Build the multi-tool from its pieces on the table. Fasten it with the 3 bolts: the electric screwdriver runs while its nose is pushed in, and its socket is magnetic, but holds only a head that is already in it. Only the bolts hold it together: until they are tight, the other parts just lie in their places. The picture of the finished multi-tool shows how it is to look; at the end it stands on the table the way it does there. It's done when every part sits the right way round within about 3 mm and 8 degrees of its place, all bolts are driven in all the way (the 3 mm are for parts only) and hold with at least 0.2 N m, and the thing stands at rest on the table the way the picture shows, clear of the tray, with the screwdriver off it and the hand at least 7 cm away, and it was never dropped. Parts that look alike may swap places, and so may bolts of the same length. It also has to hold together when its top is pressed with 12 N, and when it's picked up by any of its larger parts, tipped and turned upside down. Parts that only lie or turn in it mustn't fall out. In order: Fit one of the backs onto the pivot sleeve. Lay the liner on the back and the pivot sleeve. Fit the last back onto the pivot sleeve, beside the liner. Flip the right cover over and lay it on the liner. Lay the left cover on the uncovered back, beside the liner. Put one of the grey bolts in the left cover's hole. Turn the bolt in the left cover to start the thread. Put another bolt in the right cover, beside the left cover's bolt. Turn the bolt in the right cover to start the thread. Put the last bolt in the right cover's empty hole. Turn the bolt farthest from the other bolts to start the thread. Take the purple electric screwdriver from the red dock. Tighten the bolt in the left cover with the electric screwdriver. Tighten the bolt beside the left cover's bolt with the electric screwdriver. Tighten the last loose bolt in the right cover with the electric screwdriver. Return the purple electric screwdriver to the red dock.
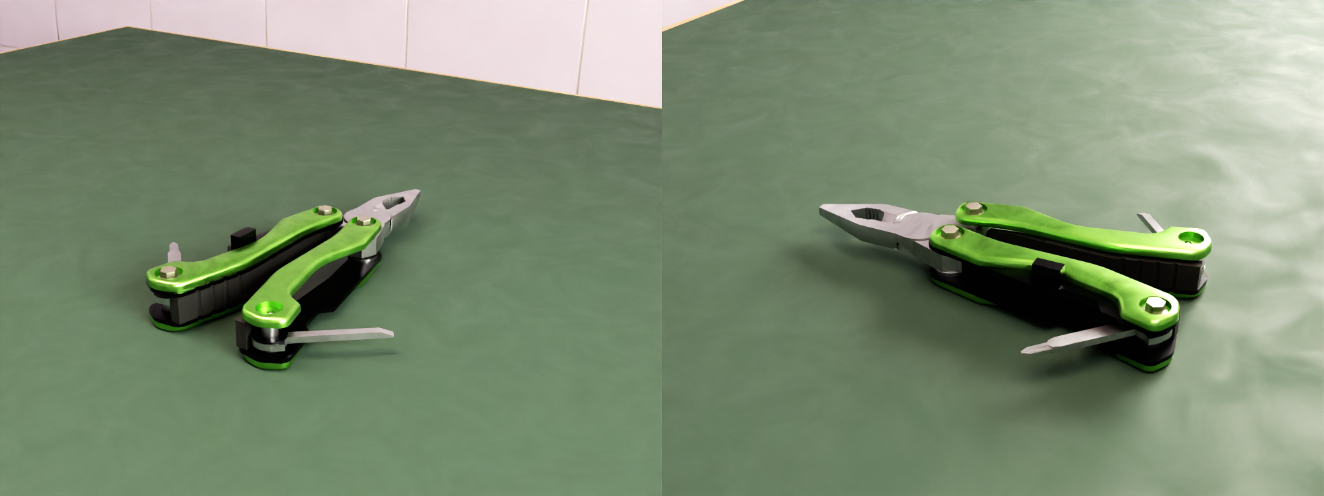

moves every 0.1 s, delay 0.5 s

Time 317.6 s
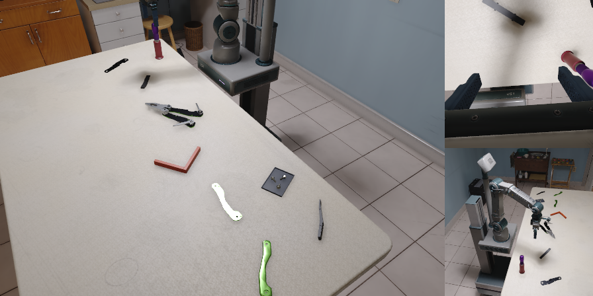C543 R417644621500600499447501585110e500564639

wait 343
R500501500500500500491
R498505499500497500500
R495511497500493500482
R493520494500488500500
R492526493500483500491
R491530492500480500500
R490533491500478500491
R490535491500478500500
R489535491500478500491
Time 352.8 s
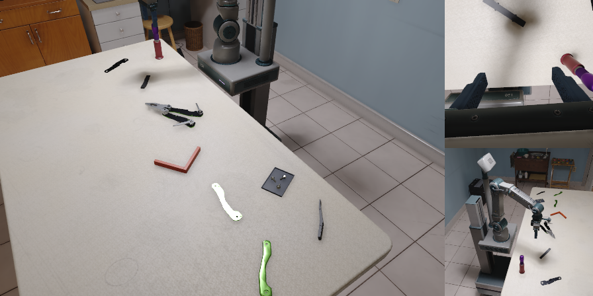C543 R416646621500600499442501582092e498564638

R490535491500478501500
R490535490500478501491
R489533490499479500500
R489530491499480500491
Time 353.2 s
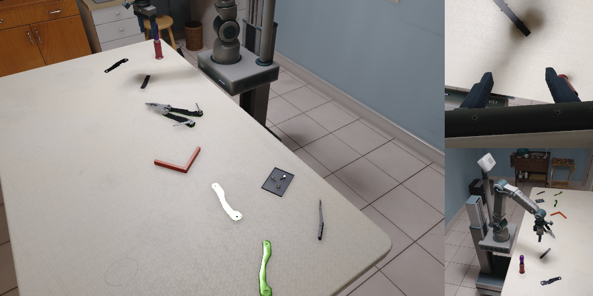C543 R411661617501600500419501558074e487565635

R491524493500484501500
R494518495500488501491
R495513496500492500500
R497509498500495500500
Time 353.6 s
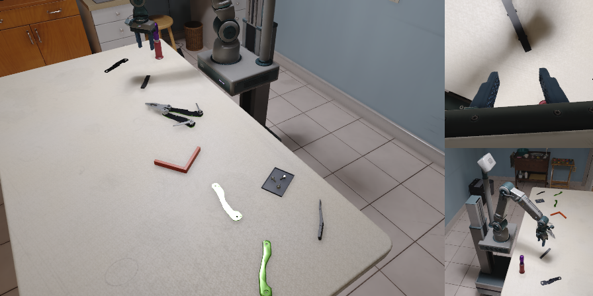C543 R408675613500600500405500532056e478568632

R499504499
R500501500500499500500
hold
hold
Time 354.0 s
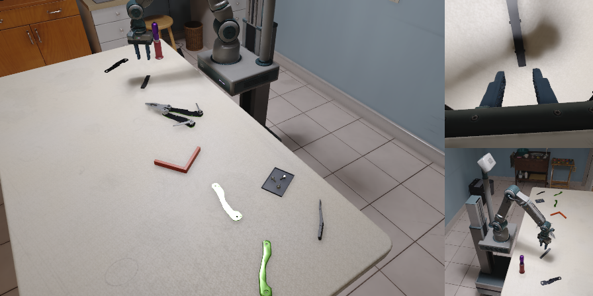C543 R403687610500600500400501506038e467572630

hold
hold
hold
hold
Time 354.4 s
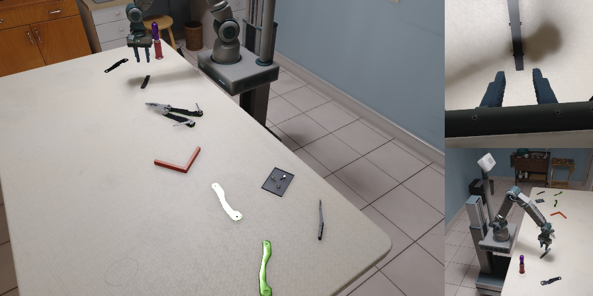C543 R403688609500600500400500503038e466572630

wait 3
R500500500500500500503
R500506498
R500513495500500500493
R500522490
R500529486
R500530486
R500527488
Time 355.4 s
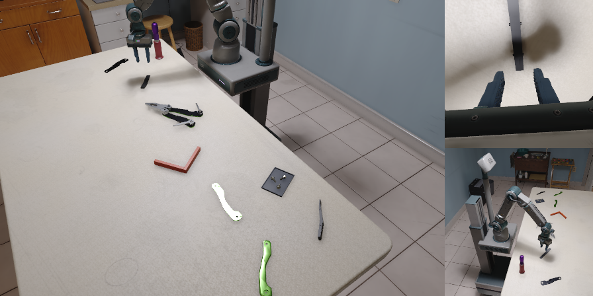C543 R402689609500600500400500503041e466572630

R500522492
R500519495500499501503
R501515498
R500512499500500500495
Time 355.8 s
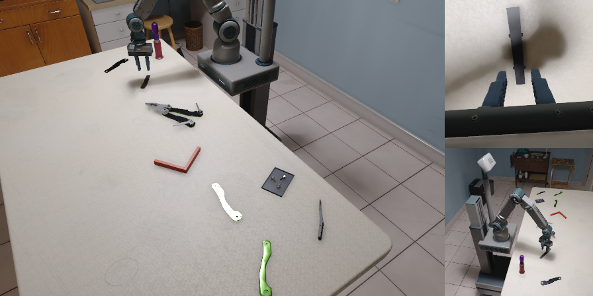C543 R402701604501600500400501503034e458577625

R500509500
R500507500
R500505501
R500503501
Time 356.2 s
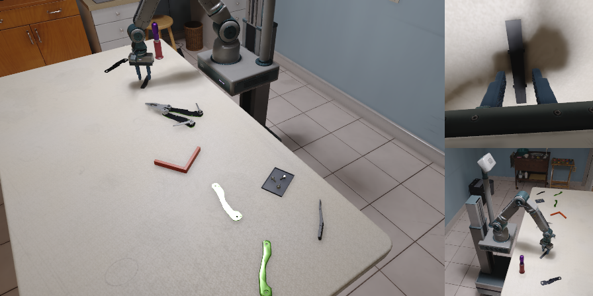C543 R403709601500600500400500502037e452581622

R500502500
hold
hold
hold
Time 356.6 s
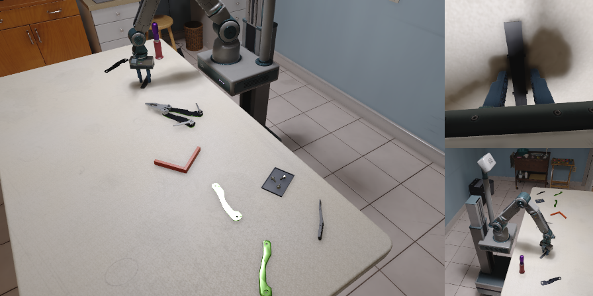C543 R403713601500600500400500502032e450583621

hold
hold
hold
hold
hold
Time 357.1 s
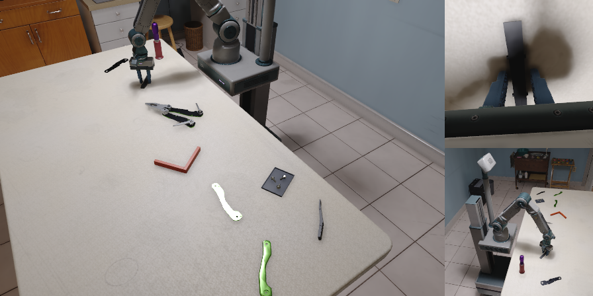C543 R403713601500600500400500502032e450583621

hold
R500500500500500500468
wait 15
R500496500
R500488500
R501478499
R502468497
R507466489500501500500
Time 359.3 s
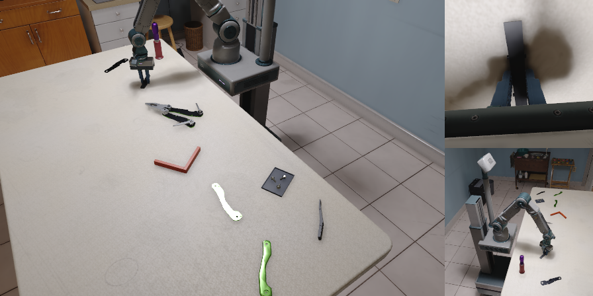C543 R403713601500600500400500502018e450583621

R516476473499502500500
R523489461499503500500
R526496456500504500500
R527499455500504500500
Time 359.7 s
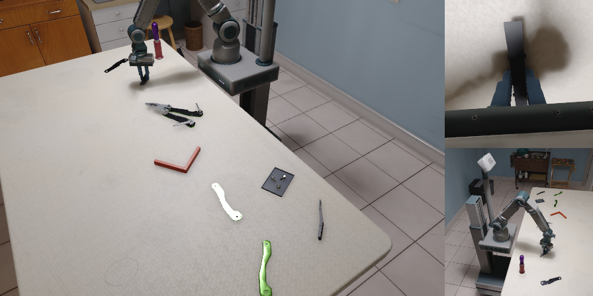C543 R403705601500600500400500502018e456579623

R528500454499503500500
R528500453499503500500
R527500454499503500500
R527500456499503500500
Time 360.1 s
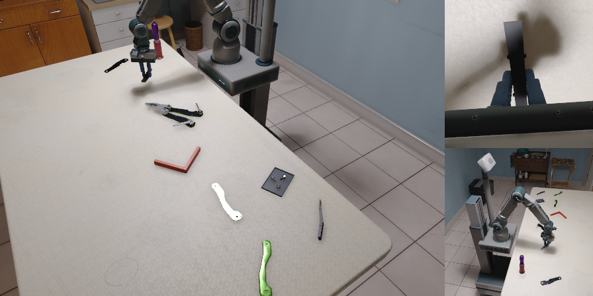C543 R410698588500600499400500506018e462576620

R527500457499504499500
R527499456499504500500
R528499455500503500500
R528498456500503500500
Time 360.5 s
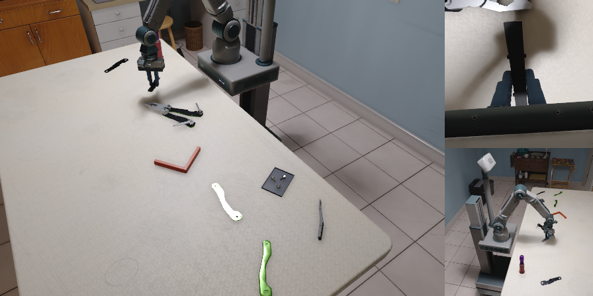C543 R423698565500600499401500512018e468577609

R527498456499504500500
R527498456499504500500
R527498456499503500500
R527499456499503500500
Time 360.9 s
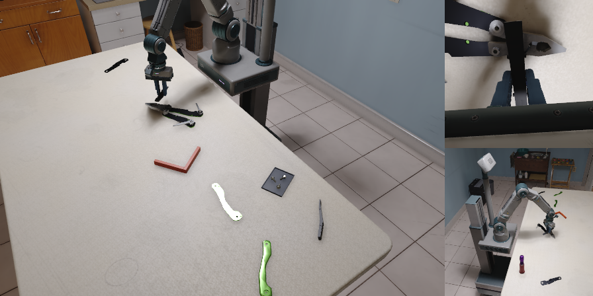C543 R435698546500600498401500517018e471579600

R527500456499503500500
R527499455499503500500
R526498455499504500500
R526499456499504500500
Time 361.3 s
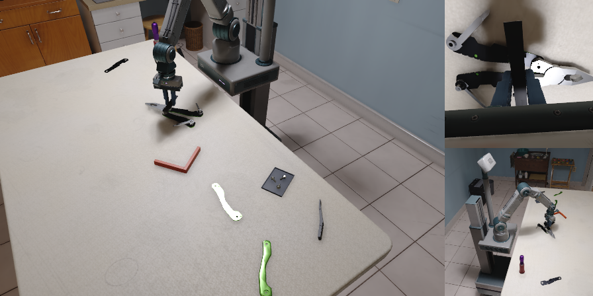C543 R447697526500600498403500523018e476583589

R526500456499503500500
R527500456499503500500
R526499457499503500500
R523501461499503500500
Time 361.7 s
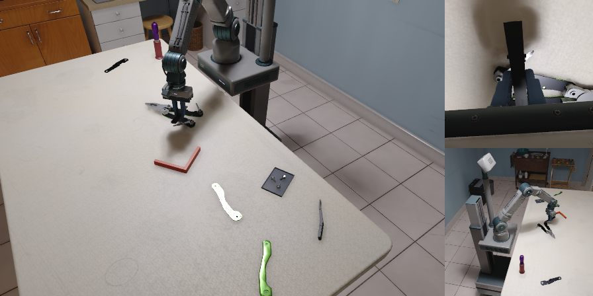C543 R457697509500600497404500527018e479588581

R518507469499502500500
R513512479499502500500
R507514490
R502512498
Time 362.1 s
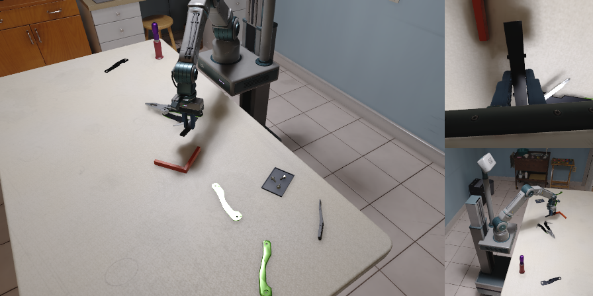C543 R470697487499600497405500532018e486601567

R499509501
R499506500
R500503500
R500501500
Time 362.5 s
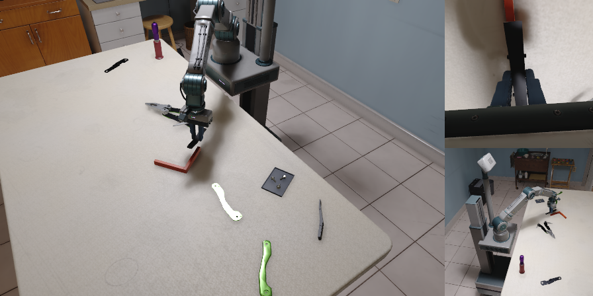C543 R476702477499600496406500535018e489610560

hold
hold
hold
hold
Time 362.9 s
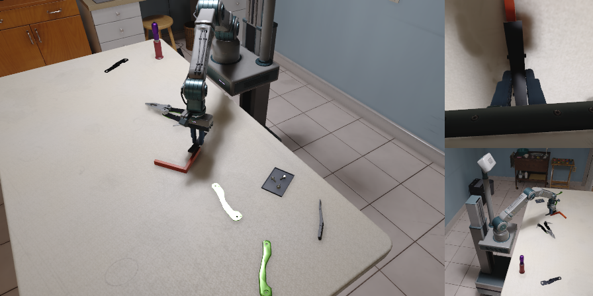C543 R476705477499600496406501535018e488611559

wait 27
R500502499
R501506497
R501507497
R501506498
R500504499
hold
R500501500
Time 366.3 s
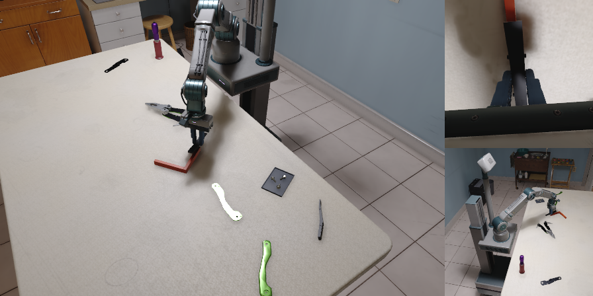C543 R476706477499600496406501535018e488611559

hold
hold
hold
hold
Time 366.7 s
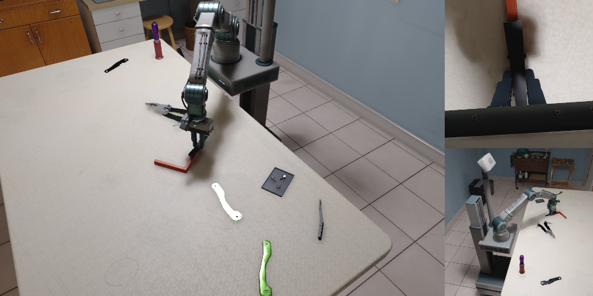C543 R476708476499600496406501535018e488614557

R500501500500500499515
R500500500500500499513
hold
hold
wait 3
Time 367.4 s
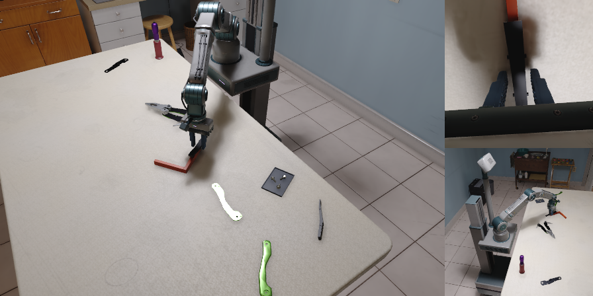C543 R476709476500600496406501535031e488614557

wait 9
R500495501
R500487500
R501479501500499503500
R503473502500499507500
R506476503500498513500
R510486505501496521500
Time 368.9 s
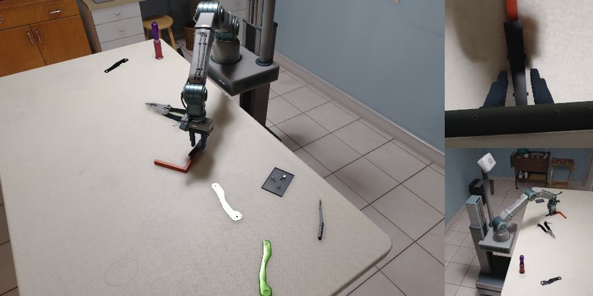C543 R476708476500600496406501535031e488613558

R514493506501495526500
R516494507501496528500
R514493507501496529500
R515494506501495529500e557510503
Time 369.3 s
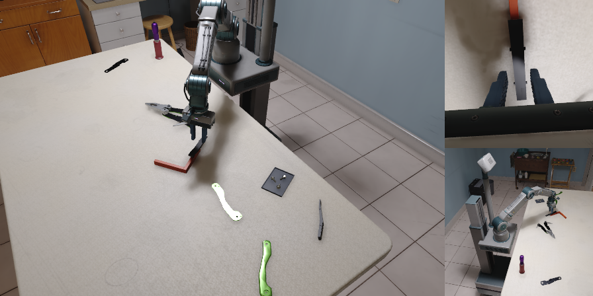C543 R477699477493600496406495534031e491609559

R516495506501495529500
R516496506501496529500
R515498505501496528500
R514502504501496525500
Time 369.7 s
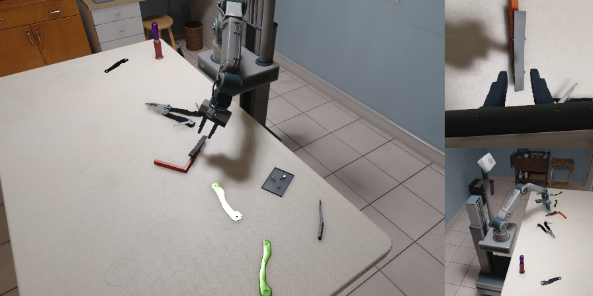C543 R483695480452588496415455527031e516606561

R512505504501496520500
R509506503501497515500
R506505502500499511500
R504504501500499508500
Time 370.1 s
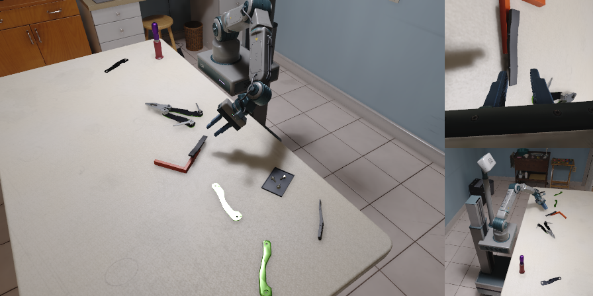C543 R490694482421560493440423521031e538614562

R502503501500499505500
hold
hold
hold
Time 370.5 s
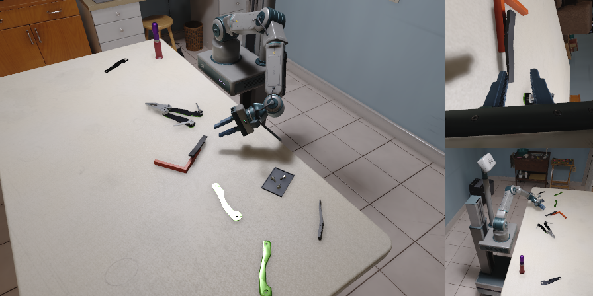C543 R495696483409540490459410517031e548624562

hold
hold
hold
hold
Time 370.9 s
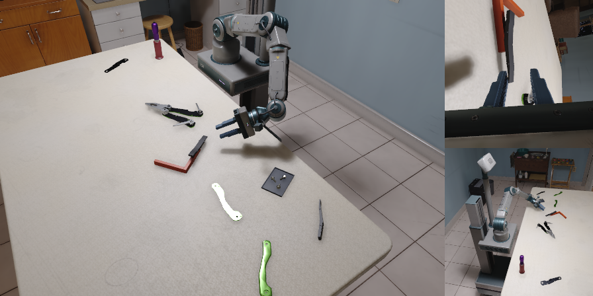C543 R495697483407536490463409517031e550627562

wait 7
R497503500500500500503
R490508499
R483514497501500500492
R478518496
R477517496
R479512497
R483508497
R485506498
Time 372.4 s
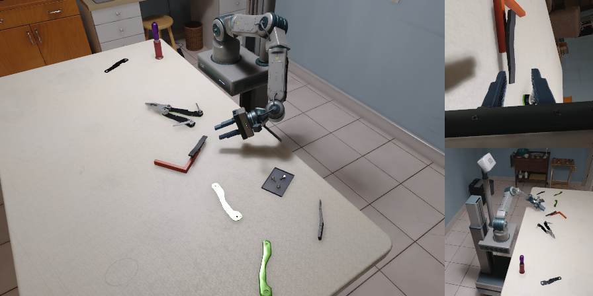C543 R492699483407536490463409517034e548629560

R488504499
R492502500
R496501500
R497501500
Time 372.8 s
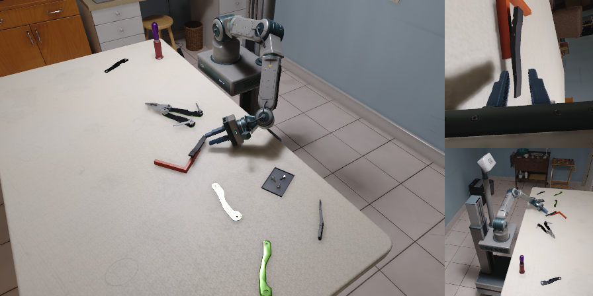C543 R483705481407536490463409516026e545633557

hold
R499500500
hold
hold
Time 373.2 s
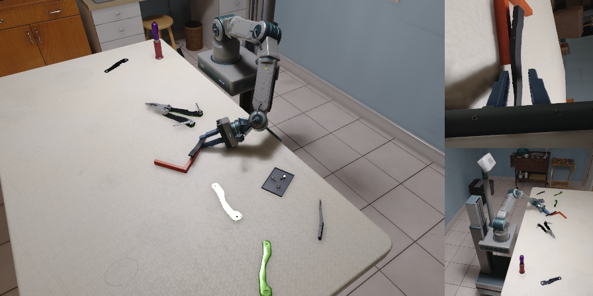C543 R479707481407536490463409516026e543633556

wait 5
R499500500500500500474
hold
hold
hold
hold
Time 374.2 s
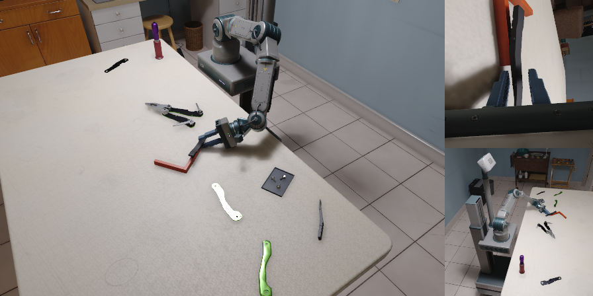C543 R478707481407536490463409516026e543634556

hold
hold
hold
hold
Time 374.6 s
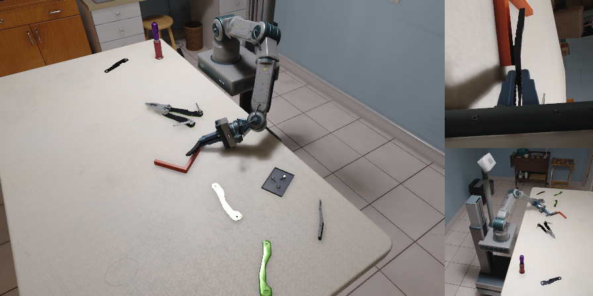C543 R478707481407536490463409516007e543634556

hold
hold
hold
hold
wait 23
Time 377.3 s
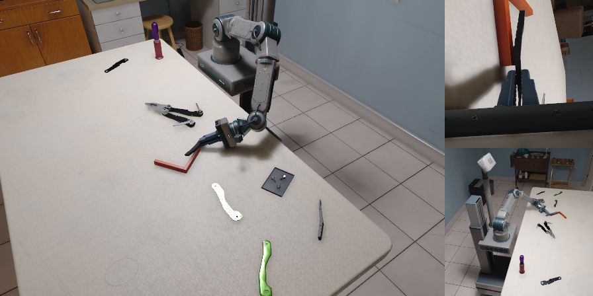C543 R478707481407536490463409516007e543634556

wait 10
R501494500
R501486501
R500474501501501500500
R498465502503501499500
R496466506509501495500
R493474512517503490500
R492482517522503487500
R491486519524503485500
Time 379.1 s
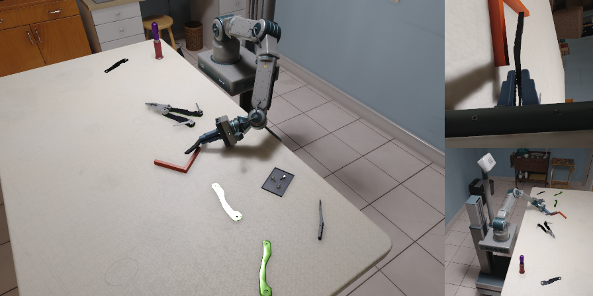C543 R478702481407536491463409516007e542629557

R491487520524502484500
R490487519523501483500
R490486519522500481500
R491485520520500479500
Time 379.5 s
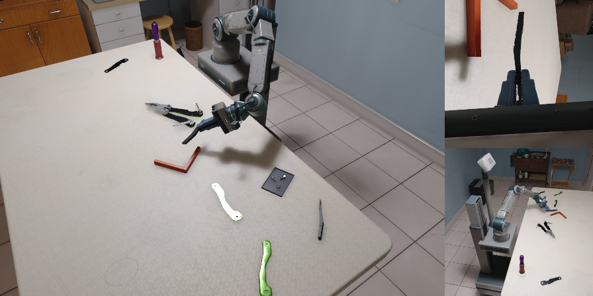C543 R476690485413550503450413497007e533617559

R491486520517498477500
R492488519515497476500
R491490519513496475500
R491493519511495474500
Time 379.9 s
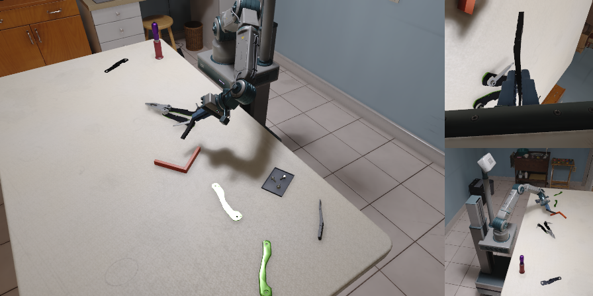C543 R472684494429566524430436470007e519609559

R491496520507494472500
R491498520504493472500
R490502518500492472500
R491506517497492472500
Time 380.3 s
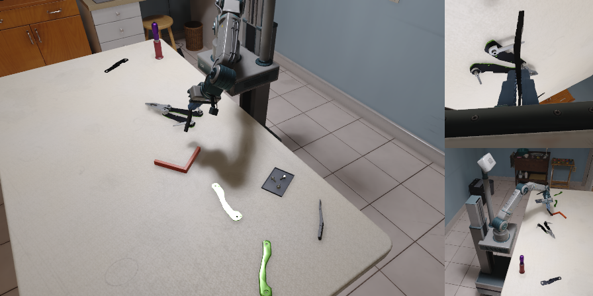C543 R469679501451579537416468457006e508605561

R490509517494491474500
R490511518490491475500
R490513518487491477500
R489514517484491479500
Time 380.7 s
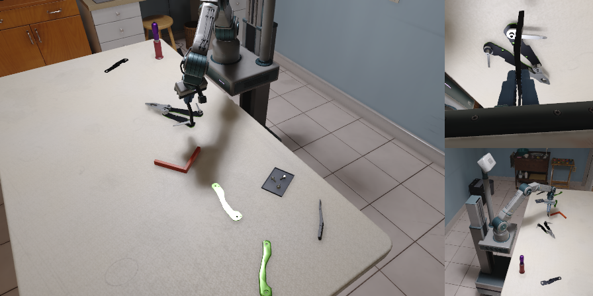C543 R464678511487591540417513445006e489598568

R488515516482491482500
R487514515480491485500
R487514515478492488500e476491530
R489512515476493490500
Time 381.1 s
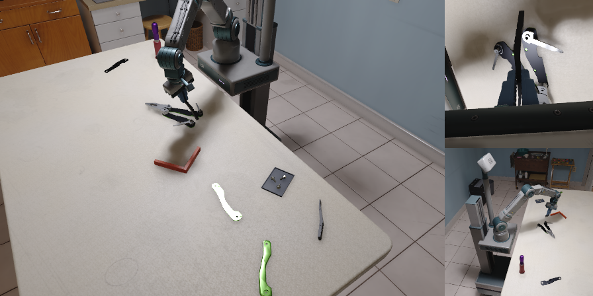C543 R461682517514594530433531433006e479594575

R490511513478494493500
R491511510482495495500
R494513507488497497500
R497514504494498499500
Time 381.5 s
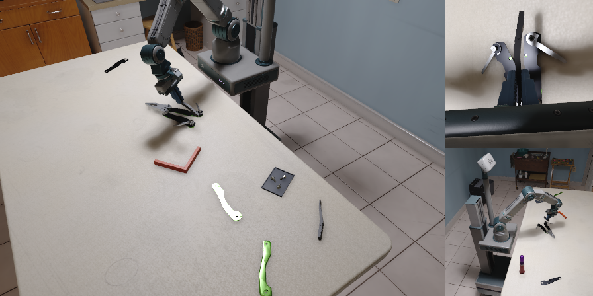C543 R455690525537593502452521415006e463588591

R499512501
R500509500
R500505500
R500503501500500499500
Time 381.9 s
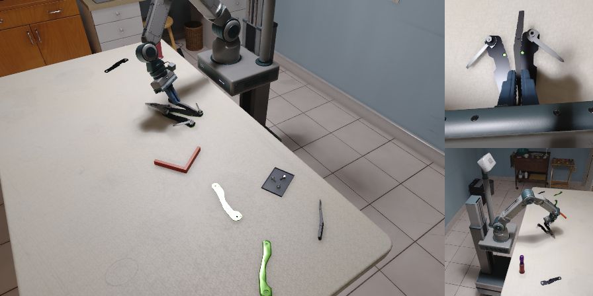C543 R451695529544588482459502409006e456587600

hold
R500500500
hold
hold
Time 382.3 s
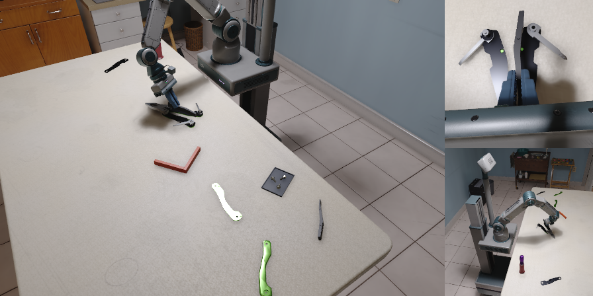C543 R451700530545587480460499408006e452590601

hold
hold
hold
hold
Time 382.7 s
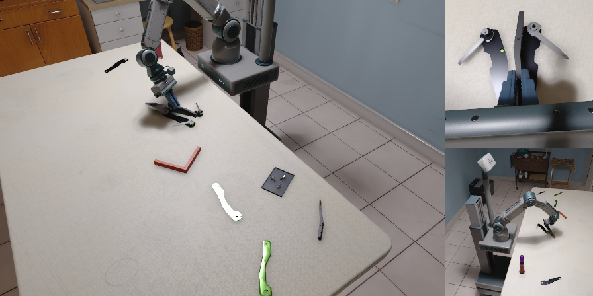C543 R451700530545587480460500408006e452590601

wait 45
R500502499499501498500
R499506498497501496500
R498510498
R498511499499500498500
R499510499
R498507500
R498505501
R498504500
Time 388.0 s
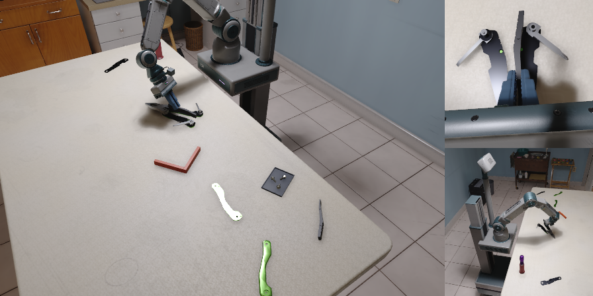C543 R450702529548585477459499409006e448593601

R499504500
R500503501
hold
hold
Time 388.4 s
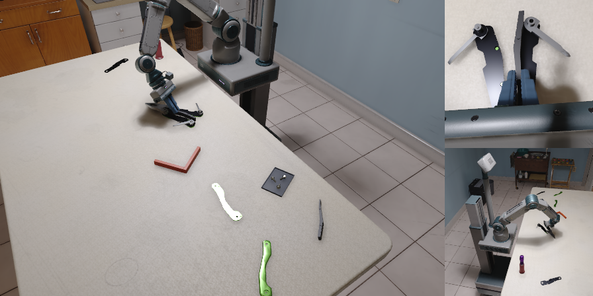C543 R450706529549584477459499409006e446595600

hold
hold
hold
R500500500
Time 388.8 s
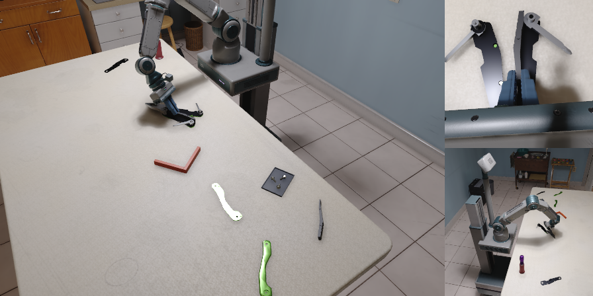C543 R449708529549584477459499409006e446596600

hold
R501499500
R501499500
R500500500
R500501500
R500501500
R500501500
hold
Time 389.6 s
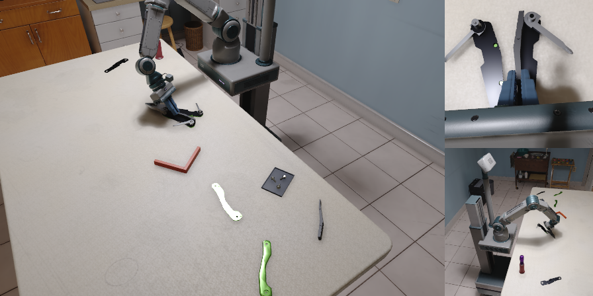C543 R450708529549584477459499409006e446596599

hold
hold
hold
hold
hold
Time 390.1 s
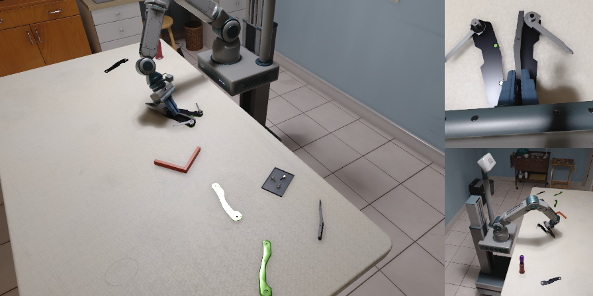C543 R450708529549584477459499409006e445596599

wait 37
R500501500500500501515
R500501500500500501508
R500500500500500500500
R499499500
hold
hold
hold
hold
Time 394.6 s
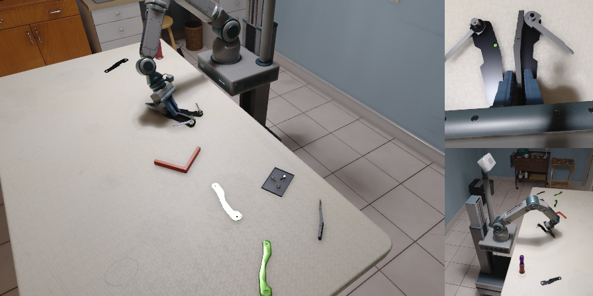C543 R450708529548584477459499409014e445596599

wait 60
R500496500
R500488500
R498479503500501500500
R494473509501503500500
R487476517503506501500e514481514
R479488528504509502500
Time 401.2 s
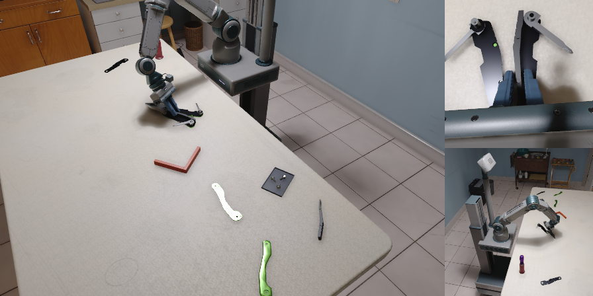C543 R449708529549584477459499409014e445596599

R474498536505512502504
R471501539505513501500
R471500538505513502500
R472499538505513502500
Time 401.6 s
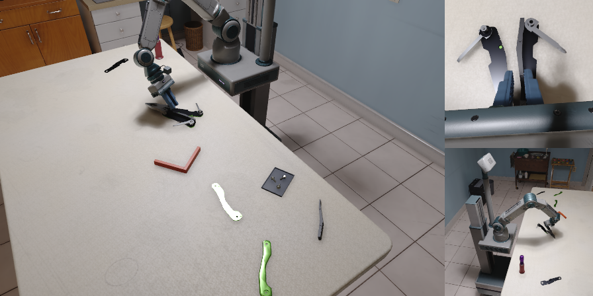C543 R448699532547585476456500410014e449591603

R473498538505513502500
R473499538505513502500
R472499538506513502500
R472498538506512502500
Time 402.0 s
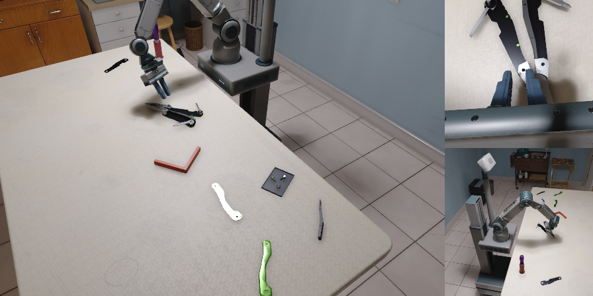C543 R435697549540588474439505421018e452584613

R471497538505512502500e503496509
R470497538505513502500
R470497538505513502504
R471496540505513502500
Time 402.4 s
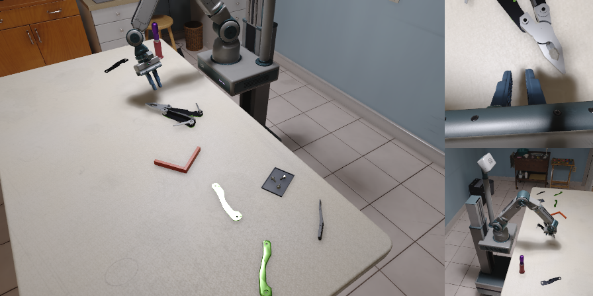C543 R425697564533591474426508434018e453582619

R472496540505513502500
R472496539506513502500
R472496538506512502500
R473495538505512502500
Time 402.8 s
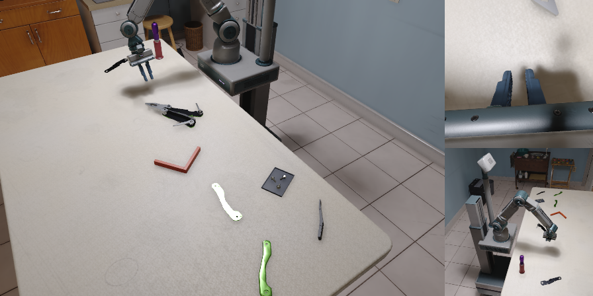C543 R410695583524594475413510452022e454580624

R472495538505513502500
R471497539505513502500
R471497539505513502500
R471496538506513502500
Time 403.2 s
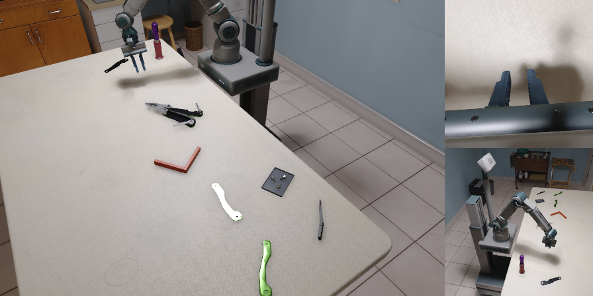C543 R398693600517596479405511471022e453580629

R471496537506513502500
R471496538505513502500e488508502
R471496540505513502504
R472496539505512502500
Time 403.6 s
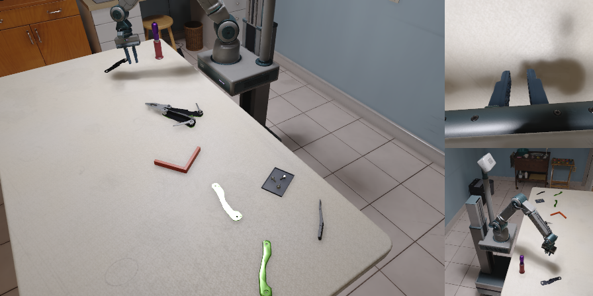C543 R386692617511598483401510491022e450581632

R474497538505512502500
R476496535505512502500
R479496530504510502500
R483497524504508502500
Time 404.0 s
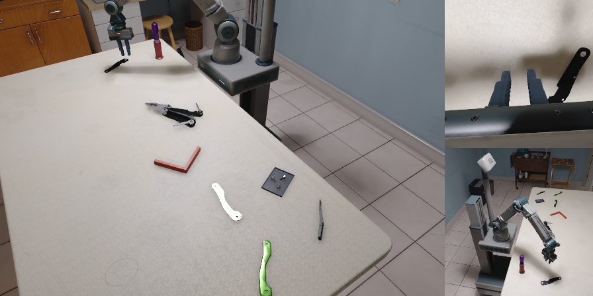C543 R374690634506599489401507511024e445585634

R487498517503506501500
R492499512502504501500
R495499508
hold
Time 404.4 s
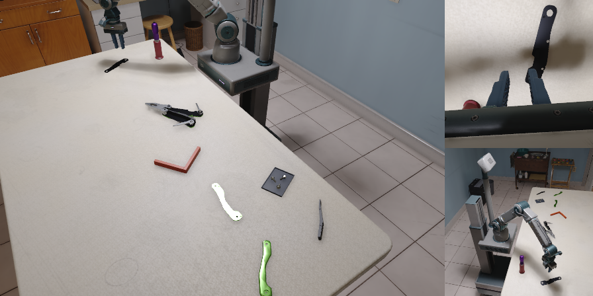C543 R363688650502600495404504529026e439590637

hold
hold
hold
R500500500
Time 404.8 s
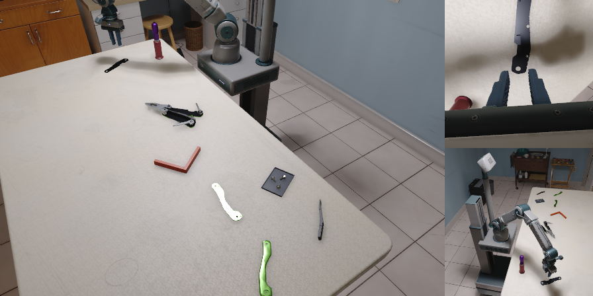C543 R359687655501600498406501535026e437592638

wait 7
R500500500500501500503
R500505498
R499512495500500500493
R498521490
R497528486500500500495
R496530485501500501500
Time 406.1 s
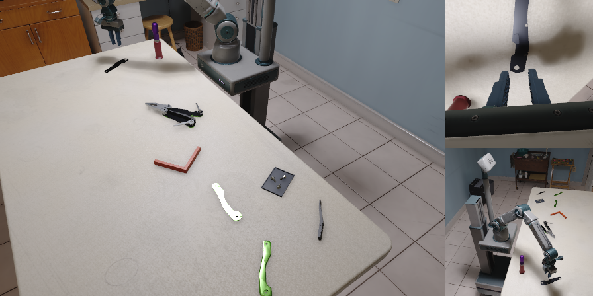C543 R359687656501600498406501535028e437592638

R496528486
R497523489
R497519494500501500500
R498516498
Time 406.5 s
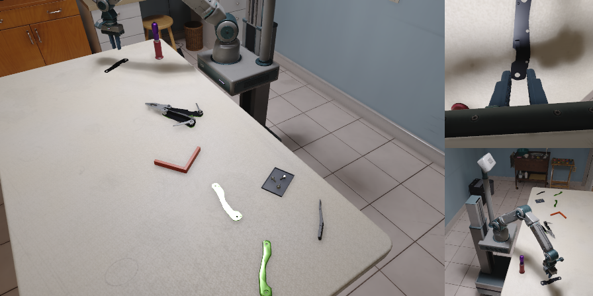C543 R358694653501600498406501535020e435594637

R499514500
R500511501
R501507500
R501504500
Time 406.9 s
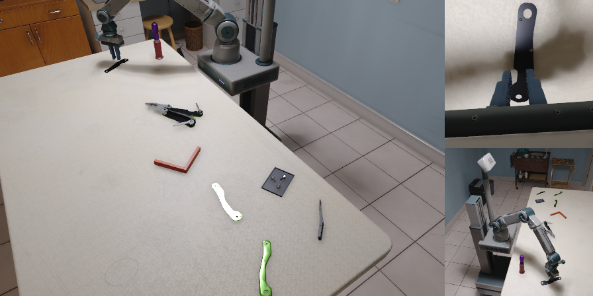C543 R357707647500600499407500536020e429601634

R500503500
hold
hold
hold
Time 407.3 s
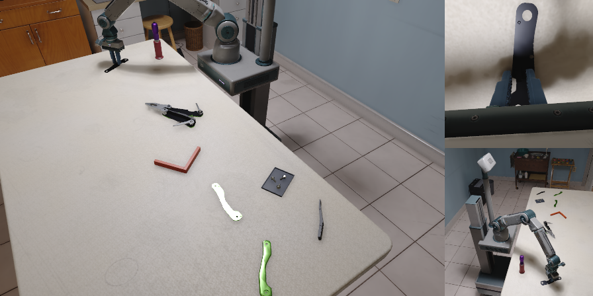C543 R356711647500600499407501536020e428603634

hold
hold
hold
hold
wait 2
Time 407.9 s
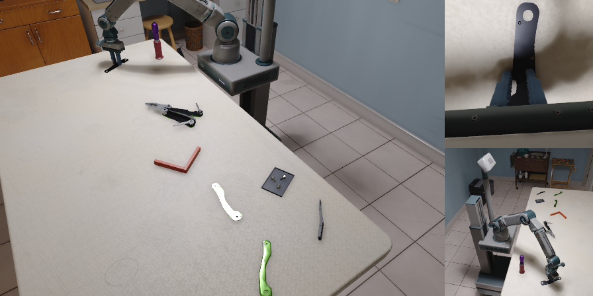C543 R356712647500600499407500536020e427603634

hold
hold
hold
hold
R500500500500500500480
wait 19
R500495500
R500486500
R501474498e510488495
R504464495500501500500
R512468486500505500500
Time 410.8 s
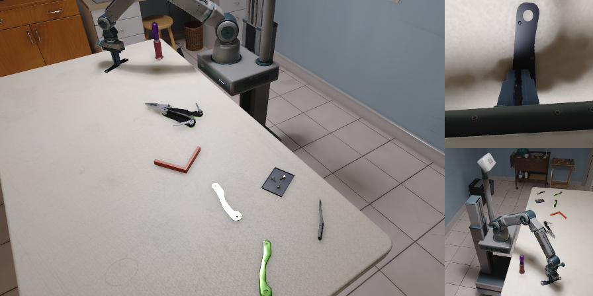C543 R356712647500600499407500536007e427603634

R522479474500510500500
R528491465500513500500
R529496463500514500500
R529499463500514500500
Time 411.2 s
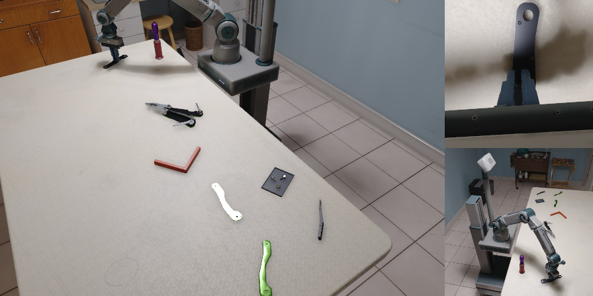C543 R357702646500600499407500536007e431598633

R529501462500514500500
R529501462500514500500
R529499463500514500500
R530499464500514499500
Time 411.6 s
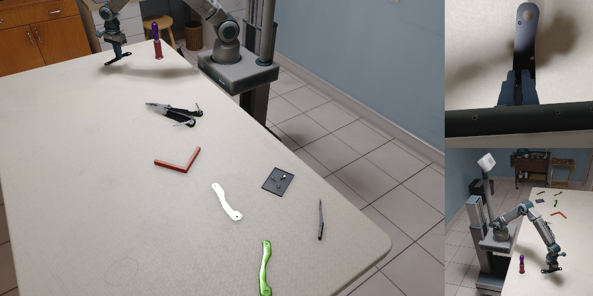C543 R368697632499600499415500552007e441590625

R530499463500514500500e522492479
R530500462500514500500
R531501462500514500500
R530500464500514500500
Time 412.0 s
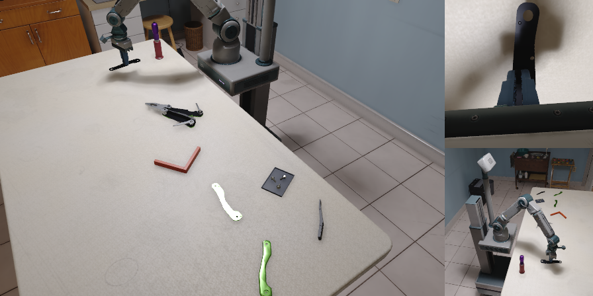C543 R379697618499600500426500568007e448585618

R530498463499514500500
R530498462499514500500
R530500461500514500500
R530500461500514499500
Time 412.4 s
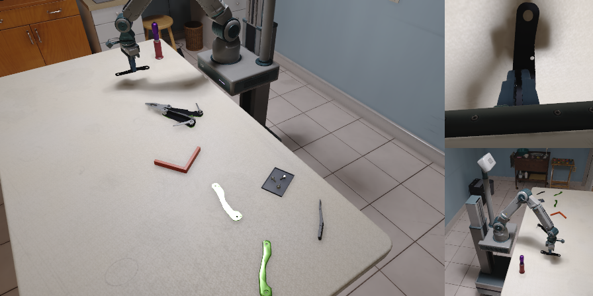C543 R393697599499600500445499583007e460581607

R530500461500514499500
R529499462500514500500
R529499463500514501500e524502483
R530498463499514500500
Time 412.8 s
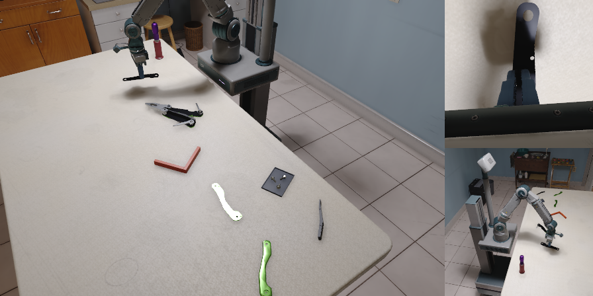C543 R406697582499600500464500593007e470579601

R531498463499514500500
R530498463500514500500
R529498462500514500500
R529498461500514500500
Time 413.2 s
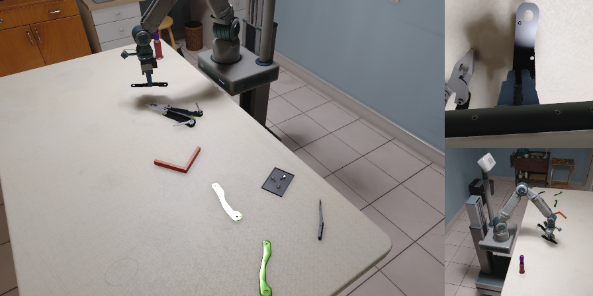C543 R418697568499600500482500598007e476579596

R530497461500515500500
R530497461500514500500
R529497463499513500500
R526497468499512500500e521509487
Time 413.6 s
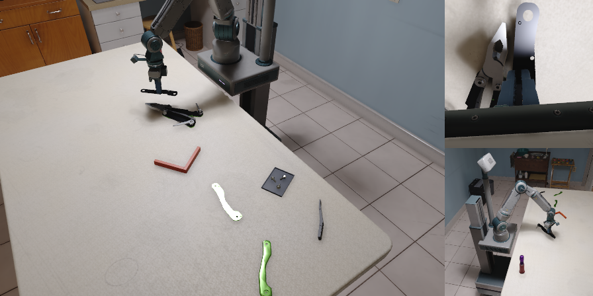C543 R432696549499600500506500600007e488581587

R522497474500511500500
R516500480500508500500
R509504488500504500500
R503506495500502500500
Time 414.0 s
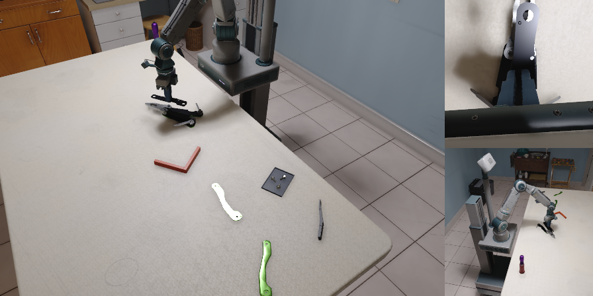C543 R445695532499600501527500596007e497584581

R501506498
R499504500
R499503501
hold
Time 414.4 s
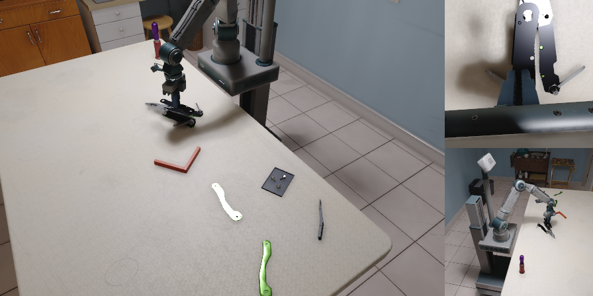C543 R452695523499600501539500592007e502588576

hold
R500500500
hold
hold
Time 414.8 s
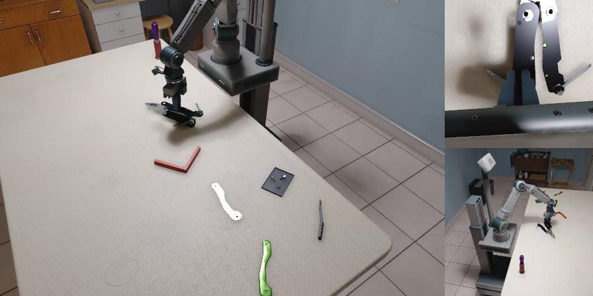C543 R452697522499600501540500592007e502589575

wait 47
R499502501
R499509501499500500500
R499514500
R499513500
R499509499
R499505499
R500503500
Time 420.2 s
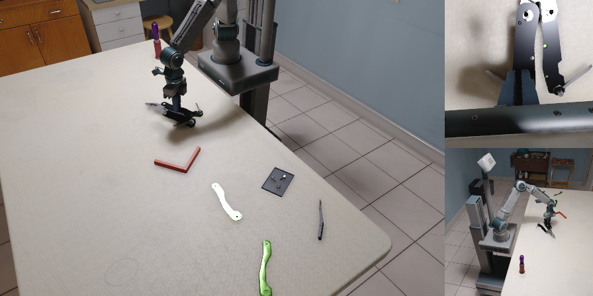C543 R452698522499600501540500592007e502590574

R500503500
R500503501
R500501501
hold
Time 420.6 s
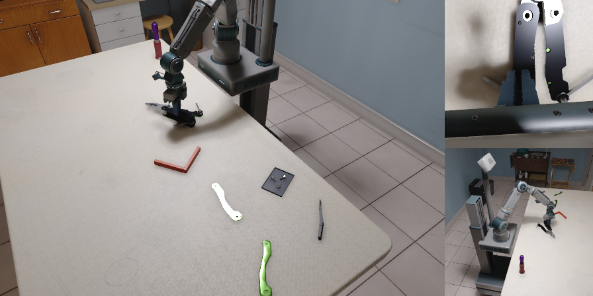C543 R452704522499600500539500592007e501592572

hold
hold
R500501500
R500501499500501500500
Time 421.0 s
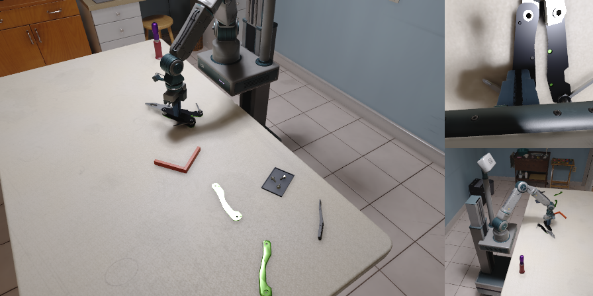C543 R452705522499600500540500592007e500592572

R500500499
R501500500500500500500
R501500501500499500500
hold
R500500501
R499501501
hold
R500501500
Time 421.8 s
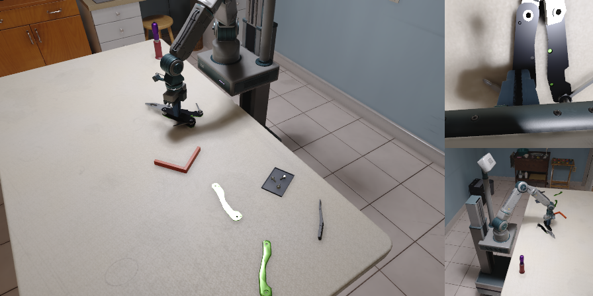C543 R452705522499600500540500592007e501592572

R500501500
R500501500
hold
hold
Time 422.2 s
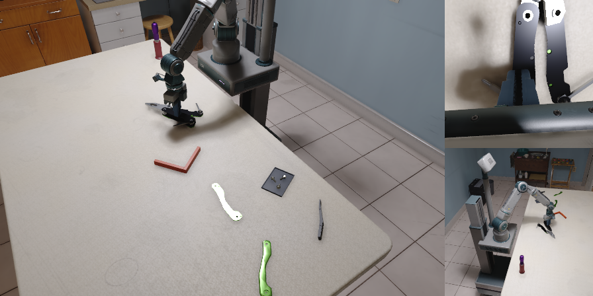C543 R452705522499600500539500592007e500592572

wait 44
R500501500500500499515
R500501500500500499507
R500499500
hold
hold
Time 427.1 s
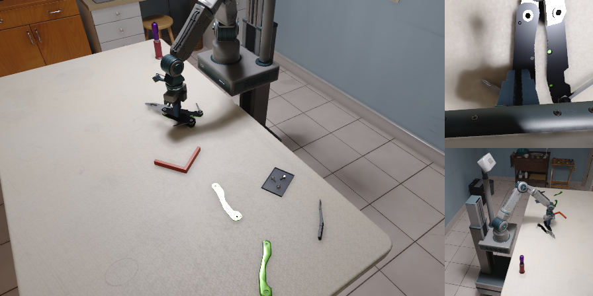C543 R452705522499600500539500592007e500592572

hold
hold
hold
hold
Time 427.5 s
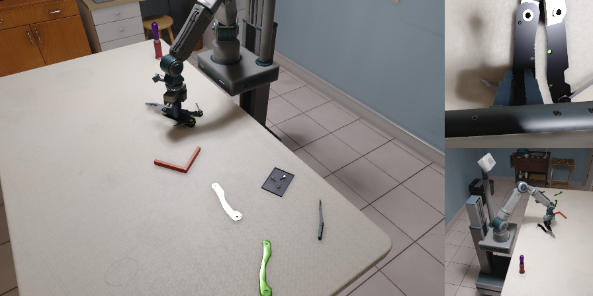C543 R452705522500600500540500592014e500592572

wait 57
R500495500
R500489500
R500485500
R500483500
R500485500
R500489500
R500494500
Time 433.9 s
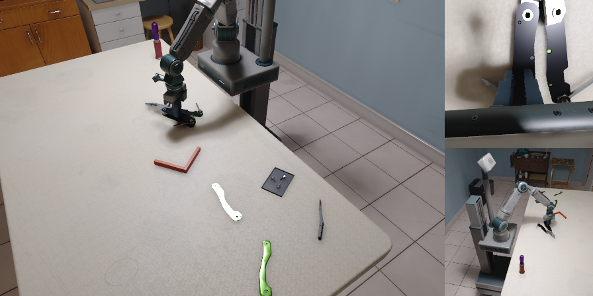C543 R452704522500600500539500592014e500591573

hold
hold
hold
hold
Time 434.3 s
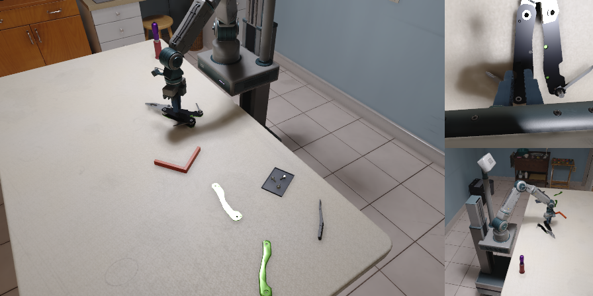C543 R452697522500600500540500592014e501589575

R500498500
R500493500e502493500
R500486500e501486499
R499482501e500481499
R499484501e500483500
R500491500
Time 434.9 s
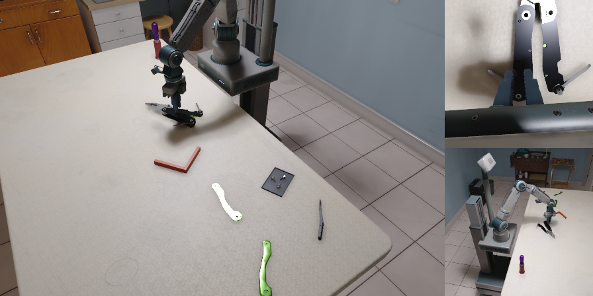C543 R452696522500600500539500592014e501588576

R500497500
hold
hold
hold
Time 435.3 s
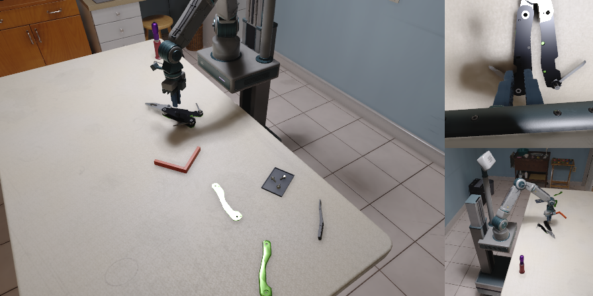C543 R452691522500600500539500592014e502583576

R500500500
hold
R501500499 B500500504
R505500498500499500500 B499500511
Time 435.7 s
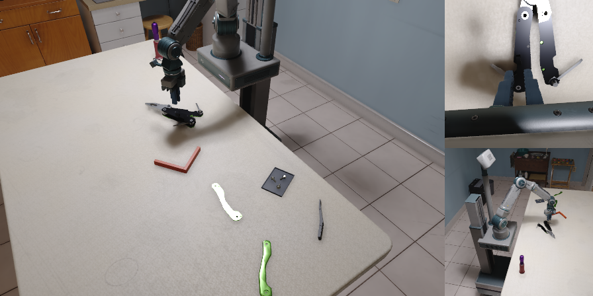C543 R452689522500600500539500592014e502581576

R510500496500498500500 B499500519
R514499494500497501500 B499500527
R514500493500497500500 B498500533
R514500494500497500500 B498500539
R513500496500497500500 B497500544
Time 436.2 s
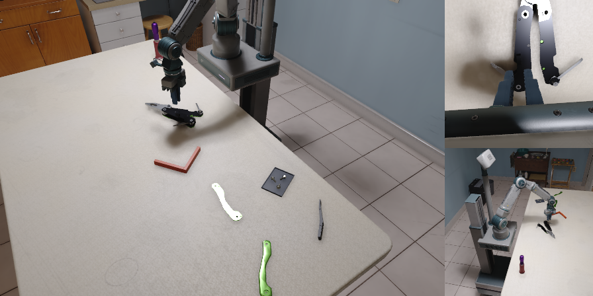C543 R454689521500600500538500593014e503581576

R513500496500497500500 B497500549
R513499497500498500500 B497500555
R512499498500498500500 B497500560
R511500498500497500500 B496500565
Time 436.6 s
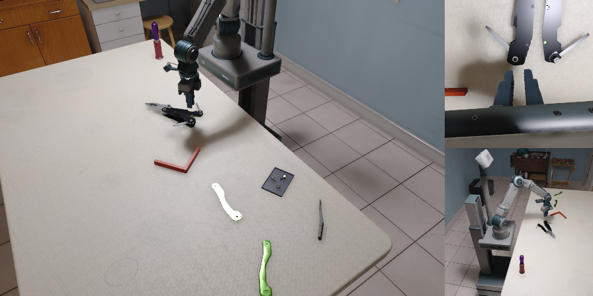C543 R470689515500600500527500596014e510581575

R511500499 B496500569
R511500500500498500500 B496500574
R510500500500498500500 B496500577
R508499501499498500500 B495500580
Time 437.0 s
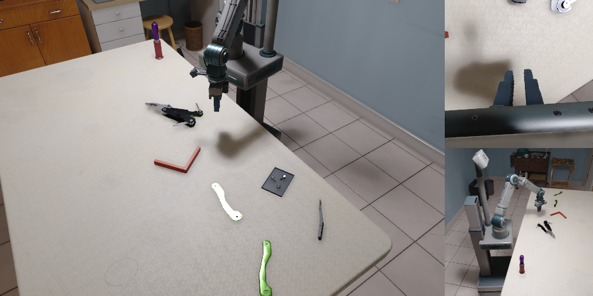C543 R502689509500600500505500600014e528581577

R507500501 B495500582
R506500502500499500500 B495500584
R505500502 B495500585
R504499502500499500500 B495500586
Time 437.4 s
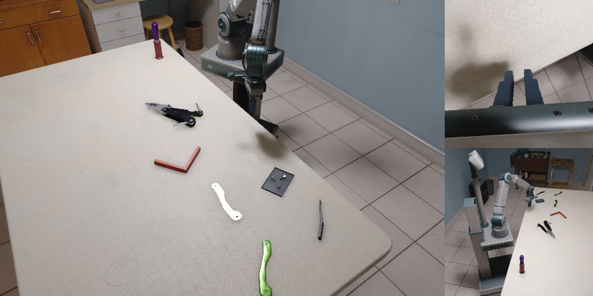C543 R534689509499600500483500599014e542581581

R502499501 B495500586
R501500500 B495500586
B495500585
R498500500 B495500583
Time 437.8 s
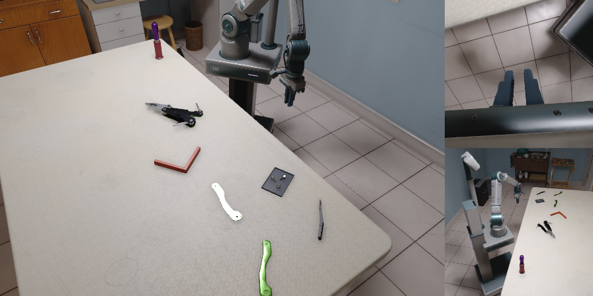C543 R576689522499600500455500589014e564581594

R497500498 B495500580
R496500496500501500500 B496500577
R496500496 B496500575
R495500495500501500500 B496500571
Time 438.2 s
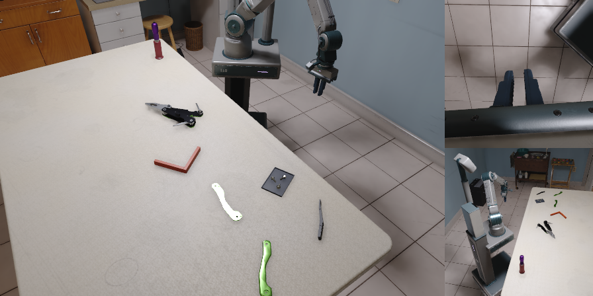C543 R605689540499600499436500576014e575581605

R494499494500502500500 B496500566
R494499493500502500500 B496500561
R494500491500502500500 B496500556
R494500490500502500500 B497500550
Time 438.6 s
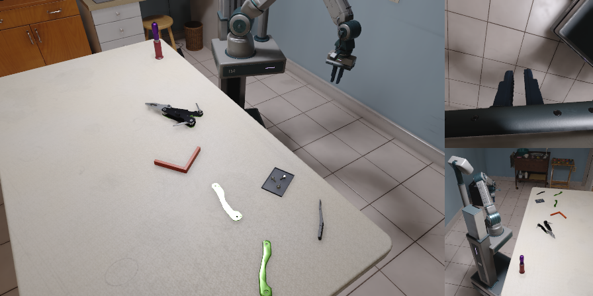C543 R628689563500600499420500560014e585581621

R494500489500503500500 B497500544
R494500488500503500500 B498500538
R493500488500503500500 B498500532
R493500487500503500500 B498500525
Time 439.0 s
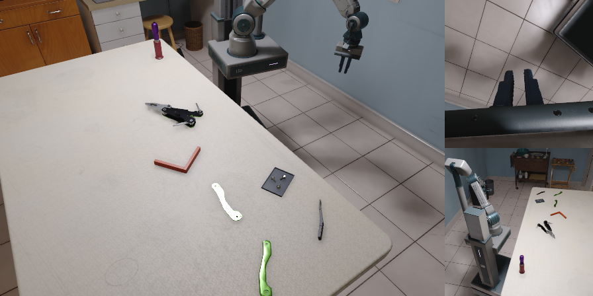C543 R643689587500600499410500544014e590581637

R493499487500503500500 B499500518
R493499487500503500500 B499500511
R494500486500503500500 B500500505
R494500486500503500500 B505500500
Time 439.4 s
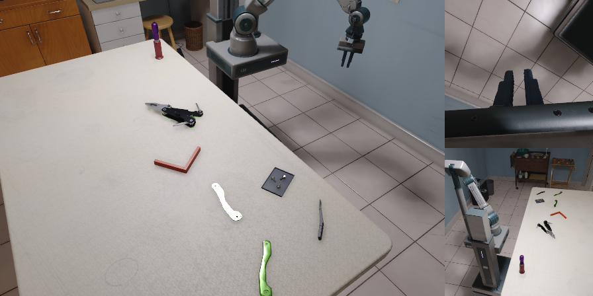C543 R648689598499600499407500536014e592581644

R495501489 B515500499
R497501492501501500500 B526500499
R498501496 B537500498
R499500498500501500500 B546500497
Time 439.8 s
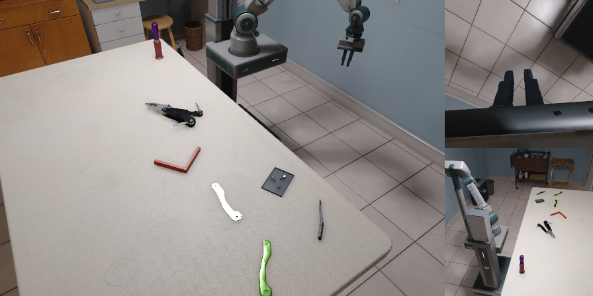C543 R648688597500600499407500537014e592581645

R500500498 B554499498
B559499498
R500501500 B564500500
R501500502500499500500 B566500502
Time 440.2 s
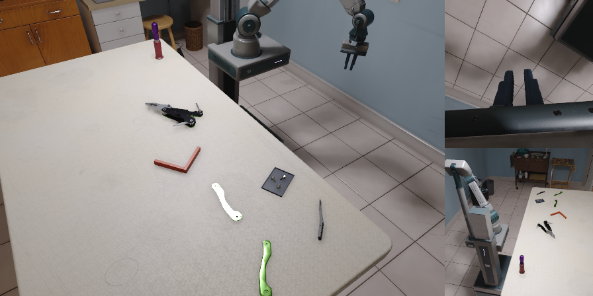C543 R650688588500600500408500539014e595581638

R502500503 B566500501
R500500501 B564500500
B560500500
B554500501
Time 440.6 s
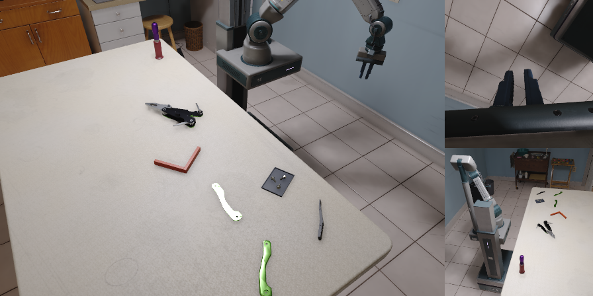C543 R665688563500600499408500540014e611581613

B546500501
B537500501
B527500500
B516500500
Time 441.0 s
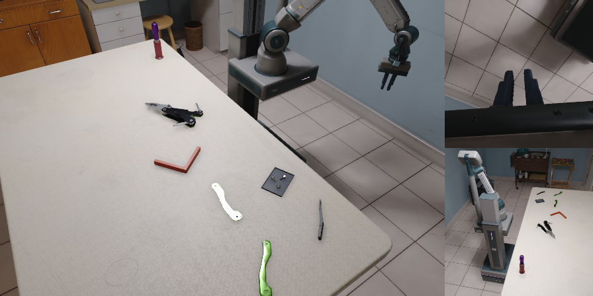C543 R680689540500600499408500539014e626581589

hold
hold
hold
hold
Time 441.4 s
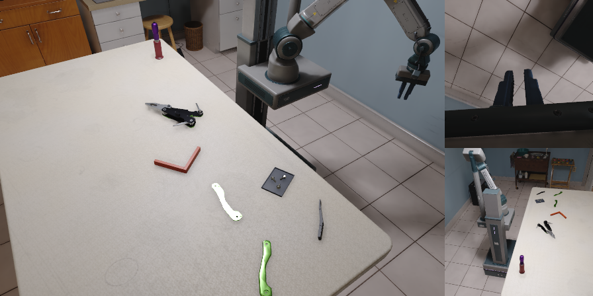C543 R689689526500600500408500539014e635581575

R500500499
hold
hold
hold
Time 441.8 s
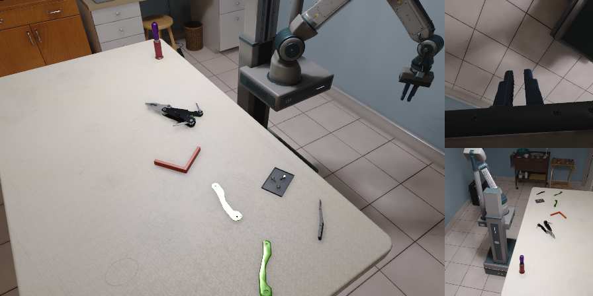C543 R690689525500600499408500539014e636581574

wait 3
R500500499
R500500496
R500500492500499500500
R499500486500498500500
R499500480500498501500
R499500474500497501500e503505481
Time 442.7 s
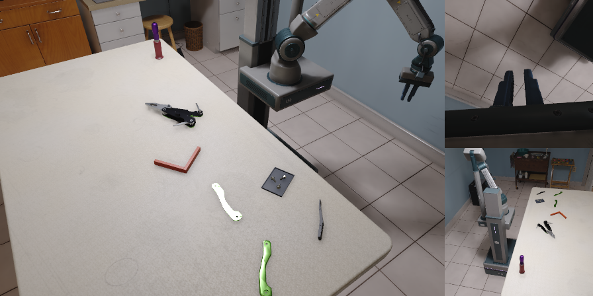C543 R690689525500600499408500539014e636581574

R497501470500497501500
R495501465500497501500
R494501460500496501500e501507470
R491501455501495501500
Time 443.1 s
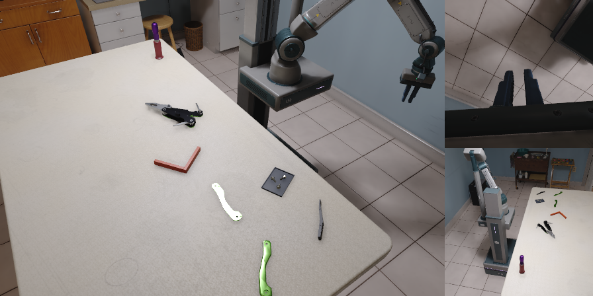C543 R690689521499600499407500537014e637582571

R486501450501495501500
R484501447500496500500e495510462
R480501445500496500500
R474501441501496500500e488511457
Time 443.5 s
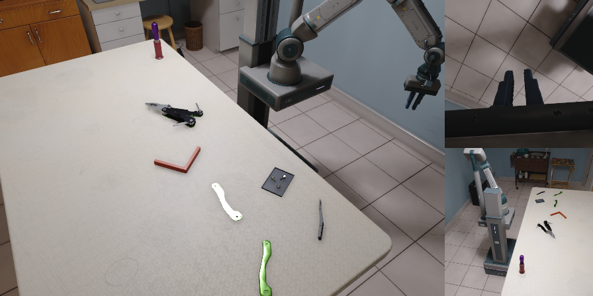C543 R688689507498600499405498532014e638585560

R469501441501495501500
R464500439501496500500e480513456
R459500440501496500500e475513455
R454499440501497499500
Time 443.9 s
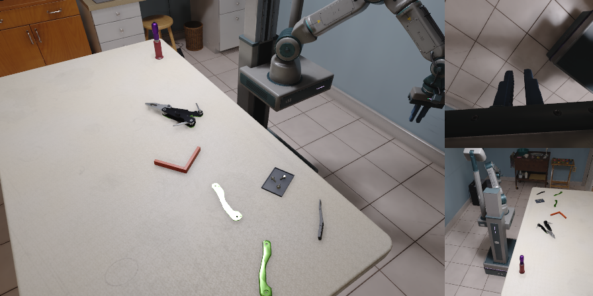C543 R682690485497600500403497526014e636590543

R450499442500497499500e470513460
R445499446500497499500
R441498449500498499500e463512465
R439498453500498499500
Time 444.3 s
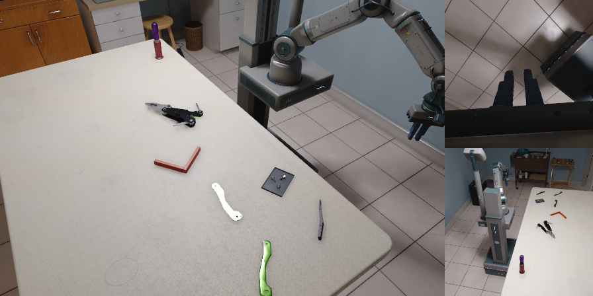C543 R670690462496600502402496520014e631594529

R437498457e460512472
R437498462499499499500
R437497467
R439497472499500499500e463511483
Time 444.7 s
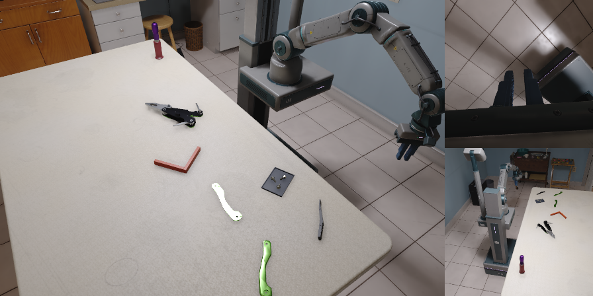C543 R644689434497600503401497515014e613601507

R443497477499500499500
R447497481499500499500
R454497485e471507492
R459498489499501500500
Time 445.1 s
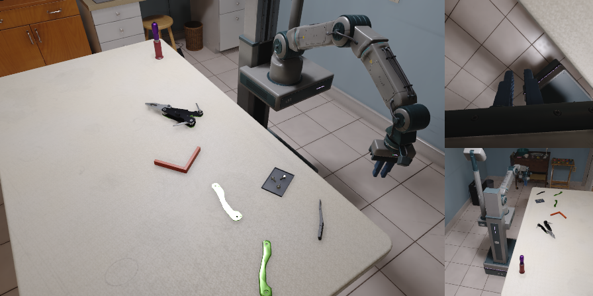C543 R616688416499600502401498513014e597607497

R465498492
R475498495
R484499497
R492500498500500499500
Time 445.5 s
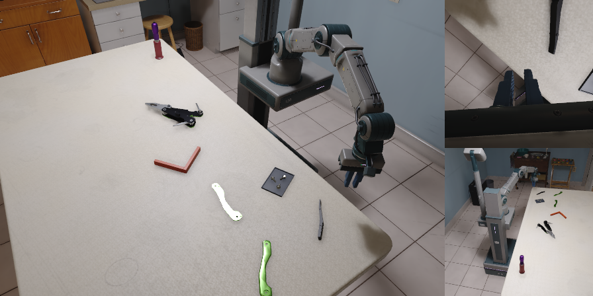C543 R592687407500600501401500513014e582611492

hold
R499500500
hold
hold
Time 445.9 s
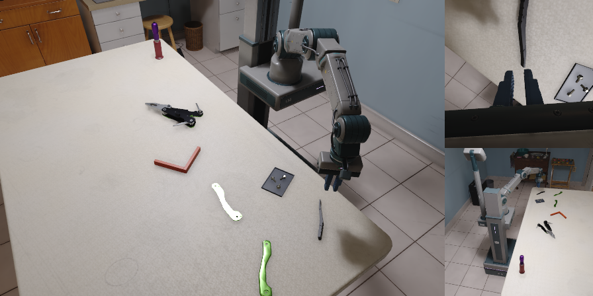C543 R579686404500600500401500513014e576612490

hold
hold
hold
hold
hold
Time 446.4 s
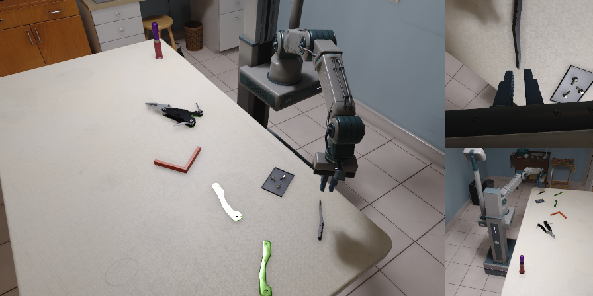C543 R577686404501600500401501513014e575613490

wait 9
R500500500500500500505
R500504499
R501511497500500500510
R501521495
R500529493499500500514
R499531493
R498528494
R499524496
R500521497
R500517499
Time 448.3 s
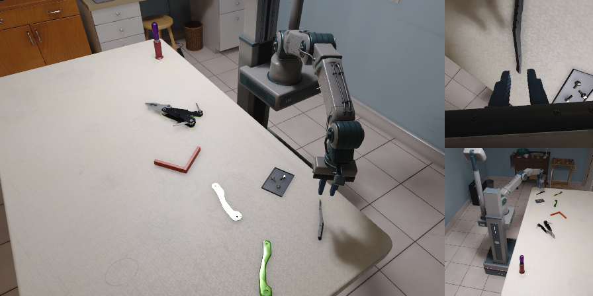C543 R578691403501600500401501513024e576616489

R500513499
R501509499
R501506499
R500504500
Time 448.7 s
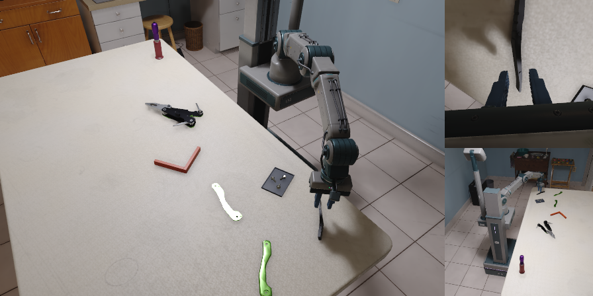C543 R577703400501600500401501514028e575625486

R499504500
hold
hold
hold
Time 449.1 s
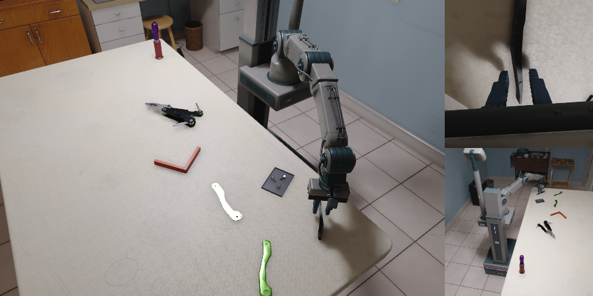C543 R577710399501600499401501514028e575629485

hold
hold
hold
hold
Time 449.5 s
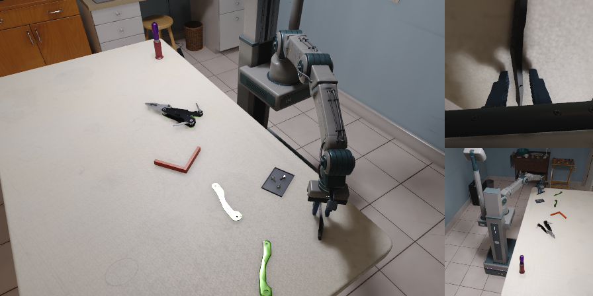C543 R577711399501600499401501514028e575630484

hold
hold
hold
hold
R500500501500500501472
hold
R501500500500500500500
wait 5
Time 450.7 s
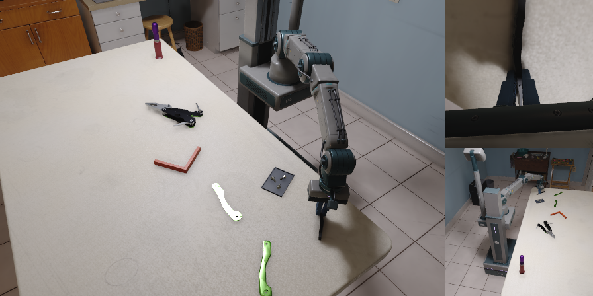C543 R577711400500600499401500513006e576629485

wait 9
R499496500
R499487500
R498474501
R495463503500500502500
R485466511501501505500
R472479522502502509500
R462490529503502512500e497465515
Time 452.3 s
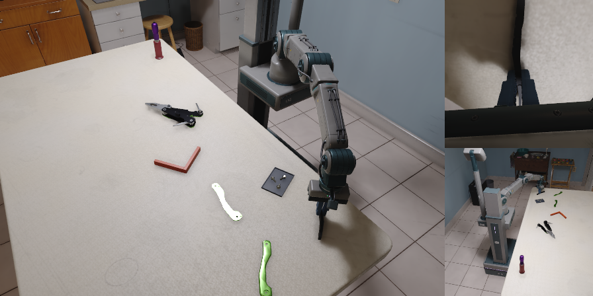C543 R577710400500600500401500514007e576628485

R459495531503503513500
R458498532503503513500
R458499533503502514500
R458499533503503514500
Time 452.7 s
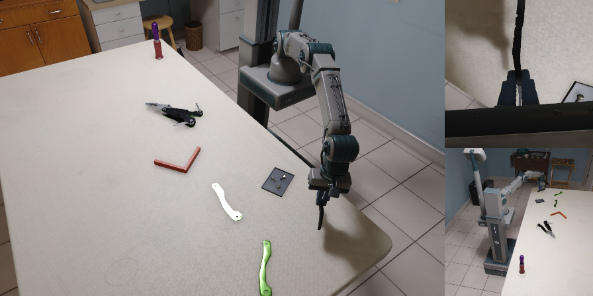C543 R572697403495600501401495515007e576616489

R459499533503503513500
R460498532503503513500
R460497532503502514500
R460497532503502514500
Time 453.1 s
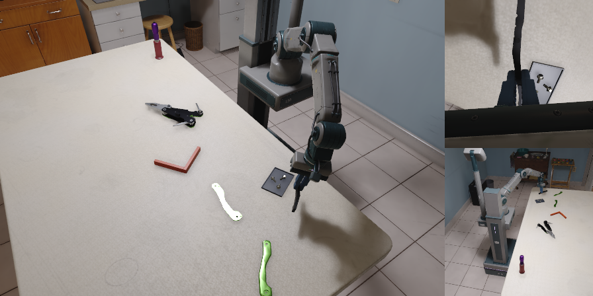C543 R554696417476597506405476518007e576604495

R460497532503503514500
R460498533503503514500
R461498533503503513500
R461498533503503513500
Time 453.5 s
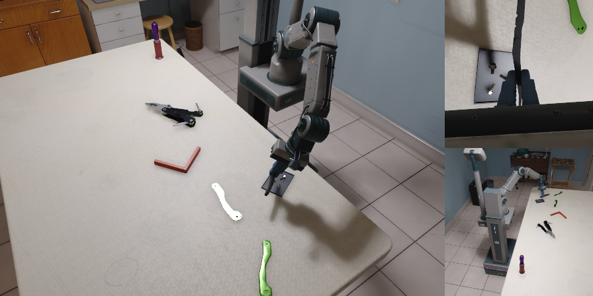C543 R539695430461591511411459520007e577599498

R460498532503502514500
R460498532502502514500
R459497533502503514500
R460497533503503513500
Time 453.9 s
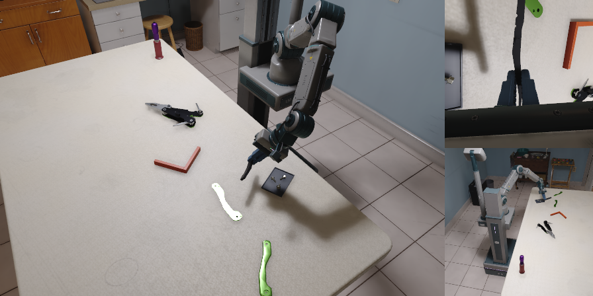C543 R519695446441579517424439521007e581596501

R462498532503503513500
R463498531503502513500
R464498529503502513500
R470505524502502511500
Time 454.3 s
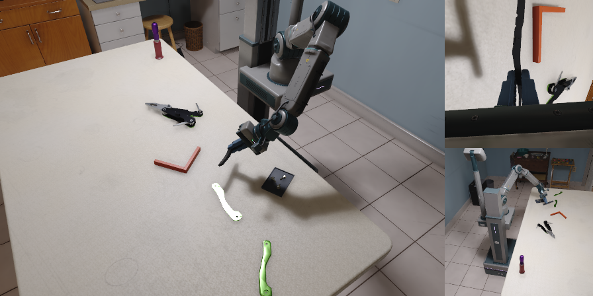C543 R504694459429567522436426521007e584597500

R480516516501501507500e499528486
R489521508501501504500
R496520503
R500515500
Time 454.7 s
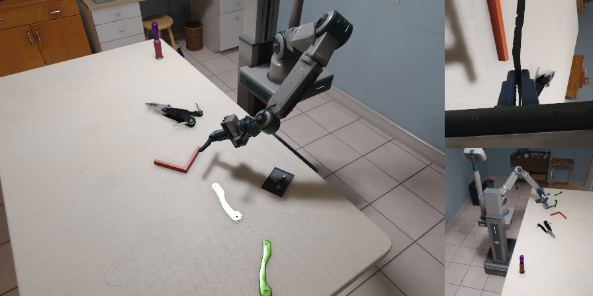C543 R485693475418549529455413519007e587607494

R500510500
R500506500
R500504500
R500502500
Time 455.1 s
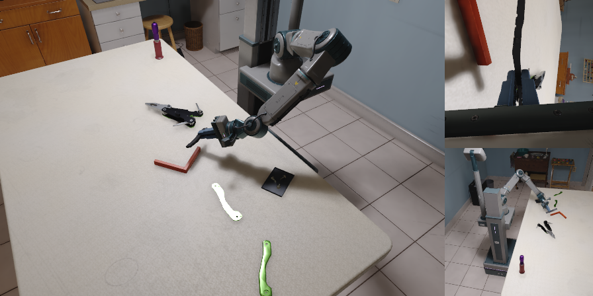C543 R477700481414540532464409518007e587618489

hold
hold
hold
hold
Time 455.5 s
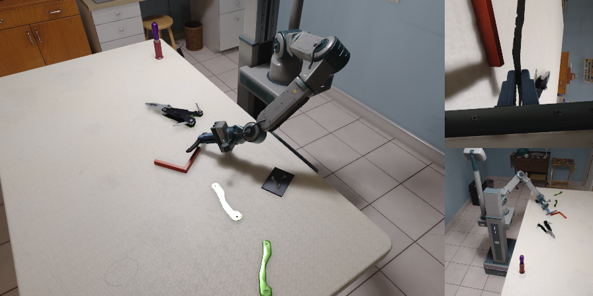C543 R477704481414541531463409518007e587621488

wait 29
R501502500
R502506499
R502507499
R501506500
R501504500
hold
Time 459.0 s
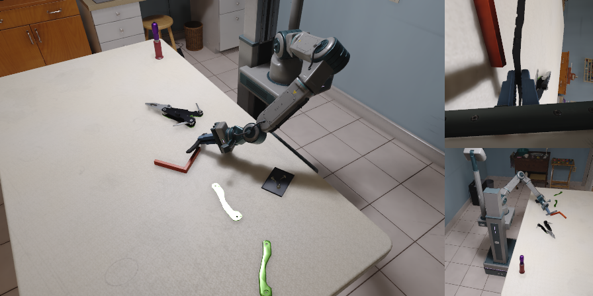C543 R477705481414541532463409518007e587621488

R500501500500499499500
hold
hold
hold
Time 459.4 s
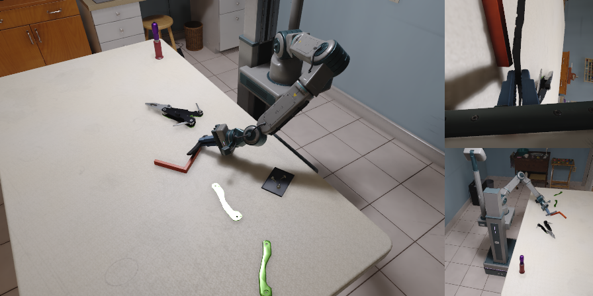C543 R478707481414541532464409518007e587623487

hold
R501501500501500500521
hold
hold
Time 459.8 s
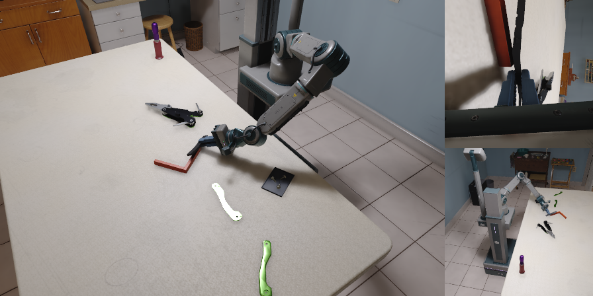C543 R478708481414541531463409518007e587623487

hold
hold
hold
hold
hold
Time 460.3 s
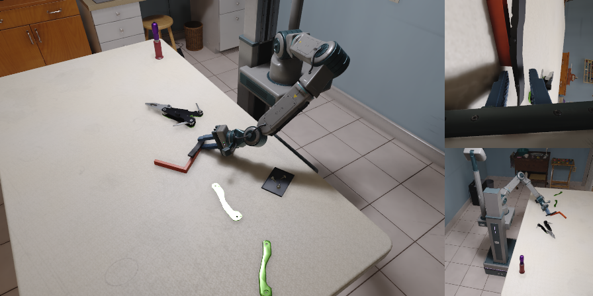C543 R478708481414540531463409517028e587624487

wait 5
R501499500
R506496498
R513491496
R516483494
R514476495500501499500
R506473504502505497500
R497473514505510495500
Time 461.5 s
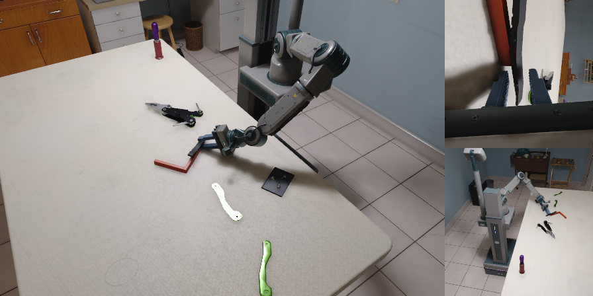C543 R478707481414541531463409517028e587623487

R491482524508515492500
R489494530509520489500
R490500531510522487500
R492501530509522484500
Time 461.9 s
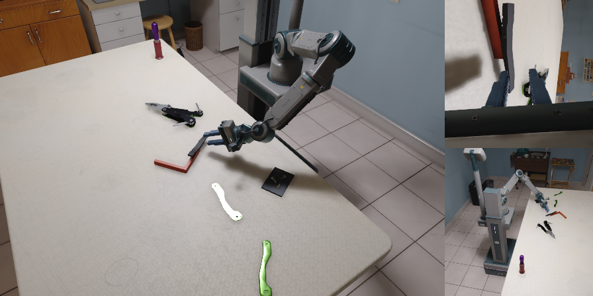C543 R484698479416542534462409518028e589613492

R497501528507521481500
R501501525505521478504
R504502519503520476500
R506503514500519474497
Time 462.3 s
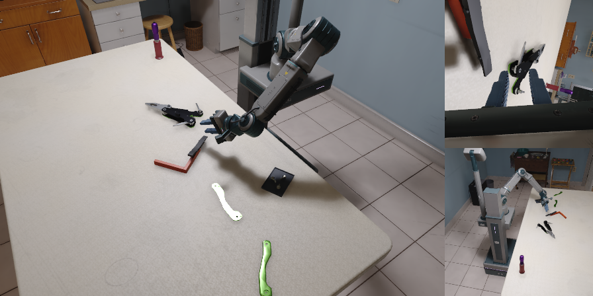C543 R481693491436548560452414518028e571607493

R507503509496518473500
R507503504493517472500
R506504499490516472500
R504504495487514472500
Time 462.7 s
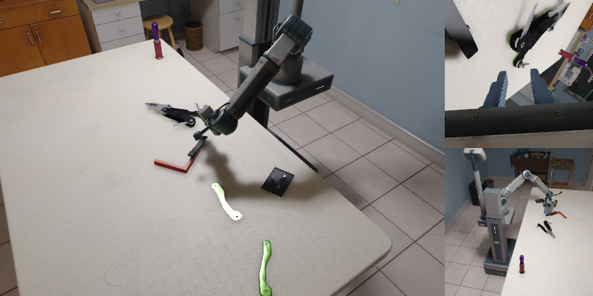C543 R481694501475557578434431529032e551606496

R502503491484512474500
R500502488481511475504
R497501486479510477500
R493500485477509479500
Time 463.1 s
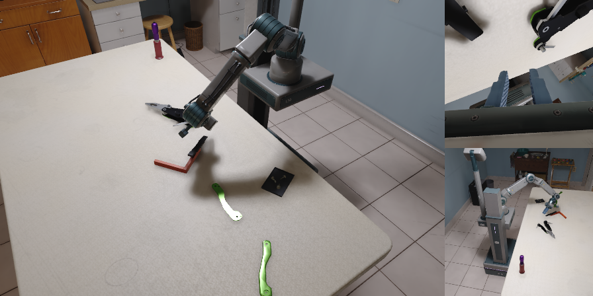C543 R484695503521566573422466553029e531608503

R491500484476508481497
R488500484475507483500
R485500485473507485500
R483500487472506487500
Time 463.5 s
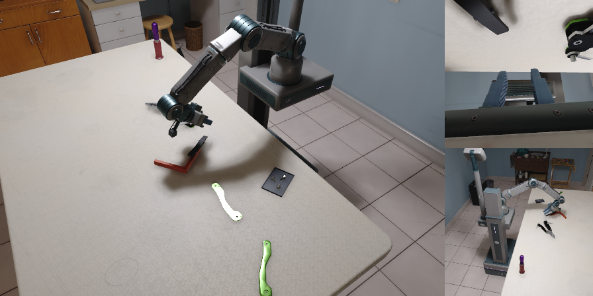C543 R483695498556568548428512568033e514612513

R481501489472505490500
R480501490472505491500
R479502493472505493500
R479503494474505495505
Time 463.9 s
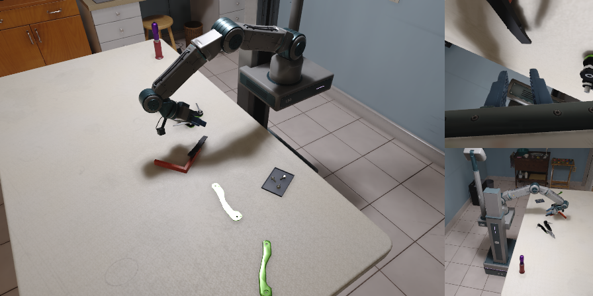C543 R479694492575564520441550563030e504617521

R483502495479504496500
R488502496484503497497
R492501498489502498500
R495501499493501498500
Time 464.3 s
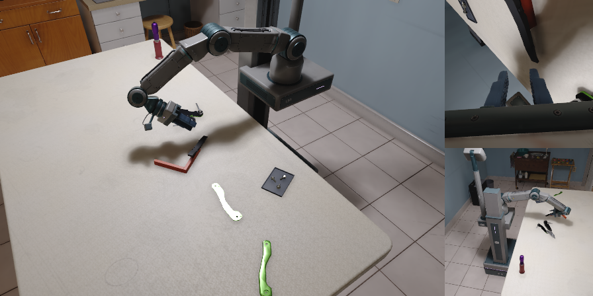C543 R469694488584552485455583535030e490628535

R497500499
R499500500499500500500
hold
hold
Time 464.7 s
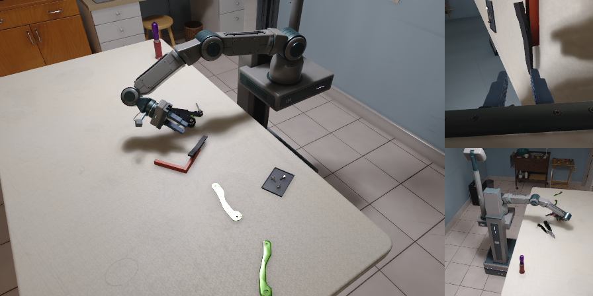C543 R463695486585542469460591514032e486636541

hold
hold
hold
hold
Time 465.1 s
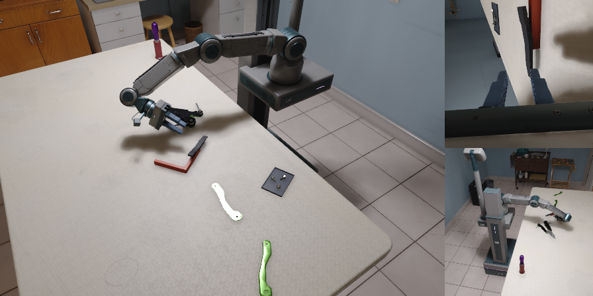C543 R462695486586540468461591511032e485638541

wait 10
R503503499500501500497
R509508496500501500507
R516513494500501500500
R521518493500502500500
R521519494500502500497
R518515495500501500507
R515511495
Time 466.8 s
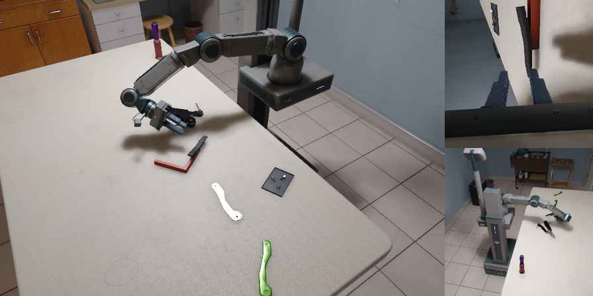C543 R464697486585540467461592511029e485637541

R514508495
R512506495
R508504497
R505502498
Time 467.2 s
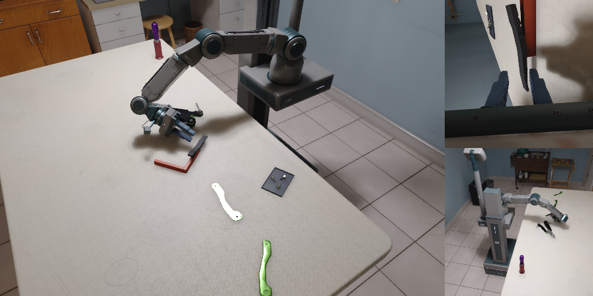C543 R471704483585540465462592512026e486633540

R503501499
R502501499
R501500500
hold
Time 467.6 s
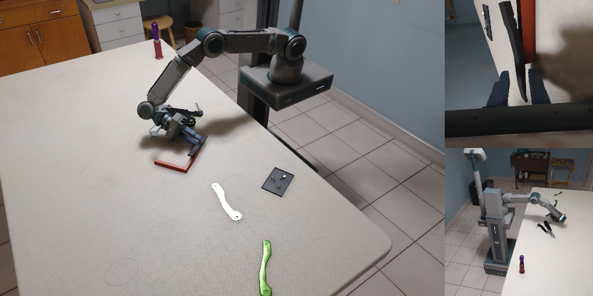C543 R477707481585540465462592512026e488631538

hold
hold
hold
hold
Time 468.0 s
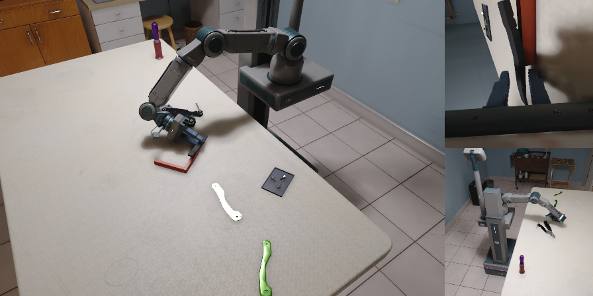C543 R478708480585540465462592512026e488631538

hold
hold
hold
hold
hold
R500500500500501500474
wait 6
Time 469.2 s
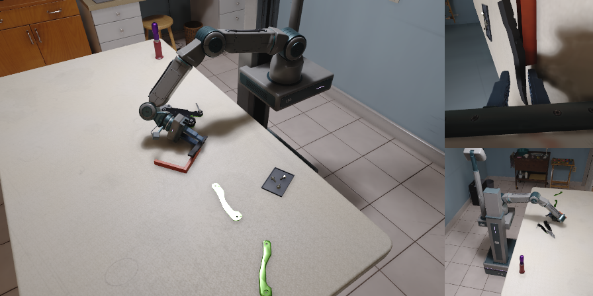C543 R478707480584540464462592513007e488630538

hold
hold
hold
hold
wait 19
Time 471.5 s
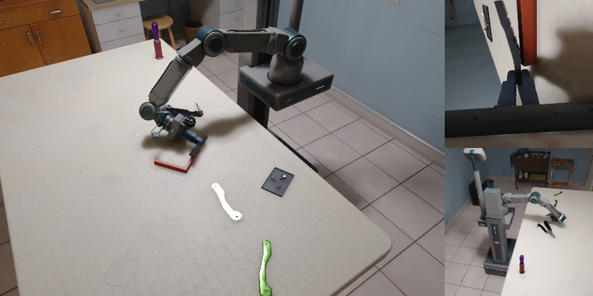C543 R478707480584540464462592512007e488630538

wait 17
R500497501
R500489501
R500478501500499501500
R499468503499497502500
R497467508498494505500
R493478519496487510500
R491490528494482515500
R489496530493480517500
R489498531493479518500
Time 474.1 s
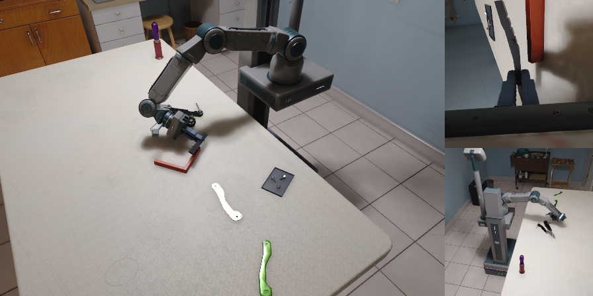C543 R478703481584541465461591513007e489626539

R488500530493479518500
R488501529493479518500
R487501529494479518500
R486500528494480518500
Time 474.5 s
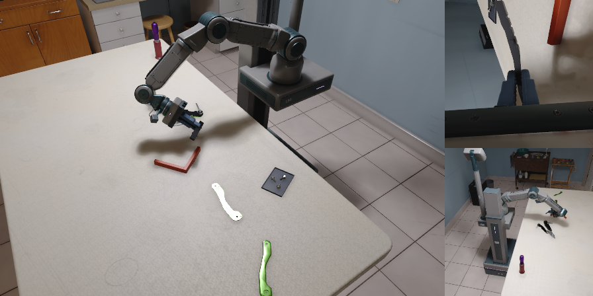C543 R475693490582554479444583497007e493614541

R486499528493480517500
R486499529493479517500
R486500528494479518500
R486501527494480518500
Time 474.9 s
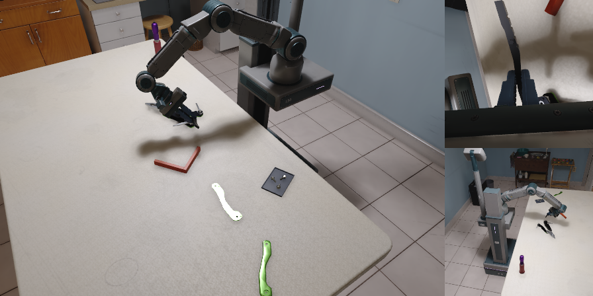C543 R470693503568573496429564469007e497604543

R486502526493480518500
R486502526493480517500
R487502524493480517500
R488503522494482516500
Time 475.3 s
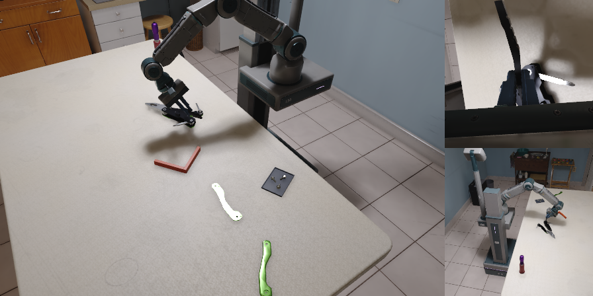C543 R464694515545589506430540441007e504592548

R490503519495485513500
R492505513496489510500
R496509507498494505500
R499511502499498502500
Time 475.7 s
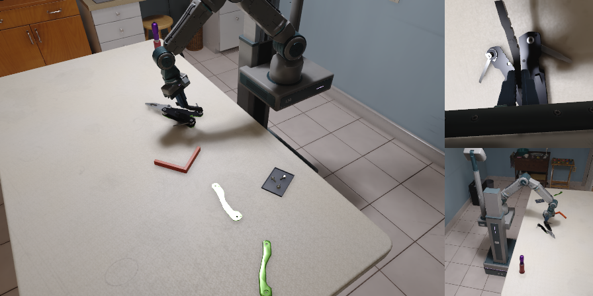C543 R458695527518598507444516419007e511582555

R499509500
R500506501
R500504500
R500502500
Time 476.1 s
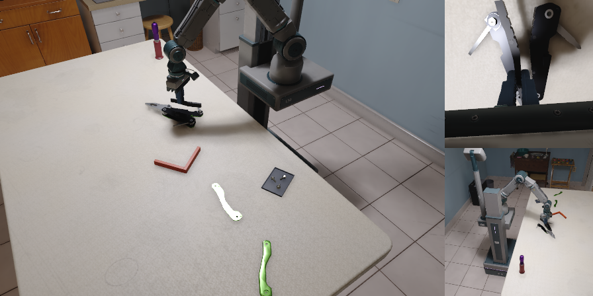C543 R454697534498600502460501408007e513579560

hold
R501500500
hold
hold
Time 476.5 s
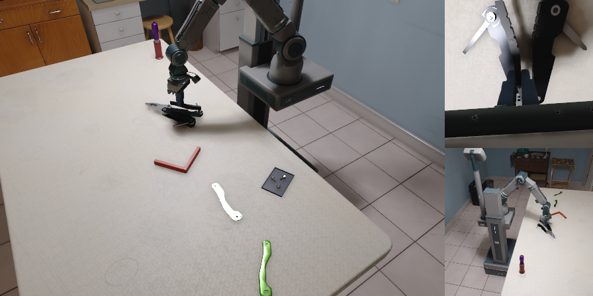C543 R454701535497600501461500408007e512580560

R500499500
hold
hold
hold
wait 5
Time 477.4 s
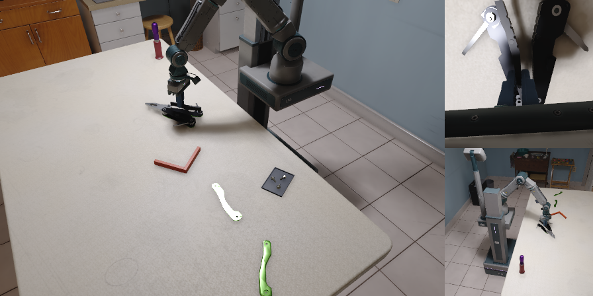C543 R454702534497600501460500408007e512580559

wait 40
R500504501500499499500
R500509501
R500511501
R501510501499500500500
R500507501
R499505502
R499504501
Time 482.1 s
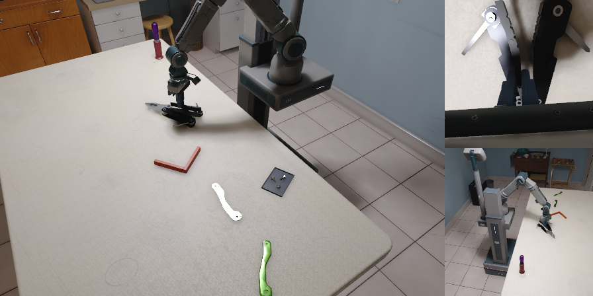C543 R454704535498600501461500408007e510581559

R500504500
R500503500
R500503500
hold
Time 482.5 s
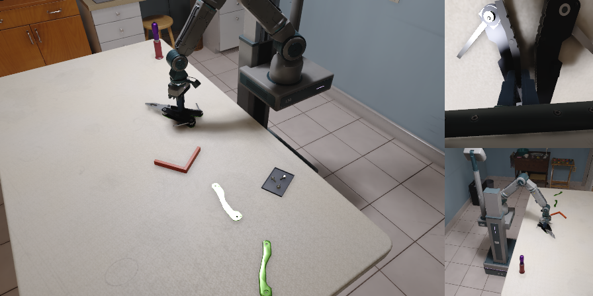C543 R454707535498600500461500408007e508583559

hold
hold
R500499500500499500500
hold
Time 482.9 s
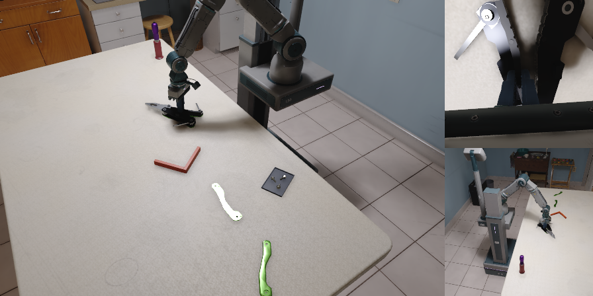C543 R453709535498600500461500408007e507584559

R501499501500501500500
hold
R501500500
hold
R500501499
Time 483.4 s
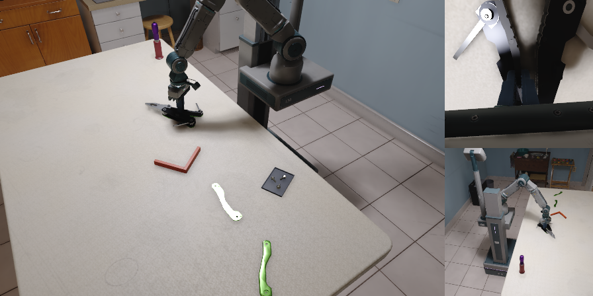C543 R453709535498600500462500407007e507584559

hold
R500501500
R500501500
hold
hold
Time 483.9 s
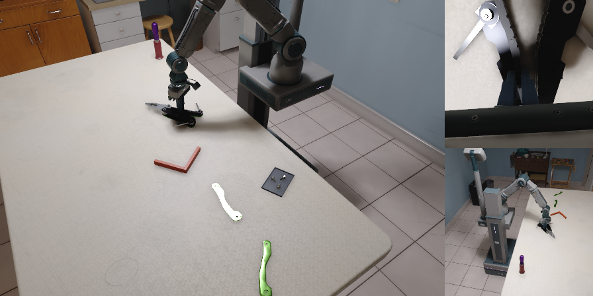C543 R453709535498600500461500408007e507584559

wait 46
R500501500500499500514
R500501500500499500507
R500500500500500500500
hold
hold
hold
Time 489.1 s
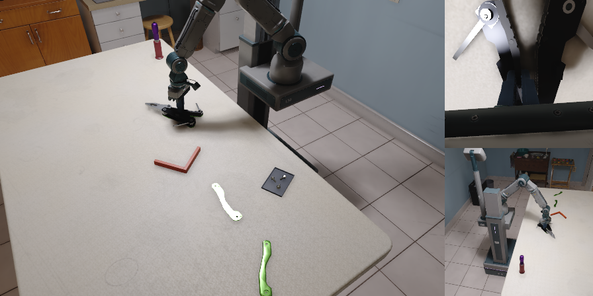C543 R453709535498600500461500408007e507584559

hold
hold
hold
hold
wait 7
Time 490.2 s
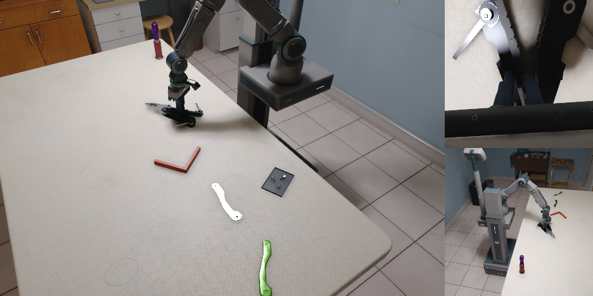C543 R453709535498600500462500408014e507584559

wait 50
R500493500
R500484500
R503476494500501500500
R506473484500503500505
R510479471500506500500
R515492462500509500500
R518500456500510499500
R519501454500510499500
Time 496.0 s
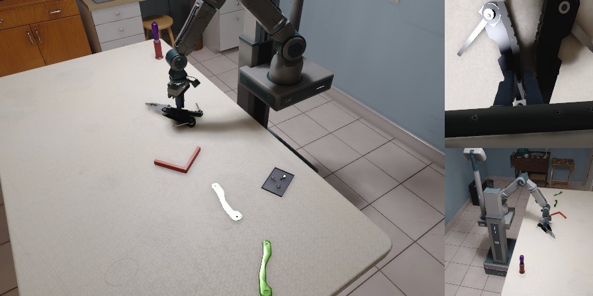C543 R454703534498600500461500408014e510581560

R519500453500510500500
R519499452500510500500
R519498452500510499505
R518496452499510499504
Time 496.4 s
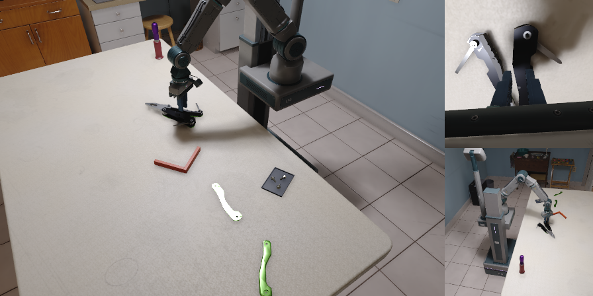C543 R458698521498600500452500412019e515579555

R519495452499510500500
R519494452500510500500
R519495453500509500500
R518495453500509500503
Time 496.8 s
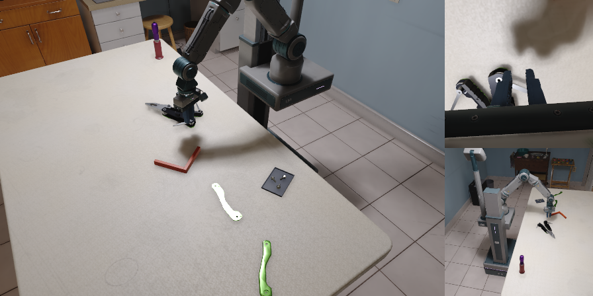C543 R467698501499600501439500421019e519581543

R517494453499510500500
R518494453499510499500
R518495453500510499500
R519495452500510500503
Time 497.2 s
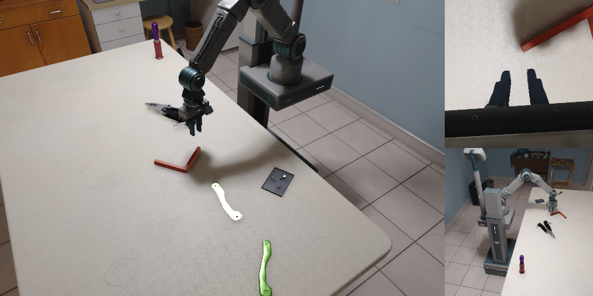C543 R475696479500600501428500431023e523584531

R519495452499510500500
R519493453499510500500
R518493455499510500500
R517494458500509500503
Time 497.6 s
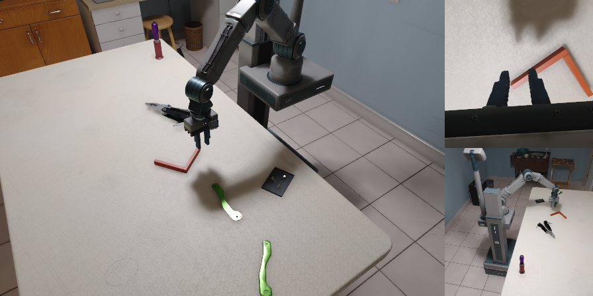C543 R482693459501600500418501442026e527589521

R514495465500507499500
R511496473499505499500
R507498481499504500500
R504499488500503500500
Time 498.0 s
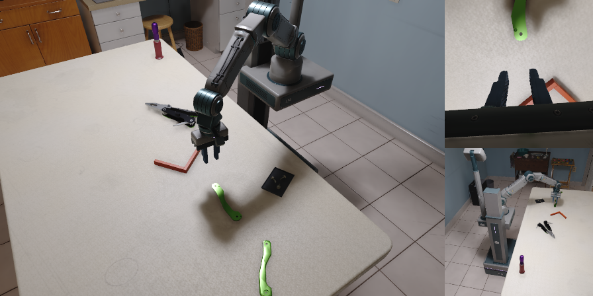C543 R490690438501600500410501456029e532598509

R503500493
R501499497499500500505
hold
R500500500500500500497
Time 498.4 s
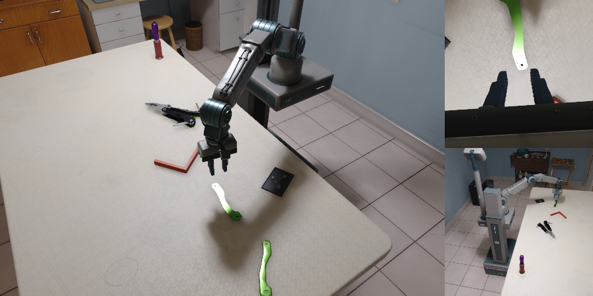C543 R496688423502600499406501465032e535611500

R500501500
hold
hold
hold
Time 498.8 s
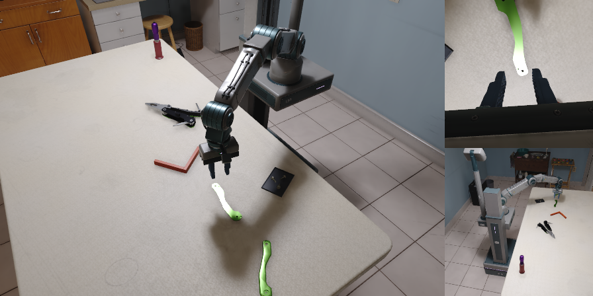C543 R497688421502600499406502466037e535613498

hold
hold
hold
hold
hold
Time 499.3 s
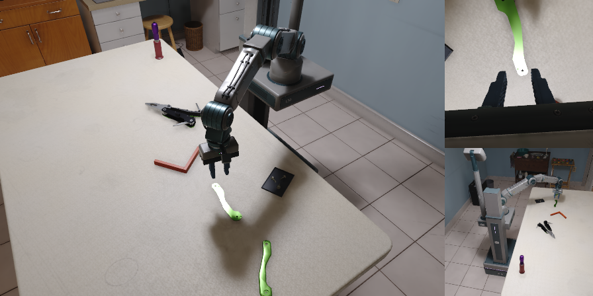C543 R497688421502600499406502466034e535613498

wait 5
R500502499500500500503
R501508497
R503517493500500501493
R505526489
R505532487500500500497
R504531488
R503527490
R502521493
R501518496500500501500
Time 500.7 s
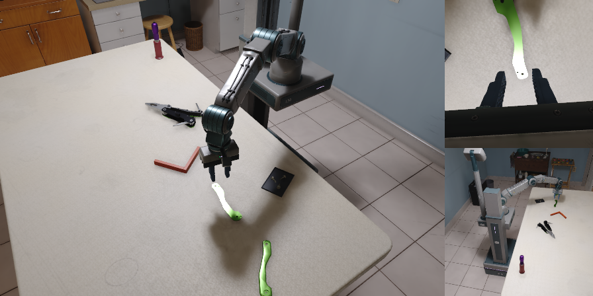C543 R497692420501600499406501466031e535616497

R501514498
R501510500
R500507501
R500505500
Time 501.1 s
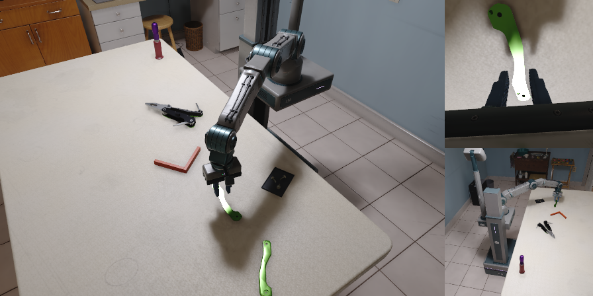C543 R499706414502600500406501467028e535631492

R500504500
R500503500
hold
hold
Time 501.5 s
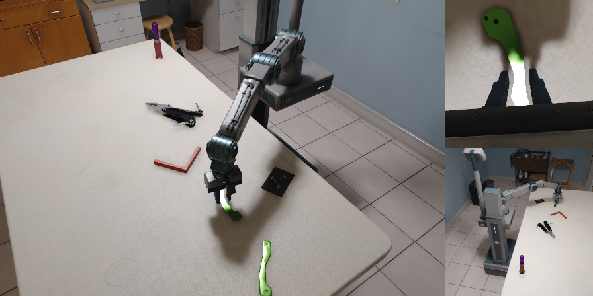C543 R499712414501600500406501467028e535634491

hold
hold
hold
hold
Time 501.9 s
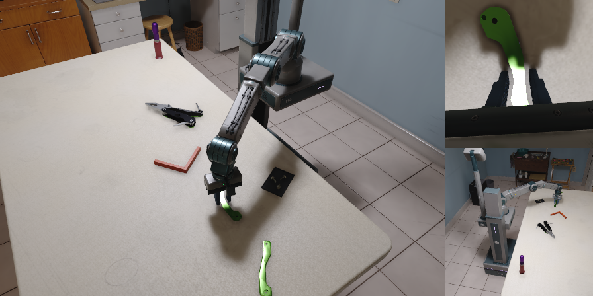C543 R499713414501600500406501467028e535635491

hold
hold
hold
hold
hold
hold
hold
R500500500500500500472
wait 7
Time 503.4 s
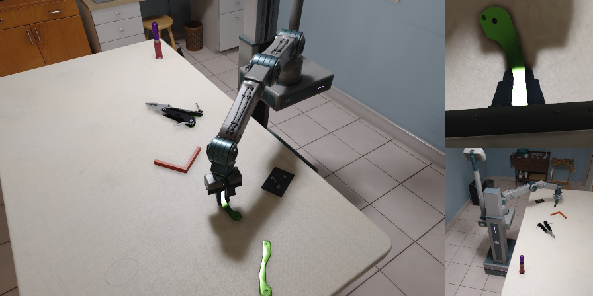C543 R499713414501600500406501467017e535635491

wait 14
R500497500
R499489500
R499478500
R500467501
R496466506500503500500
R486475517500509500500
R476486527500514499500
R472493531500516499500
R472498532500517500500
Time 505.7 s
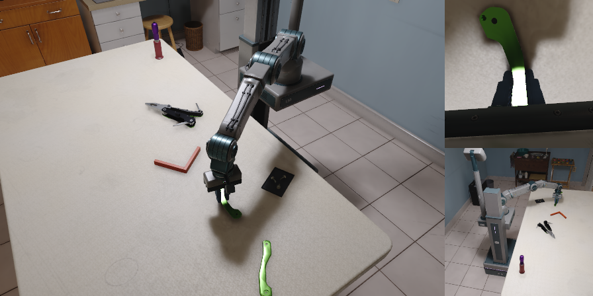C543 R499707414501600500406501467017e535630492

R471500532500517500500
R471500532500517500500
R470500532500517500500
R471500531500517500500
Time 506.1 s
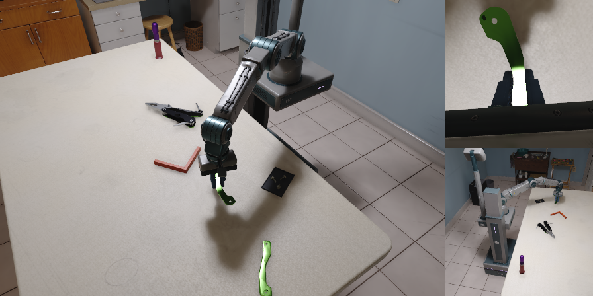C543 R492698422501600499402501481017e532617498

R472501531500516500500
R474503529500514500500
R480506522500511500500
R486509514500508500500
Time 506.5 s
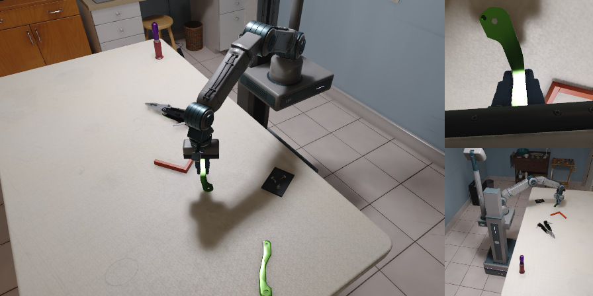C543 R479698436501600499400501507017e527610505

R493511507
R497511503500501500500
R500509500
R501506499
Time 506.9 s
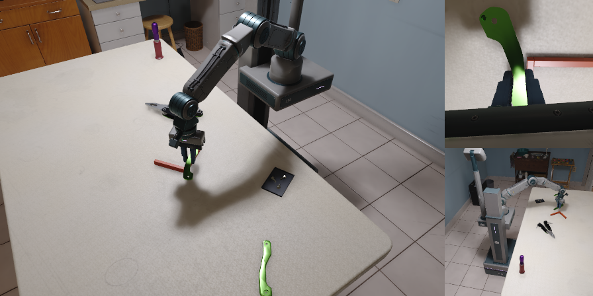C543 R468699449501600498405501530017e523607509

R501504499
hold
R500501500
R500500500
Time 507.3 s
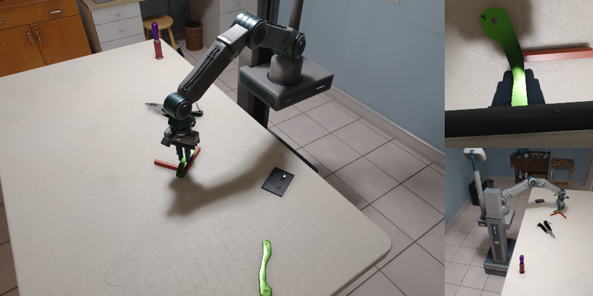C543 R465703452501600498406501535017e521609509

hold
hold
hold
hold
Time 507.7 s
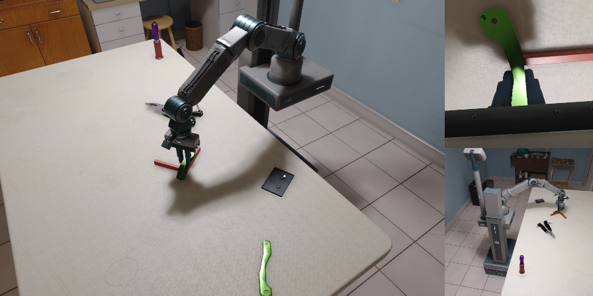C543 R465705451501600498406501535017e521610509

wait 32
R500501500
R500504501
R501506502500501500500
R501506501
R500504500
R500503500
R500502500
hold
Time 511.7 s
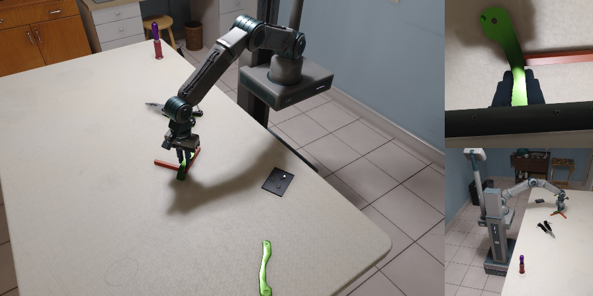C543 R465706452501600498406501535017e521610509

hold
hold
hold
R500500500500500500515
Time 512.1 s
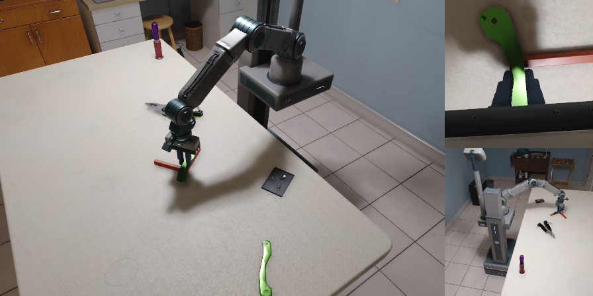C543 R465708452501600498406501535017e521611508

R500500500500500500511
hold
hold
hold
hold
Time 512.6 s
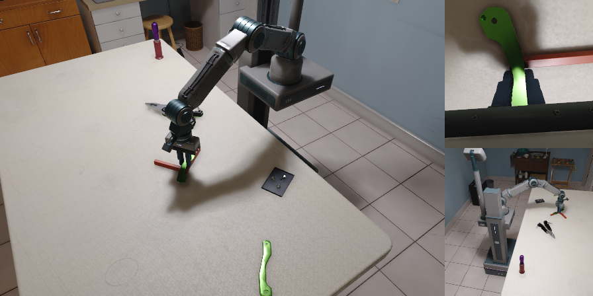C543 R465708452501600499406501535032e521611508

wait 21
R500499500
R500492500
R500484500500500501500
R502477498501500505500
R504474496504500511500
R507480492507500518500
R510489489510500525504
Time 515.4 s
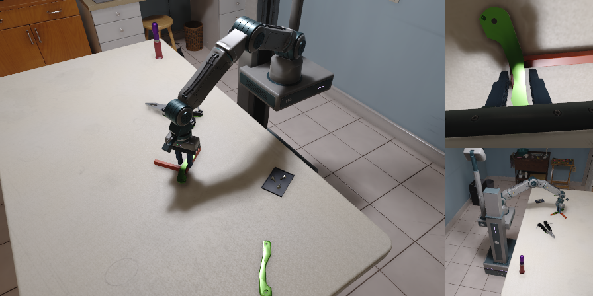C543 R465708452501600499406501535028e521610509

R511494486511500528500
R512495486511500529500
R511495487511500529500
R511495485511500530500
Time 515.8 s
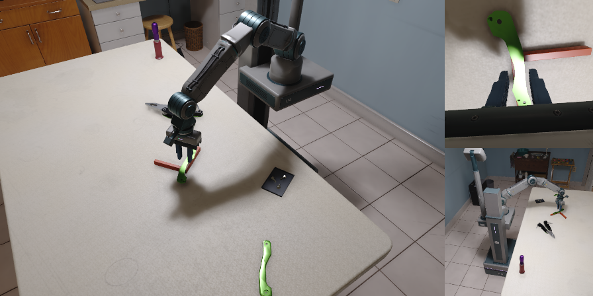C543 R466698451489599502407489535028e531604506

R511496485510500529500
R511499486510500527500
R510501489508500522503
R508503491506500517500
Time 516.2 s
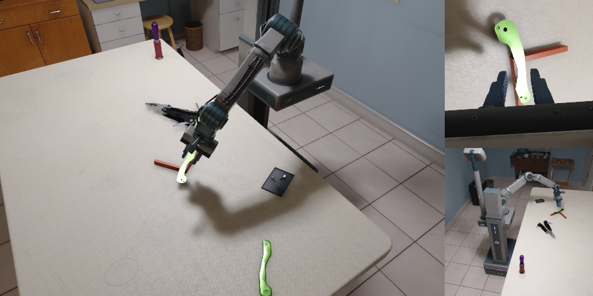C543 R471695445451586518420448530032e554610494

R505503494504500512497
R503504497503500508500
R502502499502500504500
hold
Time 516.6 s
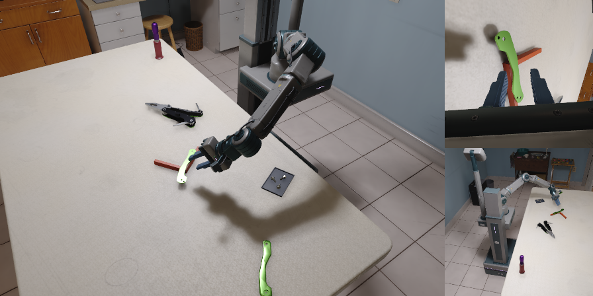C543 R475694439425560528444420521032e568623486

hold
hold
hold
hold
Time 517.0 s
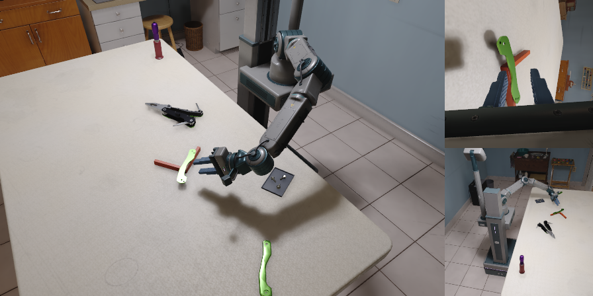C543 R478696436415542532461409515032e574635483

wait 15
R498502500500500500497
R493507503
R487513505
R481517506
R478519507501500501497
R480517507501500501507
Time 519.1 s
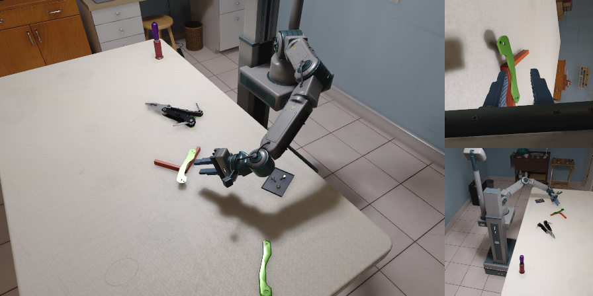C543 R478696436415541532462409515029e574636483

R483512506
R486507505
R489505505
R492504504
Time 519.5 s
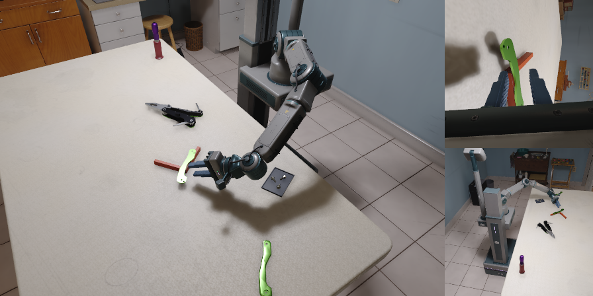C543 R470703439415541532462409514026e569642483

R495503503
R497501502
R498500501
hold
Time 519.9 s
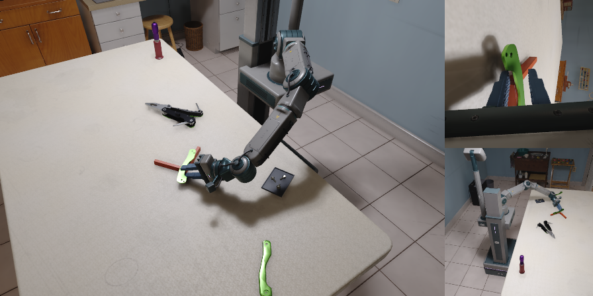C543 R464707441414540533462408514026e565645482

hold
hold
hold
hold
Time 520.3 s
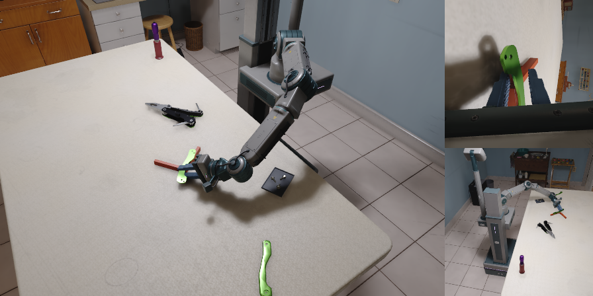C543 R462708442414540533462408514026e564645483

hold
hold
hold
hold
hold
R500500500500499500474
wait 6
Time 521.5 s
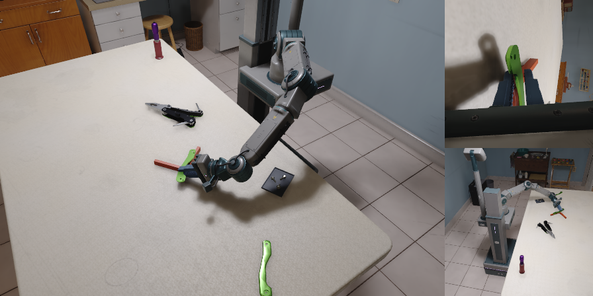C543 R462707442414540532462408514006e565645483

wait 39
R501498500
R501491500
R501480500
R501468501502500499500
R501464503507497497500
R502474508516493494500
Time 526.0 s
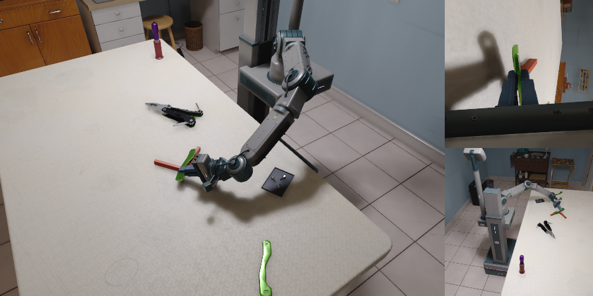C543 R462707442414540532462408513005e565645483

R503487512523490492500
R504495514526488491500
R505497514527488491500
R506497514527488491500
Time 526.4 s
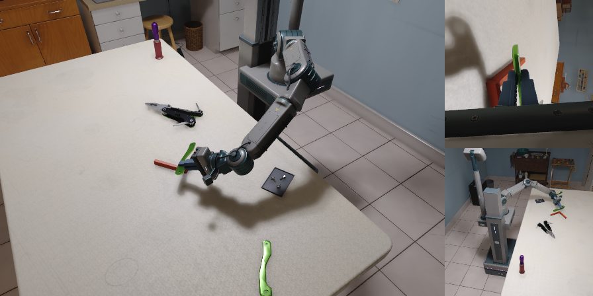C543 R463696443414541532460409509005e567635484

R505497513527488490500
R505497514527488490500
R505497514527488490500
R505496514527488491500
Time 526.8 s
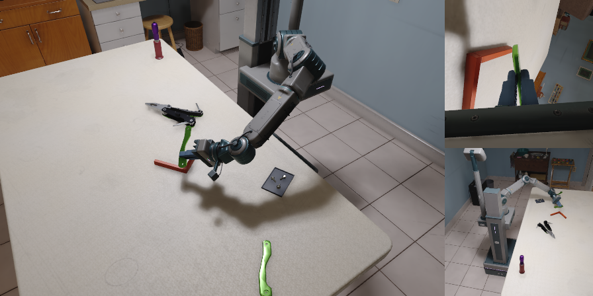C543 R464692448414540532450419468005e569627485

R505496514527488491500
R505497514527488490500
R505497514527488490500
R504497515527488490500
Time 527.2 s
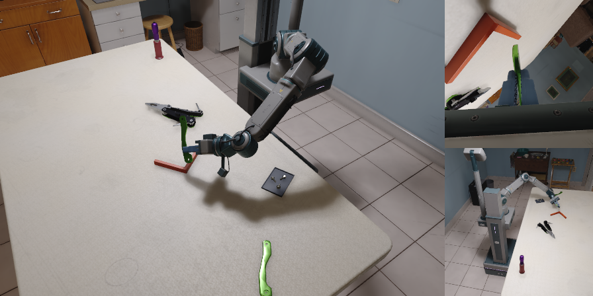C543 R467691454415540533449449431005e570620488

R505499515527488490500
R504500514527488491500
R504502514527488491500
R505503514527488490500
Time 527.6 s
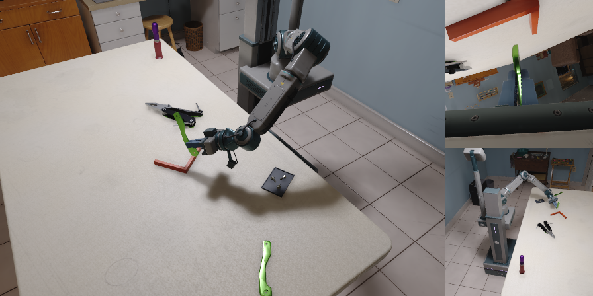C543 R469689460414540533458484411005e570614489

R505504514527488490500
R505505514526488490500
R506506514526488490500
R505505513527488491500
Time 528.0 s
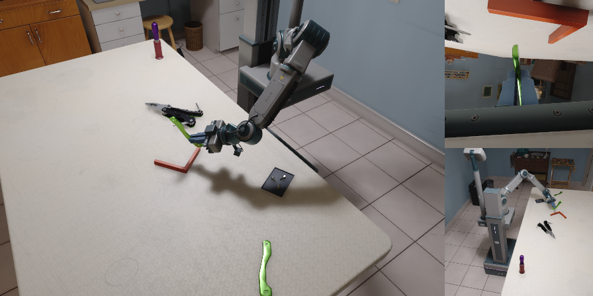C543 R471689466414540533477527407005e569609492

R505504513527488491500
R505503513527488490500
R505502513526488490500
R505502512524489491500
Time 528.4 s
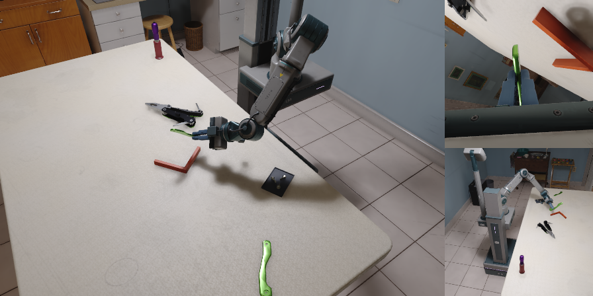C543 R473691473414540533503568427005e568604495

R504506511520491493500
R503516507513494495500
R502522503507497497500
R501520500503499499500
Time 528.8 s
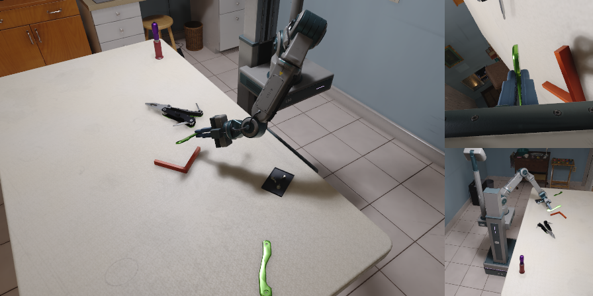C543 R475693477414539533523587457005e567602496

R500514500
R500510500
R500507500
R500504500
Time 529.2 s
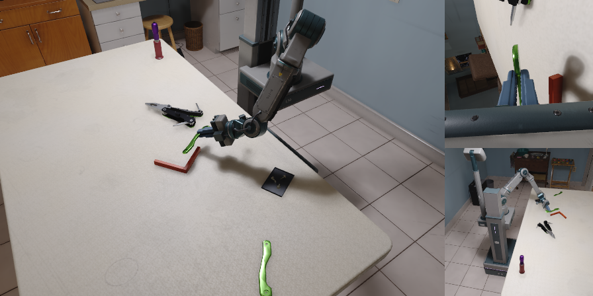C543 R477698481414539533536592484005e566602496

R499502500
hold
R500500500
hold
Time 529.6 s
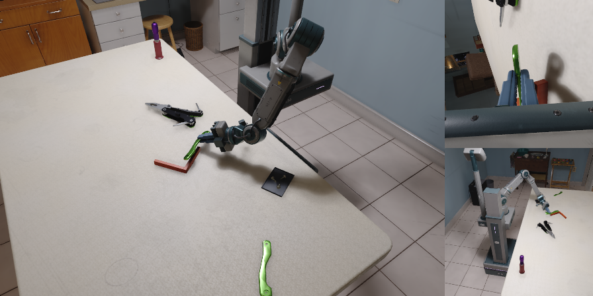C543 R477704481414539533536592486005e565608493

hold
hold
hold
hold
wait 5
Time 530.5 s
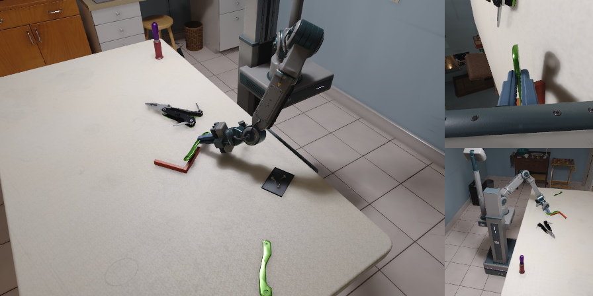C543 R477704481414539533536592486005e565608493

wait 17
R500500500
R501503499501501500500
R502506499502503500500
R502506499
R501505500
R500503500
R500502500
R500501500
hold
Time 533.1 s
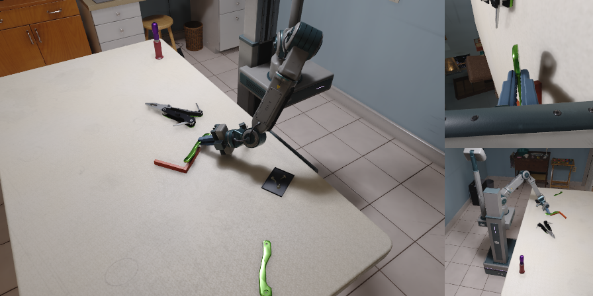C543 R477707481415539536536592486005e564610492

hold
hold
R500500500500500500520
hold
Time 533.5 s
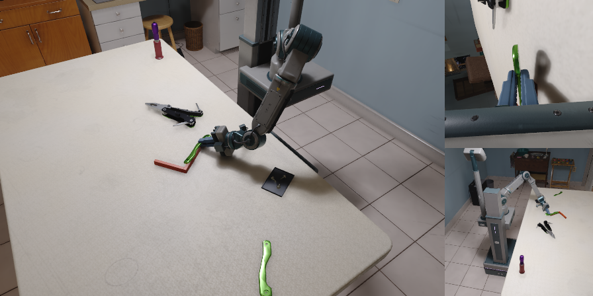C543 R477708481415539536536592486005e564611491

hold
hold
hold
hold
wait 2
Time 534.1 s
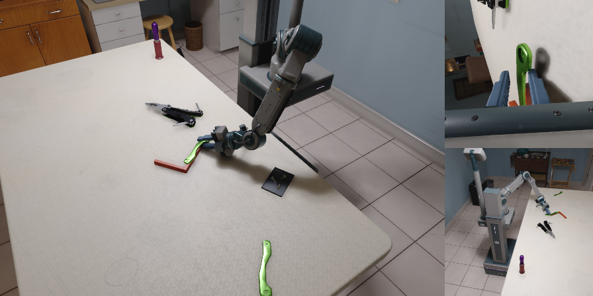C543 R477708481415539536536592486025e564611491

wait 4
R504497499
R511494497
R515488495
R515480495
R512475496
R507473498
R502477499
R499483500
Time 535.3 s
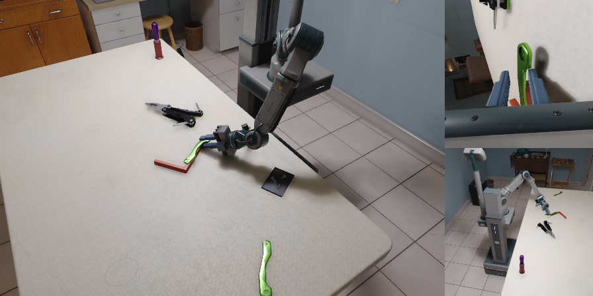C543 R481705479415539536536592486025e566609492

R499490500
hold
R500499500
hold
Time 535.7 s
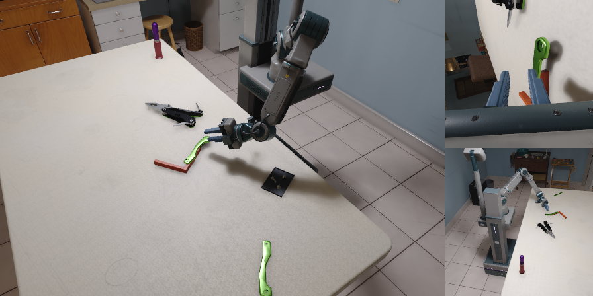C543 R485694478415539536536592486025e568600497

hold
B501500500
B507500500
B517500500
B529500500
B540500500
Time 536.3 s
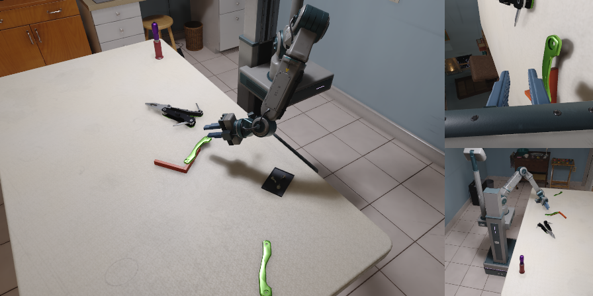C543 R484691478415539536536592486025e568599498

B550500501
B557500501
R501500499 B561500500
R500500500 B564500500
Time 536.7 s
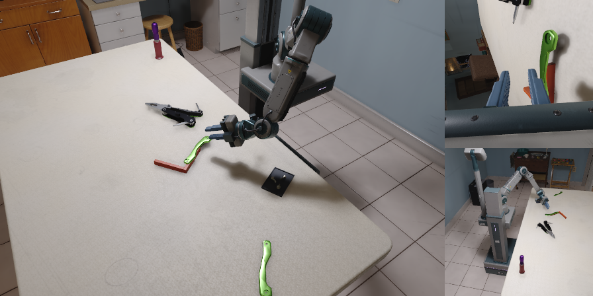C543 R487691474415539536536592486025e570599495

B565500500
B564500500
B559500500
B553500500
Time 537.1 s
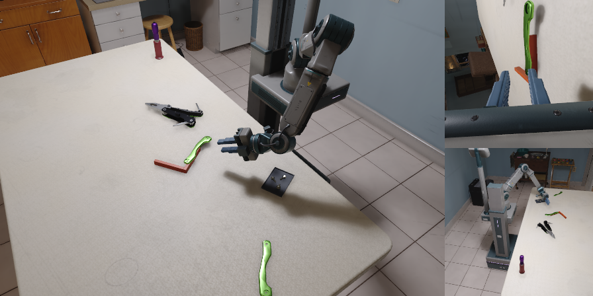C543 R501691452415539536536592486025e585599472

B545500500
B536500500
B525500500
B513500500
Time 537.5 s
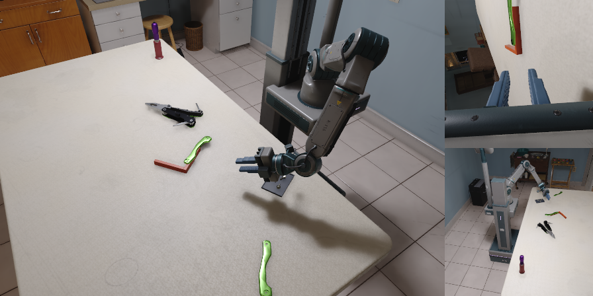C543 R516692429415539536536592486025e600599449

hold
hold
hold
hold
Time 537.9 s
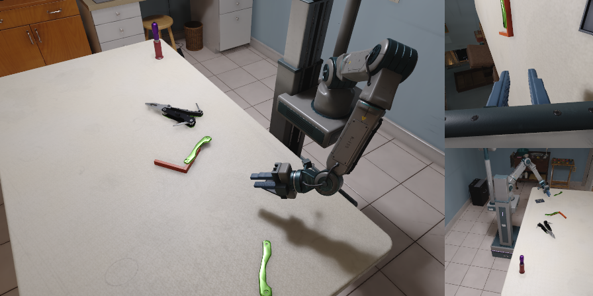C543 R524692416415539536536592486025e607599437

hold
hold
hold
hold
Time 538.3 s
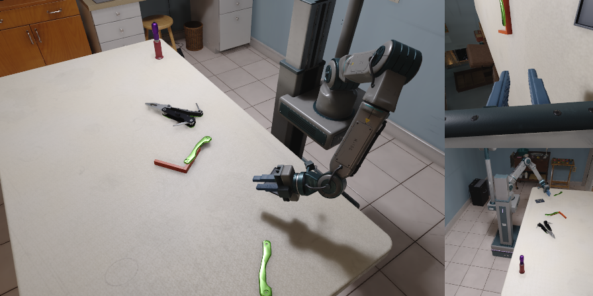C543 R525691415415539536536592486025e609599435

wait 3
R500499500
R500492500
R500484501500501500500
R496482507496506501500
R491484514492512503505
R487490520489517504500
R485496523487521504497
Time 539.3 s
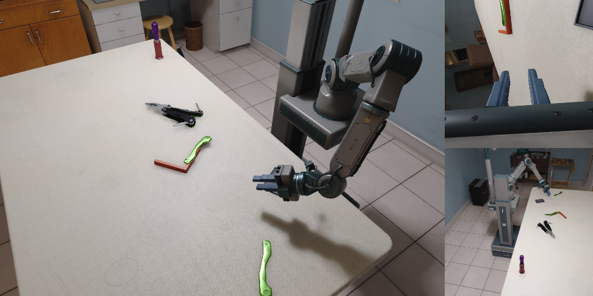C543 R525690415415539536536592486025e609598435

R484499524486523504500
R484500525485524505500
R484500525485524505500
R484500525485523505500
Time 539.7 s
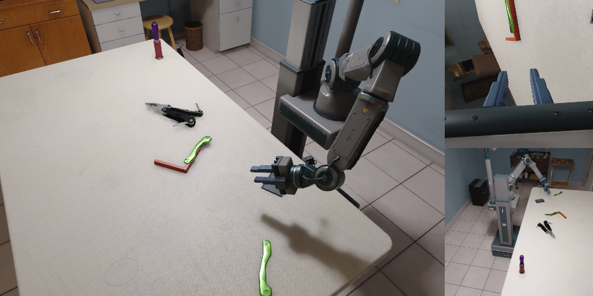C543 R522684420420540545530591471030e606594438

R484500524486523504500
R484500523486523504503
R484500522485523505500
R485500522485523505500
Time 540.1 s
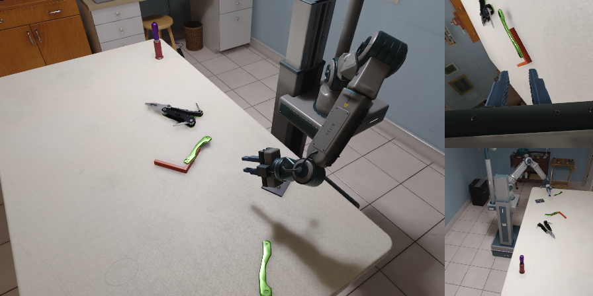C543 R516683429434546560511584448027e600595438

R485500521485523504500
R485501521485523504500
R485501521486523505500
R485501521486523505505
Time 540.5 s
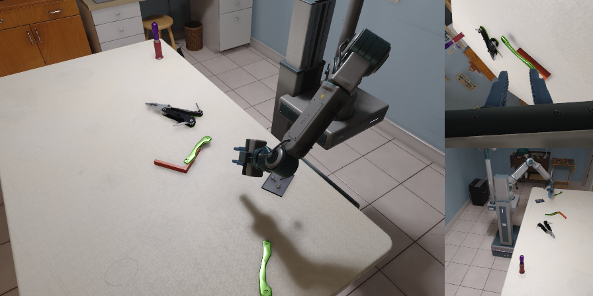C543 R508684441456557569480569430030e588594442

R485500521485523505500
R485500520485523504500
R484500519485523504500
R483500519485523505500
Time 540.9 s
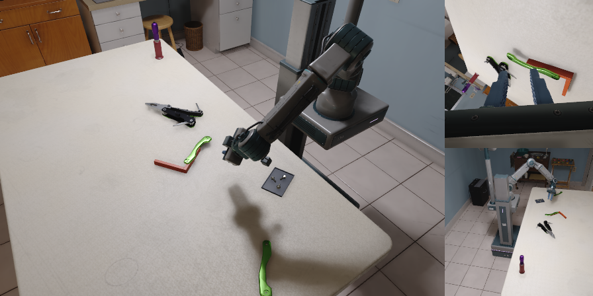C543 R502684449473569567454552428030e581593446

R483500519485523505500
R483500519485523504500
R483500518485523504500
R483500518485523505500
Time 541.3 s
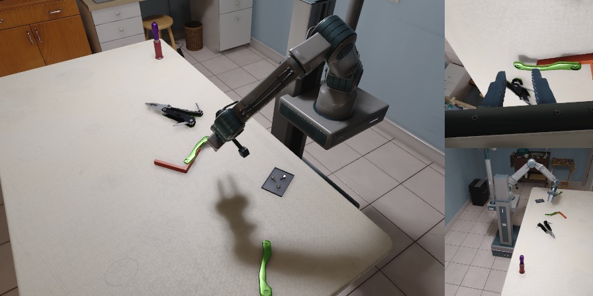C543 R495684459492583556424531443035e570590455

R483499518485523505500
R483499518485523505500
R482499517486522505500
R483499517487520504505
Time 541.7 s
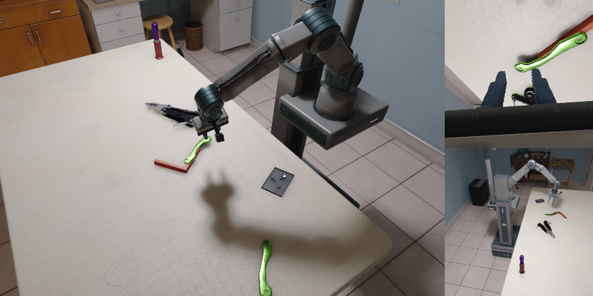C543 R487684467502593537406515468035e562588464

R485499514490516503500
R489499510492512502500
R493500505494509502497
R495499504496506502500
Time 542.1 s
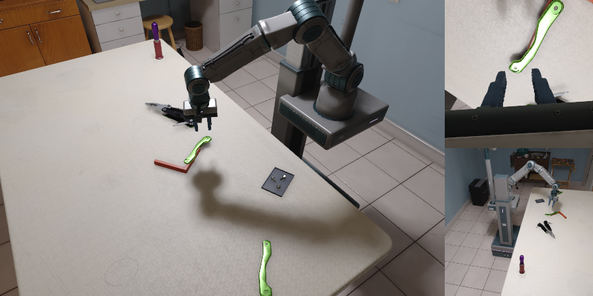C543 R481684474504598517400504496035e557586472

hold
R500500500
R500501500500500500500
R500500500
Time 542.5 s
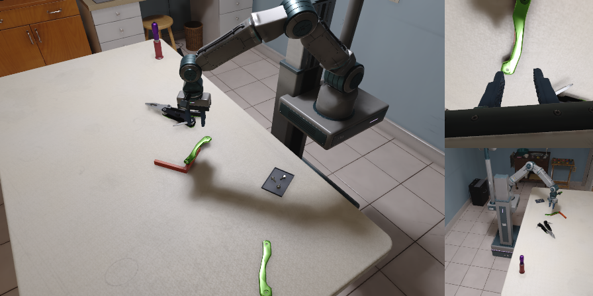C543 R475684480501600501402501520038e553586481

hold
hold
hold
hold
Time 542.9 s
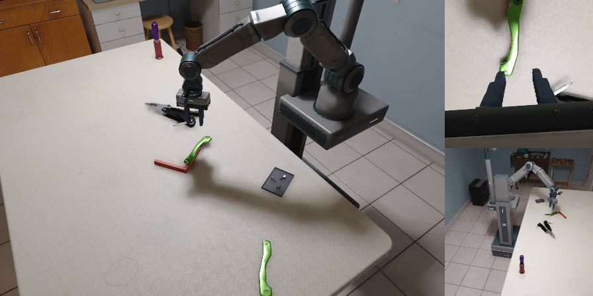C543 R474684480500600500403500522037e552585481

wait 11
R500504497500500500503
R499510492
R498518486500500500494
R497526480
R496529477500500500496
R496528478
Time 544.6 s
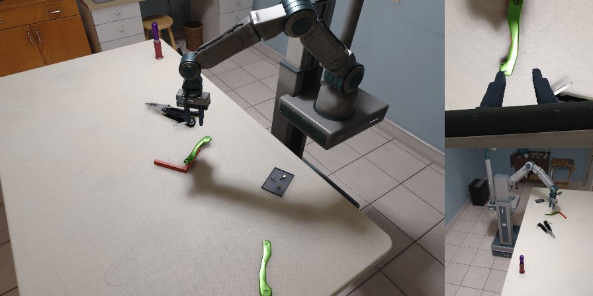C543 R474684480500600500403500522040e552586481

R497524484e493517487
R499520490
R500517494
R500516497
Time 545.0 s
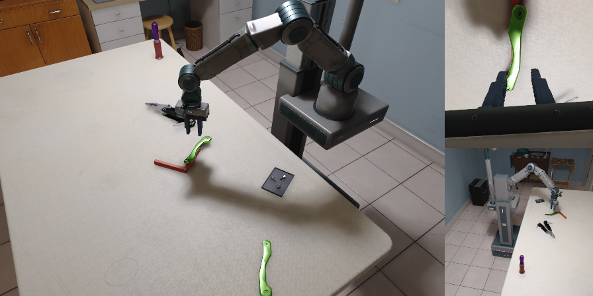C543 R473693473500600500403501523032e550590478

R500513499
R501509500
R500505500
R500504500
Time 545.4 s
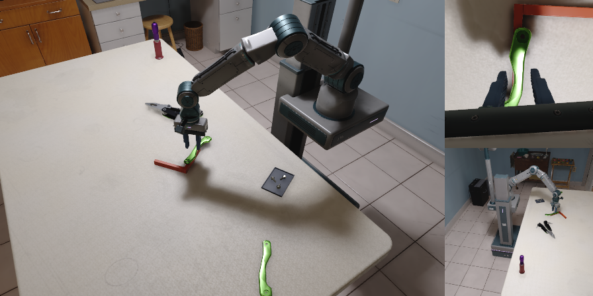C543 R472704467500600500403500522032e546598472

hold
hold
hold
hold
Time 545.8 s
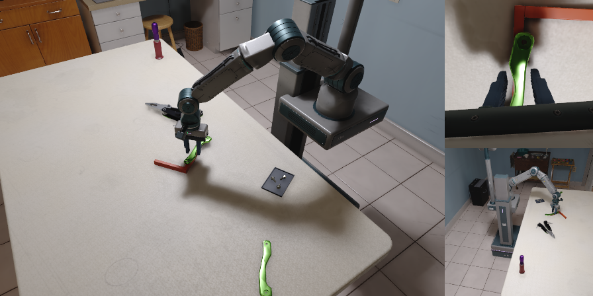C543 R472708467500600500403500522032e544600472

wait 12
R500500500500500500467
hold
hold
hold
hold
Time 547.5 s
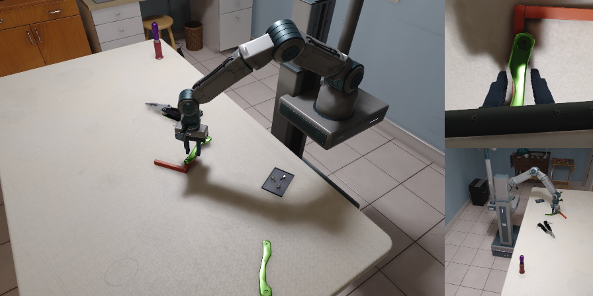C543 R472709467500600500403500522032e544601472

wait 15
R500495500
R500485500
R498477505500503500500
R496474513500508500500
R492480521500514500500
R488490528500521500500
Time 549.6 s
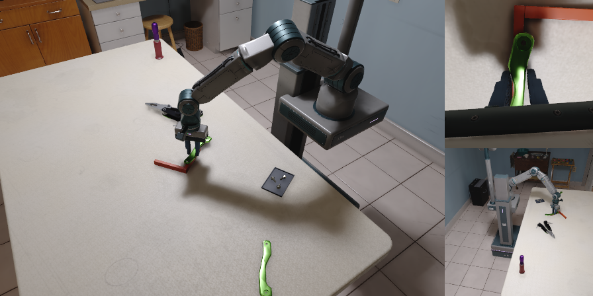C543 R472709467500600500403500522022e544601472

R486498533500525499500
R486501534500525500500
R487501534500525500500
R486499533501526500500
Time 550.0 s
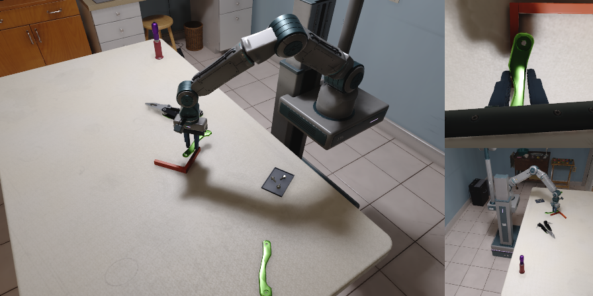C543 R470699470500600499405500530022e546596475

R485498533501526500500
R486497533500525501500
R487497535500525500500
R486496534500525500500
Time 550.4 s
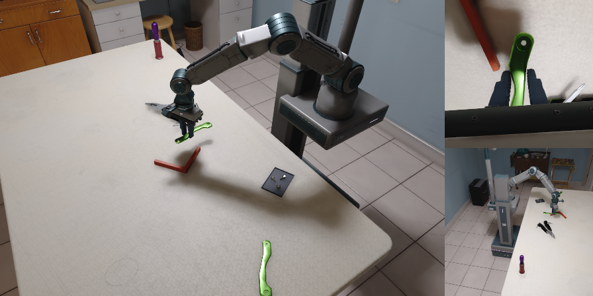C543 R465698484500600499422501563022e542599479

R486496533500525500500
R487496533500525500500
R487496534501525500500e488514512
R487496533500525500500
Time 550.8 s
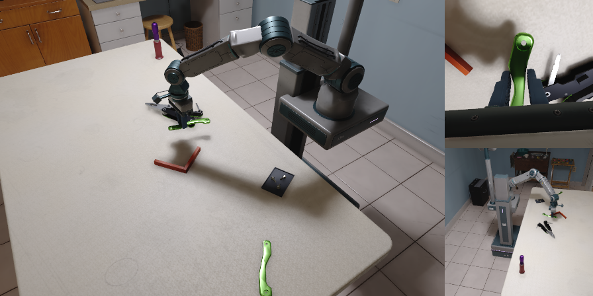C543 R459697499500600499452501588022e536603484

R488497530500523500500
R490498526500520500500
R492500519500515501500
R495503512500509501500
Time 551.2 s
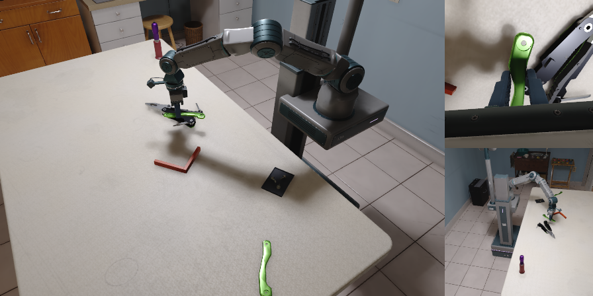C543 R454696512500600500484501599022e532607489

R497506506500505500500
R498507502
R500506501
R501504500
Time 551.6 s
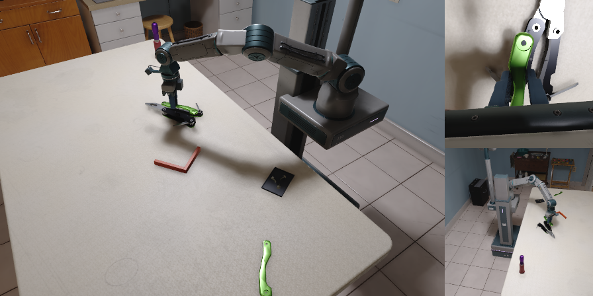C543 R448694526501600500521500598022e527614497

hold
hold
R500500500
hold
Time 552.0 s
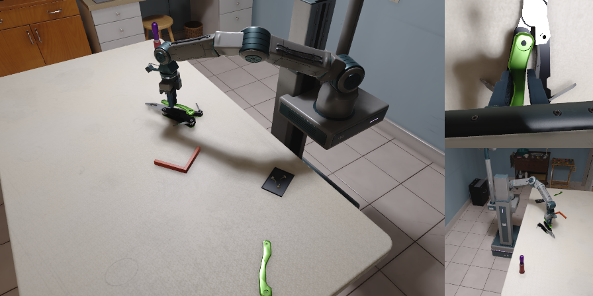C543 R447697528500600499528500596022e526616498

hold
hold
hold
hold
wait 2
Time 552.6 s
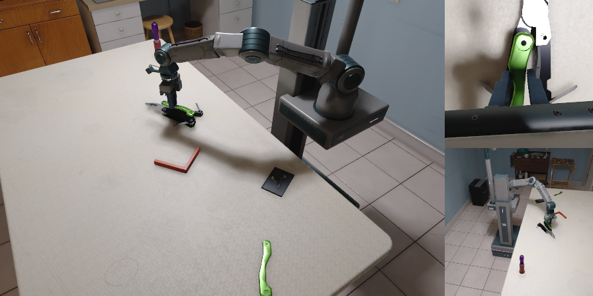C543 R447698529500600500528500596022e526616498

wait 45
R500501500
R500507501501500500500
R500512501
R500513500
R500510500
R499507500
R499505500
R499504499
R499503499
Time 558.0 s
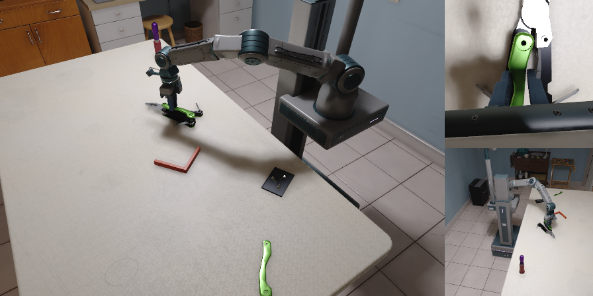C543 R447702529500600500528500596022e525618498

R499503500
R500503500
hold
R500501501
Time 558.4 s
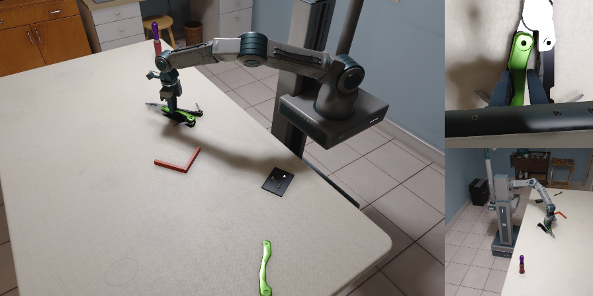C543 R446705529500600500528500596022e524620498

hold
R499500500
hold
R500500500501501500500
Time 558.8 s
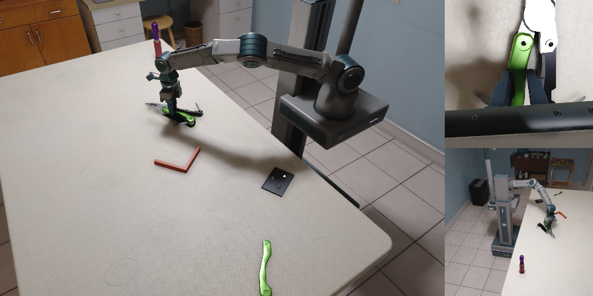C543 R446706528500600500527500596022e524620498

hold
R501501500500500500500
R500501500
hold
R499501500
hold
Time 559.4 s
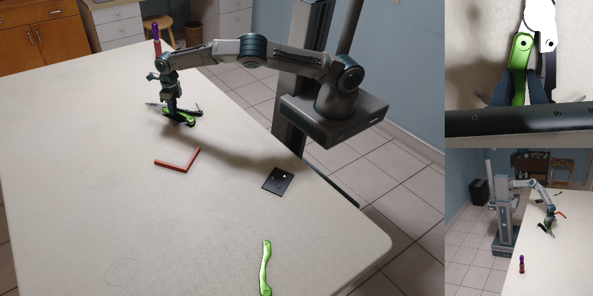C543 R446706528501600501528499596022e524621498

hold
hold
hold
hold
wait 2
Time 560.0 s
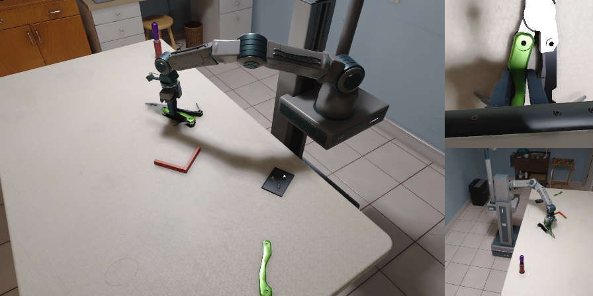C543 R446706528501600501528499596022e524621498

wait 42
R500501501500500500514
R499501500500500500507
hold
R500500500
hold
hold
hold
hold
hold
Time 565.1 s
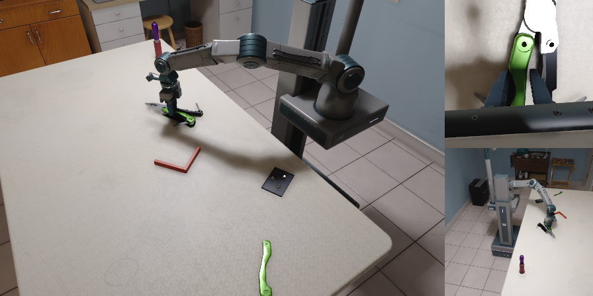C543 R446706528501600501528499596029e524621498

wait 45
R500499500
R500492500
R501483499500499500500
R506480489500497501500
R511482477500494501500
R517489465500491500500e516481472
R521495459500489499500
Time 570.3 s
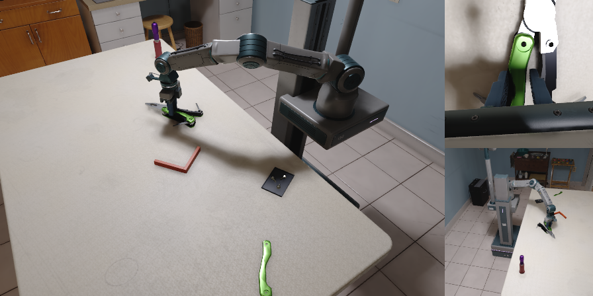C543 R446706528501600501528499596029e524621498

R523498456500488499500
R523497456500488500500
R523498457500488500500
R523498457500488500500
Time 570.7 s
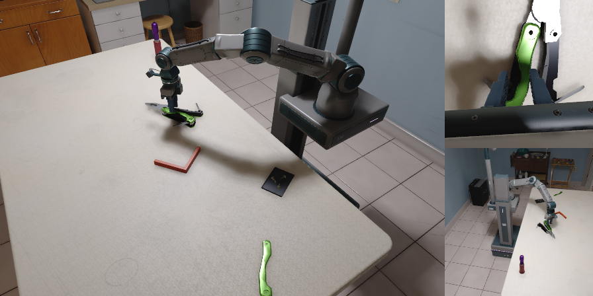C543 R449699523500600500523500597029e527614494

R522498457500488500500
R523498456500488499504
R523497457500488499500
R523497457500488500497
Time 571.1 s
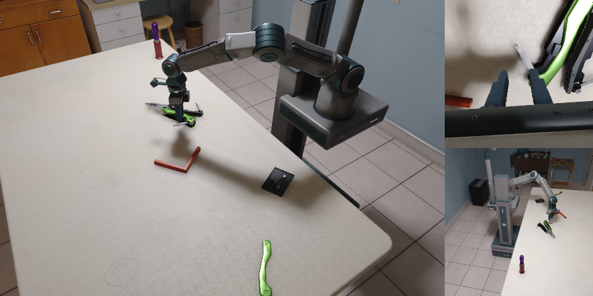C543 R458697505500600500506500600029e536606481

R523496456500488500500e522491481
R523496456500488500500
R522496458500488500500
R522495458499488500500
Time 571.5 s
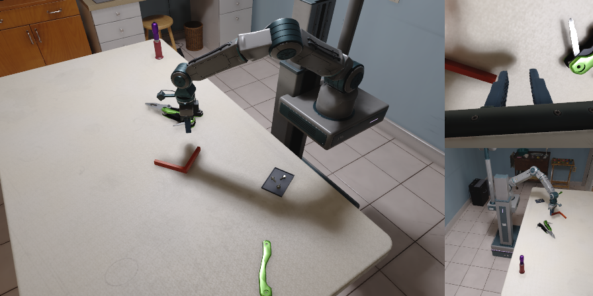C543 R469696483500600500485500599033e548598470

R523496457499488499500
R524498457500488499500
R523498456500488500500
R523498456500488500500e519500484
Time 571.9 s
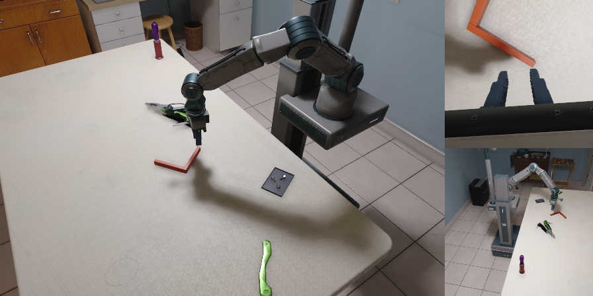C543 R479695464499600501468499595030e557594463

R523498456500488500500
R522499456500488500500
R522498456499488500500
R522497455499488500504
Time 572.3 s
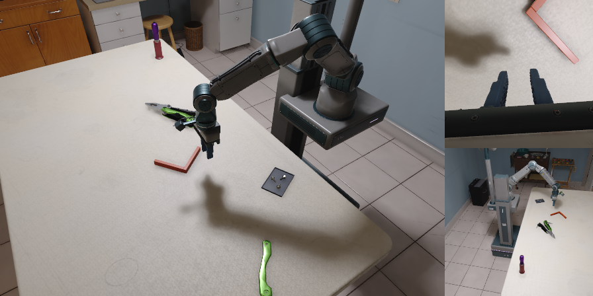C543 R488693445500600500451500587030e565592457

R522497456500488500500
R522497457500488500497
R523498458500488500500
R523498457500488500500
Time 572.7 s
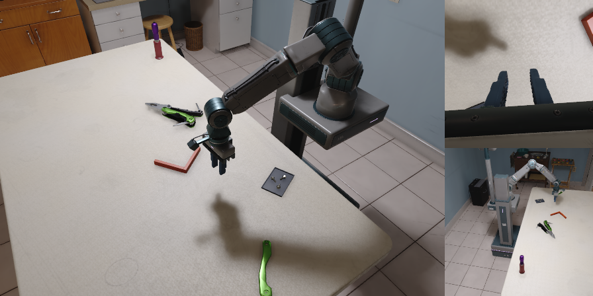C543 R498692426500600500436500577030e572592451

R522498457500488500500
R522498457499488500500
R522497458499488500500
R522497458500488500504
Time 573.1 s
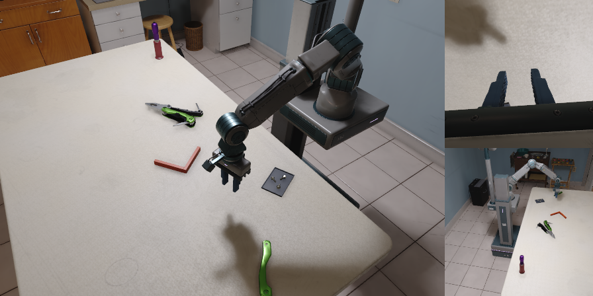C543 R508691407500600500423500563031e577595446

R521497460500489500500e506520485
R520498463499490499497
R516499470499492499500
R511499477500494500500
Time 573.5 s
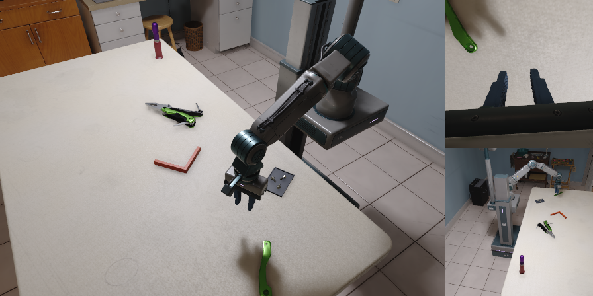C543 R517690388500600499412500548031e580600440

R508499484500496500500
R506499489499497500500
R503499495
hold
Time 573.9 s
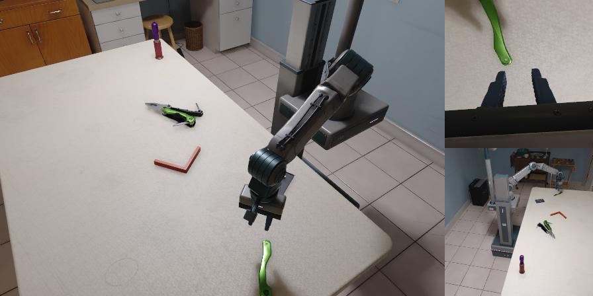C543 R525689373500600499406501535033e582607436

hold
hold
hold
hold
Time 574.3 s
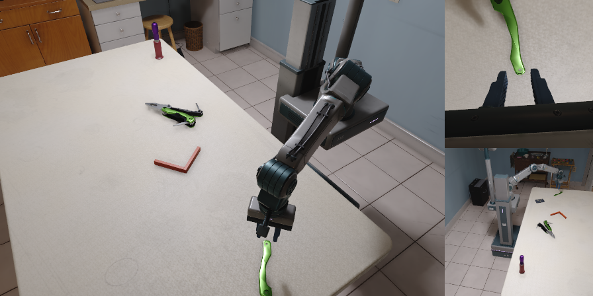C543 R529689365500600499404501528032e582612433

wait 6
R500501500500500500503
R499508497
R498516493500500500494
R498525490
R498530488501500500500
R498529488
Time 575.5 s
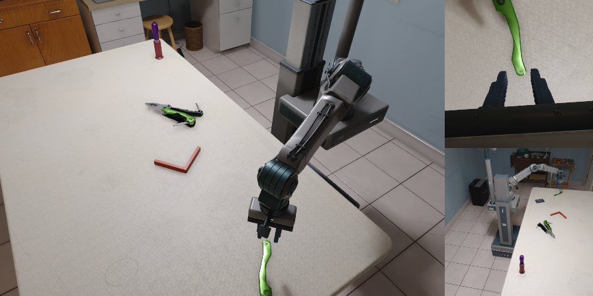C543 R529689365500600499404501528035e582612433

R498526489
R499521493
R499518497499500500503
R498515499
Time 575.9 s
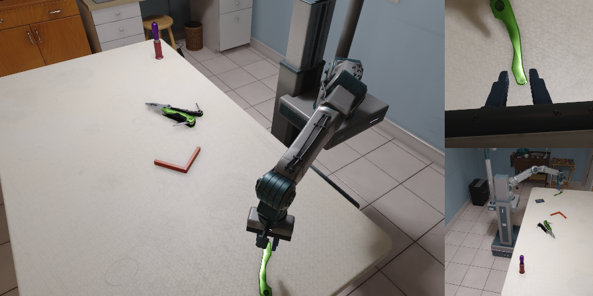C543 R528699361500600500404501528029e579622430

R499512500500500500495
R500509500
R500506500
R500503500
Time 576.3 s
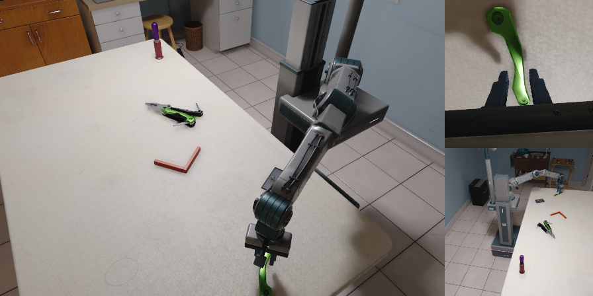C543 R528709357501600500404501528032e576632428

R500502500
R501501500
R501501500
hold
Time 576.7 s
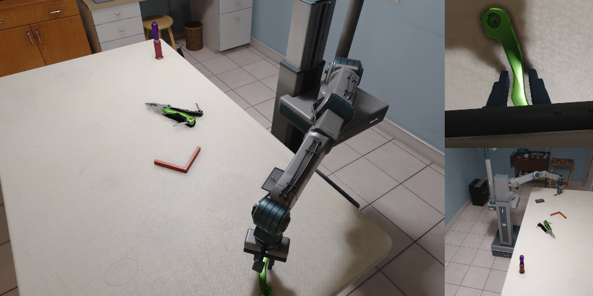C543 R527713357501600500404501528027e575634428

hold
hold
hold
hold
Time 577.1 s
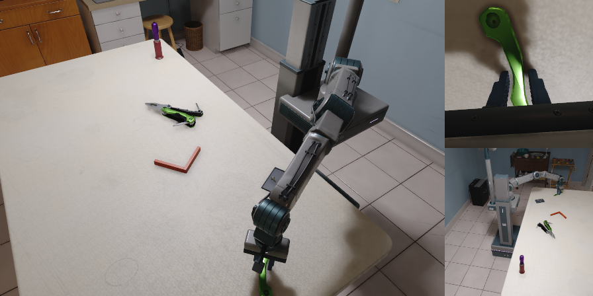C543 R527713357501600500404501528027e576635428

hold
hold
hold
hold
hold
R500500500500500500473
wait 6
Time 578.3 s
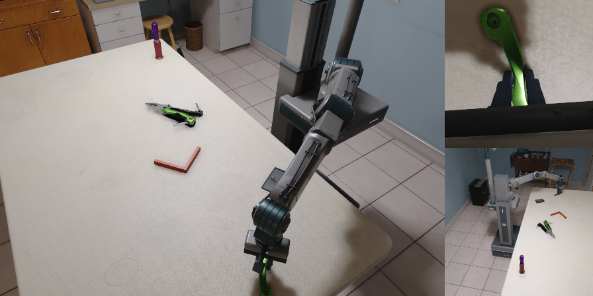C543 R527713357501600500404501528017e575635428

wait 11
R500498500
R500491500
R500481500
R500472501
R500470501
R500473501
R499479500
R499485500
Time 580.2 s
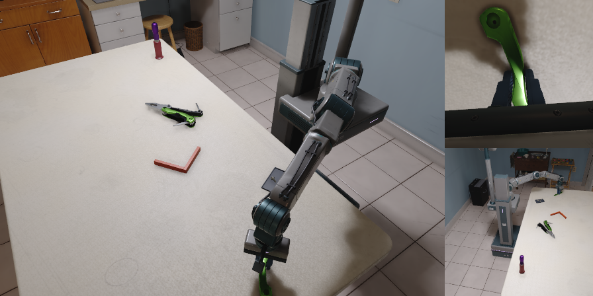C543 R527711357501600500404501528017e576633428

R500490500
hold
hold
hold
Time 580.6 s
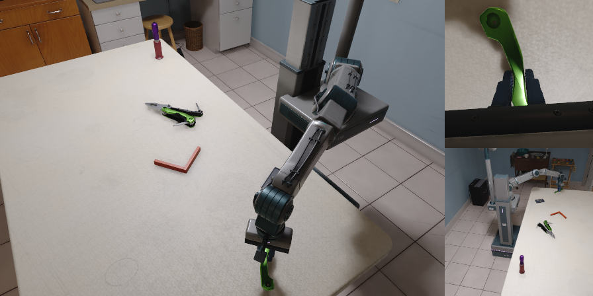C543 R527699357501600500404501528017e576627429

hold
hold
B496500500
B488500500
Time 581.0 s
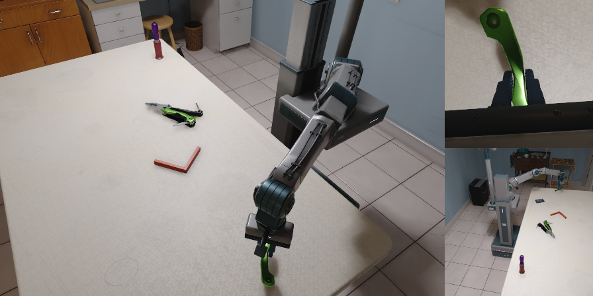C543 R527696357501600500404501528017e576626430

B479500500
B469500500
B460500500
B453500500
B446500500
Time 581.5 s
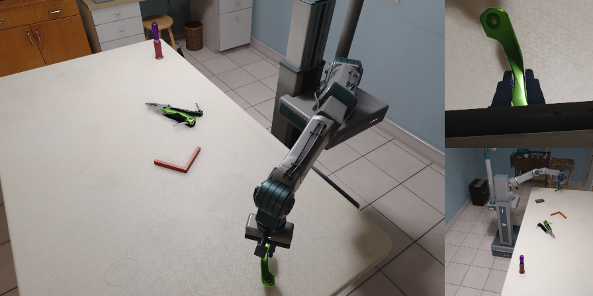C543 R527696358501600500404501528017e576626430

B440500500
B436500500
B433500500
B432500500
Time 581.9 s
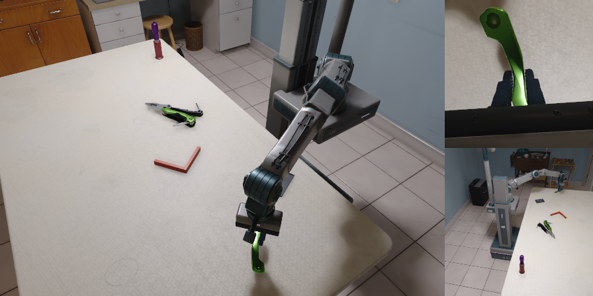C543 R520696368501600500404501528017e569626441

B432500500
B433500501
B435500501
R501499500 B440500501
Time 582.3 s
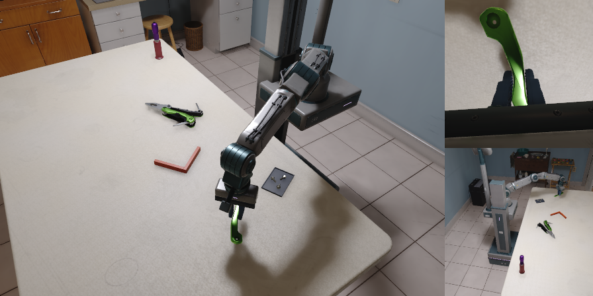C543 R505696393501600500404501528017e551626468

R500499500 B445500500
B452500500
B459500500
B467500500
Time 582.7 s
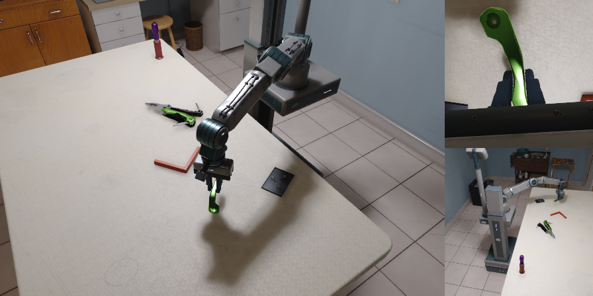C543 R489696418501600500404501528017e535626493

B477500500
B487500500
hold
hold
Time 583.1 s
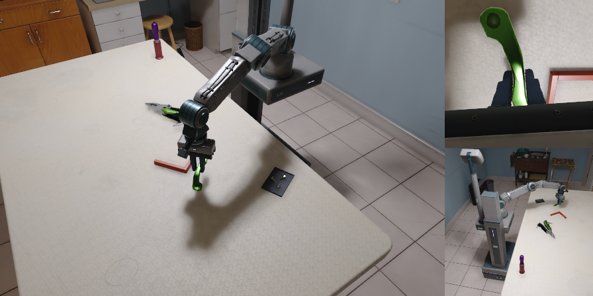C543 R476696437501600500404501528017e524626511

hold
hold
hold
hold
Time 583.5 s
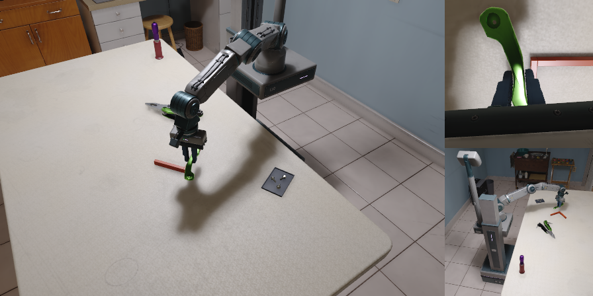C543 R471696445501600500404501528017e520626517

hold
hold
hold
hold
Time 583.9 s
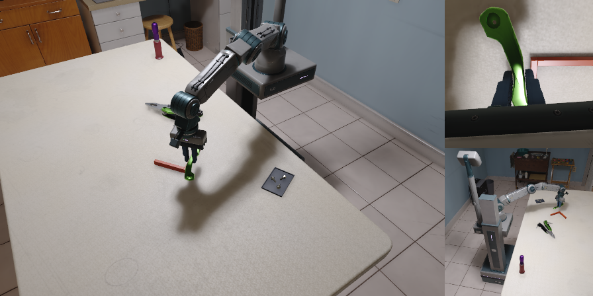C543 R472696444501600500404501528017e520626517

hold
R500499500
R500492500
R500484502
R497481511500495500500
R495485523500490500500
R494492534500485500500
R494499541500482500500
R492503544500480500500
R492503544500480500500
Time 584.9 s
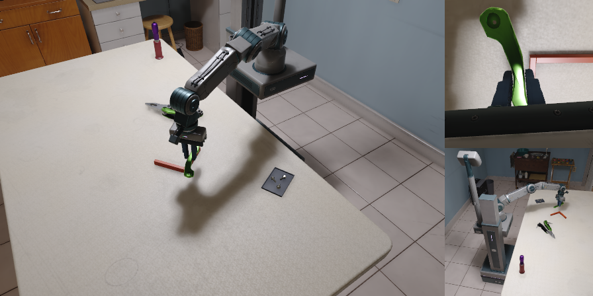C543 R471691445501600500404501527017e520625517

R493503543501480500500
R493503543501480500500
R492502544500481500500
R493500544500481500500
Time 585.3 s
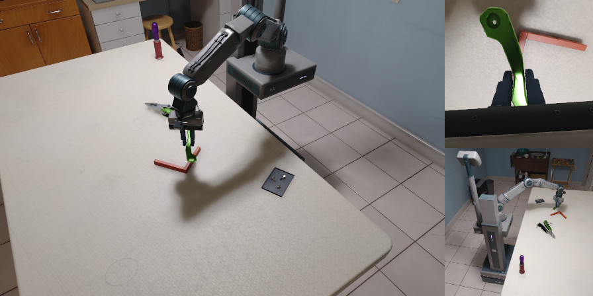C543 R469689460501600499400501503017e523608523

R492501544500480500500
R491503543500480499500
R491503544500480499500
R492502545500480500500
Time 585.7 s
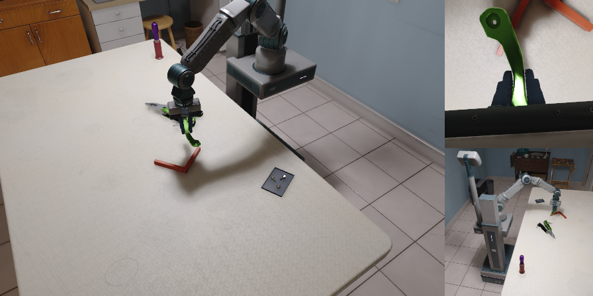C543 R466691479501600500404500473017e523595533

R493502545501481500500
R493503545501481500500
R493503543500480500500
R492503541500481500500e493491521
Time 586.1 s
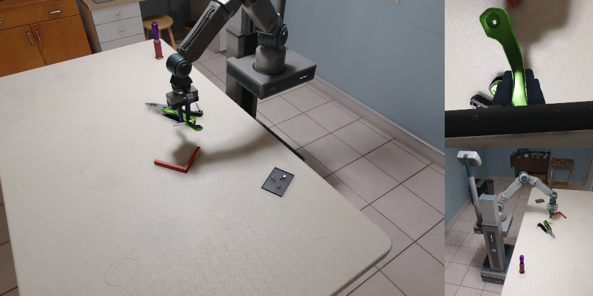C543 R462692499501600499416501446017e519585544

R492503537500483500500
R493502532500486500500
R495502523500490500500
R497505515500494500500
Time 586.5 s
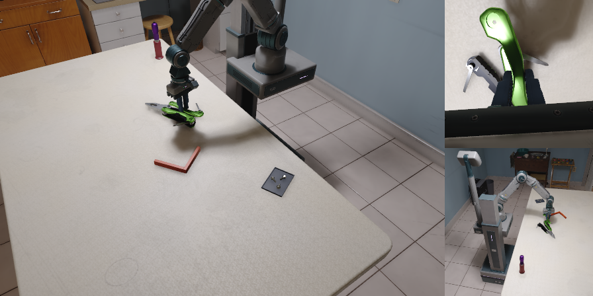C543 R459693521501600500439500421017e515578557

R499507507500497500500
R500506502
R500504501
R500503500
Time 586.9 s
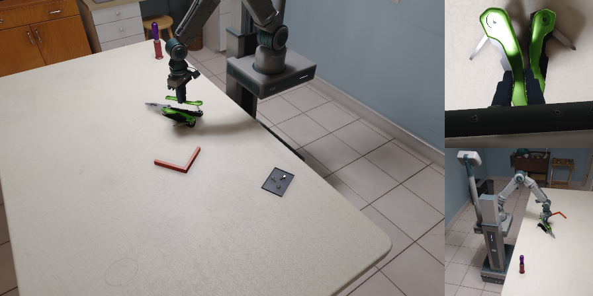C543 R456694534501600499457500410017e512576565

R500502500
hold
hold
hold
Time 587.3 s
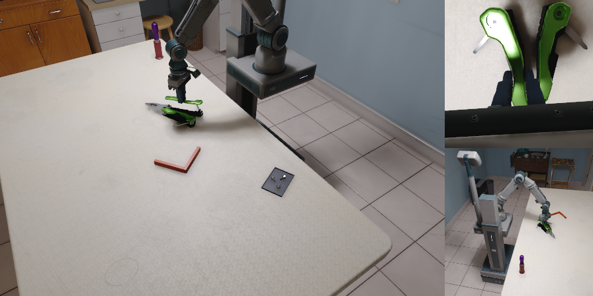C543 R455697536501600500460500408017e511576565

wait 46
R500501500501500500500
R499506499502500500500
R499510499503500500500
R500512499
R500510499501500500500
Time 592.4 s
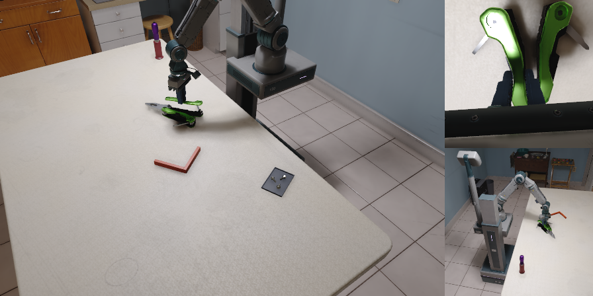C543 R455698536501600499460500408017e510577565

R500508500
R500506500
R501504500
R501503499
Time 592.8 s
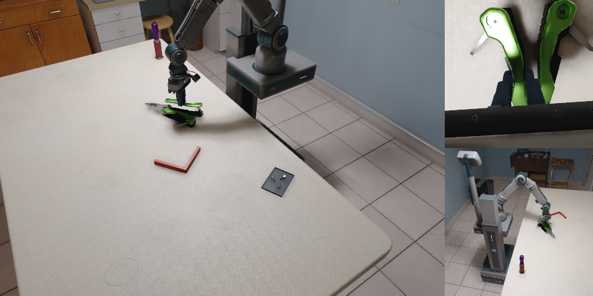C543 R455702536501600503460503409017e509579562

R501503499
R500502500
hold
hold
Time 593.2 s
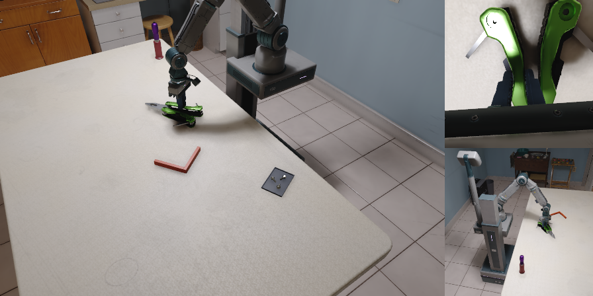C543 R455704536501600503460503409017e507581561

hold
R500500501
hold
hold
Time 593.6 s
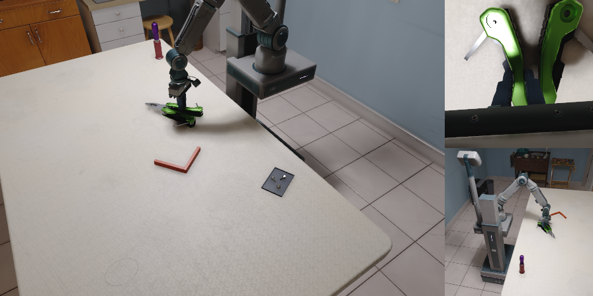C543 R455705536501600503460503409017e507581561

R501500499
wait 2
R499501500
hold
R500502500
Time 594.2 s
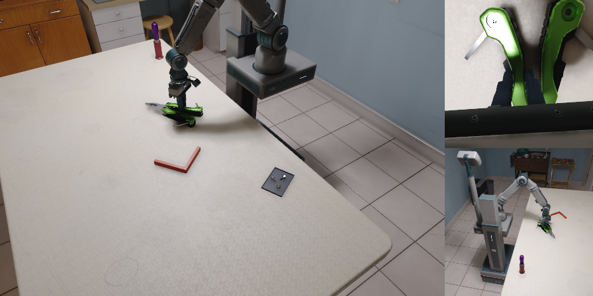C543 R455706536501600503460503409017e507581561

hold
hold
R500501500
hold
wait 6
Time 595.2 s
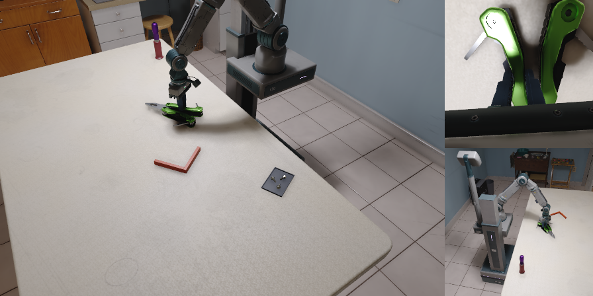C543 R455706536501600503460503408017e507581560

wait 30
R500501500
hold
hold
hold
hold
R500501500500500500515
R500501500500500500507
R500500500
hold
R500499500
hold
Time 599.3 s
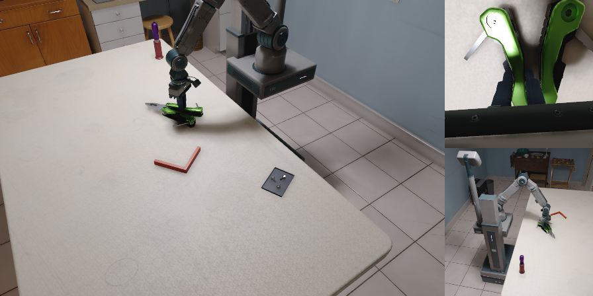C543 R455706536501600503460503408028e507581560

hold
hold
hold
hold
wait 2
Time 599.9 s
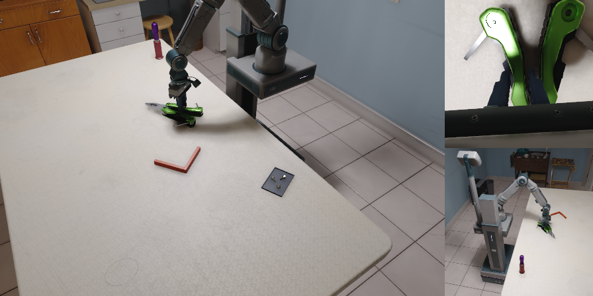C543 R455706536501600503460503408024e507581560

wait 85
R500498500
R500491500
R502483499
R510481491500496500500
R518484481500491500505
R525491471499488501500
R530496465499486501500
R532499464499484501500
R532500464499484502500
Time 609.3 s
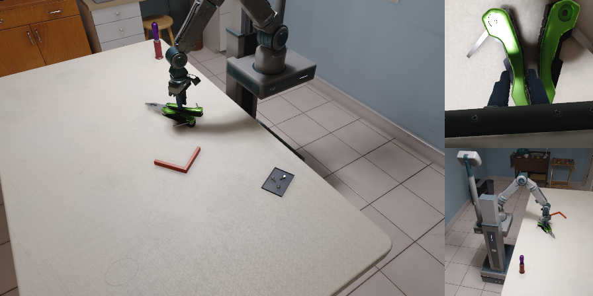C543 R456701535501600503460503408024e510578562

R532500465499485502500
R534500464499485501504e517501485
R534501463499485501500
R534501463499484501500
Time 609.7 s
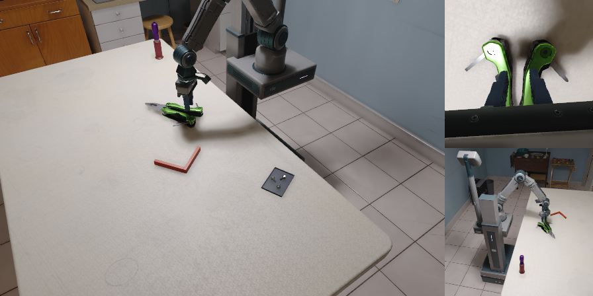C543 R467697522499600502479502402029e517576559

R532500463499484501500
R532500463499485501500
R532500464499485501500
R532500465498484502500
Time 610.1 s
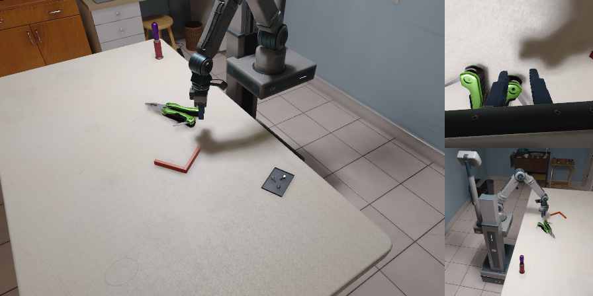C543 R481698506496600500502500400033e524576552

R532500466498485502504
R533501467499485501503
R532500465499484501500
R532499464499484501500
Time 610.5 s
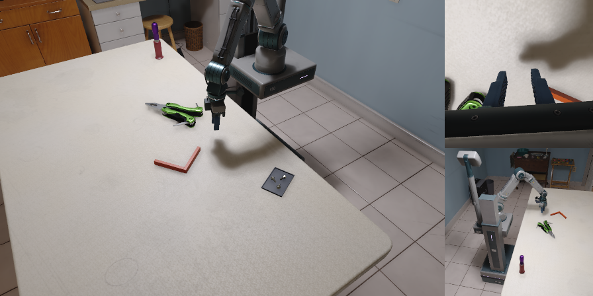C543 R494698492495600499523500403033e528578548

R534499465499485501500
R534500465499485502500
R533500464498485502505
R533501463499485501504
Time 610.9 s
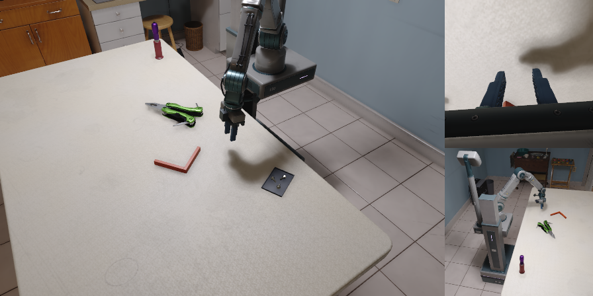C543 R509698475493600495548499412036e534582540

R533501464499484501500
R533503465499484501500e515519482
R531504467498486501500
R528505468498487501500
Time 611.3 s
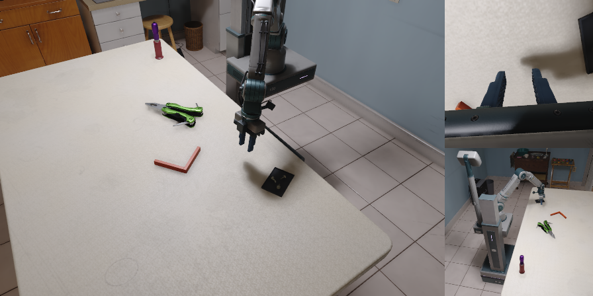C543 R524698459492599492567499426036e540588532

R522504474499489501505
R517503481499492501504
R513502487499494500500
R508501492499496500500
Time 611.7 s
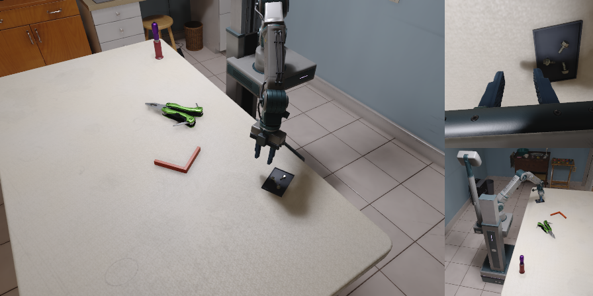C543 R538698443493599489583500443040e545596524

R503500496
hold
hold
hold
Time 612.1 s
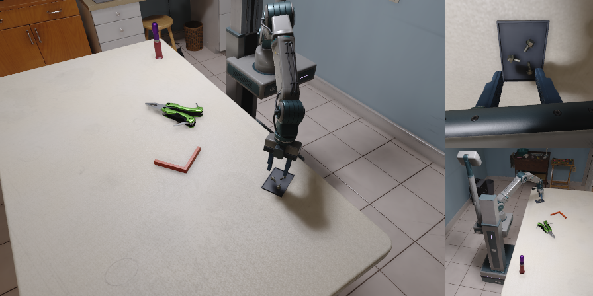C543 R547700433493599487590500456044e548604519

R500500500
hold
hold
hold
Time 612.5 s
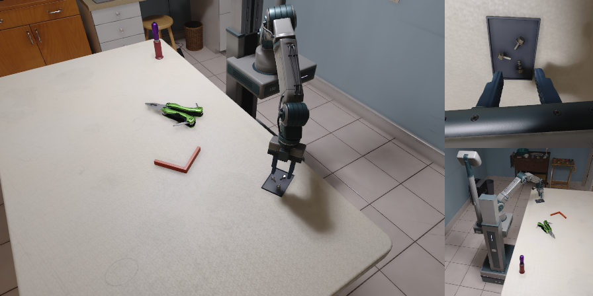C543 R549700431494599486591500459044e548604519

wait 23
R500500500500500500490
R499502497502499500500
R498506494504499499490
R496510489506499498500
R495512487507498497495
R495513487507497496500
R495512490506498497500
R497510494504499498500
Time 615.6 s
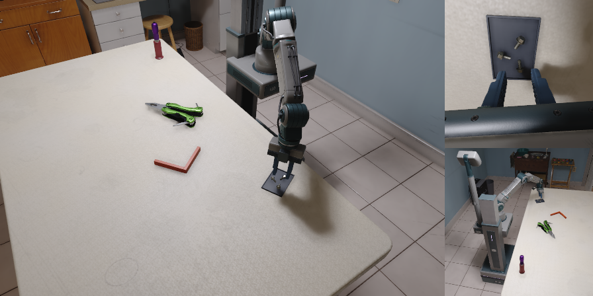C543 R548702430494599489591501459024e548608517

R500510498
R500508500
R500506500
R500504500
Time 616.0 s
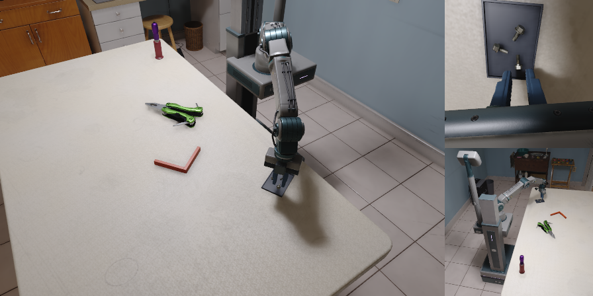C543 R546707425499600499593500462019e546624510

R501503500
R500502500
hold
hold
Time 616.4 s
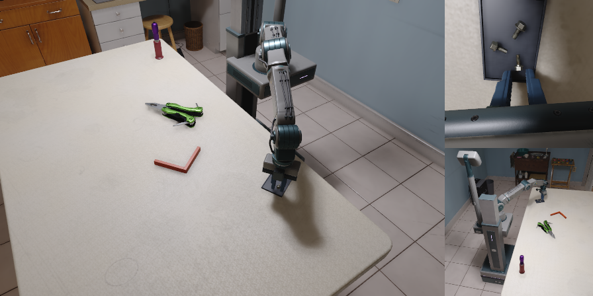C543 R546710424500600501593500463019e546628509

hold
hold
hold
hold
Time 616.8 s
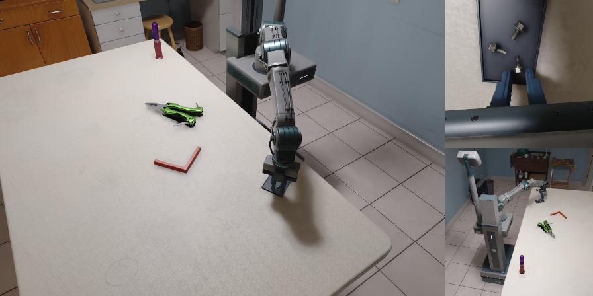C543 R546711424500600500593500463019e546629509

hold
R500500500500500500481
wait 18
R500498500
R500490500
R500480500
R498469502501502500500
R495466506502507498500
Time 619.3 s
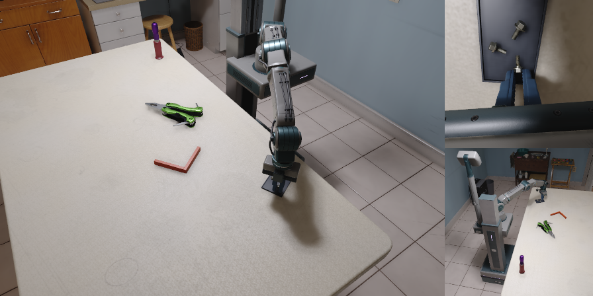C543 R546711424500600500593500463010e546629509

R490476513503515496500
R486489520505523494500
R483496522506526493500
R483499522506526493500
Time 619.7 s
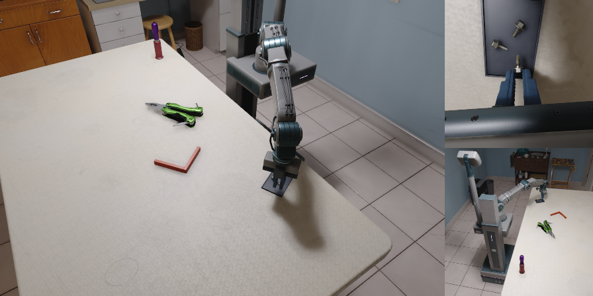C543 R546705424500600500593500462010e546627509

R484500523506526493500
R484500523506527493500
R483499522506527493500
R483500521507526493500
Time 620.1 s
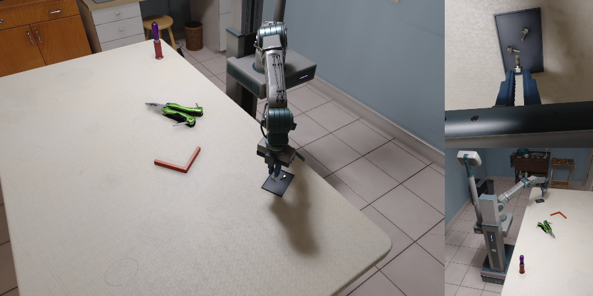C543 R540697432509599506576496436010e540617514

R483500521507526493500
R482499522508526493500
R483498522508526493500
R484498521508526492500
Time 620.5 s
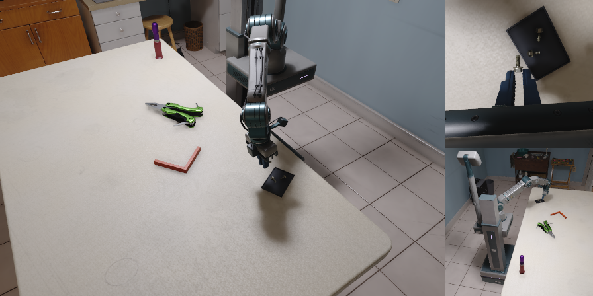C543 R533697442523597508544497410010e531610519

R485497521508525492500
R484498521508525493500
R483498520509526493500
R482498520509526492500
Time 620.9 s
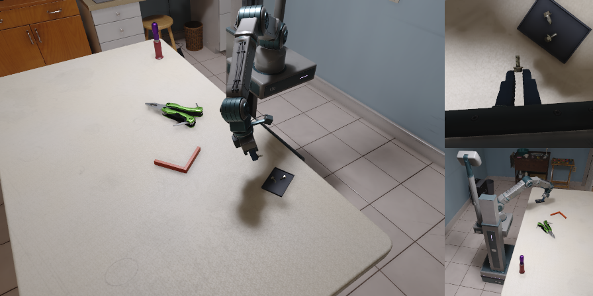C543 R525697451536593507506505400010e524605525

R482498519509525492500
R483498519509525491500
R483499520509524491500
R482499521510524491500
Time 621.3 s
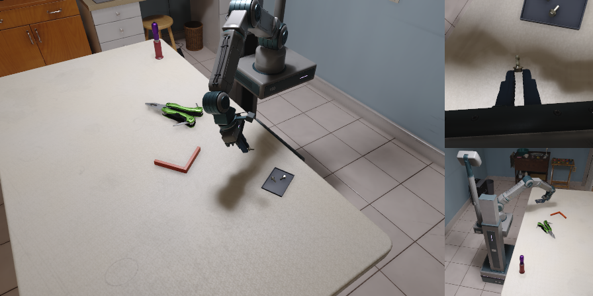C543 R520696459547588502473516405010e519601530

R482499521510524490500
R482499520510524490500
R482499519510524490500
R483498518510524490500e491495513
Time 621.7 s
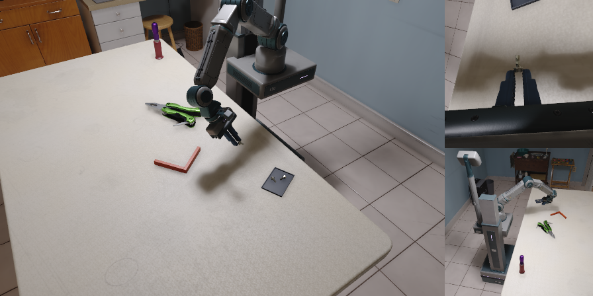C543 R511695469558581492440536428010e510597538

R483498519509524489500
R482499519509524489500
R482499519510523488500
R483498519510523487500
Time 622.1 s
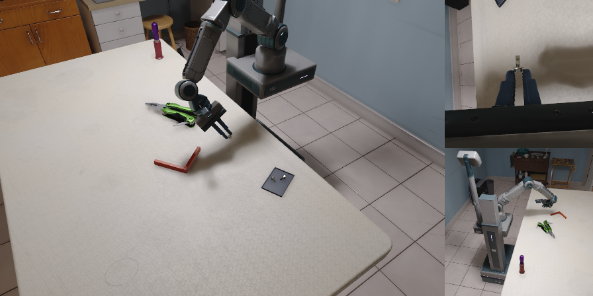C543 R504695477564575482427553456010e506596543

R481498519509523487500
R480498519509522486500
R481498519509522486500
R481499519509523486500
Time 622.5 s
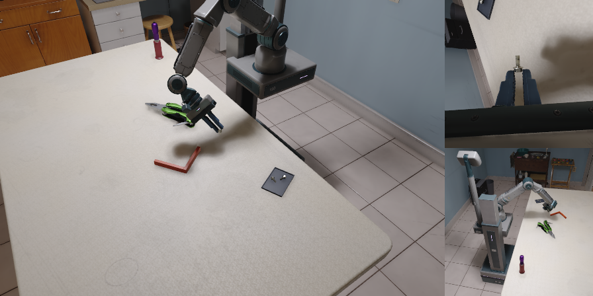C543 R496694485567567468428569492010e501594549

R481499519509522486500
R480499519508522485500
R479499519508522484500
R479499519508521484500
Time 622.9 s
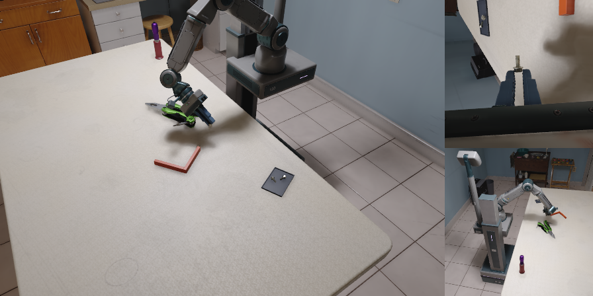C543 R488693493567558454447581525010e496594555

R479499519507521483500
R480499519506521483500
R480499520505521483500
R480498519505521482500
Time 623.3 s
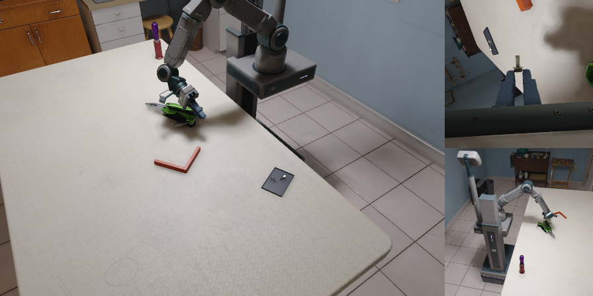C543 R478693503560550437484584551010e491593564

R480498520505520482500
R479498520505520482500
R479499521505520481500
R478499521503520481500
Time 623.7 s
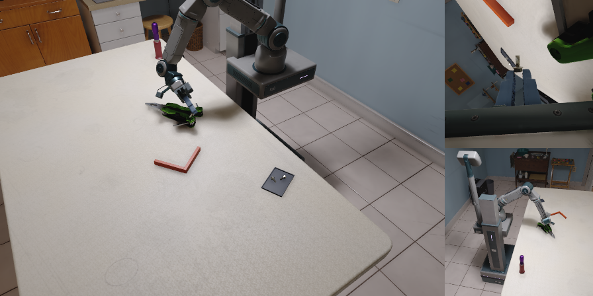C543 R469692511549542424523578558010e487594570

R478499520502520481500
R478499520501520480500
R478499520500519480500
R477498521500519480500
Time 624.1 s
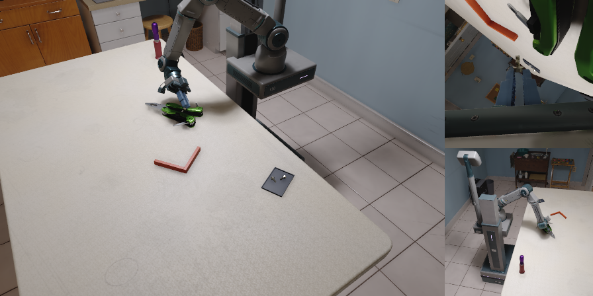C543 R461691519537536415556565552010e485595575

R478498521500519480500
R479498520500518482500
R482500517500516485500
R486501514500513487500
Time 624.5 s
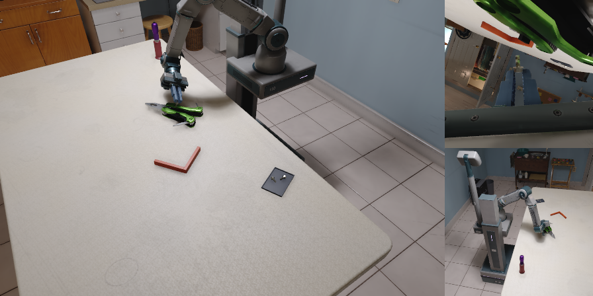C543 R451691530518529406588539528010e481596583

R491502510500509491500
R494504506500505495500
R497505503
R499505501
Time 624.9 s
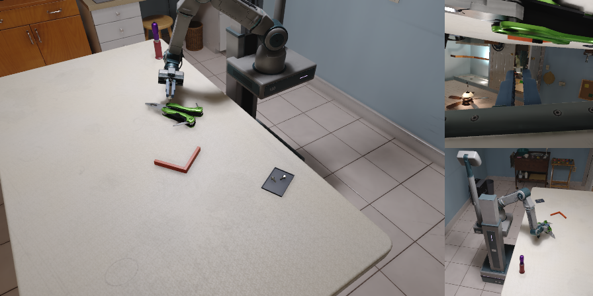C543 R442690538502526404599516506010e480596588

R500504500
R500503499
hold
hold
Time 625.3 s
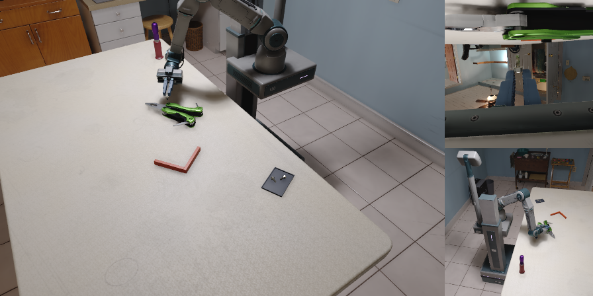C543 R439692541493526404600504494010e480597590

R500500500
hold
hold
hold
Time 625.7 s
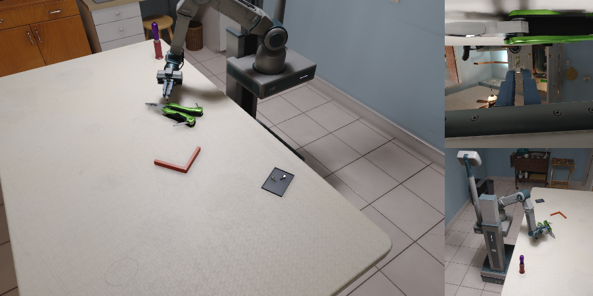C543 R438693541493526404600504494010e479598590

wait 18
R501503500
R502507501500500501500
R503510501
R502509501500500501500
R501506501
R501502500
hold
hold
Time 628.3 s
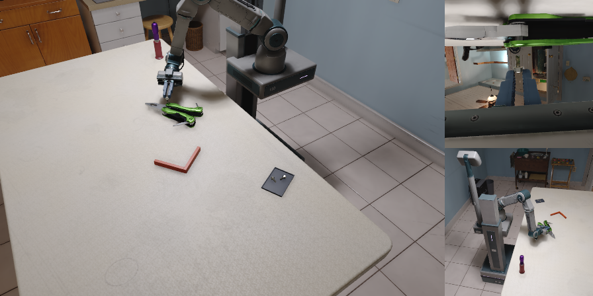C543 R439695542493526404600505494010e477600590

hold
R500500500
R500501500
R500502499
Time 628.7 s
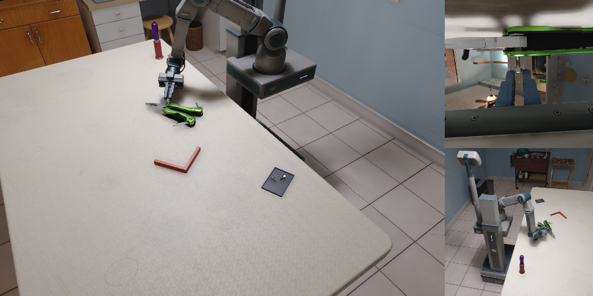C543 R439697542493526404600505494010e477601590

hold
R501501499
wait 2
R499500500
R499501500
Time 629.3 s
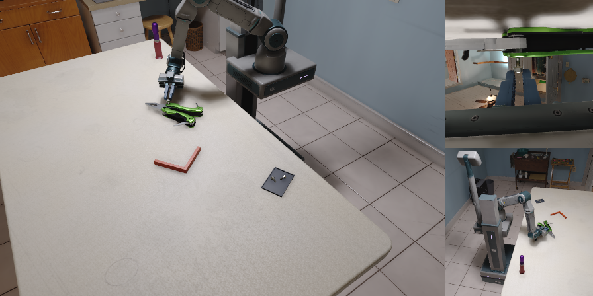C543 R439698541493526404600505494010e476602590

R500501499
R500501499
R501501499
R501501500
R500500501
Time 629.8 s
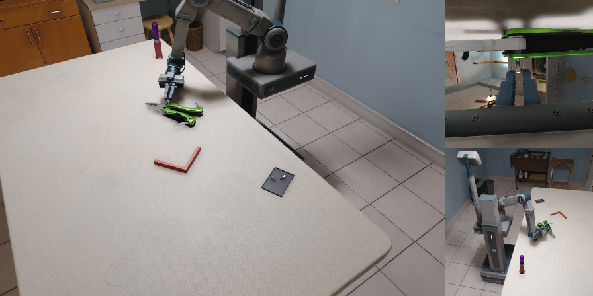C543 R439698541493526404600505494010e476602590

R499500501
hold
R500501499
hold
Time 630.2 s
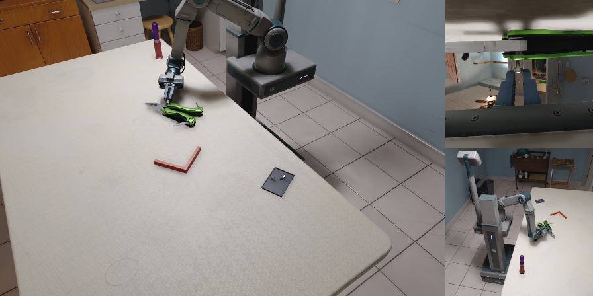C543 R440699541493526404600505494010e476602590

R500501500
R501501500
R501502500
R500502500
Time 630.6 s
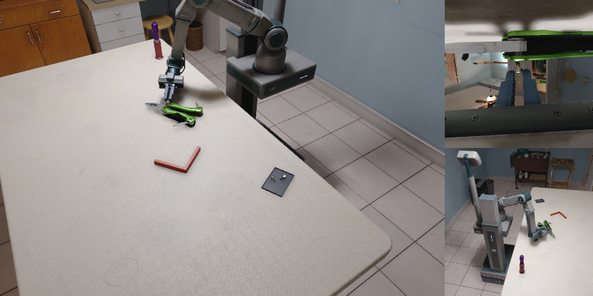C543 R439699541493526404600505494010e476602590

R500502500
R500502501
R500502500
R500502499
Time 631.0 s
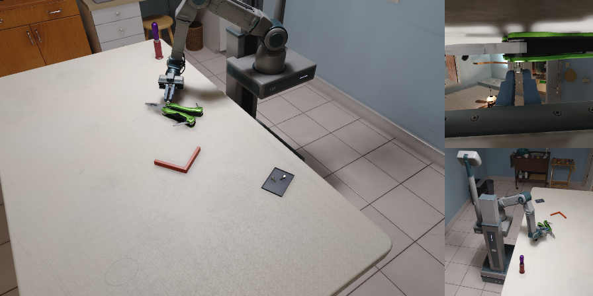C543 R439699541493526404600505494010e476603590

hold
R501501500
hold
R500500500
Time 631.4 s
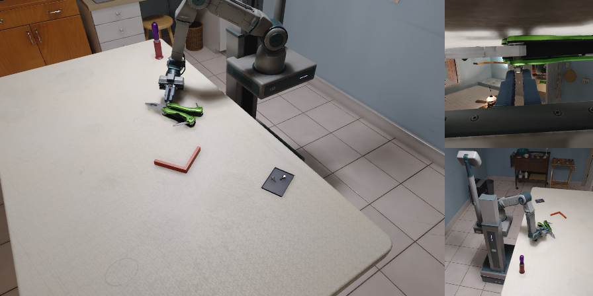C543 R439700541493526404600505494010e475604590

hold
R500500499
hold
hold
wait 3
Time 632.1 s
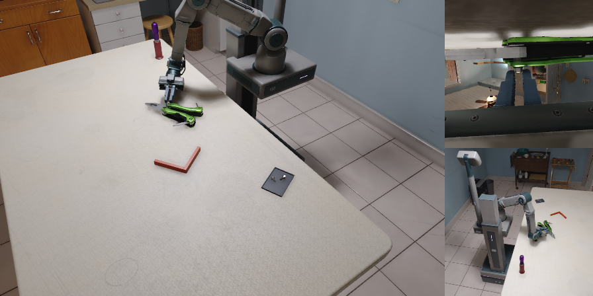C543 R439701541493526404600505494010e475604590

hold
hold
R500500499500500500514
R500500499500500500508
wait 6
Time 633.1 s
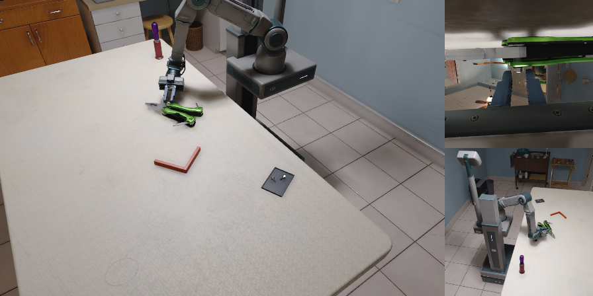C543 R439701541493526404600505494018e475604590

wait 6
R500499501
R500497507
R501494515
R501487517
R500479515500500501500
R501479509501494507500
R502485502504486515500
R502492498505481521500
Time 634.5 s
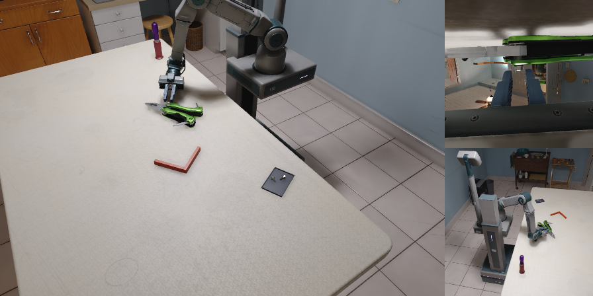C543 R440699544493526404600505494018e476603591

R503498497506479524500
R503501497505478525500
R503502497505478525500
R503503498504477524500
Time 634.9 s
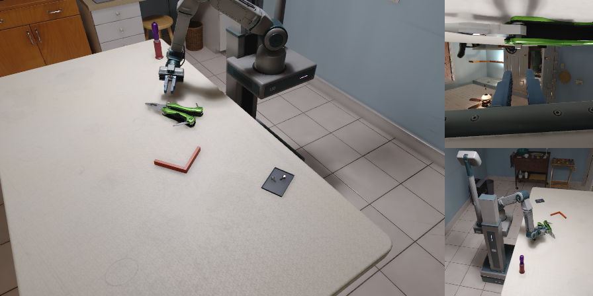C543 R440692548499529404599517504018e479597592

R504502498503476524504
R503502498502476524500
R502502498502476523497
R502502498501476523500
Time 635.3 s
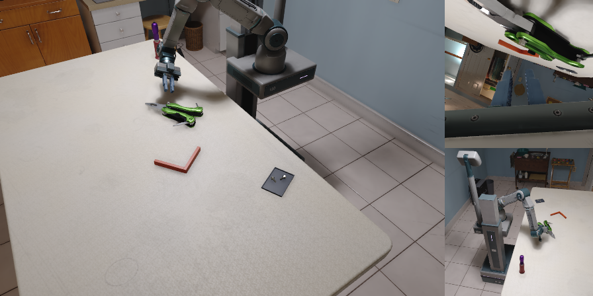C543 R441691547517540410579549536018e480596589

R501502499501475523500
R501501499500474522500
R501501498499474521500
R501502498499474520500
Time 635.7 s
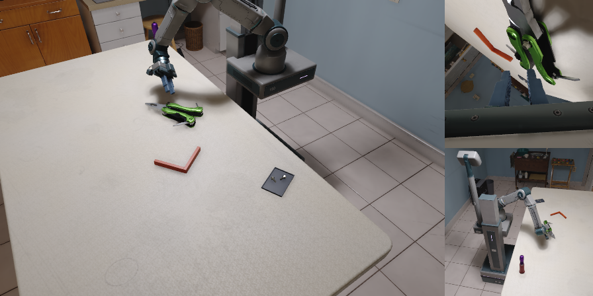C543 R443692546531552421539569561019e482596585

R501502499499473520504
R501501500499473520500
R500501499498472519500
R500501499498472518497
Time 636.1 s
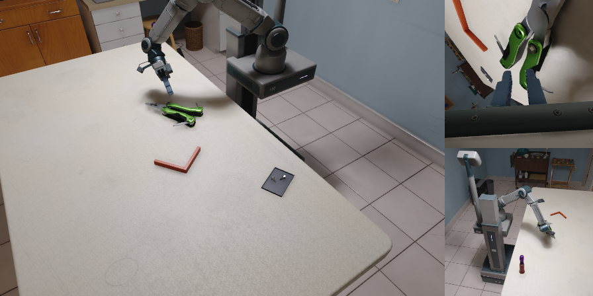C543 R443693545539563433495574567019e483595582

R499502499498472518500
R499501498498471517500
R499501498498471517500
R499501499499470516500
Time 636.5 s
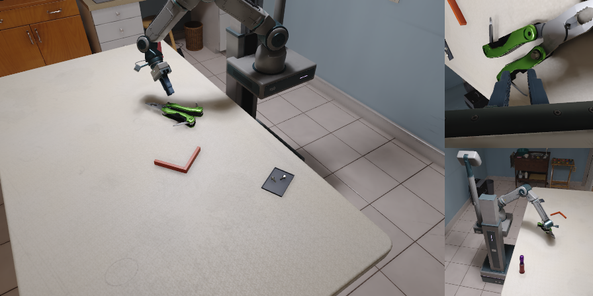C543 R444694545542576451443565551023e486592578

R500501499499470515500
R498501499499470515504
R498501499499469514500
R498500499499469514500
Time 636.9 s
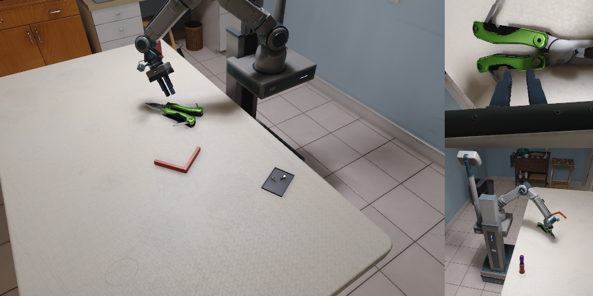C543 R443695544539586466413546517020e489590575

R498501499499469513500
R498500499500469513500
R498501498501469512500
R498501498501469512503
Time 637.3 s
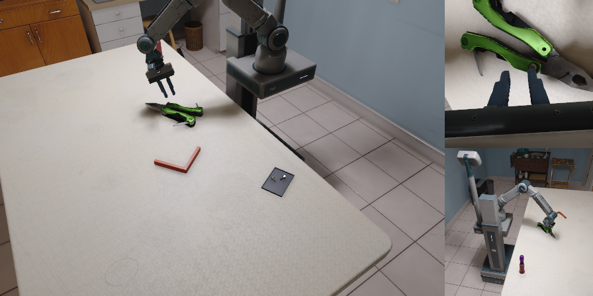C543 R442695544530593481407525473024e492587573

R497500498501469511500
R498499498501473510496
R498500498501478508500
R498501498501484506500
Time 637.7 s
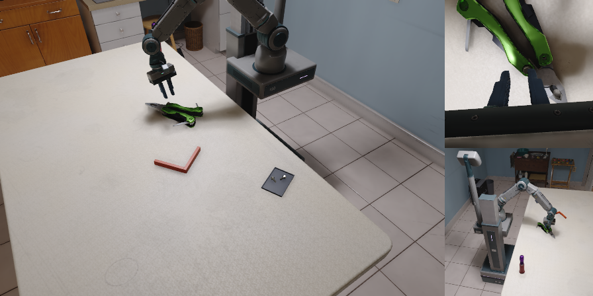C543 R441696543518598493427508432024e496584572

R498502499501489504500
R499504499501494502500
R500505500500498501500
R500505500
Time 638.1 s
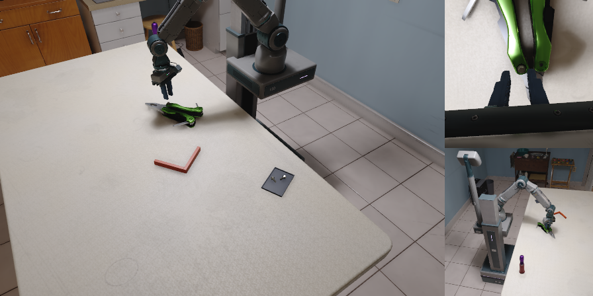C543 R440695542506600499456501410023e499582571

R500503501
hold
R500501500
hold
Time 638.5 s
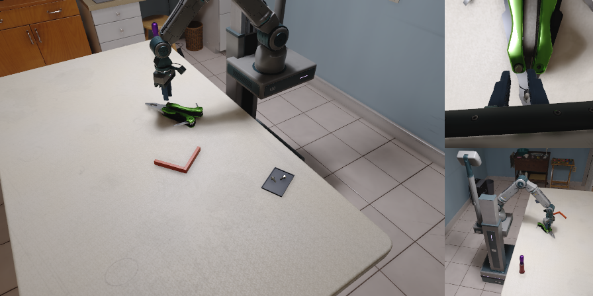C543 R440697542501600500470500405023e500581571

hold
R500499500
hold
hold
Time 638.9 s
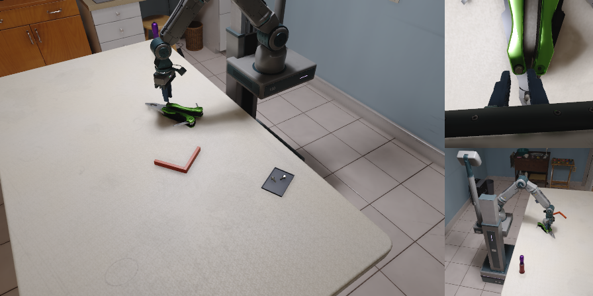C543 R440698542500600500470500405023e499582571

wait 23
R500501500500497500500
R500503500500493500500
R499505500500490500500
R499507500500488500500
R499506500500489500500
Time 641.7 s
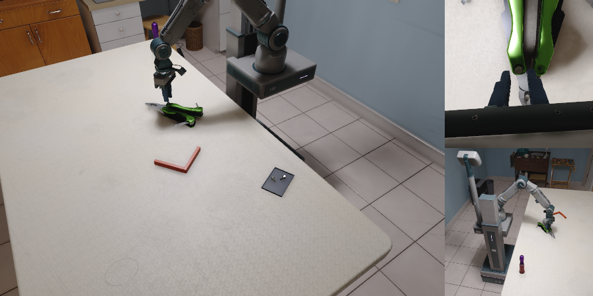C543 R440698542500600500469500405023e499582571

R499505500500493500500
R500505500500496500500
R500505500
R501504501
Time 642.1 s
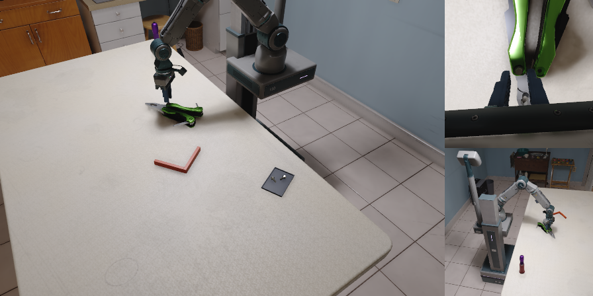C543 R439699542501600500478500402023e498582571

R500502500
R500501500
hold
hold
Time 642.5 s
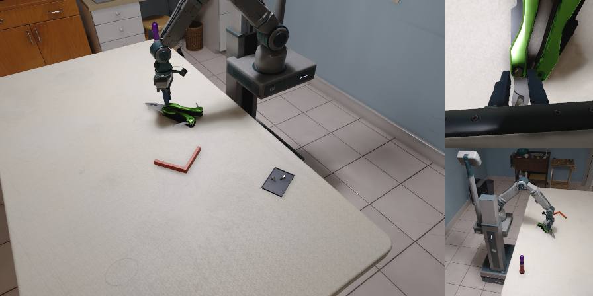C543 R439702542501600500490500400023e497584572

hold
hold
R500500500500500500477
hold
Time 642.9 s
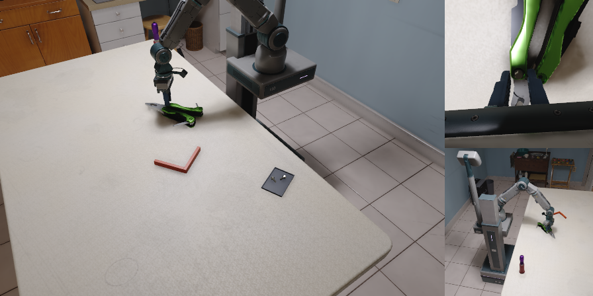C543 R439703542501600500490500400023e496584572

hold
hold
hold
hold
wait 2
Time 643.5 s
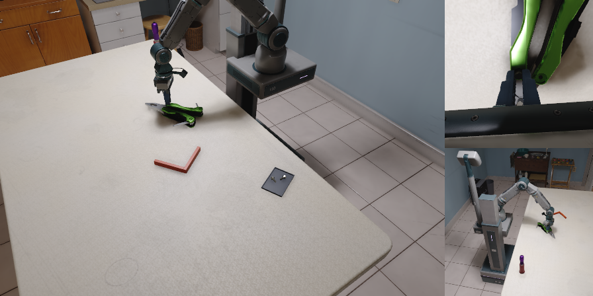C543 R439703542501600500490500400009e496584572

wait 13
R500500500500498500500
R500500500500494500500
R500500500500491500500
R500500500500488500500
R500500500500487500500
R500501500500489500500
R500501500500496500500
R500501500500509500500
R500501500500524501500
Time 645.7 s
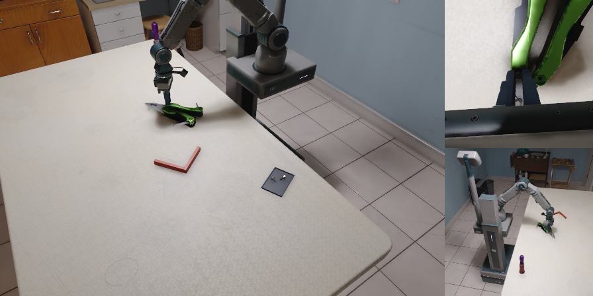C543 R439703542501600500500500400009e495584573

R500501500500537501500
R500501500500545500500
R501501500500550500500
R501501500500552500500
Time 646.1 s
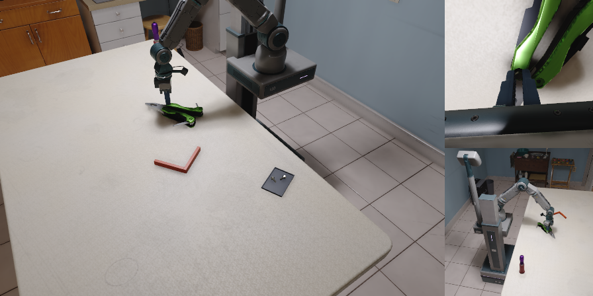C543 R439703542501600500512500401009e495584574

R501501500500553500500
R501501500500553499500e509505480
R501501500500552499500
R501501500501552500500
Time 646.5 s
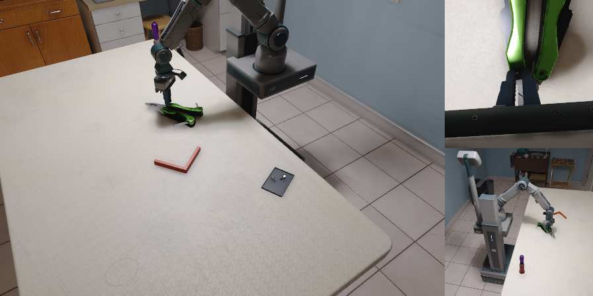C543 R439703542500600500464500407009e497584569

R501501500500553500500
R501501500500552499500
R501501500500552499500
R501501499500552500500
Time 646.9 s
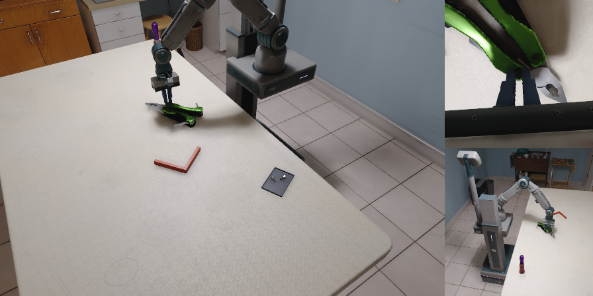C543 R439703542500600499405500470009e502585560

R501501499500552500500
R501502499500552499500
R500502499500552499500
R500501499500552500500
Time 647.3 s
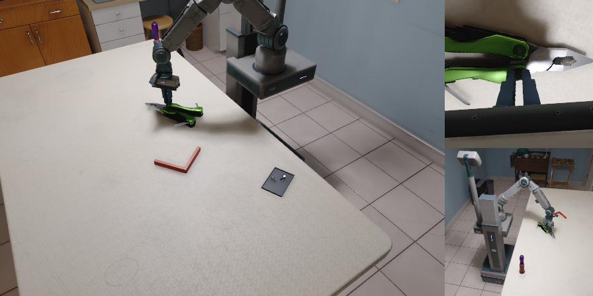C543 R439703542500600499411501546009e505587553

R500501499500552500500
R500501499499552500500e509512481
R500501499499552501500
R500501498500552501500
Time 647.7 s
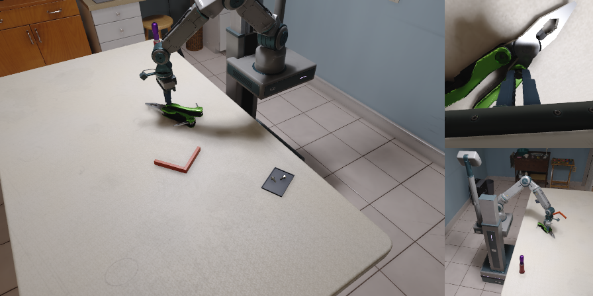C543 R440703542500600500471501596009e509591546

R500501499500552500500
R500501499500552500500
R500501499500552500500
R500501499499552500500
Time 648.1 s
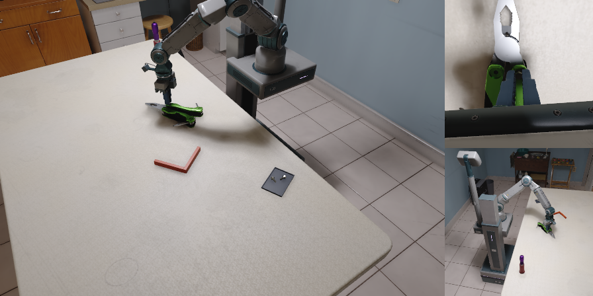C543 R440703542500600499538501592009e511595540

R500501499499552500500
R500501499500552500500e506517486
R500501499500552500500
R500501499500552500500
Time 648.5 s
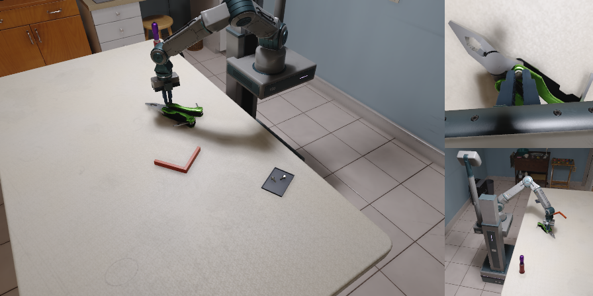C543 R439703542500600500593500538009e515600533

R500501500500553500500
R500501500500553500500
R500501500500552500500e504517490
R500501499500546500500
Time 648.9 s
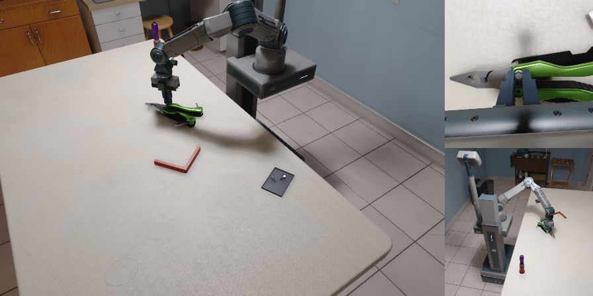C543 R439703542500600500588500452009e518608526

R500501499500535500500
R500501499500522500500
R500501499500510500500
hold
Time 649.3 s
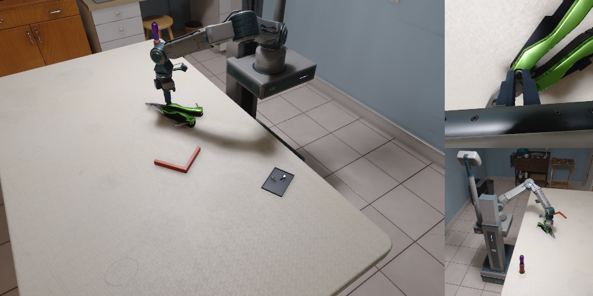C543 R439703542500600500536500407009e519612523

hold
hold
R500501499500499500514
R500500500500499500509
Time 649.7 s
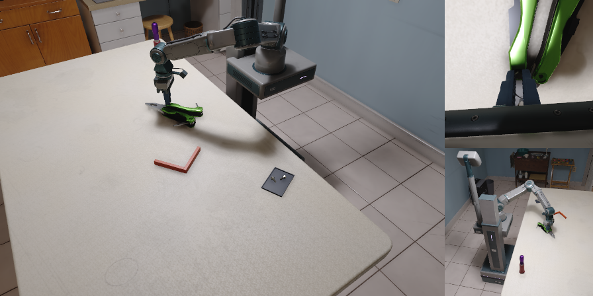C543 R439703542500600500483500401009e520617521

hold
R500499501
hold
hold
hold
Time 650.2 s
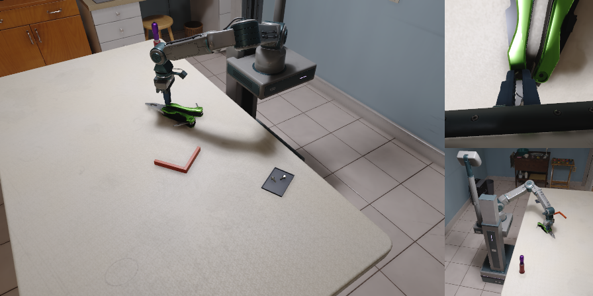C543 R439703542501600500481500402011e520617520

hold
hold
hold
hold
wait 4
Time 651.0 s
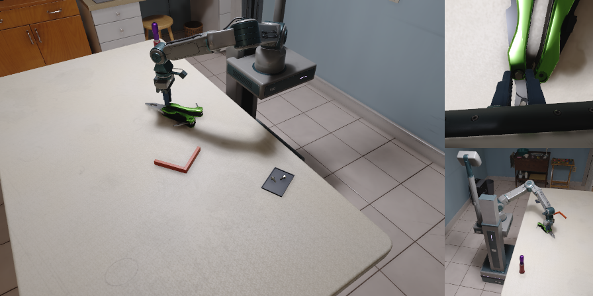C543 R439703542500600500481500402018e520617521

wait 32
R500499500
R500492500
R501484500
R505483496500493500500
R510486490500485500504
R515492484500478500500e517491497
R518497482501474499500
R519500481501472499500
R519501481500471499500
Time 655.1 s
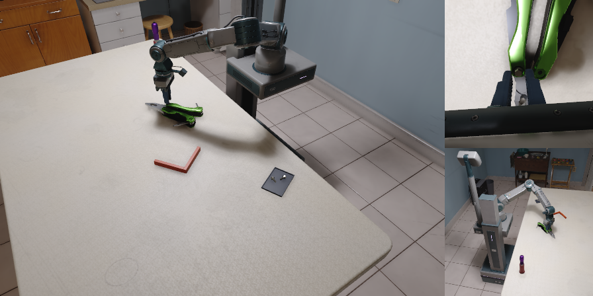C543 R439699542500600500483500402018e522613521

R520501481500471499500
R520501480501471500500
R520501480501472500500
R520501480500472499504e517494500
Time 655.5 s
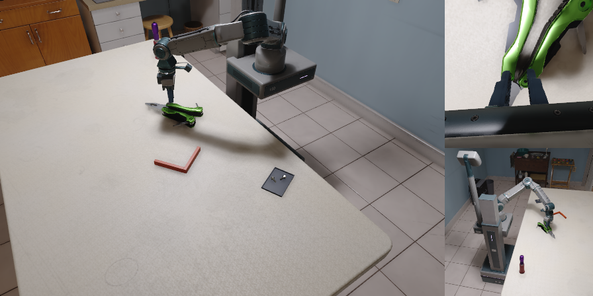C543 R446696535501600501517500401022e529609520

R519501481500472499500
R520501481501471499500
R520500481501471499500
R520500481500472499500
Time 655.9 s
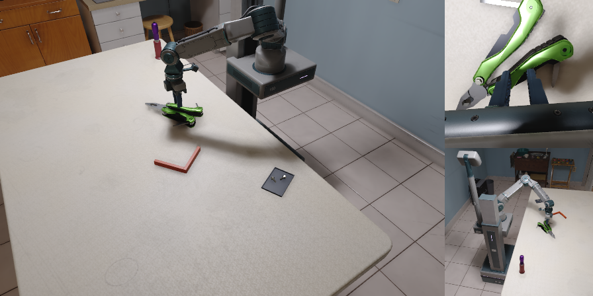C543 R455696526501600502558501418022e537605520

R520500481500472498500
R519500481500472499500
R518501480501472499500
R520501480501472499504
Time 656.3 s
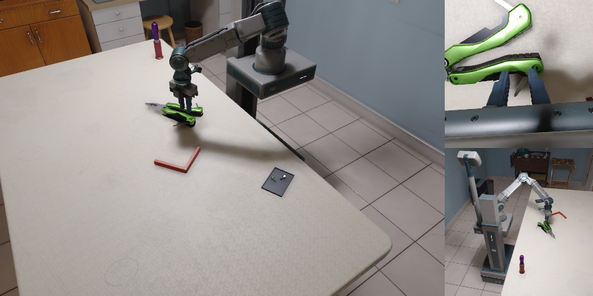C543 R463697517501600503587501451026e544602521

R520501480500472498500
R521501481500471498500e510496502
R520500481501471499500
R520500480501472499500
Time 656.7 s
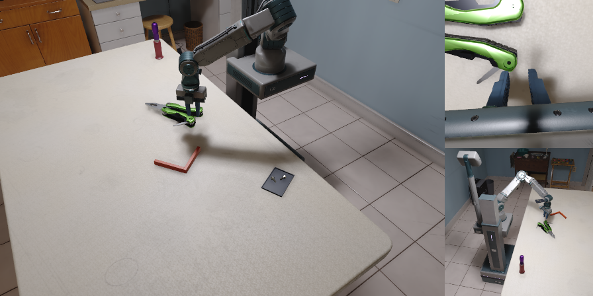C543 R472697509501600504600499491026e549598522

R519500481500472498500
R518501481500472498500
R519500480501472498500
R520500480501472498504
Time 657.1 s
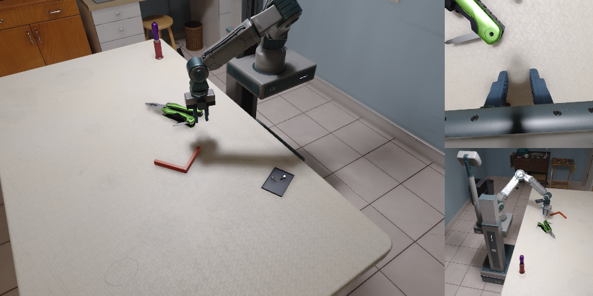C543 R481697500501600505594497535030e553596523

R519500481500472498500
R519499482500472499500
R519500482501472499500
R520501480501471498500
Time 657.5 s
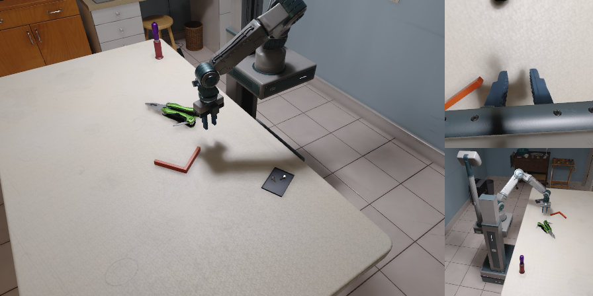C543 R489698492501600506571495571030e556595524

R519501480501471498500
R519500480501472498500
R519500481501472498500
R519500481501472498504
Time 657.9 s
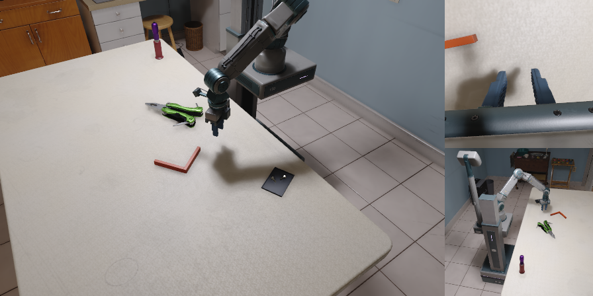C543 R496697484500600507540494592034e557594525

R519500480501472498500e504506496
R520500479501472498500
R520500479502472498500
R519499480502472497500
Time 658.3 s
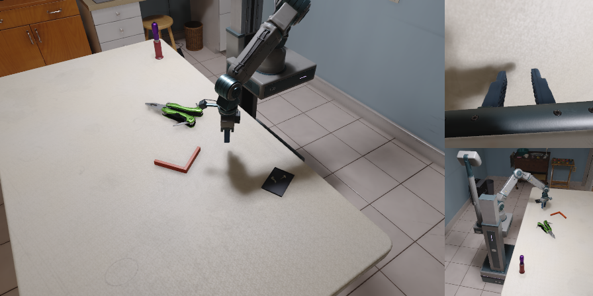C543 R506698474499600509491491599034e559595524

R519500480501472497500
R519500481501472498500
R519500482501472498500
R520500482502472498500
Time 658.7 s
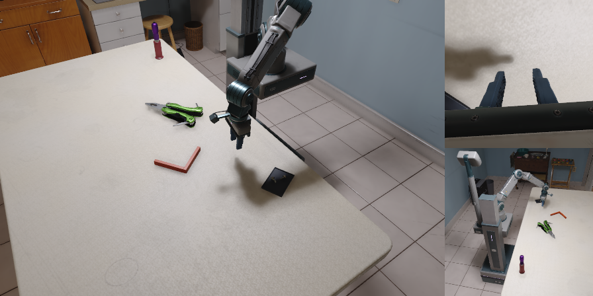C543 R514698466498599510450490586038e560598523

R519501481502472498500
R519503480502472497505
R519503480502472497500
R519503480502472497500
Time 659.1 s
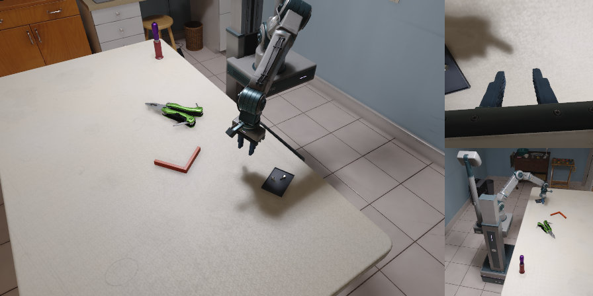C543 R522697457497599511418491557038e560601521

R520503480501472498500
R519504481502472498500
R519503481502473498500
R517503482502475497500
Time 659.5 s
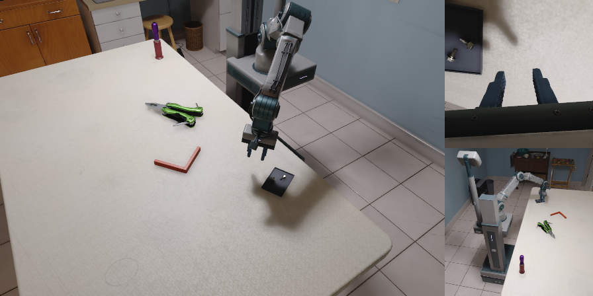C543 R531698449496599512402493517043e559606517

R514503486501480498500
R511503489501485499500
R508501492501490499500
R505500495500493499500
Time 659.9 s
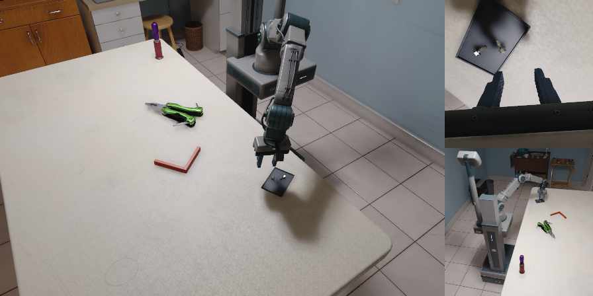C543 R539699440493599513403497475043e560614513

R502500498
R501500500500499500500
hold
R500500500
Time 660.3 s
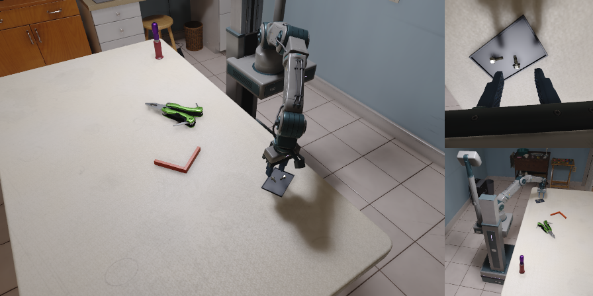C543 R545701434492599513414500449043e560621511

hold
hold
hold
hold
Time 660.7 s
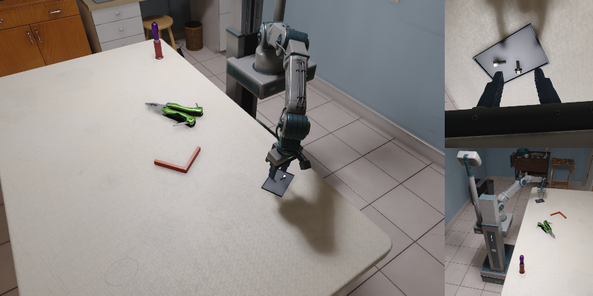C543 R546701433492599513417501445043e560622510

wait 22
R500500500500500500491
R498503503498500499500
R496507507496500497490
R493510511494501496500
R492512512493501495495
R494512511494501495500
R496511508495501497500
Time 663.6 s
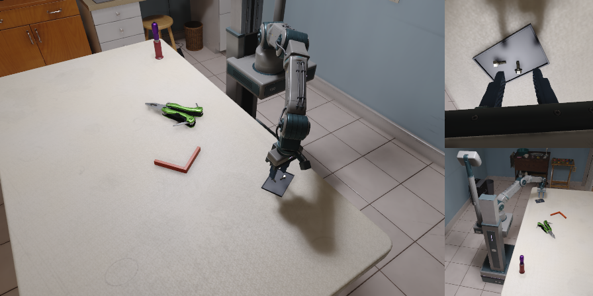C543 R546701433492599513417501445034e560622510

R498510504497500498500
R499509502e502501499
R499507501
R501506500
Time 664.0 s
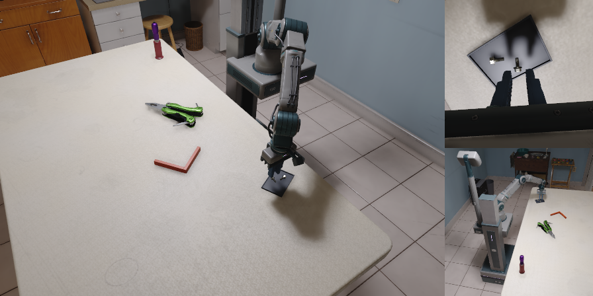C543 R543706438499600504416501446019e557611515

R500504500
R500502500
hold
R500500500
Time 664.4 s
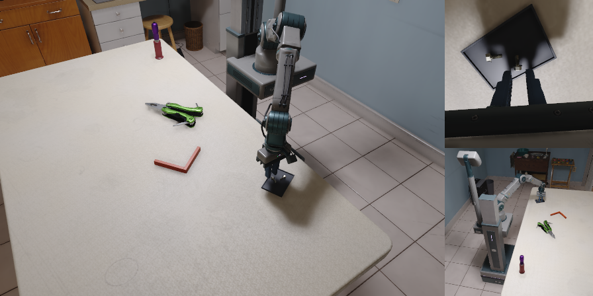C543 R542710439501600500416501446019e557610515

hold
hold
hold
hold
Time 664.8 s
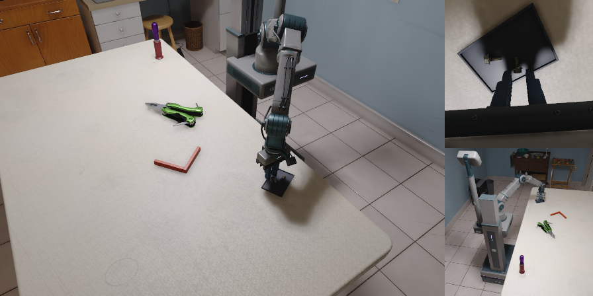C543 R542711439501600500416501446019e557610515

hold
hold
hold
R500500500499500500481
hold
R500500500500500500500
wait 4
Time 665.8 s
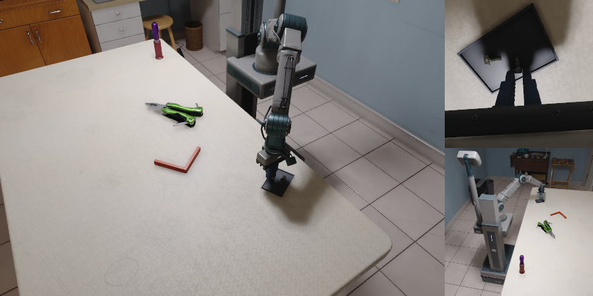C543 R542711439501600499416501446010e557610515

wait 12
R500497500
R500488500
R499478501500501500500
R498468504501503499500
R494466508502507498500
R485478516504515495500
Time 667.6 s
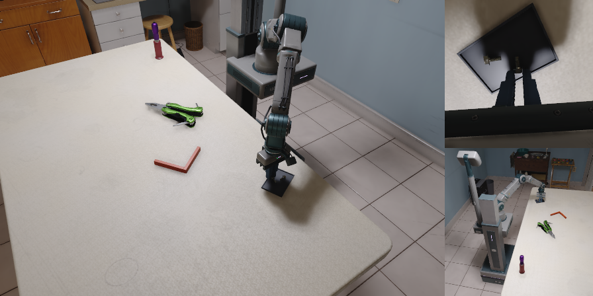C543 R542711439501600500416501446010e557610515

R478492523505521492500
R474498526506523492500
R474499527506523492500
R475499526506523492500
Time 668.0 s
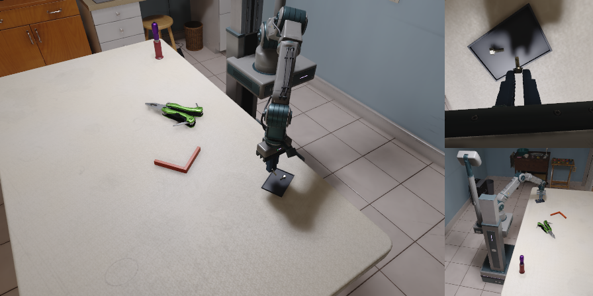C543 R541699441502600500413502450010e556603519

R474499525506523491500
R475498524506523491500
R476498524506523491500
R476499523506523491500
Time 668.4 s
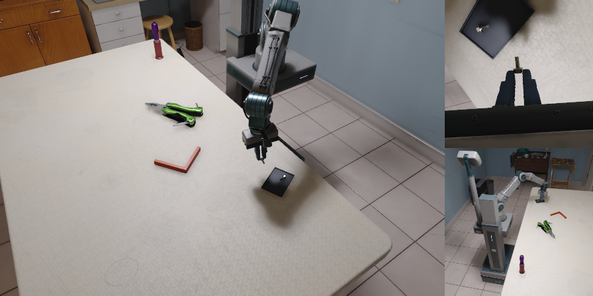C543 R530697452515599505403516482010e548599522

R476499524506523491500
R476499524505522491500
R476498524505522491500
R476498523505523490500
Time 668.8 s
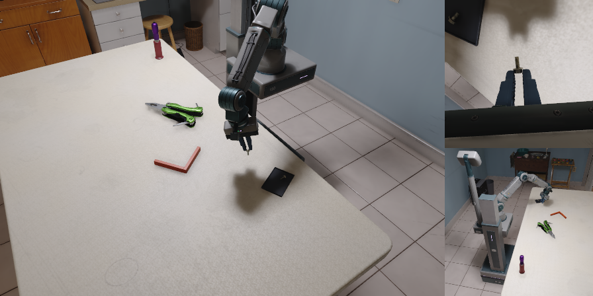C543 R520696463531595506406529518010e539596526

R475498522505523490500
R475497522505522490500
R475496522505522489500
R474496522505522489500
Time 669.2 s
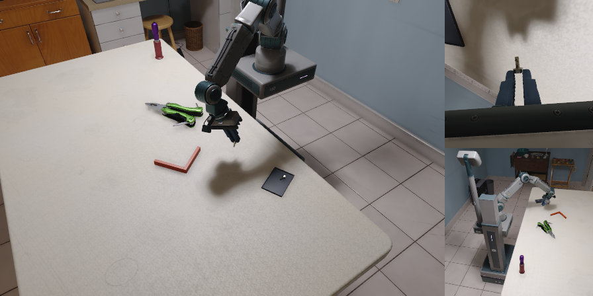C543 R509695473545590500423538551010e529594530

R474497522504521489500
R473498522504521489500
R472499522504522489500e479505511
R472498522503522488500
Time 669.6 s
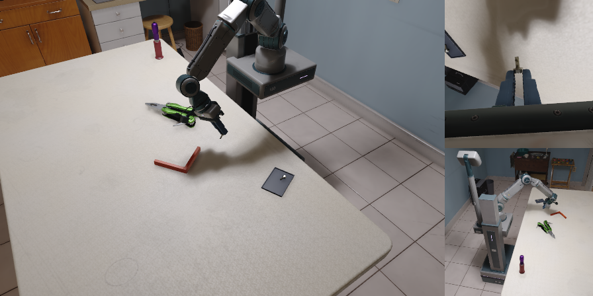C543 R498694483556582489452544576010e519594535

R473497523503521488500
R473499524503521488500
R473501523502521488500
R473500522502521487500
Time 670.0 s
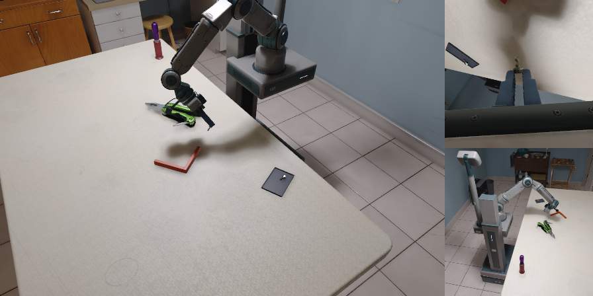C543 R488693491563574476482544588010e511595539

R472499522501521487500
R472499522501521487500
R471498522501520487500
R471498521500520487500
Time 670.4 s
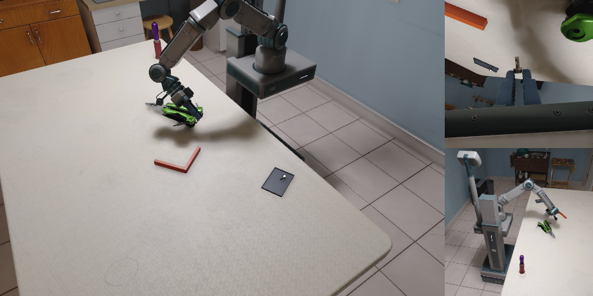C543 R474693503564562455524539589010e499598547

R471498522499520486500
R470498523498520486500
R468497524498520487500
R469497523498520487500
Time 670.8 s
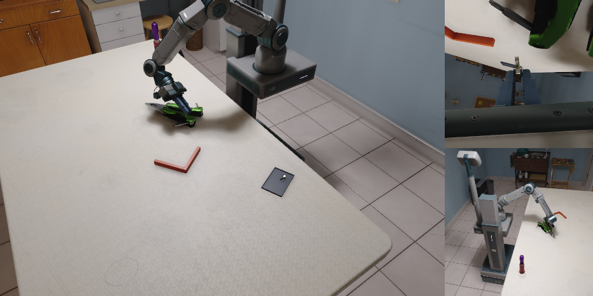C543 R462692513559550437557529577010e490601556

R471497522497518487500
R475498519497516489500
R480500515498513491500
R487503510499509494500
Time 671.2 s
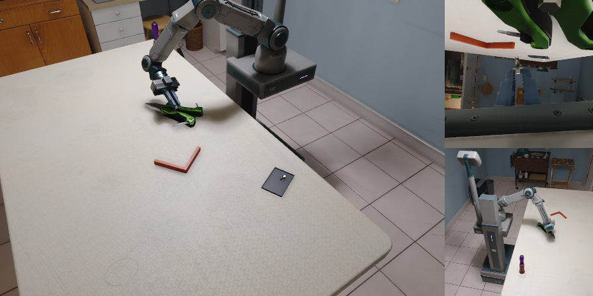C543 R449691523546538420582516555010e482605566

R492505506499505496500
R496506502
R499505500500501500500e499505496
R500504500
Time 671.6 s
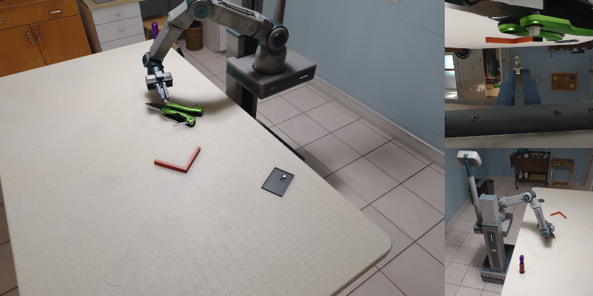C543 R438690531531528409594503533010e476608574

R500503500
R500502500
hold
hold
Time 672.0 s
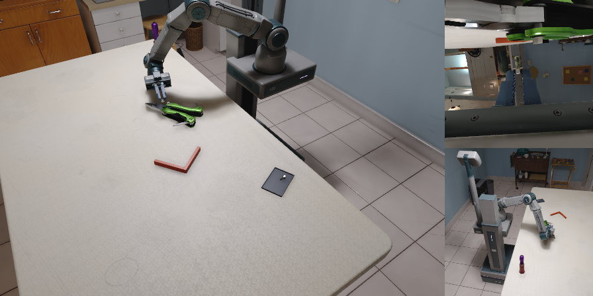C543 R435693533527526407596500528010e475611575

hold
hold
hold
hold
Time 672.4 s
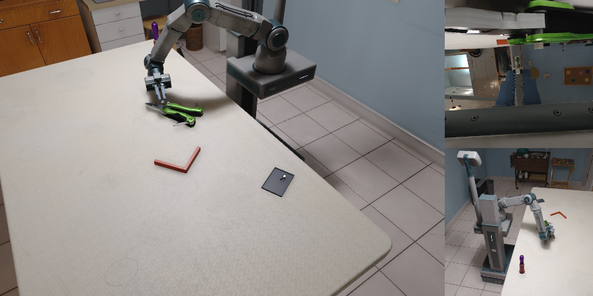C543 R435694533527526407596500528010e475611574

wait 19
R501503501
R501508501501500499500
R501510501501500498500
R501509501
R501505501
hold
hold
hold
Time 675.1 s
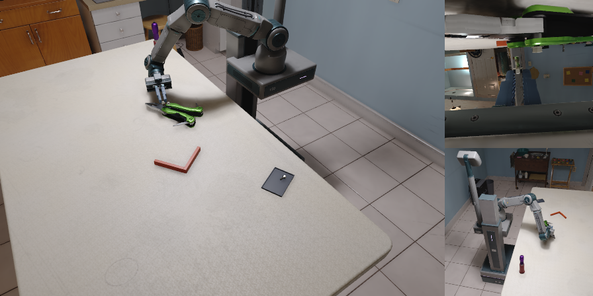C543 R436696533527526408596499528010e474613574

hold
R500500500
R500501499
R501502499
R501502499
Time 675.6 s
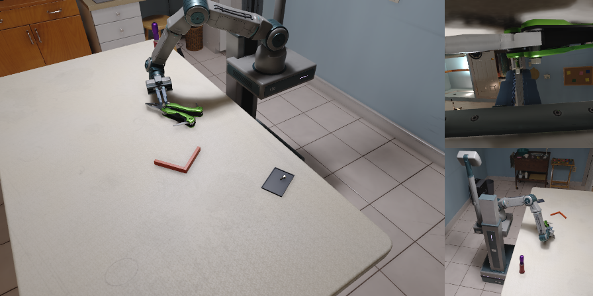C543 R436698534528526408596498528010e474614574

R501501499
hold
R500500500
R499501501
hold
R500501499
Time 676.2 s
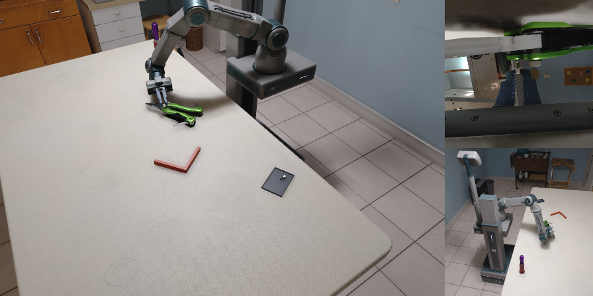C543 R436699533528526408596498528010e473615574

hold
R502501500
hold
R501500501
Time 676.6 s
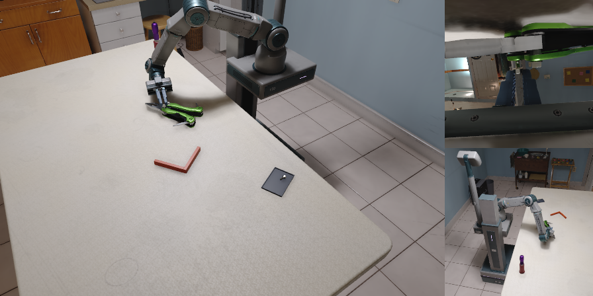C543 R436699533528526408596498528010e473615574

hold
R499500500
R499501499
hold
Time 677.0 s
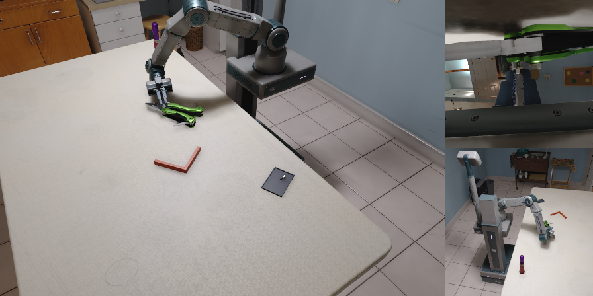C543 R436699533527526408596498528010e473615574

R500501499
R501501500
R501502500
R500502501
R500502500
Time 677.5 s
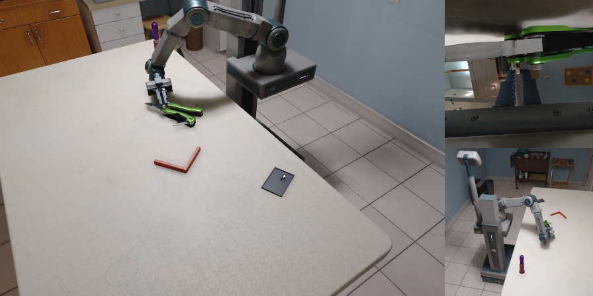C543 R436700533528526408596498528010e473615574

R500502500
R500502500
R500502500
hold
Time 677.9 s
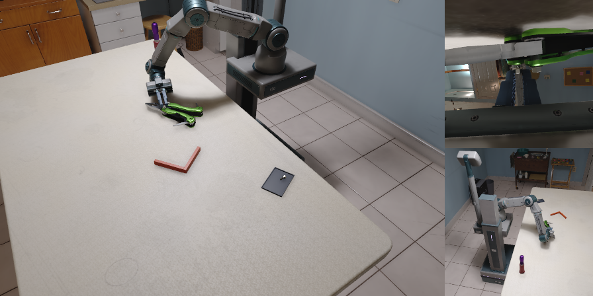C543 R436700533528526408596498528010e473616574

R501501500
hold
R500501500
hold
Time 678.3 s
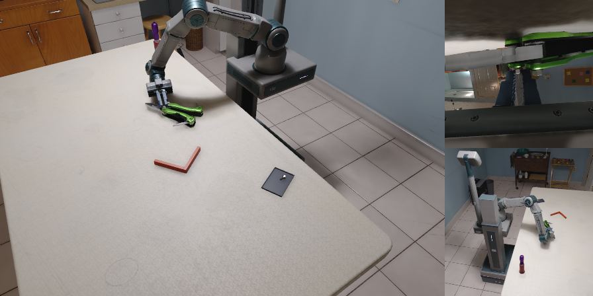C543 R436701533528526408596498528010e473617574

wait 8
R500501500501500500514
R500501500501500500508
R500499500
hold
hold
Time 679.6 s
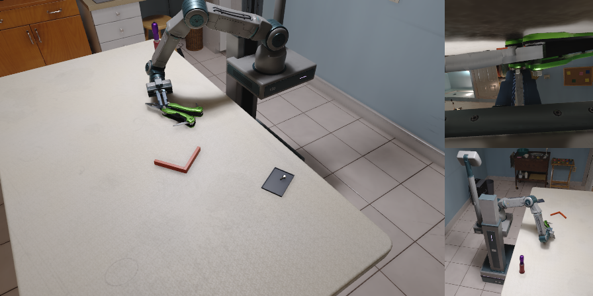C543 R436701533528526407596498528010e472617574

hold
hold
hold
hold
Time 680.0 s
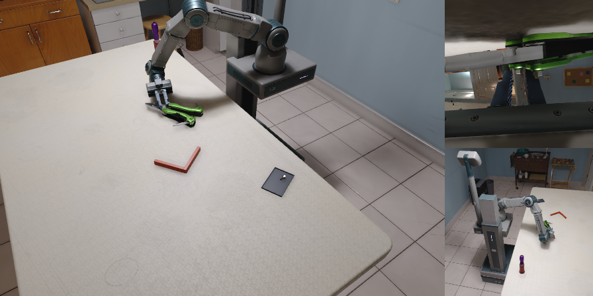C543 R436701533528527408596498528018e473616574

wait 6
R498498505
R496495512
R494488517
R493480517
R496478512500496505500
R501483504500490513500
R504490499500486520500
R504497497500483524500
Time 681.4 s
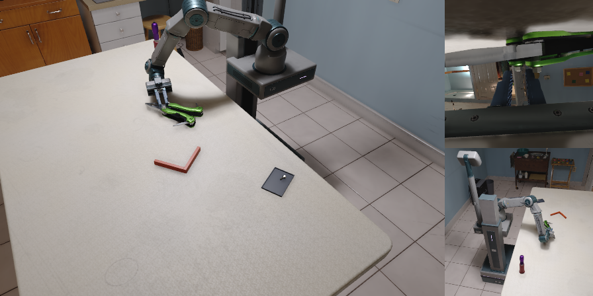C543 R435700536528527408596498528018e472616575

R504501498499481526500
R503503498499480526500
R503503498499479525500
R502502498498479525500
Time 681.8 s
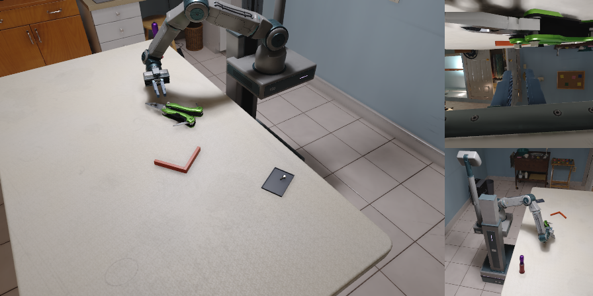C543 R434692540532531411592510537018e475610577

R502502498497478524500
R502502498497477523504
R502502498497477522500
R502502498497476522497e508494488
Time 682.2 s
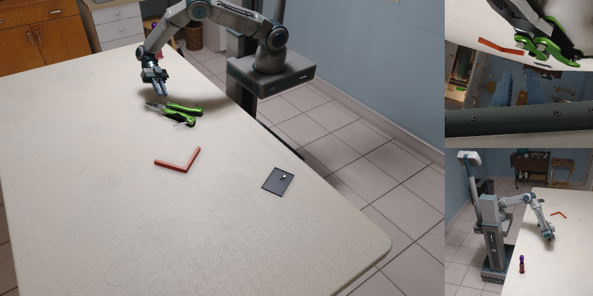C543 R436692539542545421568542560018e477608573

R502501499496476522500
R501501498496475521500
R501501499496474520500
R501502499496474519500
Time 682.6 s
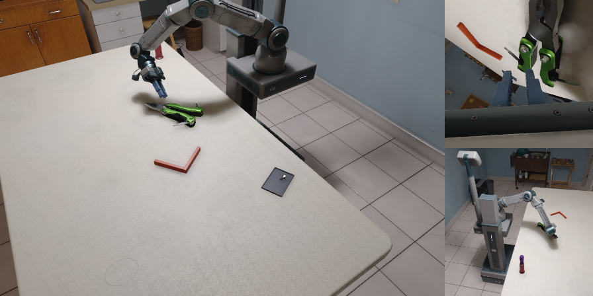C543 R436693539548559434525562574022e479606570

R501502499496474518500
R501501499496473518505
R500501499496472517500
R500501499496472516497
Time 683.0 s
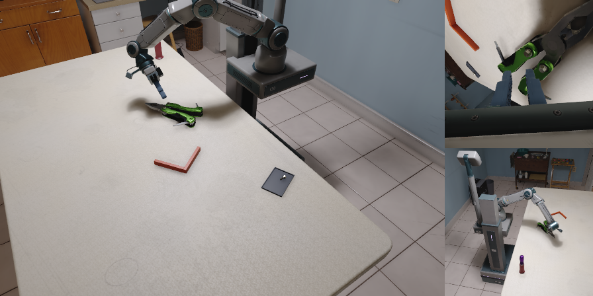C543 R437693538548570447482567572019e482604566

R500501498496472516500
R501501498496471515500
R500501499497471514500e511493493
R499501499497471514500
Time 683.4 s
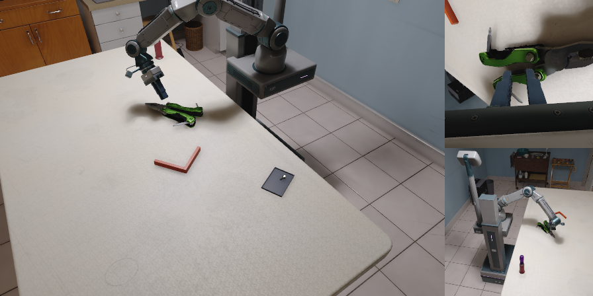C543 R438694537544582463434558548024e486600563

R500501498497470513500
R500500498498470513504
R500500499498470512500
R500500498498470512497
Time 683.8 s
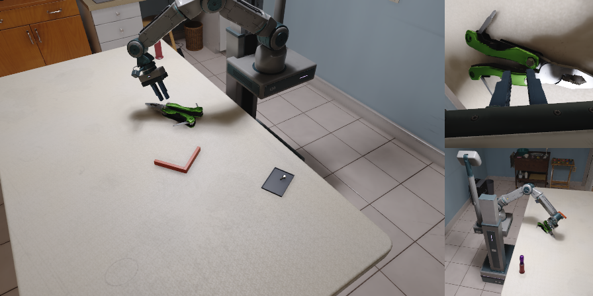C543 R437695537537590476409540509021e491596561

R499500498499469511500
R499500498500469511500
R498500498500470511500
R499500498500471510500
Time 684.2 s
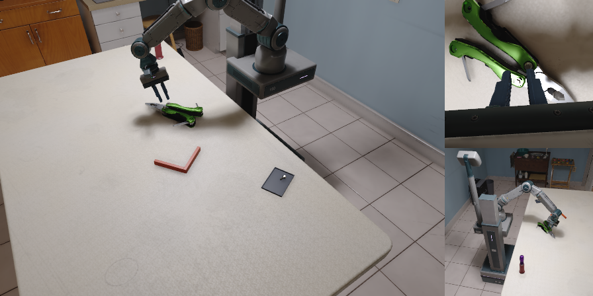C543 R437695536527596487408521466025e495592560

R499500498500474508500
R499500498501478507500
R499500498501484505505
R500501498500489503500
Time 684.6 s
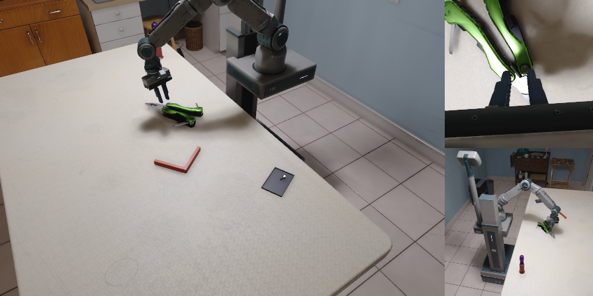C543 R437696535514599496431507427022e499588560

R499504500500494502497
R500505501500498501500
R501505500
R500504500
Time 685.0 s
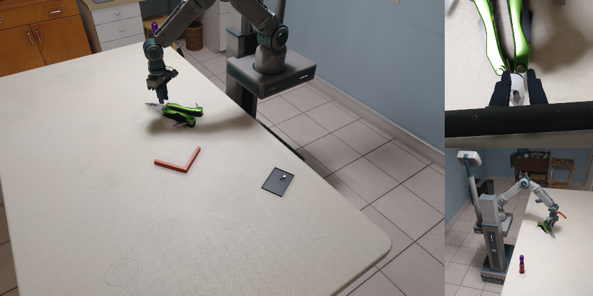C543 R436696534503600500462501407022e502586560

hold
R500501500
hold
hold
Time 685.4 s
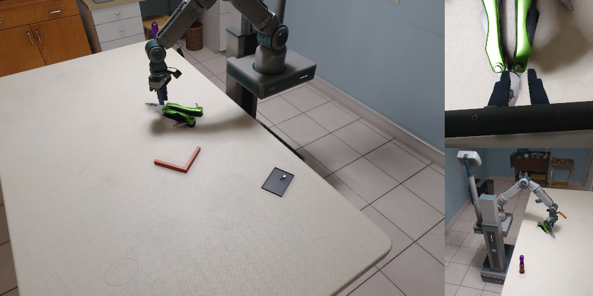C543 R436697534501600500470500405024e501586560

hold
hold
hold
hold
hold
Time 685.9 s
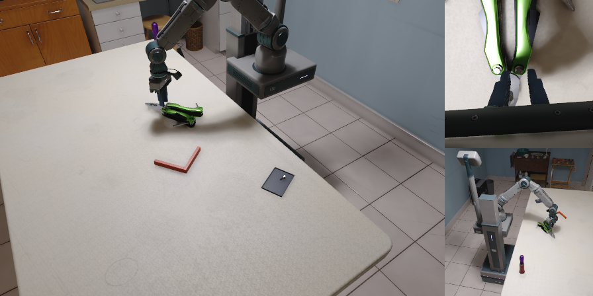C543 R436698534501600500469500405024e501586560

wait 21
R500500500500502500500
R500501500500506500500
R500503500500510500500e503503493
R500505500500515500500
R500506500500517500500
R499505500500516500500
R499504500500513500500
R500504500500508500500
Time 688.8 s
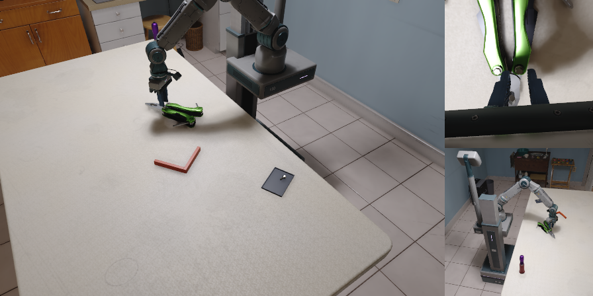C543 R436699534501600500461500408024e501587558

R500504500500505500500
R500504500
R500504500
R500503500
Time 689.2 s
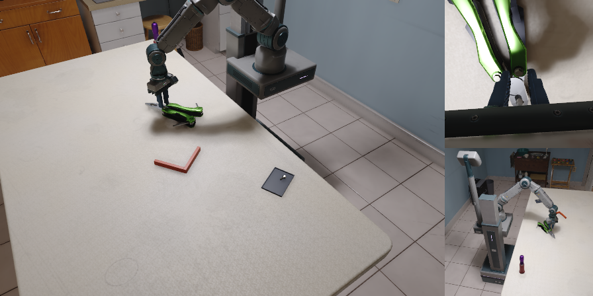C543 R436701534501600500443500418024e502588556

R500502500
hold
hold
hold
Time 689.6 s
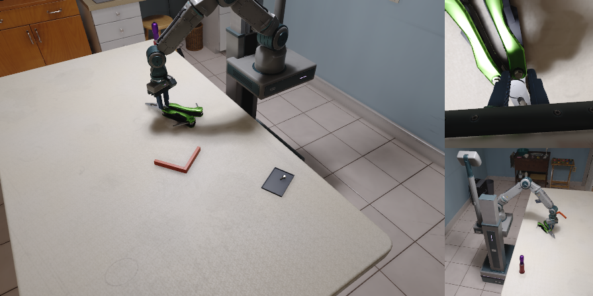C543 R436703534501600500438500422024e501589555

hold
R500500500500500500476
hold
hold
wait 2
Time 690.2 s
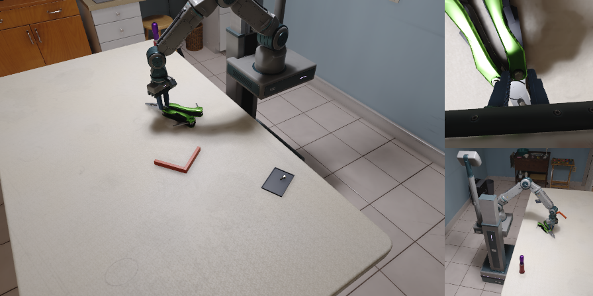C543 R436703534501600500438500422024e501590555

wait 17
R500500500500499501500
R500500500500488501500
R500500500500472501500
R500500500500458501500
R501500500500450501500
R501501500500452501500e490496520
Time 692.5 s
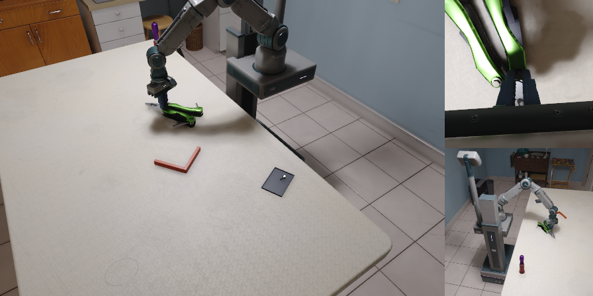C543 R436703534501600500438500422009e501590555

R501501500500460500500e486498525
R500501500500483500500e487500521
R500501501500509500500
R500501501500528500500
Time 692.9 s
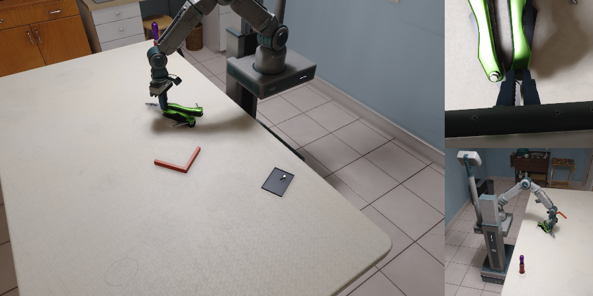C543 R436703534499600500481500402009e499588560

R501501500500540500500
R501501500500548500500
R500501500500552499500
R500501500500552499500
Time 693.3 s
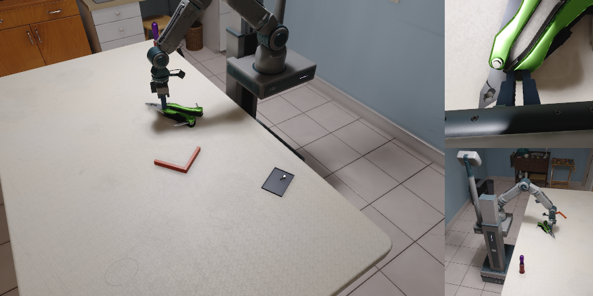C543 R436703534498600499522500402009e495587568

R500501500501552500500
R500501500501553500500
R500502500500553500500
R500502500500552500500
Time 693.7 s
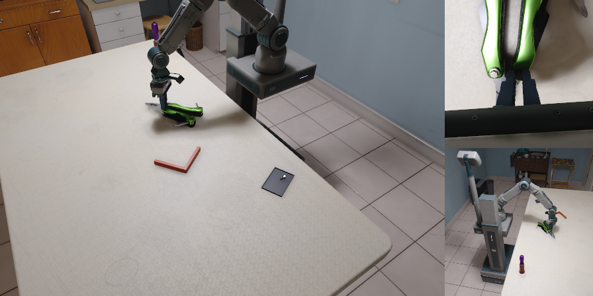C543 R436703534498600500461499408009e498588562

R500502500500552500500
R500502499500553500500
R500502499500553500500
R500502499500552500500
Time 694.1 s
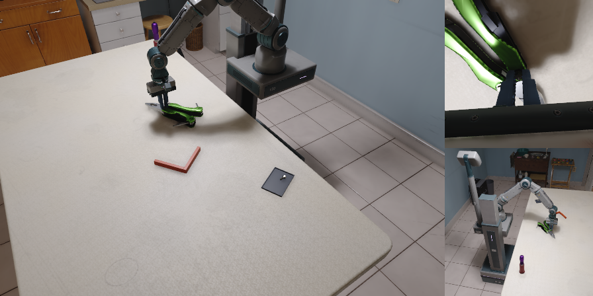C543 R436703534499600501407500463009e501590554

R500502499500552500500
R500502500500553500500
R500502500500553500500
R500502500500553500500
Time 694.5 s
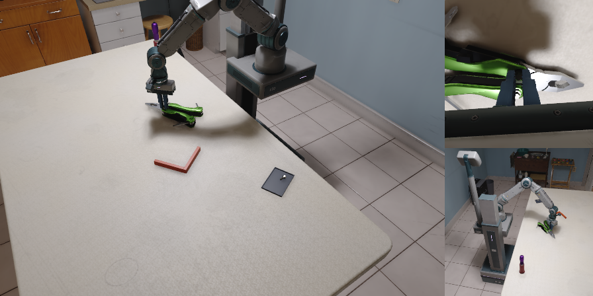C543 R436703534501600501408500540009e505592548

R500502499500552500500
R500502499500552500500e508512484
R500502499500553500500
R500502499500553500500
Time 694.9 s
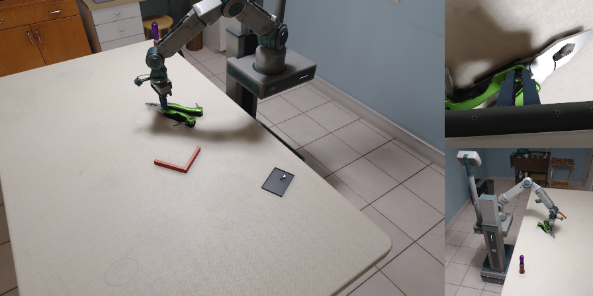C543 R436703534502600500464500593009e507596542

R500502499500552500500
R500502500500552501500
R500502500500553501500
R500502499500553500500e508514486
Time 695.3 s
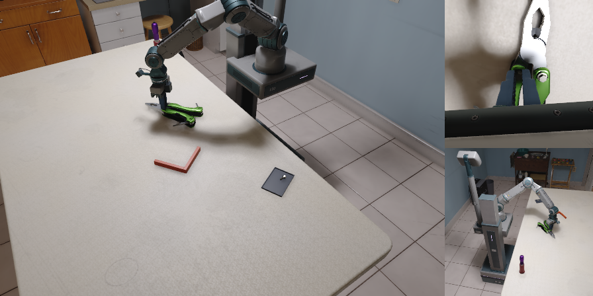C543 R436703534502600499531500595009e510599537

R500502499500553500500
R500502499500552500500
R500502500500552500500
R500501500500553500500e508516488
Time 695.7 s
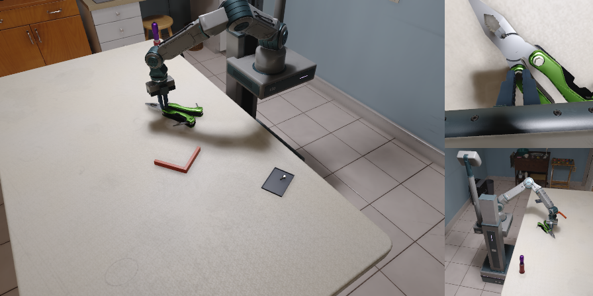C543 R436703534501600498594500535009e513604531

R499501499500553501500
R499501499501552500500e507520487
R499502499500551500500e507521487
R500502499500543501500
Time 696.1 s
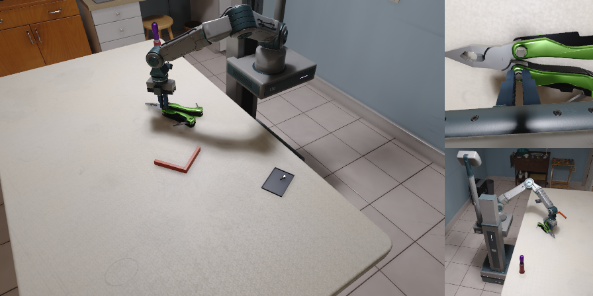C543 R436703534500600498595500467009e516609527

R500502500500530501500
R500502500500517500500
hold
hold
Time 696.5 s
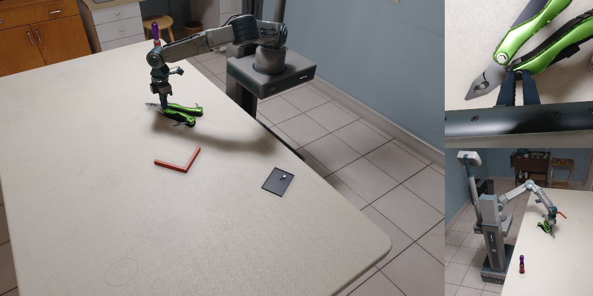C543 R436703534499600499543499410009e518616522

hold
hold
R500501500500499500514
R500501500500499500509
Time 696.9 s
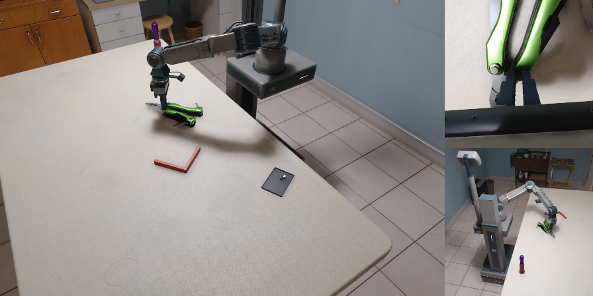C543 R436704534498600499496499400009e520620519

hold
R500499500500500500500
hold
hold
hold
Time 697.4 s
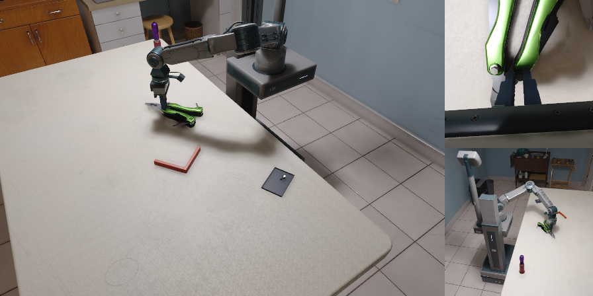C543 R436704534498600499496499400018e520620519

hold
hold
hold
hold
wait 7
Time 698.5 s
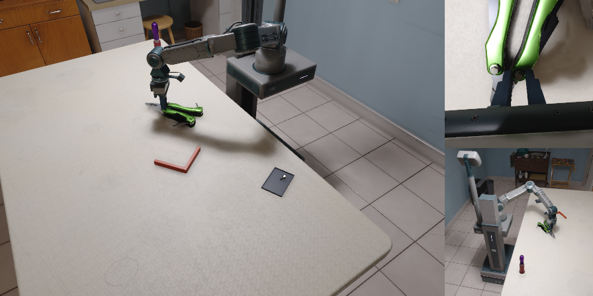C543 R436704534498600499496499400018e520620519

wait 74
R500499500
R500491500
R501482499500499500500
R508481494500493500500e511491500
R516486487500486500505
R523494481500480499500
R526499478500476499500
R527502476500475499500
R528502477500475499500
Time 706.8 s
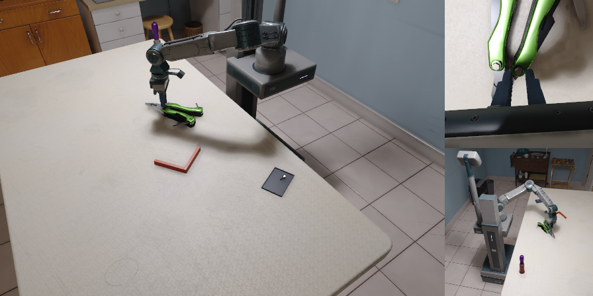C543 R436699534498600499498499400018e521617520

R528502477500475499500e522493497
R527501477500475499500
R527501477500475499500
R528500478500475499505
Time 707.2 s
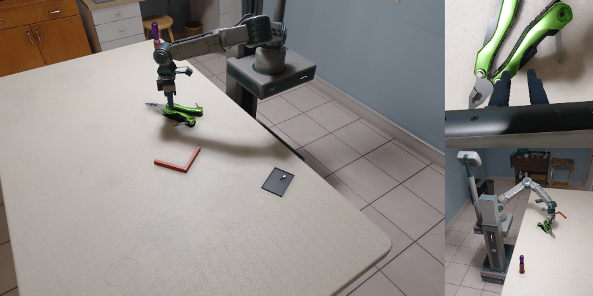C543 R448697524499600499534499406023e532612518

R528500477500475499500
R527501477500475498500e518495501
R526501477499475498500
R526500477499475499500
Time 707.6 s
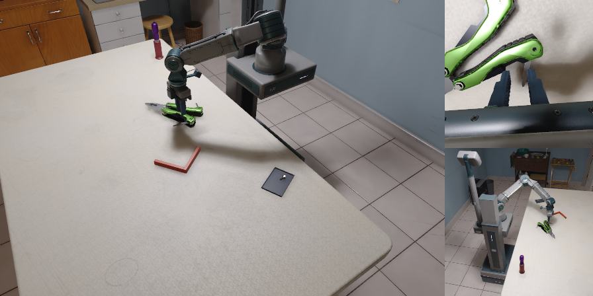C543 R460697513501600499566499425023e542608518

R527500476499475499500
R528501476499475499500
R528501476499475498500
R528500476499474498505e514498501
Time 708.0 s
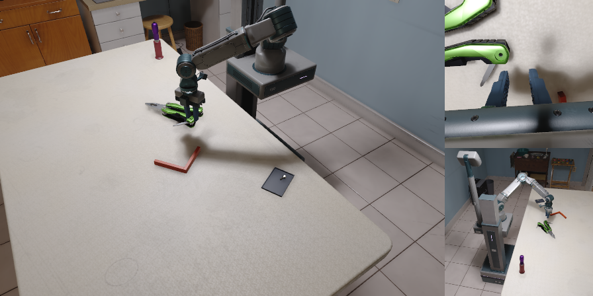C543 R470698504503600499587497451028e548606518

R527500477499475499500
R528500478499475499500
R528499478499475498500
R527499478499475498500
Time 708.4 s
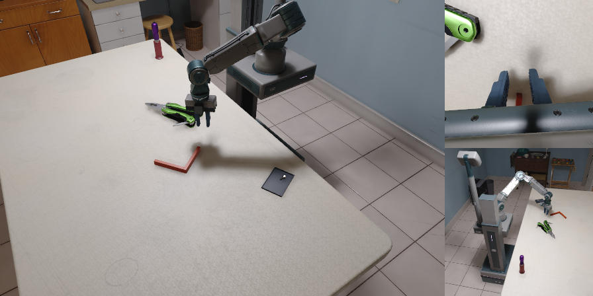C543 R483698492505600499600495493028e556602519

R527500478499475499500
R527501478498475499500
R526500477498475498500
R526500478499475498505
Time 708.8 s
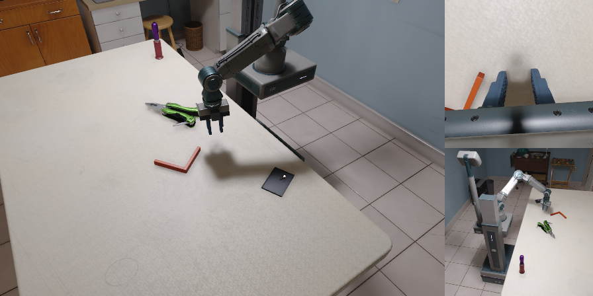C543 R494698484506600500596494527033e561602520

R527499478499475498500
R527499478498475498500
R527499477498475498500e507505497
R528500477498475498500
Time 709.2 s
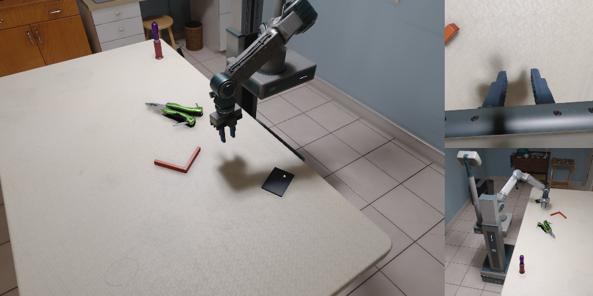C543 R507698472508600501576493565033e564601521

R528502477498475498500
R527502477498475498500
R527501477498475498500
R527502477498475498505
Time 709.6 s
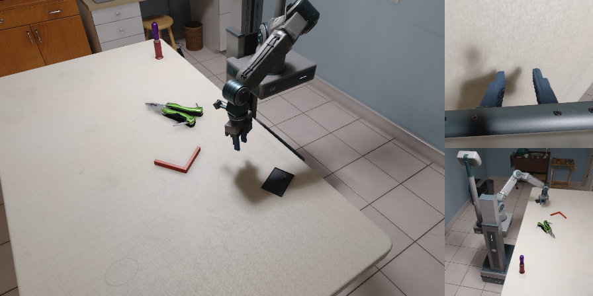C543 R519697463510599502546493589038e567602520

R527503477498475498500
R527504477498475498500
R527504478499476497500
R524504479499478497500
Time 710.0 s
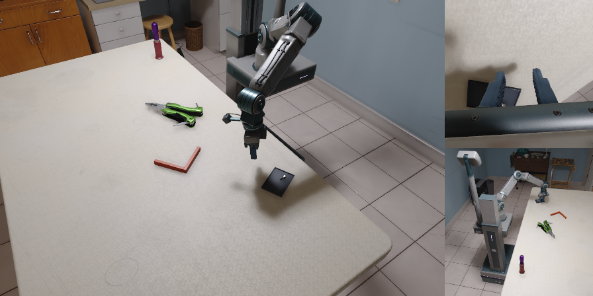C543 R530698454512599504514495599038e568604519

R519503483498482498500
R514502488498487499500
R509500492499491499500
R506501495500494499500
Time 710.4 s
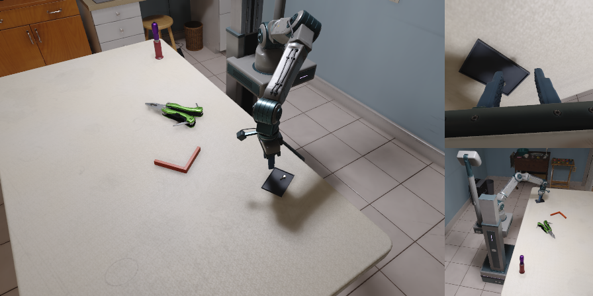C543 R543699442513599506471498596043e568612515

R503501497
hold
hold
hold
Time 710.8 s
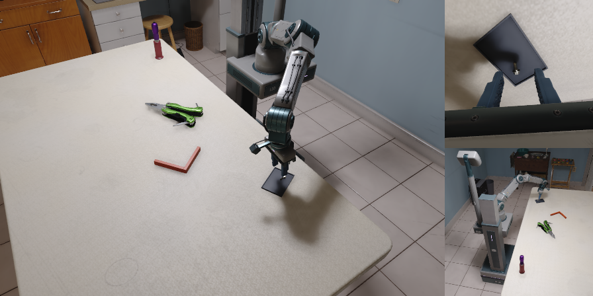C543 R549700437513599507451500587043e567617512

hold
hold
hold
hold
hold
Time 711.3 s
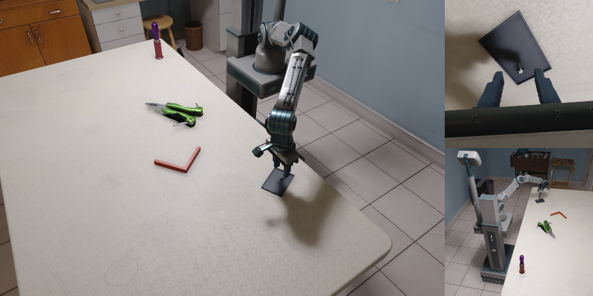C543 R550701436514599508449500586043e566618512

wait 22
R500501501499500500491
R504504502498499502500
R508507504497499504490
R511511506496499507500
R511513508496499508495
R510512507496499507500e525496508
R507510506497500505500
R504510503
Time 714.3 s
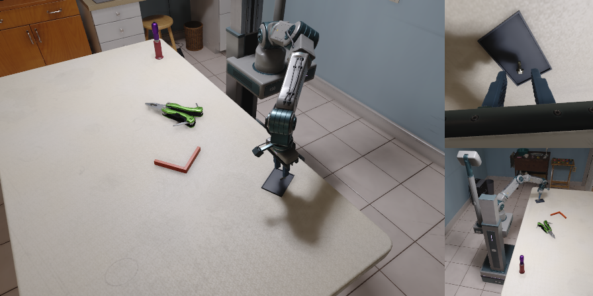C543 R551701436513599506449501586034e568617513

R501509501
R500508501
R500505501
R500503500
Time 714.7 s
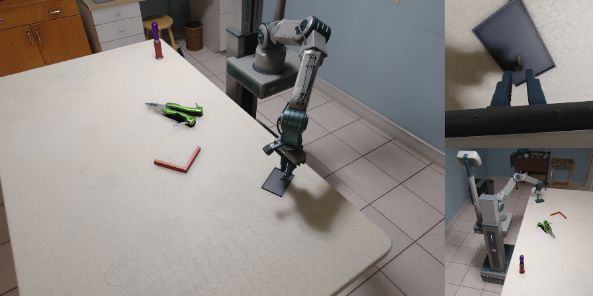C543 R556707439502600500448501585019e580614516

R500502500
hold
hold
hold
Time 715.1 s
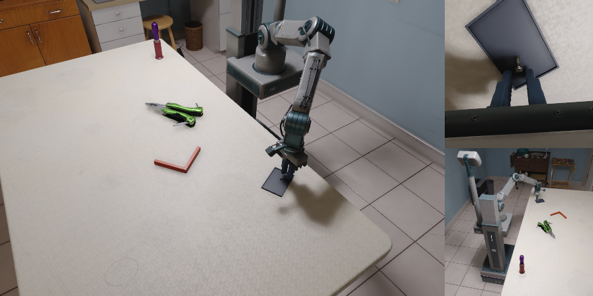C543 R556711440500600500448500585019e580615516

hold
R500500500
hold
hold
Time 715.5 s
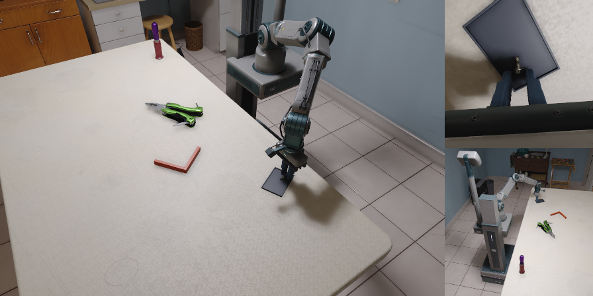C543 R556712440500600500448500585019e580616516

hold
hold
R500500500500500500481
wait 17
R500495500
R499486499
R498474502500499501500
R495465506502497501500
R488469513505493502500
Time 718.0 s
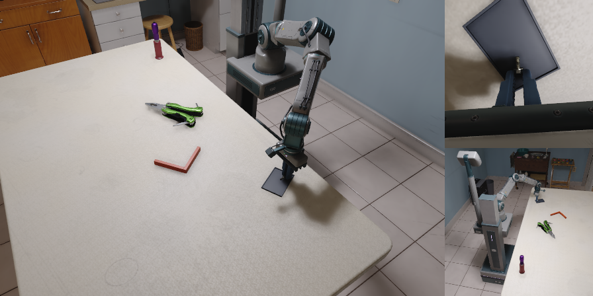C543 R556712440500600500448500585010e581616516

R476482521509488504500
R468493527512485505500
R465498529514483506500
R465499528515483505500e495503497
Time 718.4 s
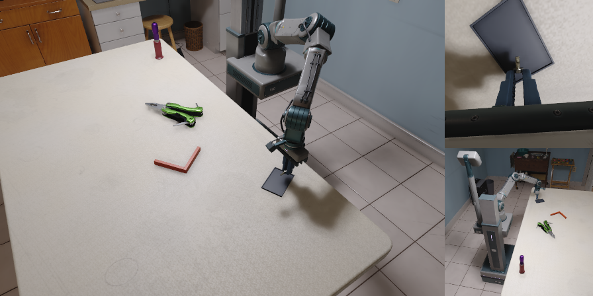C543 R555701441500600501446499584010e580610518

R466499527515484504500
R465498528515484503500
R465497529515485503500
R466496529516485502500
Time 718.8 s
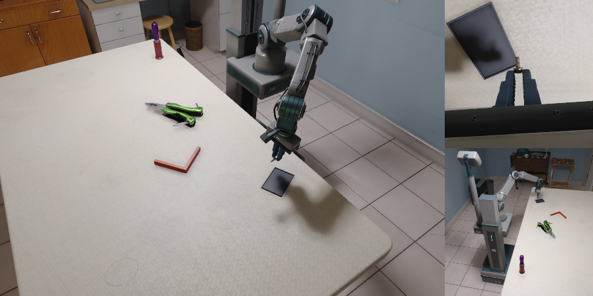C543 R545696450493599513432485572010e578607519

R465496529517485501500
R464497529517486500500
R466497529517487500500
R467497529517488499500e493508496
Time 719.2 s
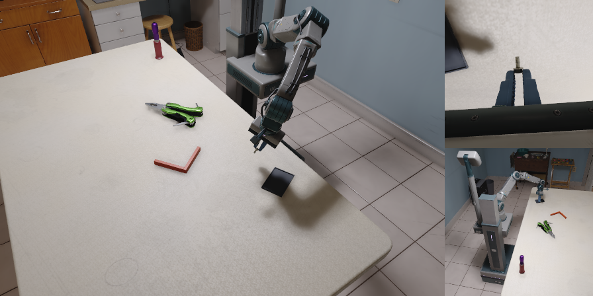C543 R528696464481592533417467545010e574607518

R466496529518488498500
R465497528518488498500
R466498527519489497500
R467498526519490496500
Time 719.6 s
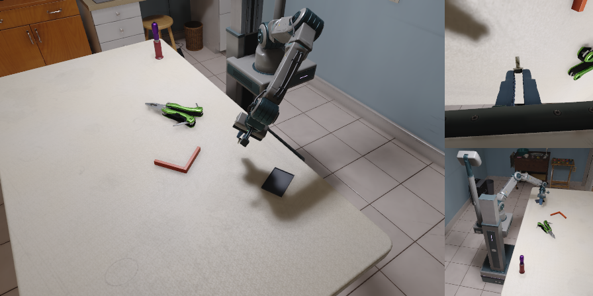C543 R513694477472582550410459516010e569609516

R466498526519491496500
R465498528519492496500
R465498528519492495500
R466497527519493494500
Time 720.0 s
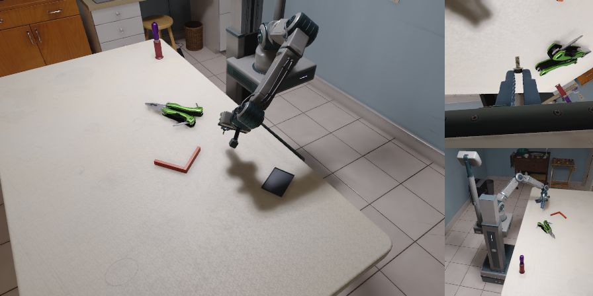C543 R498693490465567565408462489010e564613514

R468498527520494494500
R471498524518495494500
R475499520515496495500
R481500515511497496500
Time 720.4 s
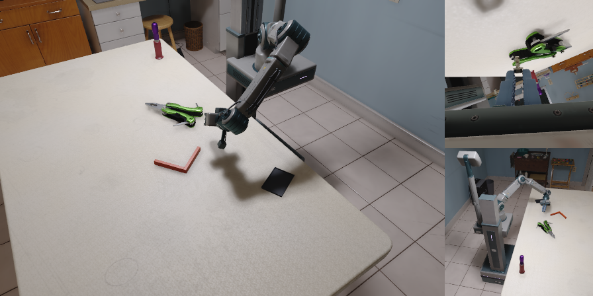C543 R483692502460550577408476468010e557618512

R488502510508498498500
R494503506505499499500
R498505503
R499505501
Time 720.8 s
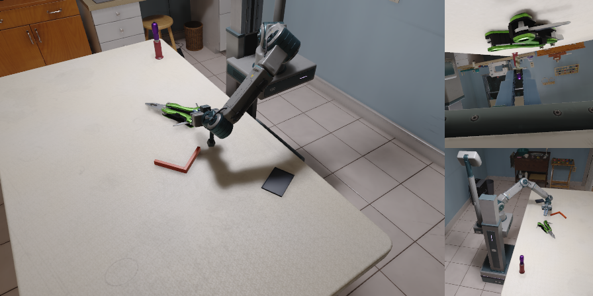C543 R470691512458532585410494457010e550623510

R500504500
hold
R500501500
hold
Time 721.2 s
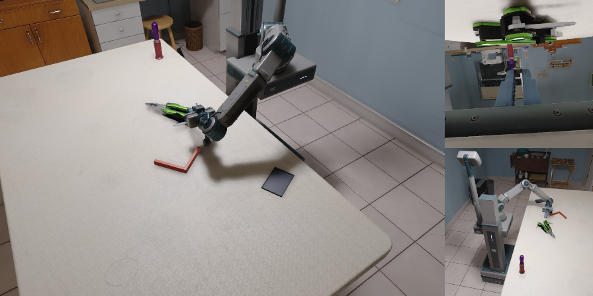C543 R467693515457526587410500455010e548627509

hold
hold
hold
hold
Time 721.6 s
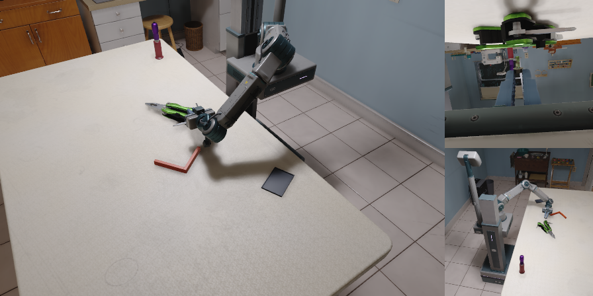C543 R467694515457526586410500455010e548627509

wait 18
R500503500
R499507499
R499509498
R499508498501500499500
R499505499
hold
hold
R500500500
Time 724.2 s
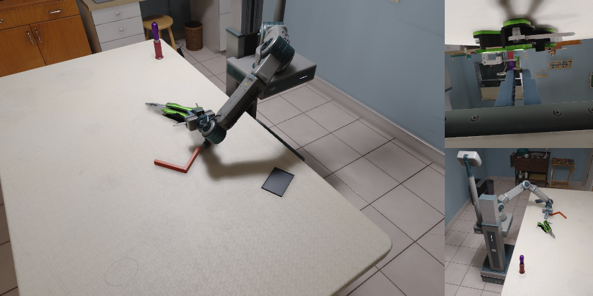C543 R466697515457526587410500455010e547629509

hold
hold
R500501501
hold
R500501501
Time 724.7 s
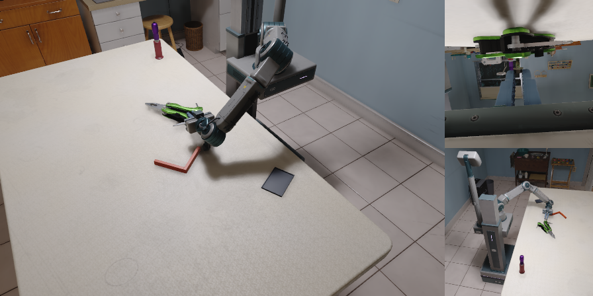C543 R466698515457526587410501455010e546631509

R500501500
R500501501
hold
R500500500
hold
R499501499
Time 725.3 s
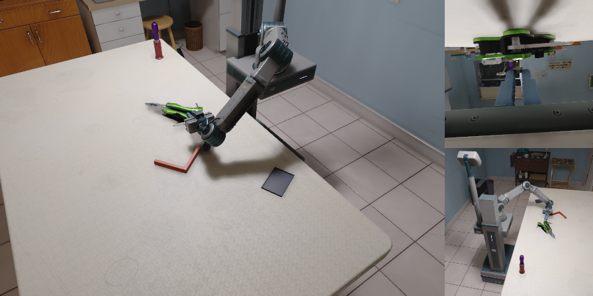C543 R466698515457526587411501455010e546631509

R500501499
R501501500
hold
R500500501
R499500501
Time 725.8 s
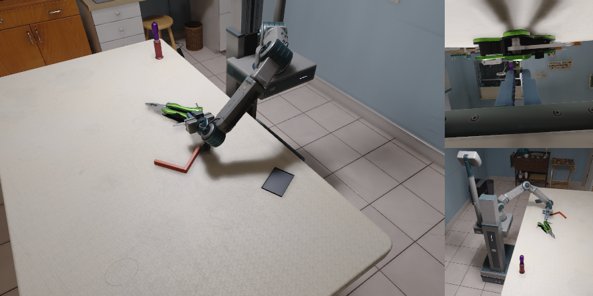C543 R466699515457526587410501455010e546631509

hold
R499501500
R500501499
R501501499
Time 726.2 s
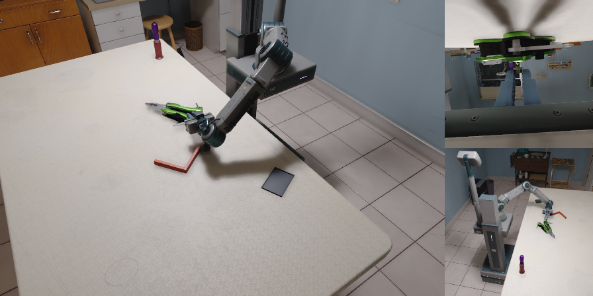C543 R466699515457526587411501455010e546631508

R501501500
R500502500
R500502500
R500502500
R500502500
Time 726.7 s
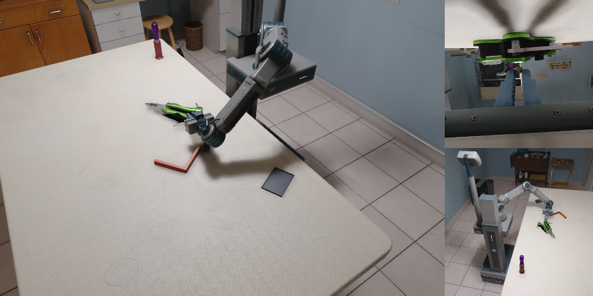C543 R466699515457526587410501456010e546632508

R500502500
R500502500
hold
R500501501
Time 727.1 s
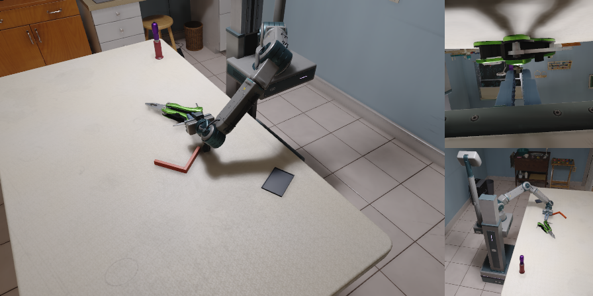C543 R466700515457526587410501455010e546632508

hold
hold
hold
R499501499
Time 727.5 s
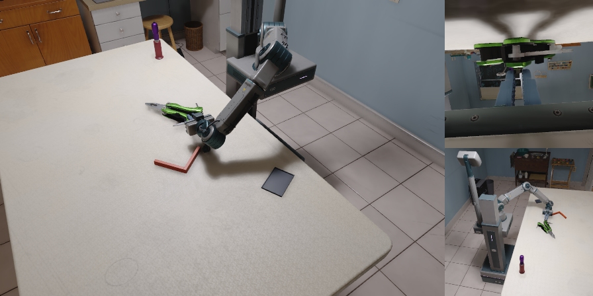C543 R466701515457525587410501456010e546633508

hold
R500501499
R500501500
Re504502499
R500501500499500500500
hold
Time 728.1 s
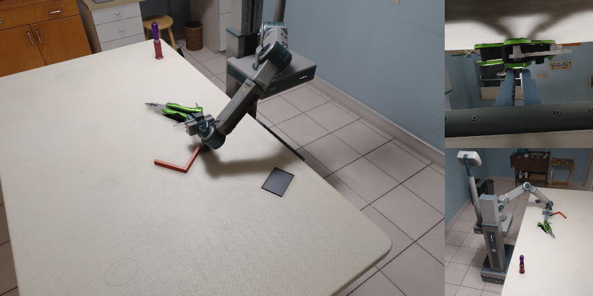C543 R466701515458525587410502456010e545633508

hold
R500501500500500500514
R500501500500500500508
R500500500
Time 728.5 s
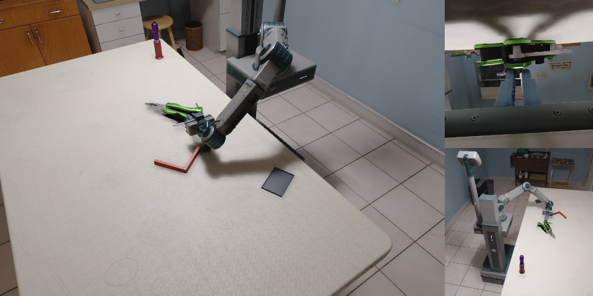C543 R466701515457526587410501456010e547634508

hold
R500499500
hold
hold
hold
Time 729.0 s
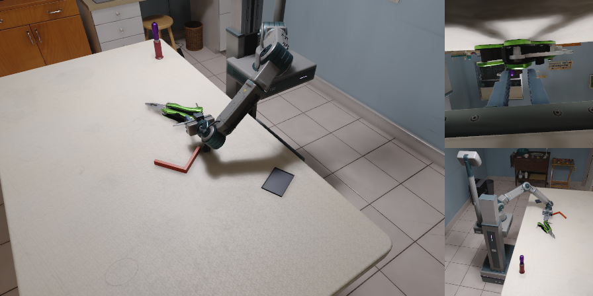C543 R466701515457526587410501456018e547634508

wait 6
R501499499
R503497493
R507493487
R508486484
R508479486500500498500
R504480493498499490500
R500487501496499480500
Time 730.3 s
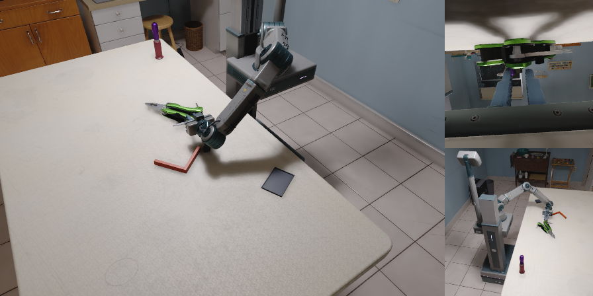C543 R466701515457526587410501456018e547634508

R498495505494498472500
R499501505493497469504
R500504505491495469500
R500505505489493470500
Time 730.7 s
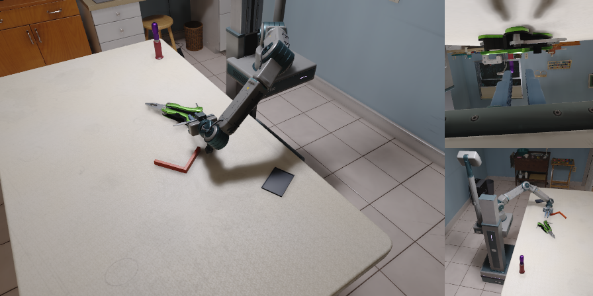C543 R470694508458527586411504455018e547628509

R500504505486492471500
R500503504484491472500
R499502503483489474500
R499502503481487477503
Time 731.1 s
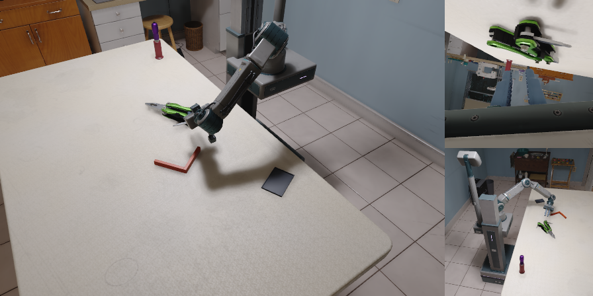C543 R469692510469548582418531451022e540617514

R498502503478486480500
R498502503477485483497
R497501502476483487500
R497501502475483492500
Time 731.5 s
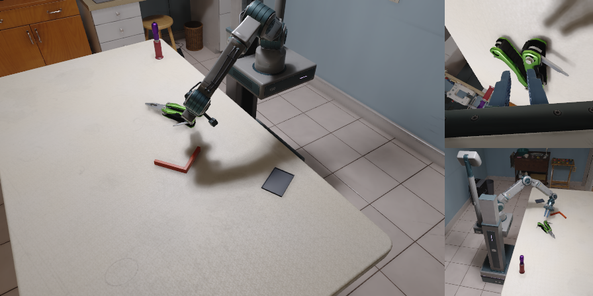C543 R469694512486573567444550434022e529602524

R497500502478485496500
R497500502483488499500
R497501501488492500500
R498502501491495501500
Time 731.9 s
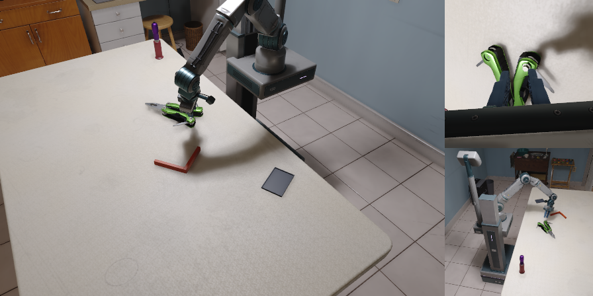C543 R468695513501594535479534408021e518586544

R500504501495497500505
R500505500
R500505500
R500504500
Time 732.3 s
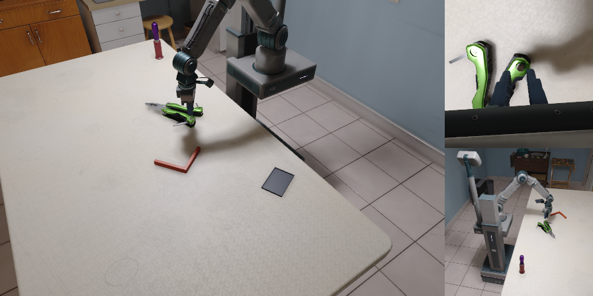C543 R466695514501600506500506400021e515579557

hold
hold
hold
R500500500500500500503
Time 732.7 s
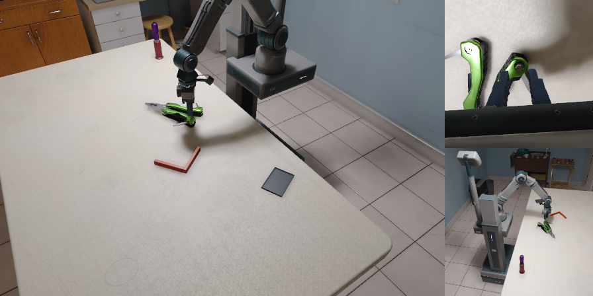C543 R466697514501600500504500400026e513578558

hold
R500500500500500500496
hold
hold
hold
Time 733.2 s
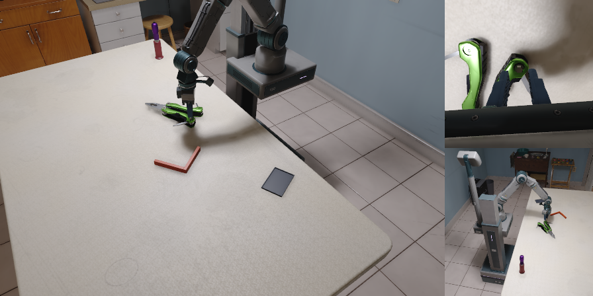C543 R466698514501600500504500400026e513579558

hold
hold
hold
hold
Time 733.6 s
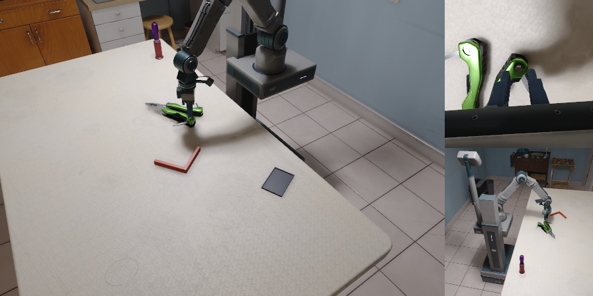C543 R466698514501600500504500400023e513579558

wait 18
R500501500500496500500
R500502500500491500500
R500504500500486500500
R500505500500481500500
R501506500500481500500
R500505500500483500500
R501504500500487500500
R500504500500492500500
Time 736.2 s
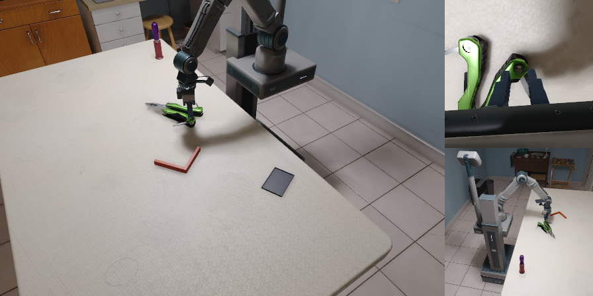C543 R466699514501600500516500401023e512579558

R501504500500496500500
R500504499e495502502
R500504499
R500504500
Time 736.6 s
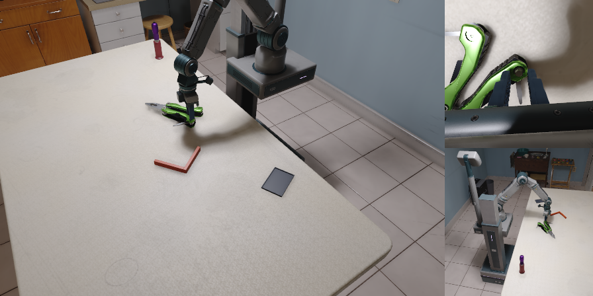C543 R466701514501600500541500409023e509580559

hold
hold
hold
hold
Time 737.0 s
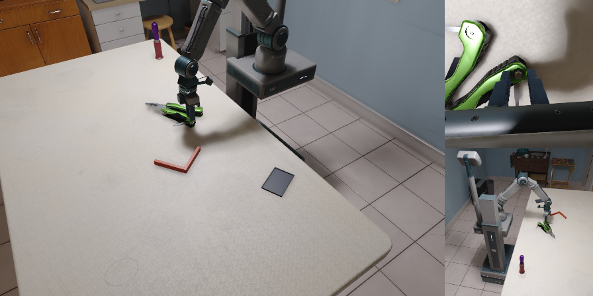C543 R466703514501600500544500410023e507581560

hold
R500500500500500500476
hold
R500500500
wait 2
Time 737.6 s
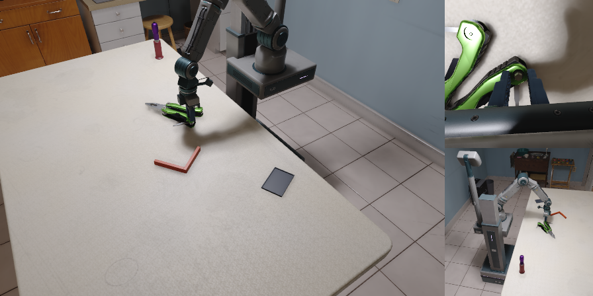C543 R466704514501600500544500410023e507582560

hold
hold
hold
hold
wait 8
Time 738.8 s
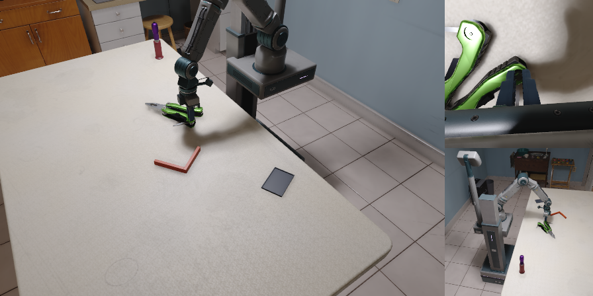C543 R466704514501600500544500410009e507582560

hold
hold
hold
hold
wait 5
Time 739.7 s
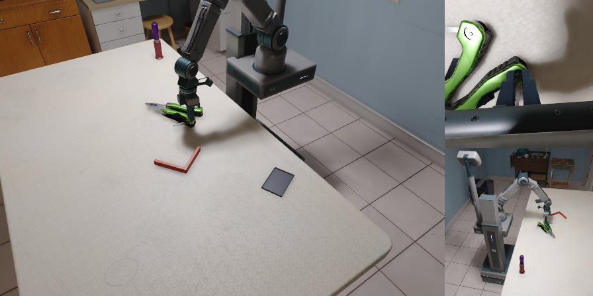C543 R466704514501600500544500410009e507582560

hold
hold
hold
hold
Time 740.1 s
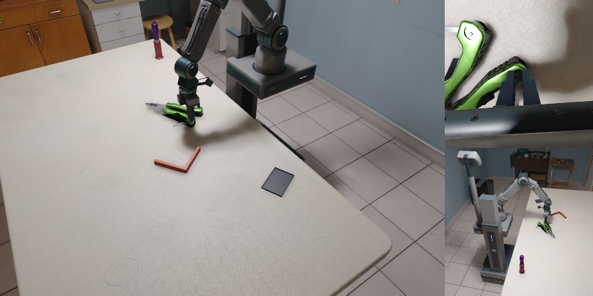C543 R466704514501600500544500410009e507582560

hold
R500499500
hold
R500500500500501500500
hold
R500501500500501500500
R500500501500504500500
R500500500500512500500
R500500500500522501500
R500500500500534501500
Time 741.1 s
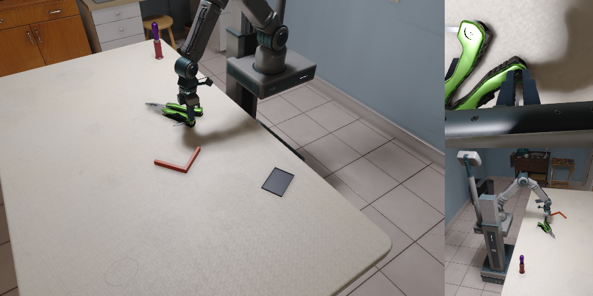C543 R466704514501600500543500410009e507582559

R500500500500543500500
R500500500500549500500
R500500500500551500500
R500500500500552500500
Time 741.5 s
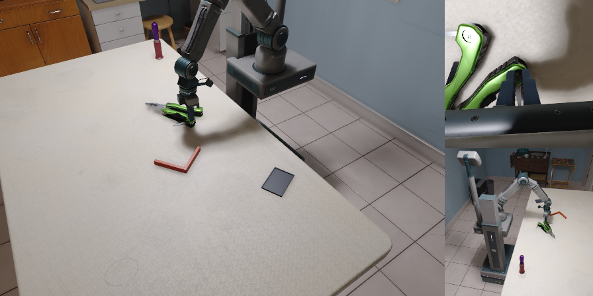C543 R466704514501600500535500406009e508582559

R500500500500552500500
R500501500500552500500
R500501500500552500500
R500501500501552500500
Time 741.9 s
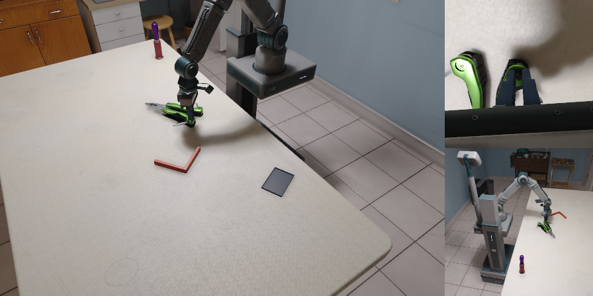C543 R466704514500600500475500403009e512581555

R500501500501552500500e515506483
R500501500500552500500
R500501500500552500500
R500501500500552500500
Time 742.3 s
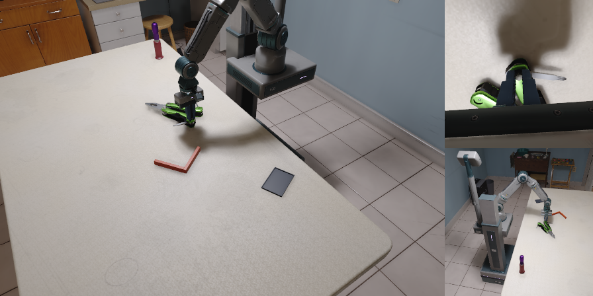C543 R466704514500600499413500450009e517582549

R500501500500552500500
R500500500500552500500
R500500500500552500500e515510484
R500500500500552500500
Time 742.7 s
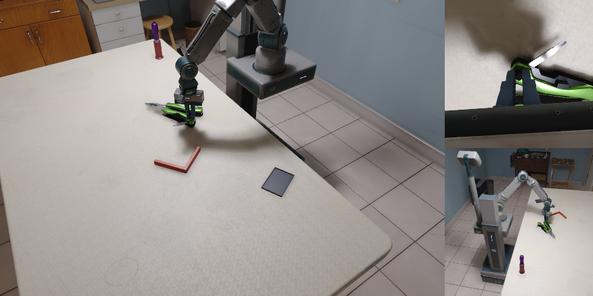C543 R466704514500600499407500536009e525585541

R500500500500552500500
R500500500500552500500
R500500499500552500500
R500500500500552500500
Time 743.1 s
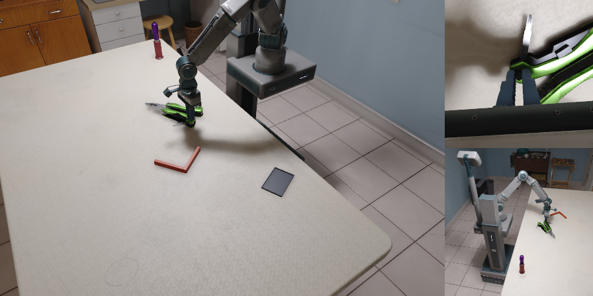C543 R467704514500600499460501592009e530588535

R500500500500552501500
R500500500500552501500e514515485
R500500499500552500500
R500501499500552500500
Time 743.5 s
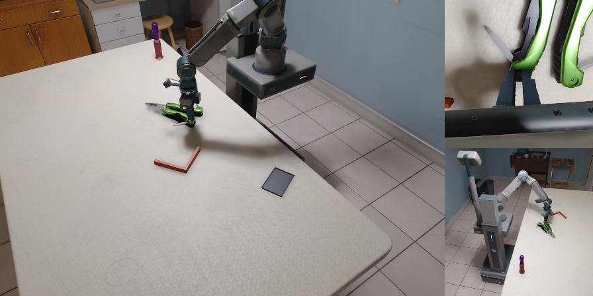C543 R466704514501600499527501596009e534592530

R500501499500552500500
R500501499500552500500
R501501499500552500500e510517489
R501501499500552501500
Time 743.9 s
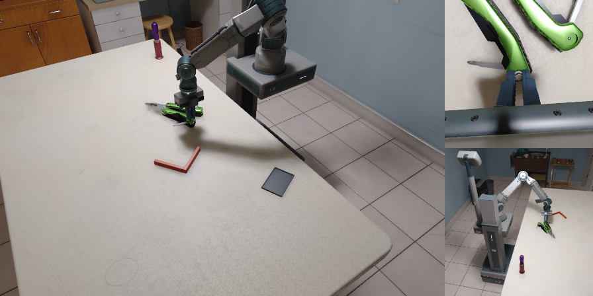C543 R466704514500600499588500548009e540598524

R500501499500552501500
R500501499500552500500
R500501499500548500500e505515493
R500501499500537500500
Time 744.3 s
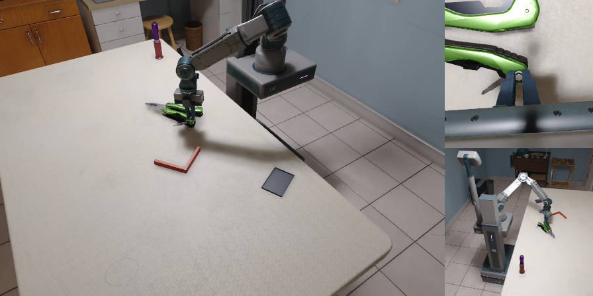C543 R466704514501600500593499462009e545606518

R500501499499525500500
R500501499499512500500
hold
R500501499500500500500
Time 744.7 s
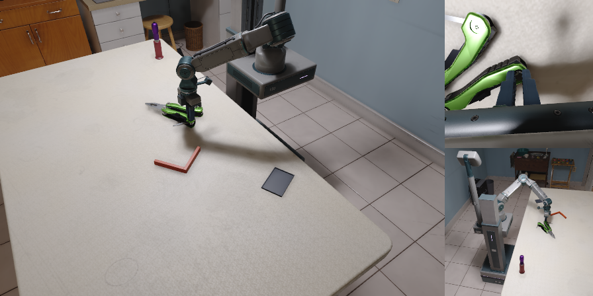C543 R466704514500600500539500408009e548612515

hold
hold
R500501499499499500515
R500501499499499500509
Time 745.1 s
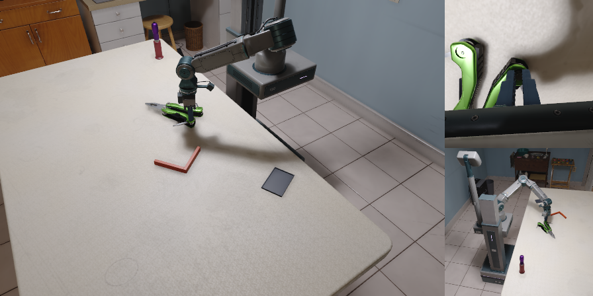C543 R466704514500600500509500400009e549614514

hold
hold
hold
hold
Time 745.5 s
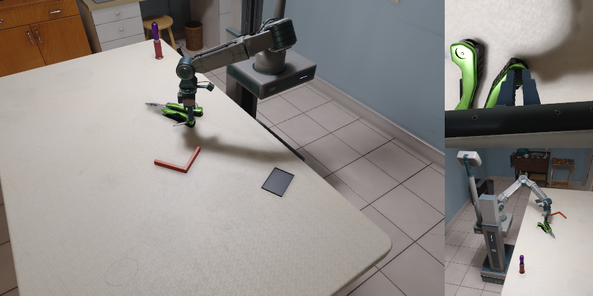C543 R466704514500600500508500400010e549614514

hold
hold
hold
hold
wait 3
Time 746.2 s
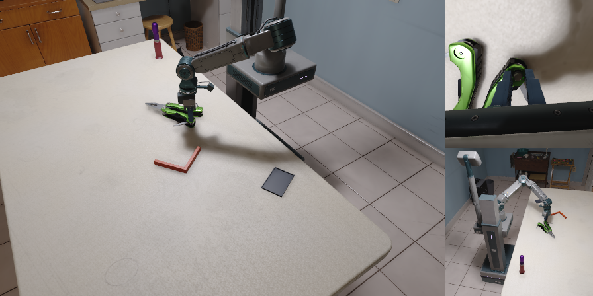C543 R466704514500600499509499400018e549614514

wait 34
R500495501
R500486501
R498480506500498500504e502491504
R494480517500493500500
R489484529500489500500
R486487538500486500500
R485489542501484500500
R485489544501483500500e479485512
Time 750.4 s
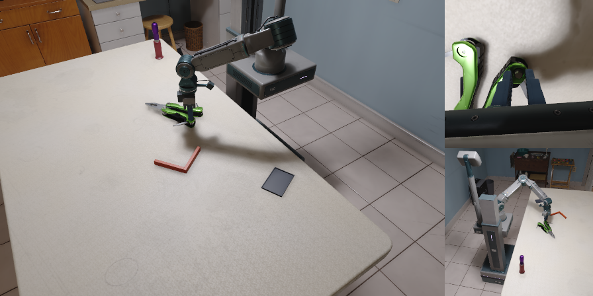C543 R466701514500600499509499400018e549612515

R485489543500483500503
R485489543500484500500
R484489543500484500505
R484488543500484500500
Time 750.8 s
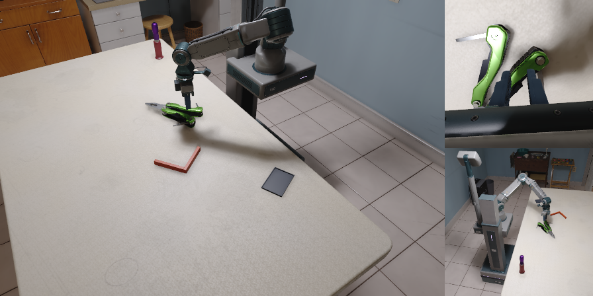C543 R461693528500600499527499404022e543604520

R484487543501483500500
R484488543501483500500e476490519
R483488543500484500504
R483488543500484500500
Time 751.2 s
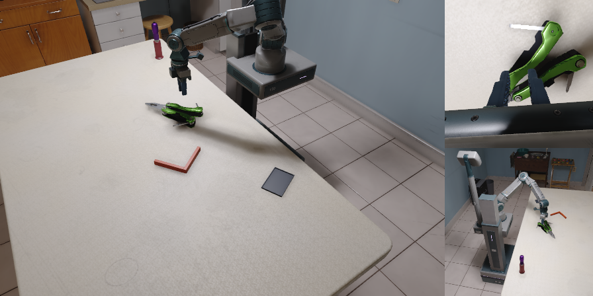C543 R455689547500600499550499414027e533596527

R484488543500484500500
R484489543500483500500
R484489542500483500503
R484489543501484500500
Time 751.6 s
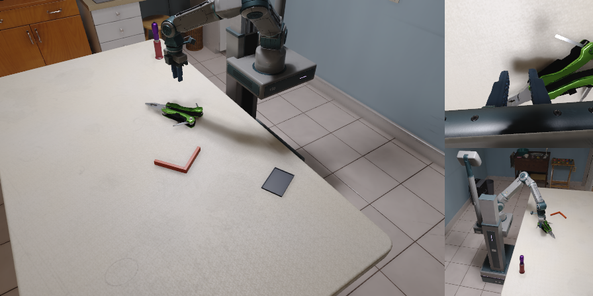C543 R449684563500600500568500427027e525592534

R484488543500484500500e478497524
R483489543500484500500
R483490543500484500504
R485490542500483500500
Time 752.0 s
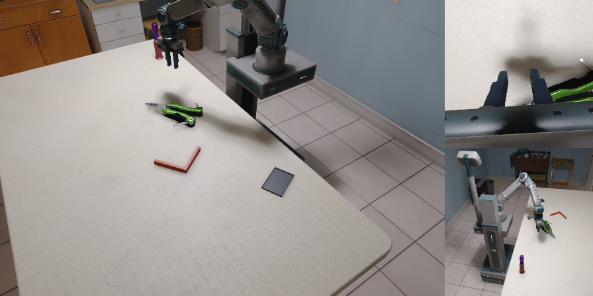C543 R441678585500600499586499449034e512586548

R485489543500483501500
R484489543500484501500
R484489542500484500504
R484490542500484500500
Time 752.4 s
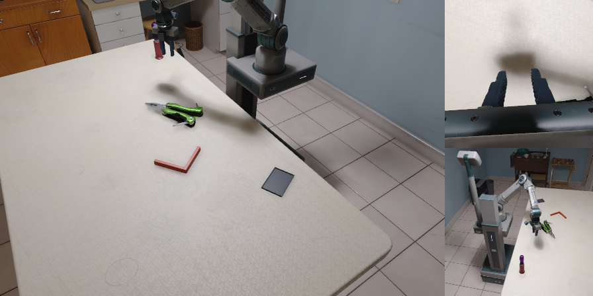C543 R434673604500600499596500472038e502586560

R484490542500484500500
R485490542501483501500
R485489542500483501504
R485489543500484500500
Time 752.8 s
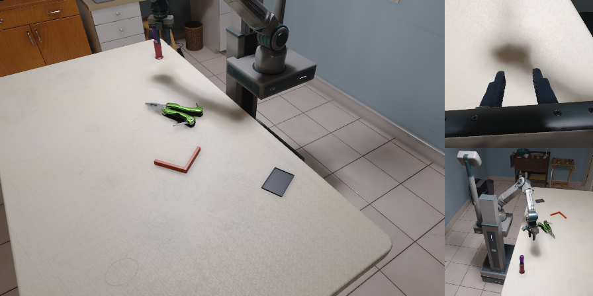C543 R427669622500600499600500497042e494586574

R485490543500485500500
R485491540500485500500
R487492535500487501504
R489494527500490501500
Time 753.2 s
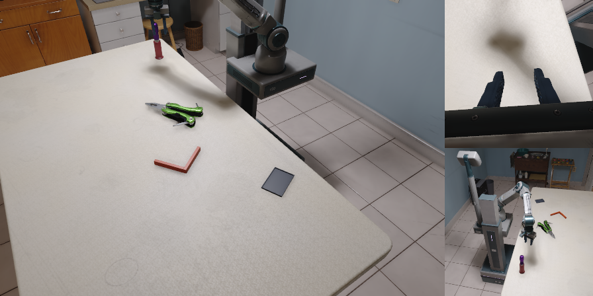C543 R421664641500600500597500522046e487589589

R493495518500493500500
R495496512500495500500
R497498508500497501500
hold
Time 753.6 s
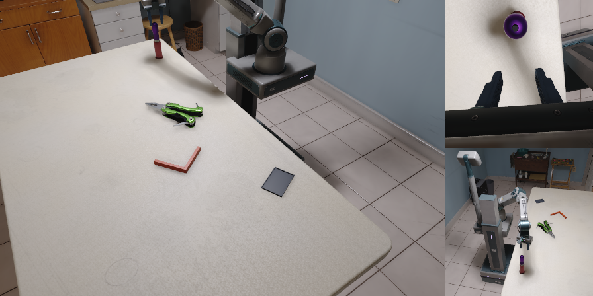C543 R415660659500600499590500544050e481595605

R500499500500500500505
hold
R500500500501500500497
hold
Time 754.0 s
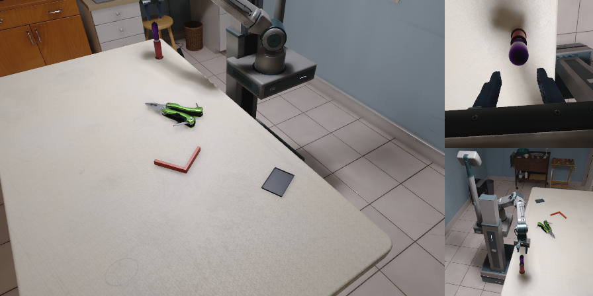C543 R412658666500600499585500553050e479597611

R500500500500500500500
hold
hold
hold
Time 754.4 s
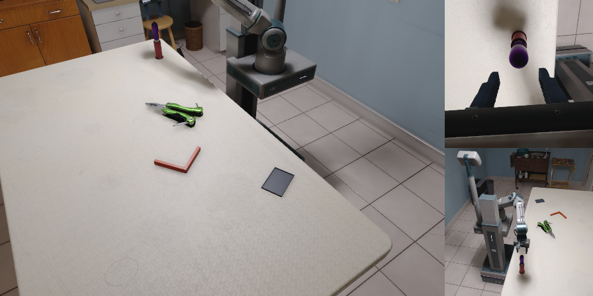C543 R412658667500600499585501553054e479598611

hold
hold
hold
hold
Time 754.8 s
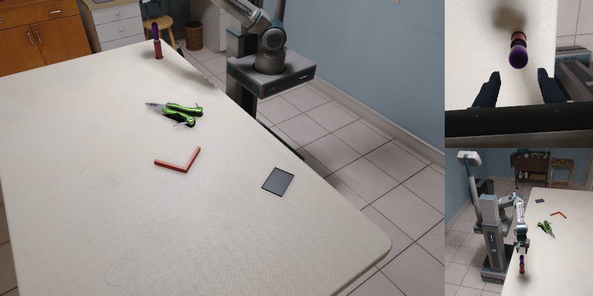C543 R412658667500600500584500554052e479598611

R500501500500500500497
R499506501500500500507
R498514503
R497523505e493511500
R497529506
R498529504
R500526502500500500503
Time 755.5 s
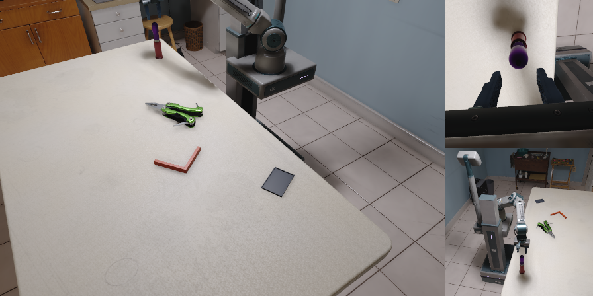C543 R411658667500600500584500554049e479598611

R500520501
R500515500500500500495
R500510500
R501506500
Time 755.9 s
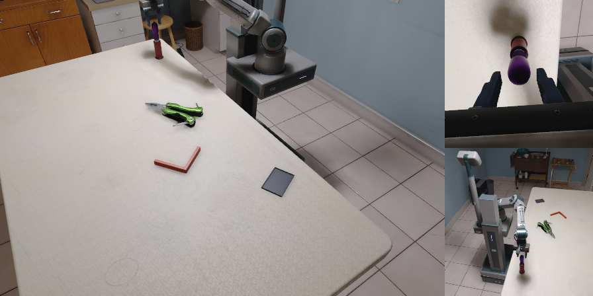C543 R410670669500600499584500553049e476603612

R500504500
R500503500
R500502500
hold
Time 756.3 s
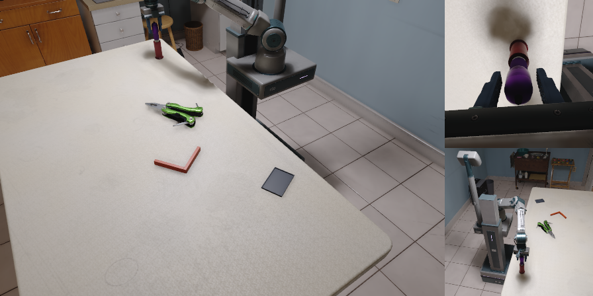C543 R410677670500600499585500553047e474605612

hold
hold
R500500500500500500460
R500500500500500500460
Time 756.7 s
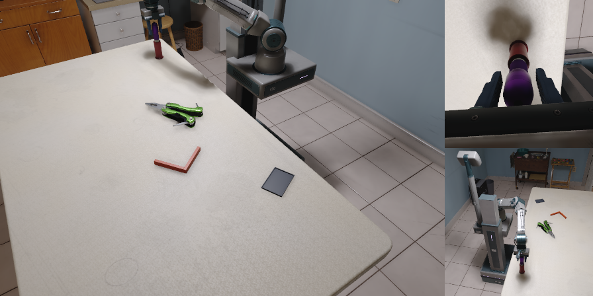C543 R410679670500600500585500553047e474606612

R500500500500500500460
hold
hold
R500500500500500500466
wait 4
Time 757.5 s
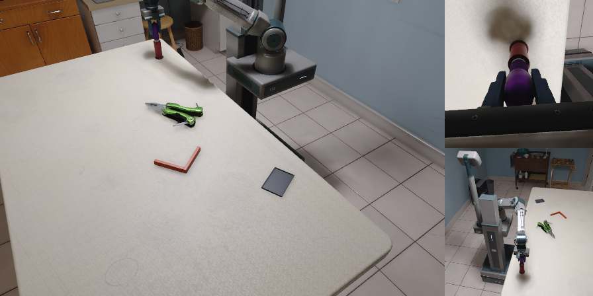C543 R410679670500600500584500553034e474606612

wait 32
R501495500
R501486500
R500474500
R500464500
R500458500
R500455500
R502462493500498500500
R504473480500494500500
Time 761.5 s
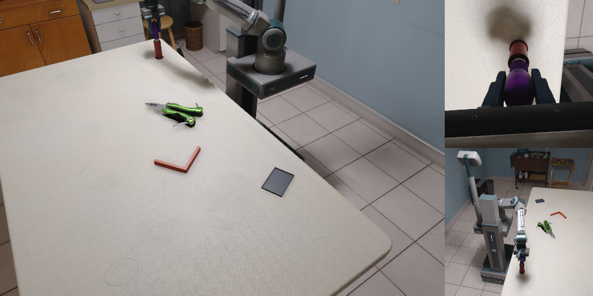C543 R410675669500600499584500553034e475604612

R507486466500489500500e511481472
R509496458500487500500
R511502454500486500500
R513503452500485500500
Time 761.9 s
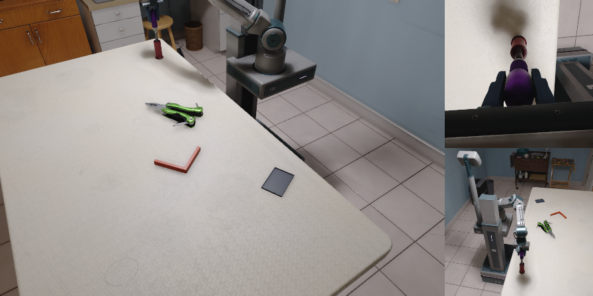C543 R410657669500600500584500554034e479599613

R513503452500485500500
R512503453500485499500
R511503454500486499500
R511503455500486500500
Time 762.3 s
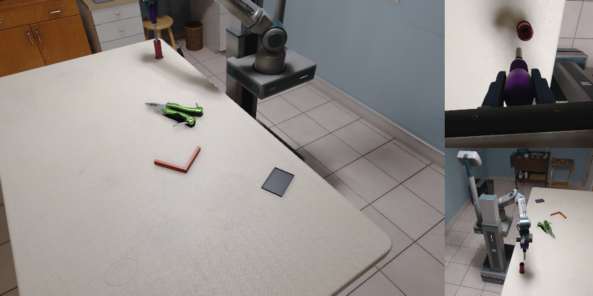C543 R413653654499600500574501567034e485590600

R512502455499485500500
R512502455499485499500e519490480
R511503454500486499500
R511503452500486500500
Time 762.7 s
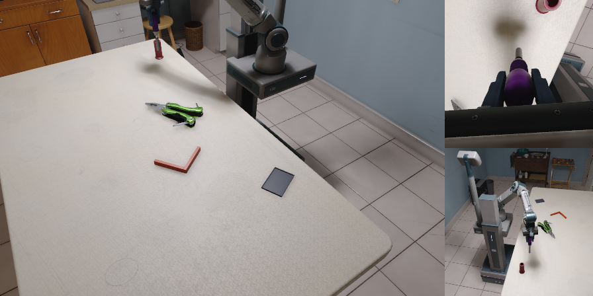C543 R418655633500600500557500582034e494582587

R511502453500485500500
R512503453500485500500
R511504453500486500500
R510503453499486500500
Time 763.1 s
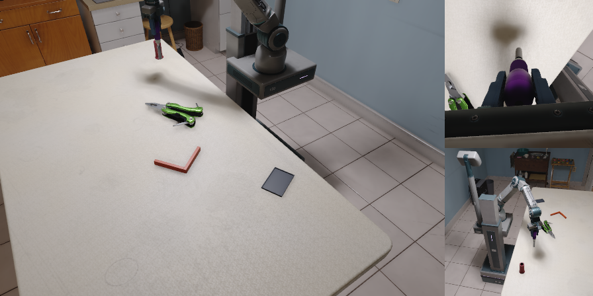C543 R423656614500600499538501593034e502577579

R510502453499485499500
R511502453500485499500
R512502453500485500500
R512502454500486500500
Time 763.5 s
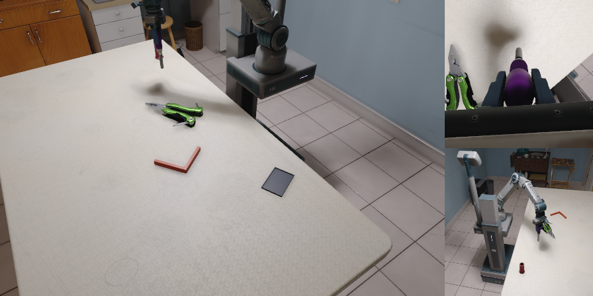C543 R427658595500600500519500598034e508574574

R512502455499486500500
R511503455499486500500
R510503460500487500500
R508503466500489500500
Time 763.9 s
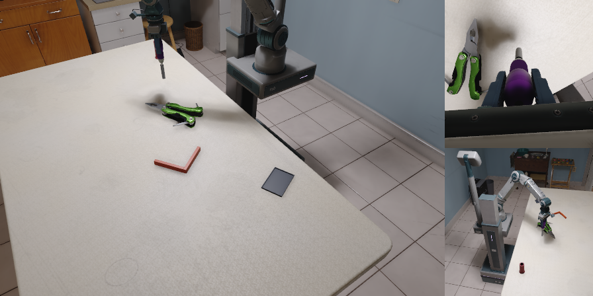C543 R432660572501600500494500600034e515572568

R506503474500492500500
R504503483500495500500
R502504490499497500500
R501505497
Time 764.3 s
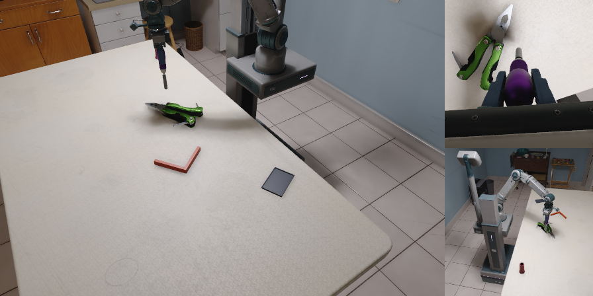C543 R437661555501600499476501597034e518573564

R500504500
R500503500
hold
hold
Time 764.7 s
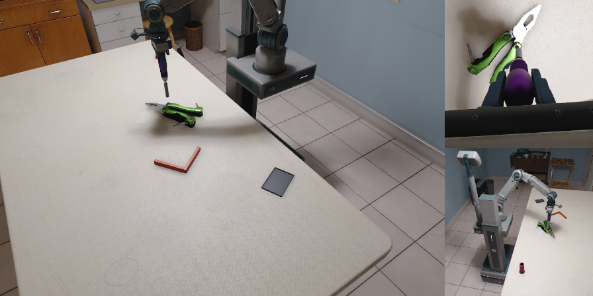C543 R439663542501600500463501593034e519574560

hold
hold
R500499500501500500500
hold
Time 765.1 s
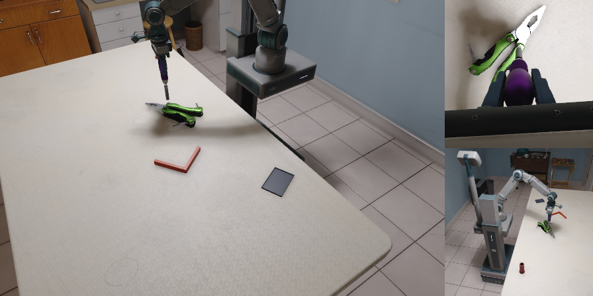C543 R439665542501600499462501593034e519574560

hold
hold
hold
hold
hold
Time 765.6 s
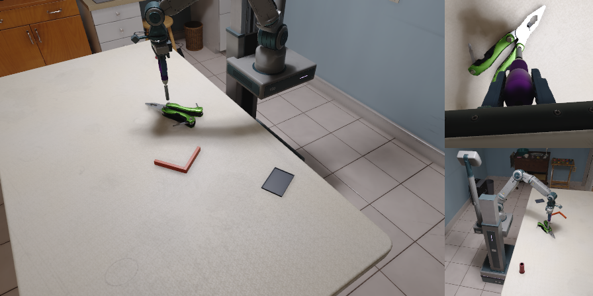C543 R439665542501600499462501593034e519575560

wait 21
R501501501
R501505502
R500509502
R500508501
R500506500
R500504500
R500504500
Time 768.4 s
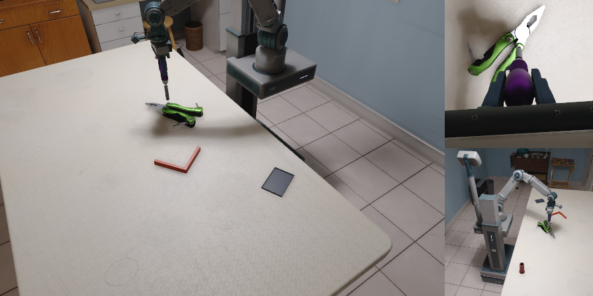C543 R439666542501600500462501593034e519575559

R500503500
R500504500
R500503500500500501500
R500503500
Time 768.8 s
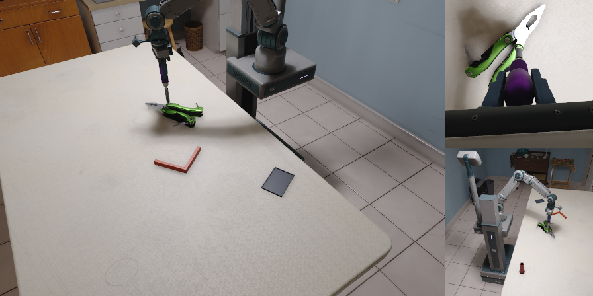C543 R439669542501600500462501593034e518576559

R500504500
hold
R500504501
hold
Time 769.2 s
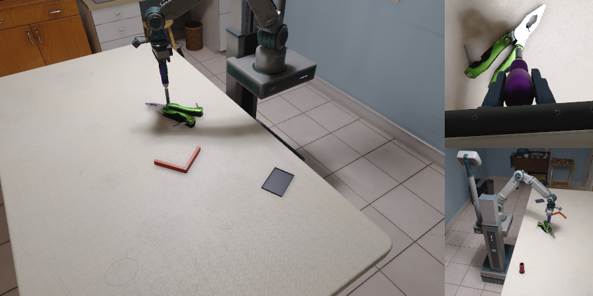C543 R439670542501600500462501593034e517576559

hold
R500502501
hold
hold
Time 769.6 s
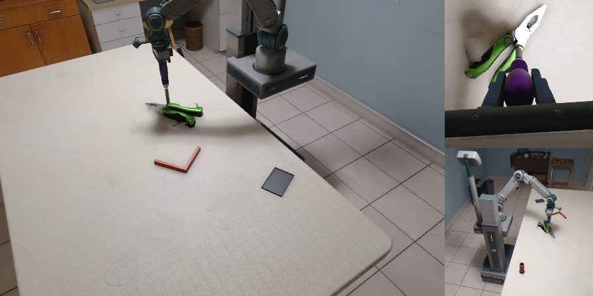C543 R439670542501600499462501593034e517576559

R499503501
R499504501
R499504501
R500504501
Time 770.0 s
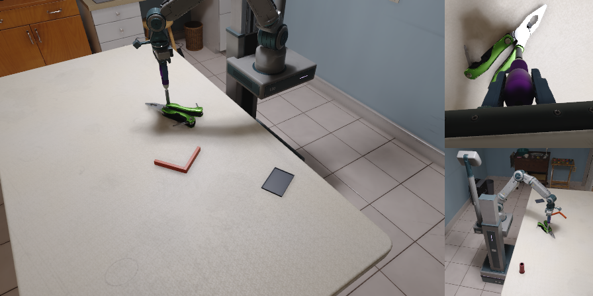C543 R439671542500600499462501593034e517576559

R500505501
R500505500
R500505500501500500500
hold
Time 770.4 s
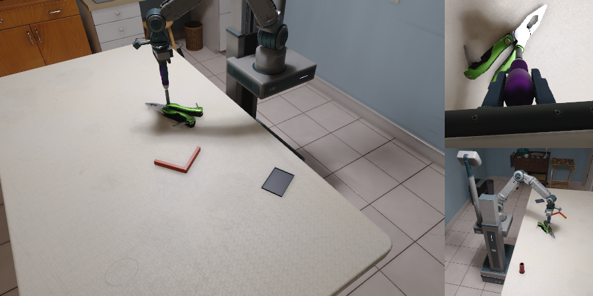C543 R439671542501600499462502593034e517576559

hold
R500505501
hold
R500505500
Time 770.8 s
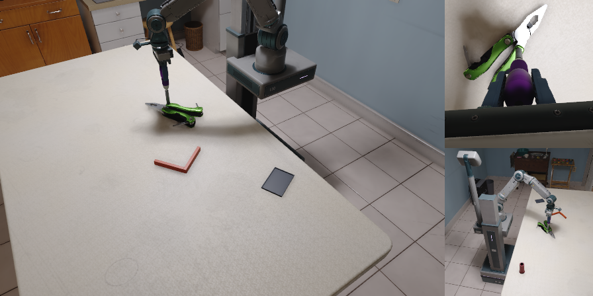C543 R439672542500600499462501593034e517576559

hold
hold
R500505501
hold
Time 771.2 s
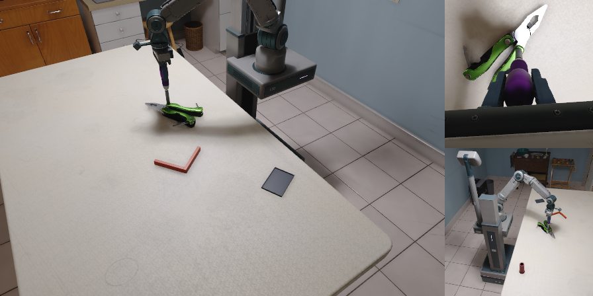C543 R439672542500600499462501593034e517576558

hold
hold
hold
hold
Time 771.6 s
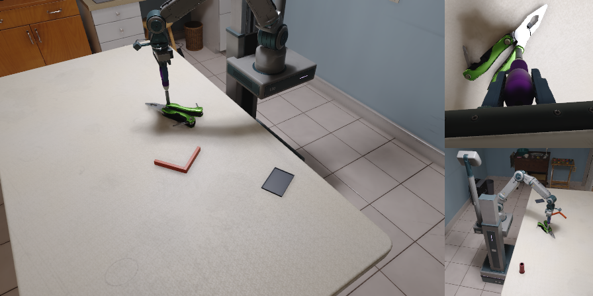C543 R439672542500600499462501593034e517576558

hold
hold
hold
hold
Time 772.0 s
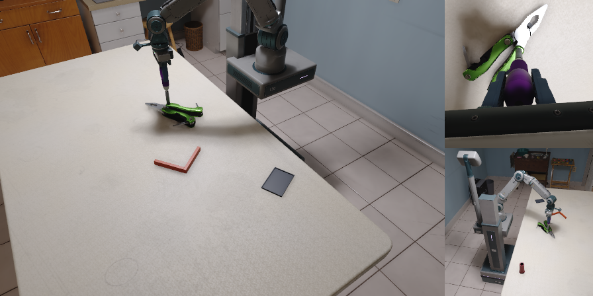C543 R439673542500600499462501593034e517576558

hold
hold
hold
hold
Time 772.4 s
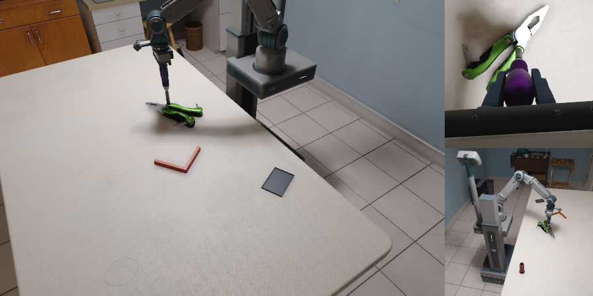C543 R439673542500600499462501592034e517576558

hold
hold
hold
R500501501
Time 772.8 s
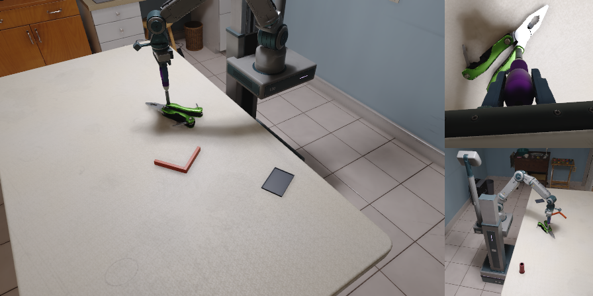C543 R439673542500600499462501593034e517576558

R500498501
R500495501
R500494501
R500488501
R500484500
R497484493
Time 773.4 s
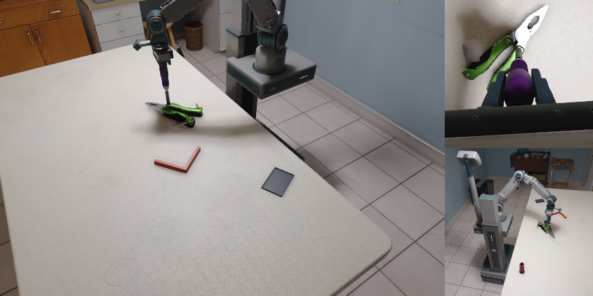C543 R439672542500600499462501593034e517576558

R494487485
R494492484
R495497486
R496499490
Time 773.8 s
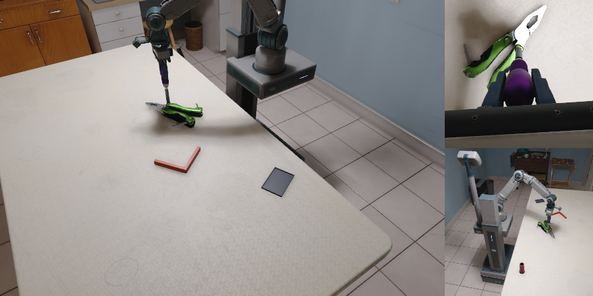C543 R439668543500600499462501593034e518575559

R497500493
R498500496
R500501499
hold
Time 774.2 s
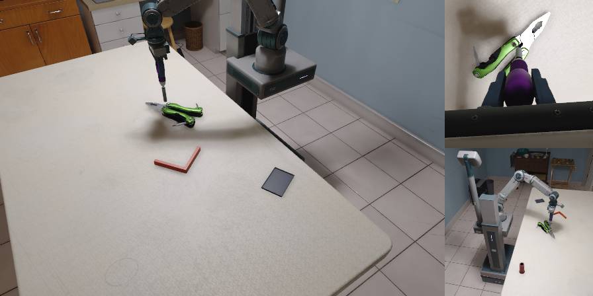C543 R437664536501600500462501593034e517577557

hold
hold
hold
hold
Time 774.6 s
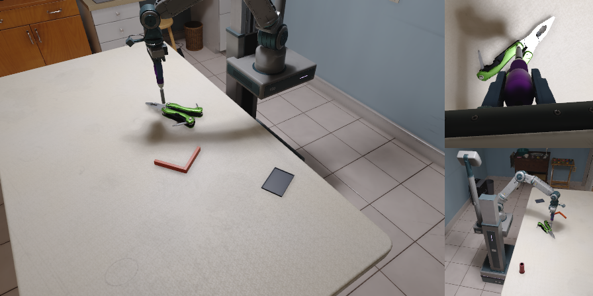C543 R436665534500600499462501593034e516578556

hold
R500500500
hold
hold
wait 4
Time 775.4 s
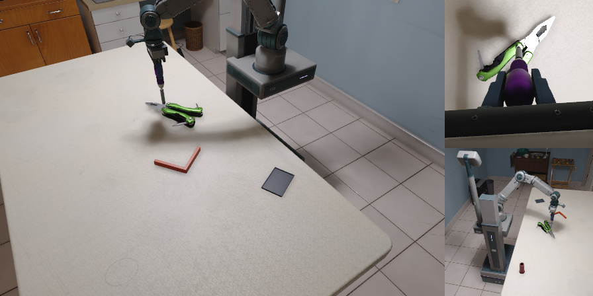C543 R436665534500600499462501593034e516578556

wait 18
R500504500
R500509500
R501509500
R501505500
R501503500
R500504500
R500503501
R500504500
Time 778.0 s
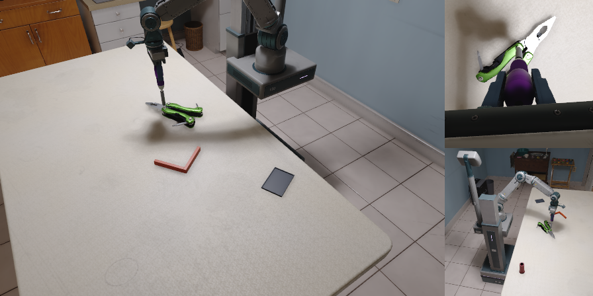C543 R436667534500600499462501593034e516579555

hold
R500503500
hold
R500502500
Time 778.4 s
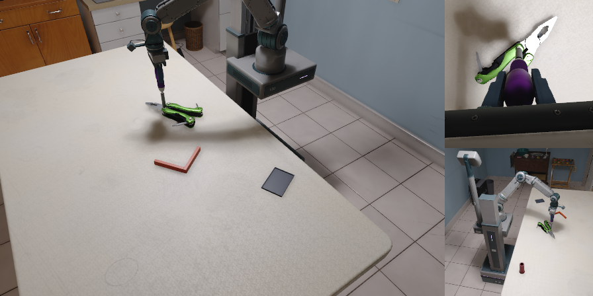C543 R436669534500600499462501593034e515579555

R500501500
hold
R500502500
hold
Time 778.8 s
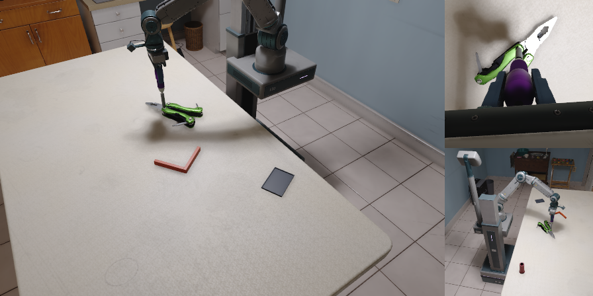C543 R436670534500600499462501593034e515579555

R500503500
hold
R500504500
R500504500
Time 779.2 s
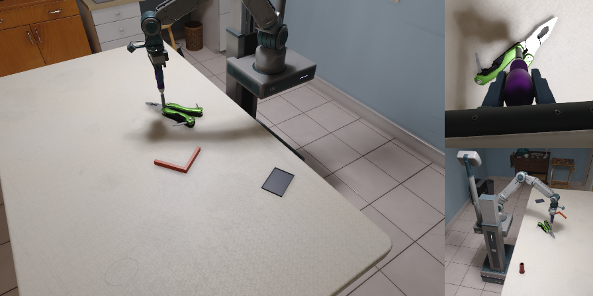C543 R436671534500600499462501593034e515580555

R500505500
R500505500
R500505500
R501505500
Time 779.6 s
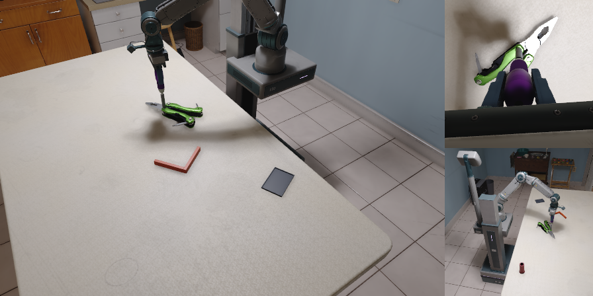C543 R436671534501600499462501593034e514580555

R501505500
R501505500
hold
R500505500
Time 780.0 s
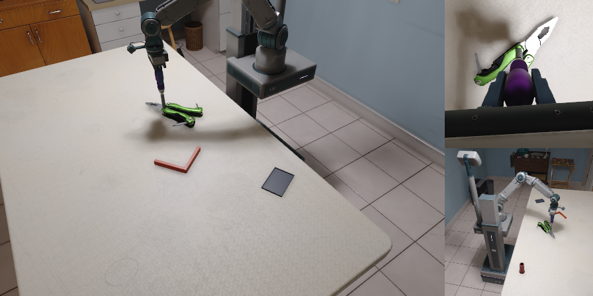C543 R436671534501600499462501593034e514580555

hold
R501505500
R501505500
hold
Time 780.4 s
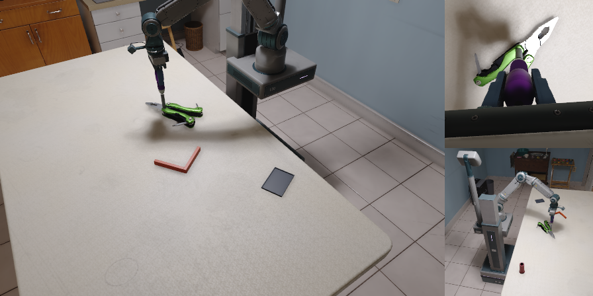C543 R436672534500600499462501593034e514580555

R500505500
hold
hold
R501505500
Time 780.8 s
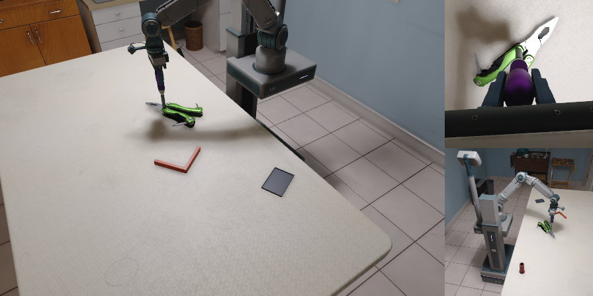C543 R436672534500600499462501593034e514580555

R500505500
hold
hold
hold
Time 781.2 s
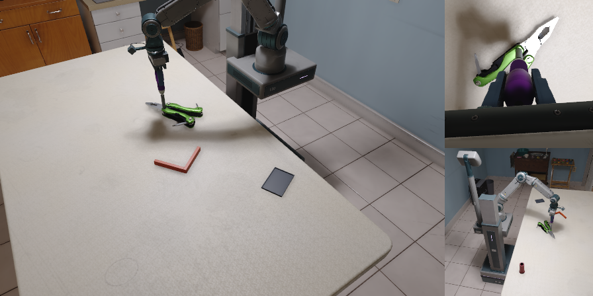C543 R436672534500600499462501593034e514580554

hold
hold
hold
hold
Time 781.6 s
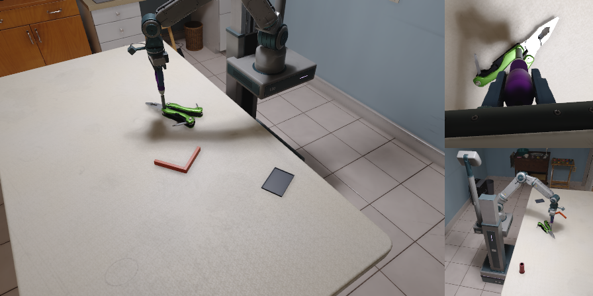C543 R436673534500600499462501593034e514580554

hold
hold
hold
hold
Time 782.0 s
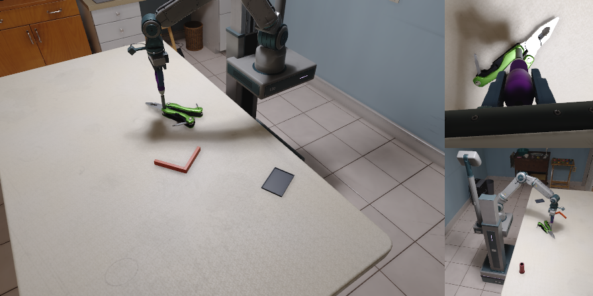C543 R436673534500600499462501592034e514580554

hold
R500502500
R501499500
R501497500
R501496500
R500492500
R500486501
R504483499
R511483493
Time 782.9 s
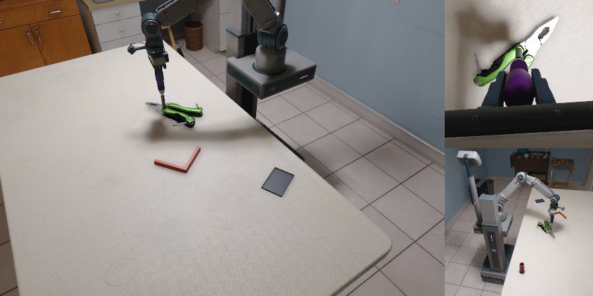C543 R436672534500600499462501593034e514580554

R521487486
R531493479
R537497475
R541498473
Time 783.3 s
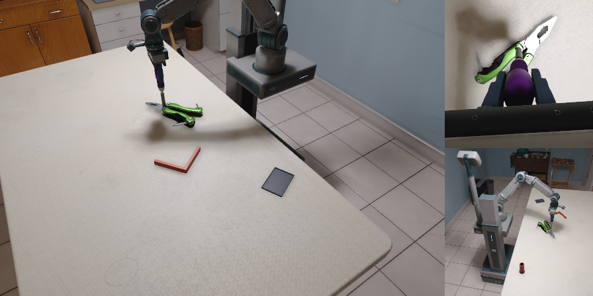C543 R436668535501600500462501593034e515579555

R538498476
R531498480
R523499485
R517500489
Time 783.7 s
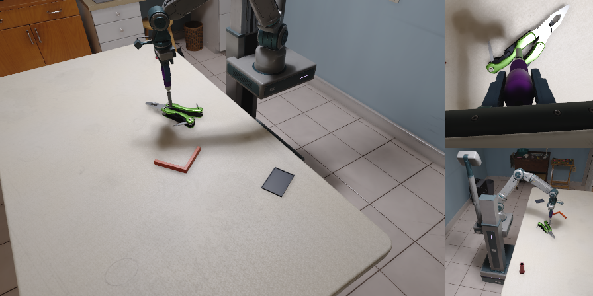C543 R449664526500600500462501593034e525574555

R511500493
R507500495
R504501497
R502502499
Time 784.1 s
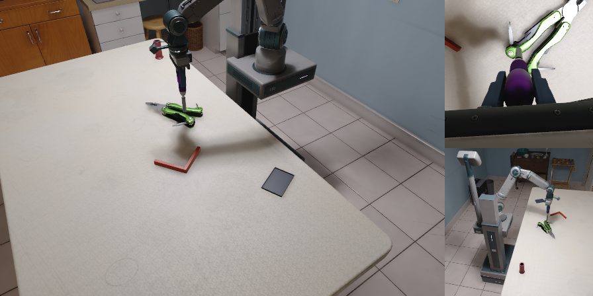C543 R462664517500600500462500593034e533571555

hold
hold
hold
hold
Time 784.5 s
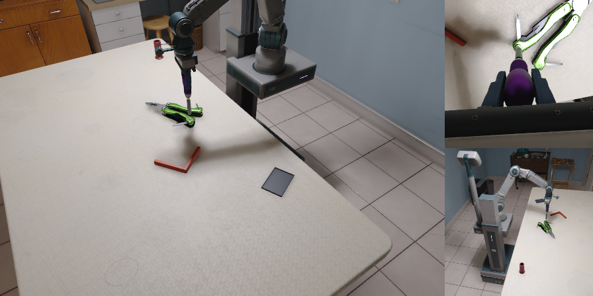C543 R466664514500600500462501593034e535571555

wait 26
R500500500
R500505500
R500510500
R500509500
R500506500
R500504500
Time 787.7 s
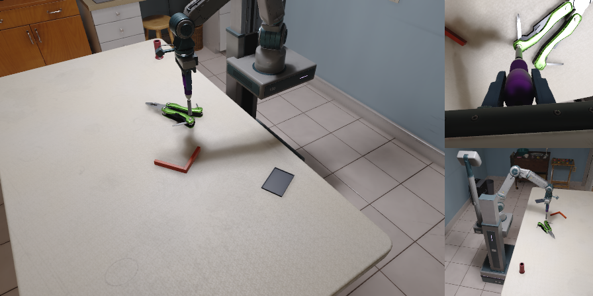C543 R466665514501600500462501593034e535571555

R500503500
R500502500
R500502500
R500503500
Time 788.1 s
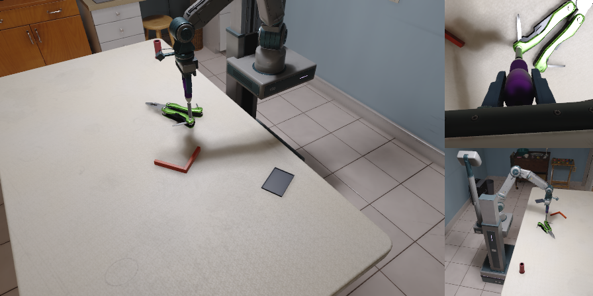C543 R466669514501600500462501593034e534572554

hold
R500503500
R500504500
hold
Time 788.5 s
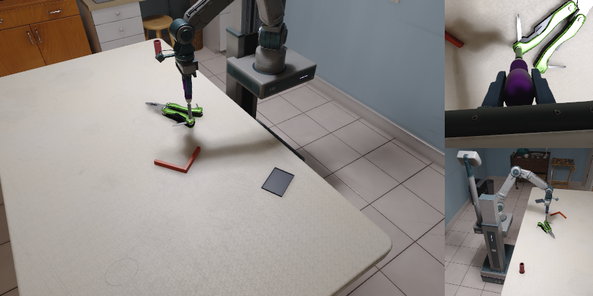C543 R466669514501600499462501593034e534572553

R500504500
hold
R501501500
R500502500
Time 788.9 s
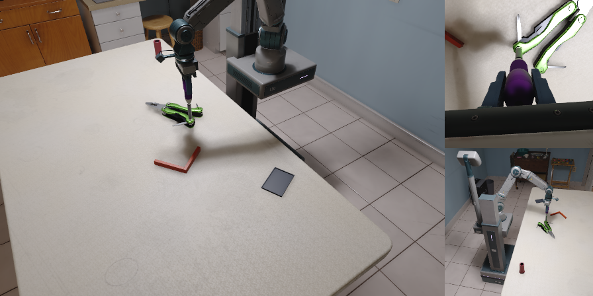C543 R466670514501600499462501593034e534572553

R500503500
R500503500
R500504500
R500505500
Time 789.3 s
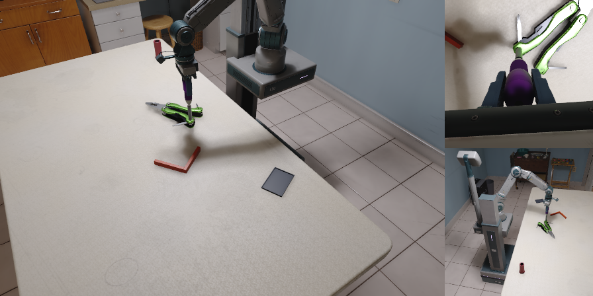C543 R466671514500600499462501593034e534573553

hold
R500504500
R500505500
hold
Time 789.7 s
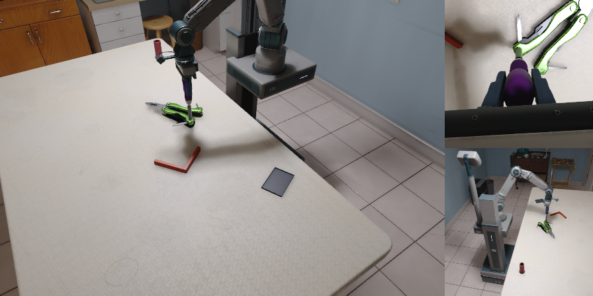C543 R466671514501600499462501593034e533573553

hold
R500505500
hold
hold
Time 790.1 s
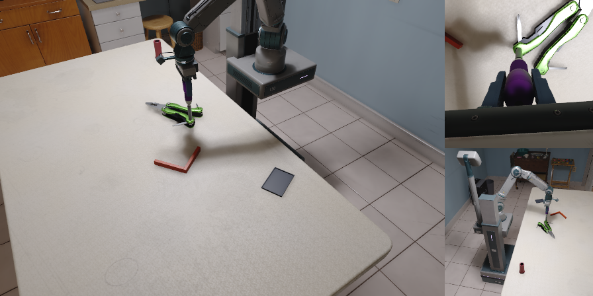C543 R466672514501600499462501593034e533573552

R500504500
hold
R500505500
hold
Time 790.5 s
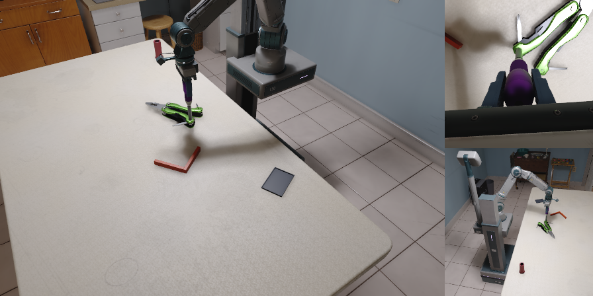C543 R466672514501600499462501593034e533573552

hold
R501504500
hold
hold
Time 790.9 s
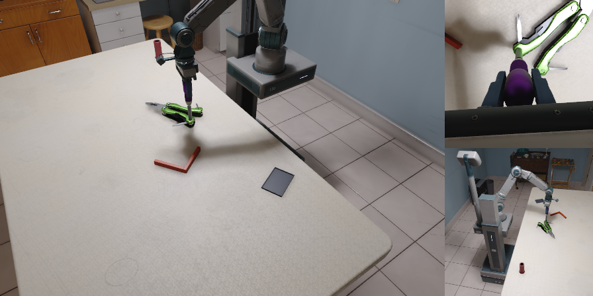C543 R466672514501600499462501593034e533573552

hold
hold
hold
hold
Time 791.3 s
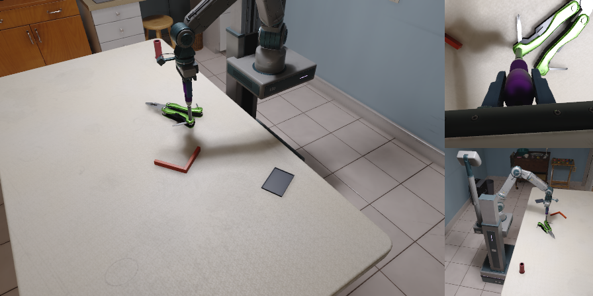C543 R466673514500600499462501593034e533573552

hold
hold
hold
hold
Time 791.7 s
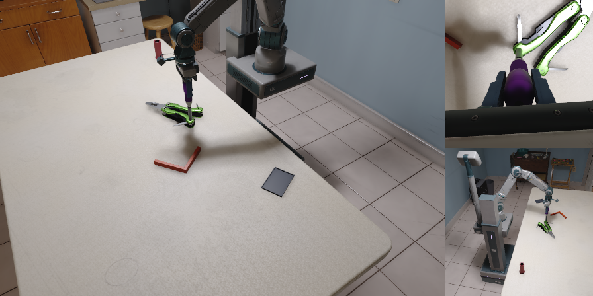C543 R466673514500600499462501592035e533573552

hold
hold
hold
hold
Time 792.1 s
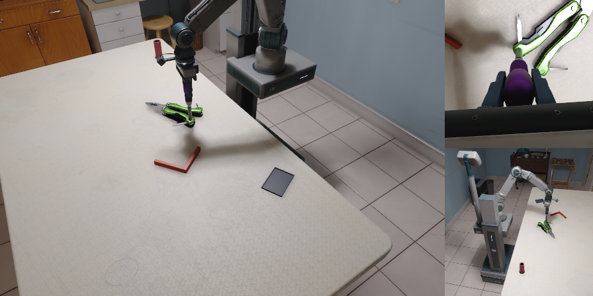C543 R466673514500600499462501593035e533573552

hold
hold
hold
hold
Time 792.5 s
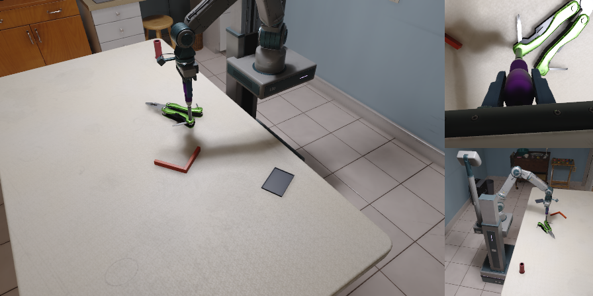C543 R466673514500600499462501593035e533573552

hold
hold
R500501500
R500498500
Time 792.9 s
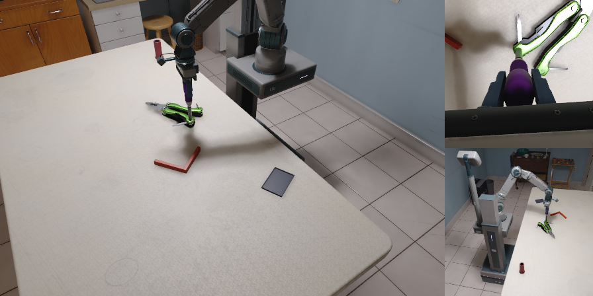C543 R466673514500600499462501593035e533573552

R500496500
R500495500
R500490500
R500485500
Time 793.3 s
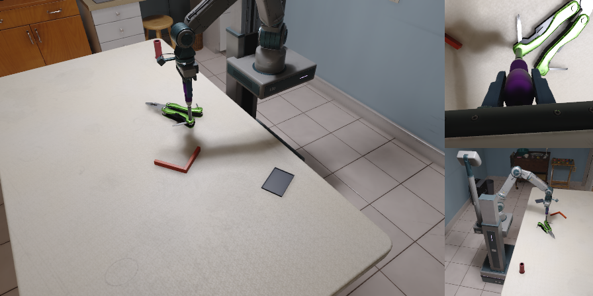C543 R466673514500600499462501593035e533573552

R498483506500499500500
R495483514500498500500
R490485526499497500500
R484491538500495500500
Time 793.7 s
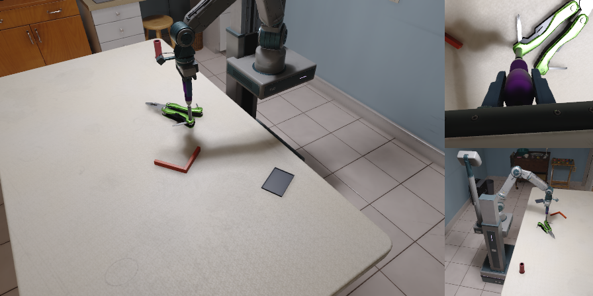C543 R466670514501600500462501593035e534573553

R482495546500494500500
R482495549500494500500
R483494550500494500500
R483495549500494500500
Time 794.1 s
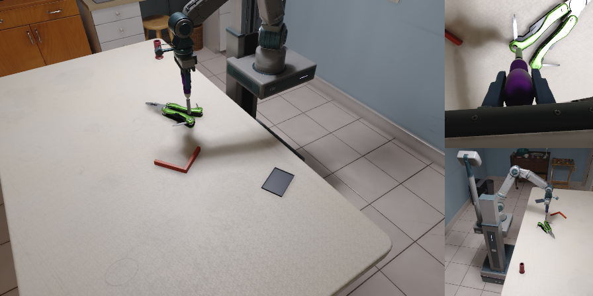C543 R464664520500600499460501591035e534569558

R483495548501494500500
R483494548501494500500
R482495549500493500500
R481495551500493500500
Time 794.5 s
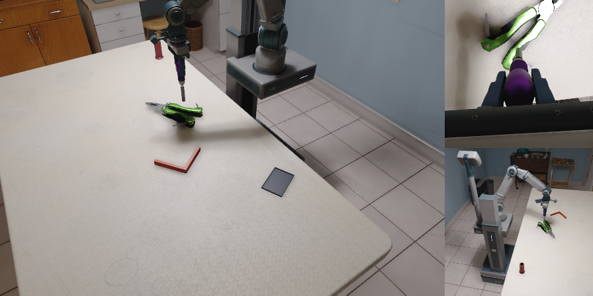C543 R457662538501600499452501588035e532567565

R481495551500494500500
R483496549500494500500
R483496548501494500500
R482495547501494501500
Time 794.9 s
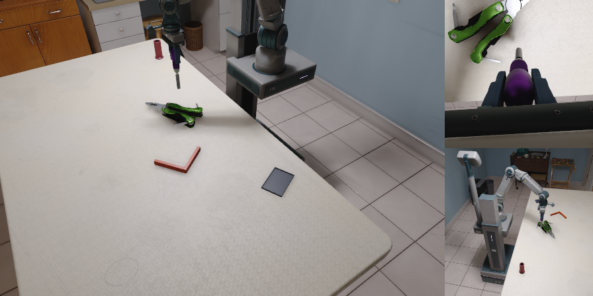C543 R450660559501600499444501583035e529565572

R482494548500494501500
R483494549500494500500
R484495549500494500500
R483495549500494500500
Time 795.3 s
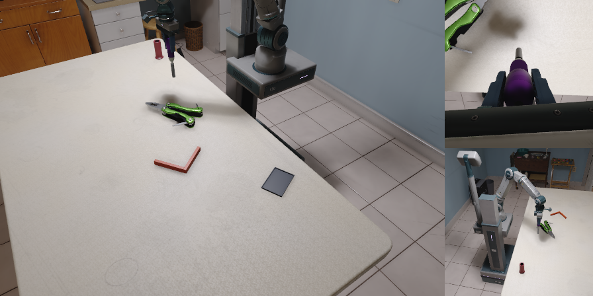C543 R441658584501600499435501576035e521566579

R482495549500494500500
R481495548501494500500
R481494548501493501500
R482494549500493501500
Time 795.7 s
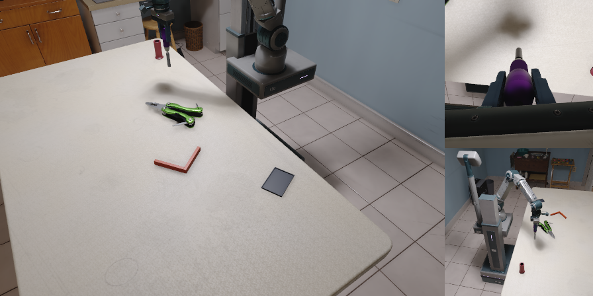C543 R434656603501600499429501571035e516567583

R482494550500494500500
R482494549500494500500
R482494547500494501500
R483495548500494501500
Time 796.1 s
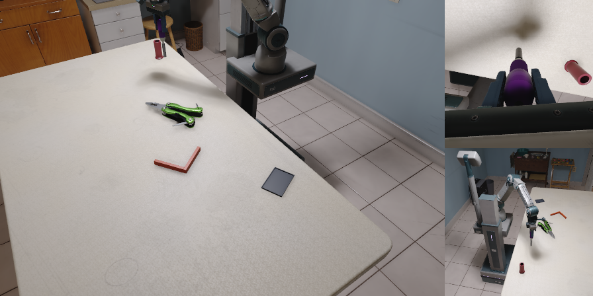C543 R425654627501600499422501562035e503573593

R484496543500495500500
R486497537501495500500
R490497528501496501500
R494498519500498501500
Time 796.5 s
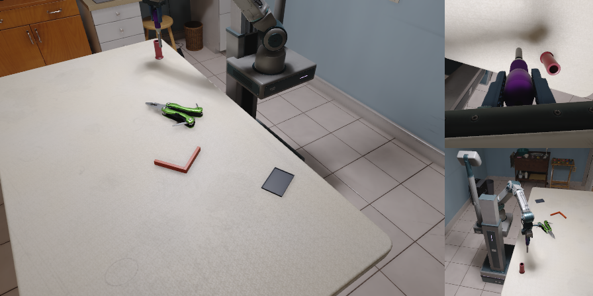C543 R419652646501600499417501555035e495579601

R496498512500499500500
R497498508500499500500
R498497506
R499498504
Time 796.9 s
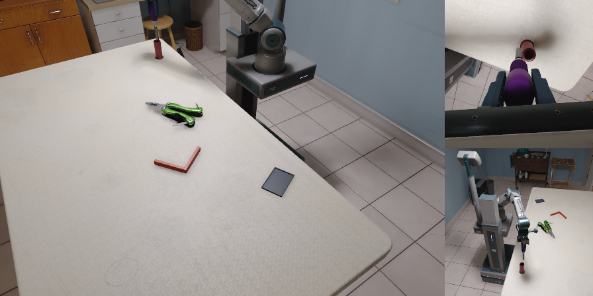C543 R412650665500600500412501548035e485590617

R499499502500499500500
hold
hold
hold
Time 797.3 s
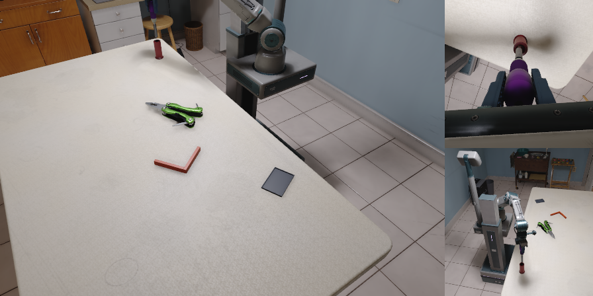C543 R411650669500600499412500547035e484593620

hold
hold
hold
hold
hold
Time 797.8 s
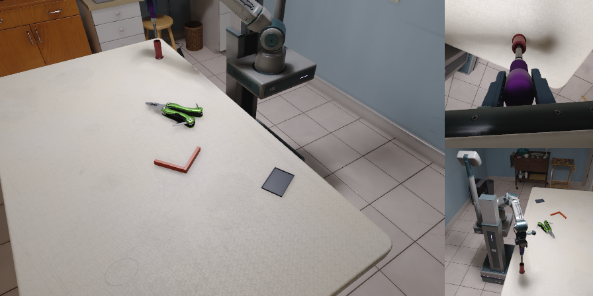C543 R410650670500600499411500546035e484594621

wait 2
R500502500
R500509501
R500515501
R500516501
R501515500
R500514500e497503495
R501515499
R501517499
R501521499
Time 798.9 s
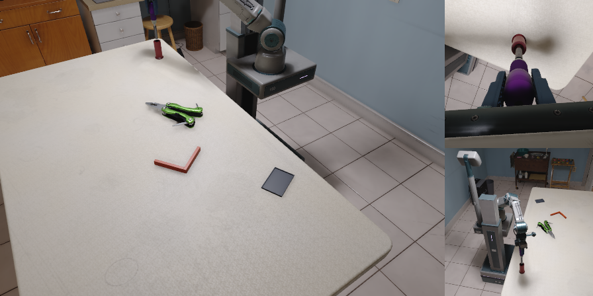C543 R410654670500600499411500546035e483595621

R500525499
R500525500
R500519501
R500512501
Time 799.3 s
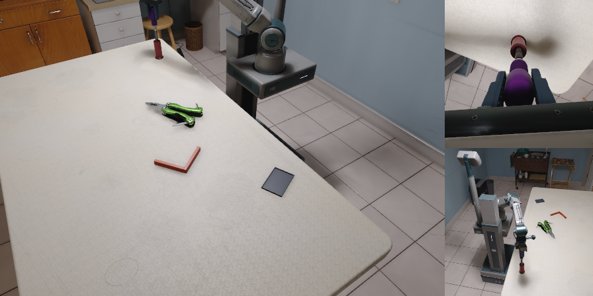C543 R410662670500600499411500546035e482596619

R500509501
R500507500
R500504500
R500502500
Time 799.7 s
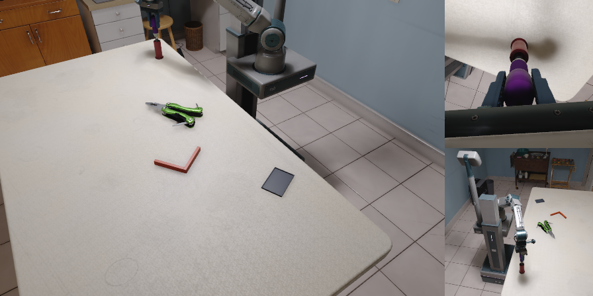C543 R410671670500600499411500546035e480598619

R501501500
R502501500
R501500501
R500501501
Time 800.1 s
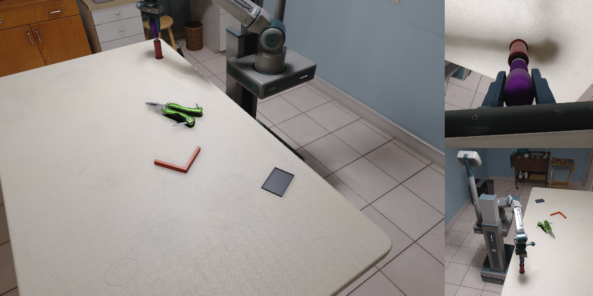C543 R410676670500600499411500546035e479599619

R499502500
R499503500
R500503501
R501503501
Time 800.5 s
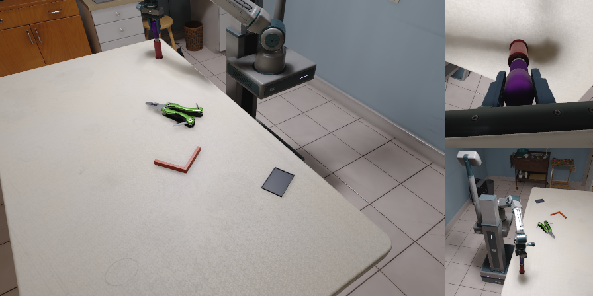C543 R410677670500600499411500546035e479599619

hold
R500501502
hold
hold
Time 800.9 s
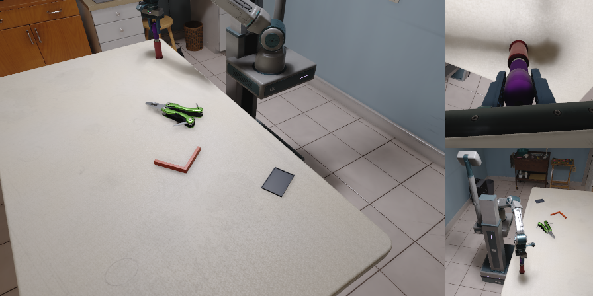C543 R410678670500600499411501546035e479600619

hold
hold
R500501502501500500517
R500501501
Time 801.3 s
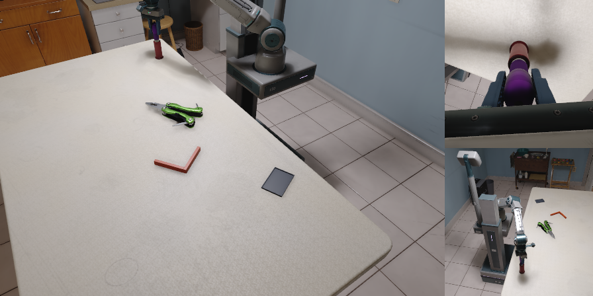C543 R410679670500600499411501546035e479600619

R500500500
hold
hold
hold
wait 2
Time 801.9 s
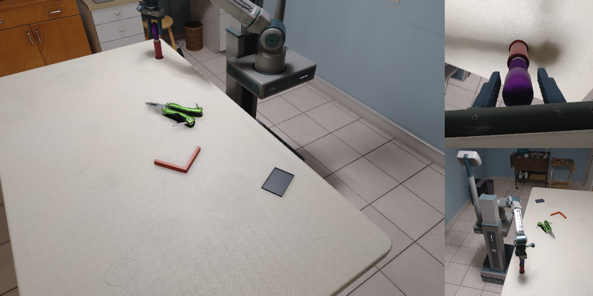C543 R410679670500600499411501546052e479600619

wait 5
R500494500
R500485499
R500474500
R499466501
R500466501
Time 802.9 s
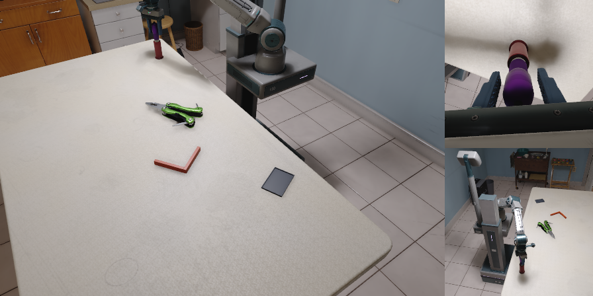C543 R410679670500600499411500546052e479600619

R501470500
R501477499
R500485500
R500492500
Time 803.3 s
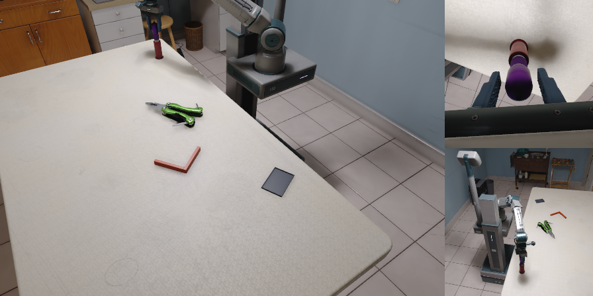C543 R410673670500600500411500546052e480598619

hold
hold
hold
hold
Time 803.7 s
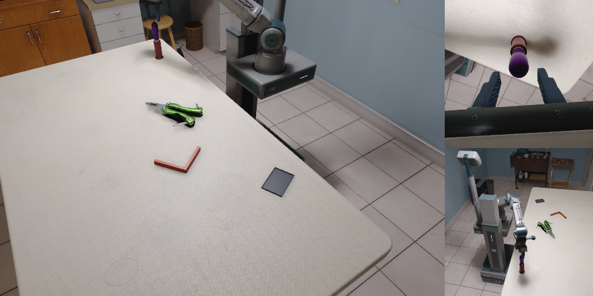C543 R410660670500600500411500546052e482596620

hold
hold
hold
hold
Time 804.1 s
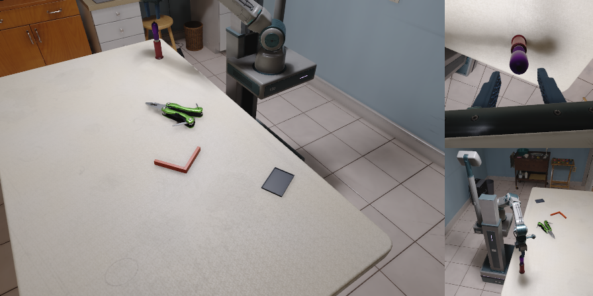C543 R410658670500600499411500546052e482595620

hold
hold
hold
hold
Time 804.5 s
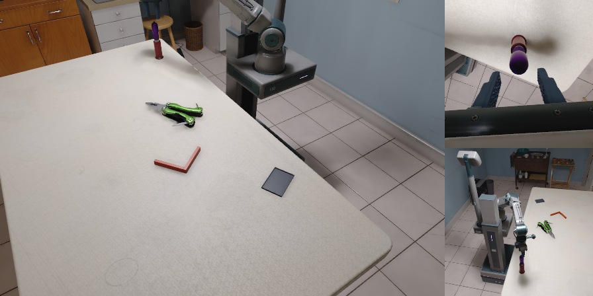C543 R410658670500600499411501546052e482595620

hold
hold
hold
hold
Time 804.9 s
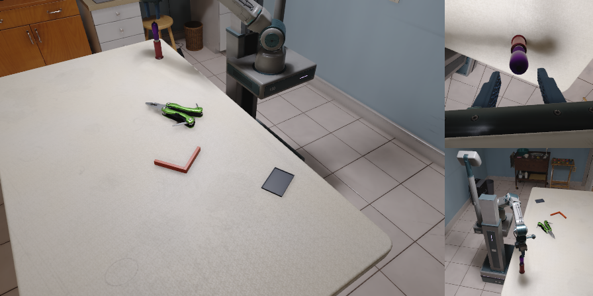C543 R410658670500600499411501546052e482595620

done
